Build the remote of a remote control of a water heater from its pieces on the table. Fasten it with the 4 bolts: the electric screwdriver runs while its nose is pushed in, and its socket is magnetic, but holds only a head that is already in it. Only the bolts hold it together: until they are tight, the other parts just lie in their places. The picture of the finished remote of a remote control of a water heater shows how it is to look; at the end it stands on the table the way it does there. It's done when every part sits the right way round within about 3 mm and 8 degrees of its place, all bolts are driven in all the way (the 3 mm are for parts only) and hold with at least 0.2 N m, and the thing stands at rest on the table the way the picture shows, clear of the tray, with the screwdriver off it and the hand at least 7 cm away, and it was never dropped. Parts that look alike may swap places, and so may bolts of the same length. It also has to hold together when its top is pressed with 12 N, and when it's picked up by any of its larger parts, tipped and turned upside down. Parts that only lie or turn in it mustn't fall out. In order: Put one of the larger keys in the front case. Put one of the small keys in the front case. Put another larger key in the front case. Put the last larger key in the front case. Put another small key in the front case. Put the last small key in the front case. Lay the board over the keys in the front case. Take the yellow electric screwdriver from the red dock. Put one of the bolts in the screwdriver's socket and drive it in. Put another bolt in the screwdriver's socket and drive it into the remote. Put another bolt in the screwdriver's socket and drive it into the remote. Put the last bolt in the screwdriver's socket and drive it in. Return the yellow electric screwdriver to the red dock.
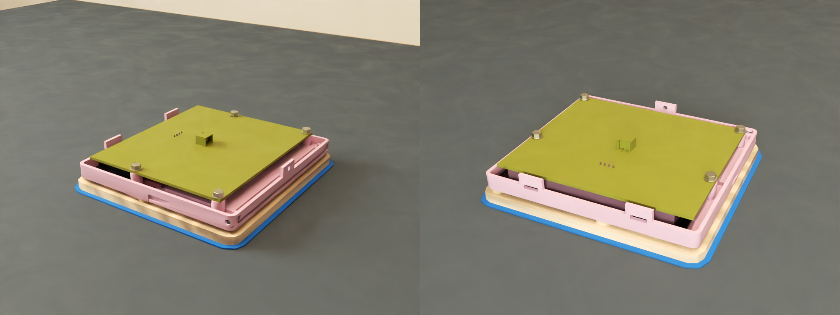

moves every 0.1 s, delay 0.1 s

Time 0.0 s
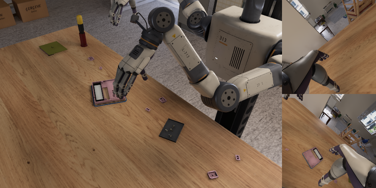C541 R481614514500600500423500436096t515488623i521606624m504606625r487607622l472604602e543587597 L490621403500600500577500564096t515512623i521394624m504394625r487393622l472396602e564631401

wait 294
R500501500e500496501 L500501500
hold
Re501492502
Re501491502
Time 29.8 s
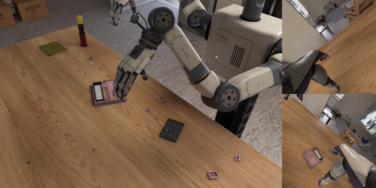C541 R481614514500600500423500436096t515488623i521606624m504606625r487607622l472604602e543586597 L490621403500600500577500564096t515512623i521394624m504394625r487393622l472396602e564631401

Re502488503
Re501488502
Re502487502
Re502486502
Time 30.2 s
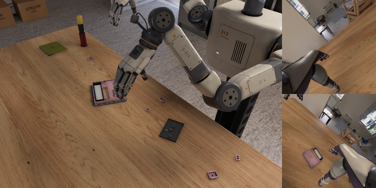C541 R481614514500600500423500436096t515488623i521606624m504606625r487607622l472604602e543582598 L490621403500600500577500564096t515512623i521394624m504394625r487393622l472396602e565630400

Re502484502
Re502482502
Re502480502
Re502478502
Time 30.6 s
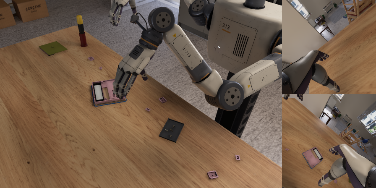C541 R481614514500600500423500436096t515488623i521606624m504606625r487607622l472604602e544577599 L490621403500600500577500564096t515512623i521394624m504394625r487393622l472396602e566629400

Re501477501 L500501500
R500501500e501476501
Re500476501 Le507493500
Re500475500 Le507492500
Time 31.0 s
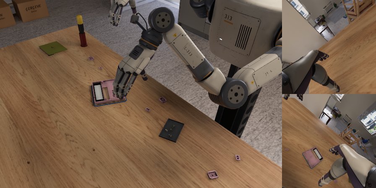C541 R481614514500600500423500436096t515488623i521606624m504606625r487607622l472604602e544568599 L490621403500600500577500564096t515512623i521394624m504394625r487393622l472396602e569627400

Re499474500 Le508491500
Re498474499 Le508491501
Re496474499 Le509491501
Re495474499 L500500500e509490501
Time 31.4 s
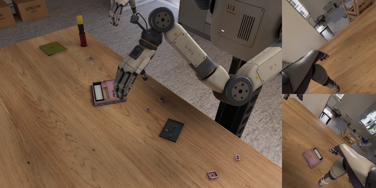C541 R481614514500600500423500436096t515488623i521606624m504606625r487607622l472604602e544558599 L490621403500600500577500564096t515512623i521394624m504394625r487393622l472396602e571623400

R500500500e495475499 Le509490501
Re494476499 Le508490501
Re494478499 Le508490501
Re493480499 Le508490501
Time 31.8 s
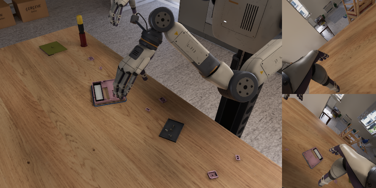C541 R481614514500600500423500436096t515488623i521606624m504606625r487607622l472604602e542549599 L490621403500600500577500564096t515512623i521394624m504394625r487393622l472396602e575620400

Re493482499 Le507490501
Re493483499 Le507490502
Re493485499 Le506491502
R500499500e494487499 Le506491501
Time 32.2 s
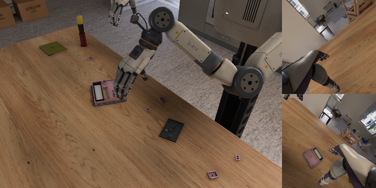C541 R481614514500600500423500436096t515488623i521606624m504606625r487607622l472604602e539541598 L490621403500600500577500564096t515512623i521394624m504394625r487393622l472396602e577616401

Re494488499 L500499500
hold
Re495491500 Le504493502
hold
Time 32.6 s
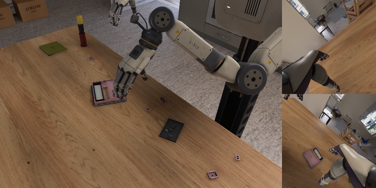C541 R481614514500600500423500436096t515488623i521606624m504606625r487607622l472604602e537537598 L490621403500600500577500564096t515512623i521394624m504394625r487393622l472396602e579613401

Re496492500
hold
R500499500
hold
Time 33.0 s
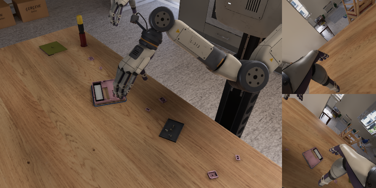C541 R481614514500600500423500436096t515488623i521606624m504606625r487607622l472604602e536535598 L490621403500600500577500564096t515512623i521394624m504394625r487393622l472396602e581611401

hold
hold
hold
L500499500
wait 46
Ri499500500m500490500r500497501
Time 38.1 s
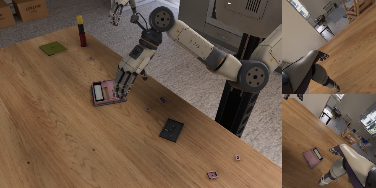C541 R481614514500600500423500436096t515488623i521606624m504606625r487607622l472604602e536535598 L490621403500600500577500564096t515512623i521394624m504394625r487393622l472396602e581611401

Ri497500500m500466493r500476499l501488505
Ri495500500m501446471r501442481l505457504
Ri495500500m502453457r502442455l507438480
Rm501476463r503465451l505452456
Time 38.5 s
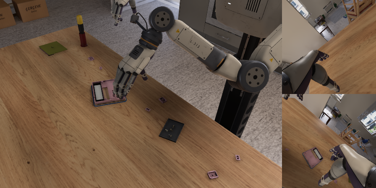C541 R481614514500600500423500436078t515488623i517605624m505557606r488560611l475572608e536535598 L490621403500600500577500564096t515512623i521394624m504394625r487393622l472396602e581611401

Rl502481459
Rm501498493l500499478
Rm501499495r500500495l501501493
Rm500500496r500501496l501501496
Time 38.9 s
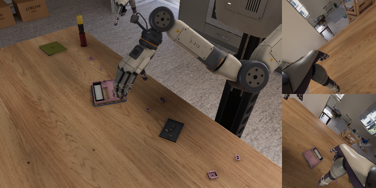C541 R481614514500600500423500436072t515488623i515605624m506544577r490539570l478538562e536535598 L490621403500600500577500564096t515512623i521394624m504394625r487393622l472396602e581611401

Rl501500498
Rl500500499
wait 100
R501500498499501499500 L504501497
R502501494497502497500 L509501493499500501500e510502487
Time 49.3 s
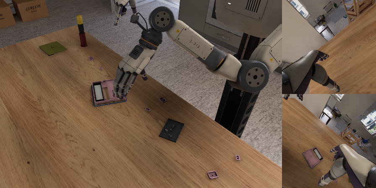C541 R481614514500600500423500436072t515488623i515605624m506544574r490540566l479539560e536535598 L490621403500600500577500564096t515512623i521394624m504394625r487393622l472396602e581611401

R504502489494504494500 L517503486498500502500e519501474
R506503485492505492500 L523504480498500503500e526503469
R508503480489507489500 L530506474498500504500
R509504477488508488500 L536506470497500504500
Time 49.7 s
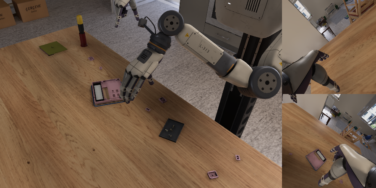C541 R483615509508599492420501441072t515488623i515605624m506544574r490540566l479539560e534537597 L496622397497600498577504564096t515512623i521394624m504394625r487393622l472396602e587612394

R509504477487508487500 L539506468496500504500
R510505477487508486500 L540506467496500504500
R509504477487509486500 L541507467496500504500
R509503478488509486500 L540507467497500504500e551508480
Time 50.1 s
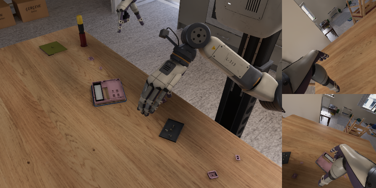C541 R487616500523593473414507449072t515488623i515605624m506544574r490540566l479539560e530541597 L511624385491599493577511563096t515512623i521394624m504394625r487393622l472396602e603618385

R508502479488509486500 L540507467496500504500
R508501480489509486500 L539507467496500505500
R507500480489509485500 L540507468496500505500
R507500480489509485500 L539507467497500505500
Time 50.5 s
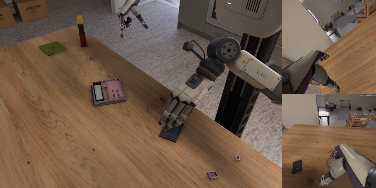C541 R491617491535582456411516458072t515488623i515605624m506544574r490540566l479539560e525546596 L526627372485598488576520562096t515512623i521394624m504394625r487393622l472396602e623621378

R507501481489509485500 L540507467497500504500
R507501481489509485500 L540507467496500504500e557491492
R507500482490509484500 L540506468496500504500
R506499483490509484500 L540506468496499505500
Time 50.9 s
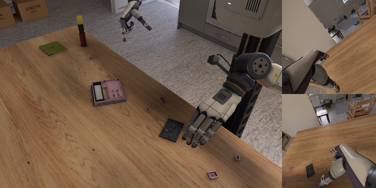C541 R494616483544567440410528466072t515488623i515605624m506544574r490540566l479539560e522550594 L541629359479596483574527561096t515512623i521394624m504394625r487393622l472396602e644620375

R505499484491509484500 L540507468496500505500
R504499485491509484500 L540507467496500505500
R504499485491509484500 L539506467496500504500
R504499485491509484500 L538506468497499504500e547470501
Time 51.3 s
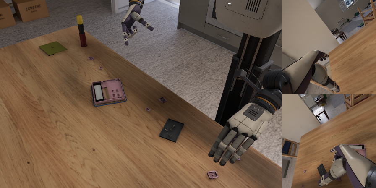C541 R496615476549548427414543472072t515488623i515605624m506544574r490540566l479539560e519554592 L556631346473594478572535560096t515512623i521394624m504394625r487393622l472396602e666613374

R504499486491509484500 L534505472497500504500
R503499487492509484500 L529505476497500504500
R501499488492510483500 L521504483
R500499488492509483500 L514503489
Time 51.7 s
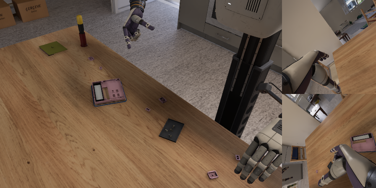C541 R497614470547529417422558476072t515488623i515605624m506544574r490540566l479539560e516557591 L568633336468591474570541558096t515512623i521394624m504394625r487393622l472396602e682602375

R499499489492509483500 L507501494499500501500
R499499489493509483500
R499500489493509483500 L500500500500500500500
R500499489493509483500
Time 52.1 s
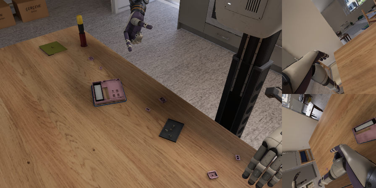C541 R496612466541510409434572478072t515488623i515605624m506544574r490540566l479539560e514560589 L570634333467590473570543558096t515512623i521394624m504394625r487393622l472396602e686599375

R499500490493509483500
R499500491493509483500
R498502492493509483500
R497502493493509483500
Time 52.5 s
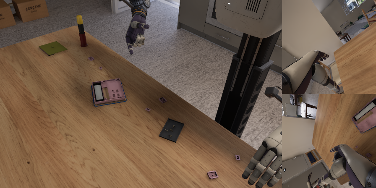C541 R496612461530492405449583477072t515488623i515605624m506544574r490540566l479539560e512564587 L571634333467591474570542558096t515512623i521394624m504394625r487393622l472396602e685599375

R497502493493508482500
R496502493494508482500 Le500501500
R497502493493508483500
R496502494493509483500
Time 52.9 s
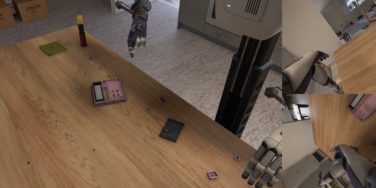C541 R494612459516479404467591474072t515488623i515605624m506544574r490540566l479539560e510569586 L570634333467591474570542558096t515512623i521394624m504394625r487393622l472396602e686600375

R497505494493509482500
R496504496493508482500
R496505496494508482500
R496506497494508482500e507522500
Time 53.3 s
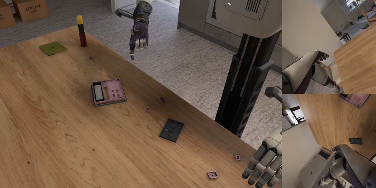C541 R492613457498468405486594469072t515488623i515605624m506544574r490540566l479539560e511576585 L570634333467591474570542558096t515512623i521394624m504394625r487393622l472396602e685599375

R496505496494509482500
R496507497494509482500
R495507497494508483500e507522499 L500501500
R495507498494508483500
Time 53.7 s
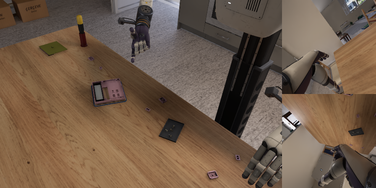C541 R489615455479463409504592462072t515488623i515605624m506544574r490540566l479539560e513583585 L571634333467591474570542558096t515512623i521394624m504394625r487393622l472396602e685599375

R496507498494508482500
R497508498494508482500
R497510498494508482500
R497511499494509482500e511522498
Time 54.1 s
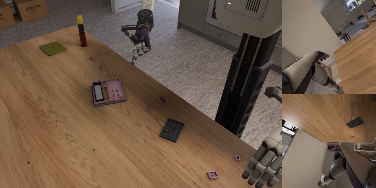C541 R487618455461463415521586453072t515488623i515605624m506544574r490540566l479539560e516591584 L570634333467591474570542558096t515512623i521394624m504394625r487393622l472396602e685599375

R496510500495509482500
R496511501495509482500
R496511501494508482500e513521498
R497512501494508482500
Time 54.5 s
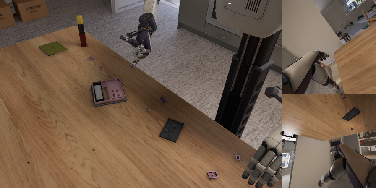C541 R485622455444469424534575444072t515488623i515605624m506544574r490540566l479539560e520598583 L570634333467591474570542558096t515512623i521394624m504394625r487393622l472396602e685599375

R498512501494508482500
R498512500494509483500
R498514501494509482500
R499514501494509482500
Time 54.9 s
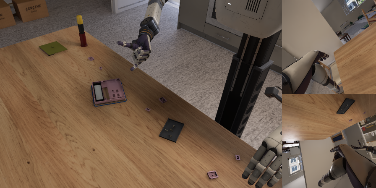C541 R483627456429478433543561434072t515488623i515605624m506544574r490540566l479539560e525606582 L570634333467591474570542558096t515512623i521394624m504394625r487393622l472396602e685599375

R500515502495509482500
R500515502494509482500
R499514503494509483500
R499515503494509483500
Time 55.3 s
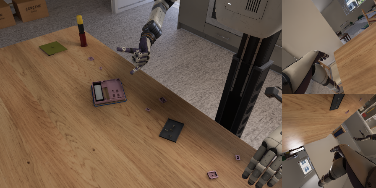C541 R482633457418491443548544424072t515488623i515605624m506544574r490540566l479539560e531613581 L570634333467591474570542558096t515512623i521394624m504394625r487393622l472396602e685599375

R499514502495508485500
R499512501496507487500
R500509501497505490500
R500506501498503493500
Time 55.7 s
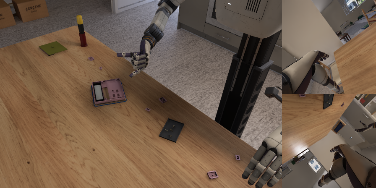C541 R482639458412504452547530417072t515488623i515605624m506544574r490540566l479539560e536619579 L570634333467591474570542558096t515512623i521394624m504394625r487393622l472396602e685599375

hold
R500501500500501499500
R500500500
hold
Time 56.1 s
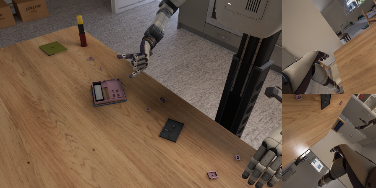C541 R482640459411508454546527415072t515488623i515605624m506544574r490540566l479539560e538620578 L570634333467591474570542558096t515512623i521394624m504394625r487393622l472396602e685599375

hold
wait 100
Re493493502
Re486488503
Re482485504
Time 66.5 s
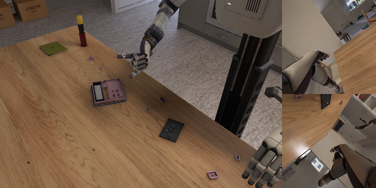C541 R482640458411508454546527415072t515488623i515605624m506544574r490540566l479539560e537620578 L570634333467591474570542558096t515512623i521394624m504394625r487393622l472396602e685599375

Re482485503
Re480484502
Re479482501
Re478481501
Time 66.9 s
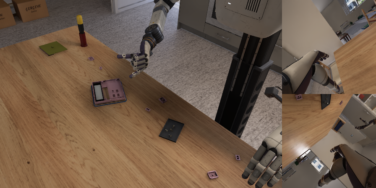C541 R482640458411508454546527415072t515488623i515605624m506544574r490540566l479539560e530614579 L570634333467591474570542558096t515512623i521394624m504394625r487393622l472396602e685599375

Re477480499
Re479481498
hold
hold
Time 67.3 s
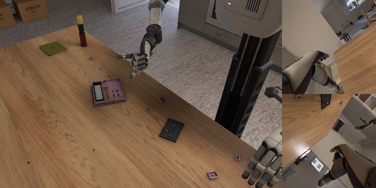C541 R482640458411507454546527415072t515488623i515605624m506544574r490540566l479539560e522607579 L570634333467591474570542558096t515512623i521394624m504394625r487393622l472396602e685599375

hold
hold
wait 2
Rt500502501i500496501
R501501500499501499500t500512502i500483499
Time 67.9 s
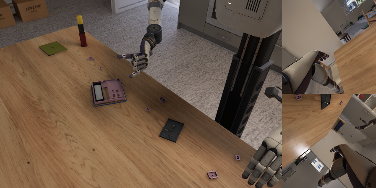C541 R482640458411508454546527415072t515488623i515605624m506544574r490540566l479539560e521606579 L570634333467591474570542558096t515512623i521394624m504394625r487393622l472396602e685599375

R503503501499502497500t500512501i500483497
R505507502498505494500t500512501i500486491
R508509502497507491500t500507500i501488484
R511513503495509489500i501489487
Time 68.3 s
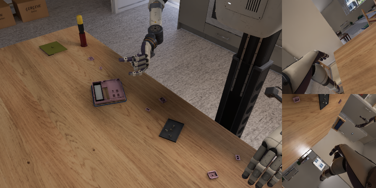C541 R483642459410511458544523413046t515502627i515583618m506544574r490540566l479539560e522607579 L570634333467591474570542558096t515512623i521394624m504394625r487393622l472396602e685599375

R513515503494511487500t500501497i502490493e514517497
R513517504494513485500t500505493i500498499
R514517504494513485500t500511485i500497500
R514517504494513484500t500511484i500498500
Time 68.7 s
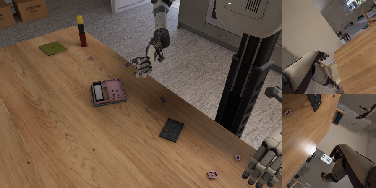C541 R488649461408525470533509406036t516508621i516573608m506544574r490540566l479539560e527613578 L571634333467591474570542558096t515512623i521394624m504394625r487393622l472396602e685599375

R514517504494512485500t501509489
R513516504494513485500t500505498
R513517505494513485500t500501500i501497499m500500499r500500499l500500499
R512517505494513484500t500502499i501495498m500500497r500500497l500500497
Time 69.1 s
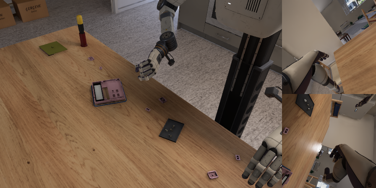C541 R493656463411541483517496402023t516519608i517571608m506544574r490540566l479539560e535620576 L570634333467591474570542558096t515512623i521394624m504394625r487393622l472396602e685599375

R512516505494512485500t501503498i501495498l501500497
R512517505494512485500i500497499m500500497r500500497l501501497
R513517505494513485500t501502500i499504502m500500503r500500502l500500502
R512517505494513485500t500501500i499505502r500500502l500500502
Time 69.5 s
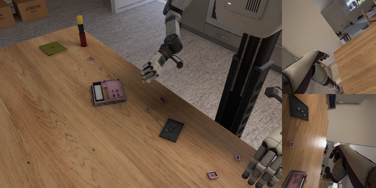C541 R498663465419558492499486401018t517522606i518566606m506544571r490540563l479539556e543625575 L570634333467591474570542558096t515512623i521394624m504394625r487393622l472396602e685599375

R512517504494513485500m500500502
R512517505494512485500m500500501r500500501l500500502
R511517505494513484500
R511517506494513484500l500500501
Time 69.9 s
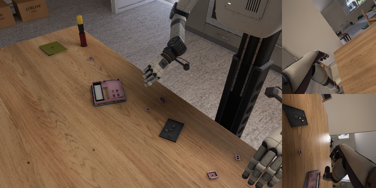C541 R503670467432573500479480404019t517523606i517571608m506544574r490540566l479539559e552630572 L570634333467591474570542558096t515512623i521394624m504394625r487393622l472396602e685599375

R512517505494513484500
R512517505494513485500
R512518505494512485500
R511518506494512485500
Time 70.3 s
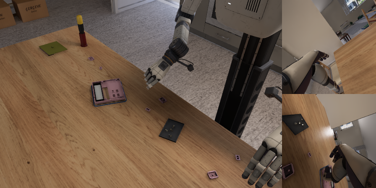C541 R508677469449586504458479412019t517523606i517571608m506544574r490540566l479539560e559633571 L570634333467591474570542558096t515512623i521394624m504394625r487393622l472396602e685599375

R511517506495512485500
R511517506495513485500
R511517505494513485500
R511518506494513485500e512502498
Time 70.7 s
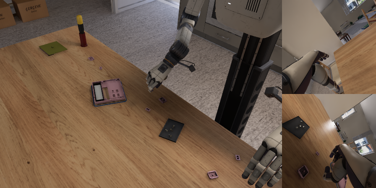C541 R513684472467594504440483422019t517523606i517571608m506544574r490540566l479539560e565634569 L570634333467591474570542558096t515512623i521394624m504394625r487393622l472396602e685599375

R511518506494513485500
R511519506494512485500
R511519506494512484500
R510517506494512485500
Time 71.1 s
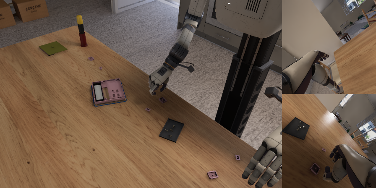C541 R519692474487599499426490434019t517523606i517571608m506544574r490540566l479539560e570635568 L570634333467591474570542558096t515512623i521394624m504394625r487393622l472396602e685599375

R509515506495511487500
R507512505496508491500
R505508503498505494500
R502504501499503497500
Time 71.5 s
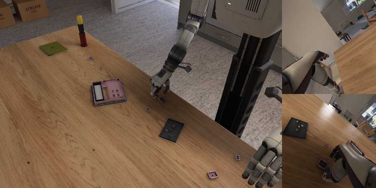C541 R522697476503600493417498445019t517523606i517571608m506544574r490540566l479539560e574635568 L570634333467591474570542558096t515512623i521394624m504394625r487393622l472396602e685599375

hold
R500500500
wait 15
R502504498
R504508496
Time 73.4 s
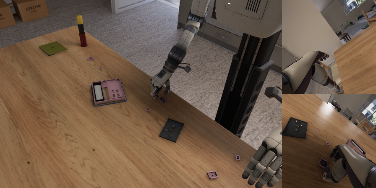C541 R523698476504600493416500446019t517523606i517571608m506544574r490540566l479539560e575635567 L570634333467591474570542558096t515512623i521394624m504394625r487393622l472396602e685599375

R505513495500501499500
R504514496
R502513498
R501509499
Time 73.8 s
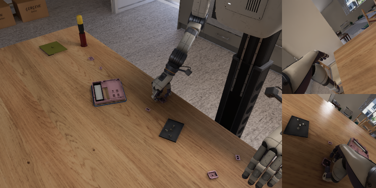C541 R524702474505600493415501447019t517523606i517571608m506544574r490540566l479539560e577636565 L570634333467591474570542558096t515512623i521394624m504394625r487393622l472396602e685599375

R500506500
R500504500
hold
hold
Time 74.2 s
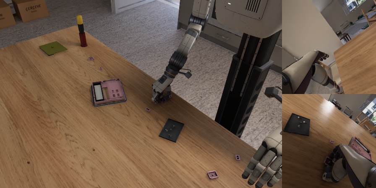C541 R525705474505600493415500447019t517523606i517571607m506544574r490540566l479539560e577637564 L570634333467591474570542558096t515512623i521394624m504394625r487393622l472396602e685599375

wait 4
Ri500501501
R500499501
R500498501
R500497500
R500496500
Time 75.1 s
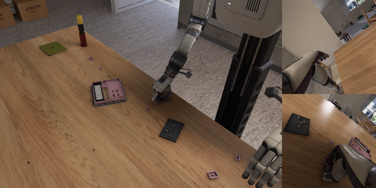C541 R525704474505600493415500447020t517523606i517571608m506544574r490540566l479539560e577637564 L570634333467591474570542558096t515512623i521394624m504394625r487393622l472396602e685599375

Ri500500499
hold
hold
Rt501505500i501495500
hold
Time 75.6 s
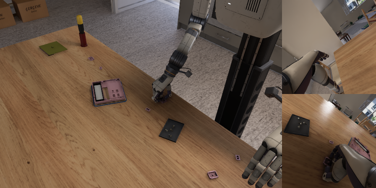C541 R525703474505600493415500447020t517523606i517571607m506544574r490540566l479539560e577636564 L570634333467591474570542558096t515512623i521394624m504394625r487393622l472396602e685599375

Ri500495500
Rt500502500i500495500
Rt500498500i500499500
Rt499499499i500499499m500500498r500500498l500500498
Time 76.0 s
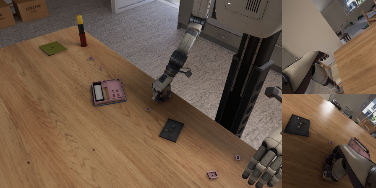C541 R525703474505600493415500447013t517527607i517566608m506544574r490540566l479539560e577636564 L570634333467591474570542558096t515512623i521394624m504394625r487393622l472396602e685599375

Rt500501499i501497499m500500497r500500497
Rm500500497l501500497
Ri500498500m500500497r500501498l501501498
hold
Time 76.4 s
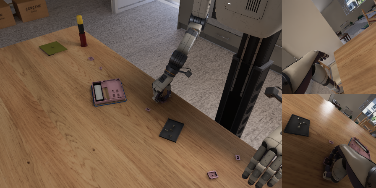C541 R525703474505600493415500447014t517526606i518566608m506544571r490540563l479539557e577636564 L570634333467591474570542558096t515512623i521394624m504394625r487393622l472396602e685599375

Rr500501499
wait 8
R500500500
R500499500
R499496500
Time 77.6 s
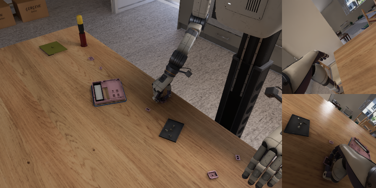C541 R525703474505600493415500447013t517526606i517566608m506544570r490541562l479540556e577636564 L570634333467591474570542558096t515512623i521394624m504394625r487393622l472396602e685599375

R498491500
R495488500500501500500
R490486500
R482485500500502499500
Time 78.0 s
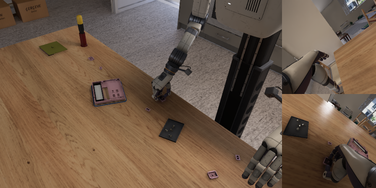C541 R524700474505600493415501448013t517526606i517565608m506544570r490541562l479540556e577636565 L570634333467591474570542558096t515512623i521394624m504394625r487393622l472396602e685599375

R475484501499503499500
R468485501499504499500t499501500i500497499
R461487502500505499500e471501497
R455490502500505498500
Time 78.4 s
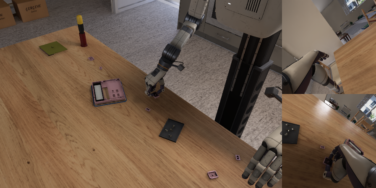C541 R514694475506599492413501451013t517527607i517565608m506544570r490541562l479540556e571637565 L570634333467591474570542558096t515512623i521394624m504394625r487393622l472396602e685599375

R452494502500506498500
R450497502500506498500
R450498502500506498500t500502499
R450498502500506498500
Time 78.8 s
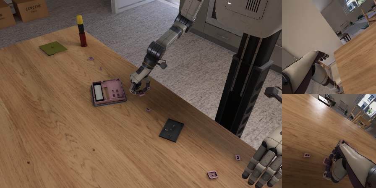C541 R495692476508599491409504458012t517527607i517565608m506544570r490541562l479540556e558637562 L570634333467591474570542558096t515512623i521394624m504394625r487393622l472396602e685599375

R450497502499506498500
R450498503499506499500t500501499
R450498503500506499500
R454498503500506499500
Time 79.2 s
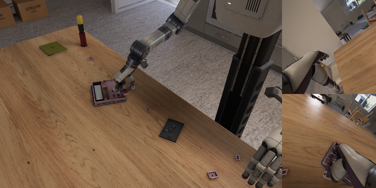C541 R476691477510599490406506465012t517527607i517565608m506544570r490541562l479540556e546637557 L570634333467591474570542558096t515512623i521394624m504394625r487393622l472396602e685599375

R458497502500505498500
R464498502500505499500
R470498502500504499500
R477498501500503500500
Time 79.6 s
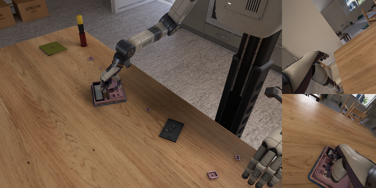C541 R460690477511599489404508472012t517527607i517565608m506544570r490541562l479540556e536636551 L570634333467591474570542558096t515512623i521394624m504394625r487393622l472396602e685599375

R484498501499502500500
R491499500
hold
hold
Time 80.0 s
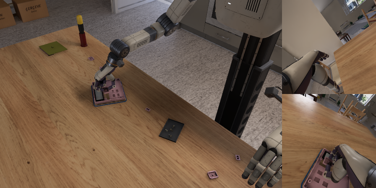C541 R455690478512599488404508474012t517527607i517565608m506544570r490541562l479540556e532635548 L570634333467591474570542558096t515512623i521394624m504394625r487393622l472396602e685599375

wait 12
R500502500
R500504500
R500507500501500500500
R501510500
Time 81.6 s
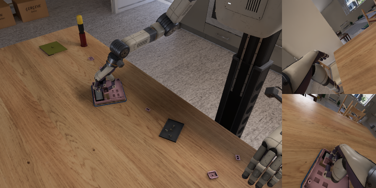C541 R455690478511599488404508474012t517527607i517565608m506544570r490541562l479540556e533635548 L570634333467591474570542558096t515512623i521394624m504394625r487393622l472396602e685599375

R501513500
R501514500501501501500
R501513500
R501511499
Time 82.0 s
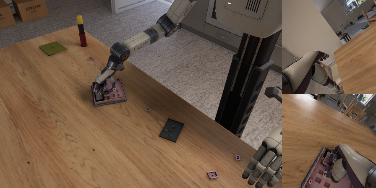C541 R455695478511599489404508474012t517527607i517565608m506544570r490541562l479540556e533636546 L570634333467591474570542558096t515512623i521394624m504394625r487393622l472396602e685599375

R499508500
R499506500
R499504499
R499503499
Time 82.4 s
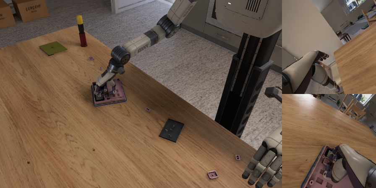C541 R455698478510599490403508475012t517527607i517565608m506544570r490541562l479540556e534636545 L570634333467591474570542558096t515512623i521394624m504394625r487393622l472396602e685599375

R499502499
R499501499
hold
R499501498500500501500
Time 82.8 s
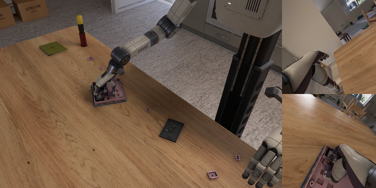C541 R455699477510599490403508475012t517527607i517565608m506544570r490541562l479540556e534637544 L570634333467591474570542558096t515512623i521394624m504394625r487393622l472396602e685599375

R500501498499500503500
R500502498499500504500
R500501499499500504500
R500501499499500504500
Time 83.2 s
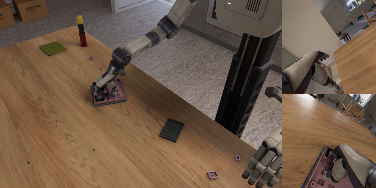C541 R455700477508599489403505475012t517527607i517565608m506544570r490541562l479540556e535637544 L571634333467591474570542558096t515512623i521394624m504394625r487393622l472396602e685599375

R500501500499500504500t500501499
R500502500499500503500
hold
hold
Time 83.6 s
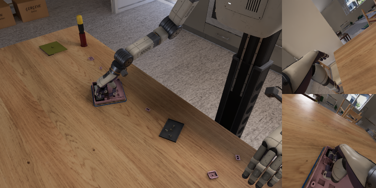C541 R455700477503599488403499475012t517527606i517565608m506544570r490541562l479540556e537638545 L571634333467591474570542558096t515512623i521394624m504394625r487393622l472396602e685599375

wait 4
Rt500501500
Ri500499500
Rt500499500i500501500
Rt500497500i500503500
hold
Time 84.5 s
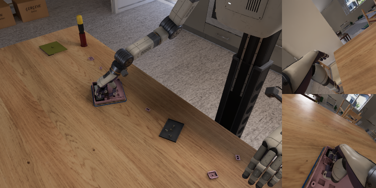C541 R455700477502599487403499475013t517527606i517565608m506544570r490541562l479540556e537638545 L571634333467591474570542558096t515512623i521394624m504394625r487393622l472396602e685599375

Rt500497500
hold
R501500500
R500498501i499501500
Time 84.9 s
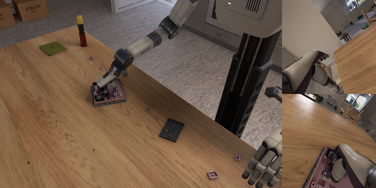C541 R454700477502599487403499475017t517524606i517568608m506544570r490541562l479540556e537638545 L571634333467591474570542558096t515512623i521394624m504394625r487393622l472396602e685599375

R499492505501500500500t499499501
R497486510502501500500t500501501i500502500m500500501r500500501l500500501
R496483514503501500500i500501500m500500503r500500502l500500502
R496485514503501500500m500500503
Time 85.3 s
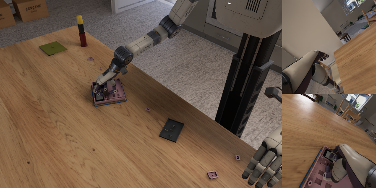C541 R454697479502599489403500476018t517524607i517569608m506544570r491541563l479540557e537637547 L570634333467591474570542558096t515512623i521394624m504394625r487393622l472396602e685599375

R497491510m500500503r499500502
Rl500499501
R500500501r500499501
Rr500499501l500499501
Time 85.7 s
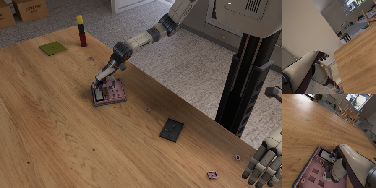C541 R453693483502600491403500476017t517524607i517569608m506543574r490541565l479539559e536636549 L570634333467591474570542558096t515512623i521394624m504394625r487393622l472396602e685599375

hold
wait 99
R500497500
R500493500
R503490498500499500500
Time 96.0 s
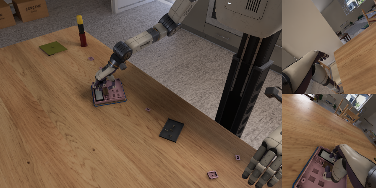C541 R453693483502600491403500476017t517524607i517569608m506543574r490540566l478539559e536636550 L570634333467591474570542558096t515512623i521394624m504394625r487393622l472396602e685599375

R509488495500497500500
R517490492500493500500t500501500i500499500e501497510
R526492488500490500500
R534499485501488500500t500502499i500498499
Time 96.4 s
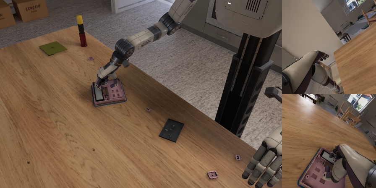C541 R457689480502600492404500471016t517525607i517569608m506543574r490540566l478539559e536636552 L570634333467591474570542558096t515512623i521394624m504394625r487393622l472396602e685599375

R540505480500486500500t500502499i500498499m500500498r500501498l500501499
R543508479500484500500m500500497l501501498
R545508478500484499500m500500497r500500497l501500498
R545507479500484499500t500501500i500499500m500500498r500500498l500500498
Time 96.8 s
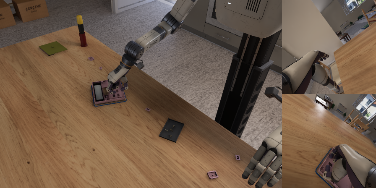C541 R473690473504600493412500453013t517527606i517567607m506544571r490541564l479540558e540636555 L570634333467591474570542558096t515512623i521394624m504394625r487393622l472396602e685599375

R544506479500484500500i500499500r500500498
R545507480500483500500t500501500i500499500m500500499
R544508479499484500500i500499500
R540510481499486499500t500501500i500499500l501500499
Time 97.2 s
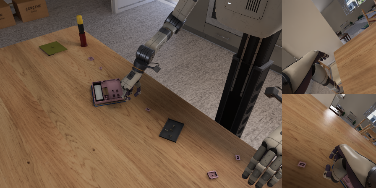C541 R490693465505600494424500435012t517528606i517566607m506544570r490541562l478540556e544636557 L570634333467591474570542558096t515512623i521394624m504394625r487393622l472396602e685599375

R535511483500488499500i500499500
R525510488500490500500t500501500i500499500
R518508491500493500500i500499500
R510506495500496500500i500499500
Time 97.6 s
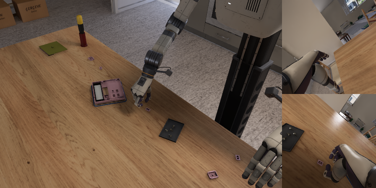C541 R502697459506600495435500424010t517529606i518565607m506544569r490541562l479540556e546637556 L570634333467591474570542558096t515512623i521394624m504394625r487393622l472396602e685599375

R505502498t501501500i500499500
Ri500499500
R500500500t500501500i500499500
Rt500501500i500499500
Ri500500501m500499504r500499503l500499503
hold
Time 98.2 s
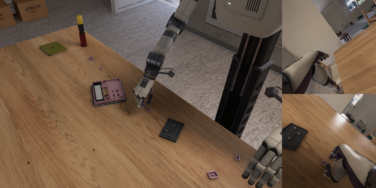C541 R504698458506600495436500423008t517530606i518563607m506543569r490540562l479540556e546638556 L570634333467591474570542558096t515512623i521394624m504394625r487393622l472396602e685599375

Rm500500502r500500502
Rm500501502r500500502l500500502
hold
Rr500500501
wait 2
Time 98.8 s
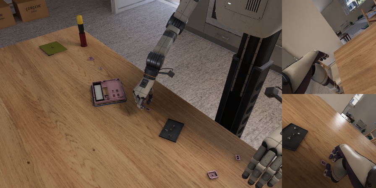C541 R504698458506600495436500423008t518531606i518564608m506543574r490540566l478539560e546638556 L570634333467591474570542558096t515512623i521394624m504394625r487393622l472396602e685599375

hold
R501501500
R503505499500499500500
R504509497
R504513496
R503514497
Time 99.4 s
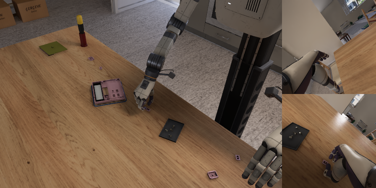C541 R505700457507600495437500422008t518531606i518564608m506543574r490540566l478539560e547638555 L570634333467591474570542558096t515512623i521394624m504394625r487393622l472396602e685599375

R502512498
R501509500
R501505500
R500503500
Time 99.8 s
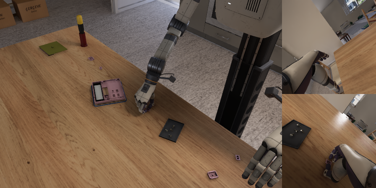C541 R505704457506600495437500422008t518531606i518564608m506543574r490540566l478539560e548639553 L570634333467591474570542558096t515512623i521394624m504394625r487393622l472396602e685599375

hold
hold
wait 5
R500499500
R500498500t500504500i500495500
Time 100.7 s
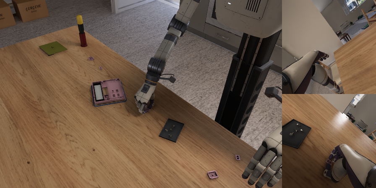C541 R506704457506600495437500422007t518531606i518564608m506543574r490540566l478539560e548639553 L570634333467591474570542558096t515512623i521394624m504394625r487393622l472396602e685599375

R500498500
Ri501495500
Rt500499500i500499499
Rt500499499i500498498m500500498r500501499l501501499
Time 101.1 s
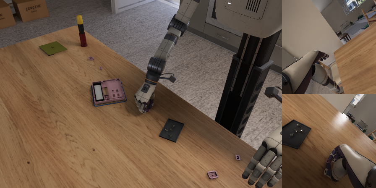C541 R506704457506600495437500422003t518534606i518560609m506543574r490540566l478539560e548639553 L570634333467591474570542558096t515512623i521394624m504394625r487393622l472396602e685599375

Rt500500499m500500497r500501498l501501498
Ri500498500m500500497r500500497l501500497
Rm500500497r500500497l500500498
Rt500501500l500500498
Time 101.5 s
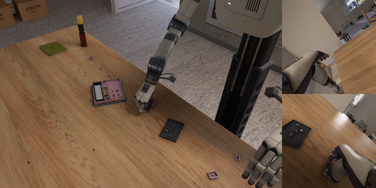C541 R506704457506600495437500422003t517533606i518559608m506543571r490540563l479539557e548639553 L570634333467591474570542558096t515512623i521394624m504394625r487393622l472396602e685599375

Ri500498499
hold
hold
hold
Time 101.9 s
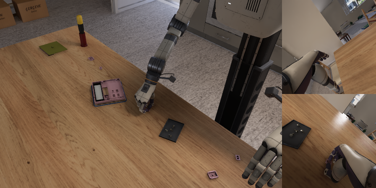C541 R506704457506600495437500422003t517533606i518559608m506543570r490540562l479539556e548639553 L570634333467591474570542558096t515512623i521394624m504394625r487393622l472396602e685599375

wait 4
R500500500
R500499500
R500496500
R500489500t500501499
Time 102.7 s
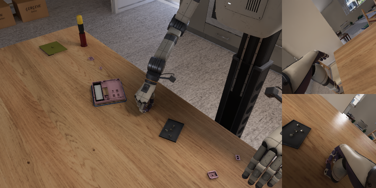C541 R506704457506600495437500422003t517533606i518558607m506543569r490540562l479539556e548639553 L570634333467591474570542558096t515512623i521394624m504394625r487393622l472396602e685599375

R500480500
R500468500
R500459500e488493509
R500452500
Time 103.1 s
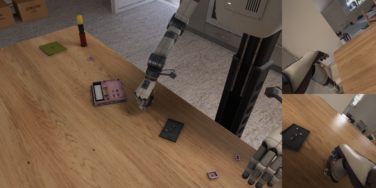C541 R506697457506600495437500423003t517533606i518558607m506543569r490540562l479539556e547638555 L570634333467591474570542558096t515512623i521394624m504394625r487393622l472396602e685599375

R499451500
R499454499
R499458499
R500469500
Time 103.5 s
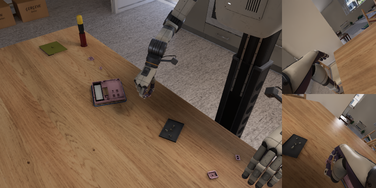C541 R505678457506600495437500423003t517533606i518558607m506543569r490540562l479539556e542636558 L570634333467591474570542558096t515512623i521394624m504394625r487393622l472396602e685599375

R500478500
R500490500
hold
R500500500
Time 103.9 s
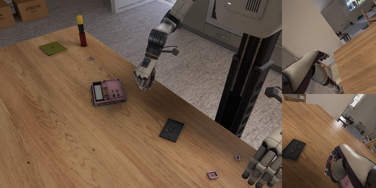C541 R505669457506600495437500422003t517533606i518558607m506543569r490540562l479539556e539635557 L570634333467591474570542558096t515512623i521394624m504394625r487393622l472396602e685599375

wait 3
L500501500
R500505500e500505501 L500506500
R500514500e500514501 L500514500e500514500
R500523500e500523501 L500523500e500523500
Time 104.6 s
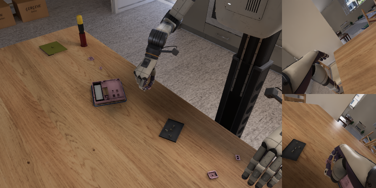C541 R505670457506600495437500422003t517533606i518558607m506543569r490540562l479539556e539635557 L570635333467591474570542558096t515512623i521394624m504394625r487393622l472396602e685600375

R500527500e500528500 L500527500e500527499
R500527500e499528500 L500527500e500527499
R500523500e499525500 L500523500e500524499
R500515500 L500515500
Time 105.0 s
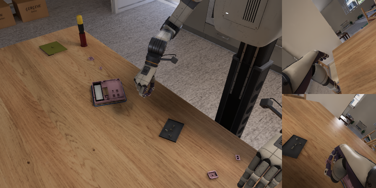C541 R505680457507600495437500423003t517533606i518558607m506543569r490540562l479539556e539644557 L570645333467591474570542558096t515512623i521394624m504394625r487393622l472396602e685609375

hold
R500501500
hold
hold
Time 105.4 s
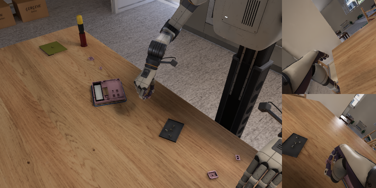C541 R505683457506600495437500422003t517533606i518558607m506543569r490540562l479539556e539648557 L570648333467591474570542558096t515512623i521394624m504394625r487393622l472396602e685613375

hold
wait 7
R501500500500499500500
R501500500500498500500
R503501499500496500500
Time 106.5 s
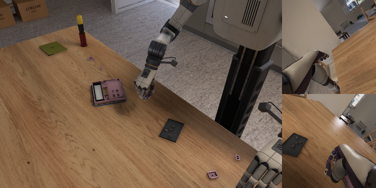C541 R506683457507600495437500422003t517533606i518558607m506543569r490540562l479539556e539648557 L570648333467591474570542558096t515512623i521394624m504394625r487393622l472396602e685613375

R504501499500495500500
R506502499500493499500
R507503499501491499500
R509504498501489500500
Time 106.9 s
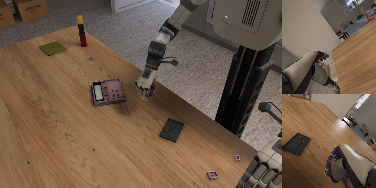C541 R507683456507600496443501418003t517533606i518558607m506543569r490540562l479539556e538647558 L570648333467591474570542558096t515512623i521394624m504394625r487393622l472396602e685613375

R510504498501488500500
R511504498501487500500
R511504498501487499500
R511504498501487499500t500502499
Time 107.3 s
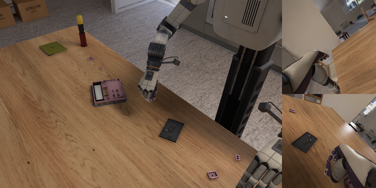C541 R511685456508600499457502410003t517533606i518558607m506543569r490540562l479539556e535645559 L570648333467591474570542558096t515512623i521394624m504394625r487393622l472396602e685613375

R511504498501487499500
R511503498501487500500
R511503498501487500500
R511503499501486500500
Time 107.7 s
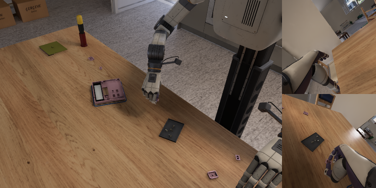C541 R516686455508600501474504404002t517533606i518558608m506543569r490540562l479539556e531643559 L570648333467591474570542558096t515512623i521394624m504394625r487393622l472396602e685613375

R511503498501486500500
R512504498501487499500
R511504497501487499500
R511504498501487499500
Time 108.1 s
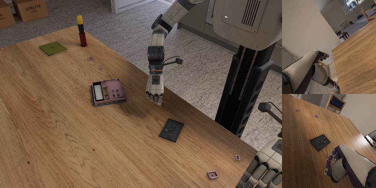C541 R520688454508600504491505401002t517533606i518558608m506543569r490540562l479539556e527642558 L570648333467591474570542558096t515512623i521394624m504394625r487393622l472396602e685613375

R511503498501486500500
R511503499501487500500
R510503498501487500500
R510503498500487499500
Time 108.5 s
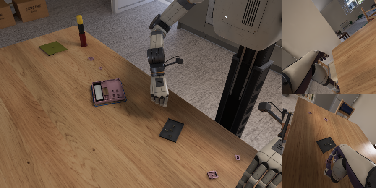C541 R524689454507599507509507401002t517533606i518558608m506543569r490540562l479539556e525641556 L570648333467591474570542558096t515512623i521394624m504394625r487393622l472396602e685613375

R510503498500486499500
R509503499500486499500
R509503499500487499500
R509502499500487499500
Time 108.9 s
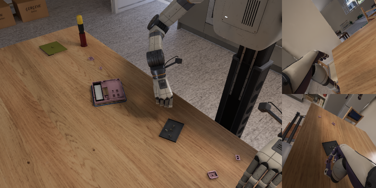C541 R528690453507599509527507404002t517533606i518558608m506543569r490540562l479539556e522640553 L570648333467591474570542558096t515512623i521394624m504394625r487393622l472396602e685613375

R509502499500487499500
R508502499500487499500
R508502499500487499500
R507501499500487499500
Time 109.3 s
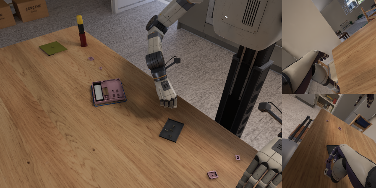C541 R531691453506599510544506410002t517533606i518558608m506543569r490540562l479539556e520640550 L570648333467591474570542558096t515512623i521394624m504394625r487393622l472396602e685613375

R506501499500487500500
R507501500500487499500
R506501501500486499500
R505500501500486499500
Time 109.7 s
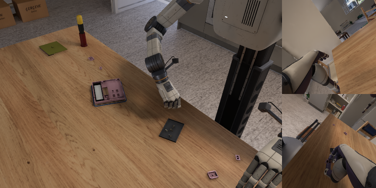C541 R534691453505599511559506419002t517533606i518558608m506543569r490540562l479539556e518640547 L570648333467591474570542558096t515512623i521394624m504394625r487393622l472396602e685613375

R505500501500487499500
R505500501500487499500
R504500502500487498500
R503500502500487498500
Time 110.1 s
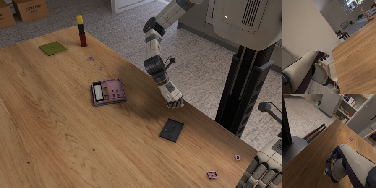C541 R535692453504599511572505431002t517533606i518558608m506543569r490540562l479539556e516639543 L570648333467591474570542558096t515512623i521394624m504394625r487393622l472396602e685613375

R502501503500487498500i500498500
R501501504500487499500
R500500504500487499500
R499500504501487499500
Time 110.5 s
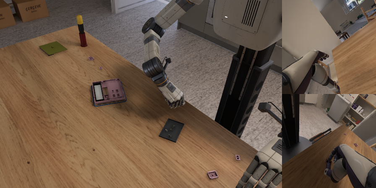C541 R536692455504599512583503445002t517534606i518559608m506543569r490540562l479539556e515639540 L570648333467591474570542558096t515512623i521394624m504394625r487393622l472396602e685613375

R497500504501487498500
R496500506501486498500
R494500507501486498500
R492500508501487499500
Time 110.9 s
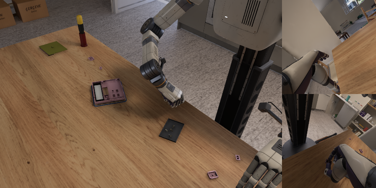C541 R535692456504599513592502461002t517534606i518558608m506543569r490540562l479539556e513638537 L570648333467591474570542558096t515512623i521394624m504394625r487393622l472396602e685613375

R491500508502487498500
R488500510502487498500
R486500510502487498500
R482500512502487499500
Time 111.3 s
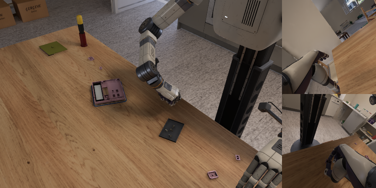C541 R531692460504599516597500478002t517534606i518559608m506543569r490540562l479539556e510636534 L570648333467591474570542558096t515512623i521394624m504394625r487393622l472396602e685613375

R479500513503487499500
R474500514503487499500
R470501515504488499500
R465500517504489499500i501498498
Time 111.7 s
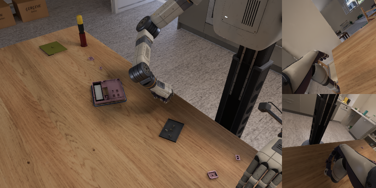C541 R523692465502598520600499495002t517534606i518559608m506543569r490540562l479539556e507634532 L570648333467591474570542558096t515512623i521394624m504394625r487393622l472396602e685613375

R461500519504489499500
R457499519504490500500
R455500519504491501500i500498499e484483494
R453500519504492501500e482480494
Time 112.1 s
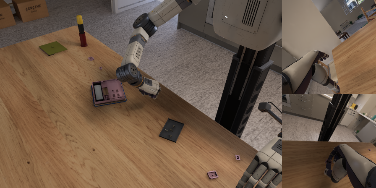C541 R507692473500597525600497509002t517534606i519558607m506543569r490540562l479539556e503629530 L570648333467591474570542558096t515512623i521394624m504394625r487393622l472396602e685613375

R451500519504493501500t501501499e481476492
R449500518504495502500
R449501518503496503500
R454502517502497503500
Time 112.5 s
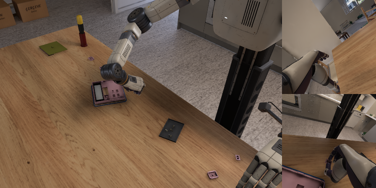C541 R488692480496595530599498517002t518533606i518558607m506543569r490540562l479539556e497621527 L570648333467591474570542558096t515512623i521394624m504394625r487393622l472396602e685613375

R457501516502497503500
R464501513
R470501511502498502500
R478502508
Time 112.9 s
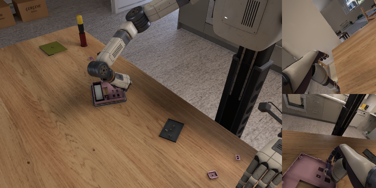C541 R472692486493595531598501520002t518533606i518558607m506543569r490540562l479539556e495618523 L570648333467591474570542558096t515512623i521394624m504394625r487393622l472396602e685613375

R484502506501499502500t500501499
R490501504
hold
hold
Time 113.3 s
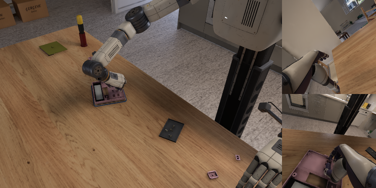C541 R466693489491594532598502521002t518533606i518558607m506543569r490540562l479539556e494617520 L570648333467591474570542558096t515512623i521394624m504394625r487393622l472396602e685613375

hold
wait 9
R500502500
R500504500
R501508500499500500500t499501499
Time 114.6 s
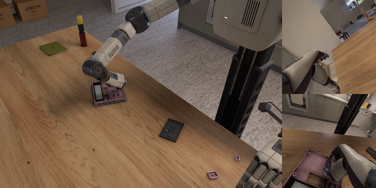C541 R466693489491594532598502521002t518533606i518558607m506543569r490540562l479539556e494617520 L570648333467591474570542558096t515512623i521394624m504394625r487393622l472396602e685613375

R501511500
R501512500499500500500
R501510499499500500500
R502507499t500501499
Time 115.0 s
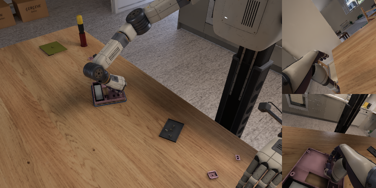C541 R467697489491595531598502521002t517534606i518558607m506543569r490540562l479539556e495619519 L570648333467591474570542558096t515512623i521394624m504394625r487393622l472396602e685613375

R502505499
hold
R501502500
R500502500
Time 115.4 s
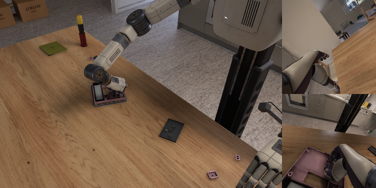C541 R467699488491595531598502521002t517534606i518558607m506543569r490540562l479539556e496620518 L570648333467591474570542558096t515512623i521394624m504394625r487393622l472396602e685613375

R500502499
R499502499i500498500
hold
R499502499499500500500
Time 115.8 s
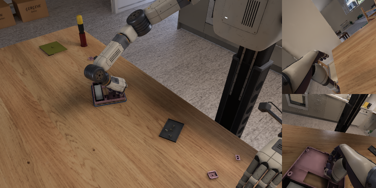C541 R467699488491595531598502521002t518534606i518559608m506543569r490540562l479539556e496620518 L571648333467591474570542558096t515512623i521394624m504394625r487393622l472396602e685613375

R499502499497500500500
R499502499495500500500
R500503500494500500500
R500503500494500500500
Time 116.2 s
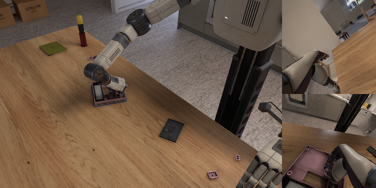C541 R467699488492596527598503521002t518534606i518559608m506543569r490540562l479539556e496620519 L571648333467591474570542558096t515512623i521394624m504394625r487393622l472396602e685613375

hold
R500503500498500501500
R500503499499500501500
hold
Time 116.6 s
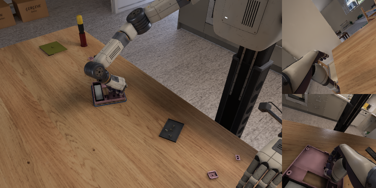C541 R467699488491597523598504521002t518533606i518558608m506543569r490540562l479539556e496620522 L571648333467591474570542558096t515512623i521394624m504394625r487393622l472396602e685613375

hold
hold
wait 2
Rt500501500i500499500
Rt500499500i500501500
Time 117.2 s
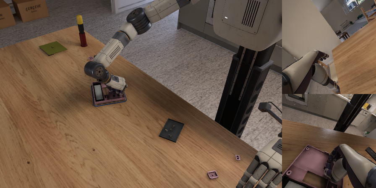C541 R467699488492597522598504521002t518533606i518558608m506543569r490540562l479539556e496620522 L571648333467591474570542558096t515512623i521394624m504394625r487393622l472396602e685613375

Rt500498500i500502500
hold
hold
Rt500501500i499502501
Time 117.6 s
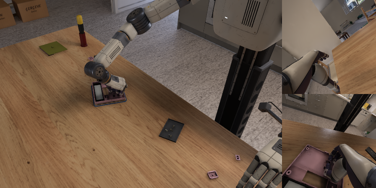C541 R467699487491597522598504521004t518532606i519558607m506543569r490540562l479539556e496620522 L571648333467591474570542558096t515512623i521394624m504394625r487393622l472396602e685613375

R500501500t500501500
R500498499499500500500i499503502
R501492497496499498500
R502486495492498496500i499503501e496492511
R502484494490498495500i500501500m500500502r500500502l500500502
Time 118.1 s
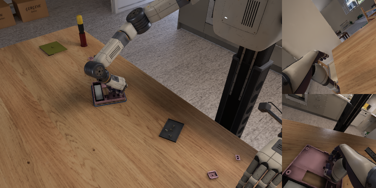C541 R468698487492598520598503521005t518532606i518561608m506543569r490540562l479539556e496619523 L570648333467591474570542558096t515512623i521394624m504394625r487393622l472396602e685613375

R502487494491498495500i500500499
R502493496494498497500m500500502r500500502
R501497498m500500502r500500502l500500502
Rm500500502r500500502
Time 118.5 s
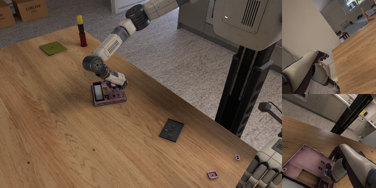C541 R469693484497600509597500524005t518532606i518562608m506543571r490540564l479539558e494617527 L570648333467591474570542558096t515512623i521394624m504394625r487393622l472396602e685613375

Rm500500502
hold
hold
Rm500501501
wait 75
Lm500501500
Li498500500m500515500r500508501l500501501
Li496500500m500547485r500538496l502520507
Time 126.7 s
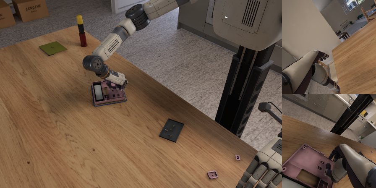C541 R469693484497600509597501524005t518532606i518562608m506544574r490540566l478539559e494617527 L570648333467591474570542558096t515512623i521394624m504394625r487393622l472396602e685613375

Li495500500m501554465r502562471l505552498
Lm502539454r502552451l507561471
Li498500500m502516466r503524453l505539452
Lr501504474l502512465
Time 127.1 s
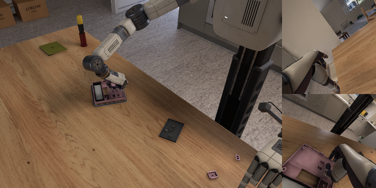C541 R469693484497600509597501524005t518532606i518562608m506544574r490540566l478539559e494617527 L570648333467591474570542558074t515512623i516396624m505452591r489456592l477450598e685613375

Ll500499484
Ll501500497
Ll501500498
Ll500500498
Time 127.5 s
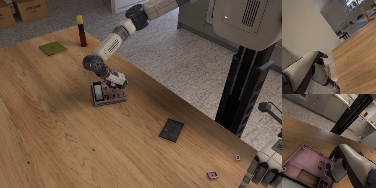C541 R469693484497600509597501524005t518532606i518562608m506544574r490540566l478539559e494617527 L570648333467591474570542558072t515512623i515394624m506457575r490460567l479462561e685613375

Ll500500499
Ll500499499
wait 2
Lt500498501i500502501
R500496500 L500501501500501500500t500488502i500511502
R500491500 L500503502500503499500t500488501i500512501
R499481500500502500500 L500506504500507498500t500488501i500510500
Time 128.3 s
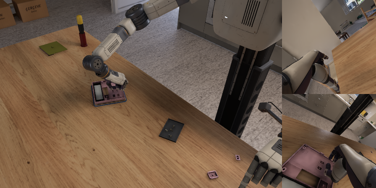C541 R469692484497600509597501524005t518532606i518562608m506544574r490540566l478539559e494617527 L570648334467591474570542557062t515506624i515403626m506457575r490460566l479461560e685613375

R499473500500504499500 L498509506499510497500t500493500i500505497
R498463500499508499500 L497512508499514497500i500509488
R498458500497511499500 L497514510499517496500t500499497i501512482
R497454499496515499500 L497515510500519495500t500495493i501510486
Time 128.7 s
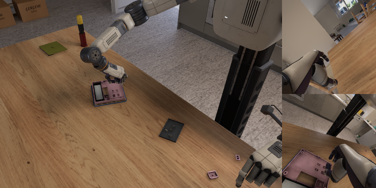C541 R468681484498600508598500517005t518532606i518562608m506544574r490540566l478539559e493614531 L570652336467592478580540546045t515496625i515417618m506457575r490460566l479461560e686609373

R496454499496518499500 L497516511500519495500t501489485i501509493
R495455498496519498500e496483521 L497517511500519495500t500490484i500503498
R495457498496520498500 L497517511500519495500t500490489i500504500
R496456497495520498500 L498516510499520495500t500496499i500501500
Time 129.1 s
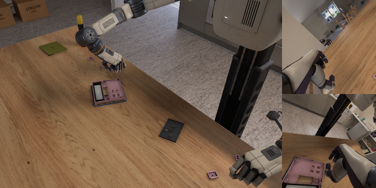C541 R467664483501600502600499495005t518532606i518562608m506544574r490540566l478539559e492608540 L568658341469594485591534524028t516484609i516426607m506457575r490460566l479461560e684600368

R496455498495520498500 L498515510499519495500t500500501i501506499m500500498r500499498l500500499
R496459499495520498500 L498515511499519495500t500498499i501507498m500500497r500500497l500500497
R495464499496520499500 L496516512500519495500t500497498m500500497r500500497l501500497
R495473498496520499500 L496516512500520495500t500495497m500500497r500500497
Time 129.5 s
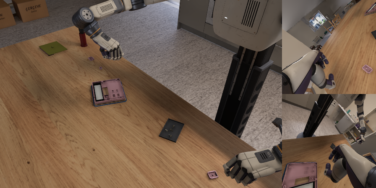C541 R465647482503600496595496468005t518532606i518562608m506544574r490540566l478539559e492603548 L568664345472596492596528500021t516481608i517433606m506457572r490460564l479461558e680597365

R496481498495520499500 L496516511500520495500t501497499i499495502m500500502r500500502l500500502
R496490499495520498500 L496516511499520496500r500500502l500500502
R496495499495520498500 L496516511499519496500r500500502
R496499499495519499500 L496516512499519495500r500500501l500500501e481514498
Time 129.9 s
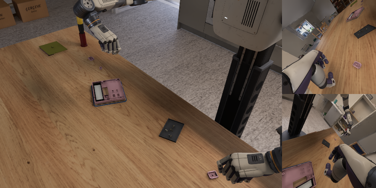C541 R464640482502599489583492445005t518532606i518562608m506544574r490540566l478539559e493600555 L566670349477597498594522474019t517477606i517430608m506457574r490460565l479461559e675604364

R497501498495519499500 L496516511500520495500
R496501499495520499500 L496516512500520495500
R496501499495520498500 L496517512499520495500
R496500499495520499500 L496516512499519494500
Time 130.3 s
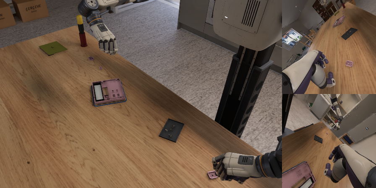C541 R462640481500599483565487426005t518532606i518562608m506544574r490540566l478539559e497599563 L565676354483598503585516451019t517477606i517429608m506457574r490460566l479461559e667610364

R497500499496520499500 L496517511499519494500
R497500499496520499500 L496517511499519495500
R497500499495520499500 L496517511499519495500
R497500498495520499500 L496516511499519495500
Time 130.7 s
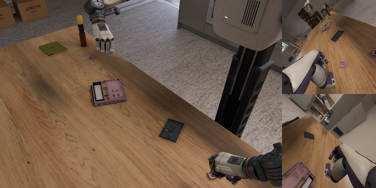C541 R461640480497598478544482412005t518532606i518562608m506544574r490540566l478539559e501596571 L564683359490599504571510430019t517477606i517429608m506457574r490460566l479461559e658615364

R496500498495520499500 L496515511499519495500
R496500498495520499500 L496516512499519495500
R496501499495519499500 L496516512500519495500
R497501499495520499500 L496516512500519494500
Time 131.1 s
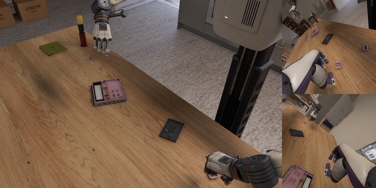C541 R459640479492596473519475405005t518532606i518562608m506544574r490540566l478539559e505592577 L563689363498600505552505415019t517477606i517429608m506457574r490460566l479461559e647619364

R497501498496520499500 L496516512499519494500
R497501498496520499500 L496514511499517495500e472503502
R497501498496520499500 L497513510499515496500
R497503498495520499500 L498509506499511497500
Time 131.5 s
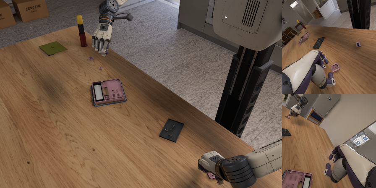C541 R457641478486595471492470405005t518532606i518562608m506544574r490540566l478539559e507587582 L562695368506600504530502405019t517477606i517429608m506457574r490460566l479461559e636621365

R497504498495520499500 L499507505499508498500
R497506498496518499500 L500504503500505499500
R498505498496517499500
R498506498496516499500
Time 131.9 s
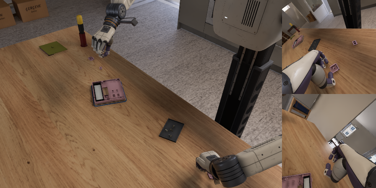C541 R456642478479593470469465412005t518532606i518562608m506544574r490540566l478539559e509584584 L562698369508600503520501402019t517477606i517429608m506457574r490460566l479461559e630622366

R499507498496516499500
R498507498496517499500
R497506497496519499500
R496506497496520499500
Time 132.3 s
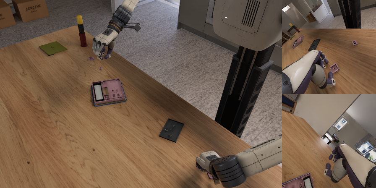C541 R455645477475592471450461422005t518532606i518562608m506544574r490540566l478539559e509586584 L562698369508600503520501402019t517477606i517429608m506457574r490460566l479461559e630622366

R496506497496519500500
R496506498496516500500
R497504499497512500500
R498503499498508500500
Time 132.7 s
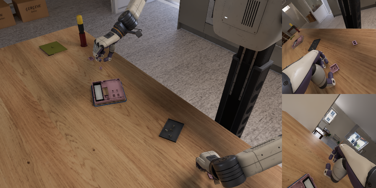C541 R454647476469591472433458438005t518532606i518562608m506544574r490540566l478539559e510595582 L562698369508600503520501402019t517477606i517429608m506457574r490460566l479461559e630622366

R500501499499504500500
R500501500
hold
hold
hold
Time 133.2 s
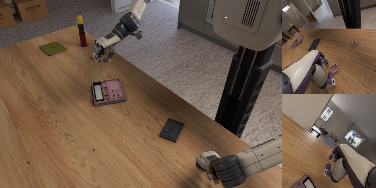C541 R453648476467590473430457442005t518532606i518562608m506544574r490540566l478539559e510598582 L562698369508600503520501402019t517477606i517429608m506457574r490460566l479461559e630622366

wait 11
L500501500
L502505501500499500500
L505509502
L507513502
L505514501499499500500
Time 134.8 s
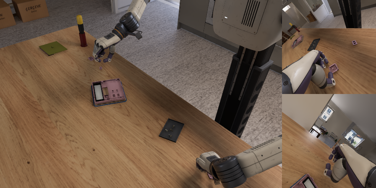C541 R453648476467590473430457442005t518532606i518562608m506544574r490540566l478539559e510598582 L562699370509600503521501402019t517477606i517429608m506457574r490460566l479461559e631623367

L503513501
L501509500
L500505499
L500503499
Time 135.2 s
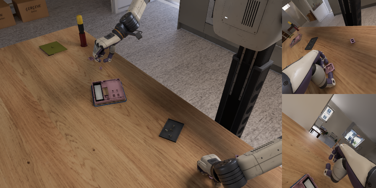C541 R453648476467590473430457442005t518532606i518562608m506544574r490540566l478539559e510598582 L564704370509600502522500402019t517477606i517429608m506457574r490460566l479461559e631625368

hold
L500501500
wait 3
Lt500501500
L500500500
L500499500
L500497500
L500496500
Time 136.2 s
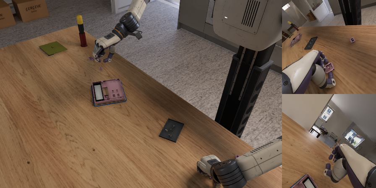C541 R453648476467590473430457442005t518532606i518562608m506544574r490540566l478539559e510598582 L564704370509600502522500402020t517478606i517429608m506457574r490460566l479461559e631625368

L500496500
hold
hold
Lt500496500i500504500
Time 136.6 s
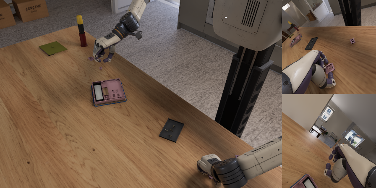C541 R453648476467590473430457442005t518532606i518562608m506544574r490540566l478539559e510598582 L564703370509600502522500402020t517478606i517429608m506457574r490460566l479461559e632624368

Lt500495500i500505500
Li500505500
Li501505500
Lt500502500i500501500
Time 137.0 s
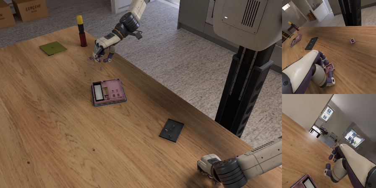C541 R453648476467590473430457442005t518532606i518562608m506544574r490540566l478539559e510598582 L564703370508600502522500402014t517474607i517434608m506457574r490460566l479461559e631624368

Lt500501499i500502499m500500499r500499499l500500499
Lt500500499m500500497r500499498l500500498
Lt500498500i500503499r500500497l501500497
Lt500498500m500500497r500500497
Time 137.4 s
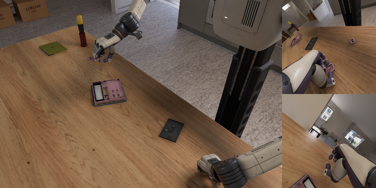C541 R453648476467590473430457442005t518532606i518562608m506544574r490540566l478539559e510598582 L564703370509600502522500402014t517475606i517435608m506457572r490459564l478461558e631624368

Ll500499499
Ll500499499
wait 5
L500500500
L500498500
L500492500
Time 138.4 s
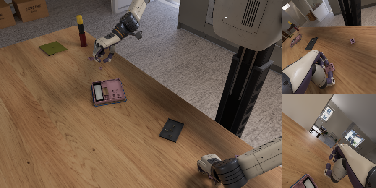C541 R453648476467590473430457442005t518532606i518562608m506544574r490540566l478539559e510598582 L564703370509600502522500402014t517474607i517435608m506457570r490459562l479460556e632624368

L500481500
L500470500
L500461499e511483488
L500460500
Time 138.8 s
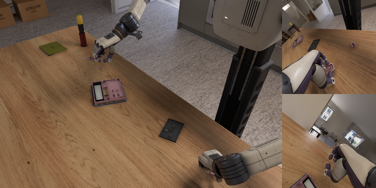C541 R453648476467590473430457442005t518532606i518562608m506544574r490540566l478539559e510598582 L564695370508600502522500402013t517474607i517435608m506457570r490459562l479460556e634622366

L500467500
L500479501
L499490500
L500497500t500499499
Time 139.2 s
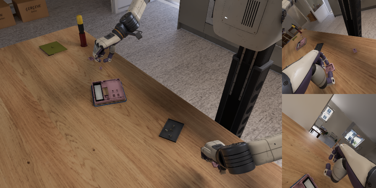C541 R453648476467590473430457442005t518532606i518562608m506544574r490540566l478539559e510599582 L564684370508600502522500402013t517474607i517435608m506457570r490459562l479460556e637617362

hold
L500500500501500500500
hold
hold
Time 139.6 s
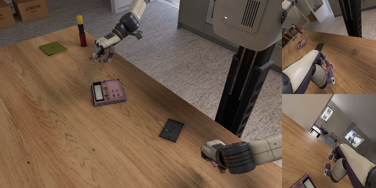C541 R453648476467590473430457442005t518532606i518562608m506544574r490540566l478539559e510599582 L564683370508600503522501402013t517474607i517435608m506457570r490459562l479460556e637616362

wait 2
B500498500
B500491500
B500481500
B500471500
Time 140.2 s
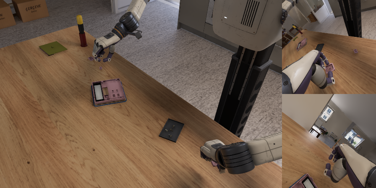C541 R453647477467590473430457442005t518532606i518562608m506544574r490540566l478539559e510599583 L563683371508600503522501402013t517474607i517435608m506457570r490459562l479460556e636617363

B500461500
B500452500
B500444500
B500438500
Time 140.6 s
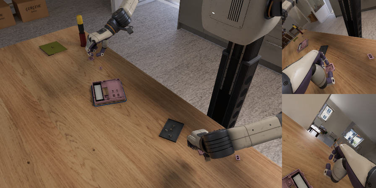C541 R442648490467590473430457442005t518532606i518562608m506544574r490540566l478539559e500599594 L552683384508600503522501402013t517474607i517435608m506457570r490459562l479460556e627617375

B500433500
B500430500
B500429500
Li500502500 B500427500
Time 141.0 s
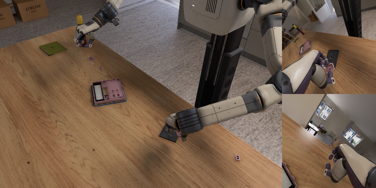C541 R424648512467590473430457442005t518532606i518562608m506544574r490540566l478539559e483599615 L534683406508600503522501402013t517474607i517435608m506457570r490459562l479460556e610617395

B500428500
B500430500
B500435500
B500439500
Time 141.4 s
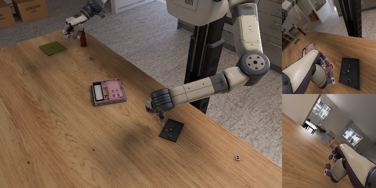C541 R405648535467590473430457442005t518532606i518562608m506544574r490540566l478539559e465598637 L516683429509600503522501402013t517474606i517435609m506457570r490459562l479460556e591617418

Li500502499 B500446500
B500454500
B500463500
B500473500
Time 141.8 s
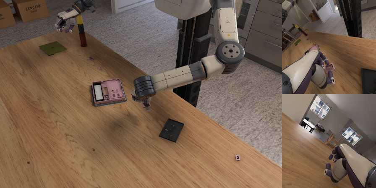C541 R392648551468590472430457442005t518532606i518562608m506544574r490540566l478539559e450598655 L502683445509600502522501402013t517474606i517435608m506457570r490459562l479460556e577617436

B500482500
hold
hold
hold
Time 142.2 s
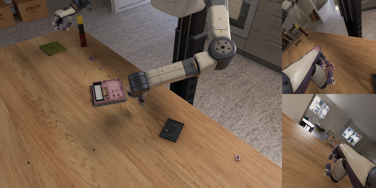C541 R388648556468590472430457442005t518532606i518562608m506544574r490540566l478539559e445598661 L498683450509600502522501402013t517474606i517435608m506457570r490459562l479460556e572617442

hold
hold
hold
hold
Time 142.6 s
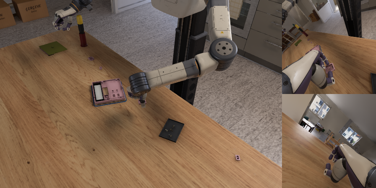C541 R388648555467590473430457442005t518532606i518562608m506544574r490540566l478539559e445599661 L499683449508600503522501402013t517474606i517435608m506457570r490459562l479460556e572617442

hold
hold
hold
hold
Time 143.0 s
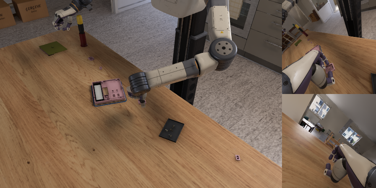C541 R388648555467590473430457442005t518532606i518562608m506544574r490540566l478539559e445599661 L498683449508600503522501402013t517474606i517435608m506457570r490459562l479460556e572617442

hold
hold
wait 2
L499500501500499500500
L497500502500498500500
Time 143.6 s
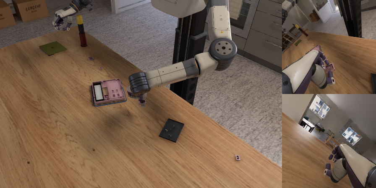C541 R388648556467590473430457442005t518532606i518562608m506544574r490540566l478539559e445599661 L498683450508600503522501402013t517474606i517435608m506457570r490459562l479460556e572617442

L496501503500496500500
L494502505500494499500
L492502507500491499500
L490502508500490499500
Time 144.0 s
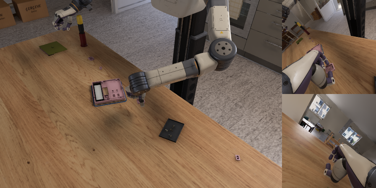C541 R388648556467590473430457442005t518532606i518562608m506544574r490540566l478539559e445599661 L497684451509600503528501404013t517474606i517435608m506457570r490459562l479460556e572617442

L489502509500488499500
L488502509500487499500
L487502510500487499500
L486503510500487499500
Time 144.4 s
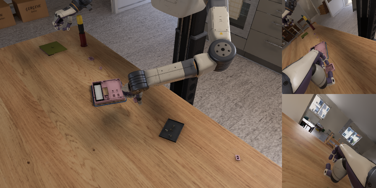C541 R388648556467590473430457442005t518532606i518562608m506544574r490540566l478539559e445599661 L492684454510599505543500410013t517474606i517435608m506457570r490459562l479460556e572618443

L486503510500487499500
L486503510500486499500
L487502510500486499500
L487503511500486499500
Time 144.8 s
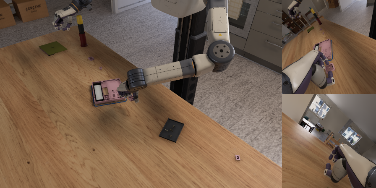C541 R388648556467590473430457442005t518532606i518562608m506544574r490540566l478539559e445599661 L487686458511599507558499418013t517474606i517435608m506457570r490459562l479460556e571620444

L487503510500487499500
L487503510500487499500
L487503510500487499500
L487503510499487499500
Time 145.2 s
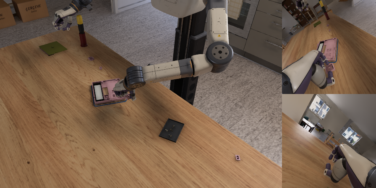C541 R388648556467590473430457442005t518532606i518562608m506544574r490540566l478539559e445599661 L482687462511599509572498430013t517474606i517435608m506457570r490459562l479460556e571622445

L487502510499487499500e498501501
L487502510500486499500
L486502510500486500500
L486503510500487499500
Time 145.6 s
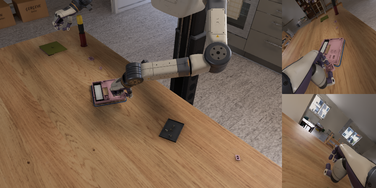C541 R388648556467590473430457442005t518532606i518562608m506544574r490540566l478539559e445598661 L477688466511599510583496444013t517474606i517435608m506457570r490459562l479460556e570623446

L487503510500487499500
L487503510500487499500
L488503510500487499500
L488502510500487499500i500502498
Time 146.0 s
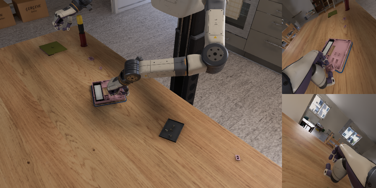C541 R388648556467590473430457442005t518532606i518562608m506544574r490540566l478539559e445599661 L472689470511599512591495459013t517474606i517435608m506457570r490459562l479460556e568625447

L487503510500486499500
L487503511500486499500
L487503511499487499500
L487502510499487499500
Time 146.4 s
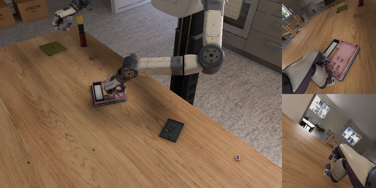C541 R388648556467590473430457442005t518532606i518562608m506544574r490540566l478539559e445599661 L467690474510598514597493477013t517474606i518435607m506457570r490459562l479460556e566627449

L487502510500487499500
L488502510500486499500e490506506
L488503510500487499500i500502500
L487503510500487499500
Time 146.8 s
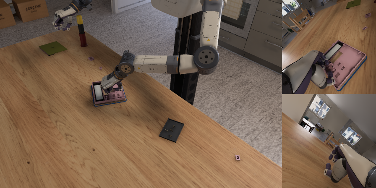C541 R388648556467590473430457442005t518532606i518562608m506544574r490540566l478539559e445599661 L462691478509598516599491495013t517474606i518435607m506457570r490459562l479460556e562630452

L487503510500487499500
L487503510500486499500
L488503509499488499500
L489502508499489499500
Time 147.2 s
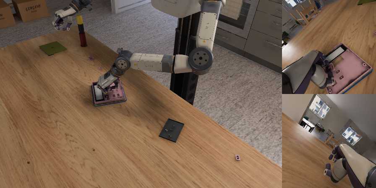C541 R388648556467590473430457442005t518532606i518562608m506544574r490540566l478539559e445599661 L457692482508598518599490512013t517474606i517435608m506457570r490459562l479460556e558633456

L491502507500491499500
L493502506500492499500
L495501504500495499500
L497500502499497500500
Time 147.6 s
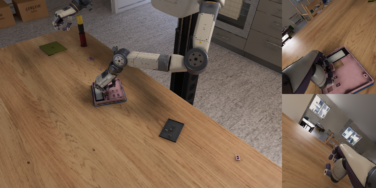C541 R388648556467590473430457442005t518532606i518562608m506544574r490540566l478539559e445599661 L454693485507598518597489524013t517474606i517435608m506457570r490459562l479460556e555636460

hold
L500500501
hold
hold
hold
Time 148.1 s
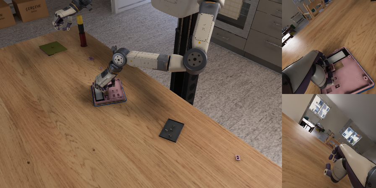C541 R388648556467590473430457442005t518532606i518562608m506544574r490540566l478539559e445599661 L454693485507598517596489525013t517474606i517435608m506457570r490459562l479460556e554637461

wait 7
L500501500
L500503500
L499505500500499500500
L499509500499499500500
L499511500498499500500
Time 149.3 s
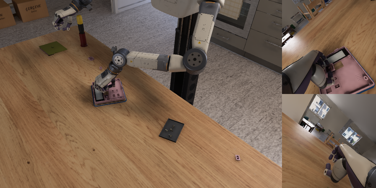C541 R388648556467590473430457442005t518532606i518562608m506544574r490540566l478539559e445599661 L454694485507598517596489526013t517474606i517435608m506457570r490459562l479460556e554637461

L500511500498499501500
L500509499
L500506499
L499504499
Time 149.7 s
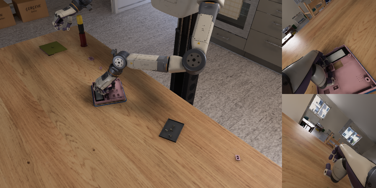C541 R388648556467590473430457442005t518532606i518562608m506544574r490540566l478539559e445599661 L453698485506599516596490527013t517474606i517435608m506457570r490459562l479460556e554638463

L498502499
L499502499
L499501499
L499501499
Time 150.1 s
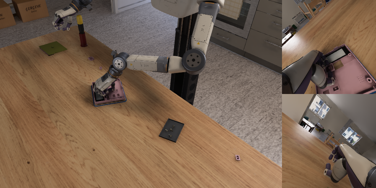C541 R388648556467590473430457442005t518532606i518562608m506544574r490540566l478539559e445599661 L453699485506599516596490527013t517474606i517435608m506457570r490459562l479460556e554639463

L499501499499500501500
L499501499499500502500
L500502499499500503500
L500502499499500504500
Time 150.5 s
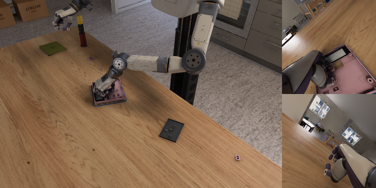C541 R388648556467590473430457442005t518532606i518562608m506544574r490540566l478539559e445599661 L453699484505599515596492527013t517474607i517435608m506457570r490459562l479460556e554639463

L500502499499500504500
L500502499499500504500
L500501499499500503500
L500501499
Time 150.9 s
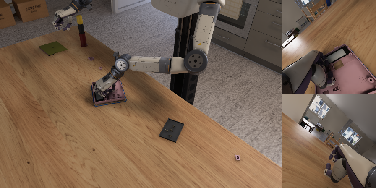C541 R388648556467590473430457442005t518532606i518562608m506544574r490540566l478539559e445599661 L453700484499599514596497527014t517474607i518436608m506457570r490459562l479460556e556640463

L500501500500500501500
hold
hold
hold
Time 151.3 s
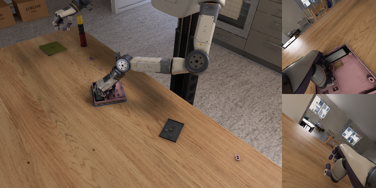C541 R388648556467590473430457442005t518532606i518562608m506544574r490540566l478539559e445599661 L453700484497599513596499527013t517474607i518436608m506457570r490459562l479460556e557640464

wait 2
Li500501500
Lt500499500i500501500
Lt500502500i500498500
Lt500503501i500497500
Lt500503500
L500501500
hold
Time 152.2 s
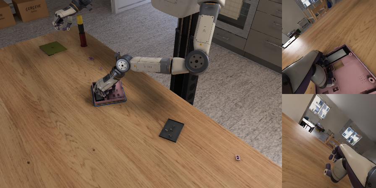C541 R388648556467590473430457442005t518532606i518562608m506544574r490540566l478539559e445599661 L452700484498599513596499527017t517476606i518433608m506457570r490459562l479460556e557640464

L500499500
L501496498t499502500i499499500
L502490493498501500500
L503485488497502500500t500498500i500498500m500500502r500500501l500500501
L503484485497502500500m500500503r500500502l500500502
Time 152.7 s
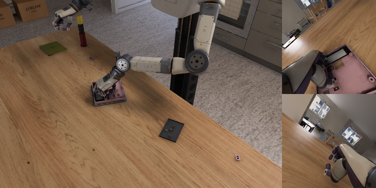C541 R388648556467590473430457442005t518532606i518562608m506544574r490540566l478539559e445599661 L453699483498599513596499527019t516478606i517432608m506457570r490459562l479460556e558640463

L503488487498502500500m500500503
L502493492m500500502r500500502l500500502
Lm500500502r500500502
hold
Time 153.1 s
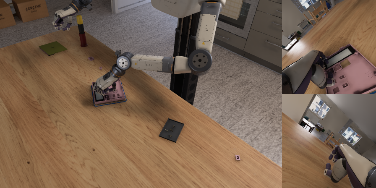C541 R388648556467590473430457442005t518532606i518562608m506544574r490540566l478539559e445599661 L454694478498600510597500524017t517475606i517431608m506457573r490459564l478460558e559637459

Lr500500501l500501501
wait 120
L500499500
L500491500
L500480500e499492493
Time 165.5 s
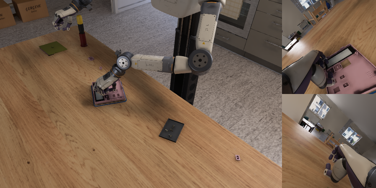C541 R388648556467590473430457442005t518532606i518562608m506544574r490540566l478539559e445599661 L454693478498600510597500524017t517475606i517431608m506457574r490459566l478461559e559637459

L500467499
L501459499
L501461500
L500470501
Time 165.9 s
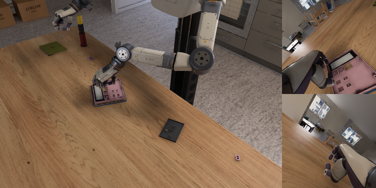C541 R388648556467590473430457442005t518532606i518562608m506544574r490540566l478539559e445598661 L454681478498600509597500524017t517475606i517431608m506457574r490459566l478461559e559633456

L500484501500500499500
hold
hold
hold
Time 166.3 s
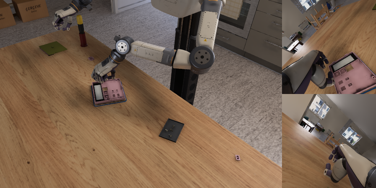C541 R388648556467590473430457442005t518532606i518562608m506544574r490540566l478539559e445598661 L454675478498600509597499524017t517475606i517431608m506457574r490459566l478461559e558631454

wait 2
B500499500
B500494500
B500484500
B500473500
B500463500
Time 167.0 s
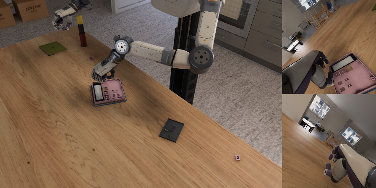C541 R387647557467590473430457442005t518532606i518562608m506544574r490540566l478539559e443598663 L453675480498600510597499524017t517475606i517431608m506457574r490459566l478461559e556631456

B500453500
B501445500
B501440500
B500435500
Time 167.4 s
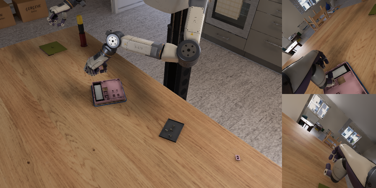C541 R375648571467590473430457442005t518532606i518562608m506544574r490540566l478539559e432599677 L441675494498600509597499524017t517475606i517431608m506457574r490459566l478461559e545631470

B499430500
B500427499
B500426499
B500428500
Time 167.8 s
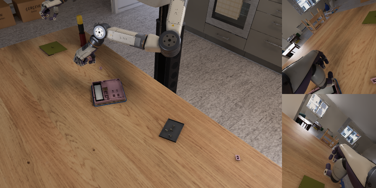C541 R358647593467590473430457442005t518532606i518562608m506544574r490540566l478539559e414598699 L424675516498600509597499524017t517475606i517431608m506457574r490459566l478461559e527631491

L500500499 B500430500
B501435500
B500441500
B500448500
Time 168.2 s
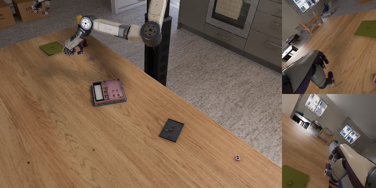C541 R339648616467590473430457442005t518532606i518562608m506544574r490540566l478539559e396598721 L405675538499600509597499524017t517475606i517431608m506457574r490459566l478461559e509631514

B500456500
B500463500
B500473500
B500484500
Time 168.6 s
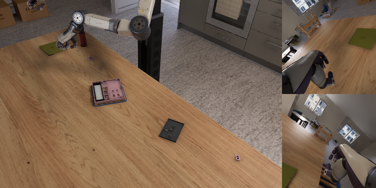C541 R327648630467590473430457442005t518532606i518562608m506544574r490540566l478539559e384598736 L393675553499600509597499524017t517475606i517431608m506457574r490459566l478461559e497631528

hold
hold
hold
hold
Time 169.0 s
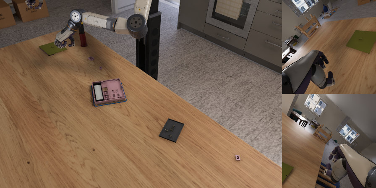C541 R324648633467590473430457442005t518532606i518562608m506544574r490540566l478539559e381598739 L390675556499600509597499524017t517475606i517431608m506457574r490459566l478461559e494631531

hold
hold
hold
hold
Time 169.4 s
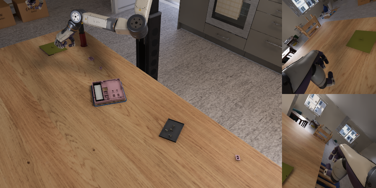C541 R324648633467590473430457442005t518532606i518562608m506544574r490540566l478539559e382598739 L390675556499600509597499524017t517475606i517431608m506457574r490459566l478461559e494631531

hold
hold
hold
hold
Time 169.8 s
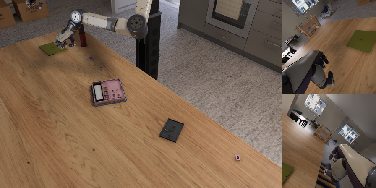C541 R325648633467590473430457442005t518532606i518562608m506544574r490540566l478539559e381598739 L391675556498600509597499524017t517475606i517431608m506457574r490459566l478461559e494631531

hold
hold
L500500500500501500500
L501501501500503500500
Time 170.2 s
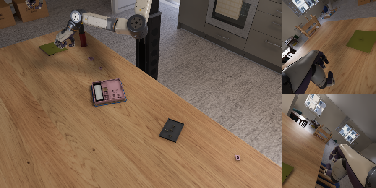C541 R325648633467590473430457442005t518532606i518562608m506544574r490540566l478539559e381598739 L391675556498600509597499524017t517475606i517431608m506457574r490459566l478461559e494631531

L502502501500506500500
L504503502500510500500
L505504503500514500500
L506505504500517500500
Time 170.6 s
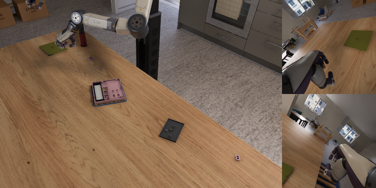C541 R324648633467590473430457442005t518532606i518562608m506544574r490540566l478539559e381598739 L392676556499600509599499515017t517475606i517431608m506457574r490459566l478461559e495630530

L506505505500519500500
L507506505500520500500
L508507505501521500500
L507506505501521501500
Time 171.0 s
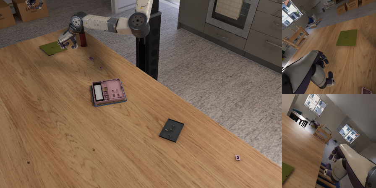C541 R324648633467590473430457442005t518532606i518562608m506544574r490540566l478539559e381598739 L394678558502600509599499489017t517475606i517431608m506457574r490459566l478461559e496627528

L507506505500520500500
L507506505500520500500
L507506505500521500500
L507507505501521500500
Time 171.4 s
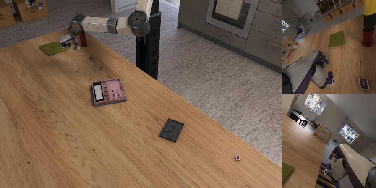C541 R324648633467590473430457442005t518532606i518562608m506544574r490540566l478539559e381598739 L397680560504600509593500463017t517475606i517431608m506457574r490459566l478461559e496625526

L507507505500521500500t500501500
L507506505500521500500
L507506505500521500500i500499500
L507506506500521500500t500501500
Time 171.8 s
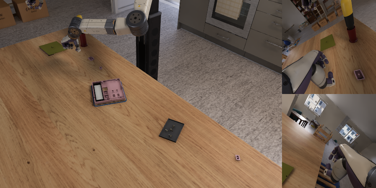C541 R324648633467590473430457442005t518532606i518562608m506544574r490540566l478539559e381598739 L400682562506600507579500439018t517476606i517431608m506457574r490459566l478461559e494624526

L507507506500521500500
L507507505500520500500
L508507505500520500500e488498502
L508506506500521500500
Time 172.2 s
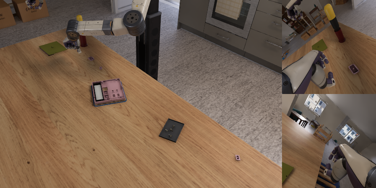C541 R324648633467590473430457442005t518532606i518562608m506544574r490540566l478539559e381598739 L403685564507600506559500420019t517477606i517430608m506457574r490459566l478461559e490624527

L507506505500521500500
L507506506501520500500
L507506505500520500500
L508506505500521500500
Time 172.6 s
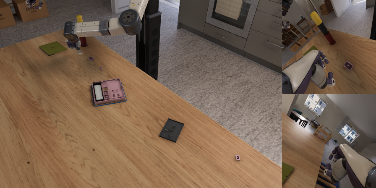C541 R324648633467590473430457442005t518532606i518562608m506544574r490540566l478539559e381598739 L406687566508600504535501406019t517477606i517430608m506457574r490459566l478461559e486624529

L507506505500521499500
L508506506500521499500
L507506506500520500500
L507506505500521500500
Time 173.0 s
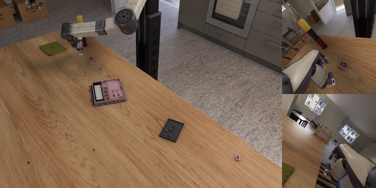C541 R324648633467590473430457442005t518532606i518562608m506544574r490540566l478539559e381598739 L409690568509600501508501400019t517477606i517430608m506457574r490459566l478461559e481624531

L507506505500520500500
L508506505500521500500
L508506505500520500500
L508506506500521500500e486497506
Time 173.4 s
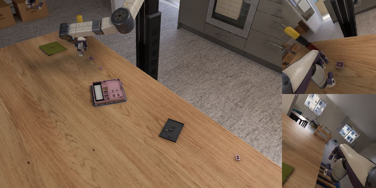C541 R324648633467590473430457442005t518532606i518562608m506544574r490540566l478539559e381598739 L411692570509600499481501402019t517477606i517430608m506457574r490459566l478461559e476624534

L507507506499521500500
L507507505499521500500
L507507505500520500500
L508506506500520500500
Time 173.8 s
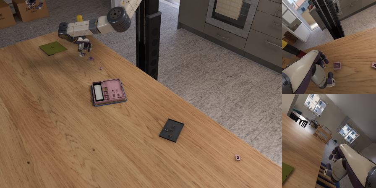C541 R324648633467590473430457442005t518532606i518562608m506544574r490540566l478539559e381598739 L414695572508600496454500411019t517477606i517430608m506457574r490459566l478461559e471624536

L508506506500520500500
L507506505500518499500
L505505504500514499500
L504504502500510500500
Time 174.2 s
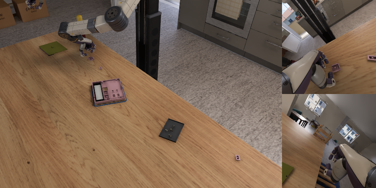C541 R325648633467590473430457442005t518532606i518562608m506544574r490540566l478539559e381598739 L417697574507600495434501425019t517477606i517430608m506457574r490459566l478461559e468624539

L502502501500507500500
hold
hold
L500500500
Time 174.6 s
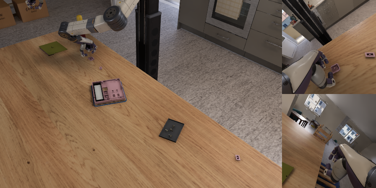C541 R324648633467590473430457442005t518532606i518562608m506544574r490540566l478539559e381598739 L418698574507600494428501431019t517477606i517430608m506457574r490459566l478461559e466624540

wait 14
L502502499500501500500
L504506496500503500500
L505511494500505500500
L505514493500505500500
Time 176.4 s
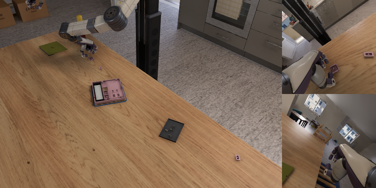C541 R324648633467590473430457442005t518532606i518562608m506544574r490540566l478539559e381598739 L419699574507600494426501432019t517477606i517430608m506457574r490459566l478461559e466624540

L504514496
L502511498
L500507500
L500504499
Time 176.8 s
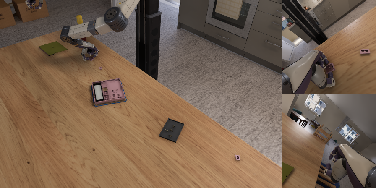C541 R324648633467590473430457442005t518532606i518562608m506544574r490540566l478539559e381598739 L420704572506600494424501435019t517477606i517430608m506457574r490459566l478461559e467626542

hold
L500501500
Li499499500
hold
Lt500501500
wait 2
L500500500
L500498500t500500501
L500497500
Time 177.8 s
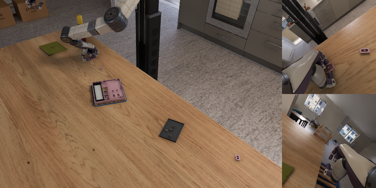C541 R325648633467590473430457442005t518532606i518562608m506544574r490540566l478539559e381598739 L420705572506600494424501435020t517477606i517429608m506457574r490459566l478461559e466626542

L500496500
L500497500
hold
hold
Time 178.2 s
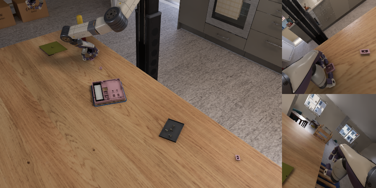C541 R325648633467590473430457442005t518532606i518562608m506544574r490540566l478539559e381598739 L420703572506600494424501435020t517477607i517429608m506457574r490459566l478461559e467626541

Lt501495500i501505500
hold
Li500505500
Lt500499500
Lt499501499i500502499m500500499r500500499
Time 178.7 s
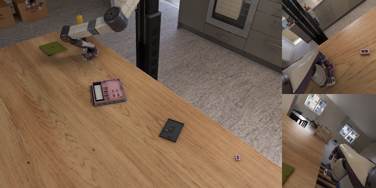C541 R324648633467590473430457442005t518532606i518562608m506544574r490540566l478539559e381598739 L420703572506600494424501435014t518473607i517433608m506457574r490459566l478461559e467626541

Lm500500497r500500498l501500498
Lt500499499i501503499r500500497
Li500502500m500500497l501499498
Ll500499498
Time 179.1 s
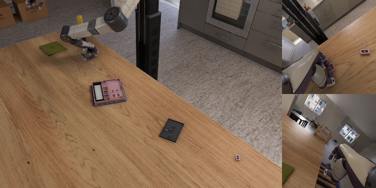C541 R324648633467590473430457442005t518532606i518562608m506544574r490540566l478539559e381598739 L420703572506600494424501435014t517474606i518434607m506457571r490459563l479461558e467626541

Lr499500499
Lm500500499
hold
hold
hold
hold
Lr500499499
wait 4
L500499500
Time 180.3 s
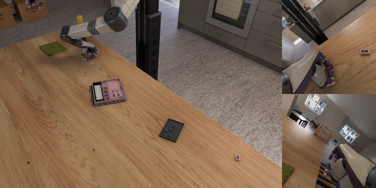C541 R324648633467590473430457442005t518532606i518562608m506544574r490540566l478539559e381598739 L420703572506600494424501435014t517474606i517434608m507457569r490459561l479460556e467626541

L500497499
L500493499
L500489499e501493492
L501487498500498500500
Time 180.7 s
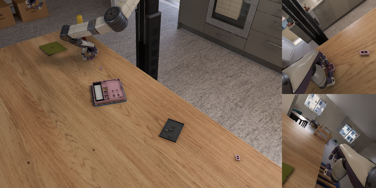C541 R324648633467590473430457442005t518532606i518562608m506544574r490540566l478539559e381598739 L420701572506600494424501435013t517474606i517434608m507457569r490459561l479460556e467625541

L501486496500496500500t500498500i500503499
L502486494500494500500
L503486492500492499500t500498499
L504490490500490499500
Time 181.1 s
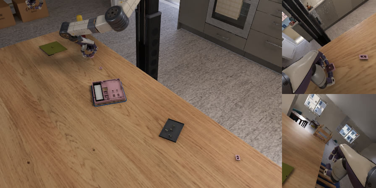C541 R324648633467590473430457442005t518532606i518562608m506544574r490540566l478539559e381599739 L420696570507600494428501431013t517474607i517435608m507457569r490459561l479460556e469623537

L505493488500488499500
L506497487500488499500
L506498487499487499500
L505498487499487499500
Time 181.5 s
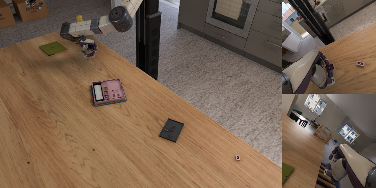C541 R324648633467590473430457442005t518532606i518562608m506544574r490540566l478539559e381599739 L422694566509599495439502421013t517473607i517435608m507457569r490459561l479460556e473622533

L505498487500487499500
L505498486500487499500
L505498486500487499500
L505498486500487499500
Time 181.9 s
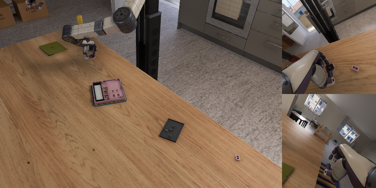C541 R324648633467590473430457442005t518532606i518562608m506544574r490540566l478539559e381599739 L424693560511599496454502411013t517473607i517435608m507457569r490459561l479460556e479622530

L505498486500486499500
L506499486500487499500
L506499486499487499500
L505499486500487499500e513495493
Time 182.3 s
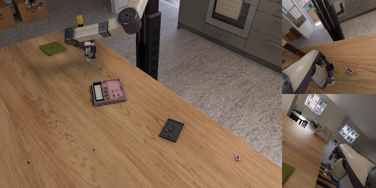C541 R324648633467590473430457442005t518532606i518562608m506544574r490540566l478539559e381599739 L427692555513599498470502405013t517473607i517435608m507457569r490459561l479460556e485621527

L505499487500487499500
L505499486500487499500
L505500487499487499500
L505499486500487499500
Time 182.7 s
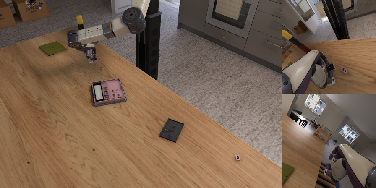C541 R324648633467590473430457442005t518532606i518562608m506544574r490540566l478539559e381598739 L429692550515599500487502401013t517473607i517435608m507457569r490459561l479460556e490620524

L506500487500487499500
L506500486500486499500
L505500487499486499500
L505500486499487499500
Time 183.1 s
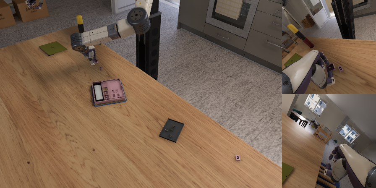C541 R324648633467590473430457442005t518532606i518562608m506544574r490540566l478539559e381598739 L431692545516599503506502400013t517473607i517435608m507457569r490459561l479460556e496620523

L506501487500487499500
L506501486500487499500
L506500486500487499500
L505499486500487499500
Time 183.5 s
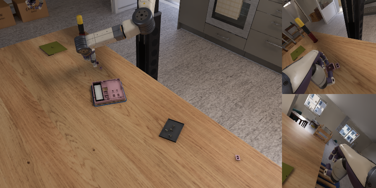C541 R324648633467590473430457442005t518532606i518562608m506544574r490540566l478539559e381598739 L433692540517598505523501403013t517473607i517435608m507457569r490459561l479460556e502619521

L505500486500487499500
L505500486499487499500
L505500486499487499500
L506499486500486499500
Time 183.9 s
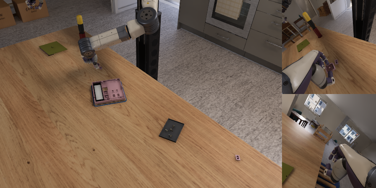C541 R324648633467590473430457442005t518532606i518562608m506544574r490540566l478539559e381598739 L435692534517598507539500408013t517473607i517435608m507457569r490459561l479460556e507618520

L506500487500487499500
L506500486500487499500e513494497
L505500487499487499500
L505500486499486499500
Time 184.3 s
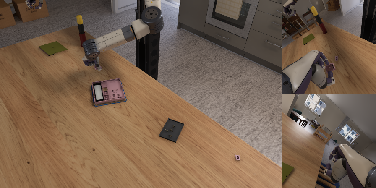C541 R324648633467590473430457442005t518532606i518562608m506544574r490540566l478539559e381598739 L437692529517598510555499416013t517473607i517435608m507457569r490459561l479460556e512617520

L505500487500487499500
L506500486500487499500
L506500486500487499500
L506500486499487499500
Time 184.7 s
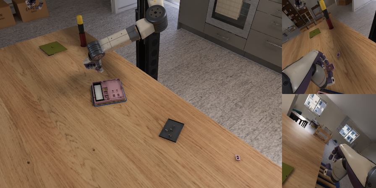C541 R324648633467590473430457442005t518532606i518562608m506544574r490540566l478539559e381598739 L439691524517598513569498428013t517473607i517435608m507457569r490459561l479460556e517615519

L506499487500487499500
L506499487500487499500
L506500487500487499500
L506500487499487499500
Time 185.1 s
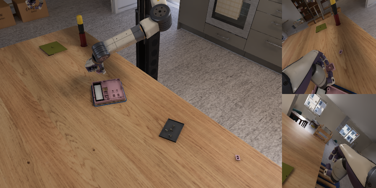C541 R324648633467590473430457442005t518532606i518562608m506544574r490540566l478539559e381598739 L441691519516598516581497441013t517473607i517435608m507457569r490459561l479460556e522614519

L506500486499487499500
L506500486499486499500
L505500486500486499500
L505500486500487499500
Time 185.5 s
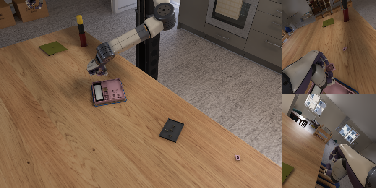C541 R324648633467590473430457442005t518532606i518562608m506544574r490540566l478539559e381598739 L443691514514597517590495456013t517473607i517435608m507457569r490459561l479460556e526613519

L505500486500487499500
L506500486499487499500
L506500486499487499500e509493499
L506501487500487499500
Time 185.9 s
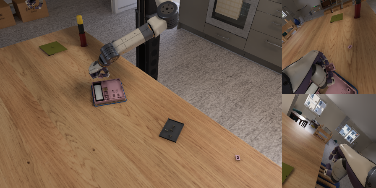C541 R324648633467590473430457442005t518532606i518562608m506544574r490540566l478539559e381598739 L445691509512597519596493472013t517473607i517435608m507457569r490459561l479460556e530611519

L506501486500487499500
L505501487500486499500
L505500486499487499500
L506501486499487499500
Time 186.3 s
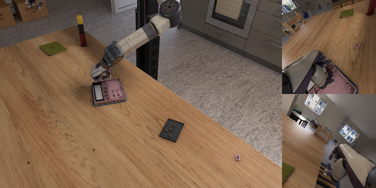C541 R324648633467590473430457442005t518532606i518562608m506544574r490540566l478539559e381598739 L447692504510597521599492490013t517473607i517435608m507457569r490459561l479460556e532609519

L507501486499487499500
L506501487500486499500
L506501487500487499500
L506501488500488499500
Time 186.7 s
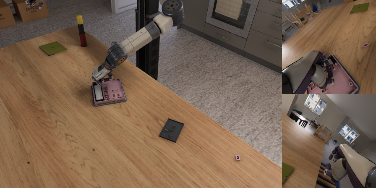C541 R324648633467590473430457442005t518532606i518562608m506544574r490540566l478539559e381598739 L449692498508597522599490508013t517473607i517435608m507457569r490459561l479460556e535608519

L505501489499489500500
L504500491499491500500
L503500492499493499500
L502500494500495499500
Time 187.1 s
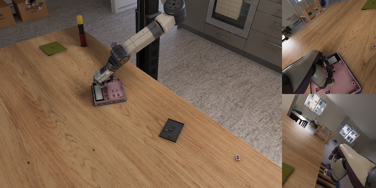C541 R324648633467590473430457442005t518532606i518562608m506544574r490540566l478539559e381598739 L451692494505597523597490521013t517473607i517435608m507457569r490459561l479460556e537606519

L501500496500496500500
hold
L501500500
hold
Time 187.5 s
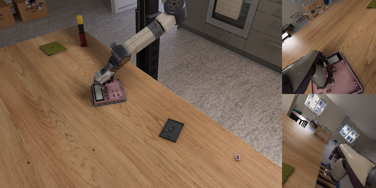C541 R324648633467590473430457442005t518532606i518562608m506544574r490540566l478539559e381598739 L451692493504597523596490526013t517473607i517435608m507457569r490459561l479460556e538606519

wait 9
L500501500500500499500
L500503499
L500506499499500499500
L500510499497500499500
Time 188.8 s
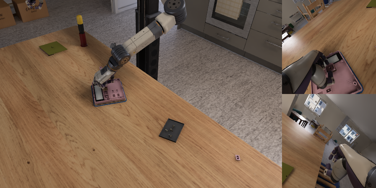C541 R325648633467590473430457442005t518532606i518562608m506544574r490540566l478539559e381598739 L452693493505597523596489526013t517473607i517435608m507457569r490459561l479460556e537606519

L500512500497500498500
L500512499497500498500e495501499
L499509499
L499506499
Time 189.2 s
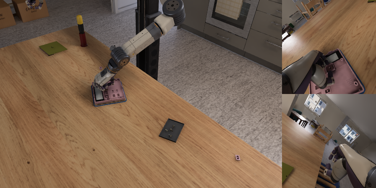C541 R325648633467590473430457442005t518532606i518562608m506544574r490540566l478539559e381598739 L452697492507598520596488526013t517473607i517435608m507457569r490459561l479460556e536607519

L499504500
L499503499
L499502499
L499502499
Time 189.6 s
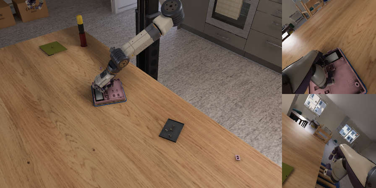C541 R324648633467590473430457442005t518532606i518562608m506544574r490540566l478539559e381598739 L451699492507598519596488526013t517473607i517435608m507457569r490459561l479460556e535608519

L500501499499499501500
L500501499498499502500
L500501499498500503500
L500502499497500503500
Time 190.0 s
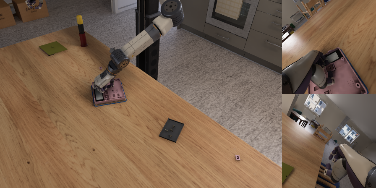C541 R324648633467590473430457442005t518532606i518562608m506544574r490540566l478539559e381598739 L451699492506598518596489527013t517473607i517435608m507457569r490459561l479460556e535608519

L500502499497500503500
L500502500496500503500
L500502500496500502500
L500502500496500501500
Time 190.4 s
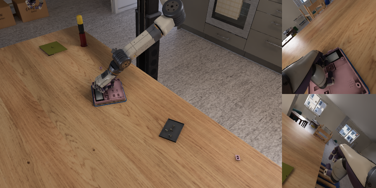C541 R325648633467590473430457442005t518532606i518562608m506544574r490540566l478539559e381598739 L451700492502599514596494527013t517473607i517435608m507457569r490459561l479460556e536608520

L500502500497500501500
hold
hold
hold
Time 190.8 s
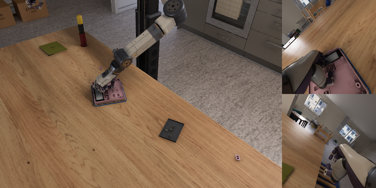C541 R325648633467590473430457442005t518532606i518562608m506544574r490540566l478539559e381598739 L451700491500600510596497527013t517474607i518435607m507457569r490459561l479460556e538608520

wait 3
Lt500499500i500501500
Lt500499500i500501500
Lt500502500i500498500
Lt500503500i500497500
hold
hold
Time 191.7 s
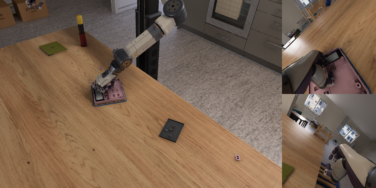C541 R324648633467590473430457442005t518532606i518562608m506544574r490540566l478539559e381598739 L451700491500600510596497527015t517475607i518434607m507457569r490459561l479460556e537608520

hold
L500499500t499502500
L500496498i499498500
L501490494500501501500t500501500
L503486490500502502500t500499500m500500502r500500502l500500501
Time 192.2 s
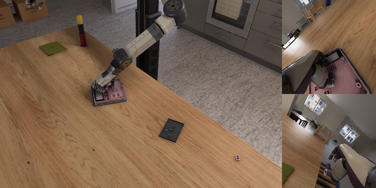C541 R324648633467590473430457442005t518532606i518562608m506544574r490540566l478539559e381598739 L451699491501600510596497527018t517477607i517432607m507457569r490459561l479460556e538608520

L504484487499502502500t500498500m500500503l500500502
L503487489499502502500m500500504r500500502
L501492493r500500502
Lr500500502l500500501
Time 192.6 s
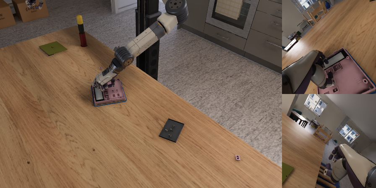C541 R325648633467590473430457442005t518532606i518562608m506544574r490540566l478539559e381598739 L452694487498600509597500524017t517476607i517431607m507457573r490459564l478460558e539606520

hold
Lr500501501
Lr500501501l501501501
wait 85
L500499500
L500495501
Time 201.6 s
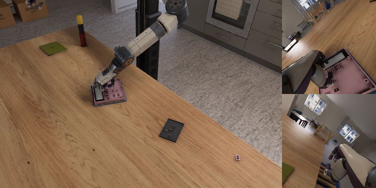C541 R324648633467590473430457442005t518532606i518562608m506544574r490540566l478539559e381598739 L452693486498600509597500524017t517475607i517431607m507457574r490460566l479461559e540606520

L500490503
L498487509
L495488517500501500500t500499500
L493492528500502500500
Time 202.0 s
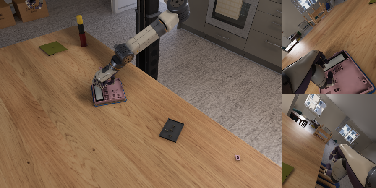C541 R324648633467590473430457442005t518532606i518562608m506544574r490540566l478539559e381598739 L452690488498600509597500524017t517475607i517431607m507457574r490460566l479461559e541604519

L491497536501502500500t500499499
L489504543501502500500t500498499i500502500m500500499r500500498l500500499
L487507546500503500500m500500497r500500497l500500498
L487509549500503500500l500500498
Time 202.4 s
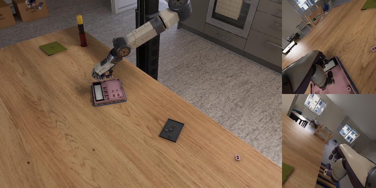C541 R324648633467590473430457442005t518532606i518562608m506544574r490540566l478539559e381598739 L448689502498600509598500522015t517474606i517432607m507457573r490460565l479461559e543602519

L487507550500503500500t500499500i500501500m500500497r500499498l500499498
L487506550500503500500r500499498
L487505549500503500500t500499500i500501500
L487508549501503500500i500501500l501500499e493518505
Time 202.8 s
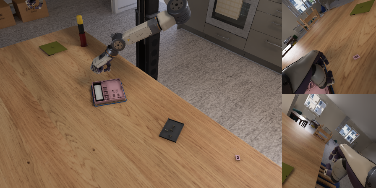C541 R324648633467590473430457442005t518532606i518562608m506544574r490540566l478539559e381598739 L443692521499600509598500517013t517472606i517433607m507457570r490459562l478460556e542606521

L489510545t500499500i500501500
L490512540500502500500t501499500i500501500
L492511532500502500500t501499500i500501500
L495509523i500501500
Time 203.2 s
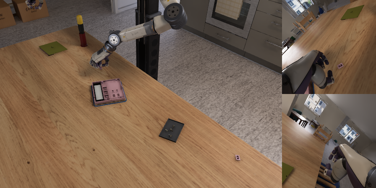C541 R324648633467590473430457442005t518532606i518562608m506544574r490540566l478539559e381598739 L439696538499600509599499515011t517471606i518435607m507457570r490459562l479460556e539614523

L497506514500501500500t500499500i500501500
Lt500499500i500501500
Lt500499500i500501500
L500500500t500499500i500501500
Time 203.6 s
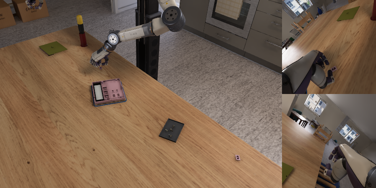C541 R324648633467590473430457442005t518532606i518562608m506544574r490540566l478539559e381598739 L438698543499600509599499513008t518470606i518436607m507457570r490459562l479460556e538619525

Lt500499500i500501500
Lt500500501i500500501m500500505r500501503l500502503
hold
Lr500501503
Lr500500502l500500501
Ll500499501
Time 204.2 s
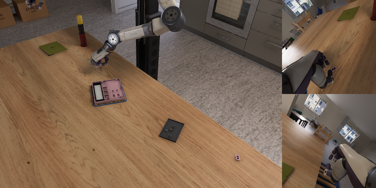C541 R324648633467590473430457442005t518532606i518562608m506544574r490540566l478539559e381598739 L438698543499600509599499513008t518470607i518436608m507457574r490460565l478462559e538619525

Lr500499501
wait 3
L500504501
L500508504
L500513505
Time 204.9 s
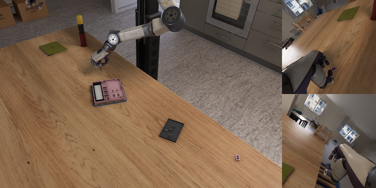C541 R324648633467590473430457442005t518532606i518562608m506544574r490540566l478539559e381598739 L438699543499600509599499513009t518470607i518436608m507457574r490460566l478461559e538619525

L499514505
L499513502
L500509501
L500506500
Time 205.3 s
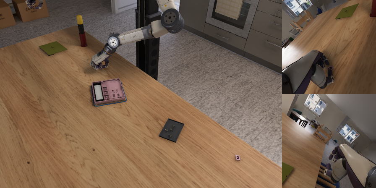C541 R324648633467590473430457442005t518532606i518562608m506544574r490540566l478539559e381598739 L438704545499600509599499513009t518470607i518436608m507457574r490460566l478461559e537622527

hold
L500502500
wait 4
Lt500500499
hold
L500499500
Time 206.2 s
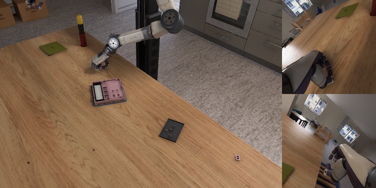C541 R324648633467590473430457442005t518532606i518562608m506544574r490540566l478539559e381598739 L438704545499600509599500513008t518470606i518436608m507457574r490460566l478461559e536623528

L501497500t500496500i500505500
hold
Li501505500
Li501505500
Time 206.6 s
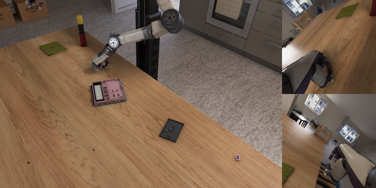C541 R324648633467590473430457442005t518532606i518562608m506544574r490540566l478539559e381598739 L438704545499600509599499513004t518467606i518440608m507457574r490460566l478461559e537622527

Lt500501500i500502499m500500499r500500499
Lt500500499m500500497r500500497l501500498
Lt500498499i500502499
Lt500497499m500500497r500500497l500500498
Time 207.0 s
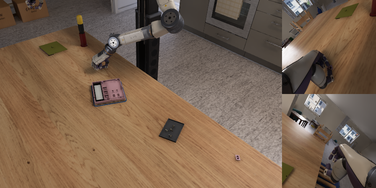C541 R324648633467590473430457442005t518532606i518562608m506544574r490540566l478539559e381598739 L438704545499600509599499513004t517468606i518442608m507457572r490460564l479461558e537622527

Ll500499498
Lm500500498
Lr500499499
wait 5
Lt501498499
hold
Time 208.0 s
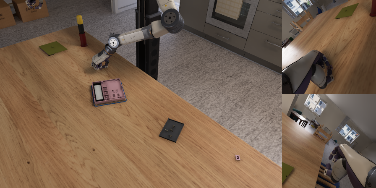C541 R324648633467590473430457442005t518532606i518562608m506544574r490540566l478539559e381598739 L438704545499600509599499513003t517467606i518442608m507457569r490459562l479460556e537622527

hold
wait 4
L500500500
L500499500
L499495500
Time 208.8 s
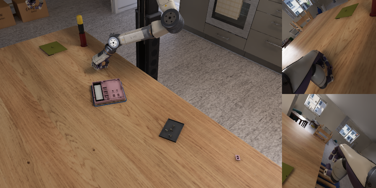C541 R325648633467590473430457442005t518532606i518562608m506544574r490540566l478539559e381598739 L438704545499600509599499513003t518467606i518442608m507457569r490459562l479460556e537622527

L498490499
L496485496499498501500
L495484492498497502500
L492484488497495504500t500498499
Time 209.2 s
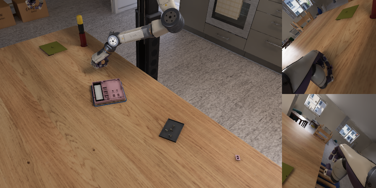C541 R324648633467590473430457442005t518532606i518562608m506544574r490540566l478539559e381598739 L437700544499600509599500514003t518467607i518442608m507457569r490459562l479460556e537621527

L490485484497494504500
L487487481496492505500
L484489478495491506500
L482492477495490506500
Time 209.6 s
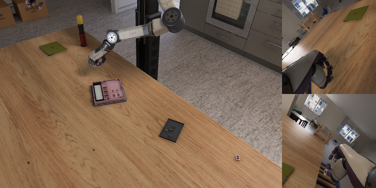C541 R325648633467590473430457442005t518532606i518562608m506544574r490540566l478539559e381598739 L434694538493600504597506522003t518467607i518442608m507457569r490459562l479460556e538621527

L482493474495490506500
L482494474495490507500e493511505
L482494474494490507500
L482492475494489507500
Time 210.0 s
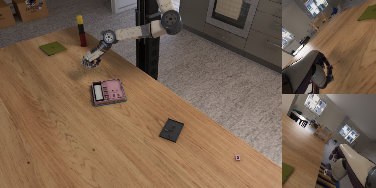C541 R324648633467590473430457442005t518532606i518562608m506544574r490540566l478539559e381598739 L426692529485599497593515534003t518467607i518442608m507457569r490459562l479460556e536625529

L482490475495489507500
L483488474496489507500
L484486473496489507500
L485483473496489507500
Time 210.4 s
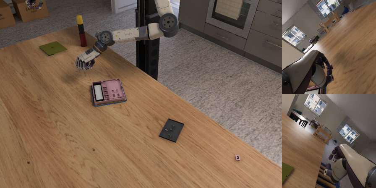C541 R324648633467590473430457442005t518532606i518562608m506544574r490540566l478539559e381599739 L419688519477597488585526545003t518467607i518442608m507457569r490459562l479460556e533630532

L486481475496490508500
L487479475496490508500
L488479474496489508500
L489478474497489508500e489507504
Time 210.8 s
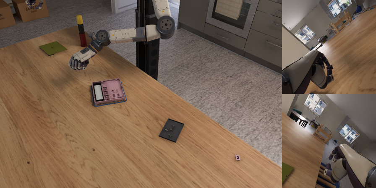C541 R324648633467590473430457442005t518532606i518562608m506544574r490540566l478539559e381599739 L413681508470593480575536555003t518467607i518442608m507457569r490459562l479460556e529634534

L490479474497489508500
L491479474497489508500
L492479475497489508500
L494479475498489508500
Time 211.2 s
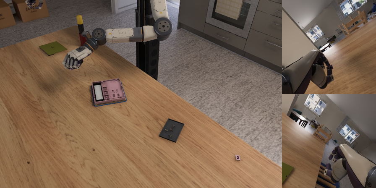C541 R324648633467590473430457442005t518532606i518562608m506544574r490540566l478539559e381599739 L409673498464589471562546563003t518467607i518442608m507457569r490459562l479460556e525637536

L496479475498489508500
L497479475498489508500e489503502
L498480476498489507500
L499479476499489507500
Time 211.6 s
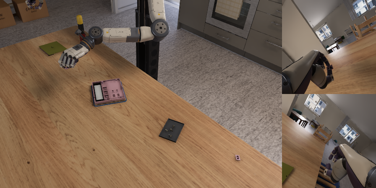C541 R324648633467590473430457442005t518532606i518562608m506544574r490540566l478539559e381598739 L407664488459584464548553570003t518467607i518442608m507457569r490459562l479460556e521639538

L500480477499489508500
L502481477499489508500
L503482478499489508500
L504481478499489508500
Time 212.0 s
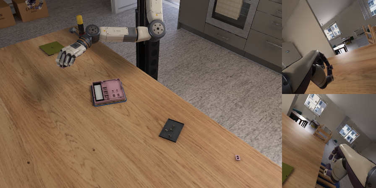C541 R324648633467590473430457442005t518532606i518562608m506544574r490540566l478539559e381598739 L407657479457579457531558575003t518467607i518442608m507457569r490459562l479460556e516640539

L505483479500488507500
L506484479500488507500
L507484480500489508500
L508486480500489508500
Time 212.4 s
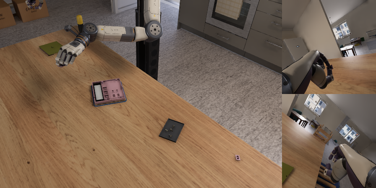C541 R325648633467590473430457442005t518532606i518562608m506544574r490540566l478539559e381598739 L409649470456575450513560579003t518467607i518442608m507457569r490459562l479460556e511642540

L509486481500489507500e490500500
L510487481500488507500
L511488482500489507500
L512490483501489508500
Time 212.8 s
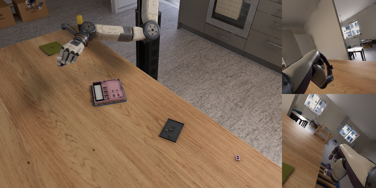C541 R324648633467590473430457442005t518532606i518562608m506544574r490540566l478539559e381598739 L412644462457570444496561579003t518467607i518442608m507457569r490459562l479460556e508642540

L513490483501489507500
L514492484502488507500
L514493484501488507500e491498499
L515493485501488507500
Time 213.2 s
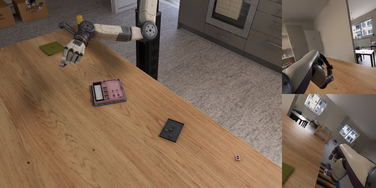C541 R325648633467590473430457442005t518532606i518562608m506544574r490540566l478539559e381598739 L417640456459567439478558578003t518467607i518442608m507457569r490459562l479460556e504642541

L515494485501489507500
L516496487502489507500
L516497487502489507500
L516498488503488506500
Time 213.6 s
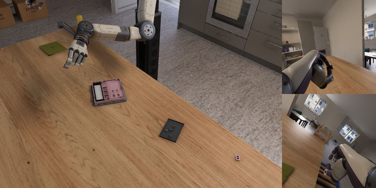C541 R324648633467590473430457442005t518532606i518562608m506544574r490540566l478539559e381598739 L423638450462565434461554575003t518467607i518442608m507457569r490459562l479460556e501642541

L517499489503488506500
L517501491503488506500
L518503492502489506500
L518503492502488506500
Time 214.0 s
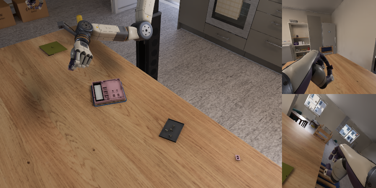C541 R324648633467590473430457442005t518532606i518562608m506544574r490540566l478539559e381598739 L429637445467564431446547570003t518467607i518442608m507457569r490459562l479460556e498642542

L518504492503488506500
L518506493504488506500
L518508495504488506500
L518509496503488506500e496499499
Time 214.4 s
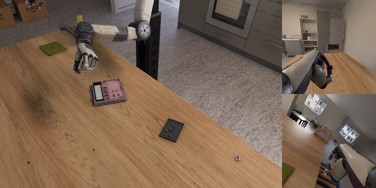C541 R324648633467590473430457442005t518532606i518562608m506544574r490540566l478539559e381598739 L437639442473565429432539562003t518467607i518442608m507457569r490459562l479460556e495641542

L518510497504488506500
L518511498504489505500
L517511499504489505500
L517513501504488505500
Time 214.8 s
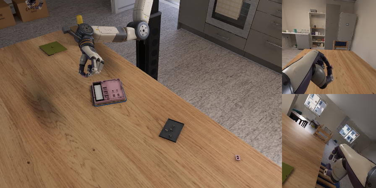C541 R325648633467590473430457442005t518532606i518562608m506544574r490540566l478539559e381599739 L444643441479566428420530552003t518467607i518442608m507457569r490459562l479460556e493641543

L517513502505488505500
L517515503505488504500
L516516504505488504500
L515518505505489504500
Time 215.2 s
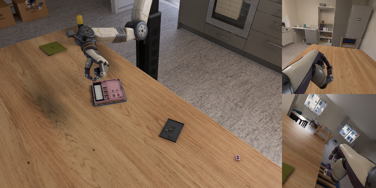C541 R324648633467590473430457442005t518532606i518562608m506544574r490540566l478539559e381598739 L451648441485569430411522540003t518467607i518442608m507457569r490459562l479460556e491642544

L515518507506489504500
L515519508506488504500
L514519510506488504500
L513520511506488504500
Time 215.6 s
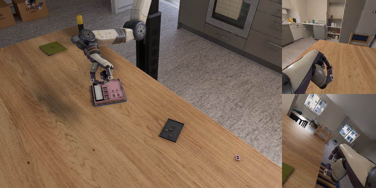C541 R324648633467590473430457442005t518532606i518562608m506544574r490540566l478539559e381598739 L457655444492574433405515528003t518467607i518442608m507457569r490459562l479460556e489642545

L513521512507489503500
L512522513507489503500
L511522515507489503500
L510522517507488503500
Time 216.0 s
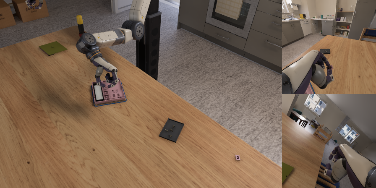C541 R324648633467590473430457442005t518532606i518562608m506544574r490540566l478539559e381598739 L462663449498579439401508514003t518467607i518442608m507457569r490459562l479460556e487643547

L509522518508489502500
L508523520508489502500
L507523521508489502500
L506524523508489502500
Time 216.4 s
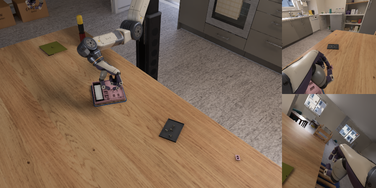C541 R324648633467590473430457442005t518532606i518562608m506544574r490540566l478539559e381598739 L466672456504585447400504500003t518467607i518442608m507457569r490459562l479460556e485643549

L505524524508490501500
L503517518506492501500
L502508509504496500500
hold
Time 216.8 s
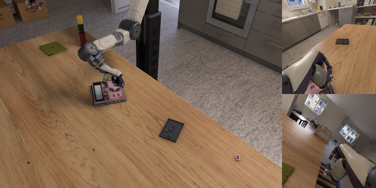C541 R324648633467590473430457442005t518532606i518562608m506544574r490540566l478539559e381599739 L468681465509589456401503487003t518467606i518442608m507457569r490459562l479460556e483645552

L500500500
hold
hold
L500501501500499500500
L501508509503496500500
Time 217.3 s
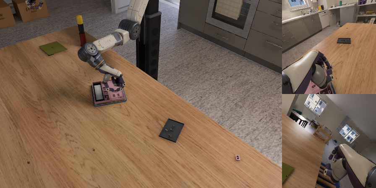C541 R324648633467590473430457442005t518532606i518562608m506544574r490540566l478539559e381598739 L468681465509590458401503486003t518467606i518442608m507457569r490459562l479460556e483644552

L501517519506493501500
L501521525508492501500
L501520525508492500500
L501516521506493500500
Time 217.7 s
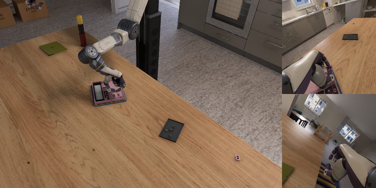C541 R324648633467590473430457442005t518532606i518562608m506544574r490540566l478539559e381599739 L469688473511593465403504478003t518467606i518442608m507457569r490459562l479460556e481645554

L501513517505494500500
L501509512504496500500e501501501
L500507508503497500500
L500504504
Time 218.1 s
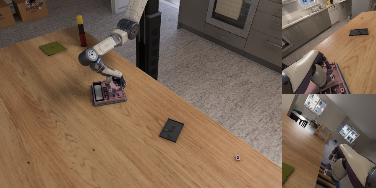C541 R324648633467590473430457442005t518532606i518562608m506544574r490540566l478539559e381598739 L469692479514595472404506472003t518467606i518442608m507457569r490459562l479460556e480645556

hold
hold
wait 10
L500502500
L500504500
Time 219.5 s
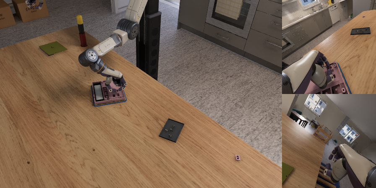C541 R324648633467590473430457442005t518532606i518562608m506544574r490540566l478539559e381598739 L469693480514595473405506471003t518467606i518442608m507457569r490459562l479460556e480645556

L500508500499500500500
L500511500
L501511501499500500500
L501509502499500500500
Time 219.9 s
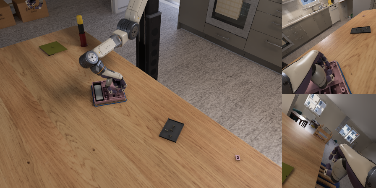C541 R324648633467590473430457442005t518532606i518562608m506544574r490540566l478539559e381598739 L469696480514595472405506470003t518467606i518442608m507457569r490459562l479460556e480645556

L501506502
L501504501
L501503501
L500503501
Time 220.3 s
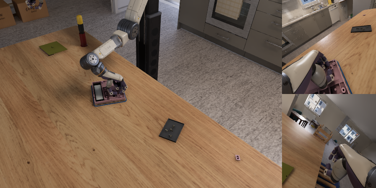C541 R324648633467590473430457442005t518532606i518562608m506544574r490540566l478539559e381598739 L470698480514595471405505470003t518467606i518442608m507457569r490459562l479460556e481646556

hold
L499501500
L499501500
L498502500
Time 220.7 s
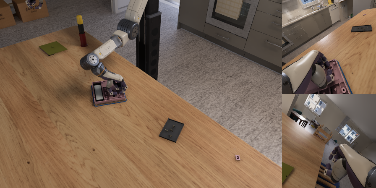C541 R325648633467590473430457442005t518532606i518562608m506544574r490540566l478539559e381598739 L470699480514595471405505470003t518467607i518442608m507457569r490459562l479460556e481646557

L498502500501500501500
L499501500502500502500
L500500500504500503500
L500500500505501504500t501498499
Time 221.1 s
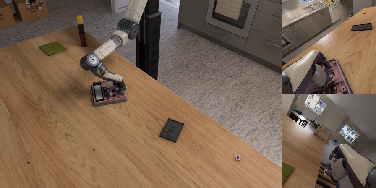C541 R325648633467590473430457442005t518532606i518562608m506544574r490540566l478539559e381599739 L469699481513595473405504471003t518467606i518442608m507457569r490459562l479460556e480646556

L500501500505501503500
L500501500503500502500
L500501500502500501500
hold
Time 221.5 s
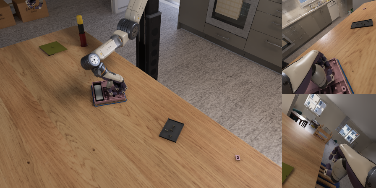C541 R325648633467590473430457442005t518532606i518562608m506544574r490540566l478539559e381598739 L469699481509597478404502471003t518467606i518442608m507457569r490459562l479460556e480645555

hold
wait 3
Lt500499499i500501499
Lt500499500i500501500
Lt500502500i500498500
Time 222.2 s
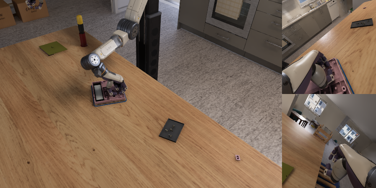C541 R324648633467590473430457442005t518532606i518562608m506544574r490540566l478539559e381599739 L469699481509597479404502472003t518467606i518442608m507457569r490459562l479460556e480645555

Lt500503500i500497500
Lt500502500
Lt500499500
Lt500499500
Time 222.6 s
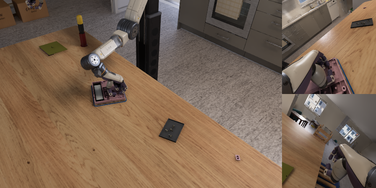C541 R324648633467590473430457442005t518532606i518562608m506544574r490540566l478539559e381599739 L469700481509597479404502472006t518469606i518440608m507457569r490459562l479460556e480645555

L501499500i499499501
L501496501501500501500
L500490503505501503500
L499485505508502504500i500499499m500500502r500500502l500500502
L499485506510503504500m500500504
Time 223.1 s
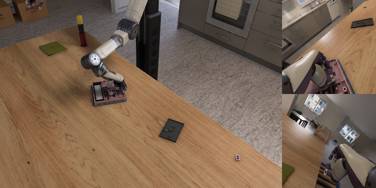C541 R324648633467590473430457442005t518532606i518562608m506544574r490540566l478539559e381599739 L469698481507598481404502472006t518468606i518439609m507457569r490459562l479460556e481645555

L499488505509503504500i500500499m500500502r500500502
L499493503t499500500m500500502r500500502l500500501
Lm499500502
Ll500501501
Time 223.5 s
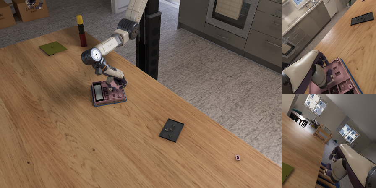C541 R324648633467590473430457442005t518532606i518562608m506544574r490540566l478539559e381598739 L468693484502600492403500475006t518468606i518438608m507457572r490459564l478460558e481645555

Lr500501501
hold
Ll501500501
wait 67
L500493500
L500483500e489497504
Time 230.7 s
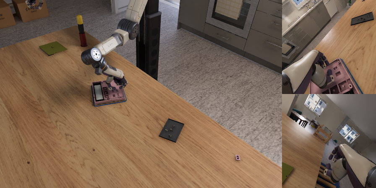C541 R324648633467590473430457442005t518532606i518562608m506544574r490540566l478539559e381598739 L468693484502600492403500475006t517468606i518438608m506457574r490460566l479461560e481645555

L500469499e475493510
L499460500e464488513
L500461501e468488510
L500469501e476489507
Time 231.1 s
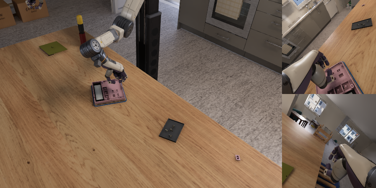C541 R324648633467590473430457442005t518532606i518562608m506544574r490540566l478539559e381598739 L468681484501600492403499476006t517468606i518438608m506457574r490460566l479461560e473643558

L501482500
hold
hold
hold
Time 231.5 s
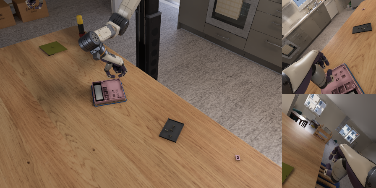C541 R325648633467590473430457442005t518532606i518562608m506544574r490540566l478539559e381598739 L468675484501600492403499476006t517468606i518438608m506457574r490460566l479461560e467640560

hold
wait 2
B500506500
B500516500
B500528500
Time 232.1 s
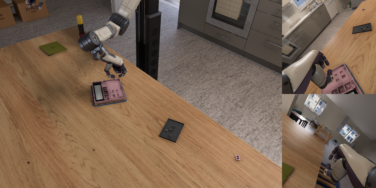C541 R325648633467590473430457442005t518532606i518562608m506544574r490540566l478539559e382598738 L469675484502600491403500475006t517468606i518438608m506457574r490460566l479461560e468640559

L502502498501500500500 B500540500
B500549500
B500558500
B500564500
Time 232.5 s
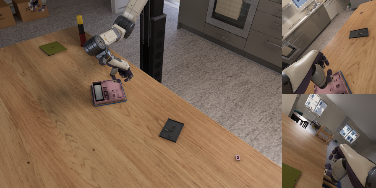C541 R334648622467590473430457442005t518532606i518562608m506544574r490540566l478539559e391598727 L478675472502600492403500476006t517468606i518438608m506457574r490460566l479461560e477640548

B500568500
B500571499
B500569499
B500568500
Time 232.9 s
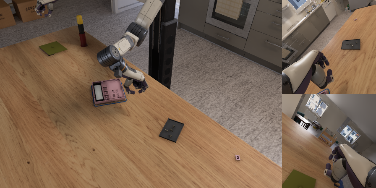C541 R351648600467590473430457442005t518532606i518562608m506544574r490540566l478539559e408598706 L495675451502600492403500476006t517468606i518438608m506457574r490460566l479461560e494640527

B500564500
B500557500
B499549500
B499540500
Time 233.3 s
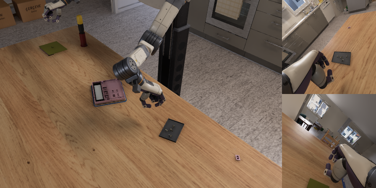C541 R368648580467590473430457442005t518532606i518562608m506544574r490540566l478539559e425598686 L512675430502600492403500476006t517468606i518438608m506457574r490460566l479461560e511640506

B500530500
B501518500
hold
hold
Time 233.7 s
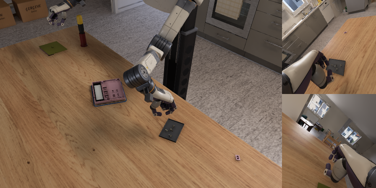C541 R377647569467590473430457442005t518532606i518562608m506544574r490540566l478539559e434598675 L521675420502600492403500476006t517468606i518438608m506457574r490460566l479461560e519640496

hold
hold
hold
hold
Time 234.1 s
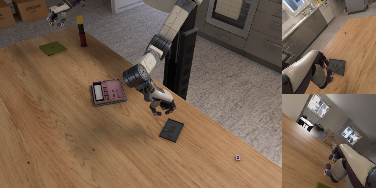C541 R376648570467590473430457443005t518532606i518562608m506544574r490540566l478539559e434598675 L520674421502600492403500476006t517468606i518438608m506457574r490460566l479461560e519640496

hold
hold
hold
hold
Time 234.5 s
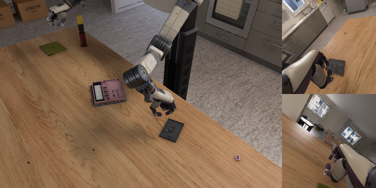C541 R377648570467590473430457442005t518532606i518562608m506544574r490540566l478539559e434598675 L520675420502600492403500476006t517468606i518438608m506457574r490460566l479461560e519640496

hold
hold
hold
hold
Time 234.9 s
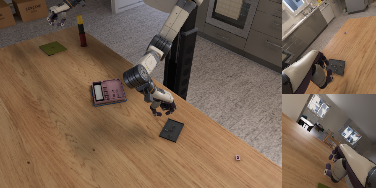C541 R377648570467590473430457442005t518532606i518562608m506544574r490540566l478539559e434598675 L520675420502600492403500476006t517468606i518438608m506457574r490460566l479461560e519640496

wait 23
L501500499
L503502495499501500500
L507504490498503500500e509503495
L512507482496505501500
L518509474494507501500
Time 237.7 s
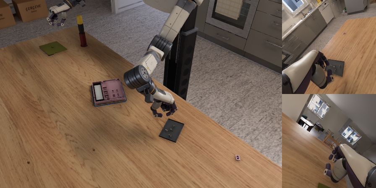C541 R377648570467590473430457442005t518532606i518562608m506544574r490540566l478539559e434598675 L521675418502600491403500477006t517468606i518438608m506457574r490460566l479461560e520640495

L524512466493509502500
L529515463492510501500e528508487
L534516463493512501500
L537517466494513500500t500501500i500499500
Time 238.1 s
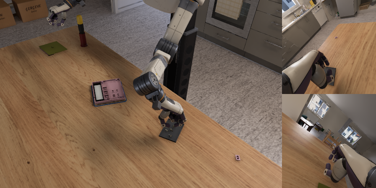C541 R377648570467590473430457442005t518532606i518562608m506544574r490540566l478539559e434598675 L530680406499598483401497488006t517468606i518438608m506457574r490460566l479461560e528642491

L540518469496513501500
L542519473497512500500t500502500i500499500
L545517479499511500500t500501500
L548515484501510499500
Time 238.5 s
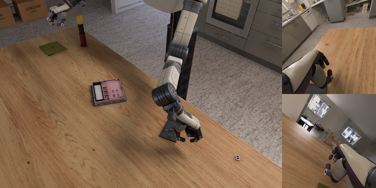C541 R377648570467590473430457442005t518532606i518562608m506544574r490540566l478539559e434598675 L544687394495597478400496504007t517469606i518437608m506457574r490460566l479461560e540645487

L551511489503508499500
L550507493504506498500
L551504498505504498500
L552503501505502498500
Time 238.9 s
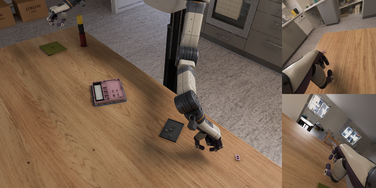C541 R377648570467590473430457442005t518532606i518562608m506544574r490540566l478539559e434598675 L563691389494598481401497515008t517469606i518437608m506457574r490460566l479461560e551647485

L552504503505501498500
L549508503504500498500
L543511504504499498500
L536512503503498498500
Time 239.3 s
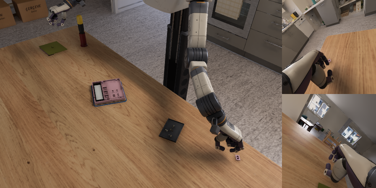C541 R377648570467590473430457442005t518532606i518562608m506544574r490540566l478539559e434598675 L583693390496599488402498518008t517469606i518437608m506457574r490460566l479461560e562647484

L527511503
L516508502501499499500
L508504501
hold
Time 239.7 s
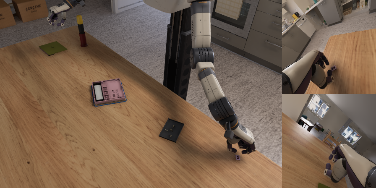C541 R377648570467590473430457442005t518532606i518562608m506544574r490540566l478539559e434598675 L594697391498600491401500516008t517469606i518437608m506457574r490460566l479461560e567646483

hold
hold
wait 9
L500502499
L499506497501499500500
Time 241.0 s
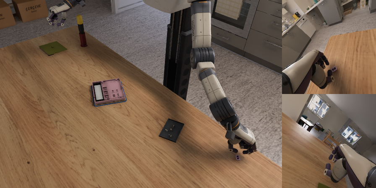C541 R377648570467590473430457442005t518532606i518562608m506544574r490540566l478539559e434598675 L595698391498600491401500516008t517469606i518437608m506457574r490460566l479461560e567646483

L499510496
L499513495500499500500
L499514496
L500511497
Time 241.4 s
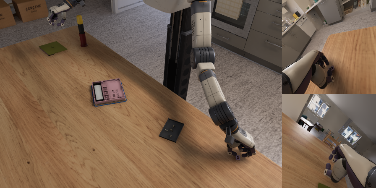C541 R377648570467590473430457442005t518532606i518562608m506544574r490540566l478539559e434598675 L594702389499600492401500514008t517469606i518437608m506457574r490460566l479461560e567645481

L500507499
L500504500500499500500
hold
L500501500
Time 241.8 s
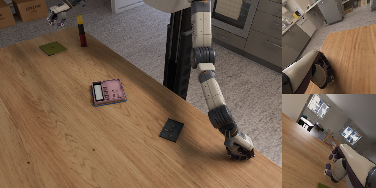C541 R377648570467590473430457442005t518532606i518562608m506544574r490540566l478539559e434598675 L594705389499600492401500514008t517469606i518437608m506457574r490460566l479461560e567644479

L500501500
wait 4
L500500500
L500499500i499499500
L500498500t500495500i500504500
hold
Li500505500
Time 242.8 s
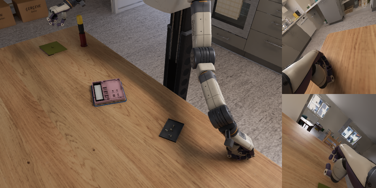C541 R377648570467590473430457442005t518532606i518562608m506544574r490540566l478539559e434598675 L594704389499600492401500513005t517467606i518438608m506457574r490460566l479461560e567644479

Lt500502500i500501500
Lt500501499i500502499m500500499r500500499l500500499
Lm500500498r500500498l500500498
Lt500499499m500500497r500500497l500500497
Li500502499
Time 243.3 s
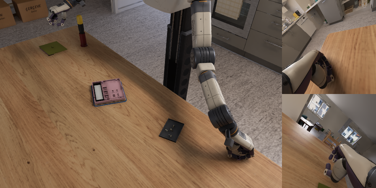C541 R377648570467590473430457442005t518532606i518562608m506544574r490540566l478539559e434598675 L594704389499600492401500513004t517467606i518440608m506457573r490460565l479461559e567644479

Lm500499498r500499498
Ll500500499
hold
Lt500499500
hold
Lm500500499
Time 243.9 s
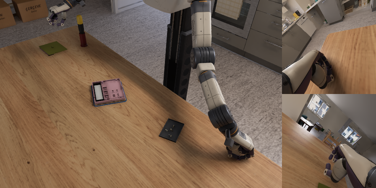C541 R377648570467590473430457442005t518532606i518562608m506544574r490540566l478539559e434598675 L594704389499600492401500513003t517467606i518441607m506456570r491459562l479461556e567644479

hold
hold
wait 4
L500499500
L500497500
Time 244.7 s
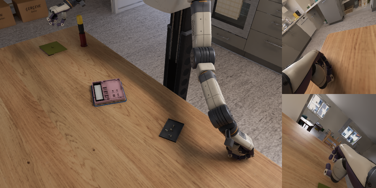C541 R377648570467590473430457442005t518532606i518562608m506544574r490540566l478539559e434598675 L594704389499600492401500513003t517466606i518441607m506456569r491459562l479461556e567644479

L499493501500501500500t501499500
L498488502500502500500
L496485504500503500500
L493485505500504501500i500501500
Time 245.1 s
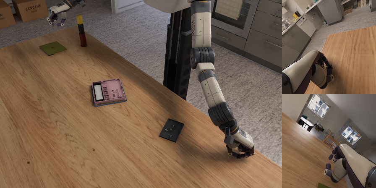C541 R377648570467590473430457442005t518532606i518562608m506544574r490540566l478539559e434598675 L593701390498600492401500515003t518466606i518441607m506456569r491459562l479461556e567645481

L489486508500507501500e502509514
L485487510501509501500t500498499
L483490513501511501500
L480494514501512502500i500502500
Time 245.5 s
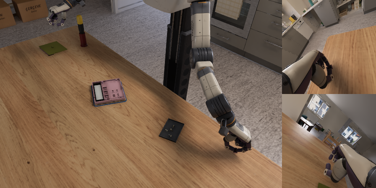C541 R377648570467590473430457442005t518532606i518562608m506544574r490540566l478539559e434598675 L589695393497600492403499524003t518466606i518441607m506456569r491459562l479461556e567648486

L479496515501512502500
L478497514501513501500
L478498514500513501500
L479498514500513502500
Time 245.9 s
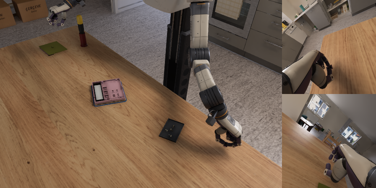C541 R377648570467590473430457442005t518532606i518562608m506544574r490540566l478539559e434598675 L581694399494600494408497540002t518466606i518441608m506456569r491459562l479461556e566652494

L478498515501513502500
L478497515501513502500
L478498515501513502500
L478498515501513502500
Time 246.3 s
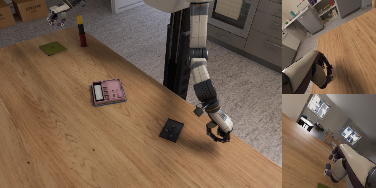C541 R377648570467590473430457442005t518532606i518562608m506544574r490540566l478539559e434598675 L572693404491599496417494555002t518466606i518441608m506456569r491459562l479461556e567656501

L478498515501513502500e506506516
L479498515500513501500
L479498514500513501500e516503513
L478498514501514502500e520500511
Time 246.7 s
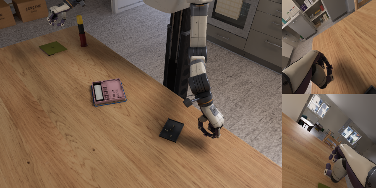C541 R377648570467590473430457442005t518532606i518562608m506544574r490540566l478539559e434599675 L564692410489599499428493569002t518466606i518441608m506456569r491459562l479461556e568658508

L479499515501514502500
L479499515501514502500
L478500515501513502500e508502511
L478499514501513502500e515500507
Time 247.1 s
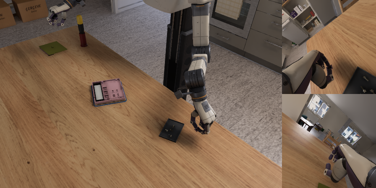C541 R377648570467590473430457442005t518532606i518562608m506544574r490540566l478539559e434598675 L556691416487599502442491581002t518466606i518441608m506456569r491459562l479461556e574658512

L478500515501513502500e520498505
L478500515501513502500
L478501515501513502500
L478500514501513502500
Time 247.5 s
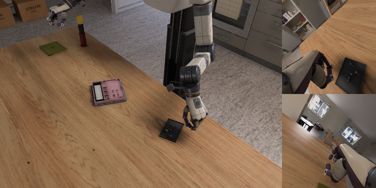C541 R377648570467590473430457442005t518532606i518562608m506544574r490540566l478539559e434598675 L547691422485599505457489590002t518466606i518441608m506456569r491459562l479461556e580658515

L478499514500513502500
L478499514500513502500
L478500515501513502500
L478500515501513501500
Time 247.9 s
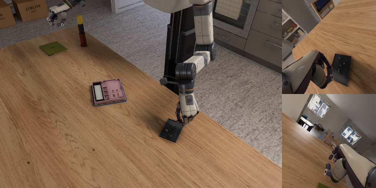C541 R377648570467590473430457442005t518532606i518562608m506544574r490540566l478539559e434598675 L539691428484598508474488596002t518466606i518441608m506456569r491459562l479461556e581658517

L478500515501513501500i501502499
L478500515501514502500e507499501
L478500515501514502500
L478500515501513502500
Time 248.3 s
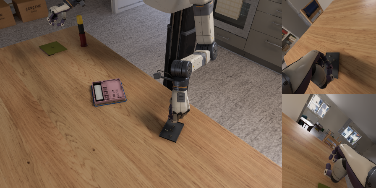C541 R377648570467590473430457442005t518532606i518562608m506544574r490540566l478539559e434598675 L530691434484598513491486599002t518466606i519441608m506456569r491459562l479461556e582658519

L477500515500513502500
L478500515500513502500
L478500515501513501500
L478499514501513501500
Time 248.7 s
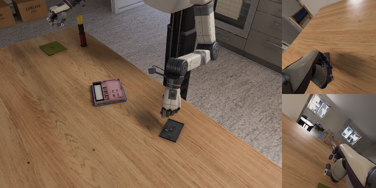C541 R377648570467590473430457442005t518532606i518562608m506544574r490540566l478539559e434598675 L522691440485598516509486599002t518466606i519441608m506456569r491459562l479461556e584658519

L477499514501513502500
L477500515501514502500
L477500515501514502500
L478500515501513502500
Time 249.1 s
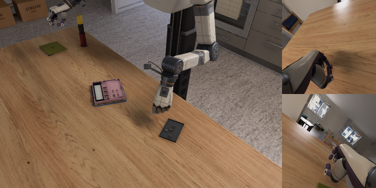C541 R377648570467590473430457442005t518532606i518562608m506544574r490540566l478539559e434598675 L513691446486597519526485595002t518466606i519441608m506456569r491459562l479461556e583658518

L478500514501513502500
L478500514501513502500
L478500514500513502500t500499500
L478500515500513502500
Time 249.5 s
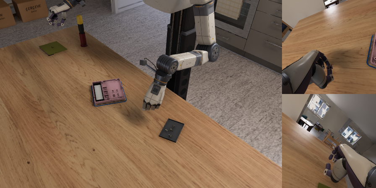C541 R377648570467590473430457442005t518532606i518562608m506544574r490540566l478539559e434598675 L505691451488597523543484589002t518466606i519441608m506456569r491459562l479461556e582658516

L477501516501513501500t500498500i500503499
L477501515501513501500t500498499
L477501515501513502500
L478500515501513502500
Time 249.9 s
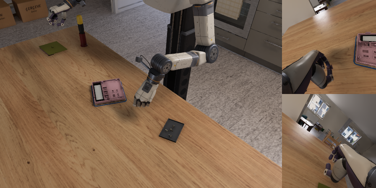C541 R377648570467590473430457442005t518532606i518562608m506544574r490540566l478539559e434599675 L496691457491596525558485580002t518466607i519442608m506456569r491459562l479461556e580658513

L478500515501513502500
L478500514500513502500
L477501515501513502500
L477501515501513501500
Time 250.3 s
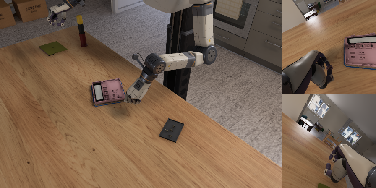C541 R377648570467590473430457442005t518532606i518562608m506544574r490540566l478539559e434599675 L488691463493596527571486569003t518466607i519442608m506456569r491459562l479461556e577657510

L477501515501513501500i500502499
L478501515500514502500
L478501515501513502500
L478501515501513502500
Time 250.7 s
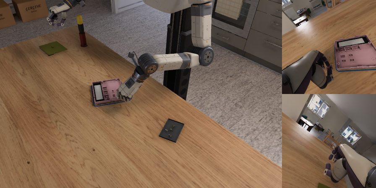C541 R377648570467590473430457442005t518532606i518562608m506544574r490540566l478539559e434599675 L479692469496596529583487554003t518466607i518442608m506456569r491459562l479461556e573657507

L478501515501513502500
L478501515500513502500
L479501513501512502500
L482501512501510501500
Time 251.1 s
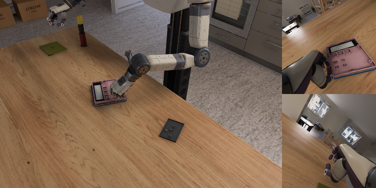C541 R377648570467590473430457442005t518532606i518562608m506544574r490540566l478539559e434599675 L471692475499595530591488539003t518466607i518442608m506456569r491459562l479461556e567657504

L485500509501508501500
L489500508500507501500
L492501506500505501500
L495501504500503500500
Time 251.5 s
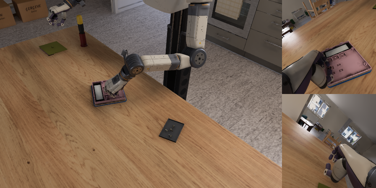C541 R377648570467590473430457442005t518532606i518562608m506544574r490540566l478539559e434599675 L465693479502595531595489529003t518466607i518442608m506456569r491459562l479461556e562656502

Lt500497499
hold
hold
hold
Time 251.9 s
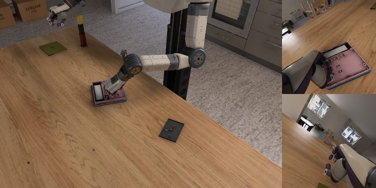C541 R377648570467590473430457442005t518532606i518562608m506544574r490540566l478539559e434599675 L464693479502595531596489527002t517466607i518442608m506456569r491459562l479461556e561656501

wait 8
L500501500
L500504500
L499508500
L499511500501500500500
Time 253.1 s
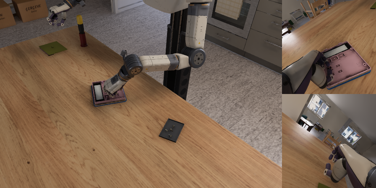C541 R377648570467590473430457442005t518532606i518562608m506544574r490540566l478539559e434598675 L465694479502595531596489527002t517466607i518442608m506456569r491459562l479461556e561656502

L499512499
L499510499
L499508498
L499505499
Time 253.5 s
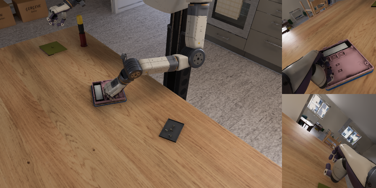C541 R377648570467590473430457442005t518532606i518562608m506544574r490540566l478539559e434598675 L464698479502595532596489527002t517466607i518442608m506456569r491459562l479461556e561656502

L499503499
L499502499
L499502499
L499502499
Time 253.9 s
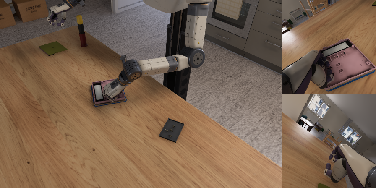C541 R377648570467590473430457442005t518532606i518562608m506544574r490540566l478539559e434598675 L464699478502595532596489527002t517466607i518442608m506456569r491459562l479461556e560656502

hold
L499501499498500500500
L500501499496500501500t500497498i500501499
L500501499494499501500
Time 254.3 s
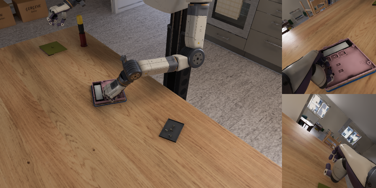C541 R377648570467590473430457442005t518532606i518562608m506544574r490540566l478539559e434598675 L464700478502595530596489527003t517467607i518443608m506456569r491459562l479461556e560656502

L500501500494499501500i500501500
L500501500495500501500
L500501499497500501500
hold
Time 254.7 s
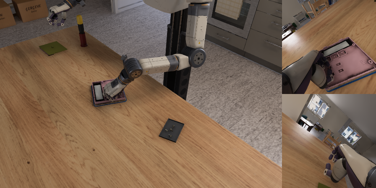C541 R377648570467590473430457443005t518532606i518562608m506544574r490540566l478539559e434598675 L464700478500597524596493528003t517467607i518442608m506456569r491459562l479461556e562657503

L500501499
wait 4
Lt500499500i500501500
Lt500501500i500499500
Lt500503500i500497500
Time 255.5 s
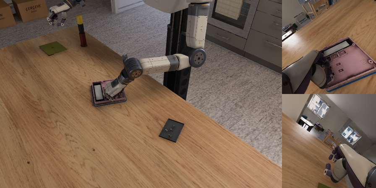C541 R377648570467590473430457443005t518532606i518562608m506544574r490540566l478539559e434598675 L464700478500597523596493529003t518467607i518442608m506456569r491459562l479461556e562657504

hold
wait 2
L500500500
L500498500
L501492498496502501500i499499500
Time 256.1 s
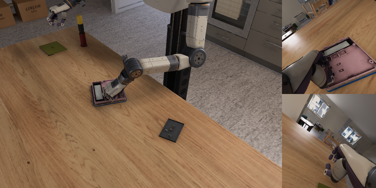C541 R377648570467590473430457442005t518532606i518562608m506544574r490540566l478539559e434598675 L464700478500597523596493529006t518469606i518440608m506456569r491459562l479461556e562657504

L502486495492503502500t500499500i499498500m500500501r500500501l500500501
L502484494489504502500i500499500m500500502r500500502l500500502
L502486494490503502500t500499500m500501503
L501491496493502501500m500501503r499500502l500500502
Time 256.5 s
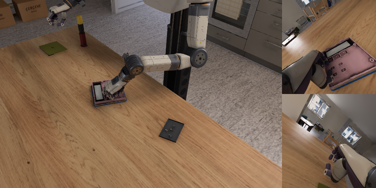C541 R377648570467590473430457442005t518532606i518562608m506544574r490540566l478539559e434598675 L464696476499599515596497526007t518469606i518438608m506456570r491459563l479461557e564656503

L500496498497501501500m500500502
L500500500m500500502r500500502
Lm500499502r500501501
hold
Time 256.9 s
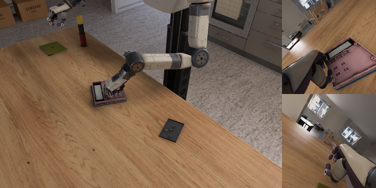C541 R377648570467590473430457442005t518532606i518562608m506544574r490540566l478539559e434598675 L464693475498600509597500524006t518468606i518438608m506457573r490459565l478461559e565656502

hold
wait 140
L500496500
L500491500
L501483497499499500500
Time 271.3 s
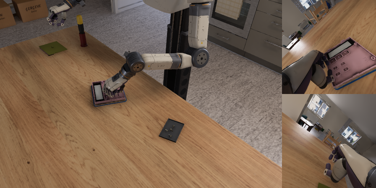C541 R377648570467590473430457442005t518532606i518562608m506544574r490540566l478539559e434598675 L464693475498600509597500524006t518468607i518438608m506456574r490460566l478461559e566656502

L504476494499498501500
L509470487498497503500
L514467480497495504500
L518468473496493506500
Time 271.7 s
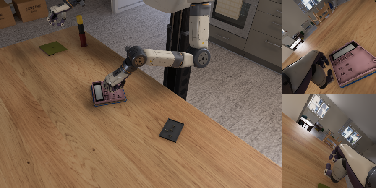C541 R377648570467590473430457442005t518532606i518562608m506544574r490540566l478539559e434598675 L466683471495600507596503527006t518468607i518438608m506456574r490460566l478461559e567656500

L521471468495491506500
L523473466494490507500e519497499
L524473464494490507500
L524474464494490508500
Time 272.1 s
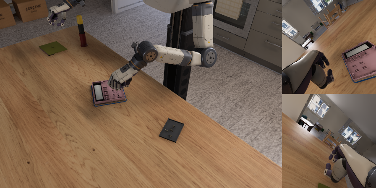C541 R377648570467590473430457442005t518532606i518562608m506544574r490540566l478539559e434598675 L474672459486599499592513538006t518468607i518438608m506456574r490460566l478461559e573654498

L524474464494490508500
L523474466494490508500
L524474465494490507500
L523474465493490507500
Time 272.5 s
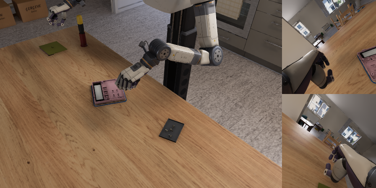C541 R377648570467590473430457442005t518532606i518562608m506544574r490540566l478539559e434598675 L483661445476596489584526548006t518468607i518438608m506456574r490460566l478461559e581652498

L523474465494490507500
L520477469494491507500e506499501
L517480473495492506500
L513486480496494504500
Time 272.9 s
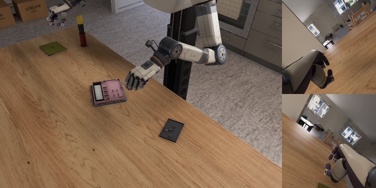C541 R377648570467590473430457442005t518532606i518562608m506544574r490540566l478539559e434598675 L491652432470593478574538555006t518468607i518438608m506456574r490460566l478461559e585651497

L509489486497496503500
L505494493
hold
hold
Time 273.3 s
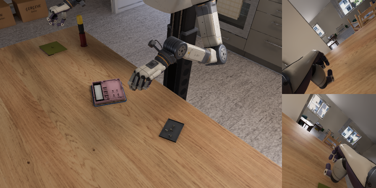C541 R377648570467590473430457442005t518532606i518562608m506544574r490540566l478539559e434598675 L494648427467591473570542557006t518468607i518438608m506456574r490460566l478461559e586651497

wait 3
B500499500
B500493500
L500500500 B500481500
B500467500
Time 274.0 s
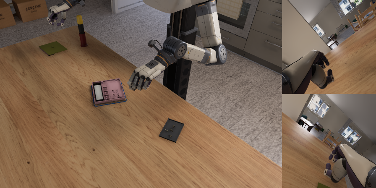C541 R376647570467590473430457442005t518532606i518562608m506544574r490540566l478539559e433598676 L493648427467591474570542558006t518468607i518438608m506456574r490460566l478461559e585651497

B500454500
B500443500
B500436500
B500434500
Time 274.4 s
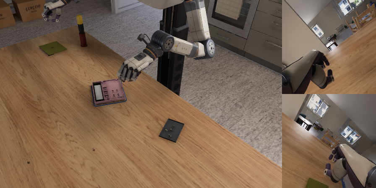C541 R363648586467590473430457442005t518532606i518562608m506544574r490540566l478539559e422599689 L481648443467591473570542557006t518468607i518438608m506456574r490460566l478461559e575651511

B500434500
B500438500
B501445500
B501455500
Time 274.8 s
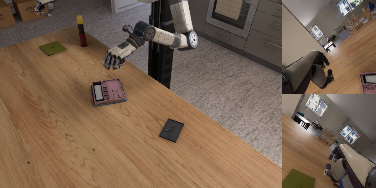C541 R346648607467590473430457443005t518532606i518562608m506544574r490540566l478539559e405598710 L464648464468591473570542557006t518468607i518438608m506456574r490460566l478461559e558651531

B500466501
B499480501
hold
hold
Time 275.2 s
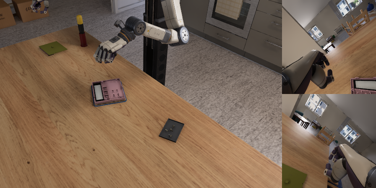C541 R338648617468590472430457442005t518532606i518562608m506544574r490540566l478539559e396598721 L456648474468591473570542557006t518468607i518438608m506456574r490460566l478461559e548651543

hold
hold
hold
hold
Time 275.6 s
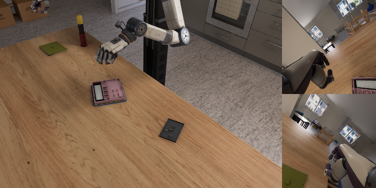C541 R339648615467591473430457442005t518532606i518562608m506544574r490540566l478539559e396598721 L457648472468591473570542558006t518468607i518438608m506456574r490460566l478461559e548651543

hold
hold
hold
hold
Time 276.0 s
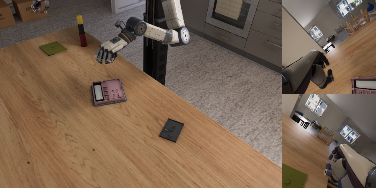C541 R339648616467590473430457442005t518532606i518562608m506544574r490540566l478539559e396598721 L456648473468591473570542558006t518468607i518438608m506456574r490460566l478461559e548651543

hold
hold
hold
hold
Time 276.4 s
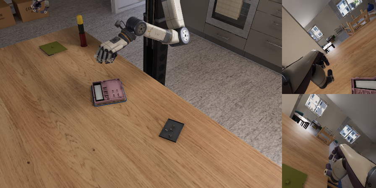C541 R339648616467590473430457442005t518532606i518562608m506544574r490540566l478539559e396598721 L456648473468591473570542558006t518468607i518438608m506456574r490460566l478461559e548651543

R500499500500499500500
R501498499501497500500
R501496499502494500500
R502494497503491500500
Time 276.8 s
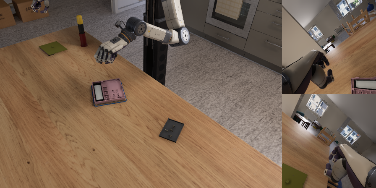C541 R339647615468591473432458440005t518532606i518562608m506544574r490540566l478539559e396598721 L456648473468591473570542558006t518468607i518438608m506456574r490460566l478461559e548651543

R503491496504487500500
R505489494505483500500
R505488494506481501500
R504489495506480501500
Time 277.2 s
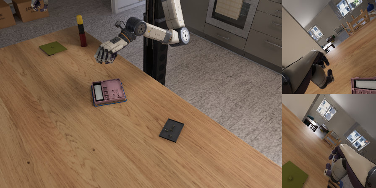C541 R341644614473592473444462427005t518532606i518562608m506544574r490540566l478539559e394593722 L456648473468591473570542558006t518468607i518438608m506456574r490460566l478461559e548651543

R504491495506480501500t500499500
R504493495506480500500
R505496494506480500500i500501500
R505498493507479500500t500499500
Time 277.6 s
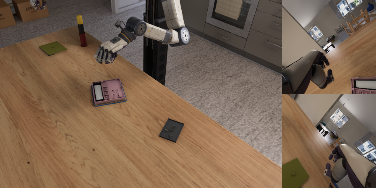C541 R342641612479594474465468412006t518532606i518562608m506544574r490540566l478539559e392588721 L456648473468591473570542558006t518468607i518438608m506456574r490460566l478461559e548651543

R506499493506479501500i500501500
R506499493506479501500
R506500493506480500500
R505500493506480500500
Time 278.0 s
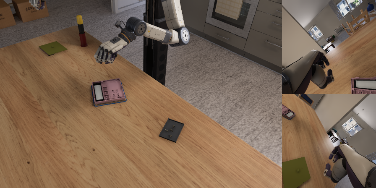C541 R345640609484596477491475404007t518531606i518563608m506544574r490540566l478539559e390591717 L456648473468591473570542558006t518468607i518438608m506456574r490460566l478461559e548651543

R505500493506480500500
R505499493506480501500
R506502494507480501500
R505509494506481501500
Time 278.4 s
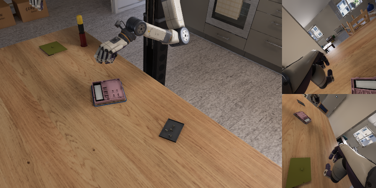C541 R347640607490598481517483403007t518531606i518563608m506544574r490540566l478539559e386596710 L456648473468591473570542558006t518468607i518438608m506456574r490460566l478461559e548651543

R505518495506483500500
R504530495505485500500
R504540496505486500500
R503548496504488500500e497518481
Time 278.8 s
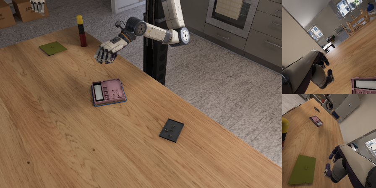C541 R349648605493599487538490408007t518531606i518563608m506544574r490540566l478539559e383601702 L456648473468591473570542558006t518468607i518438608m506456574r490460566l478461559e548651543

R503553496504488500500
R503554496504489501500
R503555496504489501500
R503554497504489501500
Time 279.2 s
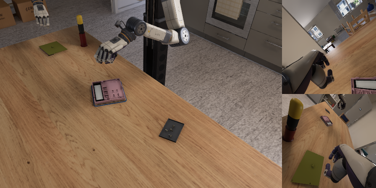C541 R350669604494599491552495415007t518531606i518563608m506544574r490540566l478539559e382609694 L456648473468591473570542558006t518468607i518438608m506456574r490460566l478461559e548651543

R503552496503489501500
R503547496503490501500
R503538497503492500500e501512477
R502527498502494500500
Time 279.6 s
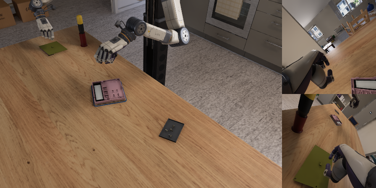C541 R351688602495600494564499423007t518531606i518563608m506544574r490540566l478539559e383618684 L456648473468591473570542558006t518468607i518438608m506456574r490460566l478461559e548651543

R501516499501496501500
R501508499
hold
hold
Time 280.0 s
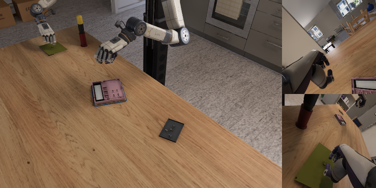C541 R352694602495600495568500426007t518531606i518563608m506544574r490540566l478539559e383620679 L456648473468591473570542558006t518468607i518438608m506456574r490460566l478461559e548651543

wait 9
R500502500
R499505500
R499509499500500499500
R499512498
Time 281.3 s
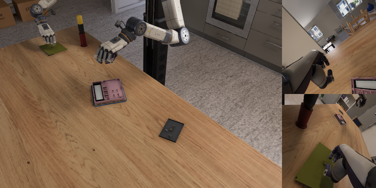C541 R351695602495600496567500426007t518531606i518563608m506544574r490540566l478539559e383620679 L456648473468591473570542558006t518468607i518438608m506456574r490460566l478461559e548651543

R499514498
R499514498
R499511499
R500508500
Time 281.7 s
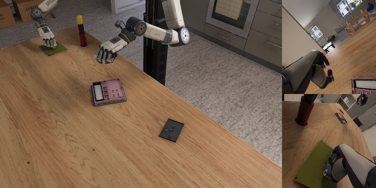C541 R351700601496600496568500426007t518531606i518563608m506544574r490540566l478539559e384623675 L456648473468591473570542558006t518468607i518438608m506456574r490460566l478461559e548651543

R500505500
R500504500
hold
Rt500499500
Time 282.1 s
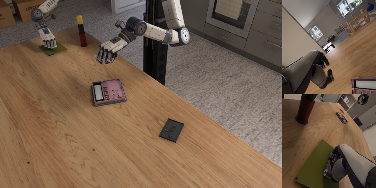C541 R351702601495600495568500426007t518531606i518563607m506544574r490540566l478539559e384624674 L457648473468591473570542558006t518468607i518438608m506456574r490460566l478461559e548651543

hold
Ri499501501
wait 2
Rt499500501i499502502
R499501500
Rt500504500i500496501
R499501500t500505500
Ri500495500
Rt500498500i500495500
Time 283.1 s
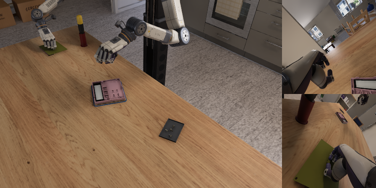C541 R351702601495600495568500426003t517533607i518560608m506544574r490540566l478539559e384624674 L457648473468591473570542558006t518468607i518438608m506456574r490460566l478461559e548651543

Ri500495500
Ri500495501
Rt500504498i500498498m500500499
Rt501511495i502493495m500500497r500500498l501500498
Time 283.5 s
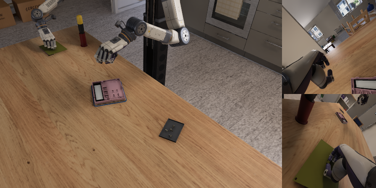C541 R351701601496600495568500426003t517531607i519555608m506544574r490540566l478539559e384624674 L457648473467591473570542558006t518468607i518438608m506456574r490460566l478461559e548651543

Rt502516492i503488491m500500497r500500497
Rm500500497l501500497
Rt502515492i503485491m500500497r500500497
R500499501m500500497r500500497l500500498
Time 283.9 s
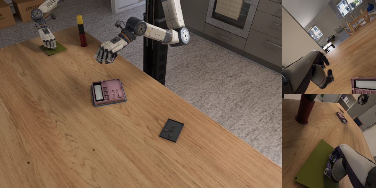C541 R351702601495600495568500426001t517534606i519556607m506544571r490540563l479539557e384624674 L456648473468591473570542558006t518468607i518438608m506456574r490460566l478461559e548651543

R500495501m500500497r500500497l500500498
R500486500m500500497r500500497l500500498
R500477499m500500497l500501498
R500474499500500500500t501516491m500500497r500501497l500501498
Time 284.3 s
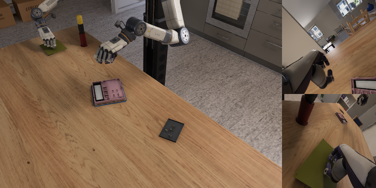C541 R351699601495600496567500426001t518534607i519555608m507544567r491540559l479540554e384623675 L456648473468591473570542558006t518468607i518438608m506456574r490460566l478461559e548651543

R500478501m500500497l500501498
R500487500m500501498
Rr499501499l500501499
Rm500501499l500501499
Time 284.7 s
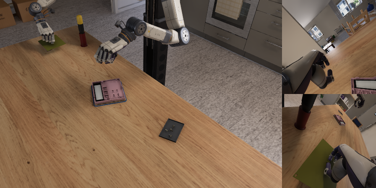C541 R351692601495600496567500426001t518534607i519555608m507545563r491541557l478541552e383620679 L456648473468591473570542558006t518468607i518438608m506456574r490460566l478461559e548651543

Rr499502499
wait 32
Rt500515491
hold
hold
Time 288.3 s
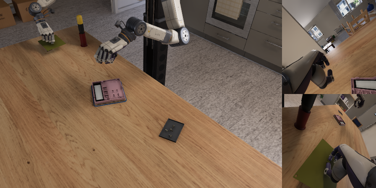C541 R351692601496600496568500426001t518534607i519555608m507545562r490543556l478542551e383620678 L456648473468591473570542558006t518468607i518438608m506456574r490460566l478461559e548651543

Ri503485489
hold
Rt501515491
hold
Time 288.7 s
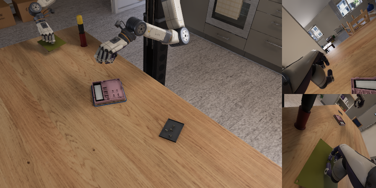C541 R351692601496600496568500426001t517534606i520555608m507545562r490543556l478542551e383620678 L456648473468591473570542558006t518468607i518438608m506456574r490460566l478461559e548651543

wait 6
Rt502515491
hold
hold
hold
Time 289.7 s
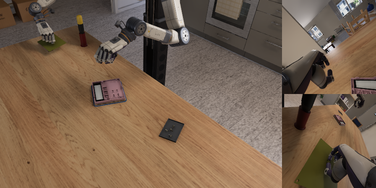C541 R351692601496600496568500426001t517534606i520555608m507545562r490543556l478542551e383620678 L456648473468591473570542558006t518468607i518438608m506456574r490460566l478461559e548651543

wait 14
Rt502515492
hold
hold
hold
hold
hold
hold
hold
hold
hold
Rt503515492
hold
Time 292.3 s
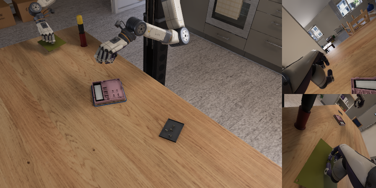C541 R351692601496600496568500426001t517534606i520555608m507545562r490543556l478542551e383620678 L456648473468591473570542558006t518468607i518438608m506456574r490460566l478461559e548651543

hold
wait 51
Rt503515492
hold
hold
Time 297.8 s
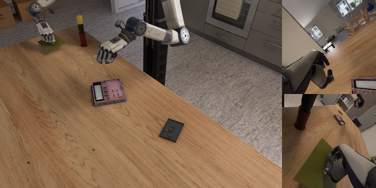C541 R351692601496600496568500426001t518534607i520555608m507545562r490543556l478542551e383620678 L456648473468591473570542558006t518468607i518438608m506456574r490460566l478461559e548651543

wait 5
R500500500
R500502500
R500504500
R500506500
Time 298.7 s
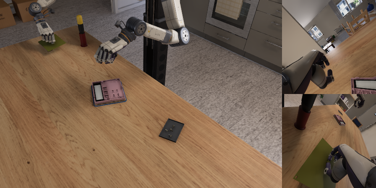C541 R351692601496600496568500426001t518534607i520555608m507545562r490543556l478542551e383620678 L456648473468591473570542558006t518468607i518438608m506456574r490460566l478461559e548651543

R500508500
R500510500
R500510500
R501509500
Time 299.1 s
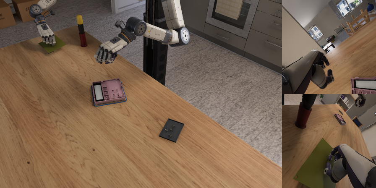C541 R351695601496600496567500426001t518534607i520555608m507545562r490543556l478542551e383621677 L456648473468591473570542558006t518468607i518438608m506456574r490460566l478461559e548651543

R500508500
R500507500
R500505499
R500505500
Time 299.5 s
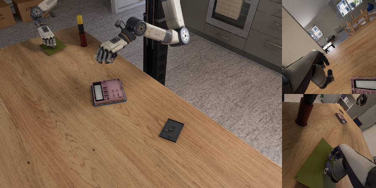C541 R351699601496600496568500426001t518534607i520555608m507545562r490543556l478542551e384623675 L456648473468591473570542558006t518468607i518438608m506456574r490460566l478461559e548651543

R500504500
R500504500
R500503500
R500503500
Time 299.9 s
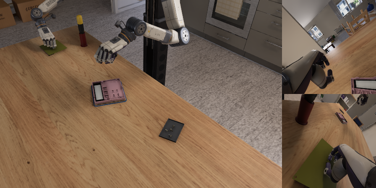C541 R351700601496600496568500426001t519534607i520555608m507545562r490543556l478542551e385624674 L456648473468591473570542558006t518468607i518438608m506456574r490460566l478461559e548651543

hold
hold
hold
hold
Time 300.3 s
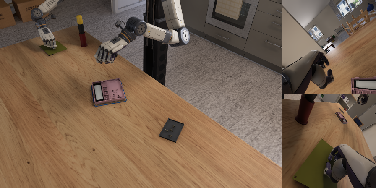C541 R351701601495600496567500426001t519534607i520555608m507545562r490543556l478542551e385624674 L456648473468591473570542558006t518468607i518438608m506456574r490460566l478461559e548651543

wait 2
R500501500t502514493i502486491
Rt501506497i501493496
Rt500499500i500501500
Rt500497501i500503500
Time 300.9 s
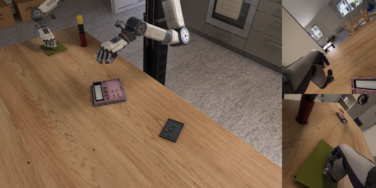C541 R351701601495600496568500426001t519534607i519555608m507545562r490543556l478542551e385624674 L456648473468591473570542558006t518468607i518438608m506456574r490460566l478461559e548651543

Rt500495501i500505500
Rt499494500i499508500m500499504r500499502l500499501
Ri499506500m500499506r500498506l501498505
Rt499498499m500500506r500499505l500499504
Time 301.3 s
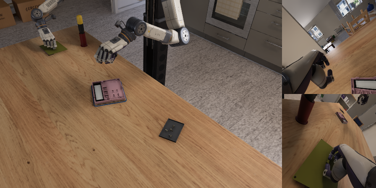C541 R351701601495600496567500426009t519529607i519561608m507545563r490542556l478542551e385624674 L456648473468591473570542558006t518468607i518438608m506456574r490460566l478461559e548651543

Rt499503500i499500500m500500506l501498504
Rt499503500m500499505r500500502l501498503
Rm500499504r500500502l501499503
R500498500r500500502
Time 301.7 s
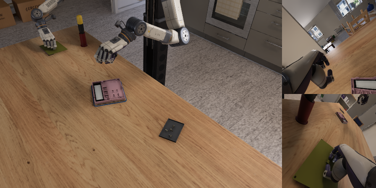C541 R351701601496600496568500426010t517529607i518564608m507544572r490541562l479539557e385624674 L456648473468591473570542558006t518468607i518438608m506456574r490460566l478461559e548651543

R500495500r500500502
R500488501r500500502l500500501e496492506
R500481501
R500482500r500499501
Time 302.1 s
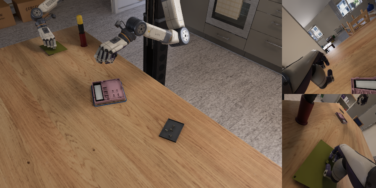C541 R351699601495600496568500426008t517530607i518563608m507543574r490541565l479539559e384623675 L456648473468591473570542558006t518468607i518438608m506456574r490460566l478461559e548651543

hold
Rr500499501
hold
hold
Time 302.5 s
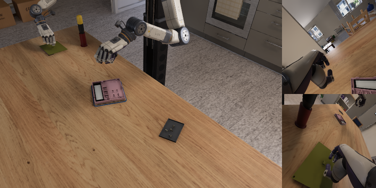C541 R351695601495600496567500426008t517530607i518563608m507543574r490540566l479539559e383621677 L456648473468591473570542558006t518468607i518438608m506456574r490460566l478461559e548651543

hold
hold
hold
R500500500
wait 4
R500502500
R500504500
R500508500500501500500
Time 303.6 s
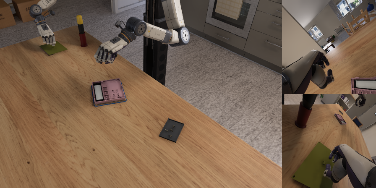C541 R351695601495600496568500426008t517530607i518563608m507543574r490540566l479539559e383621677 L456648473468591473570542558006t518468607i518438608m506456574r490460566l478461559e548651543

R500511501
R501512501500502500500
R501511501
R500509500
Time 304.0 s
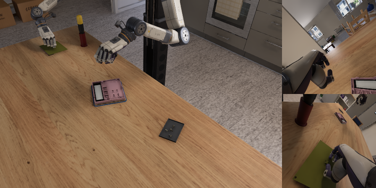C541 R351699602496600496566500425008t517530607i518563608m507543574r490540566l479539559e384622676 L456648473468591473570542558006t518468607i518438608m506456574r490460566l478461559e548651543

R500507500
R500505500
hold
hold
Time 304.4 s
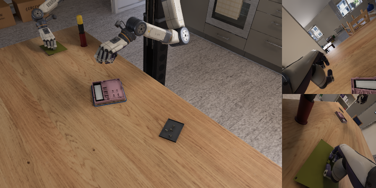C541 R351702602495600496566500425008t517530607i518563608m507543574r490540566l479539559e385623675 L456648473468591473570542558006t518468607i518438608m506456574r490460566l478461559e548651543

R500502500
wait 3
Rt501501500i499501501
hold
R500501501
R500500501t500505500i500496501
hold
Ri501495500
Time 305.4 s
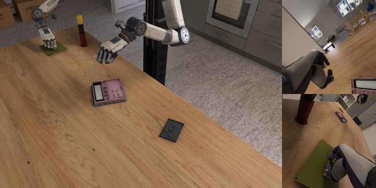C541 R351701602495600496566500425005t518533607i518561608m507543574r490540566l479539559e385623675 L456648473468591473570542558006t518468607i518438608m506456574r490460566l478461559e548651543

R500500500t500497500i501495500
Ri501495500
Rt500499500i500499500
Rt501507497i501495497m500500499r500500498l500501499
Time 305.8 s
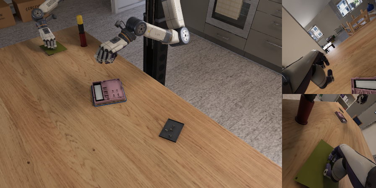C541 R351701602495600496566500425003t518531607i519556608m507543574r490540566l479539559e385623675 L456648473468591473570542558006t518468607i518438608m506456574r490460566l478461559e548651543

Rt501513494i502490493m500500497r500500497l501501498
Rt502515491i503487490l501500497
Rt501514492i502487491m500500497r500500497l501500497
Rt501516492i502485491m500500497r500500497
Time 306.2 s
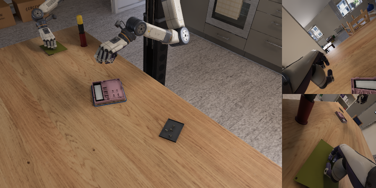C541 R351702602495600496566500425000t518534606i519556608m507543571r490540563l479539557e385623675 L456648473468591473570542558006t518468607i518438608m506456574r490460566l478461559e548651543

R500497499m500500497r500500497l500500498
R500494500i503485490m500500497r500500497l500500498
R500485500m500500497l500500498
R500478500t502515491i503484489m500500497r500501497l500501498
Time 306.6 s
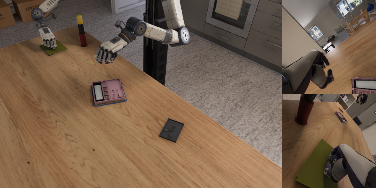C541 R351700602496600496566500425000t517535607i519556608m507544567r490540560l479539554e385623676 L456648473468591473570542558006t518468607i518438608m506456574r490460566l478461559e548651543

R499475500m500500497
R500479500m500501498l500501499
R500487500r500501499l500501499
Rm500501499
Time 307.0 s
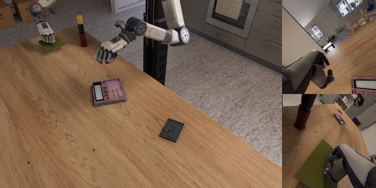C541 R351692602495600496566500425000t518535607i519556608m507544564r490541557l479541552e383620679 L456648473468591473570542558006t518468607i518438608m506456574r490460566l478461559e548651543

Rr500501499l500501499
R500500500r500501499
hold
Rr500502499
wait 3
B500501500
B500507500
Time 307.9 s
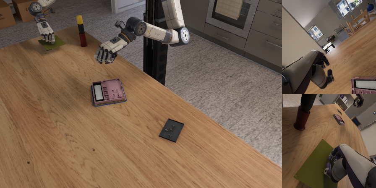C541 R351692602495600496566500425001t518535607i519556608m507545563r490543556l478542551e383620680 L456648473468591473570542558006t518468607i518438608m506456574r490460566l478461559e548651543

B500518500
B500531500
B500542500
B500551500
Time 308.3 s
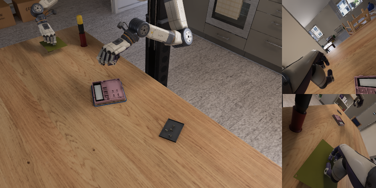C541 R356692596496600495566499425001t518535607i519556608m507545563r490543556l478542551e387620675 L461648467468591473570542557006t518468607i518438608m506456574r490460566l478461559e552651538

B500560500
B500565500
B500569500
B500570500
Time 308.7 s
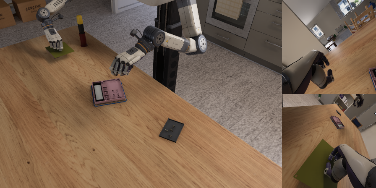C541 R372692576496600496566500425001t518535607i519556608m507545563r490543556l478542551e402620657 L477648447468591473570542558006t518468607i518438608m506456574r490460566l478461559e567651520

B500569500
B500567500
B500563500
B500556500
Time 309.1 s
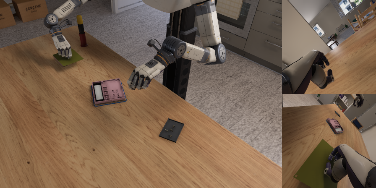C541 R390692554495600496566500425001t518535607i519556608m507545563r490543556l478542551e420620635 L495648425468591473570542558006t518468607i518438608m506456574r490460566l478461559e585651498

Rt501515491 B500547500
B500538500
B500526499
B500514500
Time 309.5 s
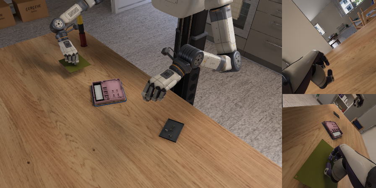C541 R402691540495600496566500425001t518535607i519556608m507545563r490543556l478542551e433620619 L507648411467591474570542558006t518468607i518438608m506456574r490460566l478461559e598651483

hold
hold
hold
hold
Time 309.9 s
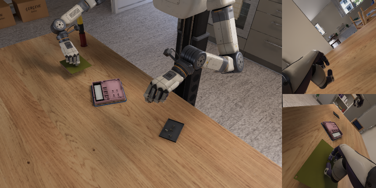C541 R403692539495600496566500425001t518535607i519556608m507545563r490543556l478542551e435620616 L508648410468591473570542558006t518468607i518438608m506456574r490460566l478461559e600651480

Ri504484488
hold
hold
hold
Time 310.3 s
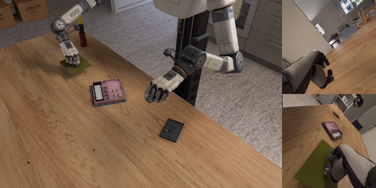C541 R403691538495600496566500425001t517535607i519556608m507545563r490543556l478542551e435620616 L508648409468591473570542558006t518468607i518438608m506456574r490460566l478461559e600651480

hold
hold
hold
hold
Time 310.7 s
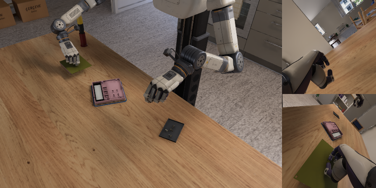C541 R403692538495600496566500425001t517535607i519556608m507545563r490543556l478542551e435620616 L508648409468591473570542558006t518468607i518438608m506456574r490460566l478461559e600651480

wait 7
R500497499
R501493498
R503490492500502500500
R507489485500504500500
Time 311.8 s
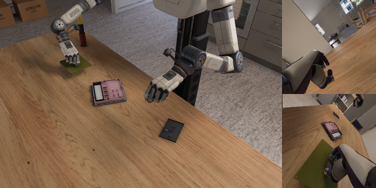C541 R403691538496600496566500425001t517535607i519556608m507545563r490543556l478542551e435619616 L508648409468591473570542558006t518468607i518438608m506456574r490460566l478461559e600651480

R511490475499506500500
R515492467499507500500
R518494459499509500500
R520496455499510500500
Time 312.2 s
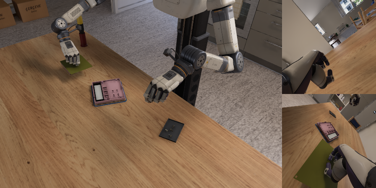C541 R407687530495600495561499421001t517535607i519556608m507545563r490543556l478542551e435620615 L508648409468591473570542558006t518468607i518438608m506456574r490460566l478461559e600651480

R522498453499510500500
R521499453499510501500e501505475
R521499452499511501500
R521498454499511501500
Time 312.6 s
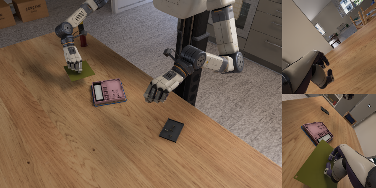C541 R414686512495600495550499413001t517535607i519556608m507545563r490543556l478542551e435623606 L508648409468591473570542558006t518468607i518438608m506456574r490460566l478461559e600651480

R522499454499511500500
R521498455499510500500
R519499458499509500500
R516498464499508501500
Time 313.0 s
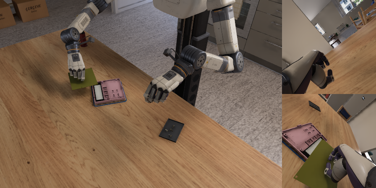C541 R422686494494600495537498407001t517535607i519556608m507545563r490543556l478542551e437625595 L508648409468591473570542558006t518468607i518438608m506456574r490460566l478461559e600651480

R512498473499506501500
R509499481499505500500
R505500490
hold
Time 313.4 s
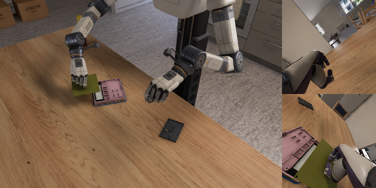C541 R427686483493600495528497404001t517535607i519556608m507545563r490543556l478542551e439626586 L508648409468591473570542558006t518468607i518438608m506456574r490460566l478461559e600651480

hold
hold
Rt501515492
hold
hold
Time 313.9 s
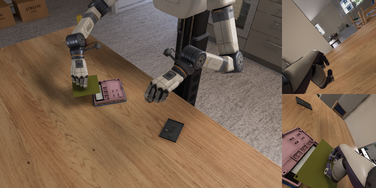C541 R428686482494600495528497404001t517535607i519556608m507545563r490543556l478542551e439626585 L508648409468591473570542558006t518468607i518438608m506456574r490460566l478461559e600651480

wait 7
R503500501
R508501502e498499503
R516502504
R524503506501500501500
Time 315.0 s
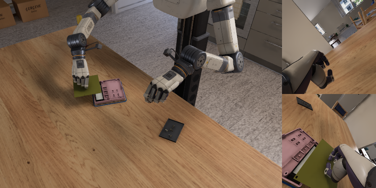C541 R430686482493600495528497404001t517535607i519556608m507545563r490543556l478542551e439626586 L508648409468591473570542558006t518468607i518438608m506456574r490460566l478461559e600651480

R533505509
R539506511500501501500
R539508511500501501500
R536509509
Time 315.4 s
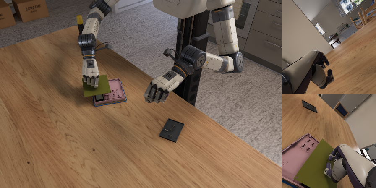C541 R442688486492600495527498404001t517535607i519556608m507545563r490543556l478542551e440629591 L508648409468591473570542558006t518468607i518438608m506456574r490460566l478461559e600651480

R526510507500500502500
R519511504
R510510502
R506509501
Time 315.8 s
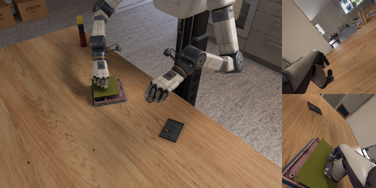C541 R452693488490599495527498404001t517535607i519556608m507545563r490543556l478542551e443633594 L508648409468591473570542558006t518468607i518438608m506456574r490460566l478461559e600651480

R501507501500500501500
R501506500
R500505500i504484487
R500503500
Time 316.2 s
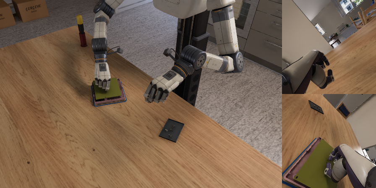C541 R452695488490599496527498404001t517535607i519556608m507545563r490543556l478542551e445634594 L508648409468591473570542558006t518468607i518438608m506456574r490460566l478461559e600651480

hold
R500501500
hold
hold
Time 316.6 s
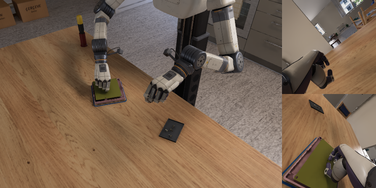C541 R452696488489599496527498404001t517535607i519556608m507545563r490543556l478542551e445634594 L508648409468591473570542558006t518468607i518438608m506456574r490460566l478461559e600651480

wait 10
Rt501511494i503487490
Rt501509496i503489492
R499500499t500507497i502490493
R499500498t500506497i502491494
Rt500505498i502492495
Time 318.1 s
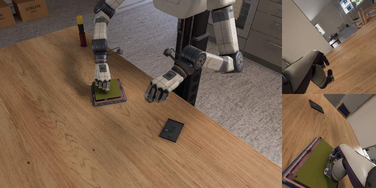C541 R452697488489599496527499404001t517534607i519556608m507545563r490543556l478542551e445635594 L508648409468591473570542558006t518468607i518438608m506456574r490460566l478461559e600651480

R499500500t500505498i502493495
R499500502t500504498
Ri501494496
Ri500495496
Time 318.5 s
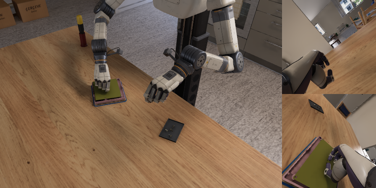C541 R452697488489599495527498404001t518534607i520555608m507545563r490543556l478542551e445634593 L508648409468591473570542558006t518468607i518438608m506456574r490460566l478461559e600651480

hold
R500501500
R501501499t500503499
hold
R502500500i501495497
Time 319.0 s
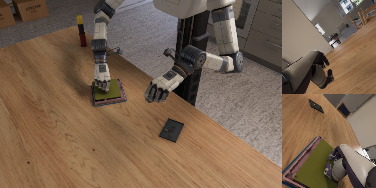C541 R452697488489599495527498404001t517534607i519555607m507545563r490543556l478542551e445635593 L508648409468591473570542558006t518468607i518438608m506456574r490460566l478461559e600651480

R503500501r499500501
hold
R502501502
Rt501505497i501496498l500500501
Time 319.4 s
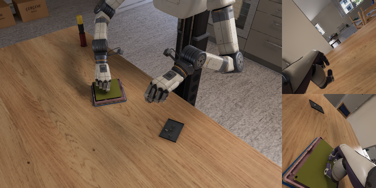C541 R453697488489599496527498404001t517534607i519555607m507545563r489543556l478542551e445635594 L508648409468591473570542558006t518468607i518438608m506456574r490460566l478461559e600651480

Ri501496499
hold
R500501500
R500501499t500504499m500500501
Ri500496498 Ll500500501
R500502500
hold
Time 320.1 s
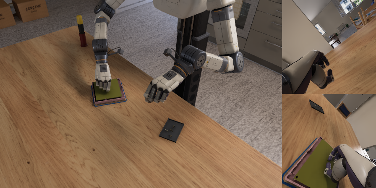C541 R453697488489599496527499404000t517535606i519555608m507545564r489543557l478542552e445635594 L508648410468591473570542558006t518468607i518438608m506456574r490460566l478461560e600651480

R501501501t501504498
hold
Rt501505498i501495498
hold
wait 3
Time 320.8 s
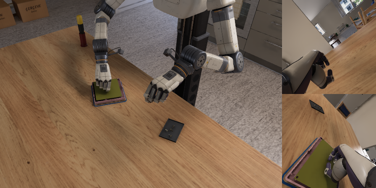C541 R453697488489599496527498404000t517535606i519555608m507545564r489543557l478542552e445635594 L508648409468591473570542558006t518468607i518438608m506456574r490460566l478461560e600651480

Ri501495497
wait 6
R500501500t501504498
R499501500
hold
R498502500t501503499i501496498
Rt500501500i500499500
Rt500499500i500501500
R499501500t499495500i499506500
Rt500494502i499509500m500499503r500499503l501499502
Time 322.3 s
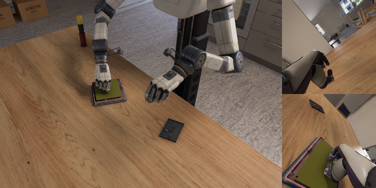C541 R453697488489599496527499404001t518534606i519556608m507545564r489543557l478542552e445635594 L508648409468591473570542558006t518468607i518438608m506456574r490460566l478461560e600651480

Rt500497500i498509500m500499506r500499505l501498505
Ri498507500m500500506r500499505l501498505
Ri499501500m499500506r500499505l500499504
Ri500498500m499500504r501498504l500499503
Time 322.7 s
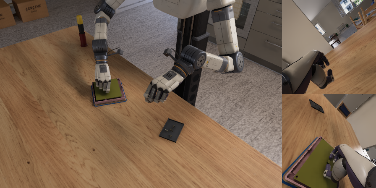C541 R453697488489599496527499404010t517530606i517566608m507544570r489542562l479539557e445635594 L508648409468591473570542558006t518468607i518438608m506456574r490460566l478461560e600651480

R500498500m500500503
R500495500500501499500m500500502r500499502
R499489500501501497500r500500501l500500501
R499484500502501494500
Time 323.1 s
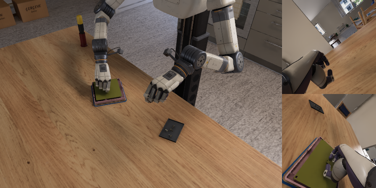C541 R453696488490599496526498403009t517530606i518564608m506544574r490540566l479539559e445635594 L508648409468591473570542558006t518468607i518438608m506456574r490460566l478461560e600651480

R499483499503502493500
R500486499504502493500
R500491499
R500496500501500498500
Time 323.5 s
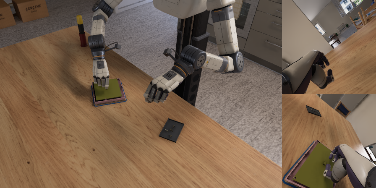C541 R453690488499600500524500403009t517530606i518564608m506544574r490540566l479539560e443632593 L508648409468591473570542558006t518468607i518438608m506456574r490460566l478461560e600651480

hold
hold
hold
hold
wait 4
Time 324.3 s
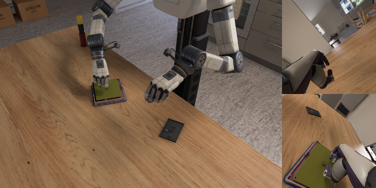C541 R453690489499600500524500403009t517530606i518564608m506544574r490540566l479539560e443632593 L508648409468591473570542558006t518468607i518438608m506456574r490460566l478461560e600651480

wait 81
R500497500
R500488500
R500477500
R500471500
R500473500
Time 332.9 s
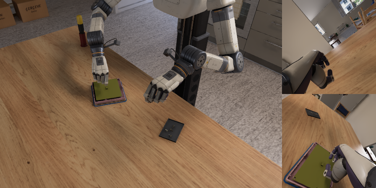C541 R453684489499600500524500403009t517530606i518564608m506544574r490540566l479539560e442631593 L508648409468591473570542558006t518468607i518438608m506456574r490460566l478461560e600651480

R500483500
hold
hold
hold
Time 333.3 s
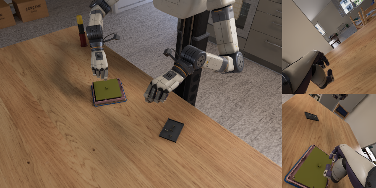C541 R453678489499600500524500403009t517530606i518564608m506544574r490540566l479539560e440629593 L508648409468591473570542558006t518468607i518438608m506456574r490460566l478461560e600651480

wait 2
Rt500500501i500500502
Rt501496506i499507509m500501506
Rt501485516i500520516m499508528
Rt500471517i502533514m498533546
Rt498467509i504531505m500556540
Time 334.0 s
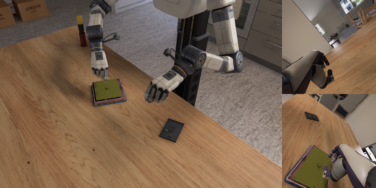C541 R453679489499600500524500403029t518520619i517580623m505547595r490540566l479539560e440629593 L508648409468591473570542558006t518468607i518438608m506456574r490460566l478461560e600651480

Rt498474501i503518499m501553520
Rt498487498i505506499m502527503
Rt499494499i504503500m501511500
hold
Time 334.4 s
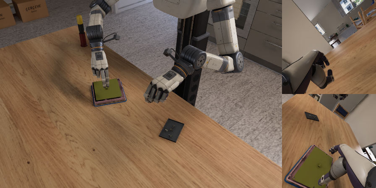C541 R453679489499600500524500403096t516489623i522605624m506603625r490540566l479539560e440629593 L508648409468591473570542558006t518468607i518438608m506456574r490460566l478461560e600651480

Rm500503500
hold
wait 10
Re505506500
Re513516500
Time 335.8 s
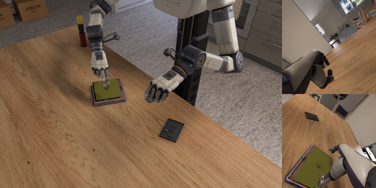C541 R453678489499600500524500403096t516488623i524606624m506607625r490540566l479539560e440629593 L508648409468591473570542558006t518468607i518438608m506456574r490460566l478461560e600651480

Re521523499
Re524525498
Re526524496
Re525523495
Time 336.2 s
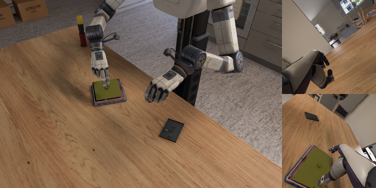C541 R453678489500600500524500403096t516488623i524606624m506607625r490540566l479539560e446636593 L508648409468591473570542558006t518468607i518438608m506456574r490460566l478461560e600651480

hold
hold
hold
hold
hold
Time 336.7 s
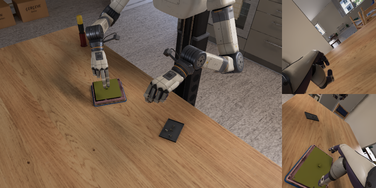C541 R453679489500600500524500403096t516488623i524606624m506607625r490540566l479539560e453642592 L508648409468591473570542558006t518468607i518438608m506456574r490460566l478461560e600651480

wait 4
R499497502 L502503500501500499500
R497493506 L505507501502500499500
R494485512500501500500 L510515502504500497500
R492478518500502500500 L516523503505500496500t500499500i500501500
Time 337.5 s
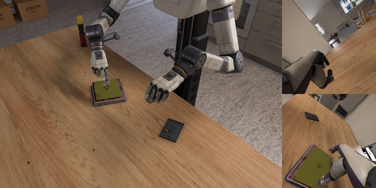C541 R453677489499600500524500403096t516488623i524606624m506607625r490540566l479539560e452641593 L509649410468591474570541558006t518468607i518438608m506456574r490460566l478461560e601651480

R489470525e492494521 L522531503508501494500t500498499i500503499m500500499l501500499
R488465529499502499500 L526537503509501492500t500495498i500504498m500500497r500500497l501500497
R487462531499502499500 L528541503510500491500t500495498i501504498m500500497
R486460533500503500500 L528543503511500491500t500500501i500499501m500500501r500500501l500500501
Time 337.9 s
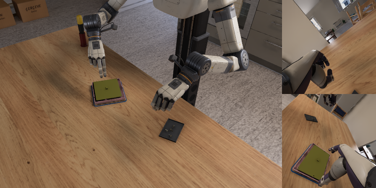C541 R449667498500600499522499402096t516488623i524606624m506607625r490540566l479539560e449639600 L517660411475595483574530561003t518466606i518441607m506456573r490460565l479461559e607649482

R486460532500503500500 L528542503511500492500r500500502
R486461532t499502501i500498501m500498500 L528542503511501492500
R486465533500502499500 L526539504509501492500m500500501r500500501
R485468536500503499500t500505501i500496501m500498500 L522534503508501493500
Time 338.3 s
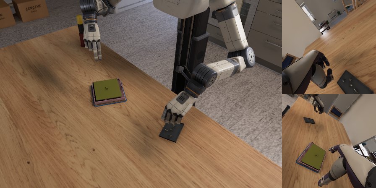C541 R444652510499600498518498402096t515488623i524606624m506606625r490540566l479539560e444633610 L528677413486599497576513563003t518466607i518440608m506456574r490460565l479461559e613647483

R484475539499503499500t500506501i500495501m500495500 L516526503506500495500
R482482543499503500500t500507501i500495500m500493500 L512518502505500496500
R481491546499503500500t500510501i500494499m500488500 L506509501
R480496548500504500500t500509500m500493500 L502503500
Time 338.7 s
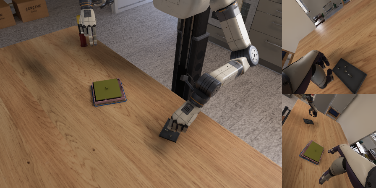C541 R438641525500600497514497401089t515494624i524596627m506600625r490540566l479539560e442626624 L535687414493600506577501564003t518466607i518440608m506456574r490460566l479461560e616645483

R480500550500504499500i500497498m500489500 L500501500
R480500549499504499500t500505499i500493499m500493500e515475552
R479501549499504500500t500502500i500501500m500498500
R479500549499504500500t500509500i500496500m500497500r500500499l500500499
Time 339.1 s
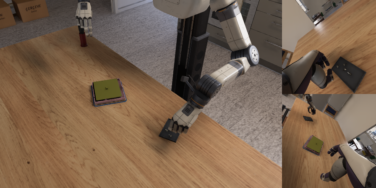C541 R430640544500600496509496401070t515504624i524590626m506588625r490540566l479539560e446618644 L536688414494600507577500563003t518466607i518440608m506456574r490460566l479461560e616645483

R479500549500504500500t501517499i500493500m500492499r500500497l500500497e522470541
R480500548500503500500t501526497i499486500m500487498l501500497
R480501549499504500500t502527494i499484498m500484497r500500497l501501497
R479501550499504500500t499490501i500501500m500502501r500500502l500500502
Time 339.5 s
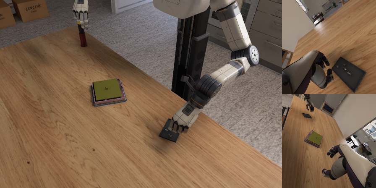C541 R422640562500600494504494400043t516522624i523581626m506579624r490540563l479539557e455607661 L536688414494600507577501564003t518466607i518440608m506456574r490460566l479461560e616645483

R479501550499504499500r500500502l500500502
R479502550500503500500
R480504550500504500500t500493500r500500502l500500501
R480505549500504500500m500501500
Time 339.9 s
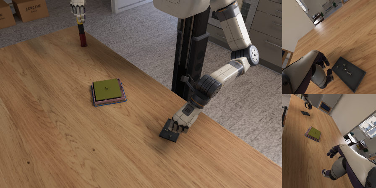C541 R415640582500600492499492400052t515514625i523581626m506581625r490540565l479539558e466612666 L536688414494600507577501564003t518466607i518440608m506456574r490460566l479461560e616645483

R480505549500504499500r500500501
R480505549500504499500l500500501
R482504545500503499500
R484504540500503500500
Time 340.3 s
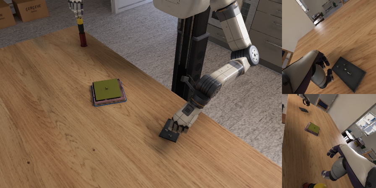C541 R407642600500600491494491401055t515512624i523582626m506582625r490540566l479539559e473616668 L536688414494600507577500564003t518466607i518440608m506456574r490460566l479461560e616645483

R487503530500502500500
R491503521500502500500
R496502511
R498501505
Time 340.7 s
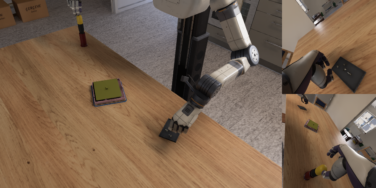C541 R402643613500600490491490401055t515512624i523582626m506582625r490540566l479539560e475617668 L536688414494600507577500564003t518466607i518440608m506456574r490460566l479461560e616645483

hold
hold
hold
hold
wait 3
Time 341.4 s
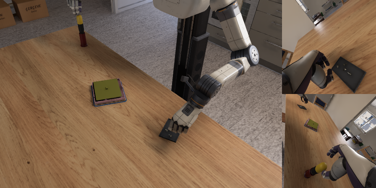C541 R402644614499600491490491401055t515512624i523582626m506582625r490540566l479539560e475617668 L536688414494600507577500564003t518466607i518440608m506456574r490460566l479461560e616645483

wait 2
R500502500
R500509502
R499517503i500499500
R499525503
R499529502t500501500m500499500
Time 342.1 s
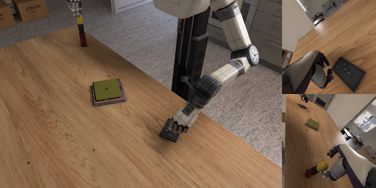C541 R401648615499600491490491401055t515512624i523581626m506582625r490540566l479539560e476618668 L536688414494600507577500564003t518466607i518440608m506456574r490460566l479461560e616645483

R500532501
R500531501t500502500i500499500e505507498
R500529500t500501500
R500525501t500502500m500499500
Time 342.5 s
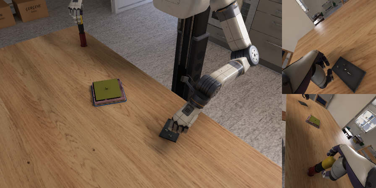C541 R401660615500600491490491401053t515513624i523581626m506581625r490540566l479539560e477621666 L536688414494600507577500564003t518466607i518440608m506456574r490460566l479461560e616645483

R500520500t500506500i500497500m500497500r500500498l500500499
R500515500t500510499i500495499m500495499r500500497l500500497
R500511500t500499500i500499500m500499500r500500499l500500499
R500509500t500496500r500500502l500500501
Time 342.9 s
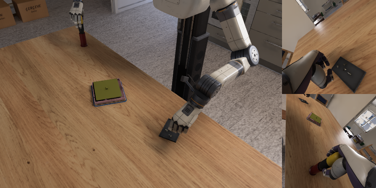C541 R401667616500600491490491401042t515520624i523577625m506577625r490540564l479539558e478623665 L536688414494600507577500564003t518466607i518440608m506456574r490460566l479461560e616645483

R500507500r500500502
R499505500
L500500500
hold
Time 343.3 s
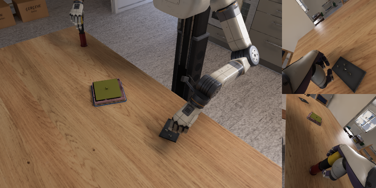C541 R401669615499600491490491401048t515515624i523578626m506578625r490540566l479539559e478624665 L536688414494600507577500564003t518466607i518440608m506456574r490460566l479461560e616645483

R500504501t500503500i500497499m500498500
Rt500505500i500494499m500495500
Rt500505500
Rt500504500i500496500m500495500
Rt500504500i500496500m500495500
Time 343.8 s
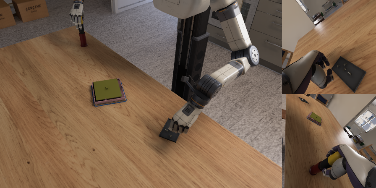C541 R401669615499600491490491401039t515520624i523573625m506574625r490540566l479539559e478624665 L536688414494600507577500564003t518466607i518440608m506456574r490460566l479461560e616645483

Rt500504500m500495500
Rt500504500i500496500m500495500
Rt500501500m500495500
Rt500499500i500497501m500500499
Rt500505499i500499500m500498499
Rt501513497i500497499m500495498r500500498l500500498
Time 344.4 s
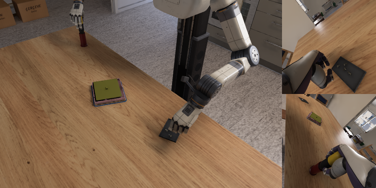C541 R401669615499600491490491401030t515523624i523568626m506568625r490540566l479539559e478624665 L536688414494600507577500564003t518466607i518440608m506456574r490460566l479461560e616645483

Rt501519495i499494497m500491497r500500497
Rt501519495i499493498m500491497r500500497l501500497
Ri499492498m500490497r500500497
Rr500500497l501501497
Rr500500497
Rr500500497l500500498
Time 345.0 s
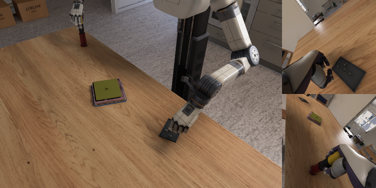C541 R401669615499600491490491401028t515524624i523567625m507567625r490540561l480539556e478624665 L536688414494600507577500564003t518466607i518440608m506456574r490460566l479461560e616645483

Rr500501497l500500498
Rl500500498
Rr500501498
Rl500501499
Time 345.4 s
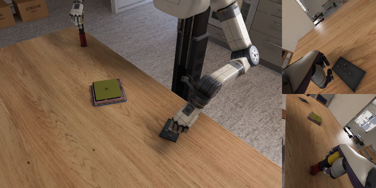C541 R401669615499600491490491401028t515524624i523567625m507567625r490541557l479540552e478624665 L536688414494600507577500564003t518466607i518440608m506456574r490460566l479461560e616645483

Rr499501499
hold
Rr499501499l499501499
Rr500501499
Rr500501499
hold
hold
hold
Rt502518496
hold
hold
hold
hold
hold
Rm499491497
hold
hold
hold
hold
hold
hold
hold
hold
Rt501518495
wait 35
L499499500
R500502500 L499493500
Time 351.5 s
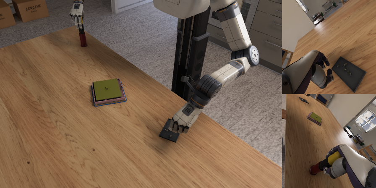C541 R401669615499600491490491401028t515525624i523567625m506568625r490543556l478542551e478624665 L536688414494600507577500564003t518466607i518440608m506456574r490460566l479461560e616645483

R500500500 L500489501501500501500t500501500e500500499
R500496500 L500493504504501503500
R500491501 L500505509507501505500i500499500
R500484500 L500521512510502508500
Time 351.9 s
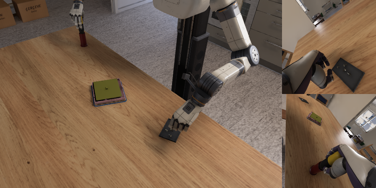C541 R401668616500600491490491401028t515525624i523567625m506568625r490543556l478542551e478624665 L536686415492599510578500563004t518467607i518440608m506456574r490460566l479461560e616645483

R500476500 L500531513511502509500
R500469499 L501532510510502508500
R500465500 L500523507507501505500
R500460500 L500512503
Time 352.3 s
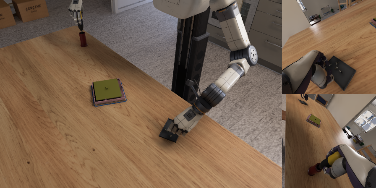C541 R401659616499600491490491401028t515525624i523567625m506568625r490543556l478542551e477622666 L535696420482596523579500561005t518467607i518439608m506456574r490460566l479461560e616647485

R500458501e494486506 L500504501
R500457500
R501462500
R501470499
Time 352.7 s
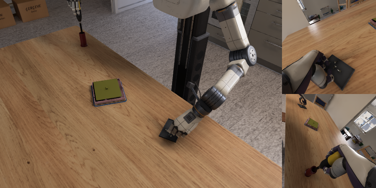C541 R401644616499600491490491401028t515525624i523567625m506568625r490543556l478542551e475617668 L535698421481595525579500561005t518467607i518439608m506456574r490460566l479461560e615647486

R501481499
R500491499
R500496500
hold
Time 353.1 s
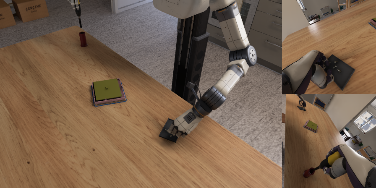C541 R401637615499600491490491401028t515525624i523567625m506568625r490543556l478542551e474615669 L535698421481595525579500561005t518467607i518439608m506456574r490460566l479461560e615647486

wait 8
Rm501491497
hold
Rm500491497
L497503502500499500500
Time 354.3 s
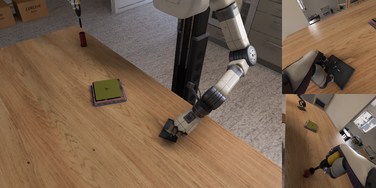C541 R401637616500600491490491401028t515525624i524567625m507568626r490543556l478542551e473615669 L535698421481595525579500561005t518467607i518439608m506456574r490460566l479461560e615647486

L494505504500498500500
L491509506500498501500
L492511506500498501500
L495512504
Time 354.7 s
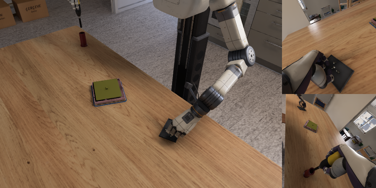C541 R401637616500600491490491401028t515525624i524567625m506568626r490543556l478542551e473615669 L533699422480595524578500563005t518467607i518439608m506456574r490460566l479461560e614648487

L498510501500499500500
L500507500
L501504500
L501502500
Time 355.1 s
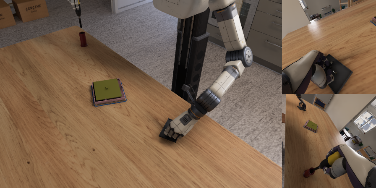C541 R401637616500600491490491401028t515525624i524567625m506568626r490543556l478542551e473615669 L532703423480595524577500564005t518467607i518439608m506456574r490460566l479461560e612649488

hold
hold
hold
Lt500501500
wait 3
L500501500t499496500i500505500
hold
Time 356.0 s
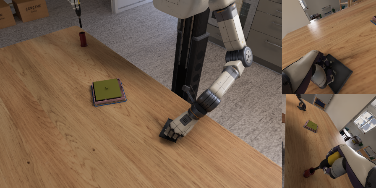C541 R401637616500600491490491401028t515525624i524567625m506568626r490543556l478542551e473615669 L532704423480595524577500564005t518467606i518439608m506456574r490460566l479461560e612649488

Lt500496500i501505500
Ri498492498 Li500505500
Li500505500
Lt500498500
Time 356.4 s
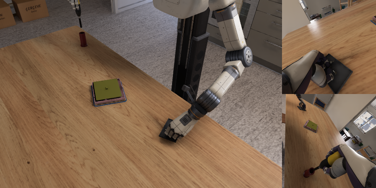C541 R401637616500600491490491401028t515525624i523567625m506568626r490543556l478542551e473615669 L532704423480595524577500564000t517463606i519445608m506456574r490460566l479461560e612649488

Lt500498500i500502500
Lt500501500
Lt500499499i500503498m500500499r500499499l500500499
Lt500497498i501504497m500500497r500500497l500500497
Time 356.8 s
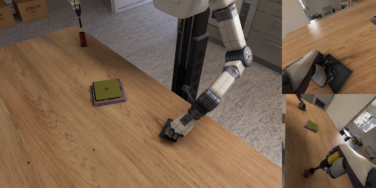C541 R401637616500600491490491401028t515525624i523568625m506568626r490543556l478542551e473615669 L532704423480595524577500564000t518462606i519448608m506456574r490460566l479461560e612649488

Lm500500497
Lt501496498i501505497m500500497r500500497l500500497
Lt501495498m500500497r500500497
Lm500500497r500500497l501499498
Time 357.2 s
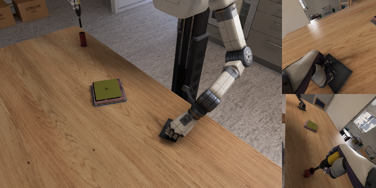C541 R401637616500600491490491401028t515525624i523568625m506568626r490543556l478542551e473615669 L532704423480595524577500564000t518462606i519448607m506456571r490460563l479461557e612649488

Lt500495498m500500497r500500497l501499498
Lm500500497r500499497l500499498
Lm500500497l500500498
Lm500500497r500499498l500500498
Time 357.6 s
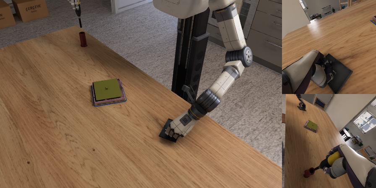C541 R401637616500600491490491401028t515525624i523568625m506568626r490543556l478542551e473615669 L532704423480595524577500564000t518462606i519448608m506456567r490460559l479459554e612649488

Lr500499498l500499498
Lm500499498
Lr500499499
Lr500499499
Lr500498499
Le505495495
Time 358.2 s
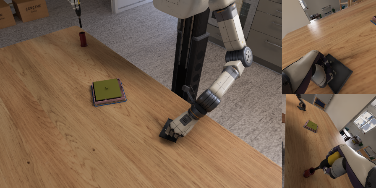C541 R401637616500600491490491401028t515525624i523568625m506568626r490543556l478542551e473615669 L532704423480595524577500564000t518462606i519448608m506455563r490458556l478458551e612649488

Ri500492498 L500500499e516486484
Rt501517496 Le524477474
Le525472470
Le522469469
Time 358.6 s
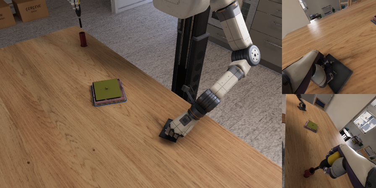C541 R401637616500600491490491401028t515525624i524567625m506568626r490543556l478542551e473615669 L532704423480595524577500564000t518462606i519448608m506455563r490457556l478458551e617645483

Le518468468
L500500501e514469469
Le510468469
Le506469470
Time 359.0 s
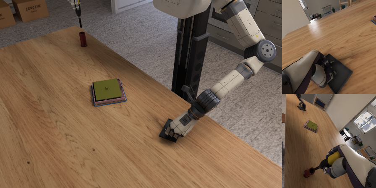C541 R401637616500600491490491401028t515525624i524567625m506568626r490543556l478542551e473615669 L532704423480595524577500564000t518462606i519448608m506455563r490457556l478458551e624633471

Le503469471
Le501478479
hold
L500501500
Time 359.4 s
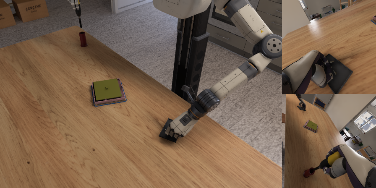C541 R401637616500600491490491401028t515525624i524567625m506568626r490543556l478542551e473615669 L532704423480595524577500564000t518462606i519448608m506455563r490457556l478458551e626622461

Lt501496498
hold
Lt501497499i501505498r499500501
Lt500497499m500500501
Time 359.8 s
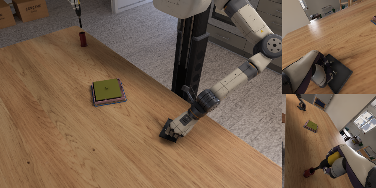C541 R401637616500600491490491401028t515525624i524567625m506568626r490543556l478542551e473615669 L532704423480595524577500564000t518462606i519448608m506455563r490457556l478458551e626621460

Lr500501501l500500501
Li500503498m500500502r500501501
R502500498 L501500500r500501501l501501501
R504501495499501499500 L501498500m500500502r500500501l501501501
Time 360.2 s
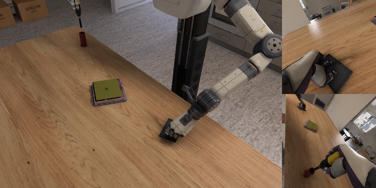C541 R401637616500600491490491401028t515525624i524567625m506568626r490543556l478542551e473615669 L532704423480595524577500564000t518462606i519449608m506455564r490458557l478458552e626621460

R509505489497502496500 L500493501r500500501
R515509483495503493500e508506499 L498485503l500500501
R521513476493504491500 L496475507i501504497
R526517470492505489500 L494466513t501496498i501505497
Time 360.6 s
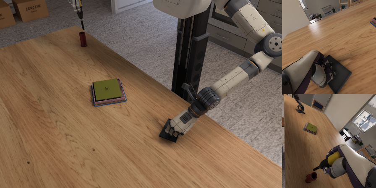C541 R405640611505599487487487402028t515525624i524567625m506568626r490543556l478542551e475617668 L532700423480595524577500564000t518462606i519448608m506455566r490458558l478459553e627620460

R529520467491506487500 L492461519t501495498i501506497m500500499r500500499l500499499
R530521465490506486500 L489458525m500500498r500499498l500499498
R530521465490506487500 L487458528m500500498
R530520465490506487500e519519493 L486458531m500500498
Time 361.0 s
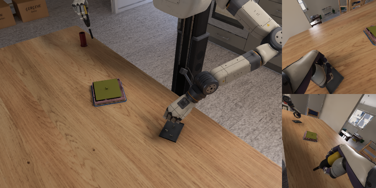C541 R417648597520594474477479405028t515525624i524567625m506568626r490543556l478542551e481623666 L528685431480595524577500564000t518462606i519449608m506455564r490457557l478458552e631614460

R530521466490506487500 L485461532i501505496r500500499
R530521466490506486500 L484467535
R530521465490506486500t502518495 L483475539
R531520464490506486500 L481484544
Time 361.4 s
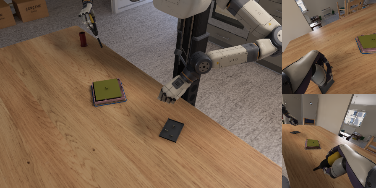C541 R429656583534585460465472411028t515525624i524567625m506568626r490543556l478542551e489631663 L523671444480595524577500564000t518462606i519449608m507455563r490457556l478458551e633614461

R531518465490507487500m500490496 L480492546
R532516465490507487500 L478496549
R533516464490507486500 L478498551
R533516464490506486500 L478500550
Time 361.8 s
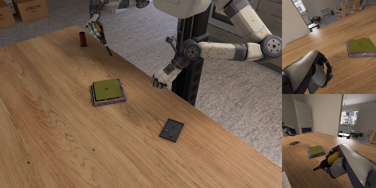C541 R441663569544572446452468418028t515525624i524567625m507568625r490543556l478542551e498639656 L515668462480595524577500564000t518462606i519449608m507455563r490457556l478458551e628626466

R532518464491506486500 L478502549
R531520464491506487500t503518495 L478505548
R531522465491506487500 L480511546
R530524466490506487500 L482520541
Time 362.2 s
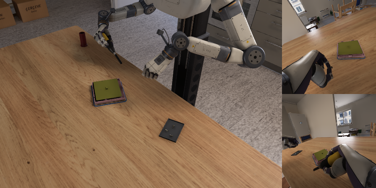C541 R453670554551556434440468427028t515525624i524567625m507568625r490543556l478542551e509646648 L507669481480595524577500564000t518462606i519449608m507455563r490457556l478458551e618641476

R530526467491506487500 L484530538
R528527469492505489500e522508478 L485536534
R525526473493505490500e512504488 L486541532
R519524480494504492500e503502495 L487543530
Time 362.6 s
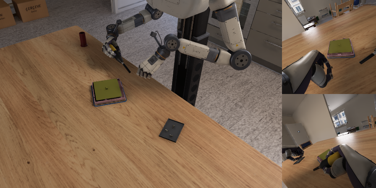C541 R465679541553539425430471435028t515525624i524567625m507568625r490543556l478542551e520651638 L500680495480595524577500564000t518462606i519449608m507455563r490457556l478458551e611650489

R513522487496503495500e499502497 L488543528
R507518494498501498500i498492497 L490540525
R502514498e494501500 L492534518
R500509499i499492498e492500503 L495529512
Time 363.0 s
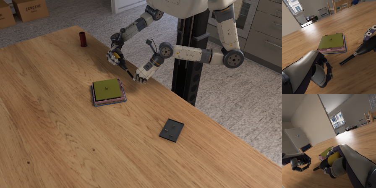C541 R469687536553532421426472439028t515525624i523567625m507568625r490543556l478542551e521652636 L496696505480595524577500564000t518462606i519449608m507455563r490457556l478458551e608654500

R500506500i499492498 L497521506
L499514503
L500508501
L501504500
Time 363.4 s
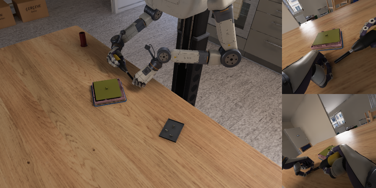C541 R469689536553532421426472439028t515525624i523567625m507568625r490543556l478542551e519652636 L495704508480595524577500564000t518462606i519449608m507455563r490457556l478458551e607655504

L501503500
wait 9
Lt500495498
hold
hold
hold
hold
R502500501500500499500
R505502501
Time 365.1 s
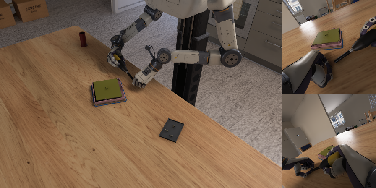C541 R469689536553532421426472439028t515525624i523567625m507568625r490543556l478542551e519652636 L495704508480595524577500564000t518462606i519449608m507455563r490457556l478458551e607655504

R507503501
R508504500
R507503498
R506503496
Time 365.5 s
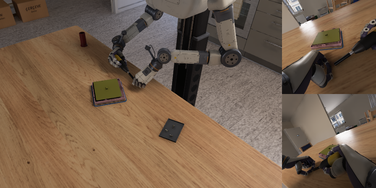C541 R471690536553531421426473439028t515525624i523567625m507568625r490543556l478542551e520652636 L495704508480595524577500564000t518462606i519449608m507455563r490457556l478458551e607655504

R504502495 L500500500
R503501496
R503500497
R503500497
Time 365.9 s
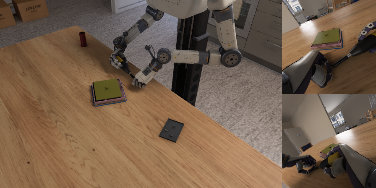C541 R473691535553531421426473439028t516525624i523567625m507568625r490543556l478542551e522652635 L495704508480595524577500564000t518462606i519449608m507455563r490457556l478458551e607655504

R504500497e497499504
R505500497 L500501500
R505500496e494498507
R505500495
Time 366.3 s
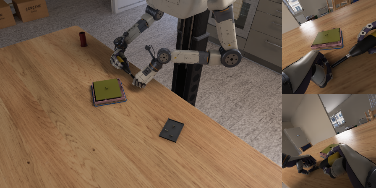C541 R474691534553531421426473439028t516525624i523567625m507568625r490543556l478542551e521652636 L495704507480595524577500564000t517462606i519448608m507455563r490457556l478458551e607655504

R505500495
R505500495
R505500495
R503500495
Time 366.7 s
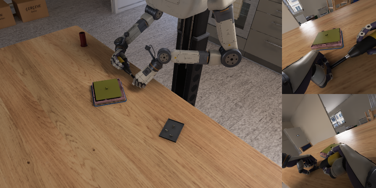C541 R475691533553531421426473439028t516525624i523567625m507568625r490543556l478542551e520652637 L495704507480595524577500564000t517462606i519448608m507455563r490457556l478458551e607655504

R503500495
hold
R503500496
Lt501497499i501505497
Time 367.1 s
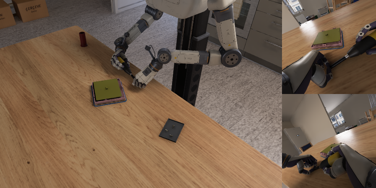C541 R475691532553531421426473439028t515525624i523567625m507568625r490543556l478542551e520652636 L495704507480595524577500564000t517461606i519448608m507455563r490457556l478458551e607655504

R504500497 Lm500500501r500500501l501500501
R505500498 Lm500500502r500501502
Lm500500503l501501502
R505501498
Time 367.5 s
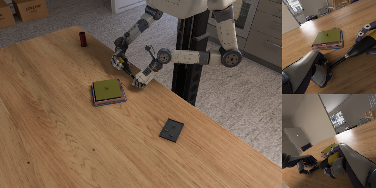C541 R475691532553531421426472439028t515525624i523567625m507568625r490543556l478542551e520652636 L495705507480595524577500564000t517461606i519448608m507456564r490457557l479458552e607655504

Lr500500501
hold
R503500498
R501500499
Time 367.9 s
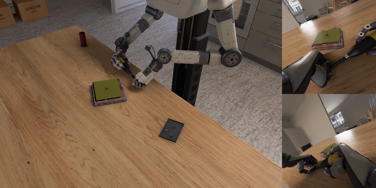C541 R476691532553531421425472439028t515525624i523567625m507568625r490543556l478542551e521652636 L495705507480595524577500564000t517461605i519448608m507456566r490458559l479459553e607655504

R499500500
R498500501
R498500502
hold
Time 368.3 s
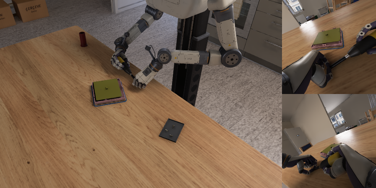C541 R475691533553531421426472439028t515525624i523567625m507568625r490543556l478542551e520652636 L495705507480595524577500564000t517461605i519448608m507455566r490458559l479459553e607655504

R499499501
hold
hold
R500500500
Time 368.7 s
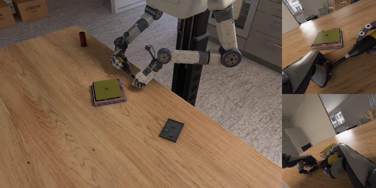C541 R475691533553531421426473439028t515525624i523567625m507568625r490543556l478542551e520652637 L495704507480595524577500564000t517461606i519448608m507455566r490458559l479459553e607655504

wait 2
Lt501498500i501503499
Lt500499500i500501500
Lt500502500i500498500
Lt500504501i499496500
Lt500507502i499491500m500500501r500500501l500500501
L500501500t500508502i498490500m500502504r500502503l500500502
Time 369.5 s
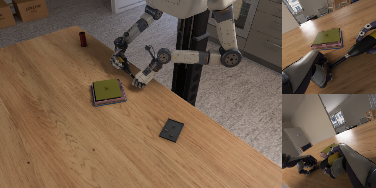C541 R474691533553531421426473439028t516525624i523567625m507568625r490543556l478542551e520652637 L495705508480595524577500564000t517463606i519447607m507455566r490458559l479459553e607655504

Lt500508502i499492500m500501505r500502504l500500503
Ri499493498 Lt500506501i500497500m500500505l500500503
Lt500502500m500499505r500500504l500501504
Lt500497499i500504499m500500502r500500502l500501502
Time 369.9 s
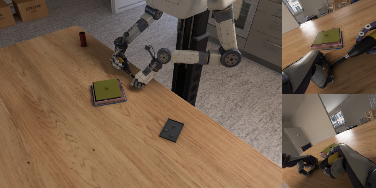C541 R475691533553531421426473439028t516525624i523567625m507568625r490543556l478542551e520652637 L495704508480595524577500564008t518469606i518437608m507457571r490460563l479460556e607655504

R500499501 Lt500494498i501506498m500500497r500499498l500500499
R499499502 Lt500494498m500500497r500500497
R497498503 Lm500500497r500500497l501499498
R495496505e494497506 L500498500t500498500i500502500m500500497r500500497l501499498
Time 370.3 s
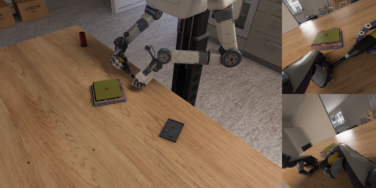C541 R474691534553531421426473439028t516525624i523567625m507568625r490543556l478542551e520652637 L495705508480595524577500564001t518465604i519442606m507456571r490459563l478460557e607655504

R493493508 L500495500t500503502i499497502m500500503r500500502l500501503e500499496
R491490511 L501492500m500501504l500502503
R490488512 L503491499
R489486513 L506489497m499500502r500500502l500500501
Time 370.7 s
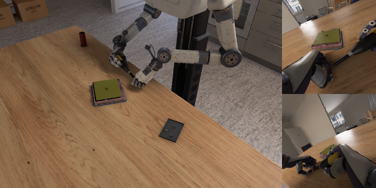C541 R472689536553531421426473439028t516525624i523567625m507568625r490543556l478542551e518650640 L495703508480595524577500564002t518465606i518440607m507457572r490460563l479461558e607655503

R490487513 L508489496r500500502
R492489511 L507491496m500499501
R495492507 L505494498
hold
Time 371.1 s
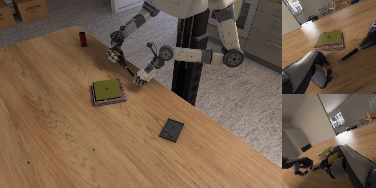C541 R468684541553532421426473439028t516525624i523567625m507568625r490543556l478542551e516648644 L497699506480595524577500564004t518466606i518439608m506457574r490460566l479461559e609654502

R499498501 L501499500
hold
hold
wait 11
R500498500 L500499500
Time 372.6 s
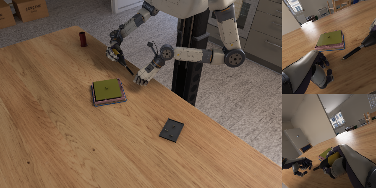C541 R468683542553531421426473439028t516525624i523567625m507568625r490543556l478542551e516648644 L498699506480595524577500564004t518466606i518439608m506456574r490460566l479461559e610653501

R500493499 L500494500
R500487497501499501500 L498489497
R499481491503498504500 L495485492498501501500
R497476484505497507500t502518495 L489484484497503502500
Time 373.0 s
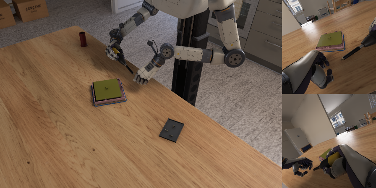C541 R468680541554532422426473438028t516525624i523567625m507568625r490543556l478542551e515647645 L498696506480595524577500564004t518466606i518439608m506456574r490460566l479461559e610654501

R494474474507495510500 L482486475495505503500
R493473467509494513500 L476489467494506503500
R492475462510493515500i500493498 L472494461492507504500
R492476461511493516500 L470497459492508505500e479496463
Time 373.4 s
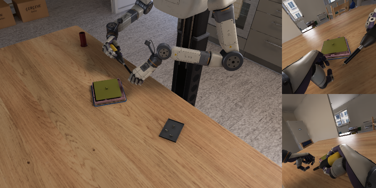C541 R466671531553548430435470430028t516525624i523567625m507568625r490543556l478542551e503646648 L490691496478596519581507558004t518466606i518439608m506456574r490460566l479461559e605654494

R492477460511493516500 L469498458491508505500
R493479460511493516500 L470498458492508505500
R493480460511494516500 L470498458492508505500
R493481460511494517500 L470497457492508505500
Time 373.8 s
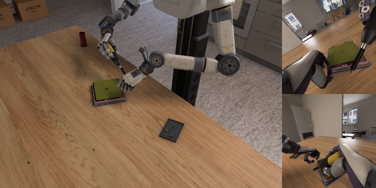C541 R462664516547568444449468420028t516525624i524567625m507568625r490543556l478542551e482646642 L478690479473596511586518548004t518466606i518439608m506456574r490460566l479461559e596652480

R493482459511494516500 L470497457491508505500
R493483459511493516500 L469498457491508505500
R493485460511493516500 L470499458492508505500
R494487459511493517500 L469500458492508506500
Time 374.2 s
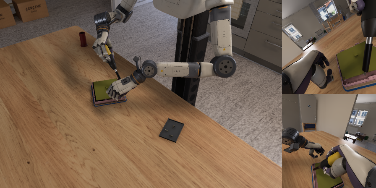C541 R459659501535584459463472411028t516525624i524567625m507568625r490543556l478542551e470650622 L466690463468595503589529535004t518466606i518439608m506456574r490460566l479461559e587648469

R495490459511493516500 L470501458492508506500
R496493459511492516500 L471503460492508505500e472479473
R495496460511492516500 L475503464492507504500
R495497460511493516500 L479504470493505504500
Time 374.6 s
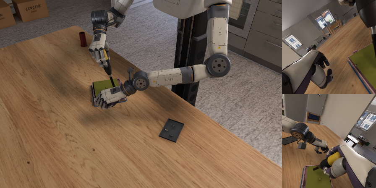C541 R456656486519595475478480405028t516525624i524567625m507568625r490543556l478542551e460647600 L454690447462592497590538522004t518466606i518439608m506456574r490460566l479461559e577641458

R496498464510494515500 L485503479496504503500
R497499471508495512500 L490502487498502502500
R498500480505496509500 L496500493498501501500
R498499487503498506500
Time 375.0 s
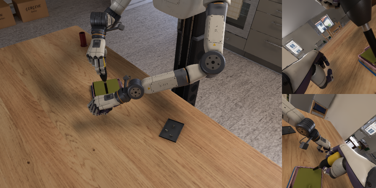C541 R454656473503599489488489401028t516525624i524567625m507568625r490543556l478542551e455641581 L448691438459591494589542516004t518466606i518439608m506456574r490460566l479461559e569635452

hold
hold
R500499500
hold
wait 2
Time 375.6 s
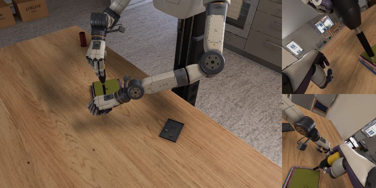C541 R453656471500600491490491401028t516525624i524567625m507568625r490543556l478542551e454639577 L448691438458591493589542515004t518466606i518439608m506456574r490460566l479461559e568635453

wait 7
Rt501518495
hold
hold
Ri498493498
R501499500
R502501500501500501500
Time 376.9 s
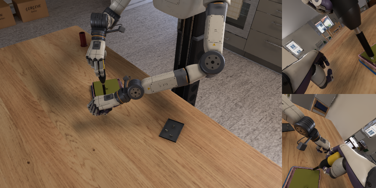C541 R453656471500600491490491401028t516525624i524567625m507568625r490543556l478542551e454639577 L448691438458591493589542515004t518466606i518439608m506456574r490460566l479461559e568635453

R503503500
R503505500501499502500
R503505500
R502505500
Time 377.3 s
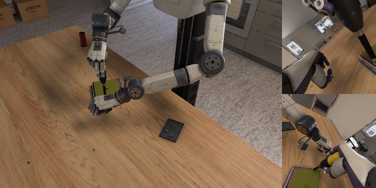C541 R454658471498600492491492401028t516525624i523567625m507568625r490543556l478542551e455639577 L448691438458591493589542515004t518466606i518439608m506456574r490460566l479461559e568635453

R501503500
R500502500
R500501500
R500502500t500518496
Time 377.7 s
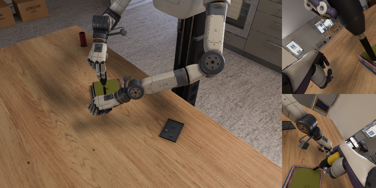C541 R455660471498600492491492401028t516525624i523567625m507568625r490543556l478542551e455640577 L448691438458591493589542515004t518466606i518439608m506456574r490460566l479461559e568635453

Rt500518495
Rm499491497
hold
hold
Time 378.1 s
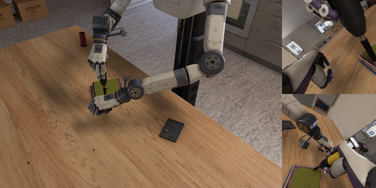C541 R455660471498600492491492401028t516525624i523567625m506568625r490543556l478542551e455640577 L448691438458591493589542515004t518466606i518439608m506456574r490460566l479461559e568635453

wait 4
R500499500
R500500500
R500501500
hold
hold
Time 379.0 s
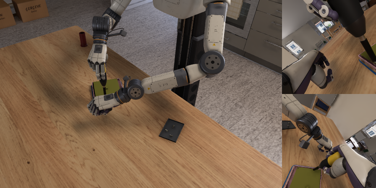C541 R454661471498600492491492401028t516525624i523567625m506568625r490543556l478542551e455640577 L448691438458591493589542515004t518466606i518439608m506456574r490460566l479461559e568635453

Rt500517495
hold
hold
hold
hold
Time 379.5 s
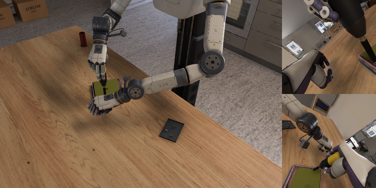C541 R454661471498600492491492401028t516525624i523567625m506568625r490543556l478542551e455640577 L448691438458591493589542515004t518466606i518439608m506456574r490460566l479461559e568635453

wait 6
Rt500517495
R500499501t500525492i499489497m500487495
Rt501528491i499487497m500486495
R500500501t501529490i499486496m500484494
R500501500499500499500t502529490
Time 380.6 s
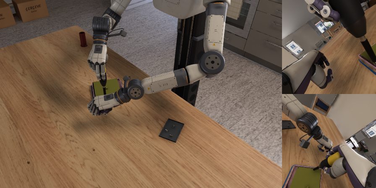C541 R454661471498600492491492401027t515525624i524567625m506567625r490543556l478542551e455640577 L448691438458591493589542515004t518466606i518439608m506456574r490460566l479461559e568635453

R500502500
R500503500
R501505500t503529490
R501506500t504529490
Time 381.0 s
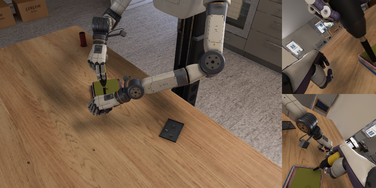C541 R454661471499600491491491401027t514525624i525566625m507567625r490543556l478542551e455640578 L448691439458591493589542515004t518466606i518439608m506456574r490460566l479461559e568635453

R500506500
R500506500
R500506500
R500507500i497487496
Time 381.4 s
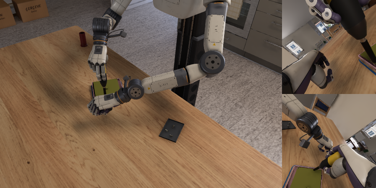C541 R455662471499600491491491401027t514525624i525566625m507567625r490543556l478542551e456641578 L448691439458591493589542515004t518466606i518439608m506456574r490460566l479461559e568635453

R500507500t504529490
R500507500
R499507501
R499508501t504529490
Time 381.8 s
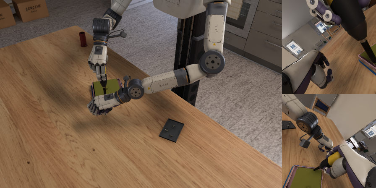C541 R455663471499600491491490401027t515525624i524566625m506567625r490543556l478542551e456641578 L448691439458591493589543515004t518466606i518439608m506456574r490460566l479461559e568635453

R499508501
R500509500
Rt504529490
R500509500
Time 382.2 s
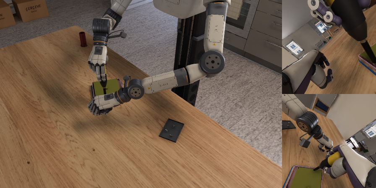C541 R455663471499600490491490401027t515525624i524566625m506567625r490543556l478542551e456641578 L448691439458590493589543515004t518466606i518439608m506456574r490460566l479461559e568635453

Rt505530490
hold
hold
hold
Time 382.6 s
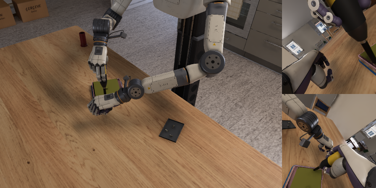C541 R455663471499600490491490401027t516525624i524566625m506567625r490543556l478542551e456641578 L448691439458591493589543515004t518466606i518439608m506456574r490460566l479461559e568635453

R500508501
hold
hold
hold
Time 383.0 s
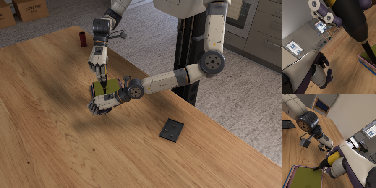C541 R455663471499600490491490401027t516525624i524566625m506567625r490543556l478542551e456641578 L448691439458591493589543515004t518466606i518439608m506456574r490460566l479461559e568635453

hold
Rt503530490
hold
hold
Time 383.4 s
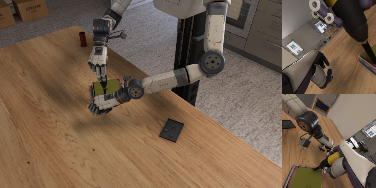C541 R455664471499600490491490401027t516525624i524566625m506567625r490543556l478542551e456641578 L448691439458591493589543515004t518466606i518439608m506456574r490460566l479461559e568635453

Rt506530490
Rt513530490i498489497m498482493
R498508501m499483493
Ri498487496
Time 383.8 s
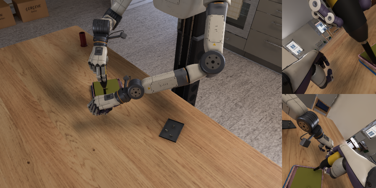C541 R455664471499600490491490401027t515525624i524566625m506567625r490543556l478542551e456641578 L448691439458591493589543515004t518466606i518439608m506456574r490460566l479461559e568635453

Rt504530490m500485494
hold
hold
hold
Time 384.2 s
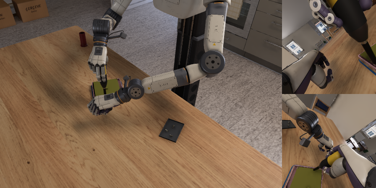C541 R454664471498600490491490401027t517525624i524567625m507567625r490543556l478542551e456641578 L448691439458591493589543515004t518466606i518439608m506456574r490460566l479461559e568635453

Rt503530490
hold
hold
Rt502530490
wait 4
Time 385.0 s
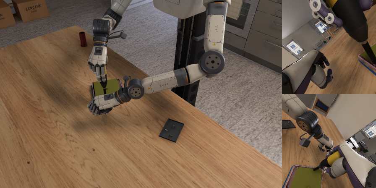C541 R454664471498600490491490401027t517525624i524567625m507567625r490543556l478542551e456641578 L448691439458591493589543515004t518466606i518439608m506456574r490460566l479461559e568635453

hold
hold
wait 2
R500507500t502526491i498488496m499487495
R500506500t501524492m499488495
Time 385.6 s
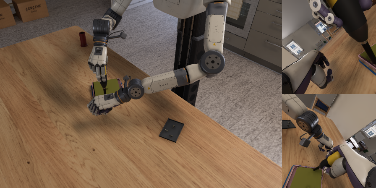C541 R454664471498600490491490401027t517525624i524567625m507567625r490543556l478542551e456641578 L448691439458591493589543515004t518466606i518439608m506456574r490460566l479461559e568635453

R500504500t501523494i498489497
R500501501t501522494i498490497m500489496
R500499501t501521494
R500499501i498491497m500490496
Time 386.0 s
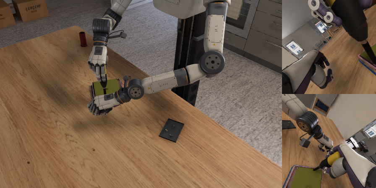C541 R455663471499600490491490401027t516525624i524567625m506567625r490543556l478542551e456641578 L448691439458591493589542515004t518466606i518439608m506456574r490460566l479461559e568635453

R500498500t501520494
R500498500t501519495i499491498
R500495500
R500493500t500519495
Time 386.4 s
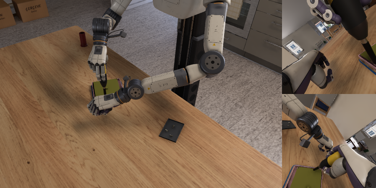C541 R454662471499600491491491401027t516525624i523567625m506567625r490543556l478542551e456641578 L448691438458591493589542515004t518466606i518439608m506456574r490460566l479461559e568635453

R500490500
R501490500
R501493500
hold
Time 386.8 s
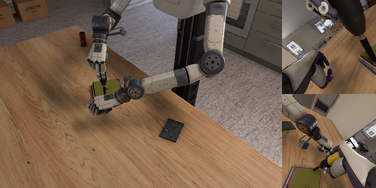C541 R455660471499600491491491401027t516524624i524567625m506567625r490543556l478542551e455640577 L448691438458591493589542515004t518466606i518439608m506456574r490460566l479461559e568635453

hold
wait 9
Rm500490497
hold
hold
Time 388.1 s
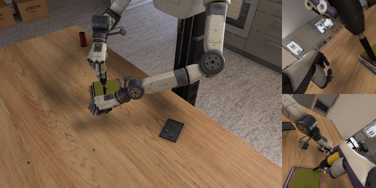C541 R454659471499600491491491401027t516524624i524567625m506567626r490543556l478542551e455640577 L448691438458591493589542515004t518466606i518439608m506456574r490460566l479461559e568635453

Rm500490496
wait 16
Rt500519495
hold
hold
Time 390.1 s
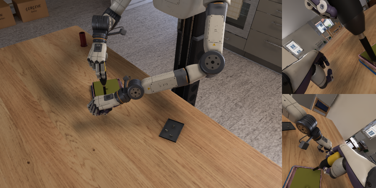C541 R454659471499600491491491401027t515524624i524567625m506567626r490543556l478542551e455640577 L448691438458591493589542515004t518466606i518439608m506456574r490460566l479461559e568635453

Rt501519495
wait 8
Rt502519495
hold
hold
hold
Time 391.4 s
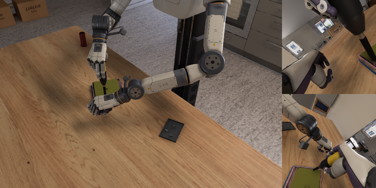C541 R454659471499600491491491401027t515524624i524567625m506567626r490543556l478542551e455640577 L448691438458591493589542515004t518466606i518439608m506456574r490460566l479461559e568635453

Rt501519495
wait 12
Ri498491497
hold
hold
L500498500
L500493500
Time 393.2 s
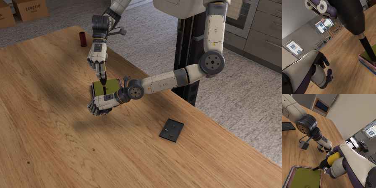C541 R454659471499600491491491401027t515524624i523567625m506567626r490543556l478542551e455640577 L448691438458591493589542515004t518466606i518439608m506456574r490460566l479461559e568635453

L503490497500500498500
L507489494499499496500
L514494488498499493500
L521498483498499490500
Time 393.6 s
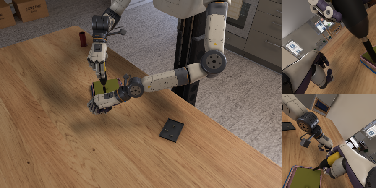C541 R454659471499600491491491401027t515524624i523567625m506567626r490543556l478542551e455640577 L449688437460591492590540516004t518466606i518439608m506456574r490460566l479461559e569633451

L529503476497499487500
L534507474497499484500
L539509474497500482500e511472480
L542507476499502481500
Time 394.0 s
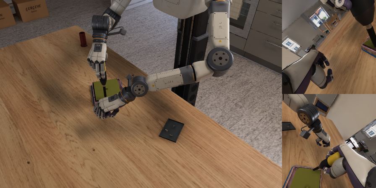C541 R454659471499600491491491401027t515524624i523567625m506567626r490543556l478542551e455640577 L459689429475596488595526516004t518466606i518439608m506456574r490460566l479461559e574627445

L543503480500504482500
L545502483502505481500
L545499487503507482500
L546498490505509483500
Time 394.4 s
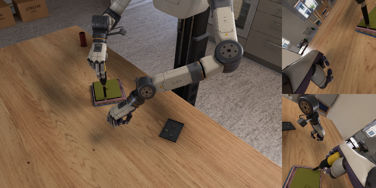C541 R454659471499600491491491401027t515524624i523567625m506567626r490543556l478542551e455640577 L477691421498599488599503512004t518466606i518439608m506456574r490460566l479461559e578616438

L545497494506511485500t500501500i500499500
Rt500519495 L544497496508512486500
L543497499509513488500
L541498501510513490500
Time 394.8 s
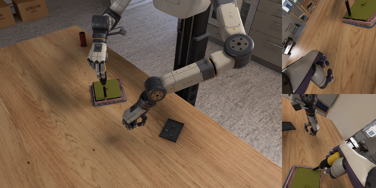C541 R454659471499600491491491401027t515524624i523567625m506567626r490543556l478542551e455640577 L495691418518598494598482498005t518467606i518439608m506456574r490460566l479461559e584609435

Rt501519495 L539499502510514492500
Ri499492498 L537500504511515494500
L535501504512516497500
L533501505512515499500
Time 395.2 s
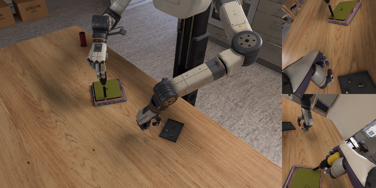C541 R454659471499600491491491401028t515524624i523566625m506567626r490543556l478542551e455640577 L510690419528596502593473476005t518467606i518438608m506456574r490460566l479461559e590606435

L530502505512515501500
L527502506512515502500
L525505506512515504500
L522508506512515506500
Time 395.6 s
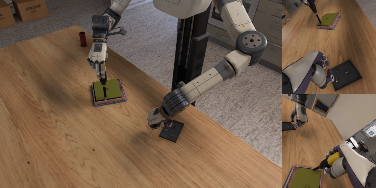C541 R455659471499600491491491401028t515524624i523567625m506567626r490543556l478542551e455640577 L522690421529595511586479454005t518467606i518438608m506456574r490460566l479461559e593607436

L520512506511514507500
L516514505509512507500
L513514504507509506500
L509512503505506504500
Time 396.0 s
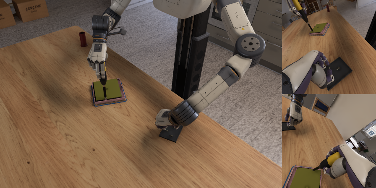C541 R455659471499600491491491401028t515524624i523567625m506567626r490543556l478542551e455640577 L530694424523595520578494437005t518467606i518438608m506456574r490460566l479461559e594611437

L505508502503503502500
hold
hold
hold
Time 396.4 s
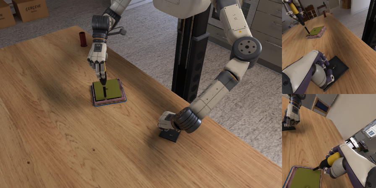C541 R454659471499600491491491401028t515524624i523567625m506567626r490543556l478542551e455640577 L532698425521595524574501433005t518467606i518438608m506456574r490460566l479461559e592613438

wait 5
Rt502519495
hold
hold
Rt501519495
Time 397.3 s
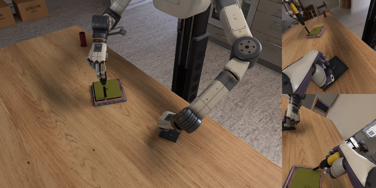C541 R454659471499600491491491401028t515524624i523567625m506567626r490543556l478542551e455640577 L532698425521595523574500433005t518467606i518438608m506456574r490460566l479461559e592613438

L501501502500501500500
L503504506500502500500
L504508509500503500500
L504512509
L502512507500502500500
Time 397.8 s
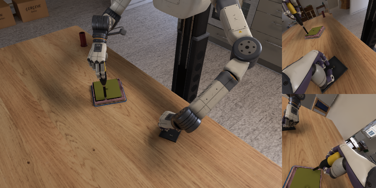C541 R454659471499600491491491401028t515524624i523567625m506567626r490543556l478542551e455640577 L533699426522595523573500431005t518467606i518438608m506456574r490460566l479461559e593614439

L501510503
L500507501
L500505500
hold
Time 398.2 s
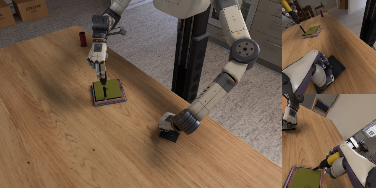C541 R454659471499600491491491401028t515524624i523567625m506567626r490543556l478542551e455640577 L533703428522595523571500430005t518467606i518438608m506456574r490460566l479461559e591616440

hold
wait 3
Rt500519495
Li500501500
hold
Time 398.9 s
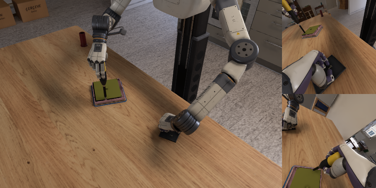C541 R454659471499600491491491401028t515524624i523567625m506567626r490543556l478542551e455640577 L533704428522595523571500430005t518467606i518438608m506456574r490460566l479461559e591616440

Rt501519495 L500501500t500498500i500502500
Lt499495500i500505500
hold
Li501505500
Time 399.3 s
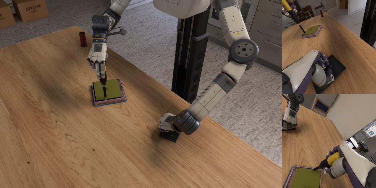C541 R454659471499600491491491401028t515524624i523567625m506567626r490543556l478542551e455640577 L533704428522595523571500430002t518465606i518441608m506456574r490460566l479461559e591616440

Li500505500
hold
Lt500498501i500504500
Li500502500
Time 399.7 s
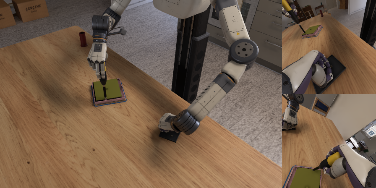C541 R455659471499600491491491401028t515524624i523567625m506567626r490543556l478542551e455640577 L533704428522595523571500430000t517462606i519447608m506456574r490460566l479461559e591616440

Lt500501500i500501500
Lt501499498i501503498m500500499r500500499l500500499
Lt501496497i501505496m500500497r500500497l501500497
Li501504497m500500497
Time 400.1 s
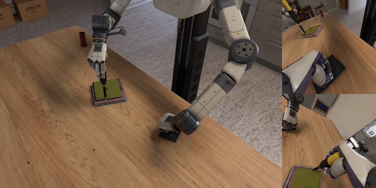C541 R454659471499600491491491401028t515524624i523567625m506567626r490543556l478542551e455640577 L533704428522595523571500430000t518462606i519448608m507456574r490460565l479461559e591616440

Lt500495498i501505498m500500497r500500497l501499497
Lm500500497r500500497
Lm500500497l500500498
Lm500500497r500500497l500500498
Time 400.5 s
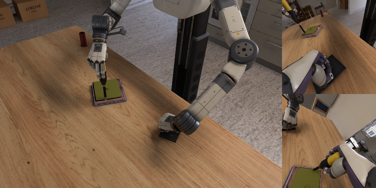C541 R454659471499600491491491401028t515524624i523567625m506567626r490543556l478542551e455640577 L533704428522595523571500430000t518462606i520448608m507456570r490460561l479460555e591616440

Lm500500497l500500498
Lm500500497r500499497l500499498
Lm500500497l500499498
R500497500
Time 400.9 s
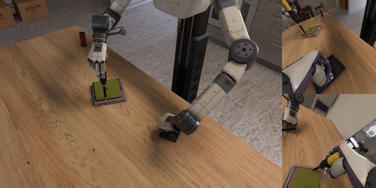C541 R454659471499600491491491401028t515524624i523567625m506567626r490543556l478542551e455640577 L533704428522595523571500430000t518462606i520448608m507456566r490460558l479460553e591616440

R501494501499501499500 L501499500m500499498r499499499l500499499e501496498
R501488504499501498500 L500496501
R502482510497502496500 L499490503500498501500r500499499
R502475516496503494500 L496484507500496501500r500499499
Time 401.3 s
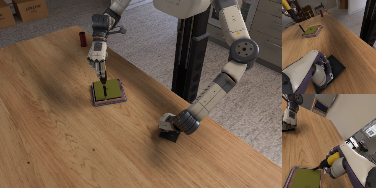C541 R455658471500600490490490401028t515524624i523567625m506567626r490543556l478542551e455640578 L533703428522595523571500430000t518462606i520449608m507455563r490458557l478458551e591615439

R504472524493504490500m500489495 L494480514500492500500
R504470530491505488500 L490480522500489500500r500499499
R505473535490506486500 L486483530500485500500
R505477536490507485500m500490496 L484487535500482500500
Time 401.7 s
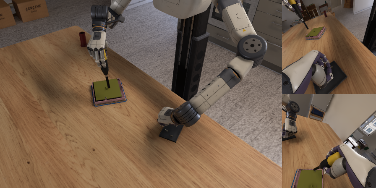C541 R456648479511598481484483403027t515524624i523567625m506567625r490543556l478542551e454642585 L531697433520595524577500437000t518462606i520449608m507455563r490457556l478458551e598611439

R505484536490507484500 L483490538500479500500
R506490537489507484500 L482492539500479500500
R506495537489507484500 L482494539500479501500e513490501
R506499537489507484500 L481497539500479501500
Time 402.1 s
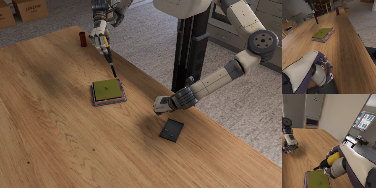C541 R459641492527590466470474408028t515524624i523566625m506567625r490543556l478542551e459647601 L524693447514595528591499458000t518462606i520449608m507455563r490457556l478458551e606607440

R506501536490507485500e532509548 L483499538500479500500
R506503535490507485500t502519495 L482500538500479500500
R506503533490506486500 L483499536500480500500
R506503531491506487500 L484499536501482501500
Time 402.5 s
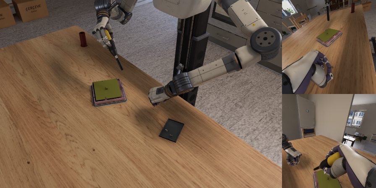C541 R462640506540577450456469416028t515524624i523566625m506567625r490543556l478542551e471651620 L517692462506595530599499485000t518462606i520449608m507455563r490457556l478458551e608605440

R506506530491505487500 L484500537501482501500e503523512
R506512529491505487500 L483500537500481500500
R505522528492505488500 L483501537500480500500
R505531526492505489500e535492532 L481501537499479500500t501495498
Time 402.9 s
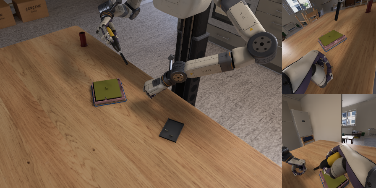C541 R465642517548562438444468423028t515524624i523566625m506567625r490543556l478542551e484649637 L511692476498595531600499509000t518462606i520449608m507455563r490457556l478458551e609612443

R504541523493505490500 L481505538499478500500
R504547521493504490500 L481507538499478500500
R504550520494504491500e539500505 L482510538499478500500
R504550520494504491500 L482512538499479500500
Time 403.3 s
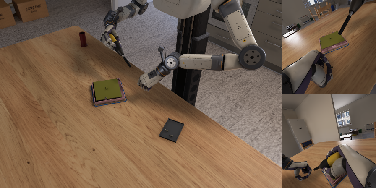C541 R467656526552549430435469431027t515524624i523566625m506567625r490543556l478542551e497646648 L503693490490595529593499536000t518462606i520448608m507455563r490457556l478458551e608631456

R505549520495504492500 L484515536500481500500
R505547519495503493500 L487517530500484500500
R504542515496502494500 L491517522499488500500
R502537511496502495500 L494517514499492500500
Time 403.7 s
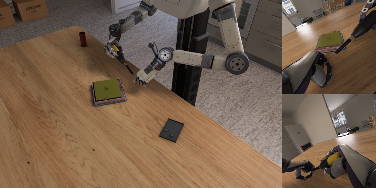C541 R468674533553538424429471436027t515524624i523566625m506567625r490543556l478542551e513648644 L497698504482595526581499558000t518462606i520448608m507455563r490457556l478458551e604648476

R502528506498501497500 L497515507
R502521503 L498511502
R501514501500500500500t503519495 L500507501
R500509500
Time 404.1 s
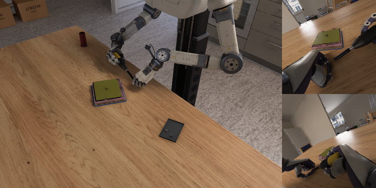C541 R469686536553532421426472439027t515524624i523566625m506567625r490543556l478542551e518651639 L495704507481595524577500564000t518462606i520448608m507455563r490457556l478458551e603652484

R499505500 L501502500
hold
hold
hold
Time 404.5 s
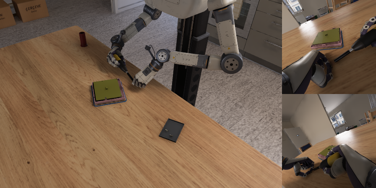C541 R469689536553532421426472439027t515524624i523566625m506567625r490543556l478542551e518652637 L495704507480595524577500564000t518462606i520448608m507455563r490457556l478458551e603652484

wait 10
R501500500
R504501501500499499500
R506502501
R508503501499498499500
R508503499499499499500 Li501505497
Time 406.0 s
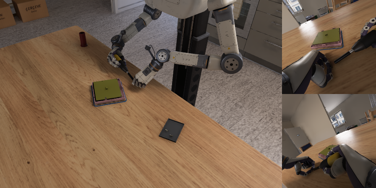C541 R470690536554532422426473438027t515524624i523566625m506567625r490543556l478542551e518651638 L495704507480595524577500564000t518462606i520448608m507455563r490457556l478458551e603652484

R507504497
R505503496 L500501500
R504502496
R503500496
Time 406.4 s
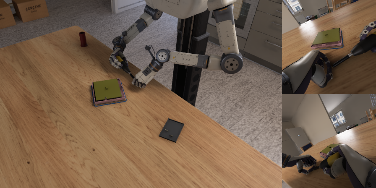C541 R473691536555531422427473438027t515524624i523566625m506567625r490543556l478542551e519652636 L495705507480595524577500564000t518462606i521449608m507455563r490457556l478458551e603652484

R503500497
R504499496
R505500496 Lt501496498
R505500495
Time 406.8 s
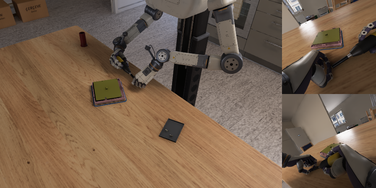C541 R474691535555531422426473438027t516524624i523566625m506567625r490543556l478542551e520652636 L495705507481595524577500564000t517462606i521449608m507455563r490457556l478458551e603652484

R506500495
R506499495
R506499495t501519495
R505500494
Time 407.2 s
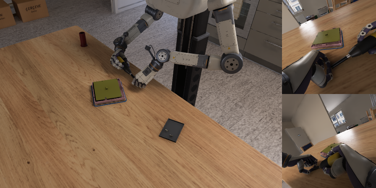C541 R475691534555531422426473438027t515524624i523566625m506567625r490543556l478542551e520652636 L495704507481595524577500564000t517462606i521449608m507455563r490457556l478458551e603652484

R503500495t502519495
R502500495
hold
R503500496
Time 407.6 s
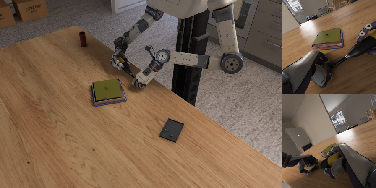C541 R475691533555531422426473438027t514524624i523566625m506567625r490543556l478542551e521652635 L495705507481595524577500564000t518462605i521448608m507455563r490457556l478458551e603652484

hold
Lt501496499
R504500497 Li499504497r499500500
R505500497t504520495 L499501504t501497499
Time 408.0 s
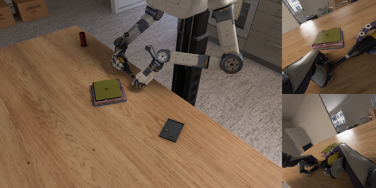C541 R475691532555531422426473438027t514524624i523566625m506567625r490543556l478542551e521652635 L495705507481595524577500564000t518462606i521448608m507455563r490457556l478458551e603652484

R506500498 Lm500500501r500500501
L499500503i501504498l500500501
L499501503m500500502r500500502l500501501
Rm500491497 L499500503r500501502l501501501
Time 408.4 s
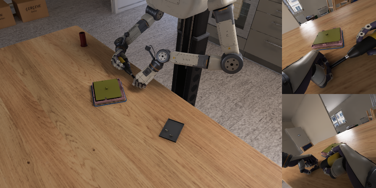C541 R476691533554531422426473438027t515524624i523566625m506567625r490543556l478542551e521652635 L495705507481595524577500564000t517462605i519448608m507455564r490457556l478458551e603652484

R501500498
R499500499 L499501503
R498500501
R498500502 L499500503t502496499i501505497r500499499
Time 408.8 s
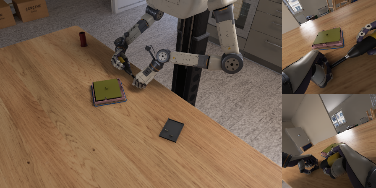C541 R476691533554531422426473438027t515524624i523566625m506567625r490543556l478542551e521652635 L496705507481595524577500564000t517462605i519448608m507455565r490458558l479459553e603651484

R498500502 L499501503m500500499r500499498l500499499
L499501503500500500500m500500498
R499499501
Lt501498500i500504498m499500500
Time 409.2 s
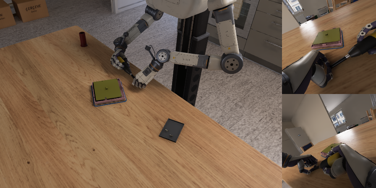C541 R475691533555531422427473438028t515524624i523566625m506567625r490543556l478542551e520652635 L495705507480595524577500564000t518461606i520448608m507455564r490457557l478458552e603652484

Lm500500502r500500501l500501501
hold
Lt501498499r500501502
Lm500500501l500500501
Lt500499500i500502499r499500500
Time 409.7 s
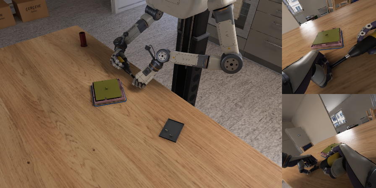C541 R475691534555531422427473438028t515524624i523566625m506567625r490543556l478542551e520652636 L495704507480595524577500564000t518462606i519448608m507455565r490458559l478459553e603652485

Lt500501500i500499500m500500499r500499499l500500499
Lt500503500i500497500m500500499l500500499
Lt500505501i499495500
Rt502520495 Lt500506501i499491501m500501503r500500502l500500502
L500501500t500507501i499491501m500501505r500500503
Lt500506502i499493501m500500504r500502505l501501505
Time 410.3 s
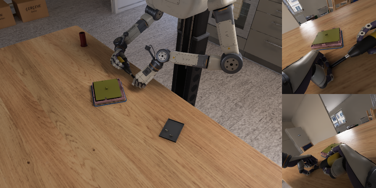C541 R475691534555531422427473438028t516524624i523566625m506567625r490543556l478542551e520652636 L495705508480595524577500564001t518465606i519443607m507456565r490457558l478459553e603652485

Lt500505501i499495500m500500506r500501504
Lt499501501i499498500m500500505r500502505l501501505
Lt500498499i501503499r500501503l500501502
R499499501 Lt500495498i501507498m500500498r500500498l500500499
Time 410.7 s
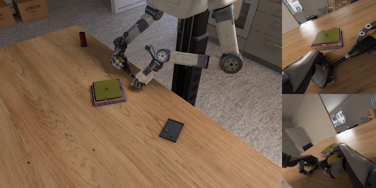C541 R475691534555531422427473438028t515524624i523566625m506567625r490543556l478542551e520652636 L495705508480595524577500564009t518470606i518436607m507456573r490459564l479461558e603652485

R498499502 Lt500495498r500500497l501500497
R496497504 L500500500t500496499m500500497r500500497
R495495506 L500497500i500502500m500500497r500500497l501499498
R493492509 L500494500t499503502i499496502m499500500r500500499l500500499
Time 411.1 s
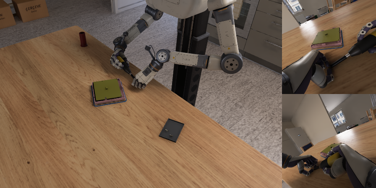C541 R474691534555531422427473438028t515524624i523566625m506567625r490543556l478542551e520652636 L495705507481595524577500564000t518465604i519443606m507456571r490460562l479461556e603652485

R491489512 L501491499t499503502i499496502m499500502r500500505l500500504
R489487513m500491497 L504490498m500500502
R489486513 L507488497m500500502r500499503l500500503
R490487512e492494513 L508490497m500500502r500500501
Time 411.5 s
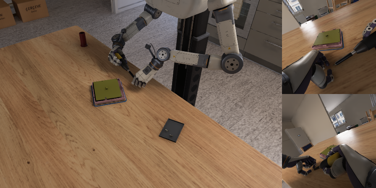C541 R471687538555531422427473438028t515524624i523566625m506567625r490543556l478542551e519650639 L496702507480595524577500564004t517467606i518440607m506456571r490460565l479461559e603651484

R493490510 L506492497m500500502
R495494506 L504496498m500500502
hold
hold
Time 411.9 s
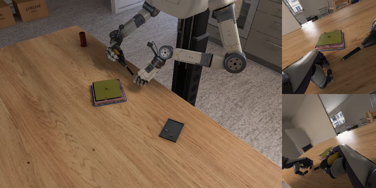C541 R468683542555531422427473438028t515524624i523566625m506567625r490543556l478542551e517649643 L498699506481595524577500564004t517467606i518439608m506457573r490460566l479461560e606650483

hold
hold
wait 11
R500497500
R500492499501499500500
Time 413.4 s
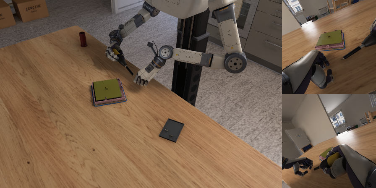C541 R468683542555531422427473438028t515524624i523566625m506567625r490543556l478542551e516649643 L498699506481595524577500564004t517467606i518439608m506457574r490460566l479461560e606650482

R500486498501498502500
R500480496502497505500
R499476493504496508500
R498474489506494511500
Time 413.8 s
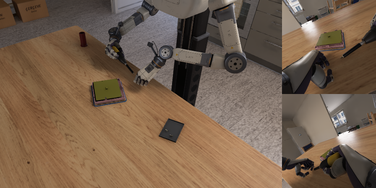C541 R468678541555535424429472435028t515524624i523566625m506567625r490543556l478542551e515648645 L498699506481595524577500564004t517467606i518439608m506457574r490460566l479461560e606650482

R498475486507492514500 L500497500e498499496
R498477484507490515500 L499493500
R498479483508490515500 L495487498499502501500
R498480483508490516500 L490484495498504502500
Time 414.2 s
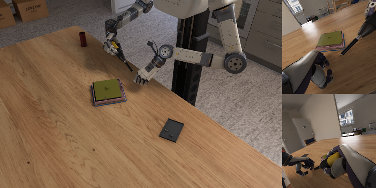C541 R467670536556551435443467425028t515524624i523566625m506567625r490543556l478542551e504645650 L498697506481595524577500564004t517467606i518439608m506457574r490460566l479461560e606650481

R499481483508490516500 L483483490495507503500
R499481483508490516500 L475486486493511505500
R499482483508490516500 L468491483492514507500
R499484483508490516500 L464495480491516507500
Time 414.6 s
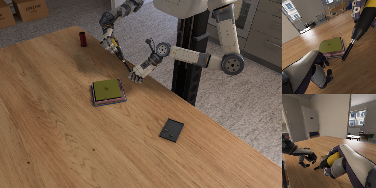C541 R466663530551569449461466415028t515524624i523566625m506567625r490543556l478542551e487643649 L491691502478596519583508554004t517467606i518439608m506457574r490460566l479461560e601649477

R499485483508491516500t503520495 L462497479490516508500e473492474
R499486483508491516500 L462497479490516508500
R499487483508491516500 L462498479490516508500
R500488483509490516500 L462498479490517508500
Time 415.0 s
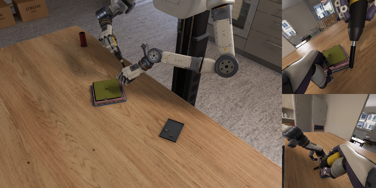C541 R465659524540584463479469407028t516524625i523566625m506567625r490543556l478542551e474643642 L476690494472595512591523534004t517467606i518439608m506457574r490460566l479461560e591646468

R500490483509490516500 L462499480490517508500
R500492483508490516500 L462500480490516508500
R500494483508490516500t501520495 L463501481491516508500
R500497483508490516500 L468503483492514507500
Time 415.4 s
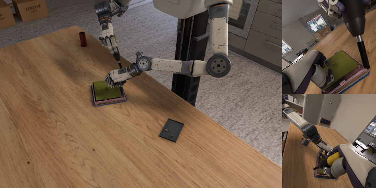C541 R465656518524594478498478402028t516524625i523566625m506567625r490543556l478542551e463643630 L460690486464593506593535509004t517467606i518439608m506457574r490460566l479461560e580642459

R500499485508491515500 L475503486493511506500
R501499486507492513500 L482503491495508504500
R501499489505494511500 L490502495497505503500
R501499492503495507500 L496501498
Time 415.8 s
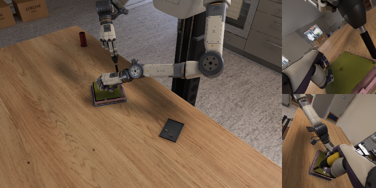C541 R464656512508599490512489401028t516524625i523567625m506567625r490543556l478542551e456642618 L451691481459591504591542493004t517467606i518439608m506457574r490460566l479461560e570637454

R500499496502497504500
hold
hold
Rt500520494
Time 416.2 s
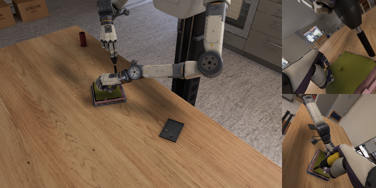C541 R464656511503600493516493402028t516524625i523567625m506567625r490543556l478542551e454642613 L450691481458591504590542492004t517467606i518439608m506457574r490460566l479461560e569636454

hold
Rm500491497
hold
hold
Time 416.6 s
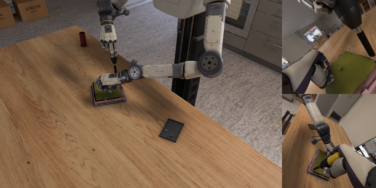C541 R464656511503600493516492402028t515524624i523567625m506567626r490543556l478542551e454642613 L450691481458591504590542492004t517467606i518439608m506457574r490460566l479461560e569636454

Rt501519495
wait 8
R501499500
R501500500500500501500
R502502499
R502504499500500502500
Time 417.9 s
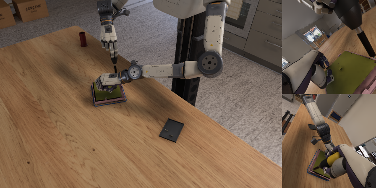C541 R464656511502600493516493402028t515524624i523567625m506567626r490543556l478542551e454642613 L450691481458591504590542492004t517467606i518439608m506457574r490460566l479461560e569636454

R502506499
R502505499
R501504499
R500502500
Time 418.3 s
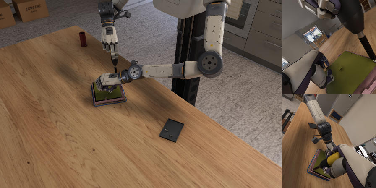C541 R465659510501600493516493402028t515524624i523567625m506567626r490543556l478542551e455643613 L450691481458591504590542492004t517467606i518439608m506457574r490460566l479461560e569636454

R500502501
R500501501
R500501500
R500500500
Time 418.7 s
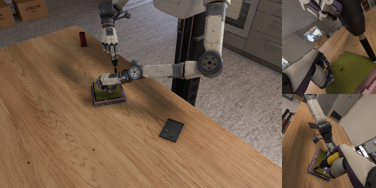C541 R465660511501600493516493402028t515524624i523567625m506567626r490543556l478542551e455643614 L450691481458591504590542492004t517467606i518439608m506457574r490460566l479461560e569636454

hold
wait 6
R500500500
R500501500
hold
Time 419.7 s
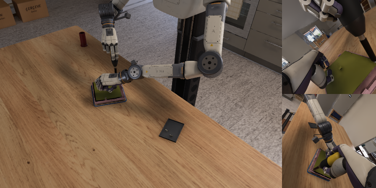C541 R465660510501600493516493402028t515524624i523567625m506567626r490543556l478542551e455643614 L450691481458591504590542492004t517467606i518439608m506457574r490460566l479461560e569636454

hold
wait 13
R500500500t502528491i499487496m499487495
R500500500499500500500t502530490m499486495
R501501500t502531489i498485495m499484494
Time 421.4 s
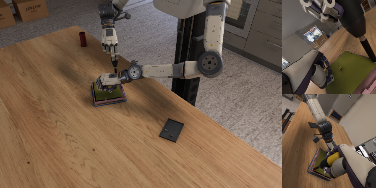C541 R464661510501600493516493402027t515525624i523567625m506567626r490543556l478542551e455643614 L450691481458591504590542492004t517467606i518439608m506457574r490460566l479461560e569636454

R500501501498500500500m500484494
R500501501
R500502501
R500504500
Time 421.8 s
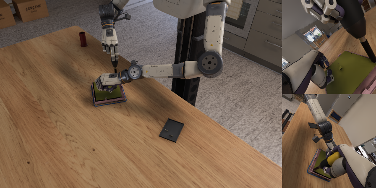C541 R464661511501600491516491402027t515525624i523567625m506567626r490543556l478542551e456643615 L450691481458591504590542492004t517467606i518439608m506457574r490460566l479461560e569636454

R500505500
R500505500
R500505500
R500506500
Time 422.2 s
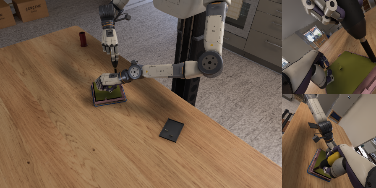C541 R465662511501600491516491402027t515525624i523567625m506567626r490543556l478542551e456643615 L450691481458591504590542492004t517467606i518439608m506457574r490460566l479461560e569636454

Rt503530489
R500506500
R500506500
R500507500
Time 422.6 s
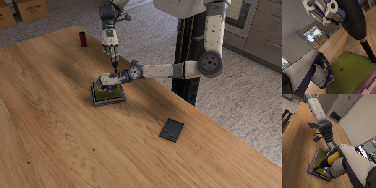C541 R465662510501600491516491402027t515525624i523567625m506567626r490543556l478542551e456643615 L450691481458591504590542492004t517467606i518439608m506457574r490460566l479461560e569636454

hold
R500507500
Rt504530490
R500507501
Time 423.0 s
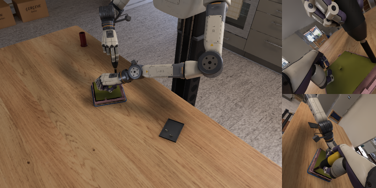C541 R465663510501600490517490402027t515525624i523567625m506567626r490543556l478542551e457643615 L450691481458591504590542492004t517467606i518439608m506457574r490460566l479461560e569636454

hold
R499507501
hold
hold
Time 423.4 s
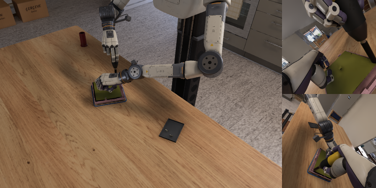C541 R465663510501600490517490402027t515525624i523567625m506567626r490543556l478542551e457644616 L450691481458591504590542492004t517467606i518439608m506457574r490460566l479461560e569636454

hold
hold
hold
hold
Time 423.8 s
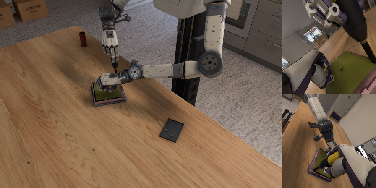C541 R465663510501600490517490402027t515525624i523567625m506567626r490543556l478542551e457644616 L450691481458591504590542492004t517467606i518439608m506457574r490460566l479461560e569636454

R500506500
hold
hold
Rt509530490i498486496m499482493
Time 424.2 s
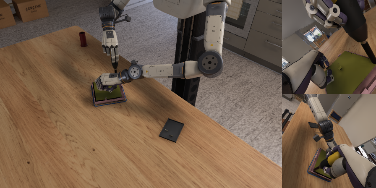C541 R465663510501600490517490402027t511525624i524566625m507568626r490543556l478542551e457644616 L450691481458591504590542492004t517467606i518439608m506457574r490460566l479461560e569636454

Rt513531489i498488496
Rt509531489
Rt506531489i497486495
R500506501m499484493
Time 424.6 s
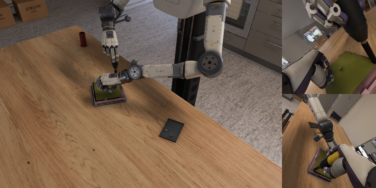C541 R464663510501600490517490402027t517525624i524566625m507567626r490543556l478542551e457644616 L450691481458591504590542492004t517467606i518439608m506457574r490460566l479461560e569636454

Rt503530489
hold
Rt502530490
hold
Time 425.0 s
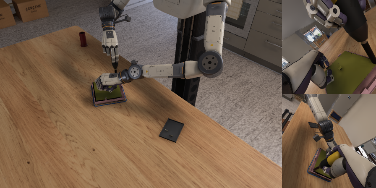C541 R465663510501600490517490402027t517525624i523567625m507567625r490543556l478542551e457644616 L450691481458591504590542492004t517467606i518439608m506457574r490460566l479461560e569636454

hold
hold
hold
Rt501530490
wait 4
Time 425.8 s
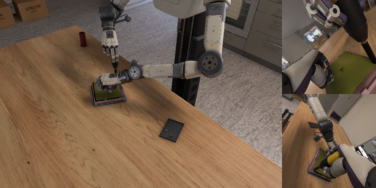C541 R465663510501600490517490402027t517525624i523567625m507567625r490543556l478542551e457644616 L450691481458591504590542492004t517467606i518439608m506457574r490460566l479461560e569636454

hold
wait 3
Rt501530490
Rt500527491i499487496m499486494
R500504501t500525493i499488497m499487495
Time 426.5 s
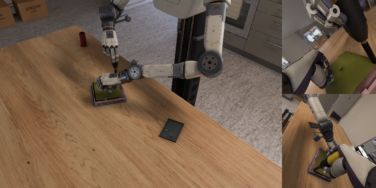C541 R465663510501600490516490402027t517525624i523567625m507567625r490543556l478542551e457644616 L450691481458591504590542492004t517467606i518439608m506457574r490460566l479461560e569636454

R500502501t500523493
R500499501t501522494i498489497m500488495
R499498500i498490497
R499498500t501521494
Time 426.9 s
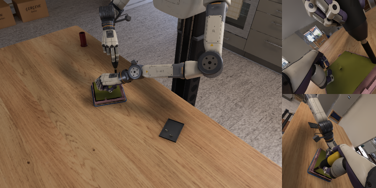C541 R465663511501600491516491402027t516525624i524567625m506567626r490543556l478542551e457643616 L450691481458591504590542492004t517467606i518439608m506457574r490460566l479461560e569636454

R500498500m500489496
R500497500
R500494500t501521495i499491498
R500492500t501520495
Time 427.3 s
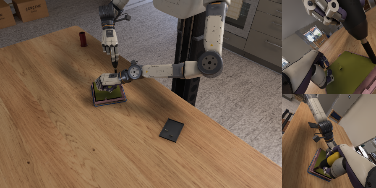C541 R464662511501600491516491402027t516524624i524567625m507567626r490543556l478542551e456643615 L450691481458591504590542492004t517467606i518439608m506457574r490460566l479461560e569636454

R500490500
R500492500
R500494500
hold
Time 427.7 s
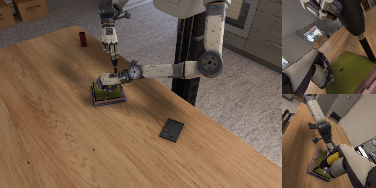C541 R464659511501600491516491402027t516524625i524566625m507567626r490543556l478542551e455643615 L450691481458591504590542492004t517467606i518439608m506457574r490460566l479461560e569636454

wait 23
Rt502521494
hold
hold
hold
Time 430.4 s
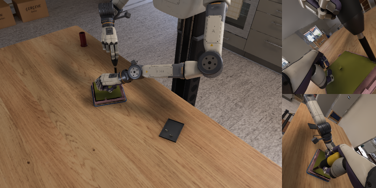C541 R464659511501600491516491402027t516524625i524566625m507567626r490543556l478542551e455643614 L450691481458591504590542492004t517467606i518439608m506457574r490460566l479461560e569636454

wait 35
L500496500
L500492499
L502489497498501498500
L503489494496501496500
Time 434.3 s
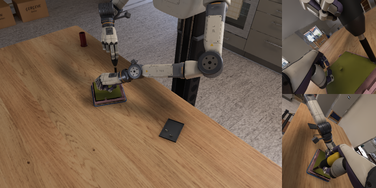C541 R464659511501600491516491402027t516524625i524566625m507567626r490543556l478542551e455643614 L450690480458591504590542492004t517467606i518439608m506457574r490460566l479461560e569636453

L506492490492502494500e494479482
L508498486489503492500
L511504482487504490500
L512508481486505488500
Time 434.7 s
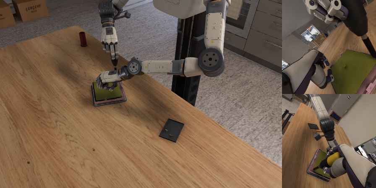C541 R464659511501600491516491402027t516524625i524566625m507567626r490543556l478542551e455643614 L452687477464593496593535486004t517467606i518439608m506457574r490460566l479461560e567629447

L514508479486505487500
L515506479486506487500
L517503479486507486500
L517502479487508486500
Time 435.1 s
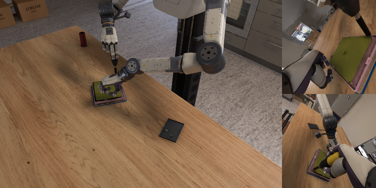C541 R464659511501600491516491402027t516524625i524566625m507567626r490543556l478542551e455643614 L458690468479596481595516475004t517467606i518439608m506457574r490460566l479461560e564620442

L518500479488508486500
L519499479489508486500
L520498480489509485500
L521498481490510485500
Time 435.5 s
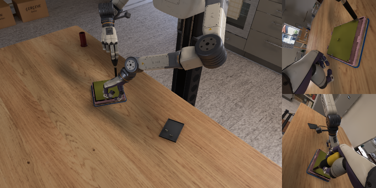C541 R464659510501600491516491402027t516524625i524566625m507567626r490543556l478542551e455643614 L466690460493594466593494464004t517467606i518439608m506457574r490460566l479461560e561610437

L521497482491511485500e491473493
L521497482492511485500
Ri498490497 L520496481493511485500
L521497482494512484500
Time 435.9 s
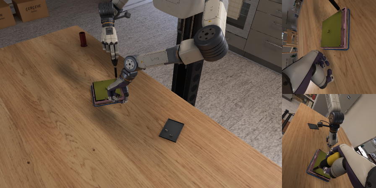C541 R464659510501600491516491402027t516524625i524566625m507567626r490543556l478542551e455642615 L474689452505589454584471453004t517467606i518439608m506457574r490460566l479461560e558600434

L521496482495512485500
Ri498491497m499490496 L522497483495512485500
L522497484496513485500
L522498484497513484500
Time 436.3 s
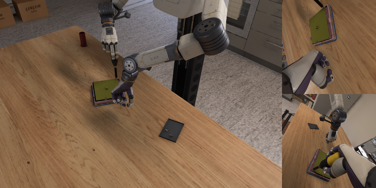C541 R464659511501600491516491402027t516524625i523566625m506567626r490543556l478542551e455642615 L482688444514583446568452444004t517467606i518439608m506457574r490460566l479461560e557593433

L522498484499514485500
L521499486500513485500
L521499486501514486500
L521499486501514485500e496493500
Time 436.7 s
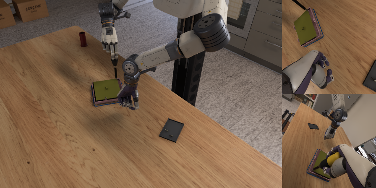C541 R464659511501600491516491402027t516524625i523567625m506567626r490543556l478542551e455642615 L491687438520578441546439435004t517467606i518439608m506457574r490460566l479461560e556590432

L521499487503514486500
Rt501520494 L520500488504514486500
L520501490505514487500
L520502490506514487500
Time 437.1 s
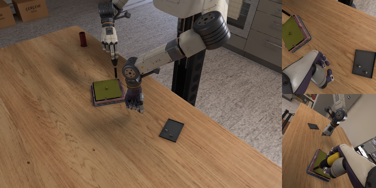C541 R464659511501600491516491402027t516524625i523567625m506567626r490543556l478542551e455642615 L499687433523576440520436426004t517467606i518439608m506457574r490460566l479461560e556588432

L520502490507514487500
Rt500520495 L519502491508514488500
L517502491509514489500
L517502492510514489500
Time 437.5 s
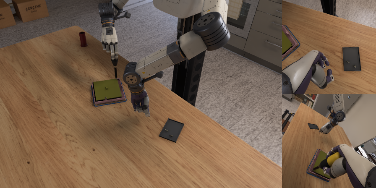C541 R464659511501600491516491402027t516524625i523567625m506567626r490543556l478542551e455642615 L507687429524578442495441419004t517467606i518439608m506457574r490460566l479461560e556589432

Ri499491498 L516502493511513490500
L515503494512513491500
L514503494513513492500e496504501
L514503495514513492500
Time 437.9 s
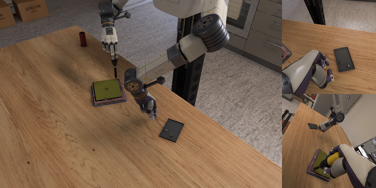C541 R464659511501600491516491402027t515524625i523567625m506567626r490543556l478542551e455642615 L513688427525582449473455415004t517467606i518439608m506457574r490460566l479461560e555591433

L513503495514512493500
L512506496515511494500
L511509497516511495500
L510512498516511496500
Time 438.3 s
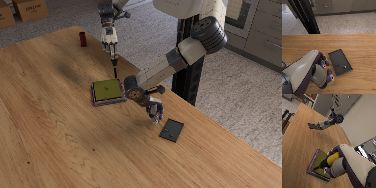C541 R464659511501600491516491402027t515524625i523566625m506567626r490543556l478542551e455643614 L518690425525589461456475414004t517467606i518439608m506457574r490460566l479461560e554594433

L508514498515510497500
L507515499513508498500
L505512499510506499500
L503508500507504499500
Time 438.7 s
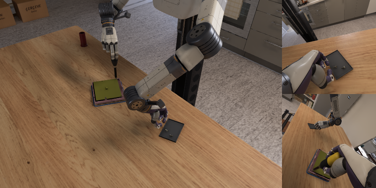C541 R464659510501600491516491402027t515524625i523566625m506567626r490543556l478542551e455643614 L521696425525594477444495417004t517467606i518439608m506457574r490460566l479461560e552600436

L502504500
hold
hold
L500500500
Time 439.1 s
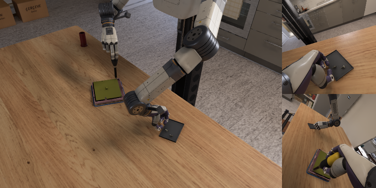C541 R464659511501600491516491402027t515524625i523566625m506567626r490543556l478542551e455643614 L522698425525595482441500419004t517467606i518439608m506457574r490460566l479461560e550603437

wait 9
L503502499500501500500
L507505498500502500500
L510510497500503500500
L510512498500503500500
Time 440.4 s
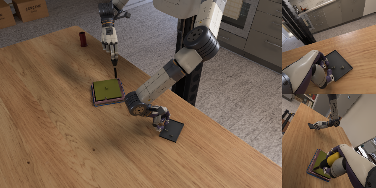C541 R464659511501600491516491402027t515524625i523566625m506567626r490543556l478542551e455643614 L523699425525595482440500420004t517467606i518439608m506457574r490460566l479461560e551603437

Rm501490496 L507512498
L503509499
L500507500
L500505501
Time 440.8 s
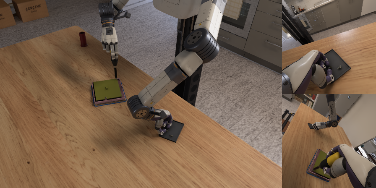C541 R464659510501600491516491402028t515524625i523566625m507567626r490543556l478542551e455643614 L526703424525595481438500421004t517467606i518439608m506457574r490460566l479461560e551605438

Le497499502
Li500499500
Rt501521494 Lt500501501
hold
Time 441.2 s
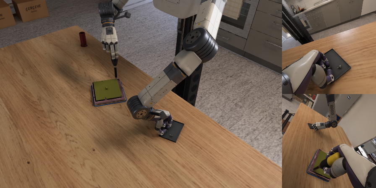C541 R465659511501600491516491402028t515524625i523566625m507567626r490543556l478542551e455642614 L525704424524595481438500421004t518467606i518439607m506457574r490460566l479461560e550605438

Li500499501
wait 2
Li499500501
Lt499496501i500504501
Li500505500
L500501499t500496500i501505500
Li501505500
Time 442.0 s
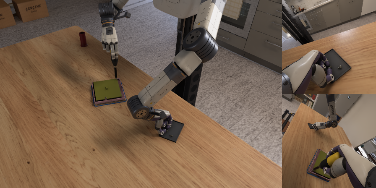C541 R465659511501600491516491402028t515524625i523566625m507567626r490543556l478542551e455642615 L525704425524595481438500421000t518464606i518442608m506457574r490460566l479461560e550605438

Li501505500
Lt499499500i500505500
Lt500498500
L501501500t500501500i499500500
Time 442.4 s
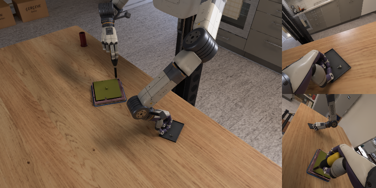C541 R464659511501600491516491402028t515524625i523566625m507567626r490543556l478542551e455642615 L525704424524595481438500421000t518462606i519448608m506457574r490460566l479461560e550605438

Lt500499499i500502499r500500499
Lt500497498i501503497m500500497r500500497l500500498
Rt502521494
Li501504498m500500497r500500497l500500497
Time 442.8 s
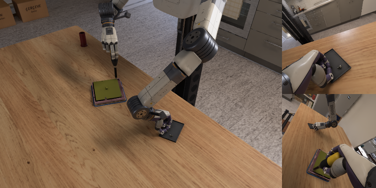C541 R464659511501600491516491402028t515524625i523566625m507567626r490543556l478542551e455642615 L525704424525595481438500421000t518462606i519448607m506457573r491460565l479461559e550605438

Lt501496499i501505498m500500497r500500497
Lm500500497l501499498
Lt500495498m500500497r500500497l501499498
Lm500500497l500499498
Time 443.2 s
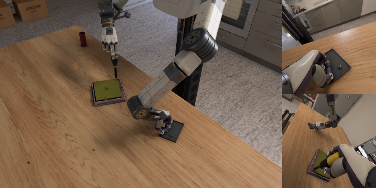C541 R464659511501600491516491402028t516524625i523566625m507567626r490543556l478542551e455642615 L525704424525595481438500421000t518462606i520449608m506457569r491460561l479460556e550606438

Lm500500497r499500497l500500498
Lm500500497l500500498
Lr500499498l500500498
Lm500499498l500499498
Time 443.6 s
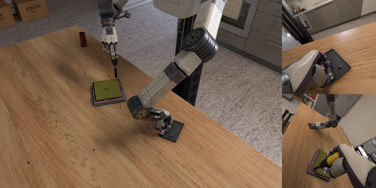C541 R464659511501600491516491402028t516524625i523566625m507567626r490543556l478542551e455642615 L525704424525595481438500421000t518462606i520449608m506457565r490460558l479460553e550605438

Lr500499499
R500498500 Lm500499499r499499499l500499499
R500495500500500499500 L500498500
R500491501499501498500 L500495500r500499499
R500489503498503496500 L500488501500499500500t501496498i500505497r500498499
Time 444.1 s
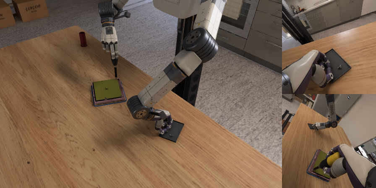C541 R464658511502600491516491402028t516524625i523566625m507567626r490543556l478542551e455642614 L525703424525595481438500421000t518462606i520448608m506455563r490458556l478458551e550605438

R501490507496504494500 L499481503500496500500
R501492510495506490500 L497474507500492500500
R500496512493508487500 L496470511500488500500
R500500513492509485500m499490497e519505529 L494470515501485500500e513482491
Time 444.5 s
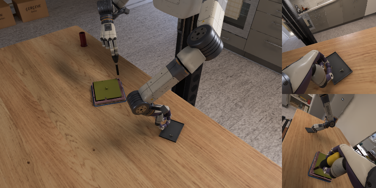C541 R465655513511598485509484402028t516524625i523566625m507567626r490543556l478542551e456642618 L525696426526595483443500418000t518462606i519448608m506455563r490457556l478458551e553601436

R501503514492509485500 L493471517501482500500
R501505514492509485500 L492472519500480500500
R501506514492510485500 L492471520500479500500
R500509514492510484500 L492471519500479500500
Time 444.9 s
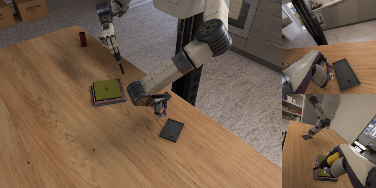C541 R466656518527592472493473404027t516524625i523566625m506567626r490543556l478542551e464644630 L522685433529595489464500407000t518462606i519448608m506455563r490457556l478458551e559595432

R501509514492510484500 L493472519501479500500e517485494
R501511514492509484500 L492473519501479500500
R501511514492509485500m500490496 L493475520501480500500
R501513514492509485500 L493479519500480500500
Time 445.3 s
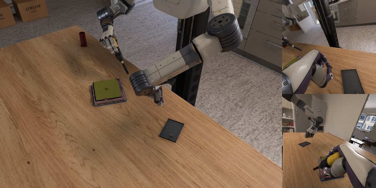C541 R467659522542581458474466409027t516524625i523566625m506567626r490543556l478542551e473643641 L519674441531595498491500400000t518462606i519448608m506455563r490457556l478458551e566589430

R501513514492510485500 L493484519500479500500
R502515514492510484500 L492489519500479500500
R501517514492510484500 L492494520501479500500
R502520514492509485500 L493498519501480500500e515497499
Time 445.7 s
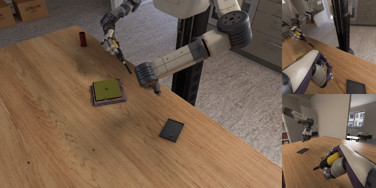C541 R468664527550566444456464418027t515524625i523566625m506567626r490543556l478542551e484642649 L516668448531595506518500402000t518462606i519448608m506455563r490457556l478458551e573587429

R502523514492509485500e542508501 L493500519500480501500
R503526514492510484500 L493500519500480501500
R503527513492510485500 L493500519500479500500
R503530513493509486500 L494501520501479500500
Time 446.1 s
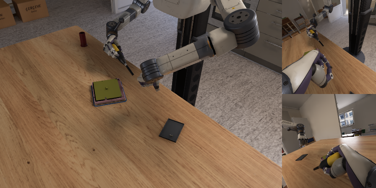C541 R468673532554548431438467429027t515524625i523566625m506567626r490543556l478542551e499645649 L513668456528595514544500410000t518462606i519449608m506455563r490457556l478458551e578585429

R502528511494507488500 L494499519500480500500
R502526508495505490500 L494499520500480501500
R501523505496504493500 L493500520500479501500
R501519503 L493501520500479500500i501505496
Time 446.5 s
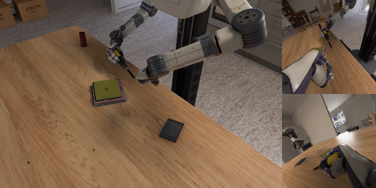C541 R469683535554534423428472437027t515524625i523566625m506567626r490543556l478542551e513649644 L511668464523595521567500425000t518462606i519449608m506455563r490457556l478458551e584585429

R500514502499501498500 L494501519500480500500
R500510500 L494500519500480500500
R499506500 L494500520500479501500e506492500
L493500520500479500500
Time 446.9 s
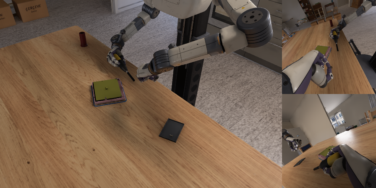C541 R469689536553531421426473439027t515524625i523566625m506567626r490543556l478542551e515651640 L508668472517595526584500446000t518462606i519448608m506455563r490457556l478458551e589584429

L493499520500480500500
L494499519500481500500e497493499
Rt503521495e499497500 L495500519500481500500e499500500
R501500500 L495501519500481500500
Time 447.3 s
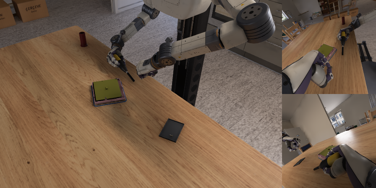C541 R469689536553532421426473439027t515524625i523566625m506567626r490543556l478542551e515652640 L505668479510595529595499470000t518462606i519448608m506455563r490457556l478458551e588580429

L494502519500481500500e507523504
Rt503521494 L494509519500481500500
L494514518500480501500
L493520519500479501500
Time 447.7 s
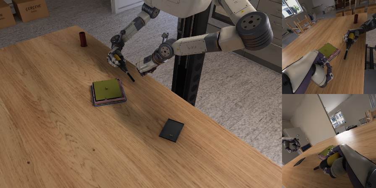C541 R469689536553532421426473439027t515524625i523566625m506567626r490543556l478542551e515650639 L503670487503595531600499494000t518462606i519449608m506455563r490457556l478458551e590588430

L493524519499478501500
L492527520499479500500
L493529520499479501500e491548517
L493530520500479501500
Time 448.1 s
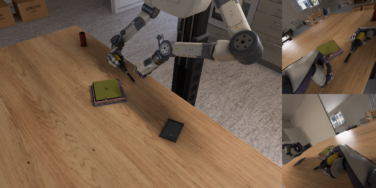C541 R469689536553532421426473439027t515524625i523566625m506567626r490543556l478542551e515650639 L500679494494595530598499522000t518462606i519449608m506455563r490457556l478458551e590606435

L494530520500479501500t500496499
L493529521500479500500
L494529521499480500500
L495528519499483500500e488536527
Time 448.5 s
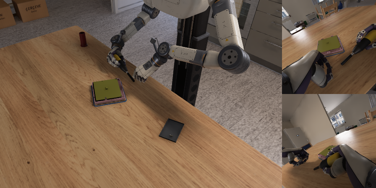C541 R469689536553532421426473439027t515524625i523566625m506567626r490543556l478542551e515651640 L497691502486595528588499548000t518462606i519448608m506455563r490457556l478458551e586624443

L496528516499486500500
L497525510500490500500
L498521506500494500500
Rt503521494 L499515502500497500500
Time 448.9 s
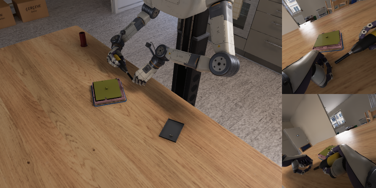C541 R469689536553532421426473439027t515524625i523566625m506567626r490543556l478542551e515651640 L495701507481595524578500563000t518462606i519448608m506455563r490457556l478458551e583636453

L499510501
L500506500
hold
L500502500i501506496
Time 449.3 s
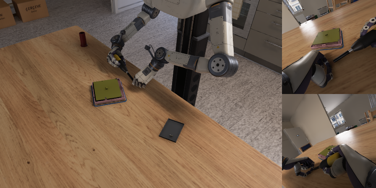C541 R469689536553532421426473439027t515524625i523566625m506567626r490543556l478542551e515651640 L495704507480595524577500564000t518462606i519448608m506455563r490457556l478458551e582638456

L500502500
hold
hold
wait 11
R503500501500499500500
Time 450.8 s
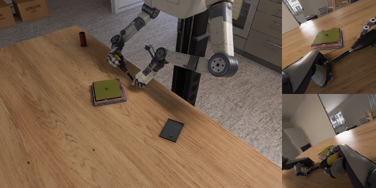C541 R469689536553532421426473439027t515524625i523566625m506567626r490543556l478542551e515651640 L495704507480595524577500564000t518462606i519448608m506455563r490457556l478458551e582638456

R505501502501499500500
R508502502501498500500
R508502500
R507503498
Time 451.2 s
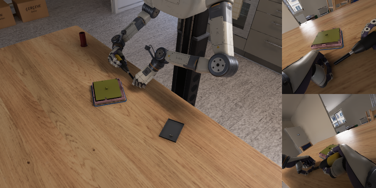C541 R472690537555532423427473437027t515524625i523566625m506567626r490543556l478542551e515650640 L495704507480595524577500564000t518462606i519448608m506455563r490457556l478458551e582638456

R504503497
R502502496 L500501500
R502500496i499492498 Lt499497499
R503499496
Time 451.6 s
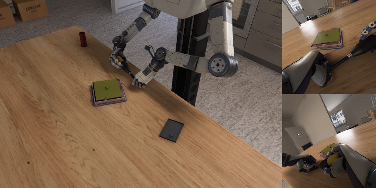C541 R473691535555532423427473437027t516524625i523566625m506567626r490543556l478542551e516651640 L495704507480595524577500564000t518462606i519448608m506455563r490457556l478458551e582638456

R503499497
R504500498m499490496
R505500497
R505500496
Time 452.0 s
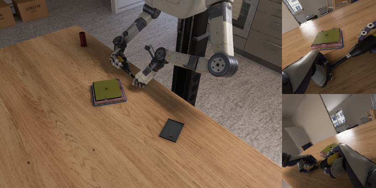C541 R474691535554532423427473437027t516524625i523566625m506566626r490543556l478542551e517651639 L495704507480595524577500564000t517462606i519448608m506455563r490457556l478458551e582638456

R505500495
R505500495
R505500495
R504500495 L500501501t501497499
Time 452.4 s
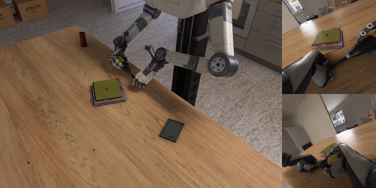C541 R475690534554532423427473437027t516524625i523566625m505566625r490543556l478542551e517651639 L495704507481595524577500564000t517462606i519448608m506455563r490457556l478458551e583638456

L500502501
R502500495
hold
hold
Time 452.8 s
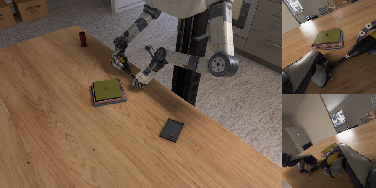C541 R475690533554532423427473437027t516524625i523566625m505566625r490543556l478542551e517651638 L495705507480595524577500564000t517462605i519448608m506455563r490457556l478458551e583638456

R504501497
Lt501499501i501504497m500500501r500501501l500500501
R505500498 Lm500500502r500501502
R505500499t502520495 L500500503r500501502l501501502
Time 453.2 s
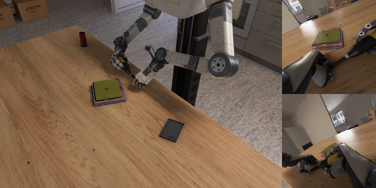C541 R475690533554532423427473437027t515524625i523566625m505566625r490543556l478542551e518651638 L495705507481595524577500564000t517462605i519449607m506455563r490457556l478458551e583638456

L499501503m500500502
L499501503r500500501
hold
R501501498
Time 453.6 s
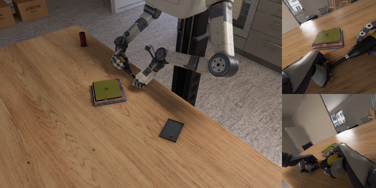C541 R476690533554532423427473437027t515524625i523566625m505566625r490543556l478542551e518651639 L495705507481595524577500564000t517462605i519448607m506455565r490458558l479459553e583638456

R499501499 Lm500500501
R497500501
R497500502
R498500502
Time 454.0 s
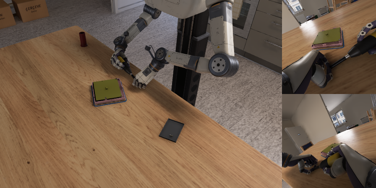C541 R475690533555532423427473437027t515524625i523566625m505566625r490543556l478542551e518651639 L495705507480595524577500564000t517462605i519448607m506456566r490458558l479459553e583638456

R498499502
R499499501 L500500501
hold
hold
hold
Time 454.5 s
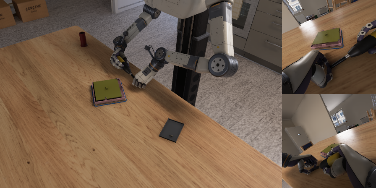C541 R474690534555532423427473437027t515524625i523566625m505566625r490543556l478542551e517651639 L495705507481595524577500564000t517462606i519448608m506456566r490458558l479459553e583638456

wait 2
L500501500i500502499
Lt499500500i500500501
Lt500502500i500498500
Lt500505501i499495500
Lt501506501i499491500m500500502r500500502l500500502
Lt500507501i499490500m500502504r500502503l500501504
Lt500507501i499492500m500501505r500502504
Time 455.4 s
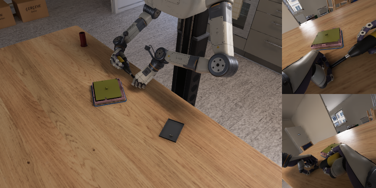C541 R474690534555532423427473437027t515524625i523566625m505566625r490543556l478542551e517651639 L495705507481595524577500564003t518466606i519442607m507456568r490458560l479459554e583638456

Ri499491498 Li499495501m500500505r500502503l501502503
Lt500501501i500500501m500499504r500500504l500501503
Rt502521494 Lt500496500i500504500m500500501r500499502l500500501
R499499501i499491497m501491497 Lt500494498i501506498m500500497r500499498l500499498
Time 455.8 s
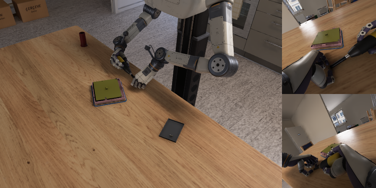C541 R474690534555532423427473437027t515524625i523566625m505566625r490543556l478542551e517651639 L495705507481595524577500564009t518470606i518437607m507456574r490460565l479461559e582638456

R499499502 Ll501499497
R497498504 Lt500496499i501503499m500500497r500500497
R496496506 L500498501i500502500m500500497r500500497l501499498
R493492508 L501495500t499503502i499497502m500501503r500499503l500500502
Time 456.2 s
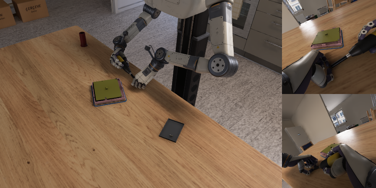C541 R474690535555532423427473437027t515524625i523566625m506567626r490543556l478542551e517651639 L495705507481595524577499564000t518464604i519443606m507456570r490459562l479460556e582638456

R491489511 L502492499m500500505
R489487513e491493514 L504490498e501495494
R489486514 L506488498t500501501r500500502l500500502
R490488512t504521495 L507489498r500501501
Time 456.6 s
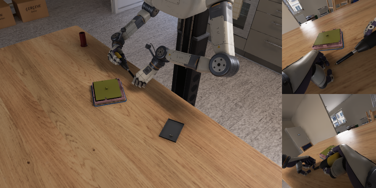C541 R470686539555533423427473437027t514524625i523566625m506567626r490543556l478542551e515649643 L496702507481595524577500564004t517467606i518440607m507457574r490458565l479460558e583637455

R492489509 L506492498l500501501
R495493506t504521494 L504495499r500501501
Rt503521494 L502498499
hold
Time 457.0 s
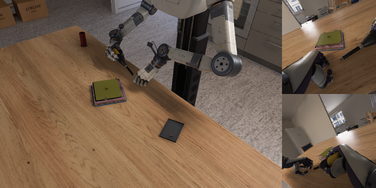C541 R468683542555532423427473437027t515524625i523566625m506567626r490543556l478542551e513647647 L498699507481595524577500564004t517467607i518439608m507457574r490460566l479461559e585636453

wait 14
Rt503521494
hold
hold
hold
hold
hold
hold
hold
hold
R500497500 L500498500
R500493499 L500493500
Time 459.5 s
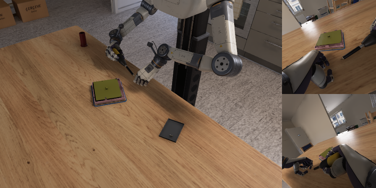C541 R468683542555532423427473437027t515524625i523566625m506567626r490543556l478542551e513647647 L498699506481595524577500564004t517467607i518439608m507457574r490460566l479461559e585635453

R500486498501499501500 L501488499499501499500
R501476495502499502500 L504484497497503498500
R501466491503498504500 L507484494495505497500
R502458486504497506500 L511487490492508495500
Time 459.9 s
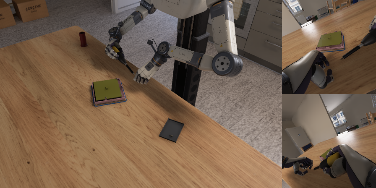C541 R467678541555534424428473436027t515524625i523566625m506567626r490543556l478542551e512645649 L499695506482596523578500563004t517467607i518439608m507457574r490460566l479461559e585634452

R501453482505496508500 L514491487490510493500e498484486
R501449480506496509500 L516496485488512491500
R501449479506496509500 L517498484488513491500
R502451478506496509500 L518500484487513490500
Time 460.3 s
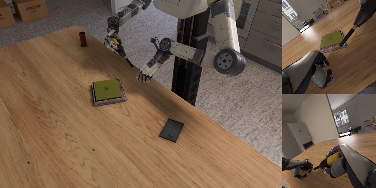C541 R468662535555544429434471431027t515524625i523566625m506567626r490543556l478542551e499640656 L504691501492599512585500553004t517467607i518439608m507457574r490460566l479461559e585629447

R503455475507495510500e447490491 L520500483487513490500
R503461473507495511500 L521500480486512490500
R502470470508495512500t503521494 L523500476486510489500
R502481468509495513500 L524498473486508489500e505484490
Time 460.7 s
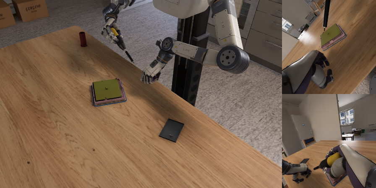C541 R469645526552558437443469424027t516524625i523566625m506567626r490543556l478542551e478636654 L512691493506600495593497538004t517467607i518439608m507457574r490460566l479461559e586623443

R502488465510494514500 L526497470486507488500
R502494464511494515500 L527497467485507487500
R503496464511493515500 L528498466485506486500
R504496464511493516500 L530498466486506486500
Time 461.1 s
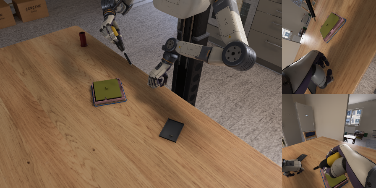C541 R469641514544574450454470416027t516524625i523566625m506567626r490543556l478542551e468644635 L522690481519595475595489529004t517467607i518439608m507457574r490460566l479461559e589617440

R505497464511493516500 L531498466486505486500e511483494
R505498463511493516500 L532497467486505485500
R505502463511493515500 L532497467487504485500
R505507463510493515500 L534497466487504484500
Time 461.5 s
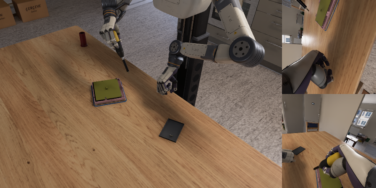C541 R470641501532588465468476408027t516524625i524566625m506567626r490543556l478542551e459645612 L534689468533584456594476526004t517467607i518439608m507457574r490460566l479461559e593611438

R506514464510493515500t501521494 L534497466488504484500
R506520464510493516500 L535497466488504483500e512486497
R506524466510494515500 L534497467489504483500
R505525468509495513500m499490496 L535497467489503482500
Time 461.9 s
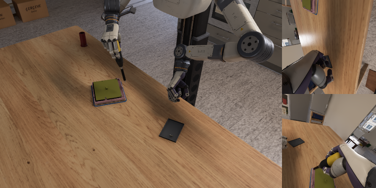C541 R472646487515597481481484403027t516524625i524566625m506567626r490543556l478542551e454643591 L547687454546567442588461526004t517467607i518439608m507457574r490460566l479461559e599606437

R503520474507495510500 L535497468491503482500
R502514482505496508500 L537497469491503482500
R501508490503498505500 L536497469492503482500
R501503496 L536497469494502481500e510488500
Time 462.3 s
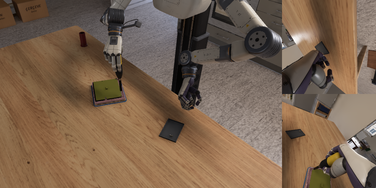C541 R472655477502600492490492401027t516524625i523566625m506567626r490543556l478542551e455640579 L561685441557546432578445528004t517467607i518439608m507457574r490460566l479461559e605601437

L533498469497501481500
L528498470500501483500
L519498475504501487500
Rt500521494 L506498481509500493500
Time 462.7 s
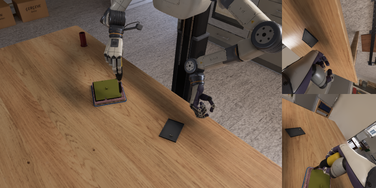C541 R472656476500600493490493401027t516524625i523566625m506567626r490543556l478542551e455641577 L574684429564528429564429530004t517467607i518439608m507457574r490460566l479461559e609596437

L491499488512499499500
L476500495514499506500
L466501502514498511500
L460501506514498515500
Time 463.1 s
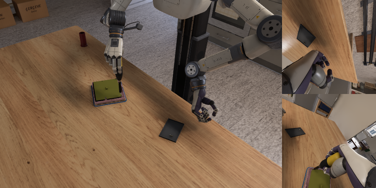C541 R473656476500600493490493401027t516524625i523566625m506567626r490543556l478542551e455641577 L573684423566535433560423519004t517467607i518439608m507457574r490460566l479461559e611592437

L457502508512498516500
L455503510512498517500
L453504511511498518500e487500495
L453503511510498518500
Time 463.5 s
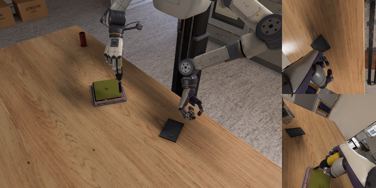C541 R473656476500600493490493401027t516524625i523566625m506567626r490543556l478542551e455641577 L556685427558558443575434509004t517467607i518439608m507457574r490460566l479461559e609592436

L453503510510498518500
L452504511510498519500
L451503509509498519500
Rm501490497 L451503509509498519500
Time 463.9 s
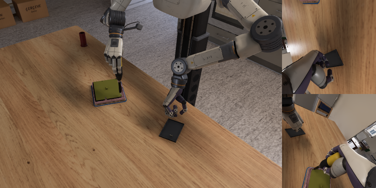C541 R472656476500600493490493401027t516524625i523566625m506567626r490543556l478542551e455640577 L537688431543577453588453503004t517467607i518439608m507457574r490460566l479461559e604593434

L451503508509498519500
L451503509509498519500
L451503509508498519500
L452503509508497519500
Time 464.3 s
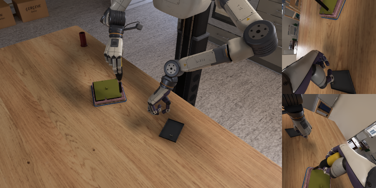C541 R472656476500600493490493401027t515524625i524566625m507567626r490543556l478542551e455640577 L517689435524590465597475502004t517467607i518439608m507457574r490460566l479461559e598597434

L453503509508497519500
L453502509508497519500e485517503
L455502508508498519500
L457500505508498520500
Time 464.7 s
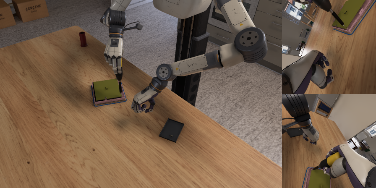C541 R473656476500600493490493401027t515524625i524566625m507567626r490543556l478542551e455640577 L498691439502597475600499504004t517467607i518439608m507457574r490460566l479461559e592604434

L459501504508497520500
L459500503508497520500
L460500503508497518500
L465500503507497516500
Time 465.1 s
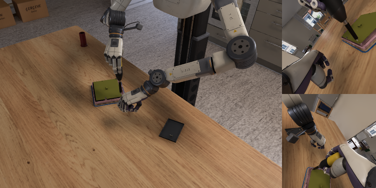C541 R473656476500600493490493401027t515524625i524566625m507567626r490543556l478542551e455640578 L481691441478596486597524509004t517467607i518439608m507457574r490460566l479461559e588613438

L471500502505497514500
L481500502503498510500
Rm499489496 L488500501502499507500
hold
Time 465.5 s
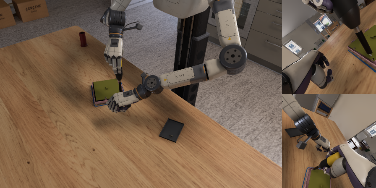C541 R472656476500600493490493401027t515524625i524566625m507567626r490543556l478542551e455640578 L468691443461592492591540515004t517467607i518439608m507457574r490460566l479461559e585625444

L498500500
hold
hold
hold
hold
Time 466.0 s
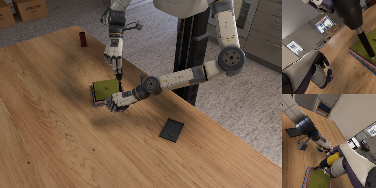C541 R472656476500600493490493401027t515524625i524566625m506567626r490543556l478542551e455640578 L467691443458591493589542515004t517467607i518439608m507457574r490460566l479461559e585627446

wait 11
R501500500500500501500
R502502500
R503504499501500501500
R503505499501500501500
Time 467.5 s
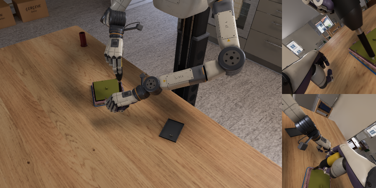C541 R473656476499600493490493401027t515524625i524566625m506567626r490543556l478542551e456640578 L467691443458591493589542515004t517467607i518439608m507457574r490460566l479461559e585627446

R502505499501500502500
R501504500
R500503500
R500502500
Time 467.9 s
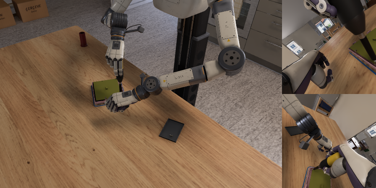C541 R473659475497600495490494401027t515524625i524566625m506567626r490543556l478542551e456640577 L467691443458591493589542515004t517467607i518439608m507457574r490460566l479461559e585627446

R500502500
R500501500
hold
R500501500
hold
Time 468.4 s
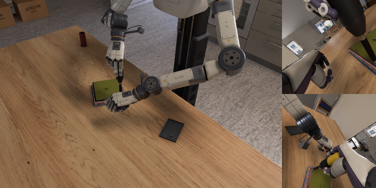C541 R473659475497600494490494401027t515524625i524566625m506567626r490543556l478542551e457641577 L467691443458591493589542515004t517467607i518439608m507457574r490460566l479461559e585627446

hold
Rt502520495
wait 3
Rm500489496
hold
Ri499491498
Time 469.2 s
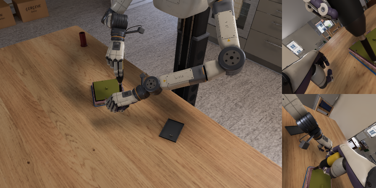C541 R473659475497600495490494401027t516524625i524566625m506567626r490543556l478542551e457641577 L467691443458591493589542515004t517467607i518439608m507457574r490460566l479461559e585627446

Rt501521494
hold
R500500500
R500499500
R500498500500500499500
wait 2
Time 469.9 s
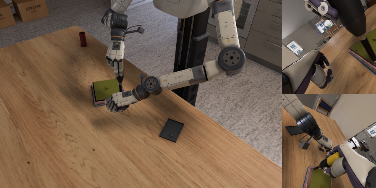C541 R474659475498600495490495401027t516524625i524567625m507567626r490543556l478542551e457641577 L467691443458591493589542515004t517467607i518439608m507457574r490460566l479461559e585627446

R500499500
R500500500
hold
R500500500
hold
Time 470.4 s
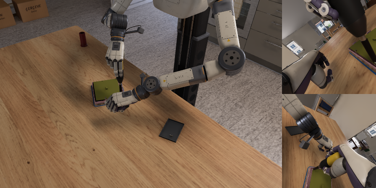C541 R473660475498600495490494401027t516524625i524567625m507567626r490543556l478542551e457641577 L467691443458591493589542515004t517467607i518439608m507457574r490460566l479461559e585627446

hold
Ri498491497
hold
R500499500
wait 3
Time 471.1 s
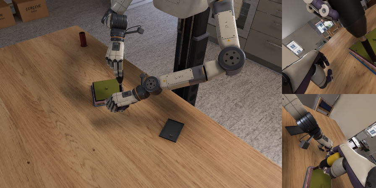C541 R473660475498600495490494401027t516524625i523567625m507567626r490543556l478542551e457641577 L467691443458591493589542515004t517467607i518439608m507457574r490460566l479461559e585627446

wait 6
Rt501528490i498487496m499485493
R500500501499500500500t502531489i498486496m499484493
hold
R500501501498500499500
R500501500498500499500
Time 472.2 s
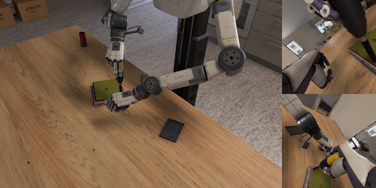C541 R473660475498600494490494401027t516525625i523567625m506567626r490543556l478542551e457641578 L467691443458591493589542515004t517467607i518439608m507457574r490460566l479461559e585627446

R500502501498500499500
R500502500498500500500i498485495
R500502500t501530489
R500503500
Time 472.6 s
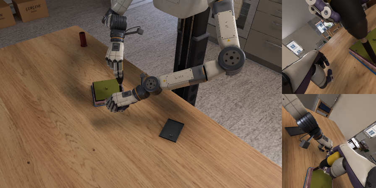C541 R473661475499600491490491401027t516525624i523567625m506567626r490543556l478542551e457642580 L467691443458591493589542515004t517467607i518439608m507457574r490460566l479461559e585627446

R500505500
R500506500
R500506500
R500506500
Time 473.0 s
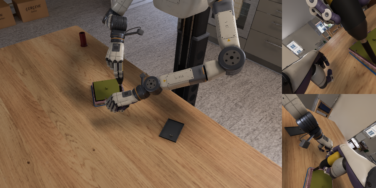C541 R473662475499600491490491401026t515525624i523567625m506567626r490543556l478542551e457642580 L467691443458591493589542515004t517467607i518439608m507457574r490460566l479461559e585627446

R500506500t503530490
R500506500
R500506500
R500507500
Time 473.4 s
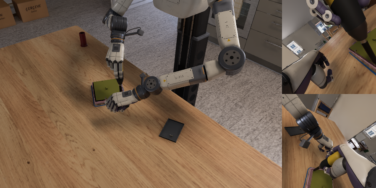C541 R473662475499600491490490401026t514525624i523567625m506567626r490543556l478542551e458642580 L467691443458591493589542515004t517467607i518439608m507457574r490460566l479461559e585627446

R500507500
R500508501
R499508501
R499508501t504530490m500483493
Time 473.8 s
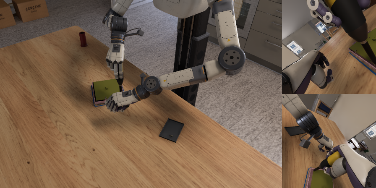C541 R474662475499600490490490401026t514526624i523567625m506567626r490543556l478542551e458642580 L467691443458591493589542515004t517467607i518439608m507457574r490460566l479461559e585627446

hold
hold
hold
hold
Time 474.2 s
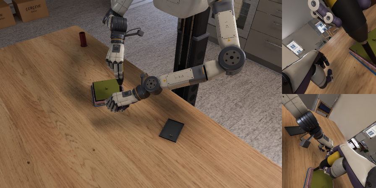C541 R473663475499600490490490401027t515525624i524567625m507567626r490543556l478542551e458643580 L467691443458591493589542515004t517467607i518439608m507457574r490460566l479461559e585627446

hold
hold
Rm499483492
hold
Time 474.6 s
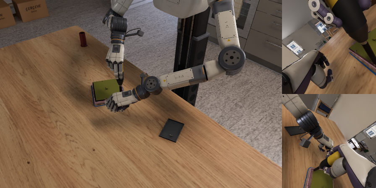C541 R473663475499600490490490401027t515525624i524567625m507567626r490543556l478542551e458643580 L467691443458591493589542515004t517467607i518439608m507457574r490460566l479461559e585627446

hold
hold
hold
hold
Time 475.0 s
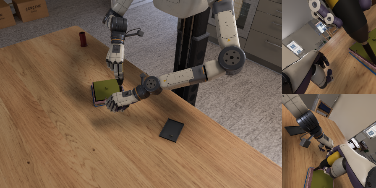C541 R473663475499600491490491401027t515525624i524567625m506567626r490543556l478542551e458643580 L467691443458591493589542515004t517467607i518439608m507457574r490460566l479461559e585627446

hold
R499506500t508530490
Rt514531489i497489496m498481492
R498507500t511531489i497487496
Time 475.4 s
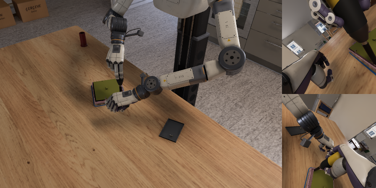C541 R474663475499600491491491401027t513525624i524566625m507567625r490543556l478542551e458643580 L467691443458591493589542515004t517467607i518439608m507457574r490460566l479461559e585627446

R500507500t506531489m499483493
Rt502530489
Rt500529490i499484495
hold
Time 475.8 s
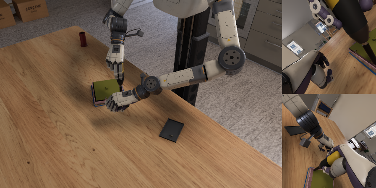C541 R473663475499600490490490401026t519526624i523568625m506566625r490543556l478542551e458643580 L467691443458591493589542515004t517467607i518439608m507457574r490460566l479461559e585627446

Rt499529490
hold
hold
hold
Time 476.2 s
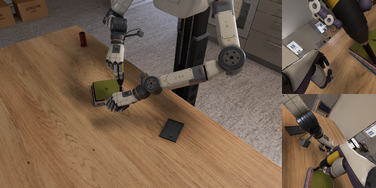C541 R473663475499600490490490401026t518526624i524567625m506566625r490543556l478542551e458643580 L467691443458591493589542515004t517467607i518439608m507457574r490460566l479461559e585627446

Rt499529490
hold
hold
Rt499529490
hold
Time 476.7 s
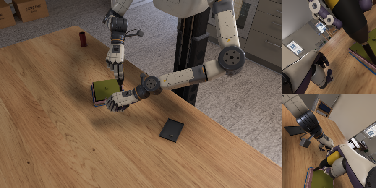C541 R473663475499600490490490401026t517525624i524567625m506566625r490543556l478542551e458643580 L467691443458591493589542515004t517467607i518439608m507457574r490460566l479461559e585627446

hold
hold
Rm500484493
Rt499529490
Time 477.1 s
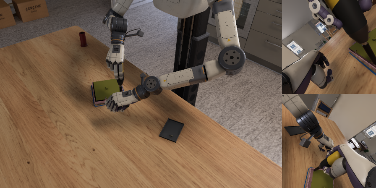C541 R474663475499600490490490401026t517525624i524567625m506566625r490543556l478542551e458643580 L467691443458591493589542515004t517467607i518439608m507457574r490460566l479461559e585627446

R500506501t499526492i498486496m500485494
R500504501t499524493i498487496m500486495
R500502501t499522494i498488497m500487495
R499500500t500522494i498489497
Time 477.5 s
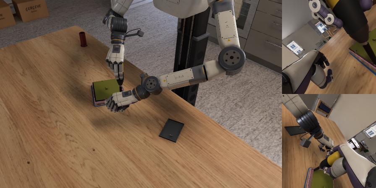C541 R474663475499600490490490401027t515525624i524567625m507567625r490543556l478542551e458643580 L467691443458591493589542515004t517467607i518439608m507457574r490460566l479461559e585627446

R500499500t501522494i498490497m499488495
R500498500t502521494
R500498500
R500497500t502521495i499491498
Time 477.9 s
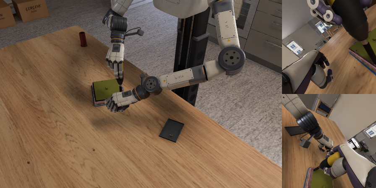C541 R474662475499600491490491401027t514524624i523566625m506567625r490543556l478542551e458642580 L467691443458591493589542515004t517467607i518439608m507457574r490460566l479461559e585627446

R500495500
R500492500t502520495
R500490500
R500490500m500489496
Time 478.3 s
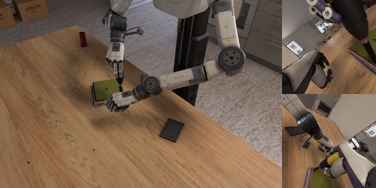C541 R473661475499600491490491401027t514524625i524566625m506567625r490543556l478542551e457642580 L467691443458591493589542515004t517467607i518439608m507457574r490460566l479461559e585627446

R500494501
hold
hold
hold
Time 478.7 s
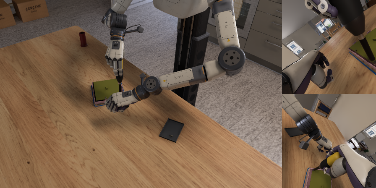C541 R473659475499600491490491401027t514524625i524566625m506567625r490543556l478542551e457642579 L467691443458591493589542515004t517467607i518439608m507457574r490460566l479461559e585627446

R501499500
Rt502521494
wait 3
Rt503520495
Ri498491497
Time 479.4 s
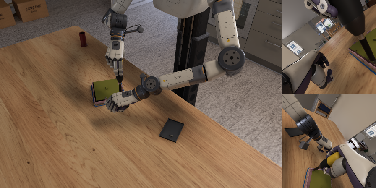C541 R473659475499600491490491401027t515524625i524566625m506567625r490543556l478542551e457642579 L467691443458591493589542515004t517467607i518439608m507457574r490460566l479461559e585627446

hold
Rt501521494
Rm500490496
hold
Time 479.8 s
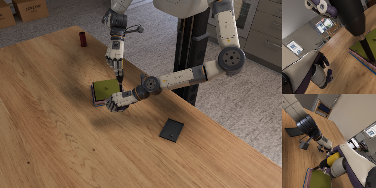C541 R473659475499600491490491401027t516524625i523566625m506566625r490543556l478542551e457642579 L467691443458591493589542515004t517467607i518439608m507457574r490460566l479461559e585627446

hold
hold
hold
Rt500521494
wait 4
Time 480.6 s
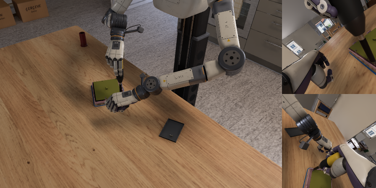C541 R473659475499600491490491401027t516524625i523566625m506566625r490543556l478542551e457642579 L467691443458591493589542515004t517467607i518439608m507457574r490460566l479461559e585627446

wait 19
Rt500521495
hold
hold
Rt501521494i499492498
hold
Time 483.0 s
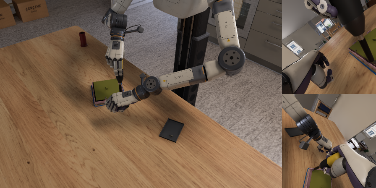C541 R473659475499600491490491401028t515524625i523566625m506566625r490543556l478542551e457642579 L467691443458591493589542515004t517467607i518439608m507457574r490460566l479461559e585627446

hold
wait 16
L500497500
L501493499
Rm500490497 L502490496499499499500
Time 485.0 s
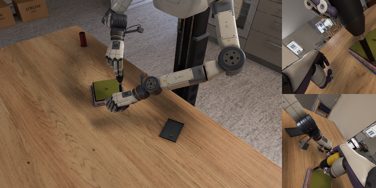C541 R473659475499600491490491401027t515524625i523566625m506567625r490543556l478542551e457642579 L467691443458591493589542515004t517467607i518439608m507457574r490460566l479461559e585627446

L504491492497497497500
Rt502521494 L506494485494495494500
L507498479492493491500e495487490
L510503474490492489500
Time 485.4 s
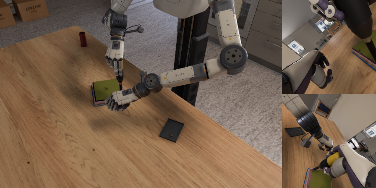C541 R474659475499600491490491401028t515524625i523567625m507567626r490543556l478542551e457642579 L468687440462592489590540517004t517467607i518439608m507457574r490460566l479461559e585623443

L512505472488492487500
L515506472487494486500
L516503474487495485500
L518503476487497485500
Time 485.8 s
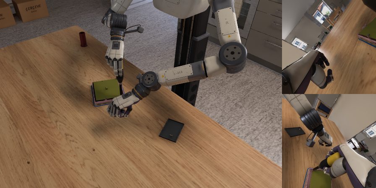C541 R473659475499600491490491401028t515524625i523567625m507567626r490543556l478542551e457642579 L473689429478593472594528521004t517467607i518439608m507457574r490460566l479461559e583619440

L518503478487498484500e492487492
L518503480487500483500
L517501482488501483500
L517500485489502483500
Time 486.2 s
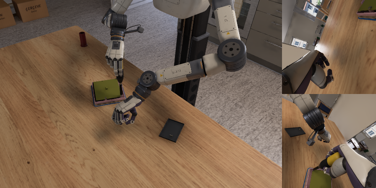C541 R474659475499600491490491401028t515524625i523567625m507567626r490543556l478542551e457642579 L481690419499589455597511520004t517467607i518439608m507457574r490460566l479461559e580615437

L518499486490503483500
L519498487491504482500
L518498488491504482500t500501500i500499500
L518497489492505481500
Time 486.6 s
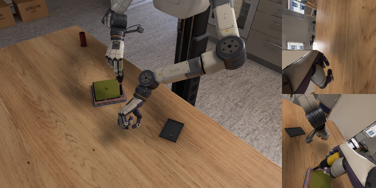C541 R473659475499600491490491401028t515524625i523567625m507567626r490543556l478542551e457642579 L488690413516581443598492516004t517467607i518439608m507457574r490460566l479461559e578611436

L517497491493506481500i500499500
L517495491494507481500t500501500i499499500
L517496493495507482500t500501500
L517496493496507482500i500499500
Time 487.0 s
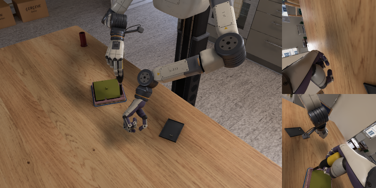C541 R473659475499600491490491401028t515524625i523567625m507567626r490543556l478542551e457642579 L495688409530569434595469510006t517468607i518438608m507456574r490460566l479461559e576608434

L517497494496508481500e493489496
L515497494497508481500
Rm499489495 L514496496498509482500
L514496496498509482500
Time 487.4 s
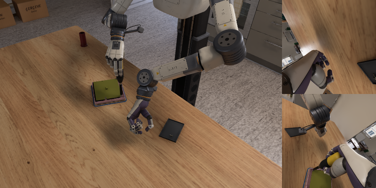C541 R474659475499600491490491401028t515524625i523567625m507567626r490543556l478542551e457642579 L502686406538557427585447503007t517468607i518437608m507456574r490460566l479461559e574604433

L515497497499509482500
Rm500490496 L513497497500509482500
L512497498501509482500
L511497498501510482500
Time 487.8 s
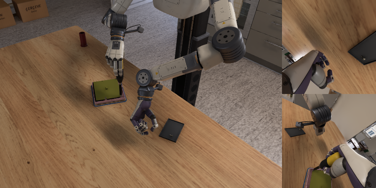C541 R474659475499600491490491401027t516524625i523567625m506567625r490543556l478542551e457642579 L508685404541546421570428494007t517468607i518437608m507456574r490460566l479461559e573601432

L512498499502510482500
L512498499502511483500
L511498499503511484500
L510499500504511483500
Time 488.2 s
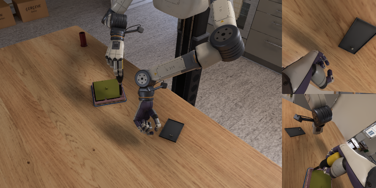C541 R473659475499600491490491401027t516524625i523567625m506567625r490543556l478542551e457642579 L512683403539538416550415484007t517468607i518437608m507456574r490460566l479461559e571599432

Rt501520494 L509499500504511483500
L508499500505511484500
L509499500505511484500
Rt500521494 L509499501506511484500e494493499
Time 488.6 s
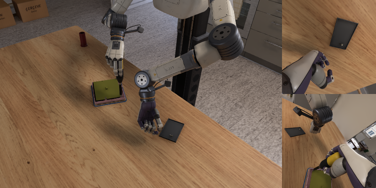C541 R473659475499600491490491401027t516524625i523567625m506567625r490543556l478542551e457642579 L515683403534534413527407474007t517468607i518437608m507456574r490460566l479461559e569598431

L509499501506512484500
L508499501507512485500
L507501502507512485500
L506500502508511486500
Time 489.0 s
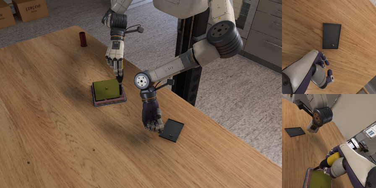C541 R473659475499600491490491401027t515524625i523567625m506567626r490543556l478542551e457642579 L518683403527535410502407464007t517468607i518437608m507456574r490460566l479461559e568596431

L506501503508512486500
L506501503509512487500
L506501503509512486500
L506500503509512487500
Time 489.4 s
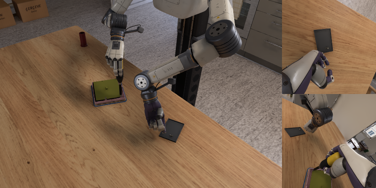C541 R473659475499600491490491401027t515524625i523567625m506567626r490543556l478542551e457642579 L520683404520540411478413456007t517468607i518437608m507456574r490460566l479461559e566595431

L505501504510512487500
L505502504510512487500
L505502504511512488500
L505503504511512489500
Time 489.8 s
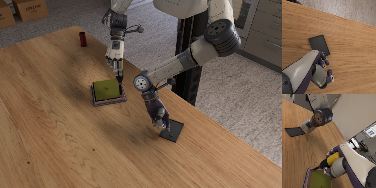C541 R473659475499600491490491401027t515524625i523567625m506567626r490543556l478542551e457642579 L522684406513549414456425451007t517469607i518437608m507456574r490460566l479461559e565594431

L504503505512512489500
L504504505512512489500e494497500
Rt501520494 L504504506512512489500
L504504506512513489500
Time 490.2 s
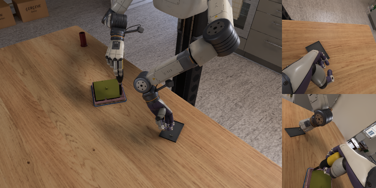C541 R474659475499600491490491401027t515524625i523567625m506567626r490543556l478542551e457642579 L524686408508560421438441449007t517468607i518437608m507456574r490460566l479461559e564594431

L504504506512513489500
L504505506513512490500
L504507506513512491500
L504508508514512491500
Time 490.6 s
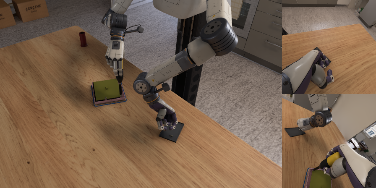C541 R473659475499600491490491401027t515524624i523567625m506567626r490543556l478542551e457642579 L525688411504572430422459453007t517469607i518437608m507456574r490460566l479461559e562594431

L504508508514512492500
L504508509514512492500
L504509509514512492500
L503510509515512492500
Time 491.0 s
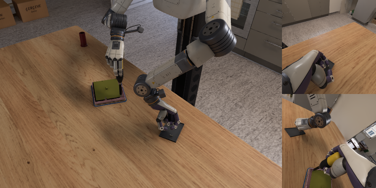C541 R473659475499600491490491401027t515524624i523567625m506567626r490543556l478542551e457642579 L526691414503583444411476460007t517469607i518437608m507456574r490460566l479461559e562595432

L503510508515511492500
L503509507514511493500
L503508507512510494500
L502506506509508495500
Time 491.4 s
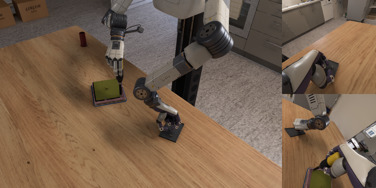C541 R473659475499600491490491401027t515524624i523567625m506567626r490543556l478542551e457642579 L528696418505592461404493472007t517468607i518437608m507456574r490460566l479461559e560597433

L501504505506505497500
Ri499491497 L501502502504503498500
L501501500
Rt502520495
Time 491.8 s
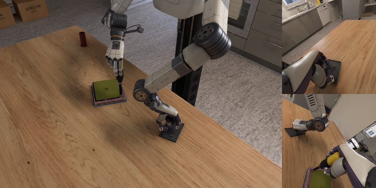C541 R473659475499600491490491401027t515524624i523566625m506567626r490543556l478542551e457642579 L528698420506595470402500479007t517468607i518437608m507456574r490460566l479461559e559598433

hold
Ri499491498
hold
hold
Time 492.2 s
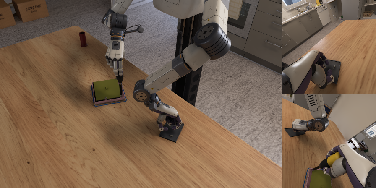C541 R473659475499600491490491401027t515524625i523566625m506567625r490543556l478542551e457642579 L529698420507595470402501480007t517469607i518437608m507456574r490460566l479461559e558598433

Rt501521494
hold
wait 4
L501502498500498500500
L503505495500496500500
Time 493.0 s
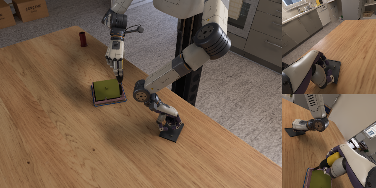C541 R473659475499600491490491401027t515524625i524566625m506567625r490543556l478542551e457642579 L528698420507595470402500480007t517469607i518437608m507456574r490460566l479461559e558598433

L505509492500495500500
L505511492500495500500e496505503
L504512495
L501509498
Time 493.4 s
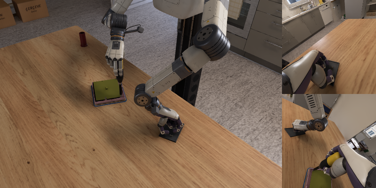C541 R473659475499600491490491401027t515524625i524566625m506567625r490543556l478542551e457642579 L530701417508595471403501474007t517468607i518437608m507456574r490460566l479461559e558600434

L501507500
L500504500
hold
hold
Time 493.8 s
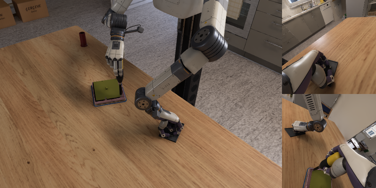C541 R473659475499600491490491401027t515524625i524566625m506567625r490543556l478542551e457642579 L530704417509595471404501473007t517468606i518437608m507456574r490460566l479461559e557602435

Lt500501500
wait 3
Lt500501501
hold
L500501500t500498500i500503500
Lt500496500i501505500
Lt500496500
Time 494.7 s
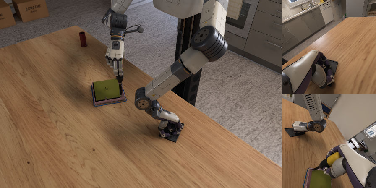C541 R473659475499600491490491401027t515524625i524566625m506567625r490543556l478542551e457642579 L530704417508595471404500473006t518468606i518439608m507456574r490460566l479461559e557602435

Li501505500
Rm500490497 Lt499498500i500505500
Lt500498500i500505500
Lt499503500i500505500
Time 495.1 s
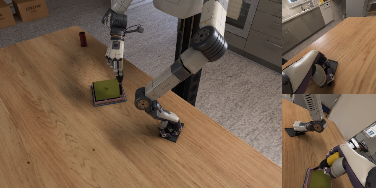C541 R473659475499600491490491401027t515524625i524567625m506567626r490543556l478542551e457642579 L530704417508595471404500473000t518464606i519445608m507456574r490460566l479461559e557602435

Lt500500499i500502499r500500499
Ri498490497 Lt501496498i501503498m500500497r500500497l500499498
Lt501494498i501503497l501500497
Lm500500497r500500497l501499497
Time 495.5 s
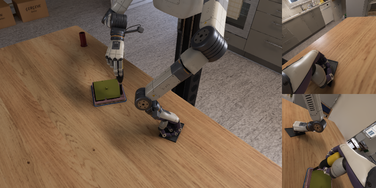C541 R473659475499600491490491401027t515524625i523567625m506567626r490543556l478542551e457642579 L530704417509595471404500473000t518463605i519448607m507456572r490460564l479461558e557602435

Li500504498m500500497r500500497l501499497
Lm500500497r500500497
Lm500500497r500500497l500500498
Li501504498m500500497r500500497l500500498
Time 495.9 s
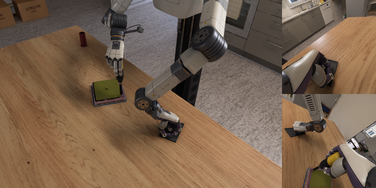C541 R473659475499600491490491401027t515524625i523567625m506567626r490543556l478542551e457642579 L530704417509595471404500473000t518463605i519448607m507456568r490460561l479460555e557602435

Lm500500497l500500498
Lm500500497r500499498l500499498
Lm500500497
Lm500499498r499499498l500499499
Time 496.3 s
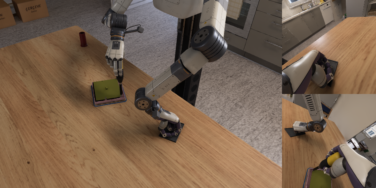C541 R473659475499600491490491401027t515524625i523567625m506567626r490543556l478542551e457642579 L530704417509595471404500473000t518463605i520449607m507456565r491459558l479459552e557602435

Lr499499499
Ll500499499
Lr500498499
hold
hold
Rm500490496
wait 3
Rt500520494e487490500
Re475480500
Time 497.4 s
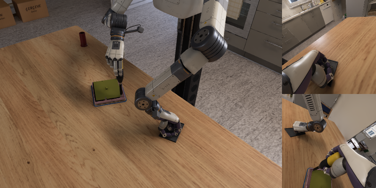C541 R473659475499600491490491401027t515524625i523567625m506567626r490543556l478542551e457642579 L530704417509595471404500473000t518463605i520449607m507455563r490457556l478458551e557602435

Re468472500
Re469470499
Re471468498
Re476472497
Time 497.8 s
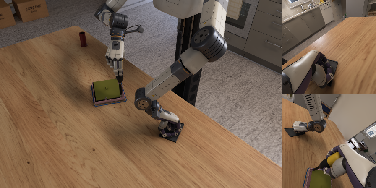C541 R474659475499600491490491401027t514524624i523566625m506567626r490543556l478542551e447633579 L530704417509595471404500473000t518463605i520449607m507455563r490457556l478458551e557602435

Rt502520495
hold
hold
Lt500496499
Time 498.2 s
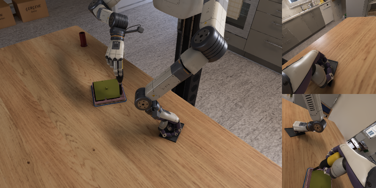C541 R473659475499600491490491401027t515524624i523566625m506567626r490543556l478542551e441626578 L530704417509595471404500473000t518463605i520449607m507455563r490457556l478458551e557602435

R500499500
hold
hold
hold
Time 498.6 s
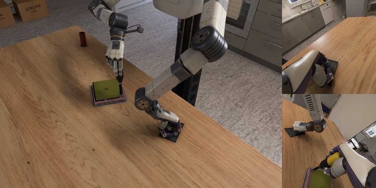C541 R473659475499600491490491401027t515524625i523566625m506567626r490543556l478542551e441626578 L530704417509595471404500473000t518462606i520448607m507455563r490457556l478458551e557602435

Ri499491497
R500496501 L500499500
R500492502499500499500 L500498500
R499484506498501498500 L500493500500499500500
R499478511497502495500 L500487502500497500500
R497473518494504492500 L498483505500494500500
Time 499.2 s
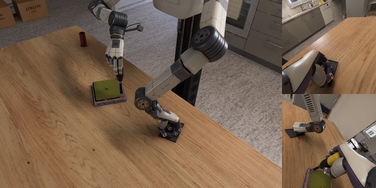C541 R473656476500599490490490401027t515524625i523566625m506567626r490543556l478542551e440626579 L530703417509595471404501473000t518462606i520448608m507455563r490457556l478458551e557602435

R497471525492505489500i499491498 L496483509500490500500
R496472531490506486500e493500544 L494486513500486500500
R496476533490506485500 L493490516500483500500
R495483534490507484500 L492494517500480500500
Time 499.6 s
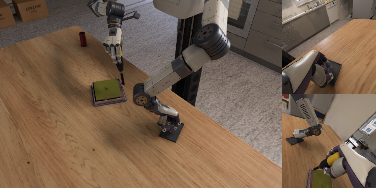C541 R473646484512597480482482403027t515524625i523566625m506567626r490543556l478542551e438626591 L529697420512595472408500462000t518462606i520448608m507455563r490457556l478458551e558599434

R496488534489507484500 L492495518500479500500
R495493534489507484500 L492495518500479500500
R496497534489507485500 L492495517500480500500
R496500534490507485500 L492496517500479500500t500495498i501506497e498501501
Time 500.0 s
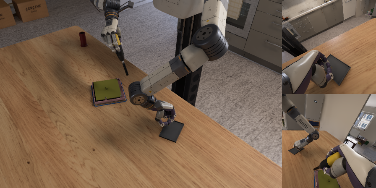C541 R472641497529589464469473409027t515524625i523566625m506567626r490543556l478542551e439627612 L526694427519595476421500439000t518462606i520448608m507455563r490457556l478458551e557600434

R496501534489507484500t502521494 L492496518500479500500
R496502534489507484500 L492496518500479500500
R497503534489507485500m500490496 L493496518501479500500
R497506533490507485500 L493497517500479500500
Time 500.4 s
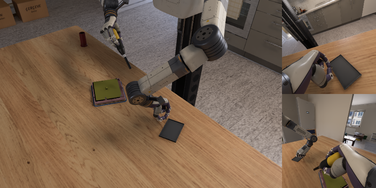C541 R471640509542575449454469417027t515524625i523566625m506567626r490543556l478542551e446625635 L523693434525595482441500419000t518462606i520449608m507455563r490457556l478458551e557601435

R498511530490506486500 L493497517500479500500
R498521527491505487500 L492498518500479500500
R499531524492505489500t503521494 L492499517500479501500e508500498
R499540522493505490500 L493500517500480501500
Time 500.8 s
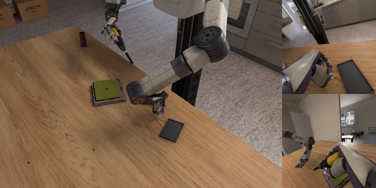C541 R470644520549559436442468425027t514524624i523566625m506567626r490543556l478542551e455620651 L521692441530595490466500406000t518462606i520449608m507455563r490457556l478458551e560602434

R499547520493504491500 L493500517500479500500
R499549519494504491500 L494500518501479500500
R499551519494504491500 L493500517501479500500
R499550518494504491500 L493500518500479501500
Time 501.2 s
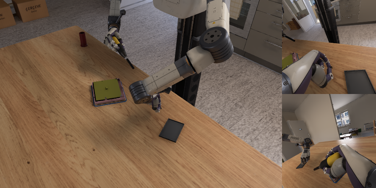C541 R470660528552546428434469432027t515524624i523566625m506567626r490543556l478542551e462622657 L518692448531595498492500400000t518462606i520449608m507455563r490457556l478458551e564603434

R499547517495503493500 L492500517500480500500
R499542514496502494500 L493500518500479500500e514498498
R499536511497502495500 L492500517500479500500
R499528507 L493500517500479501500
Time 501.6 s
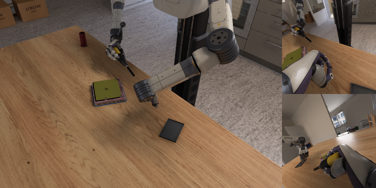C541 R470679535553536423428472437027t515524624i523566625m506567626r490543556l478542551e465627655 L515692455531595507520500402000t518462606i520449608m507455563r490457556l478458551e569603433

R500521503499501498500 L493500518500479501500
R500514501t504521494 L494500518500479501500
R500509500 L494499518500480500500
R500504500 L494500518501480500500
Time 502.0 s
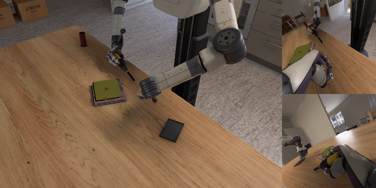C541 R469688536553532422426473439027t515524624i523566625m506566626r490543556l478542551e466631652 L512692462528595514546500411000t518462606i520449608m507455563r490457556l478458551e575603433

L494500518501479501500e514497499
R500500500 L494501517500479501500t501495498
L494500517499479500500
L494500518500479500500
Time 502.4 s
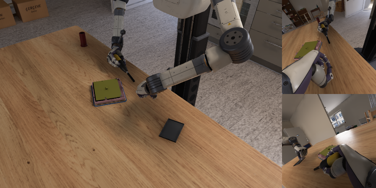C541 R469689536553532422426473439027t516524625i523566625m506566625r490543556l478542551e467631651 L510692469523595522569500427000t518462606i520449608m507455563r490457556l478458551e580602432

L494500518500479500500
L494500518500479500500
L493500517500480501500
Rt502520494 L494500517500480501500e495489496
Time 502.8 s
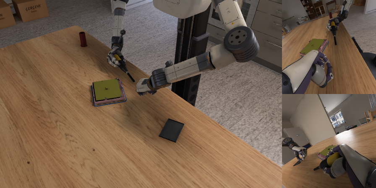C541 R469689536553532422426473439027t516524625i523566625m506566625r490543556l478542551e467631651 L507692476517595527586499449000t518462606i520449608m507455563r490457556l478458551e584601432

L495501515500482500500e492489496
L495500515500483500500e495496498
Rt502520495 L495501517500484500500
L495501517501483500500
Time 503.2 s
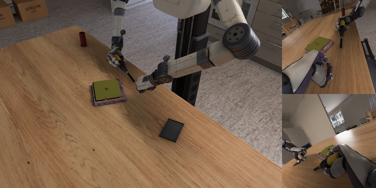C541 R469689536553532422426473439027t516524624i523566625m506566625r490543556l478542551e467632651 L504692482509595530596499471000t518462606i520449608m507455563r490457556l478458551e582598431

L495503516500482500500
Rt502521494 L495504515500480500500
L494505517499479500500
Rt502521495 L493505517499478501500
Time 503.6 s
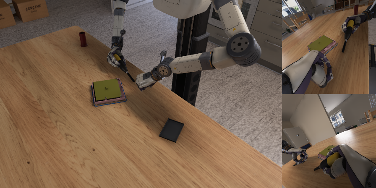C541 R469689536553532422426473439027t515524624i523566625m506566625r490543556l478542551e467632651 L502693489503595531600499494000t518462606i520449608m507455563r490457556l478458551e590610436

L493506518499478501500
L493506519500478501500
L493506520500479500500
L494506519500479500500
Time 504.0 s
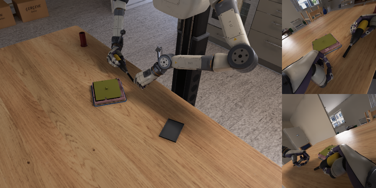C541 R469689536553532422426473439027t515524625i523566625m506566625r490543556l478542551e467632651 L499695496493595530597500523000t518462606i520449608m507455563r490457556l478458551e595625446

Rt503521494 L494506519500479500500
L494506519499479500500
L494507518499482500500e494527530
L495510516499484500500
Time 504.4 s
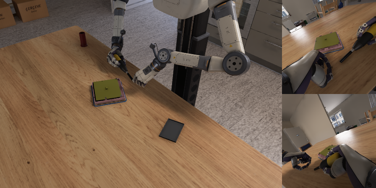C541 R469689536553532422426473439027t515524625i523566625m506566625r490543556l478542551e467632651 L497697503485595527587499549000t518462606i520449608m507455563r490457556l478458551e596638457

L496512511500488500500i500505496
L498514507500493500500
L499512503500497500500
L500510501
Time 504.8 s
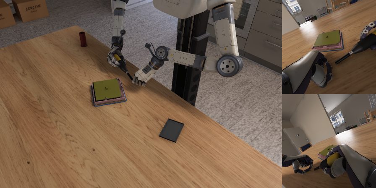C541 R469689536553532422426473439027t515524625i523566625m506566625r490543556l478542551e467632651 L495702507481595524578499563000t518462606i519449608m507455563r490457556l478458551e594645466

L500507500
L500504500
hold
hold
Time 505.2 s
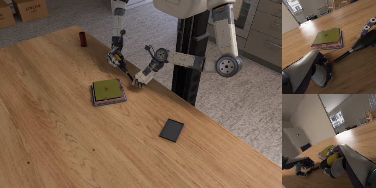C541 R469689536553532422426473439027t515524625i523566625m506566625r490543556l478542551e467632651 L495704507481595524577500564000t518462606i519449608m507455563r490457556l478458551e594646468

hold
hold
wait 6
Rt504521494
hold
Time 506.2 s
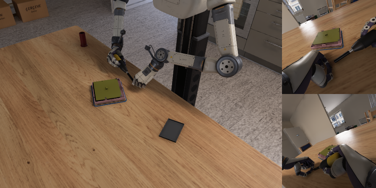C541 R469689536553532422426473439027t515524625i523566625m506566625r490543556l478542551e467632651 L495704507481595524577500564000t518462606i519449608m507455563r490457556l478458551e594646468

hold
Rt502521495
Rm500491497
R502500501499499500500
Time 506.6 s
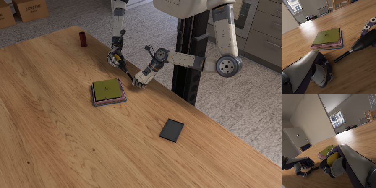C541 R469689536553532422426473439027t516524625i523566625m506566625r490543556l478542551e467632651 L495704507481595524577500564000t518462606i519449608m507455563r490457556l478458551e594646468

R505501501499498499500t502521494
R507502501
R507503500499498499500
R506503498
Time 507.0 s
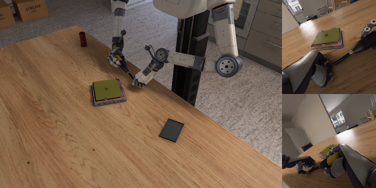C541 R471690536555531422427473438027t515524625i523566625m506566626r490543556l478542551e466632651 L495704507481595524577500564000t518462606i519449608m507455563r490457556l478458551e594646468

R505503496
R503501495
R503501496
R503500497
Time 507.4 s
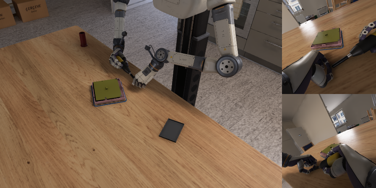C541 R473691535556530423427473437027t515524625i523566625m506567626r490543556l478542551e467633650 L495704507481595524577500564000t518462606i519449608m507455563r490457556l478458551e594646468

R503500498
R504500497
R505499496
R506499495
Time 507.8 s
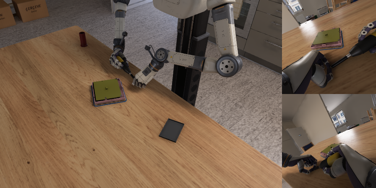C541 R474691535556530423427473437027t515524625i523566625m506567626r490543556l478542551e467634649 L495704507481595524577500564000t518462606i519449608m507455563r490457556l478458551e594646468

R506500495
R506500495
R505500495
R503500496
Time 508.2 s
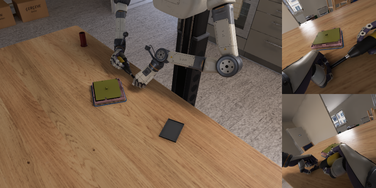C541 R475691533556530423427473437027t515524625i523566625m506566626r490543556l478542551e468635649 L495704507481595524577500564000t518462606i519448608m507455563r490457556l478458551e594646468

R503500496
R503500496 L499501502500500500500t501497499i501505497
R503500496 Ll500501501
R503500496t504521494 Lm500500501r500501501
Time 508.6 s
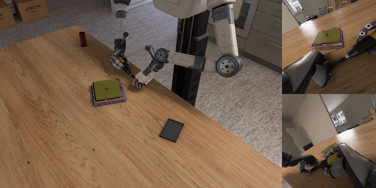C541 R475691533556530423427473437027t515524625i523566625m506567626r490543556l478542551e468635649 L495705507481595524577500564000t517462605i519448608m507455563r490457556l478458551e594646467

L499501503t501498500m500500502r500501502l501501502
R504500497
R505500498i498491497 Lm500500502
Lr500500501
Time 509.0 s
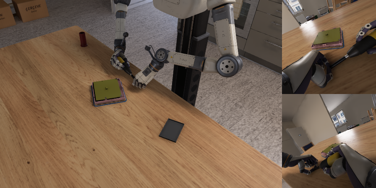C541 R475691532556530423427473437027t515524624i523566625m506567626r490543556l478542551e468635648 L495705507481595523577500564000t517462605i519448608m507455565r490458558l479459553e594646468

R505500499 Ll500500501
R504500498t504521495
hold
R502500497
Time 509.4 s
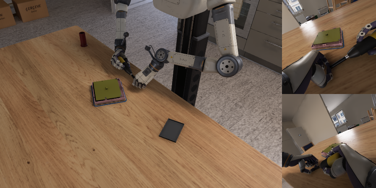C541 R476691533555530423427473437027t515524625i523566625m506566625r490543556l478542551e469635649 L495705507481595523577500564000t517462605i519448608m507455566r490458559l479459554e594646468

R501500498
R499500500
R498500502
R498499502 Li501504497
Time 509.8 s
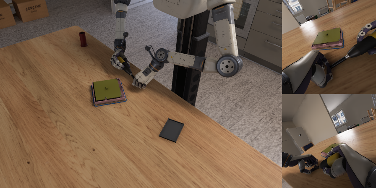C541 R475691533556530423427473437027t516524625i523566625m506566625r490543556l478542551e468635649 L495705507481595523577500564000t517462605i519448608m507455566r490458559l479459554e594646468

R499499502
hold
Rt503521494
hold
hold
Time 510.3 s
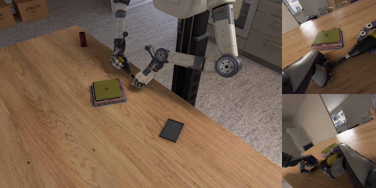C541 R474691534556530423427473437027t516524625i523566625m506566625r490543556l478542551e468634649 L495705507481595524577500564000t517462605i519448608m507455566r490458559l479459554e594646468

Rt502521494
hold
Lt501499500i501503498
Lt500499500i500501500
Lt500502500i500498500
Lt500504501i499496500
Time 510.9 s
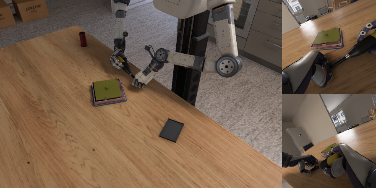C541 R474691534556530423427473437027t515524625i523566625m506566625r490543556l478542551e468634649 L495705507481595524577500564000t518462605i520448608m507455566r490458559l479459554e594646468

Lt500507502i499491500m500500501r500500501l500500501
Ri499492498 Lt500507502i498491500m500501504r500500502
Lt500508502i498492500m499501505r500500503l500500502
Lm499500505r500500503
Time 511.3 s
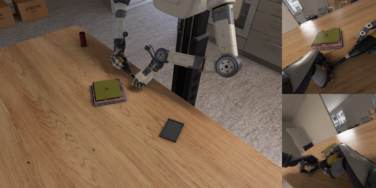C541 R474691534556530423427473437027t515524625i523566625m506566626r490543556l478542551e468634649 L495705507481595524577500564003t517466606i518440607m507456567r490458560l478459554e594646468

Lt500505501i500501501m500501503l500500502
Lm500500502r500500502
R499499500 Lt500502501i500502500m500500502r500502504l501502504
R498499501 Lt500499500r500502503l501502503
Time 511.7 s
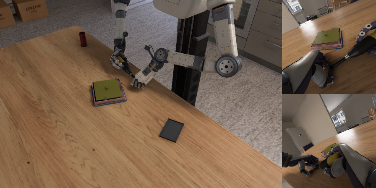C541 R475691534556530423427473437027t515524625i523566625m506567626r490543556l478542551e468634649 L495704507481595524577500564009t518471606i518438608m506457572r490458563l478459557e594646468

R497498503 L501501500t500496499i500503498m500500499r500501500l500501500
R496496506 L501498500t500494498i501505498m500500497r500500497l500500497
R494493508 L501494499m500500497l501500497
R491490511 L503489498t500496499i500504499m500500497r500500497l501499497
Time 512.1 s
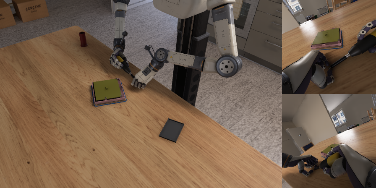C541 R474690535556530423427473437027t515524625i523566625m506567626r490543556l478542551e467633650 L495704507481595524577500564004t518468605i518441606m506457572r490460564l479461558e594646468

R490487513 L506487497t500501502i499497502m500500502r500500502l500500502
R489486514 L507487497m500499503r500500502l500500502
R490486512 L507491498m500499503l500501502
R491489510 L504495499m500500502r500500502l500500502
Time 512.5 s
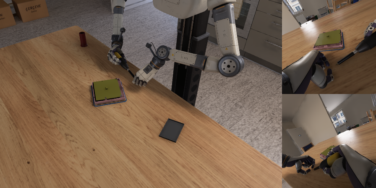C541 R470686539556530423427473437027t515524625i523566625m506567626r490543556l478542551e465628653 L497700507481595524577500564003t518466606i518440608m506457572r490460564l479461558e596644466

R494493506
R497496504
Lm500500501
hold
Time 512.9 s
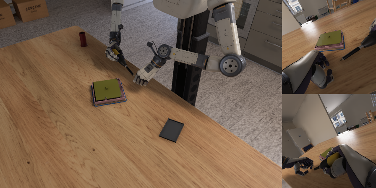C541 R467683542556530423427473437027t515524625i523566625m506567626r490543556l478542551e463625655 L498699506481595524577500564004t518467606i518439608m506457574r490460566l479461560e597644466

R500500500
hold
Ri500491498
hold
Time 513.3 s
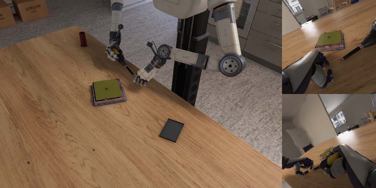C541 R467683542556530423427473437027t515524625i523566625m506567626r490543556l478542551e463624655 L498699506481595524577500564004t518467607i518439608m506457574r490460566l479461560e597644466

hold
hold
hold
hold
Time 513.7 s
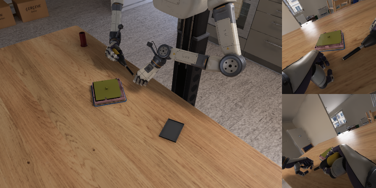C541 R467683542556530423427473437027t515524625i524566625m506567626r490543556l478542551e463624655 L498699506481595524577500564004t518467607i518439608m506457574r490460566l479461560e597644466

hold
hold
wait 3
L500497500
L500492499e498497496
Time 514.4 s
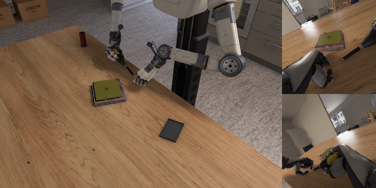C541 R467683542556530423427473437027t515524625i524566625m506567626r490543556l478542551e463624655 L498699506481595524577500564004t518467607i518439608m506457574r490460566l479461560e597644466

L495487497499501501500
L488483494498503502500
L478484490496507503500
L469487485494510504500
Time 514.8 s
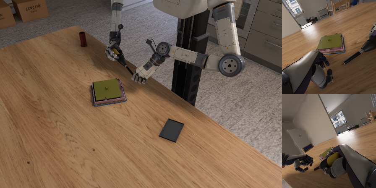C541 R467683542556530423427473437027t515524625i524566625m506567626r490543556l478542551e463624655 L495694505480595523579502562004t518467607i518439608m506457574r490460566l479461560e595643464

R500496499i498491497 L461492481492512506500e473493485
R499491498 L456495480492513507500
R497484493502501503500 L453497479491514507500
R494479487503501506500 L453498478491515507500
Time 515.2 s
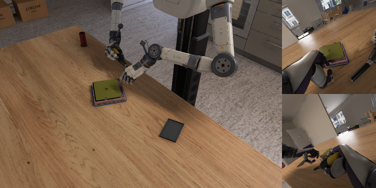C541 R467681542556530423427473437027t515524625i523566625m506567626r490543556l478542551e463624656 L480691498476596517587514547004t518467607i518439608m506457574r490460566l479461560e586641459

R489474478505502509500 L453497478491515507500e468489486
R485473470507503512500 L454497478491515507500
R483473463509503515500 L453497478491514507500
R482475461510502517500 L453498478491514508500
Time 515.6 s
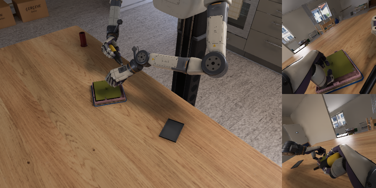C541 R462672533549543424429469437027t515524625i523566625m506567626r490543556l478542551e462623656 L461690489470595511593526527004t518467607i518439608m506457574r490460566l479461560e573637454

R481477462511502517500 L454500479491514508500e464485492
R480479465512501517500 L455501479491514507500
R481479467512501516500i499492498e488513473 L458502481492513506500
R481480468513499516500 L462503482493512506500
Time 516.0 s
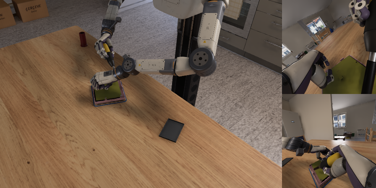C541 R455665518535564432436463432027t515524625i523566625m506567626r490543556l478542551e462630650 L443690481463593506593537506004t518467607i518439608m506457574r490460566l479461560e559631451

R484483472513498515500 L472503487495509505500
R487483475514497515500 L481502490496506503500
R489484478514495514500 L490501495
R491485481514494513500 L496500498499501501500
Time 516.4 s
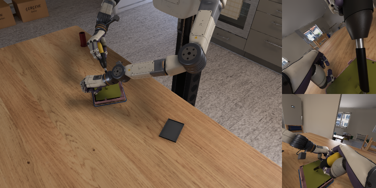C541 R448659508523581446445465424027t516524625i523566625m506567626r490543556l478542551e453630638 L432691476458591504591542493004t518467607i518439608m506457574r490460566l479461560e549627452

R492488486514492512500
R494490489514491512500
R496491493514490511500
R499492496513489510500
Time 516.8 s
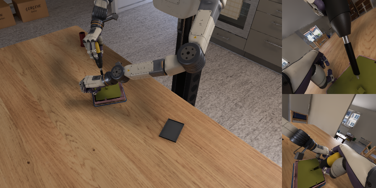C541 R445656503513593464459472413027t516524625i523566625m506567626r490543556l478542551e442626626 L432691476458591504590542492004t518467607i518439608m506457574r490460566l479461560e548627452

R501494499513487509500i499491497
R502496502513486509500
R502499504512487508500
R503502505510488506500
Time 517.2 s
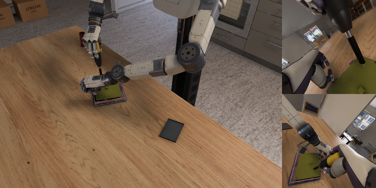C541 R445654504506598483478485404027t516524625i524566625m506567626r490543556l478542551e435620618 L432691476458591504590542492004t518467607i518439608m506457574r490460566l479461560e548627452

R504503505507490504500
R503502504505493503500
R501501502
hold
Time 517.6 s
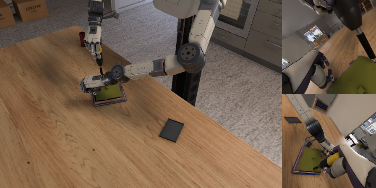C541 R446656506502600493490493401027t516524625i524566625m506567626r490543556l478542551e433617615 L432691476458591504590542492004t518467607i518439608m506457574r490460566l479461560e548627452

Rm500490496
hold
hold
Rm499490496
hold
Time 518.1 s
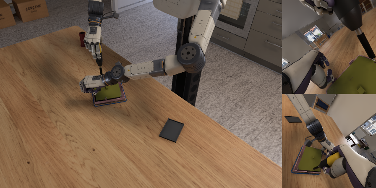C541 R445656506502600493490493401027t516524625i524566625m507567626r490543556l478542551e433617615 L432691476458591504590542492004t518467607i518439608m506457574r490460566l479461560e548627452

hold
Rt501521495
hold
hold
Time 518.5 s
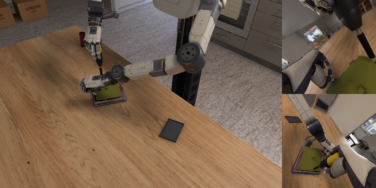C541 R445656506502600493490493401027t516524625i524566625m506566626r490543556l478542551e433617615 L432691476458591504590542492004t518467607i518439608m506457574r490460566l479461560e548627452

hold
Rt500521494
hold
hold
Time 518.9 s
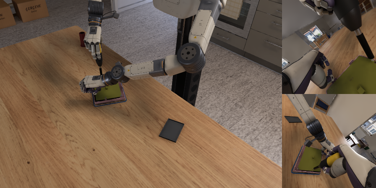C541 R445656506502600493490493401027t516524625i524566625m506567626r490543556l478542551e433617615 L432691476458591504590542492004t518467607i518439608m506457574r490460566l479461560e548627452

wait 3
R501500500
R501502500
R502504500501500501500i498491498
R502505500
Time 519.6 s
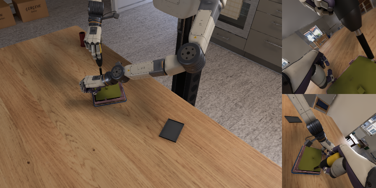C541 R446656506502600493490493401027t516524625i524566625m506567626r490543556l478542551e433617615 L432691476458591504590542492004t518467607i518439608m506457574r490460566l479461560e548627452

R502505500
R501504500
R500502500
R500502500
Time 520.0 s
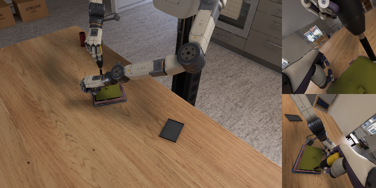C541 R446659506501600494490494401027t516524625i523567625m506567626r490543556l478542551e433618615 L432691476458591504590542492004t518467607i518439608m506457574r490460566l479461560e548627452

R500502500
Rt501520494
hold
hold
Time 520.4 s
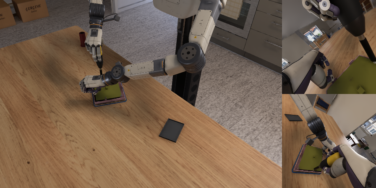C541 R446659506501600493490494401027t516524625i523567625m506567626r490543556l478542551e434618615 L432691476458591504590543492004t518467607i518439608m506457574r490460566l479461560e548627452

hold
hold
hold
hold
Rt500520494
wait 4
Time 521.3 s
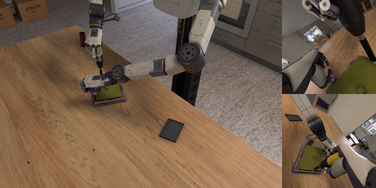C541 R446659506501600493490494401027t515524624i523566625m506567626r490543556l478542551e434618615 L432691476458590504590543492004t518467607i518439608m506457574r490460566l479461560e548627452

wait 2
R500500501
R500499501
R500498500
hold
R500498499501500501500
R500499500
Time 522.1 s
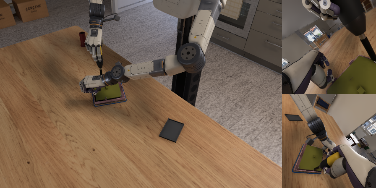C541 R446659506501600494490494401027t515524624i523566625m506567626r490543556l478542551e434618615 L432691476458591504590542492004t518467607i518439608m506457574r490460566l479461560e548627452

R500500500
R500501500
hold
hold
hold
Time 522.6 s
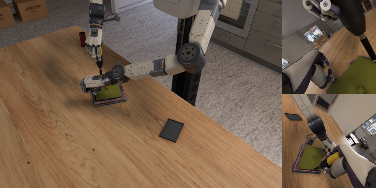C541 R446659506500600495490495401027t515524624i523566625m506567626r490543556l478542551e433618614 L432691476458591504590543492004t518467607i518439608m506457574r490460566l479461560e548627452

hold
hold
Rt501520495
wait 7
R500499500
R500498500499500500500
R500498500498500499500
R499498500
R499499500
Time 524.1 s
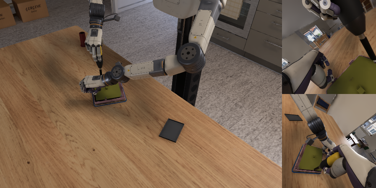C541 R446659506501600493490493401027t515524625i523566625m506567626r490543556l478542551e434618615 L432691476458591504590542492004t518467607i518439608m506457574r490460566l479461560e548627452

R500500500499500500500t502521494
R501501500
hold
R500501500
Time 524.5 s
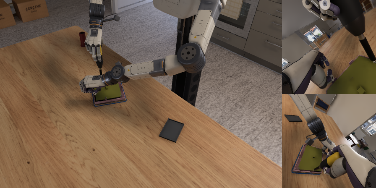C541 R446659506501600492490492401027t515524624i523566625m506567626r490543556l478542551e434618615 L432691476458590504590543492004t518467607i518439608m506457574r490460566l479461560e548627452

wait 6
Rt501520495
hold
hold
hold
R500500500
R500499500
R500498500
R499498500499500499500
hold
R500500500
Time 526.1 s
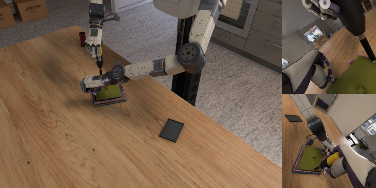C541 R446659506501600492490492401027t515524625i523566625m506567626r490543556l478542551e434618616 L432691476458591504590542492004t518467607i518439608m506457574r490460566l479461560e548627452

hold
R500501500
R500501500
hold
hold
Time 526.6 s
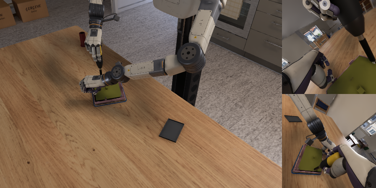C541 R446659506502600491490492401027t515524625i523566625m506567626r490543556l478542551e434618616 L432691476458591504590543492004t518467607i518439608m506457574r490460566l479461560e548627452

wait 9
R500500500
R500499500
R500498500501500500500
hold
hold
R500500499
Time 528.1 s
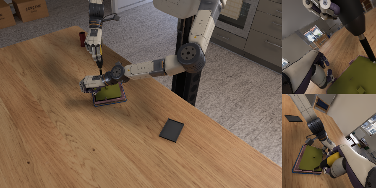C541 R446659506502600493490493401027t515524625i523566625m506567626r490543556l478542551e434618615 L432691476458591504590542492004t518467607i518439608m506457574r490460566l479461560e548627452

R500500500
hold
R500500500
hold
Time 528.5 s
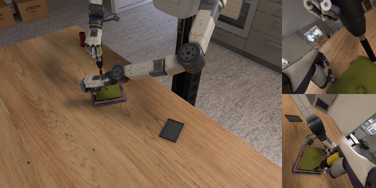C541 R446660506502600493490493401027t515524625i523566625m506567626r490543556l478542551e434618616 L432691476458591504590543492004t518467607i518439608m506457574r490460566l479461560e548627452

hold
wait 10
Rt502525493i499488497m500488496
Rt503530490i498486495m500486494
Rt503531489i498485495m500485494
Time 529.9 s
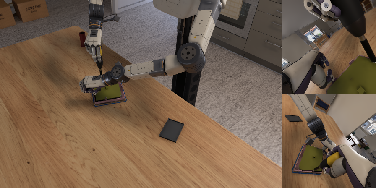C541 R446660506502600492490493401027t515524625i523566625m506567626r490543556l478542551e434618615 L432691476458591504590542492004t518467607i518439608m506457574r490460566l479461560e548627452

R501500500499500501500
R501501501499500502500
R501502501499500502500
R500502501499500502500
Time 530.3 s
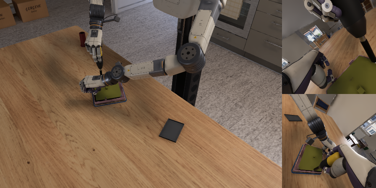C541 R446660506500600492490492401027t515525625i523566625m507567626r490543556l478542551e434619616 L432691476458591504590542492004t518467607i518439608m506457574r490460566l479461560e548627452

R500503500
R500503500
R500504500
R500505500
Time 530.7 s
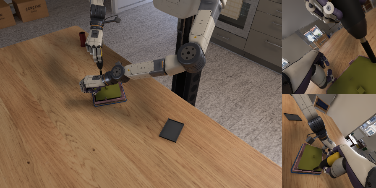C541 R446661506499600491490491401026t515525624i523566625m507567626r490543556l478542551e435619616 L432691476458590504590543492004t518467607i518439608m506457574r490460566l479461560e548627452

R500506500
R500506500
R500506500
R500506500
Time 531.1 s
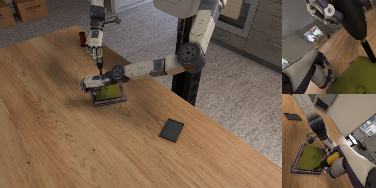C541 R446662506499600491490491401026t515525624i523566625m507567626r490543556l478542551e435619616 L432691476458590504590543492004t518467607i518439608m506457574r490460566l479461560e548627452

R500507500
hold
R500507501
R500507501
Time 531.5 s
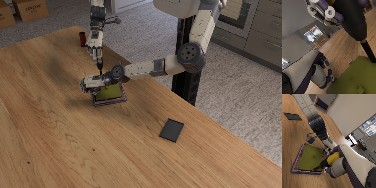C541 R446662506499600491490491401026t515525624i523566625m507567626r490543556l478542551e435620616 L432691476458590504590543492004t518467607i518439608m506457574r490460566l479461560e548627452

R500508501
hold
R500508501
hold
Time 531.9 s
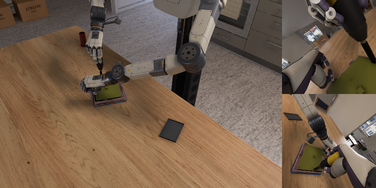C541 R446662506499600490490490401026t515525624i523566625m507567626r490543556l478542551e435620616 L432691476458590504590543492004t518467607i518439608m506457574r490460566l479461560e548627452

hold
hold
hold
hold
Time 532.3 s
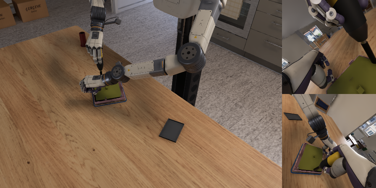C541 R446663506499600490490490401026t515525624i523566625m507567626r490543556l478542551e435620616 L432691476458590504590543492004t518467607i518439608m506457574r490460566l479461560e548627452

hold
hold
Rt504530490
Rm499484493
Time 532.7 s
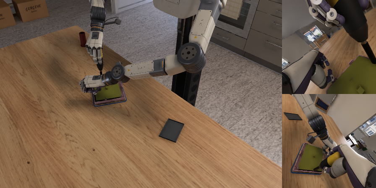C541 R446663506499600490490490401026t515525624i523566625m507567626r490543556l478542551e435620616 L432691476458590504590543492004t518467607i518439608m506457574r490460566l479461560e548627452

hold
hold
Rt502530490i498484495
Rt506529490
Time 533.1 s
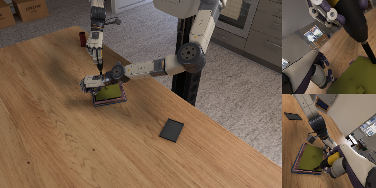C541 R446663506499600490491490401026t510526624i524565625m507569626r490543556l478542551e435620616 L432691476458590504590543492004t518467607i518439608m506457574r490460566l479461560e548627452

R498506501t513530490i497487496m499482493
R498507501500501500500i497486495
Rt507530490
Rt503530490
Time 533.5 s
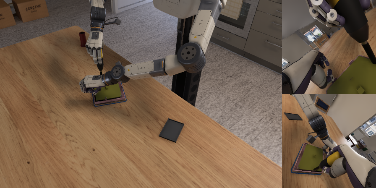C541 R446663506499600490491490401026t518525624i523567625m506566625r490543556l478542551e435620616 L432691476458590504590543492004t518467607i518439608m506457574r490460566l479461560e548627452

Rt501530490i498483495m499485494
Rt500530490
hold
hold
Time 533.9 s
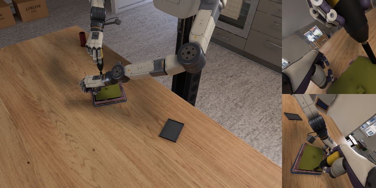C541 R446663506499600490491490401026t518525624i523567625m506566625r490543556l478542551e435620616 L432691476458590504590543492004t518467607i518439608m506457574r490460566l479461560e548627452

hold
Rt500530490
hold
hold
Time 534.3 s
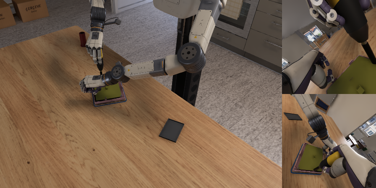C541 R446663506499599490490490401026t517525624i523567625m505566626r490543556l478542551e435620616 L432691476458590504590543492004t518467607i518439608m506457574r490460566l479461560e548627452

hold
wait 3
Rt500529490
hold
hold
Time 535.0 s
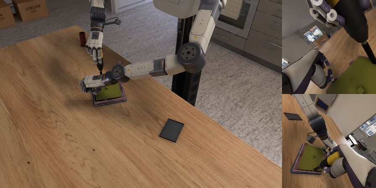C541 R446663506499599490490490401026t516525624i523567625m505567626r490543556l478542551e435620616 L432691476458590504590543492004t518467607i518439608m506457574r490460566l479461560e548627452

Rt500528491i498485495
R500505500t500525492i498486495m501486494
R500504500t500523493i498487496m501487495
R499501500t500522493i498488496m500488495
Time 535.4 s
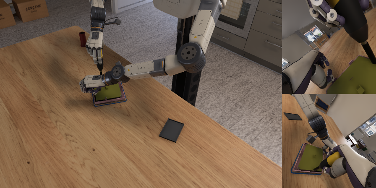C541 R446663506499600490490490401027t515525624i523566625m507567626r490543556l478542551e435620616 L432691476458590504590543492004t518467607i518439608m506457574r490460566l479461560e548627452

R499499501t500522494i498489497m499489496
R499499501t500521494
R500499501t501521495i499490497m500489496
R500498501t501520495
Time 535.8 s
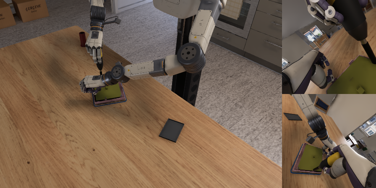C541 R446662506499600491490490401027t515524624i523566625m506567626r490543556l478542551e435620616 L432691476458591504590543492004t518467607i518439608m506457574r490460566l479461560e548627452

R500496500
R500494500m500490496
R500491499
R501489500
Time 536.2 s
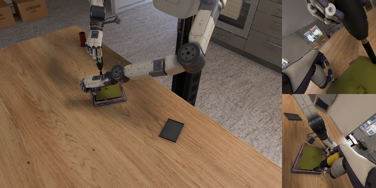C541 R446662506499600491490491401027t515524625i524566625m507567626r490543556l478542551e435619616 L432691476458591504590542492004t518467607i518439608m506457574r490460566l479461560e548627452

R501490500
hold
hold
hold
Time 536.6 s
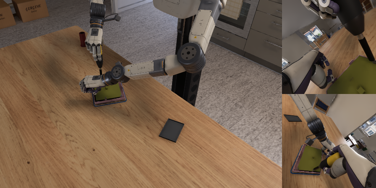C541 R446659506499600491490490401027t515524625i524566625m507567626r490543556l478542551e434618616 L432691476458591504590543492004t518467607i518439608m506457574r490460566l479461560e548627452

L500500500
hold
hold
Rt502520494
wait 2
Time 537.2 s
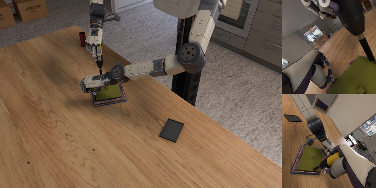C541 R446659506499600491490491401027t515524624i524566625m507567626r490543556l478542551e434618616 L432691476458591504590542492004t518467607i518439608m506457574r490460566l479461560e548627452

Rt502520495
hold
hold
Rt502521495
hold
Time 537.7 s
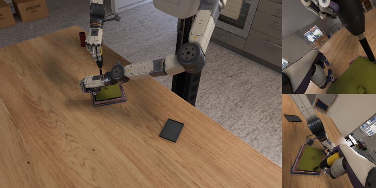C541 R446659506499600491490491401027t515524624i524566625m507567626r490543556l478542551e434619616 L432691476458591504590543492004t518467607i518439608m506457574r490460566l479461560e548627452

hold
hold
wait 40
Rt502521494
hold
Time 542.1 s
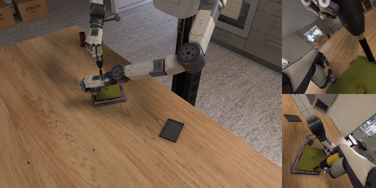C541 R446659506499600491490491401027t516524625i524566625m507567626r490543556l478542551e434619616 L432691476458591504590542492004t518467607i518439608m506457574r490460566l479461560e548627452

hold
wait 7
Ri498491497
hold
hold
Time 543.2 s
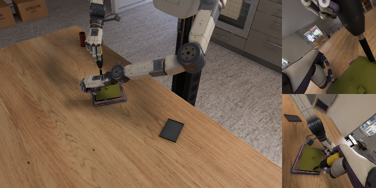C541 R446659506499600491490491401027t516524625i523566625m507567626r490543556l478542551e434619616 L432691476458591504590542492004t518467607i518439608m506457574r490460566l479461560e548627452

hold
hold
Ri499491498
hold
hold
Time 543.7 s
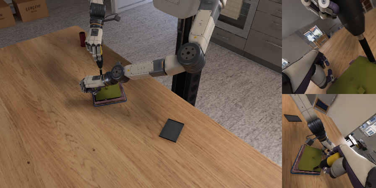C541 R446659506499600491490491401027t516524625i523566625m507567626r490543556l478542551e434619616 L432691476458591504590542492004t518467607i518439608m506457574r490460566l479461560e548627452

hold
hold
hold
hold
Rt501521494
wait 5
Rt500521494
hold
hold
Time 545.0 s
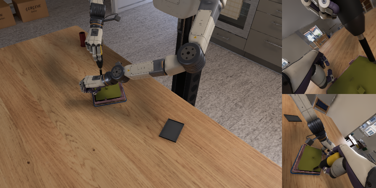C541 R446659506499600491490491401027t516524625i523566625m507567626r490543556l478542551e434619616 L432691476458591504590542492004t518467607i518439608m506457574r490460566l479461560e548627452

hold
hold
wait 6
Rt502520494
hold
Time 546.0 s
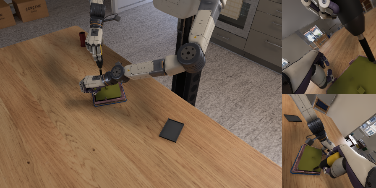C541 R446659506499600491490491401027t515524625i523566625m507567626r490543556l478542551e434619616 L432691476458591504590542492004t518467607i518439608m506457574r490460566l479461560e548627452

hold
hold
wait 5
Rt500520494
hold
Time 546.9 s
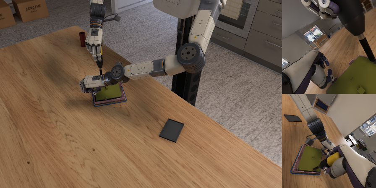C541 R446659506499600491490491401027t516524624i523566625m507567626r490543556l478542551e434619616 L432691476458591504590542492004t518467607i518439608m506457574r490460566l479461560e548627452

hold
hold
hold
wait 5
Re502503500
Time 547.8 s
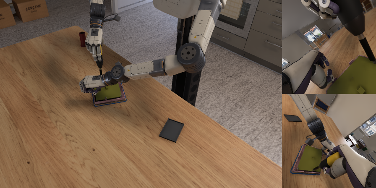C541 R446659506499600491490491401027t515524624i523566625m507567626r490543556l478542551e434619616 L432691476458591504590542492004t518467607i518439608m506457574r490460566l479461560e548627452

Re509515500
Re517527498
R501499500e523533497
Rt502520495e526534495
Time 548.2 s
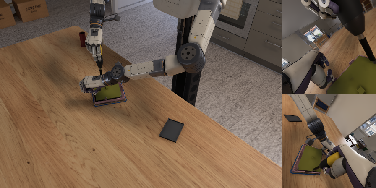C541 R446659506499600491490491401027t515524624i523566625m507567626r490543556l478542551e437624616 L432691476458591504590543492004t518467607i518439608m506457574r490460566l479461560e548627452

Re529534493
Re531534490
Re533533487
Re534532485
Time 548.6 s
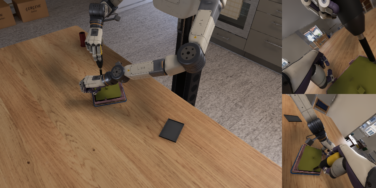C541 R446659506499600490490490401027t516524625i523566625m507567626r490543556l478542551e448637613 L432691476458591504590543492004t518467607i518439608m506457574r490460566l479461560e548627452

Re531526485
hold
hold
hold
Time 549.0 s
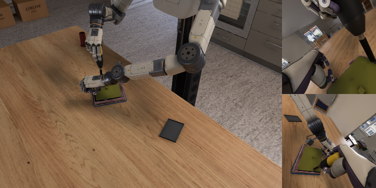C541 R446659506499600490490490401027t516524625i523566625m507567626r490543556l478542551e459646608 L432691476458591504590543492004t518467607i518439608m506457574r490460566l479461560e548627452

hold
hold
hold
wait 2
R500498500 L500499500
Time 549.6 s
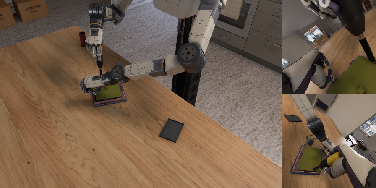C541 R446659506499600491490491401027t516524625i523566625m507567626r490543556l478542551e459646608 L432691476458591504590543492004t518467607i518439608m506457574r490460566l479461560e548627452

R500493501 L500494500
R500487502 L501490499
R498481505 L503487498501499500500
R496478511 L506489495503497500500
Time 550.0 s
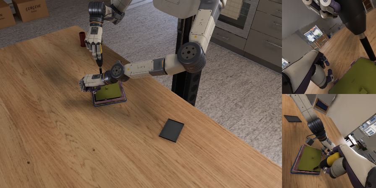C541 R446656506499600491490491401027t516524625i523566625m507567626r490543556l478542551e458646608 L432688476458591504590543492004t518467607i518439608m506457574r490460566l479461560e548626451

R492477521 L510492489504493501500
R488479530t501520494e493492522 L515497482506490501500
R484485539 L522501475507487501500
R482491545 L526502468507485501500
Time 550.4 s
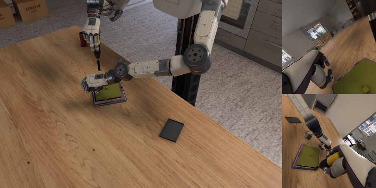C541 R442648515499600490490490401027t516524624i523566625m507567626r490543556l478542551e455643612 L436686471457590505590543504004t518467607i518439608m506457574r490460566l479461560e553627449

R480494548t500520495 L530499465507485501500
R480494548 L531494463506485502500
R480494547 L532489461505485501500
R481494547e508482543 L532488462503486501500e534497495
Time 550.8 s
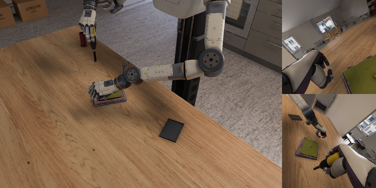C541 R435646533499600490490490401027t515524625i523566625m507567626r490543556l478542551e455637630 L447685457454589504586543525004t518467607i518439608m506457574r490460566l479461560e568631449

R481494547 L532487463502488500500
R480493548t502520494 L533487464502488500500
R480493548e515482535 L533486466501489500500
R481493548 L534485467500489499500
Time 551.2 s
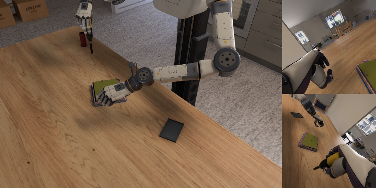C541 R428644551499600490490490401027t515524625i523566625m507567626r490543556l478542551e459630646 L459680443454589500581543541004t518467607i518439608m506457574r490460566l479461560e581629447

R480494549 L535484467500490499500
R480494548 L536483468499491499500
R479494548t501520495 L536482469499491499500
R480493547 L536481472498492498500
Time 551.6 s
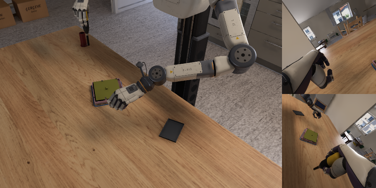C541 R420642570499599490490490401027t516524624i523566625m507567626r490543556l478542551e467625657 L473673430455589493575542551004t518467607i518439608m506457574r490460566l479461560e593624445

R479493547 L537479473498492498500e529473492
R479494548 L537477474497493497500
R480494547 L537476477496494497500
R481494547 L537474478496495497500
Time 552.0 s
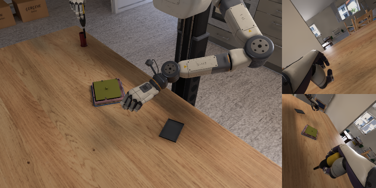C541 R412639588499599490490490401027t516524625i523566625m507567626r490543556l478542551e472624661 L487665419459590486571542557004t518467607i518439608m506457574r490460566l479461560e604614442

R481494548 L537472481495495496500
R482494546 L535470483495496496500
R483494542 L531472488495497496500
R486495535 L526475490496498497500
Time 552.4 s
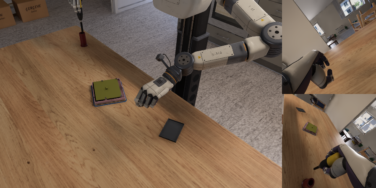C541 R405637606499599490490490401027t516524625i523566625m507567626r490543556l478542551e474623663 L501654412464591477569542558004t518467607i518439608m506457574r490460566l479461560e615602441

R489496525 L518482494497499497500
R493497516 L512488496498499498500
R497498507 L506495498
hold
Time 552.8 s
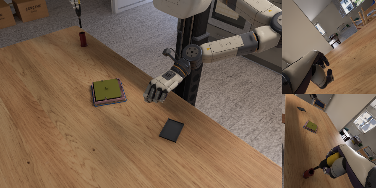C541 R401636615499600490490490401027t516524625i523566625m507567626r490543556l478542551e473621664 L508648410467591473570542558004t518467607i518439608m506457574r490460566l479461560e621592442

R500499500
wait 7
R500502500501500500500
R500506500
R500512499502500500500
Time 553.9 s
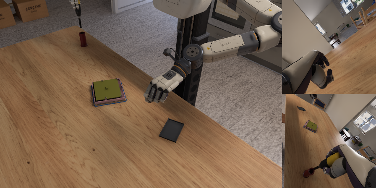C541 R401637616499600491490491401027t516524625i523566625m507567626r490543556l478542551e473621664 L508648409467591473570542558004t518467607i518439608m506457574r490460566l479461560e621592442

R500516499502500500500
R500520499502500500500
R500520500502500500500
R501520500
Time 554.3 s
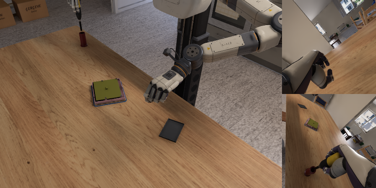C541 R401643616499600493490493401027t516524625i523566625m507567626r490543556l478542551e474622664 L508648409467591473570542558004t518467607i518439608m506457574r490460566l479461560e621592442

R501519500
R501520500
R500521500
R500523500
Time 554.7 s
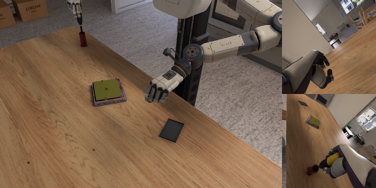C541 R401651616499600495490494401027t516524625i523566625m507567626r490543556l478542551e475624663 L508648409467591473570542558004t518467607i518439608m506457574r490460566l479461560e621592442

R500524500
R500524500
R500521500
R500517500
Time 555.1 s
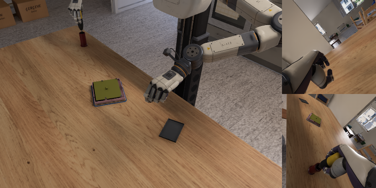C541 R401661616500600495490495401027t516524625i523566625m507567626r490543556l478542551e477627662 L508648409467591473570542558004t518467607i518439608m506457574r490460566l479461560e621592442

R501513500
R501509500
R501506500
R500504500
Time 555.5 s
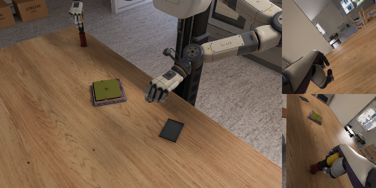C541 R401666616499600495490495401027t516524625i523566625m507567626r490543556l478542551e478629661 L508648409467591473570542558004t518467607i518439608m506457574r490460566l479461560e621592442

R500503500
R500503500
hold
hold
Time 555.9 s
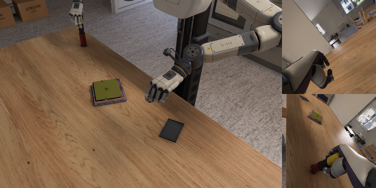C541 R401668615499600494490494401027t516524625i523566625m507567625r490543556l478542551e478629660 L508648409467591473570542558004t518467607i518439608m506457574r490460566l479461560e621592442

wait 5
R500504500t501512497i499494498m500494498
Rt500502500i500499500m500499500
Rt500498500i500502500m500502500
Rt500497500i500504500m500504500
Rt500493500i500508500m500509500r500499501l500499501
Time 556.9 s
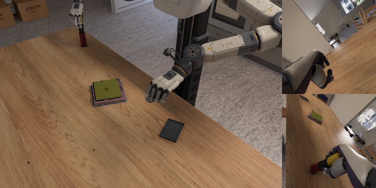C541 R401668615499600494490494401030t516522625i524567625m507568626r490543556l478542551e478629660 L508648409467591473570542558004t518467607i518439608m506457574r490460566l479461560e621592442

Rt500488499i500514500m500514499r500499502
Rt500491500m500511500r500498506l500499504
Rt500496500i500506500m500505500r500499504l501499504
Rl501499506
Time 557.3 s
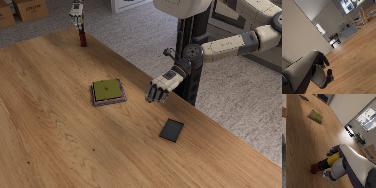C541 R401669615499600495490495401054t515512624i524580625m507581625r490541559l478540552e478630660 L508648409467591473570542558004t518467607i518439608m506457574r490460566l479461560e621592442

Rr500498503
Rr500498503l501500504
Rr500499503
hold
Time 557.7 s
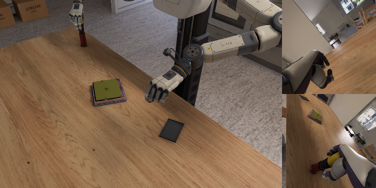C541 R401669615499600495490495401055t515511625i524582625m507582625r490539563l478539559e478630660 L508648409467591473570542558004t518467607i518439608m506457574r490460566l479461560e621592442

Rr500501501
R500499500r500501501
R500497500r500501501
R500493500
R500488500
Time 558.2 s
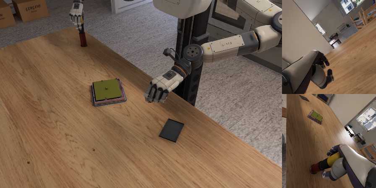C541 R401668615499600495490495401055t515511625i524582625m507582625r490540565l479539560e478630660 L508648409467591473570542558004t518467607i518439608m506457574r490460566l479461560e621592442

R500481500
R500473500
R500464500
R500456501
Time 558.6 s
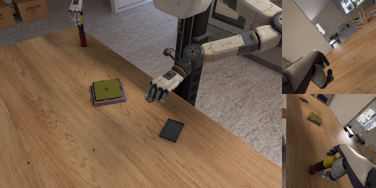C541 R401660615499600495490495401055t515511625i524582625m507582625r490540566l479539560e477628661 L508648409467591473570542558004t518467607i518439608m506457574r490460566l479461560e621592442

R500453501
R500455500
R500463499500500500500
R500472499
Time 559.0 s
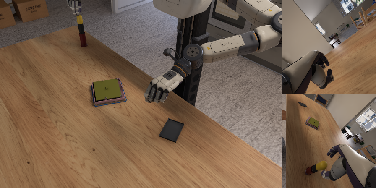C541 R401643616499600495490495401055t515511625i524582625m507582625r490540566l479539560e474623664 L508648409467591473570542558004t518467607i518439608m506457574r490460566l479461560e621592442

R500483500
R500492501
hold
R500500500
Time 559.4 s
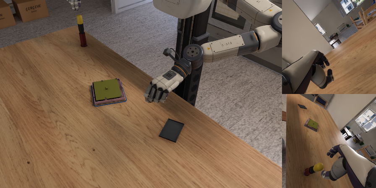C541 R401636616499600495490495401055t515511625i524582625m507582625r490540566l479539560e472620664 L508648409467591473570542558004t518467607i518439608m506457574r490460566l479461560e621592442

hold
hold
hold
hold
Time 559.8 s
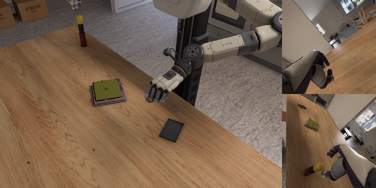C541 R401637616499600495490495401055t515511625i524582625m507582625r490540566l479539560e472620664 L508648409467591473570542558004t518467607i518439608m506457574r490460566l479461560e621592442

hold
hold
hold
hold
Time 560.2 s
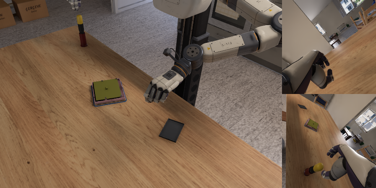C541 R401637616499600495490495401055t515511625i524582625m507582625r490540566l479539560e472620664 L508648409467591473570542558004t518467607i518439608m506457574r490460566l479461560e621592442

done
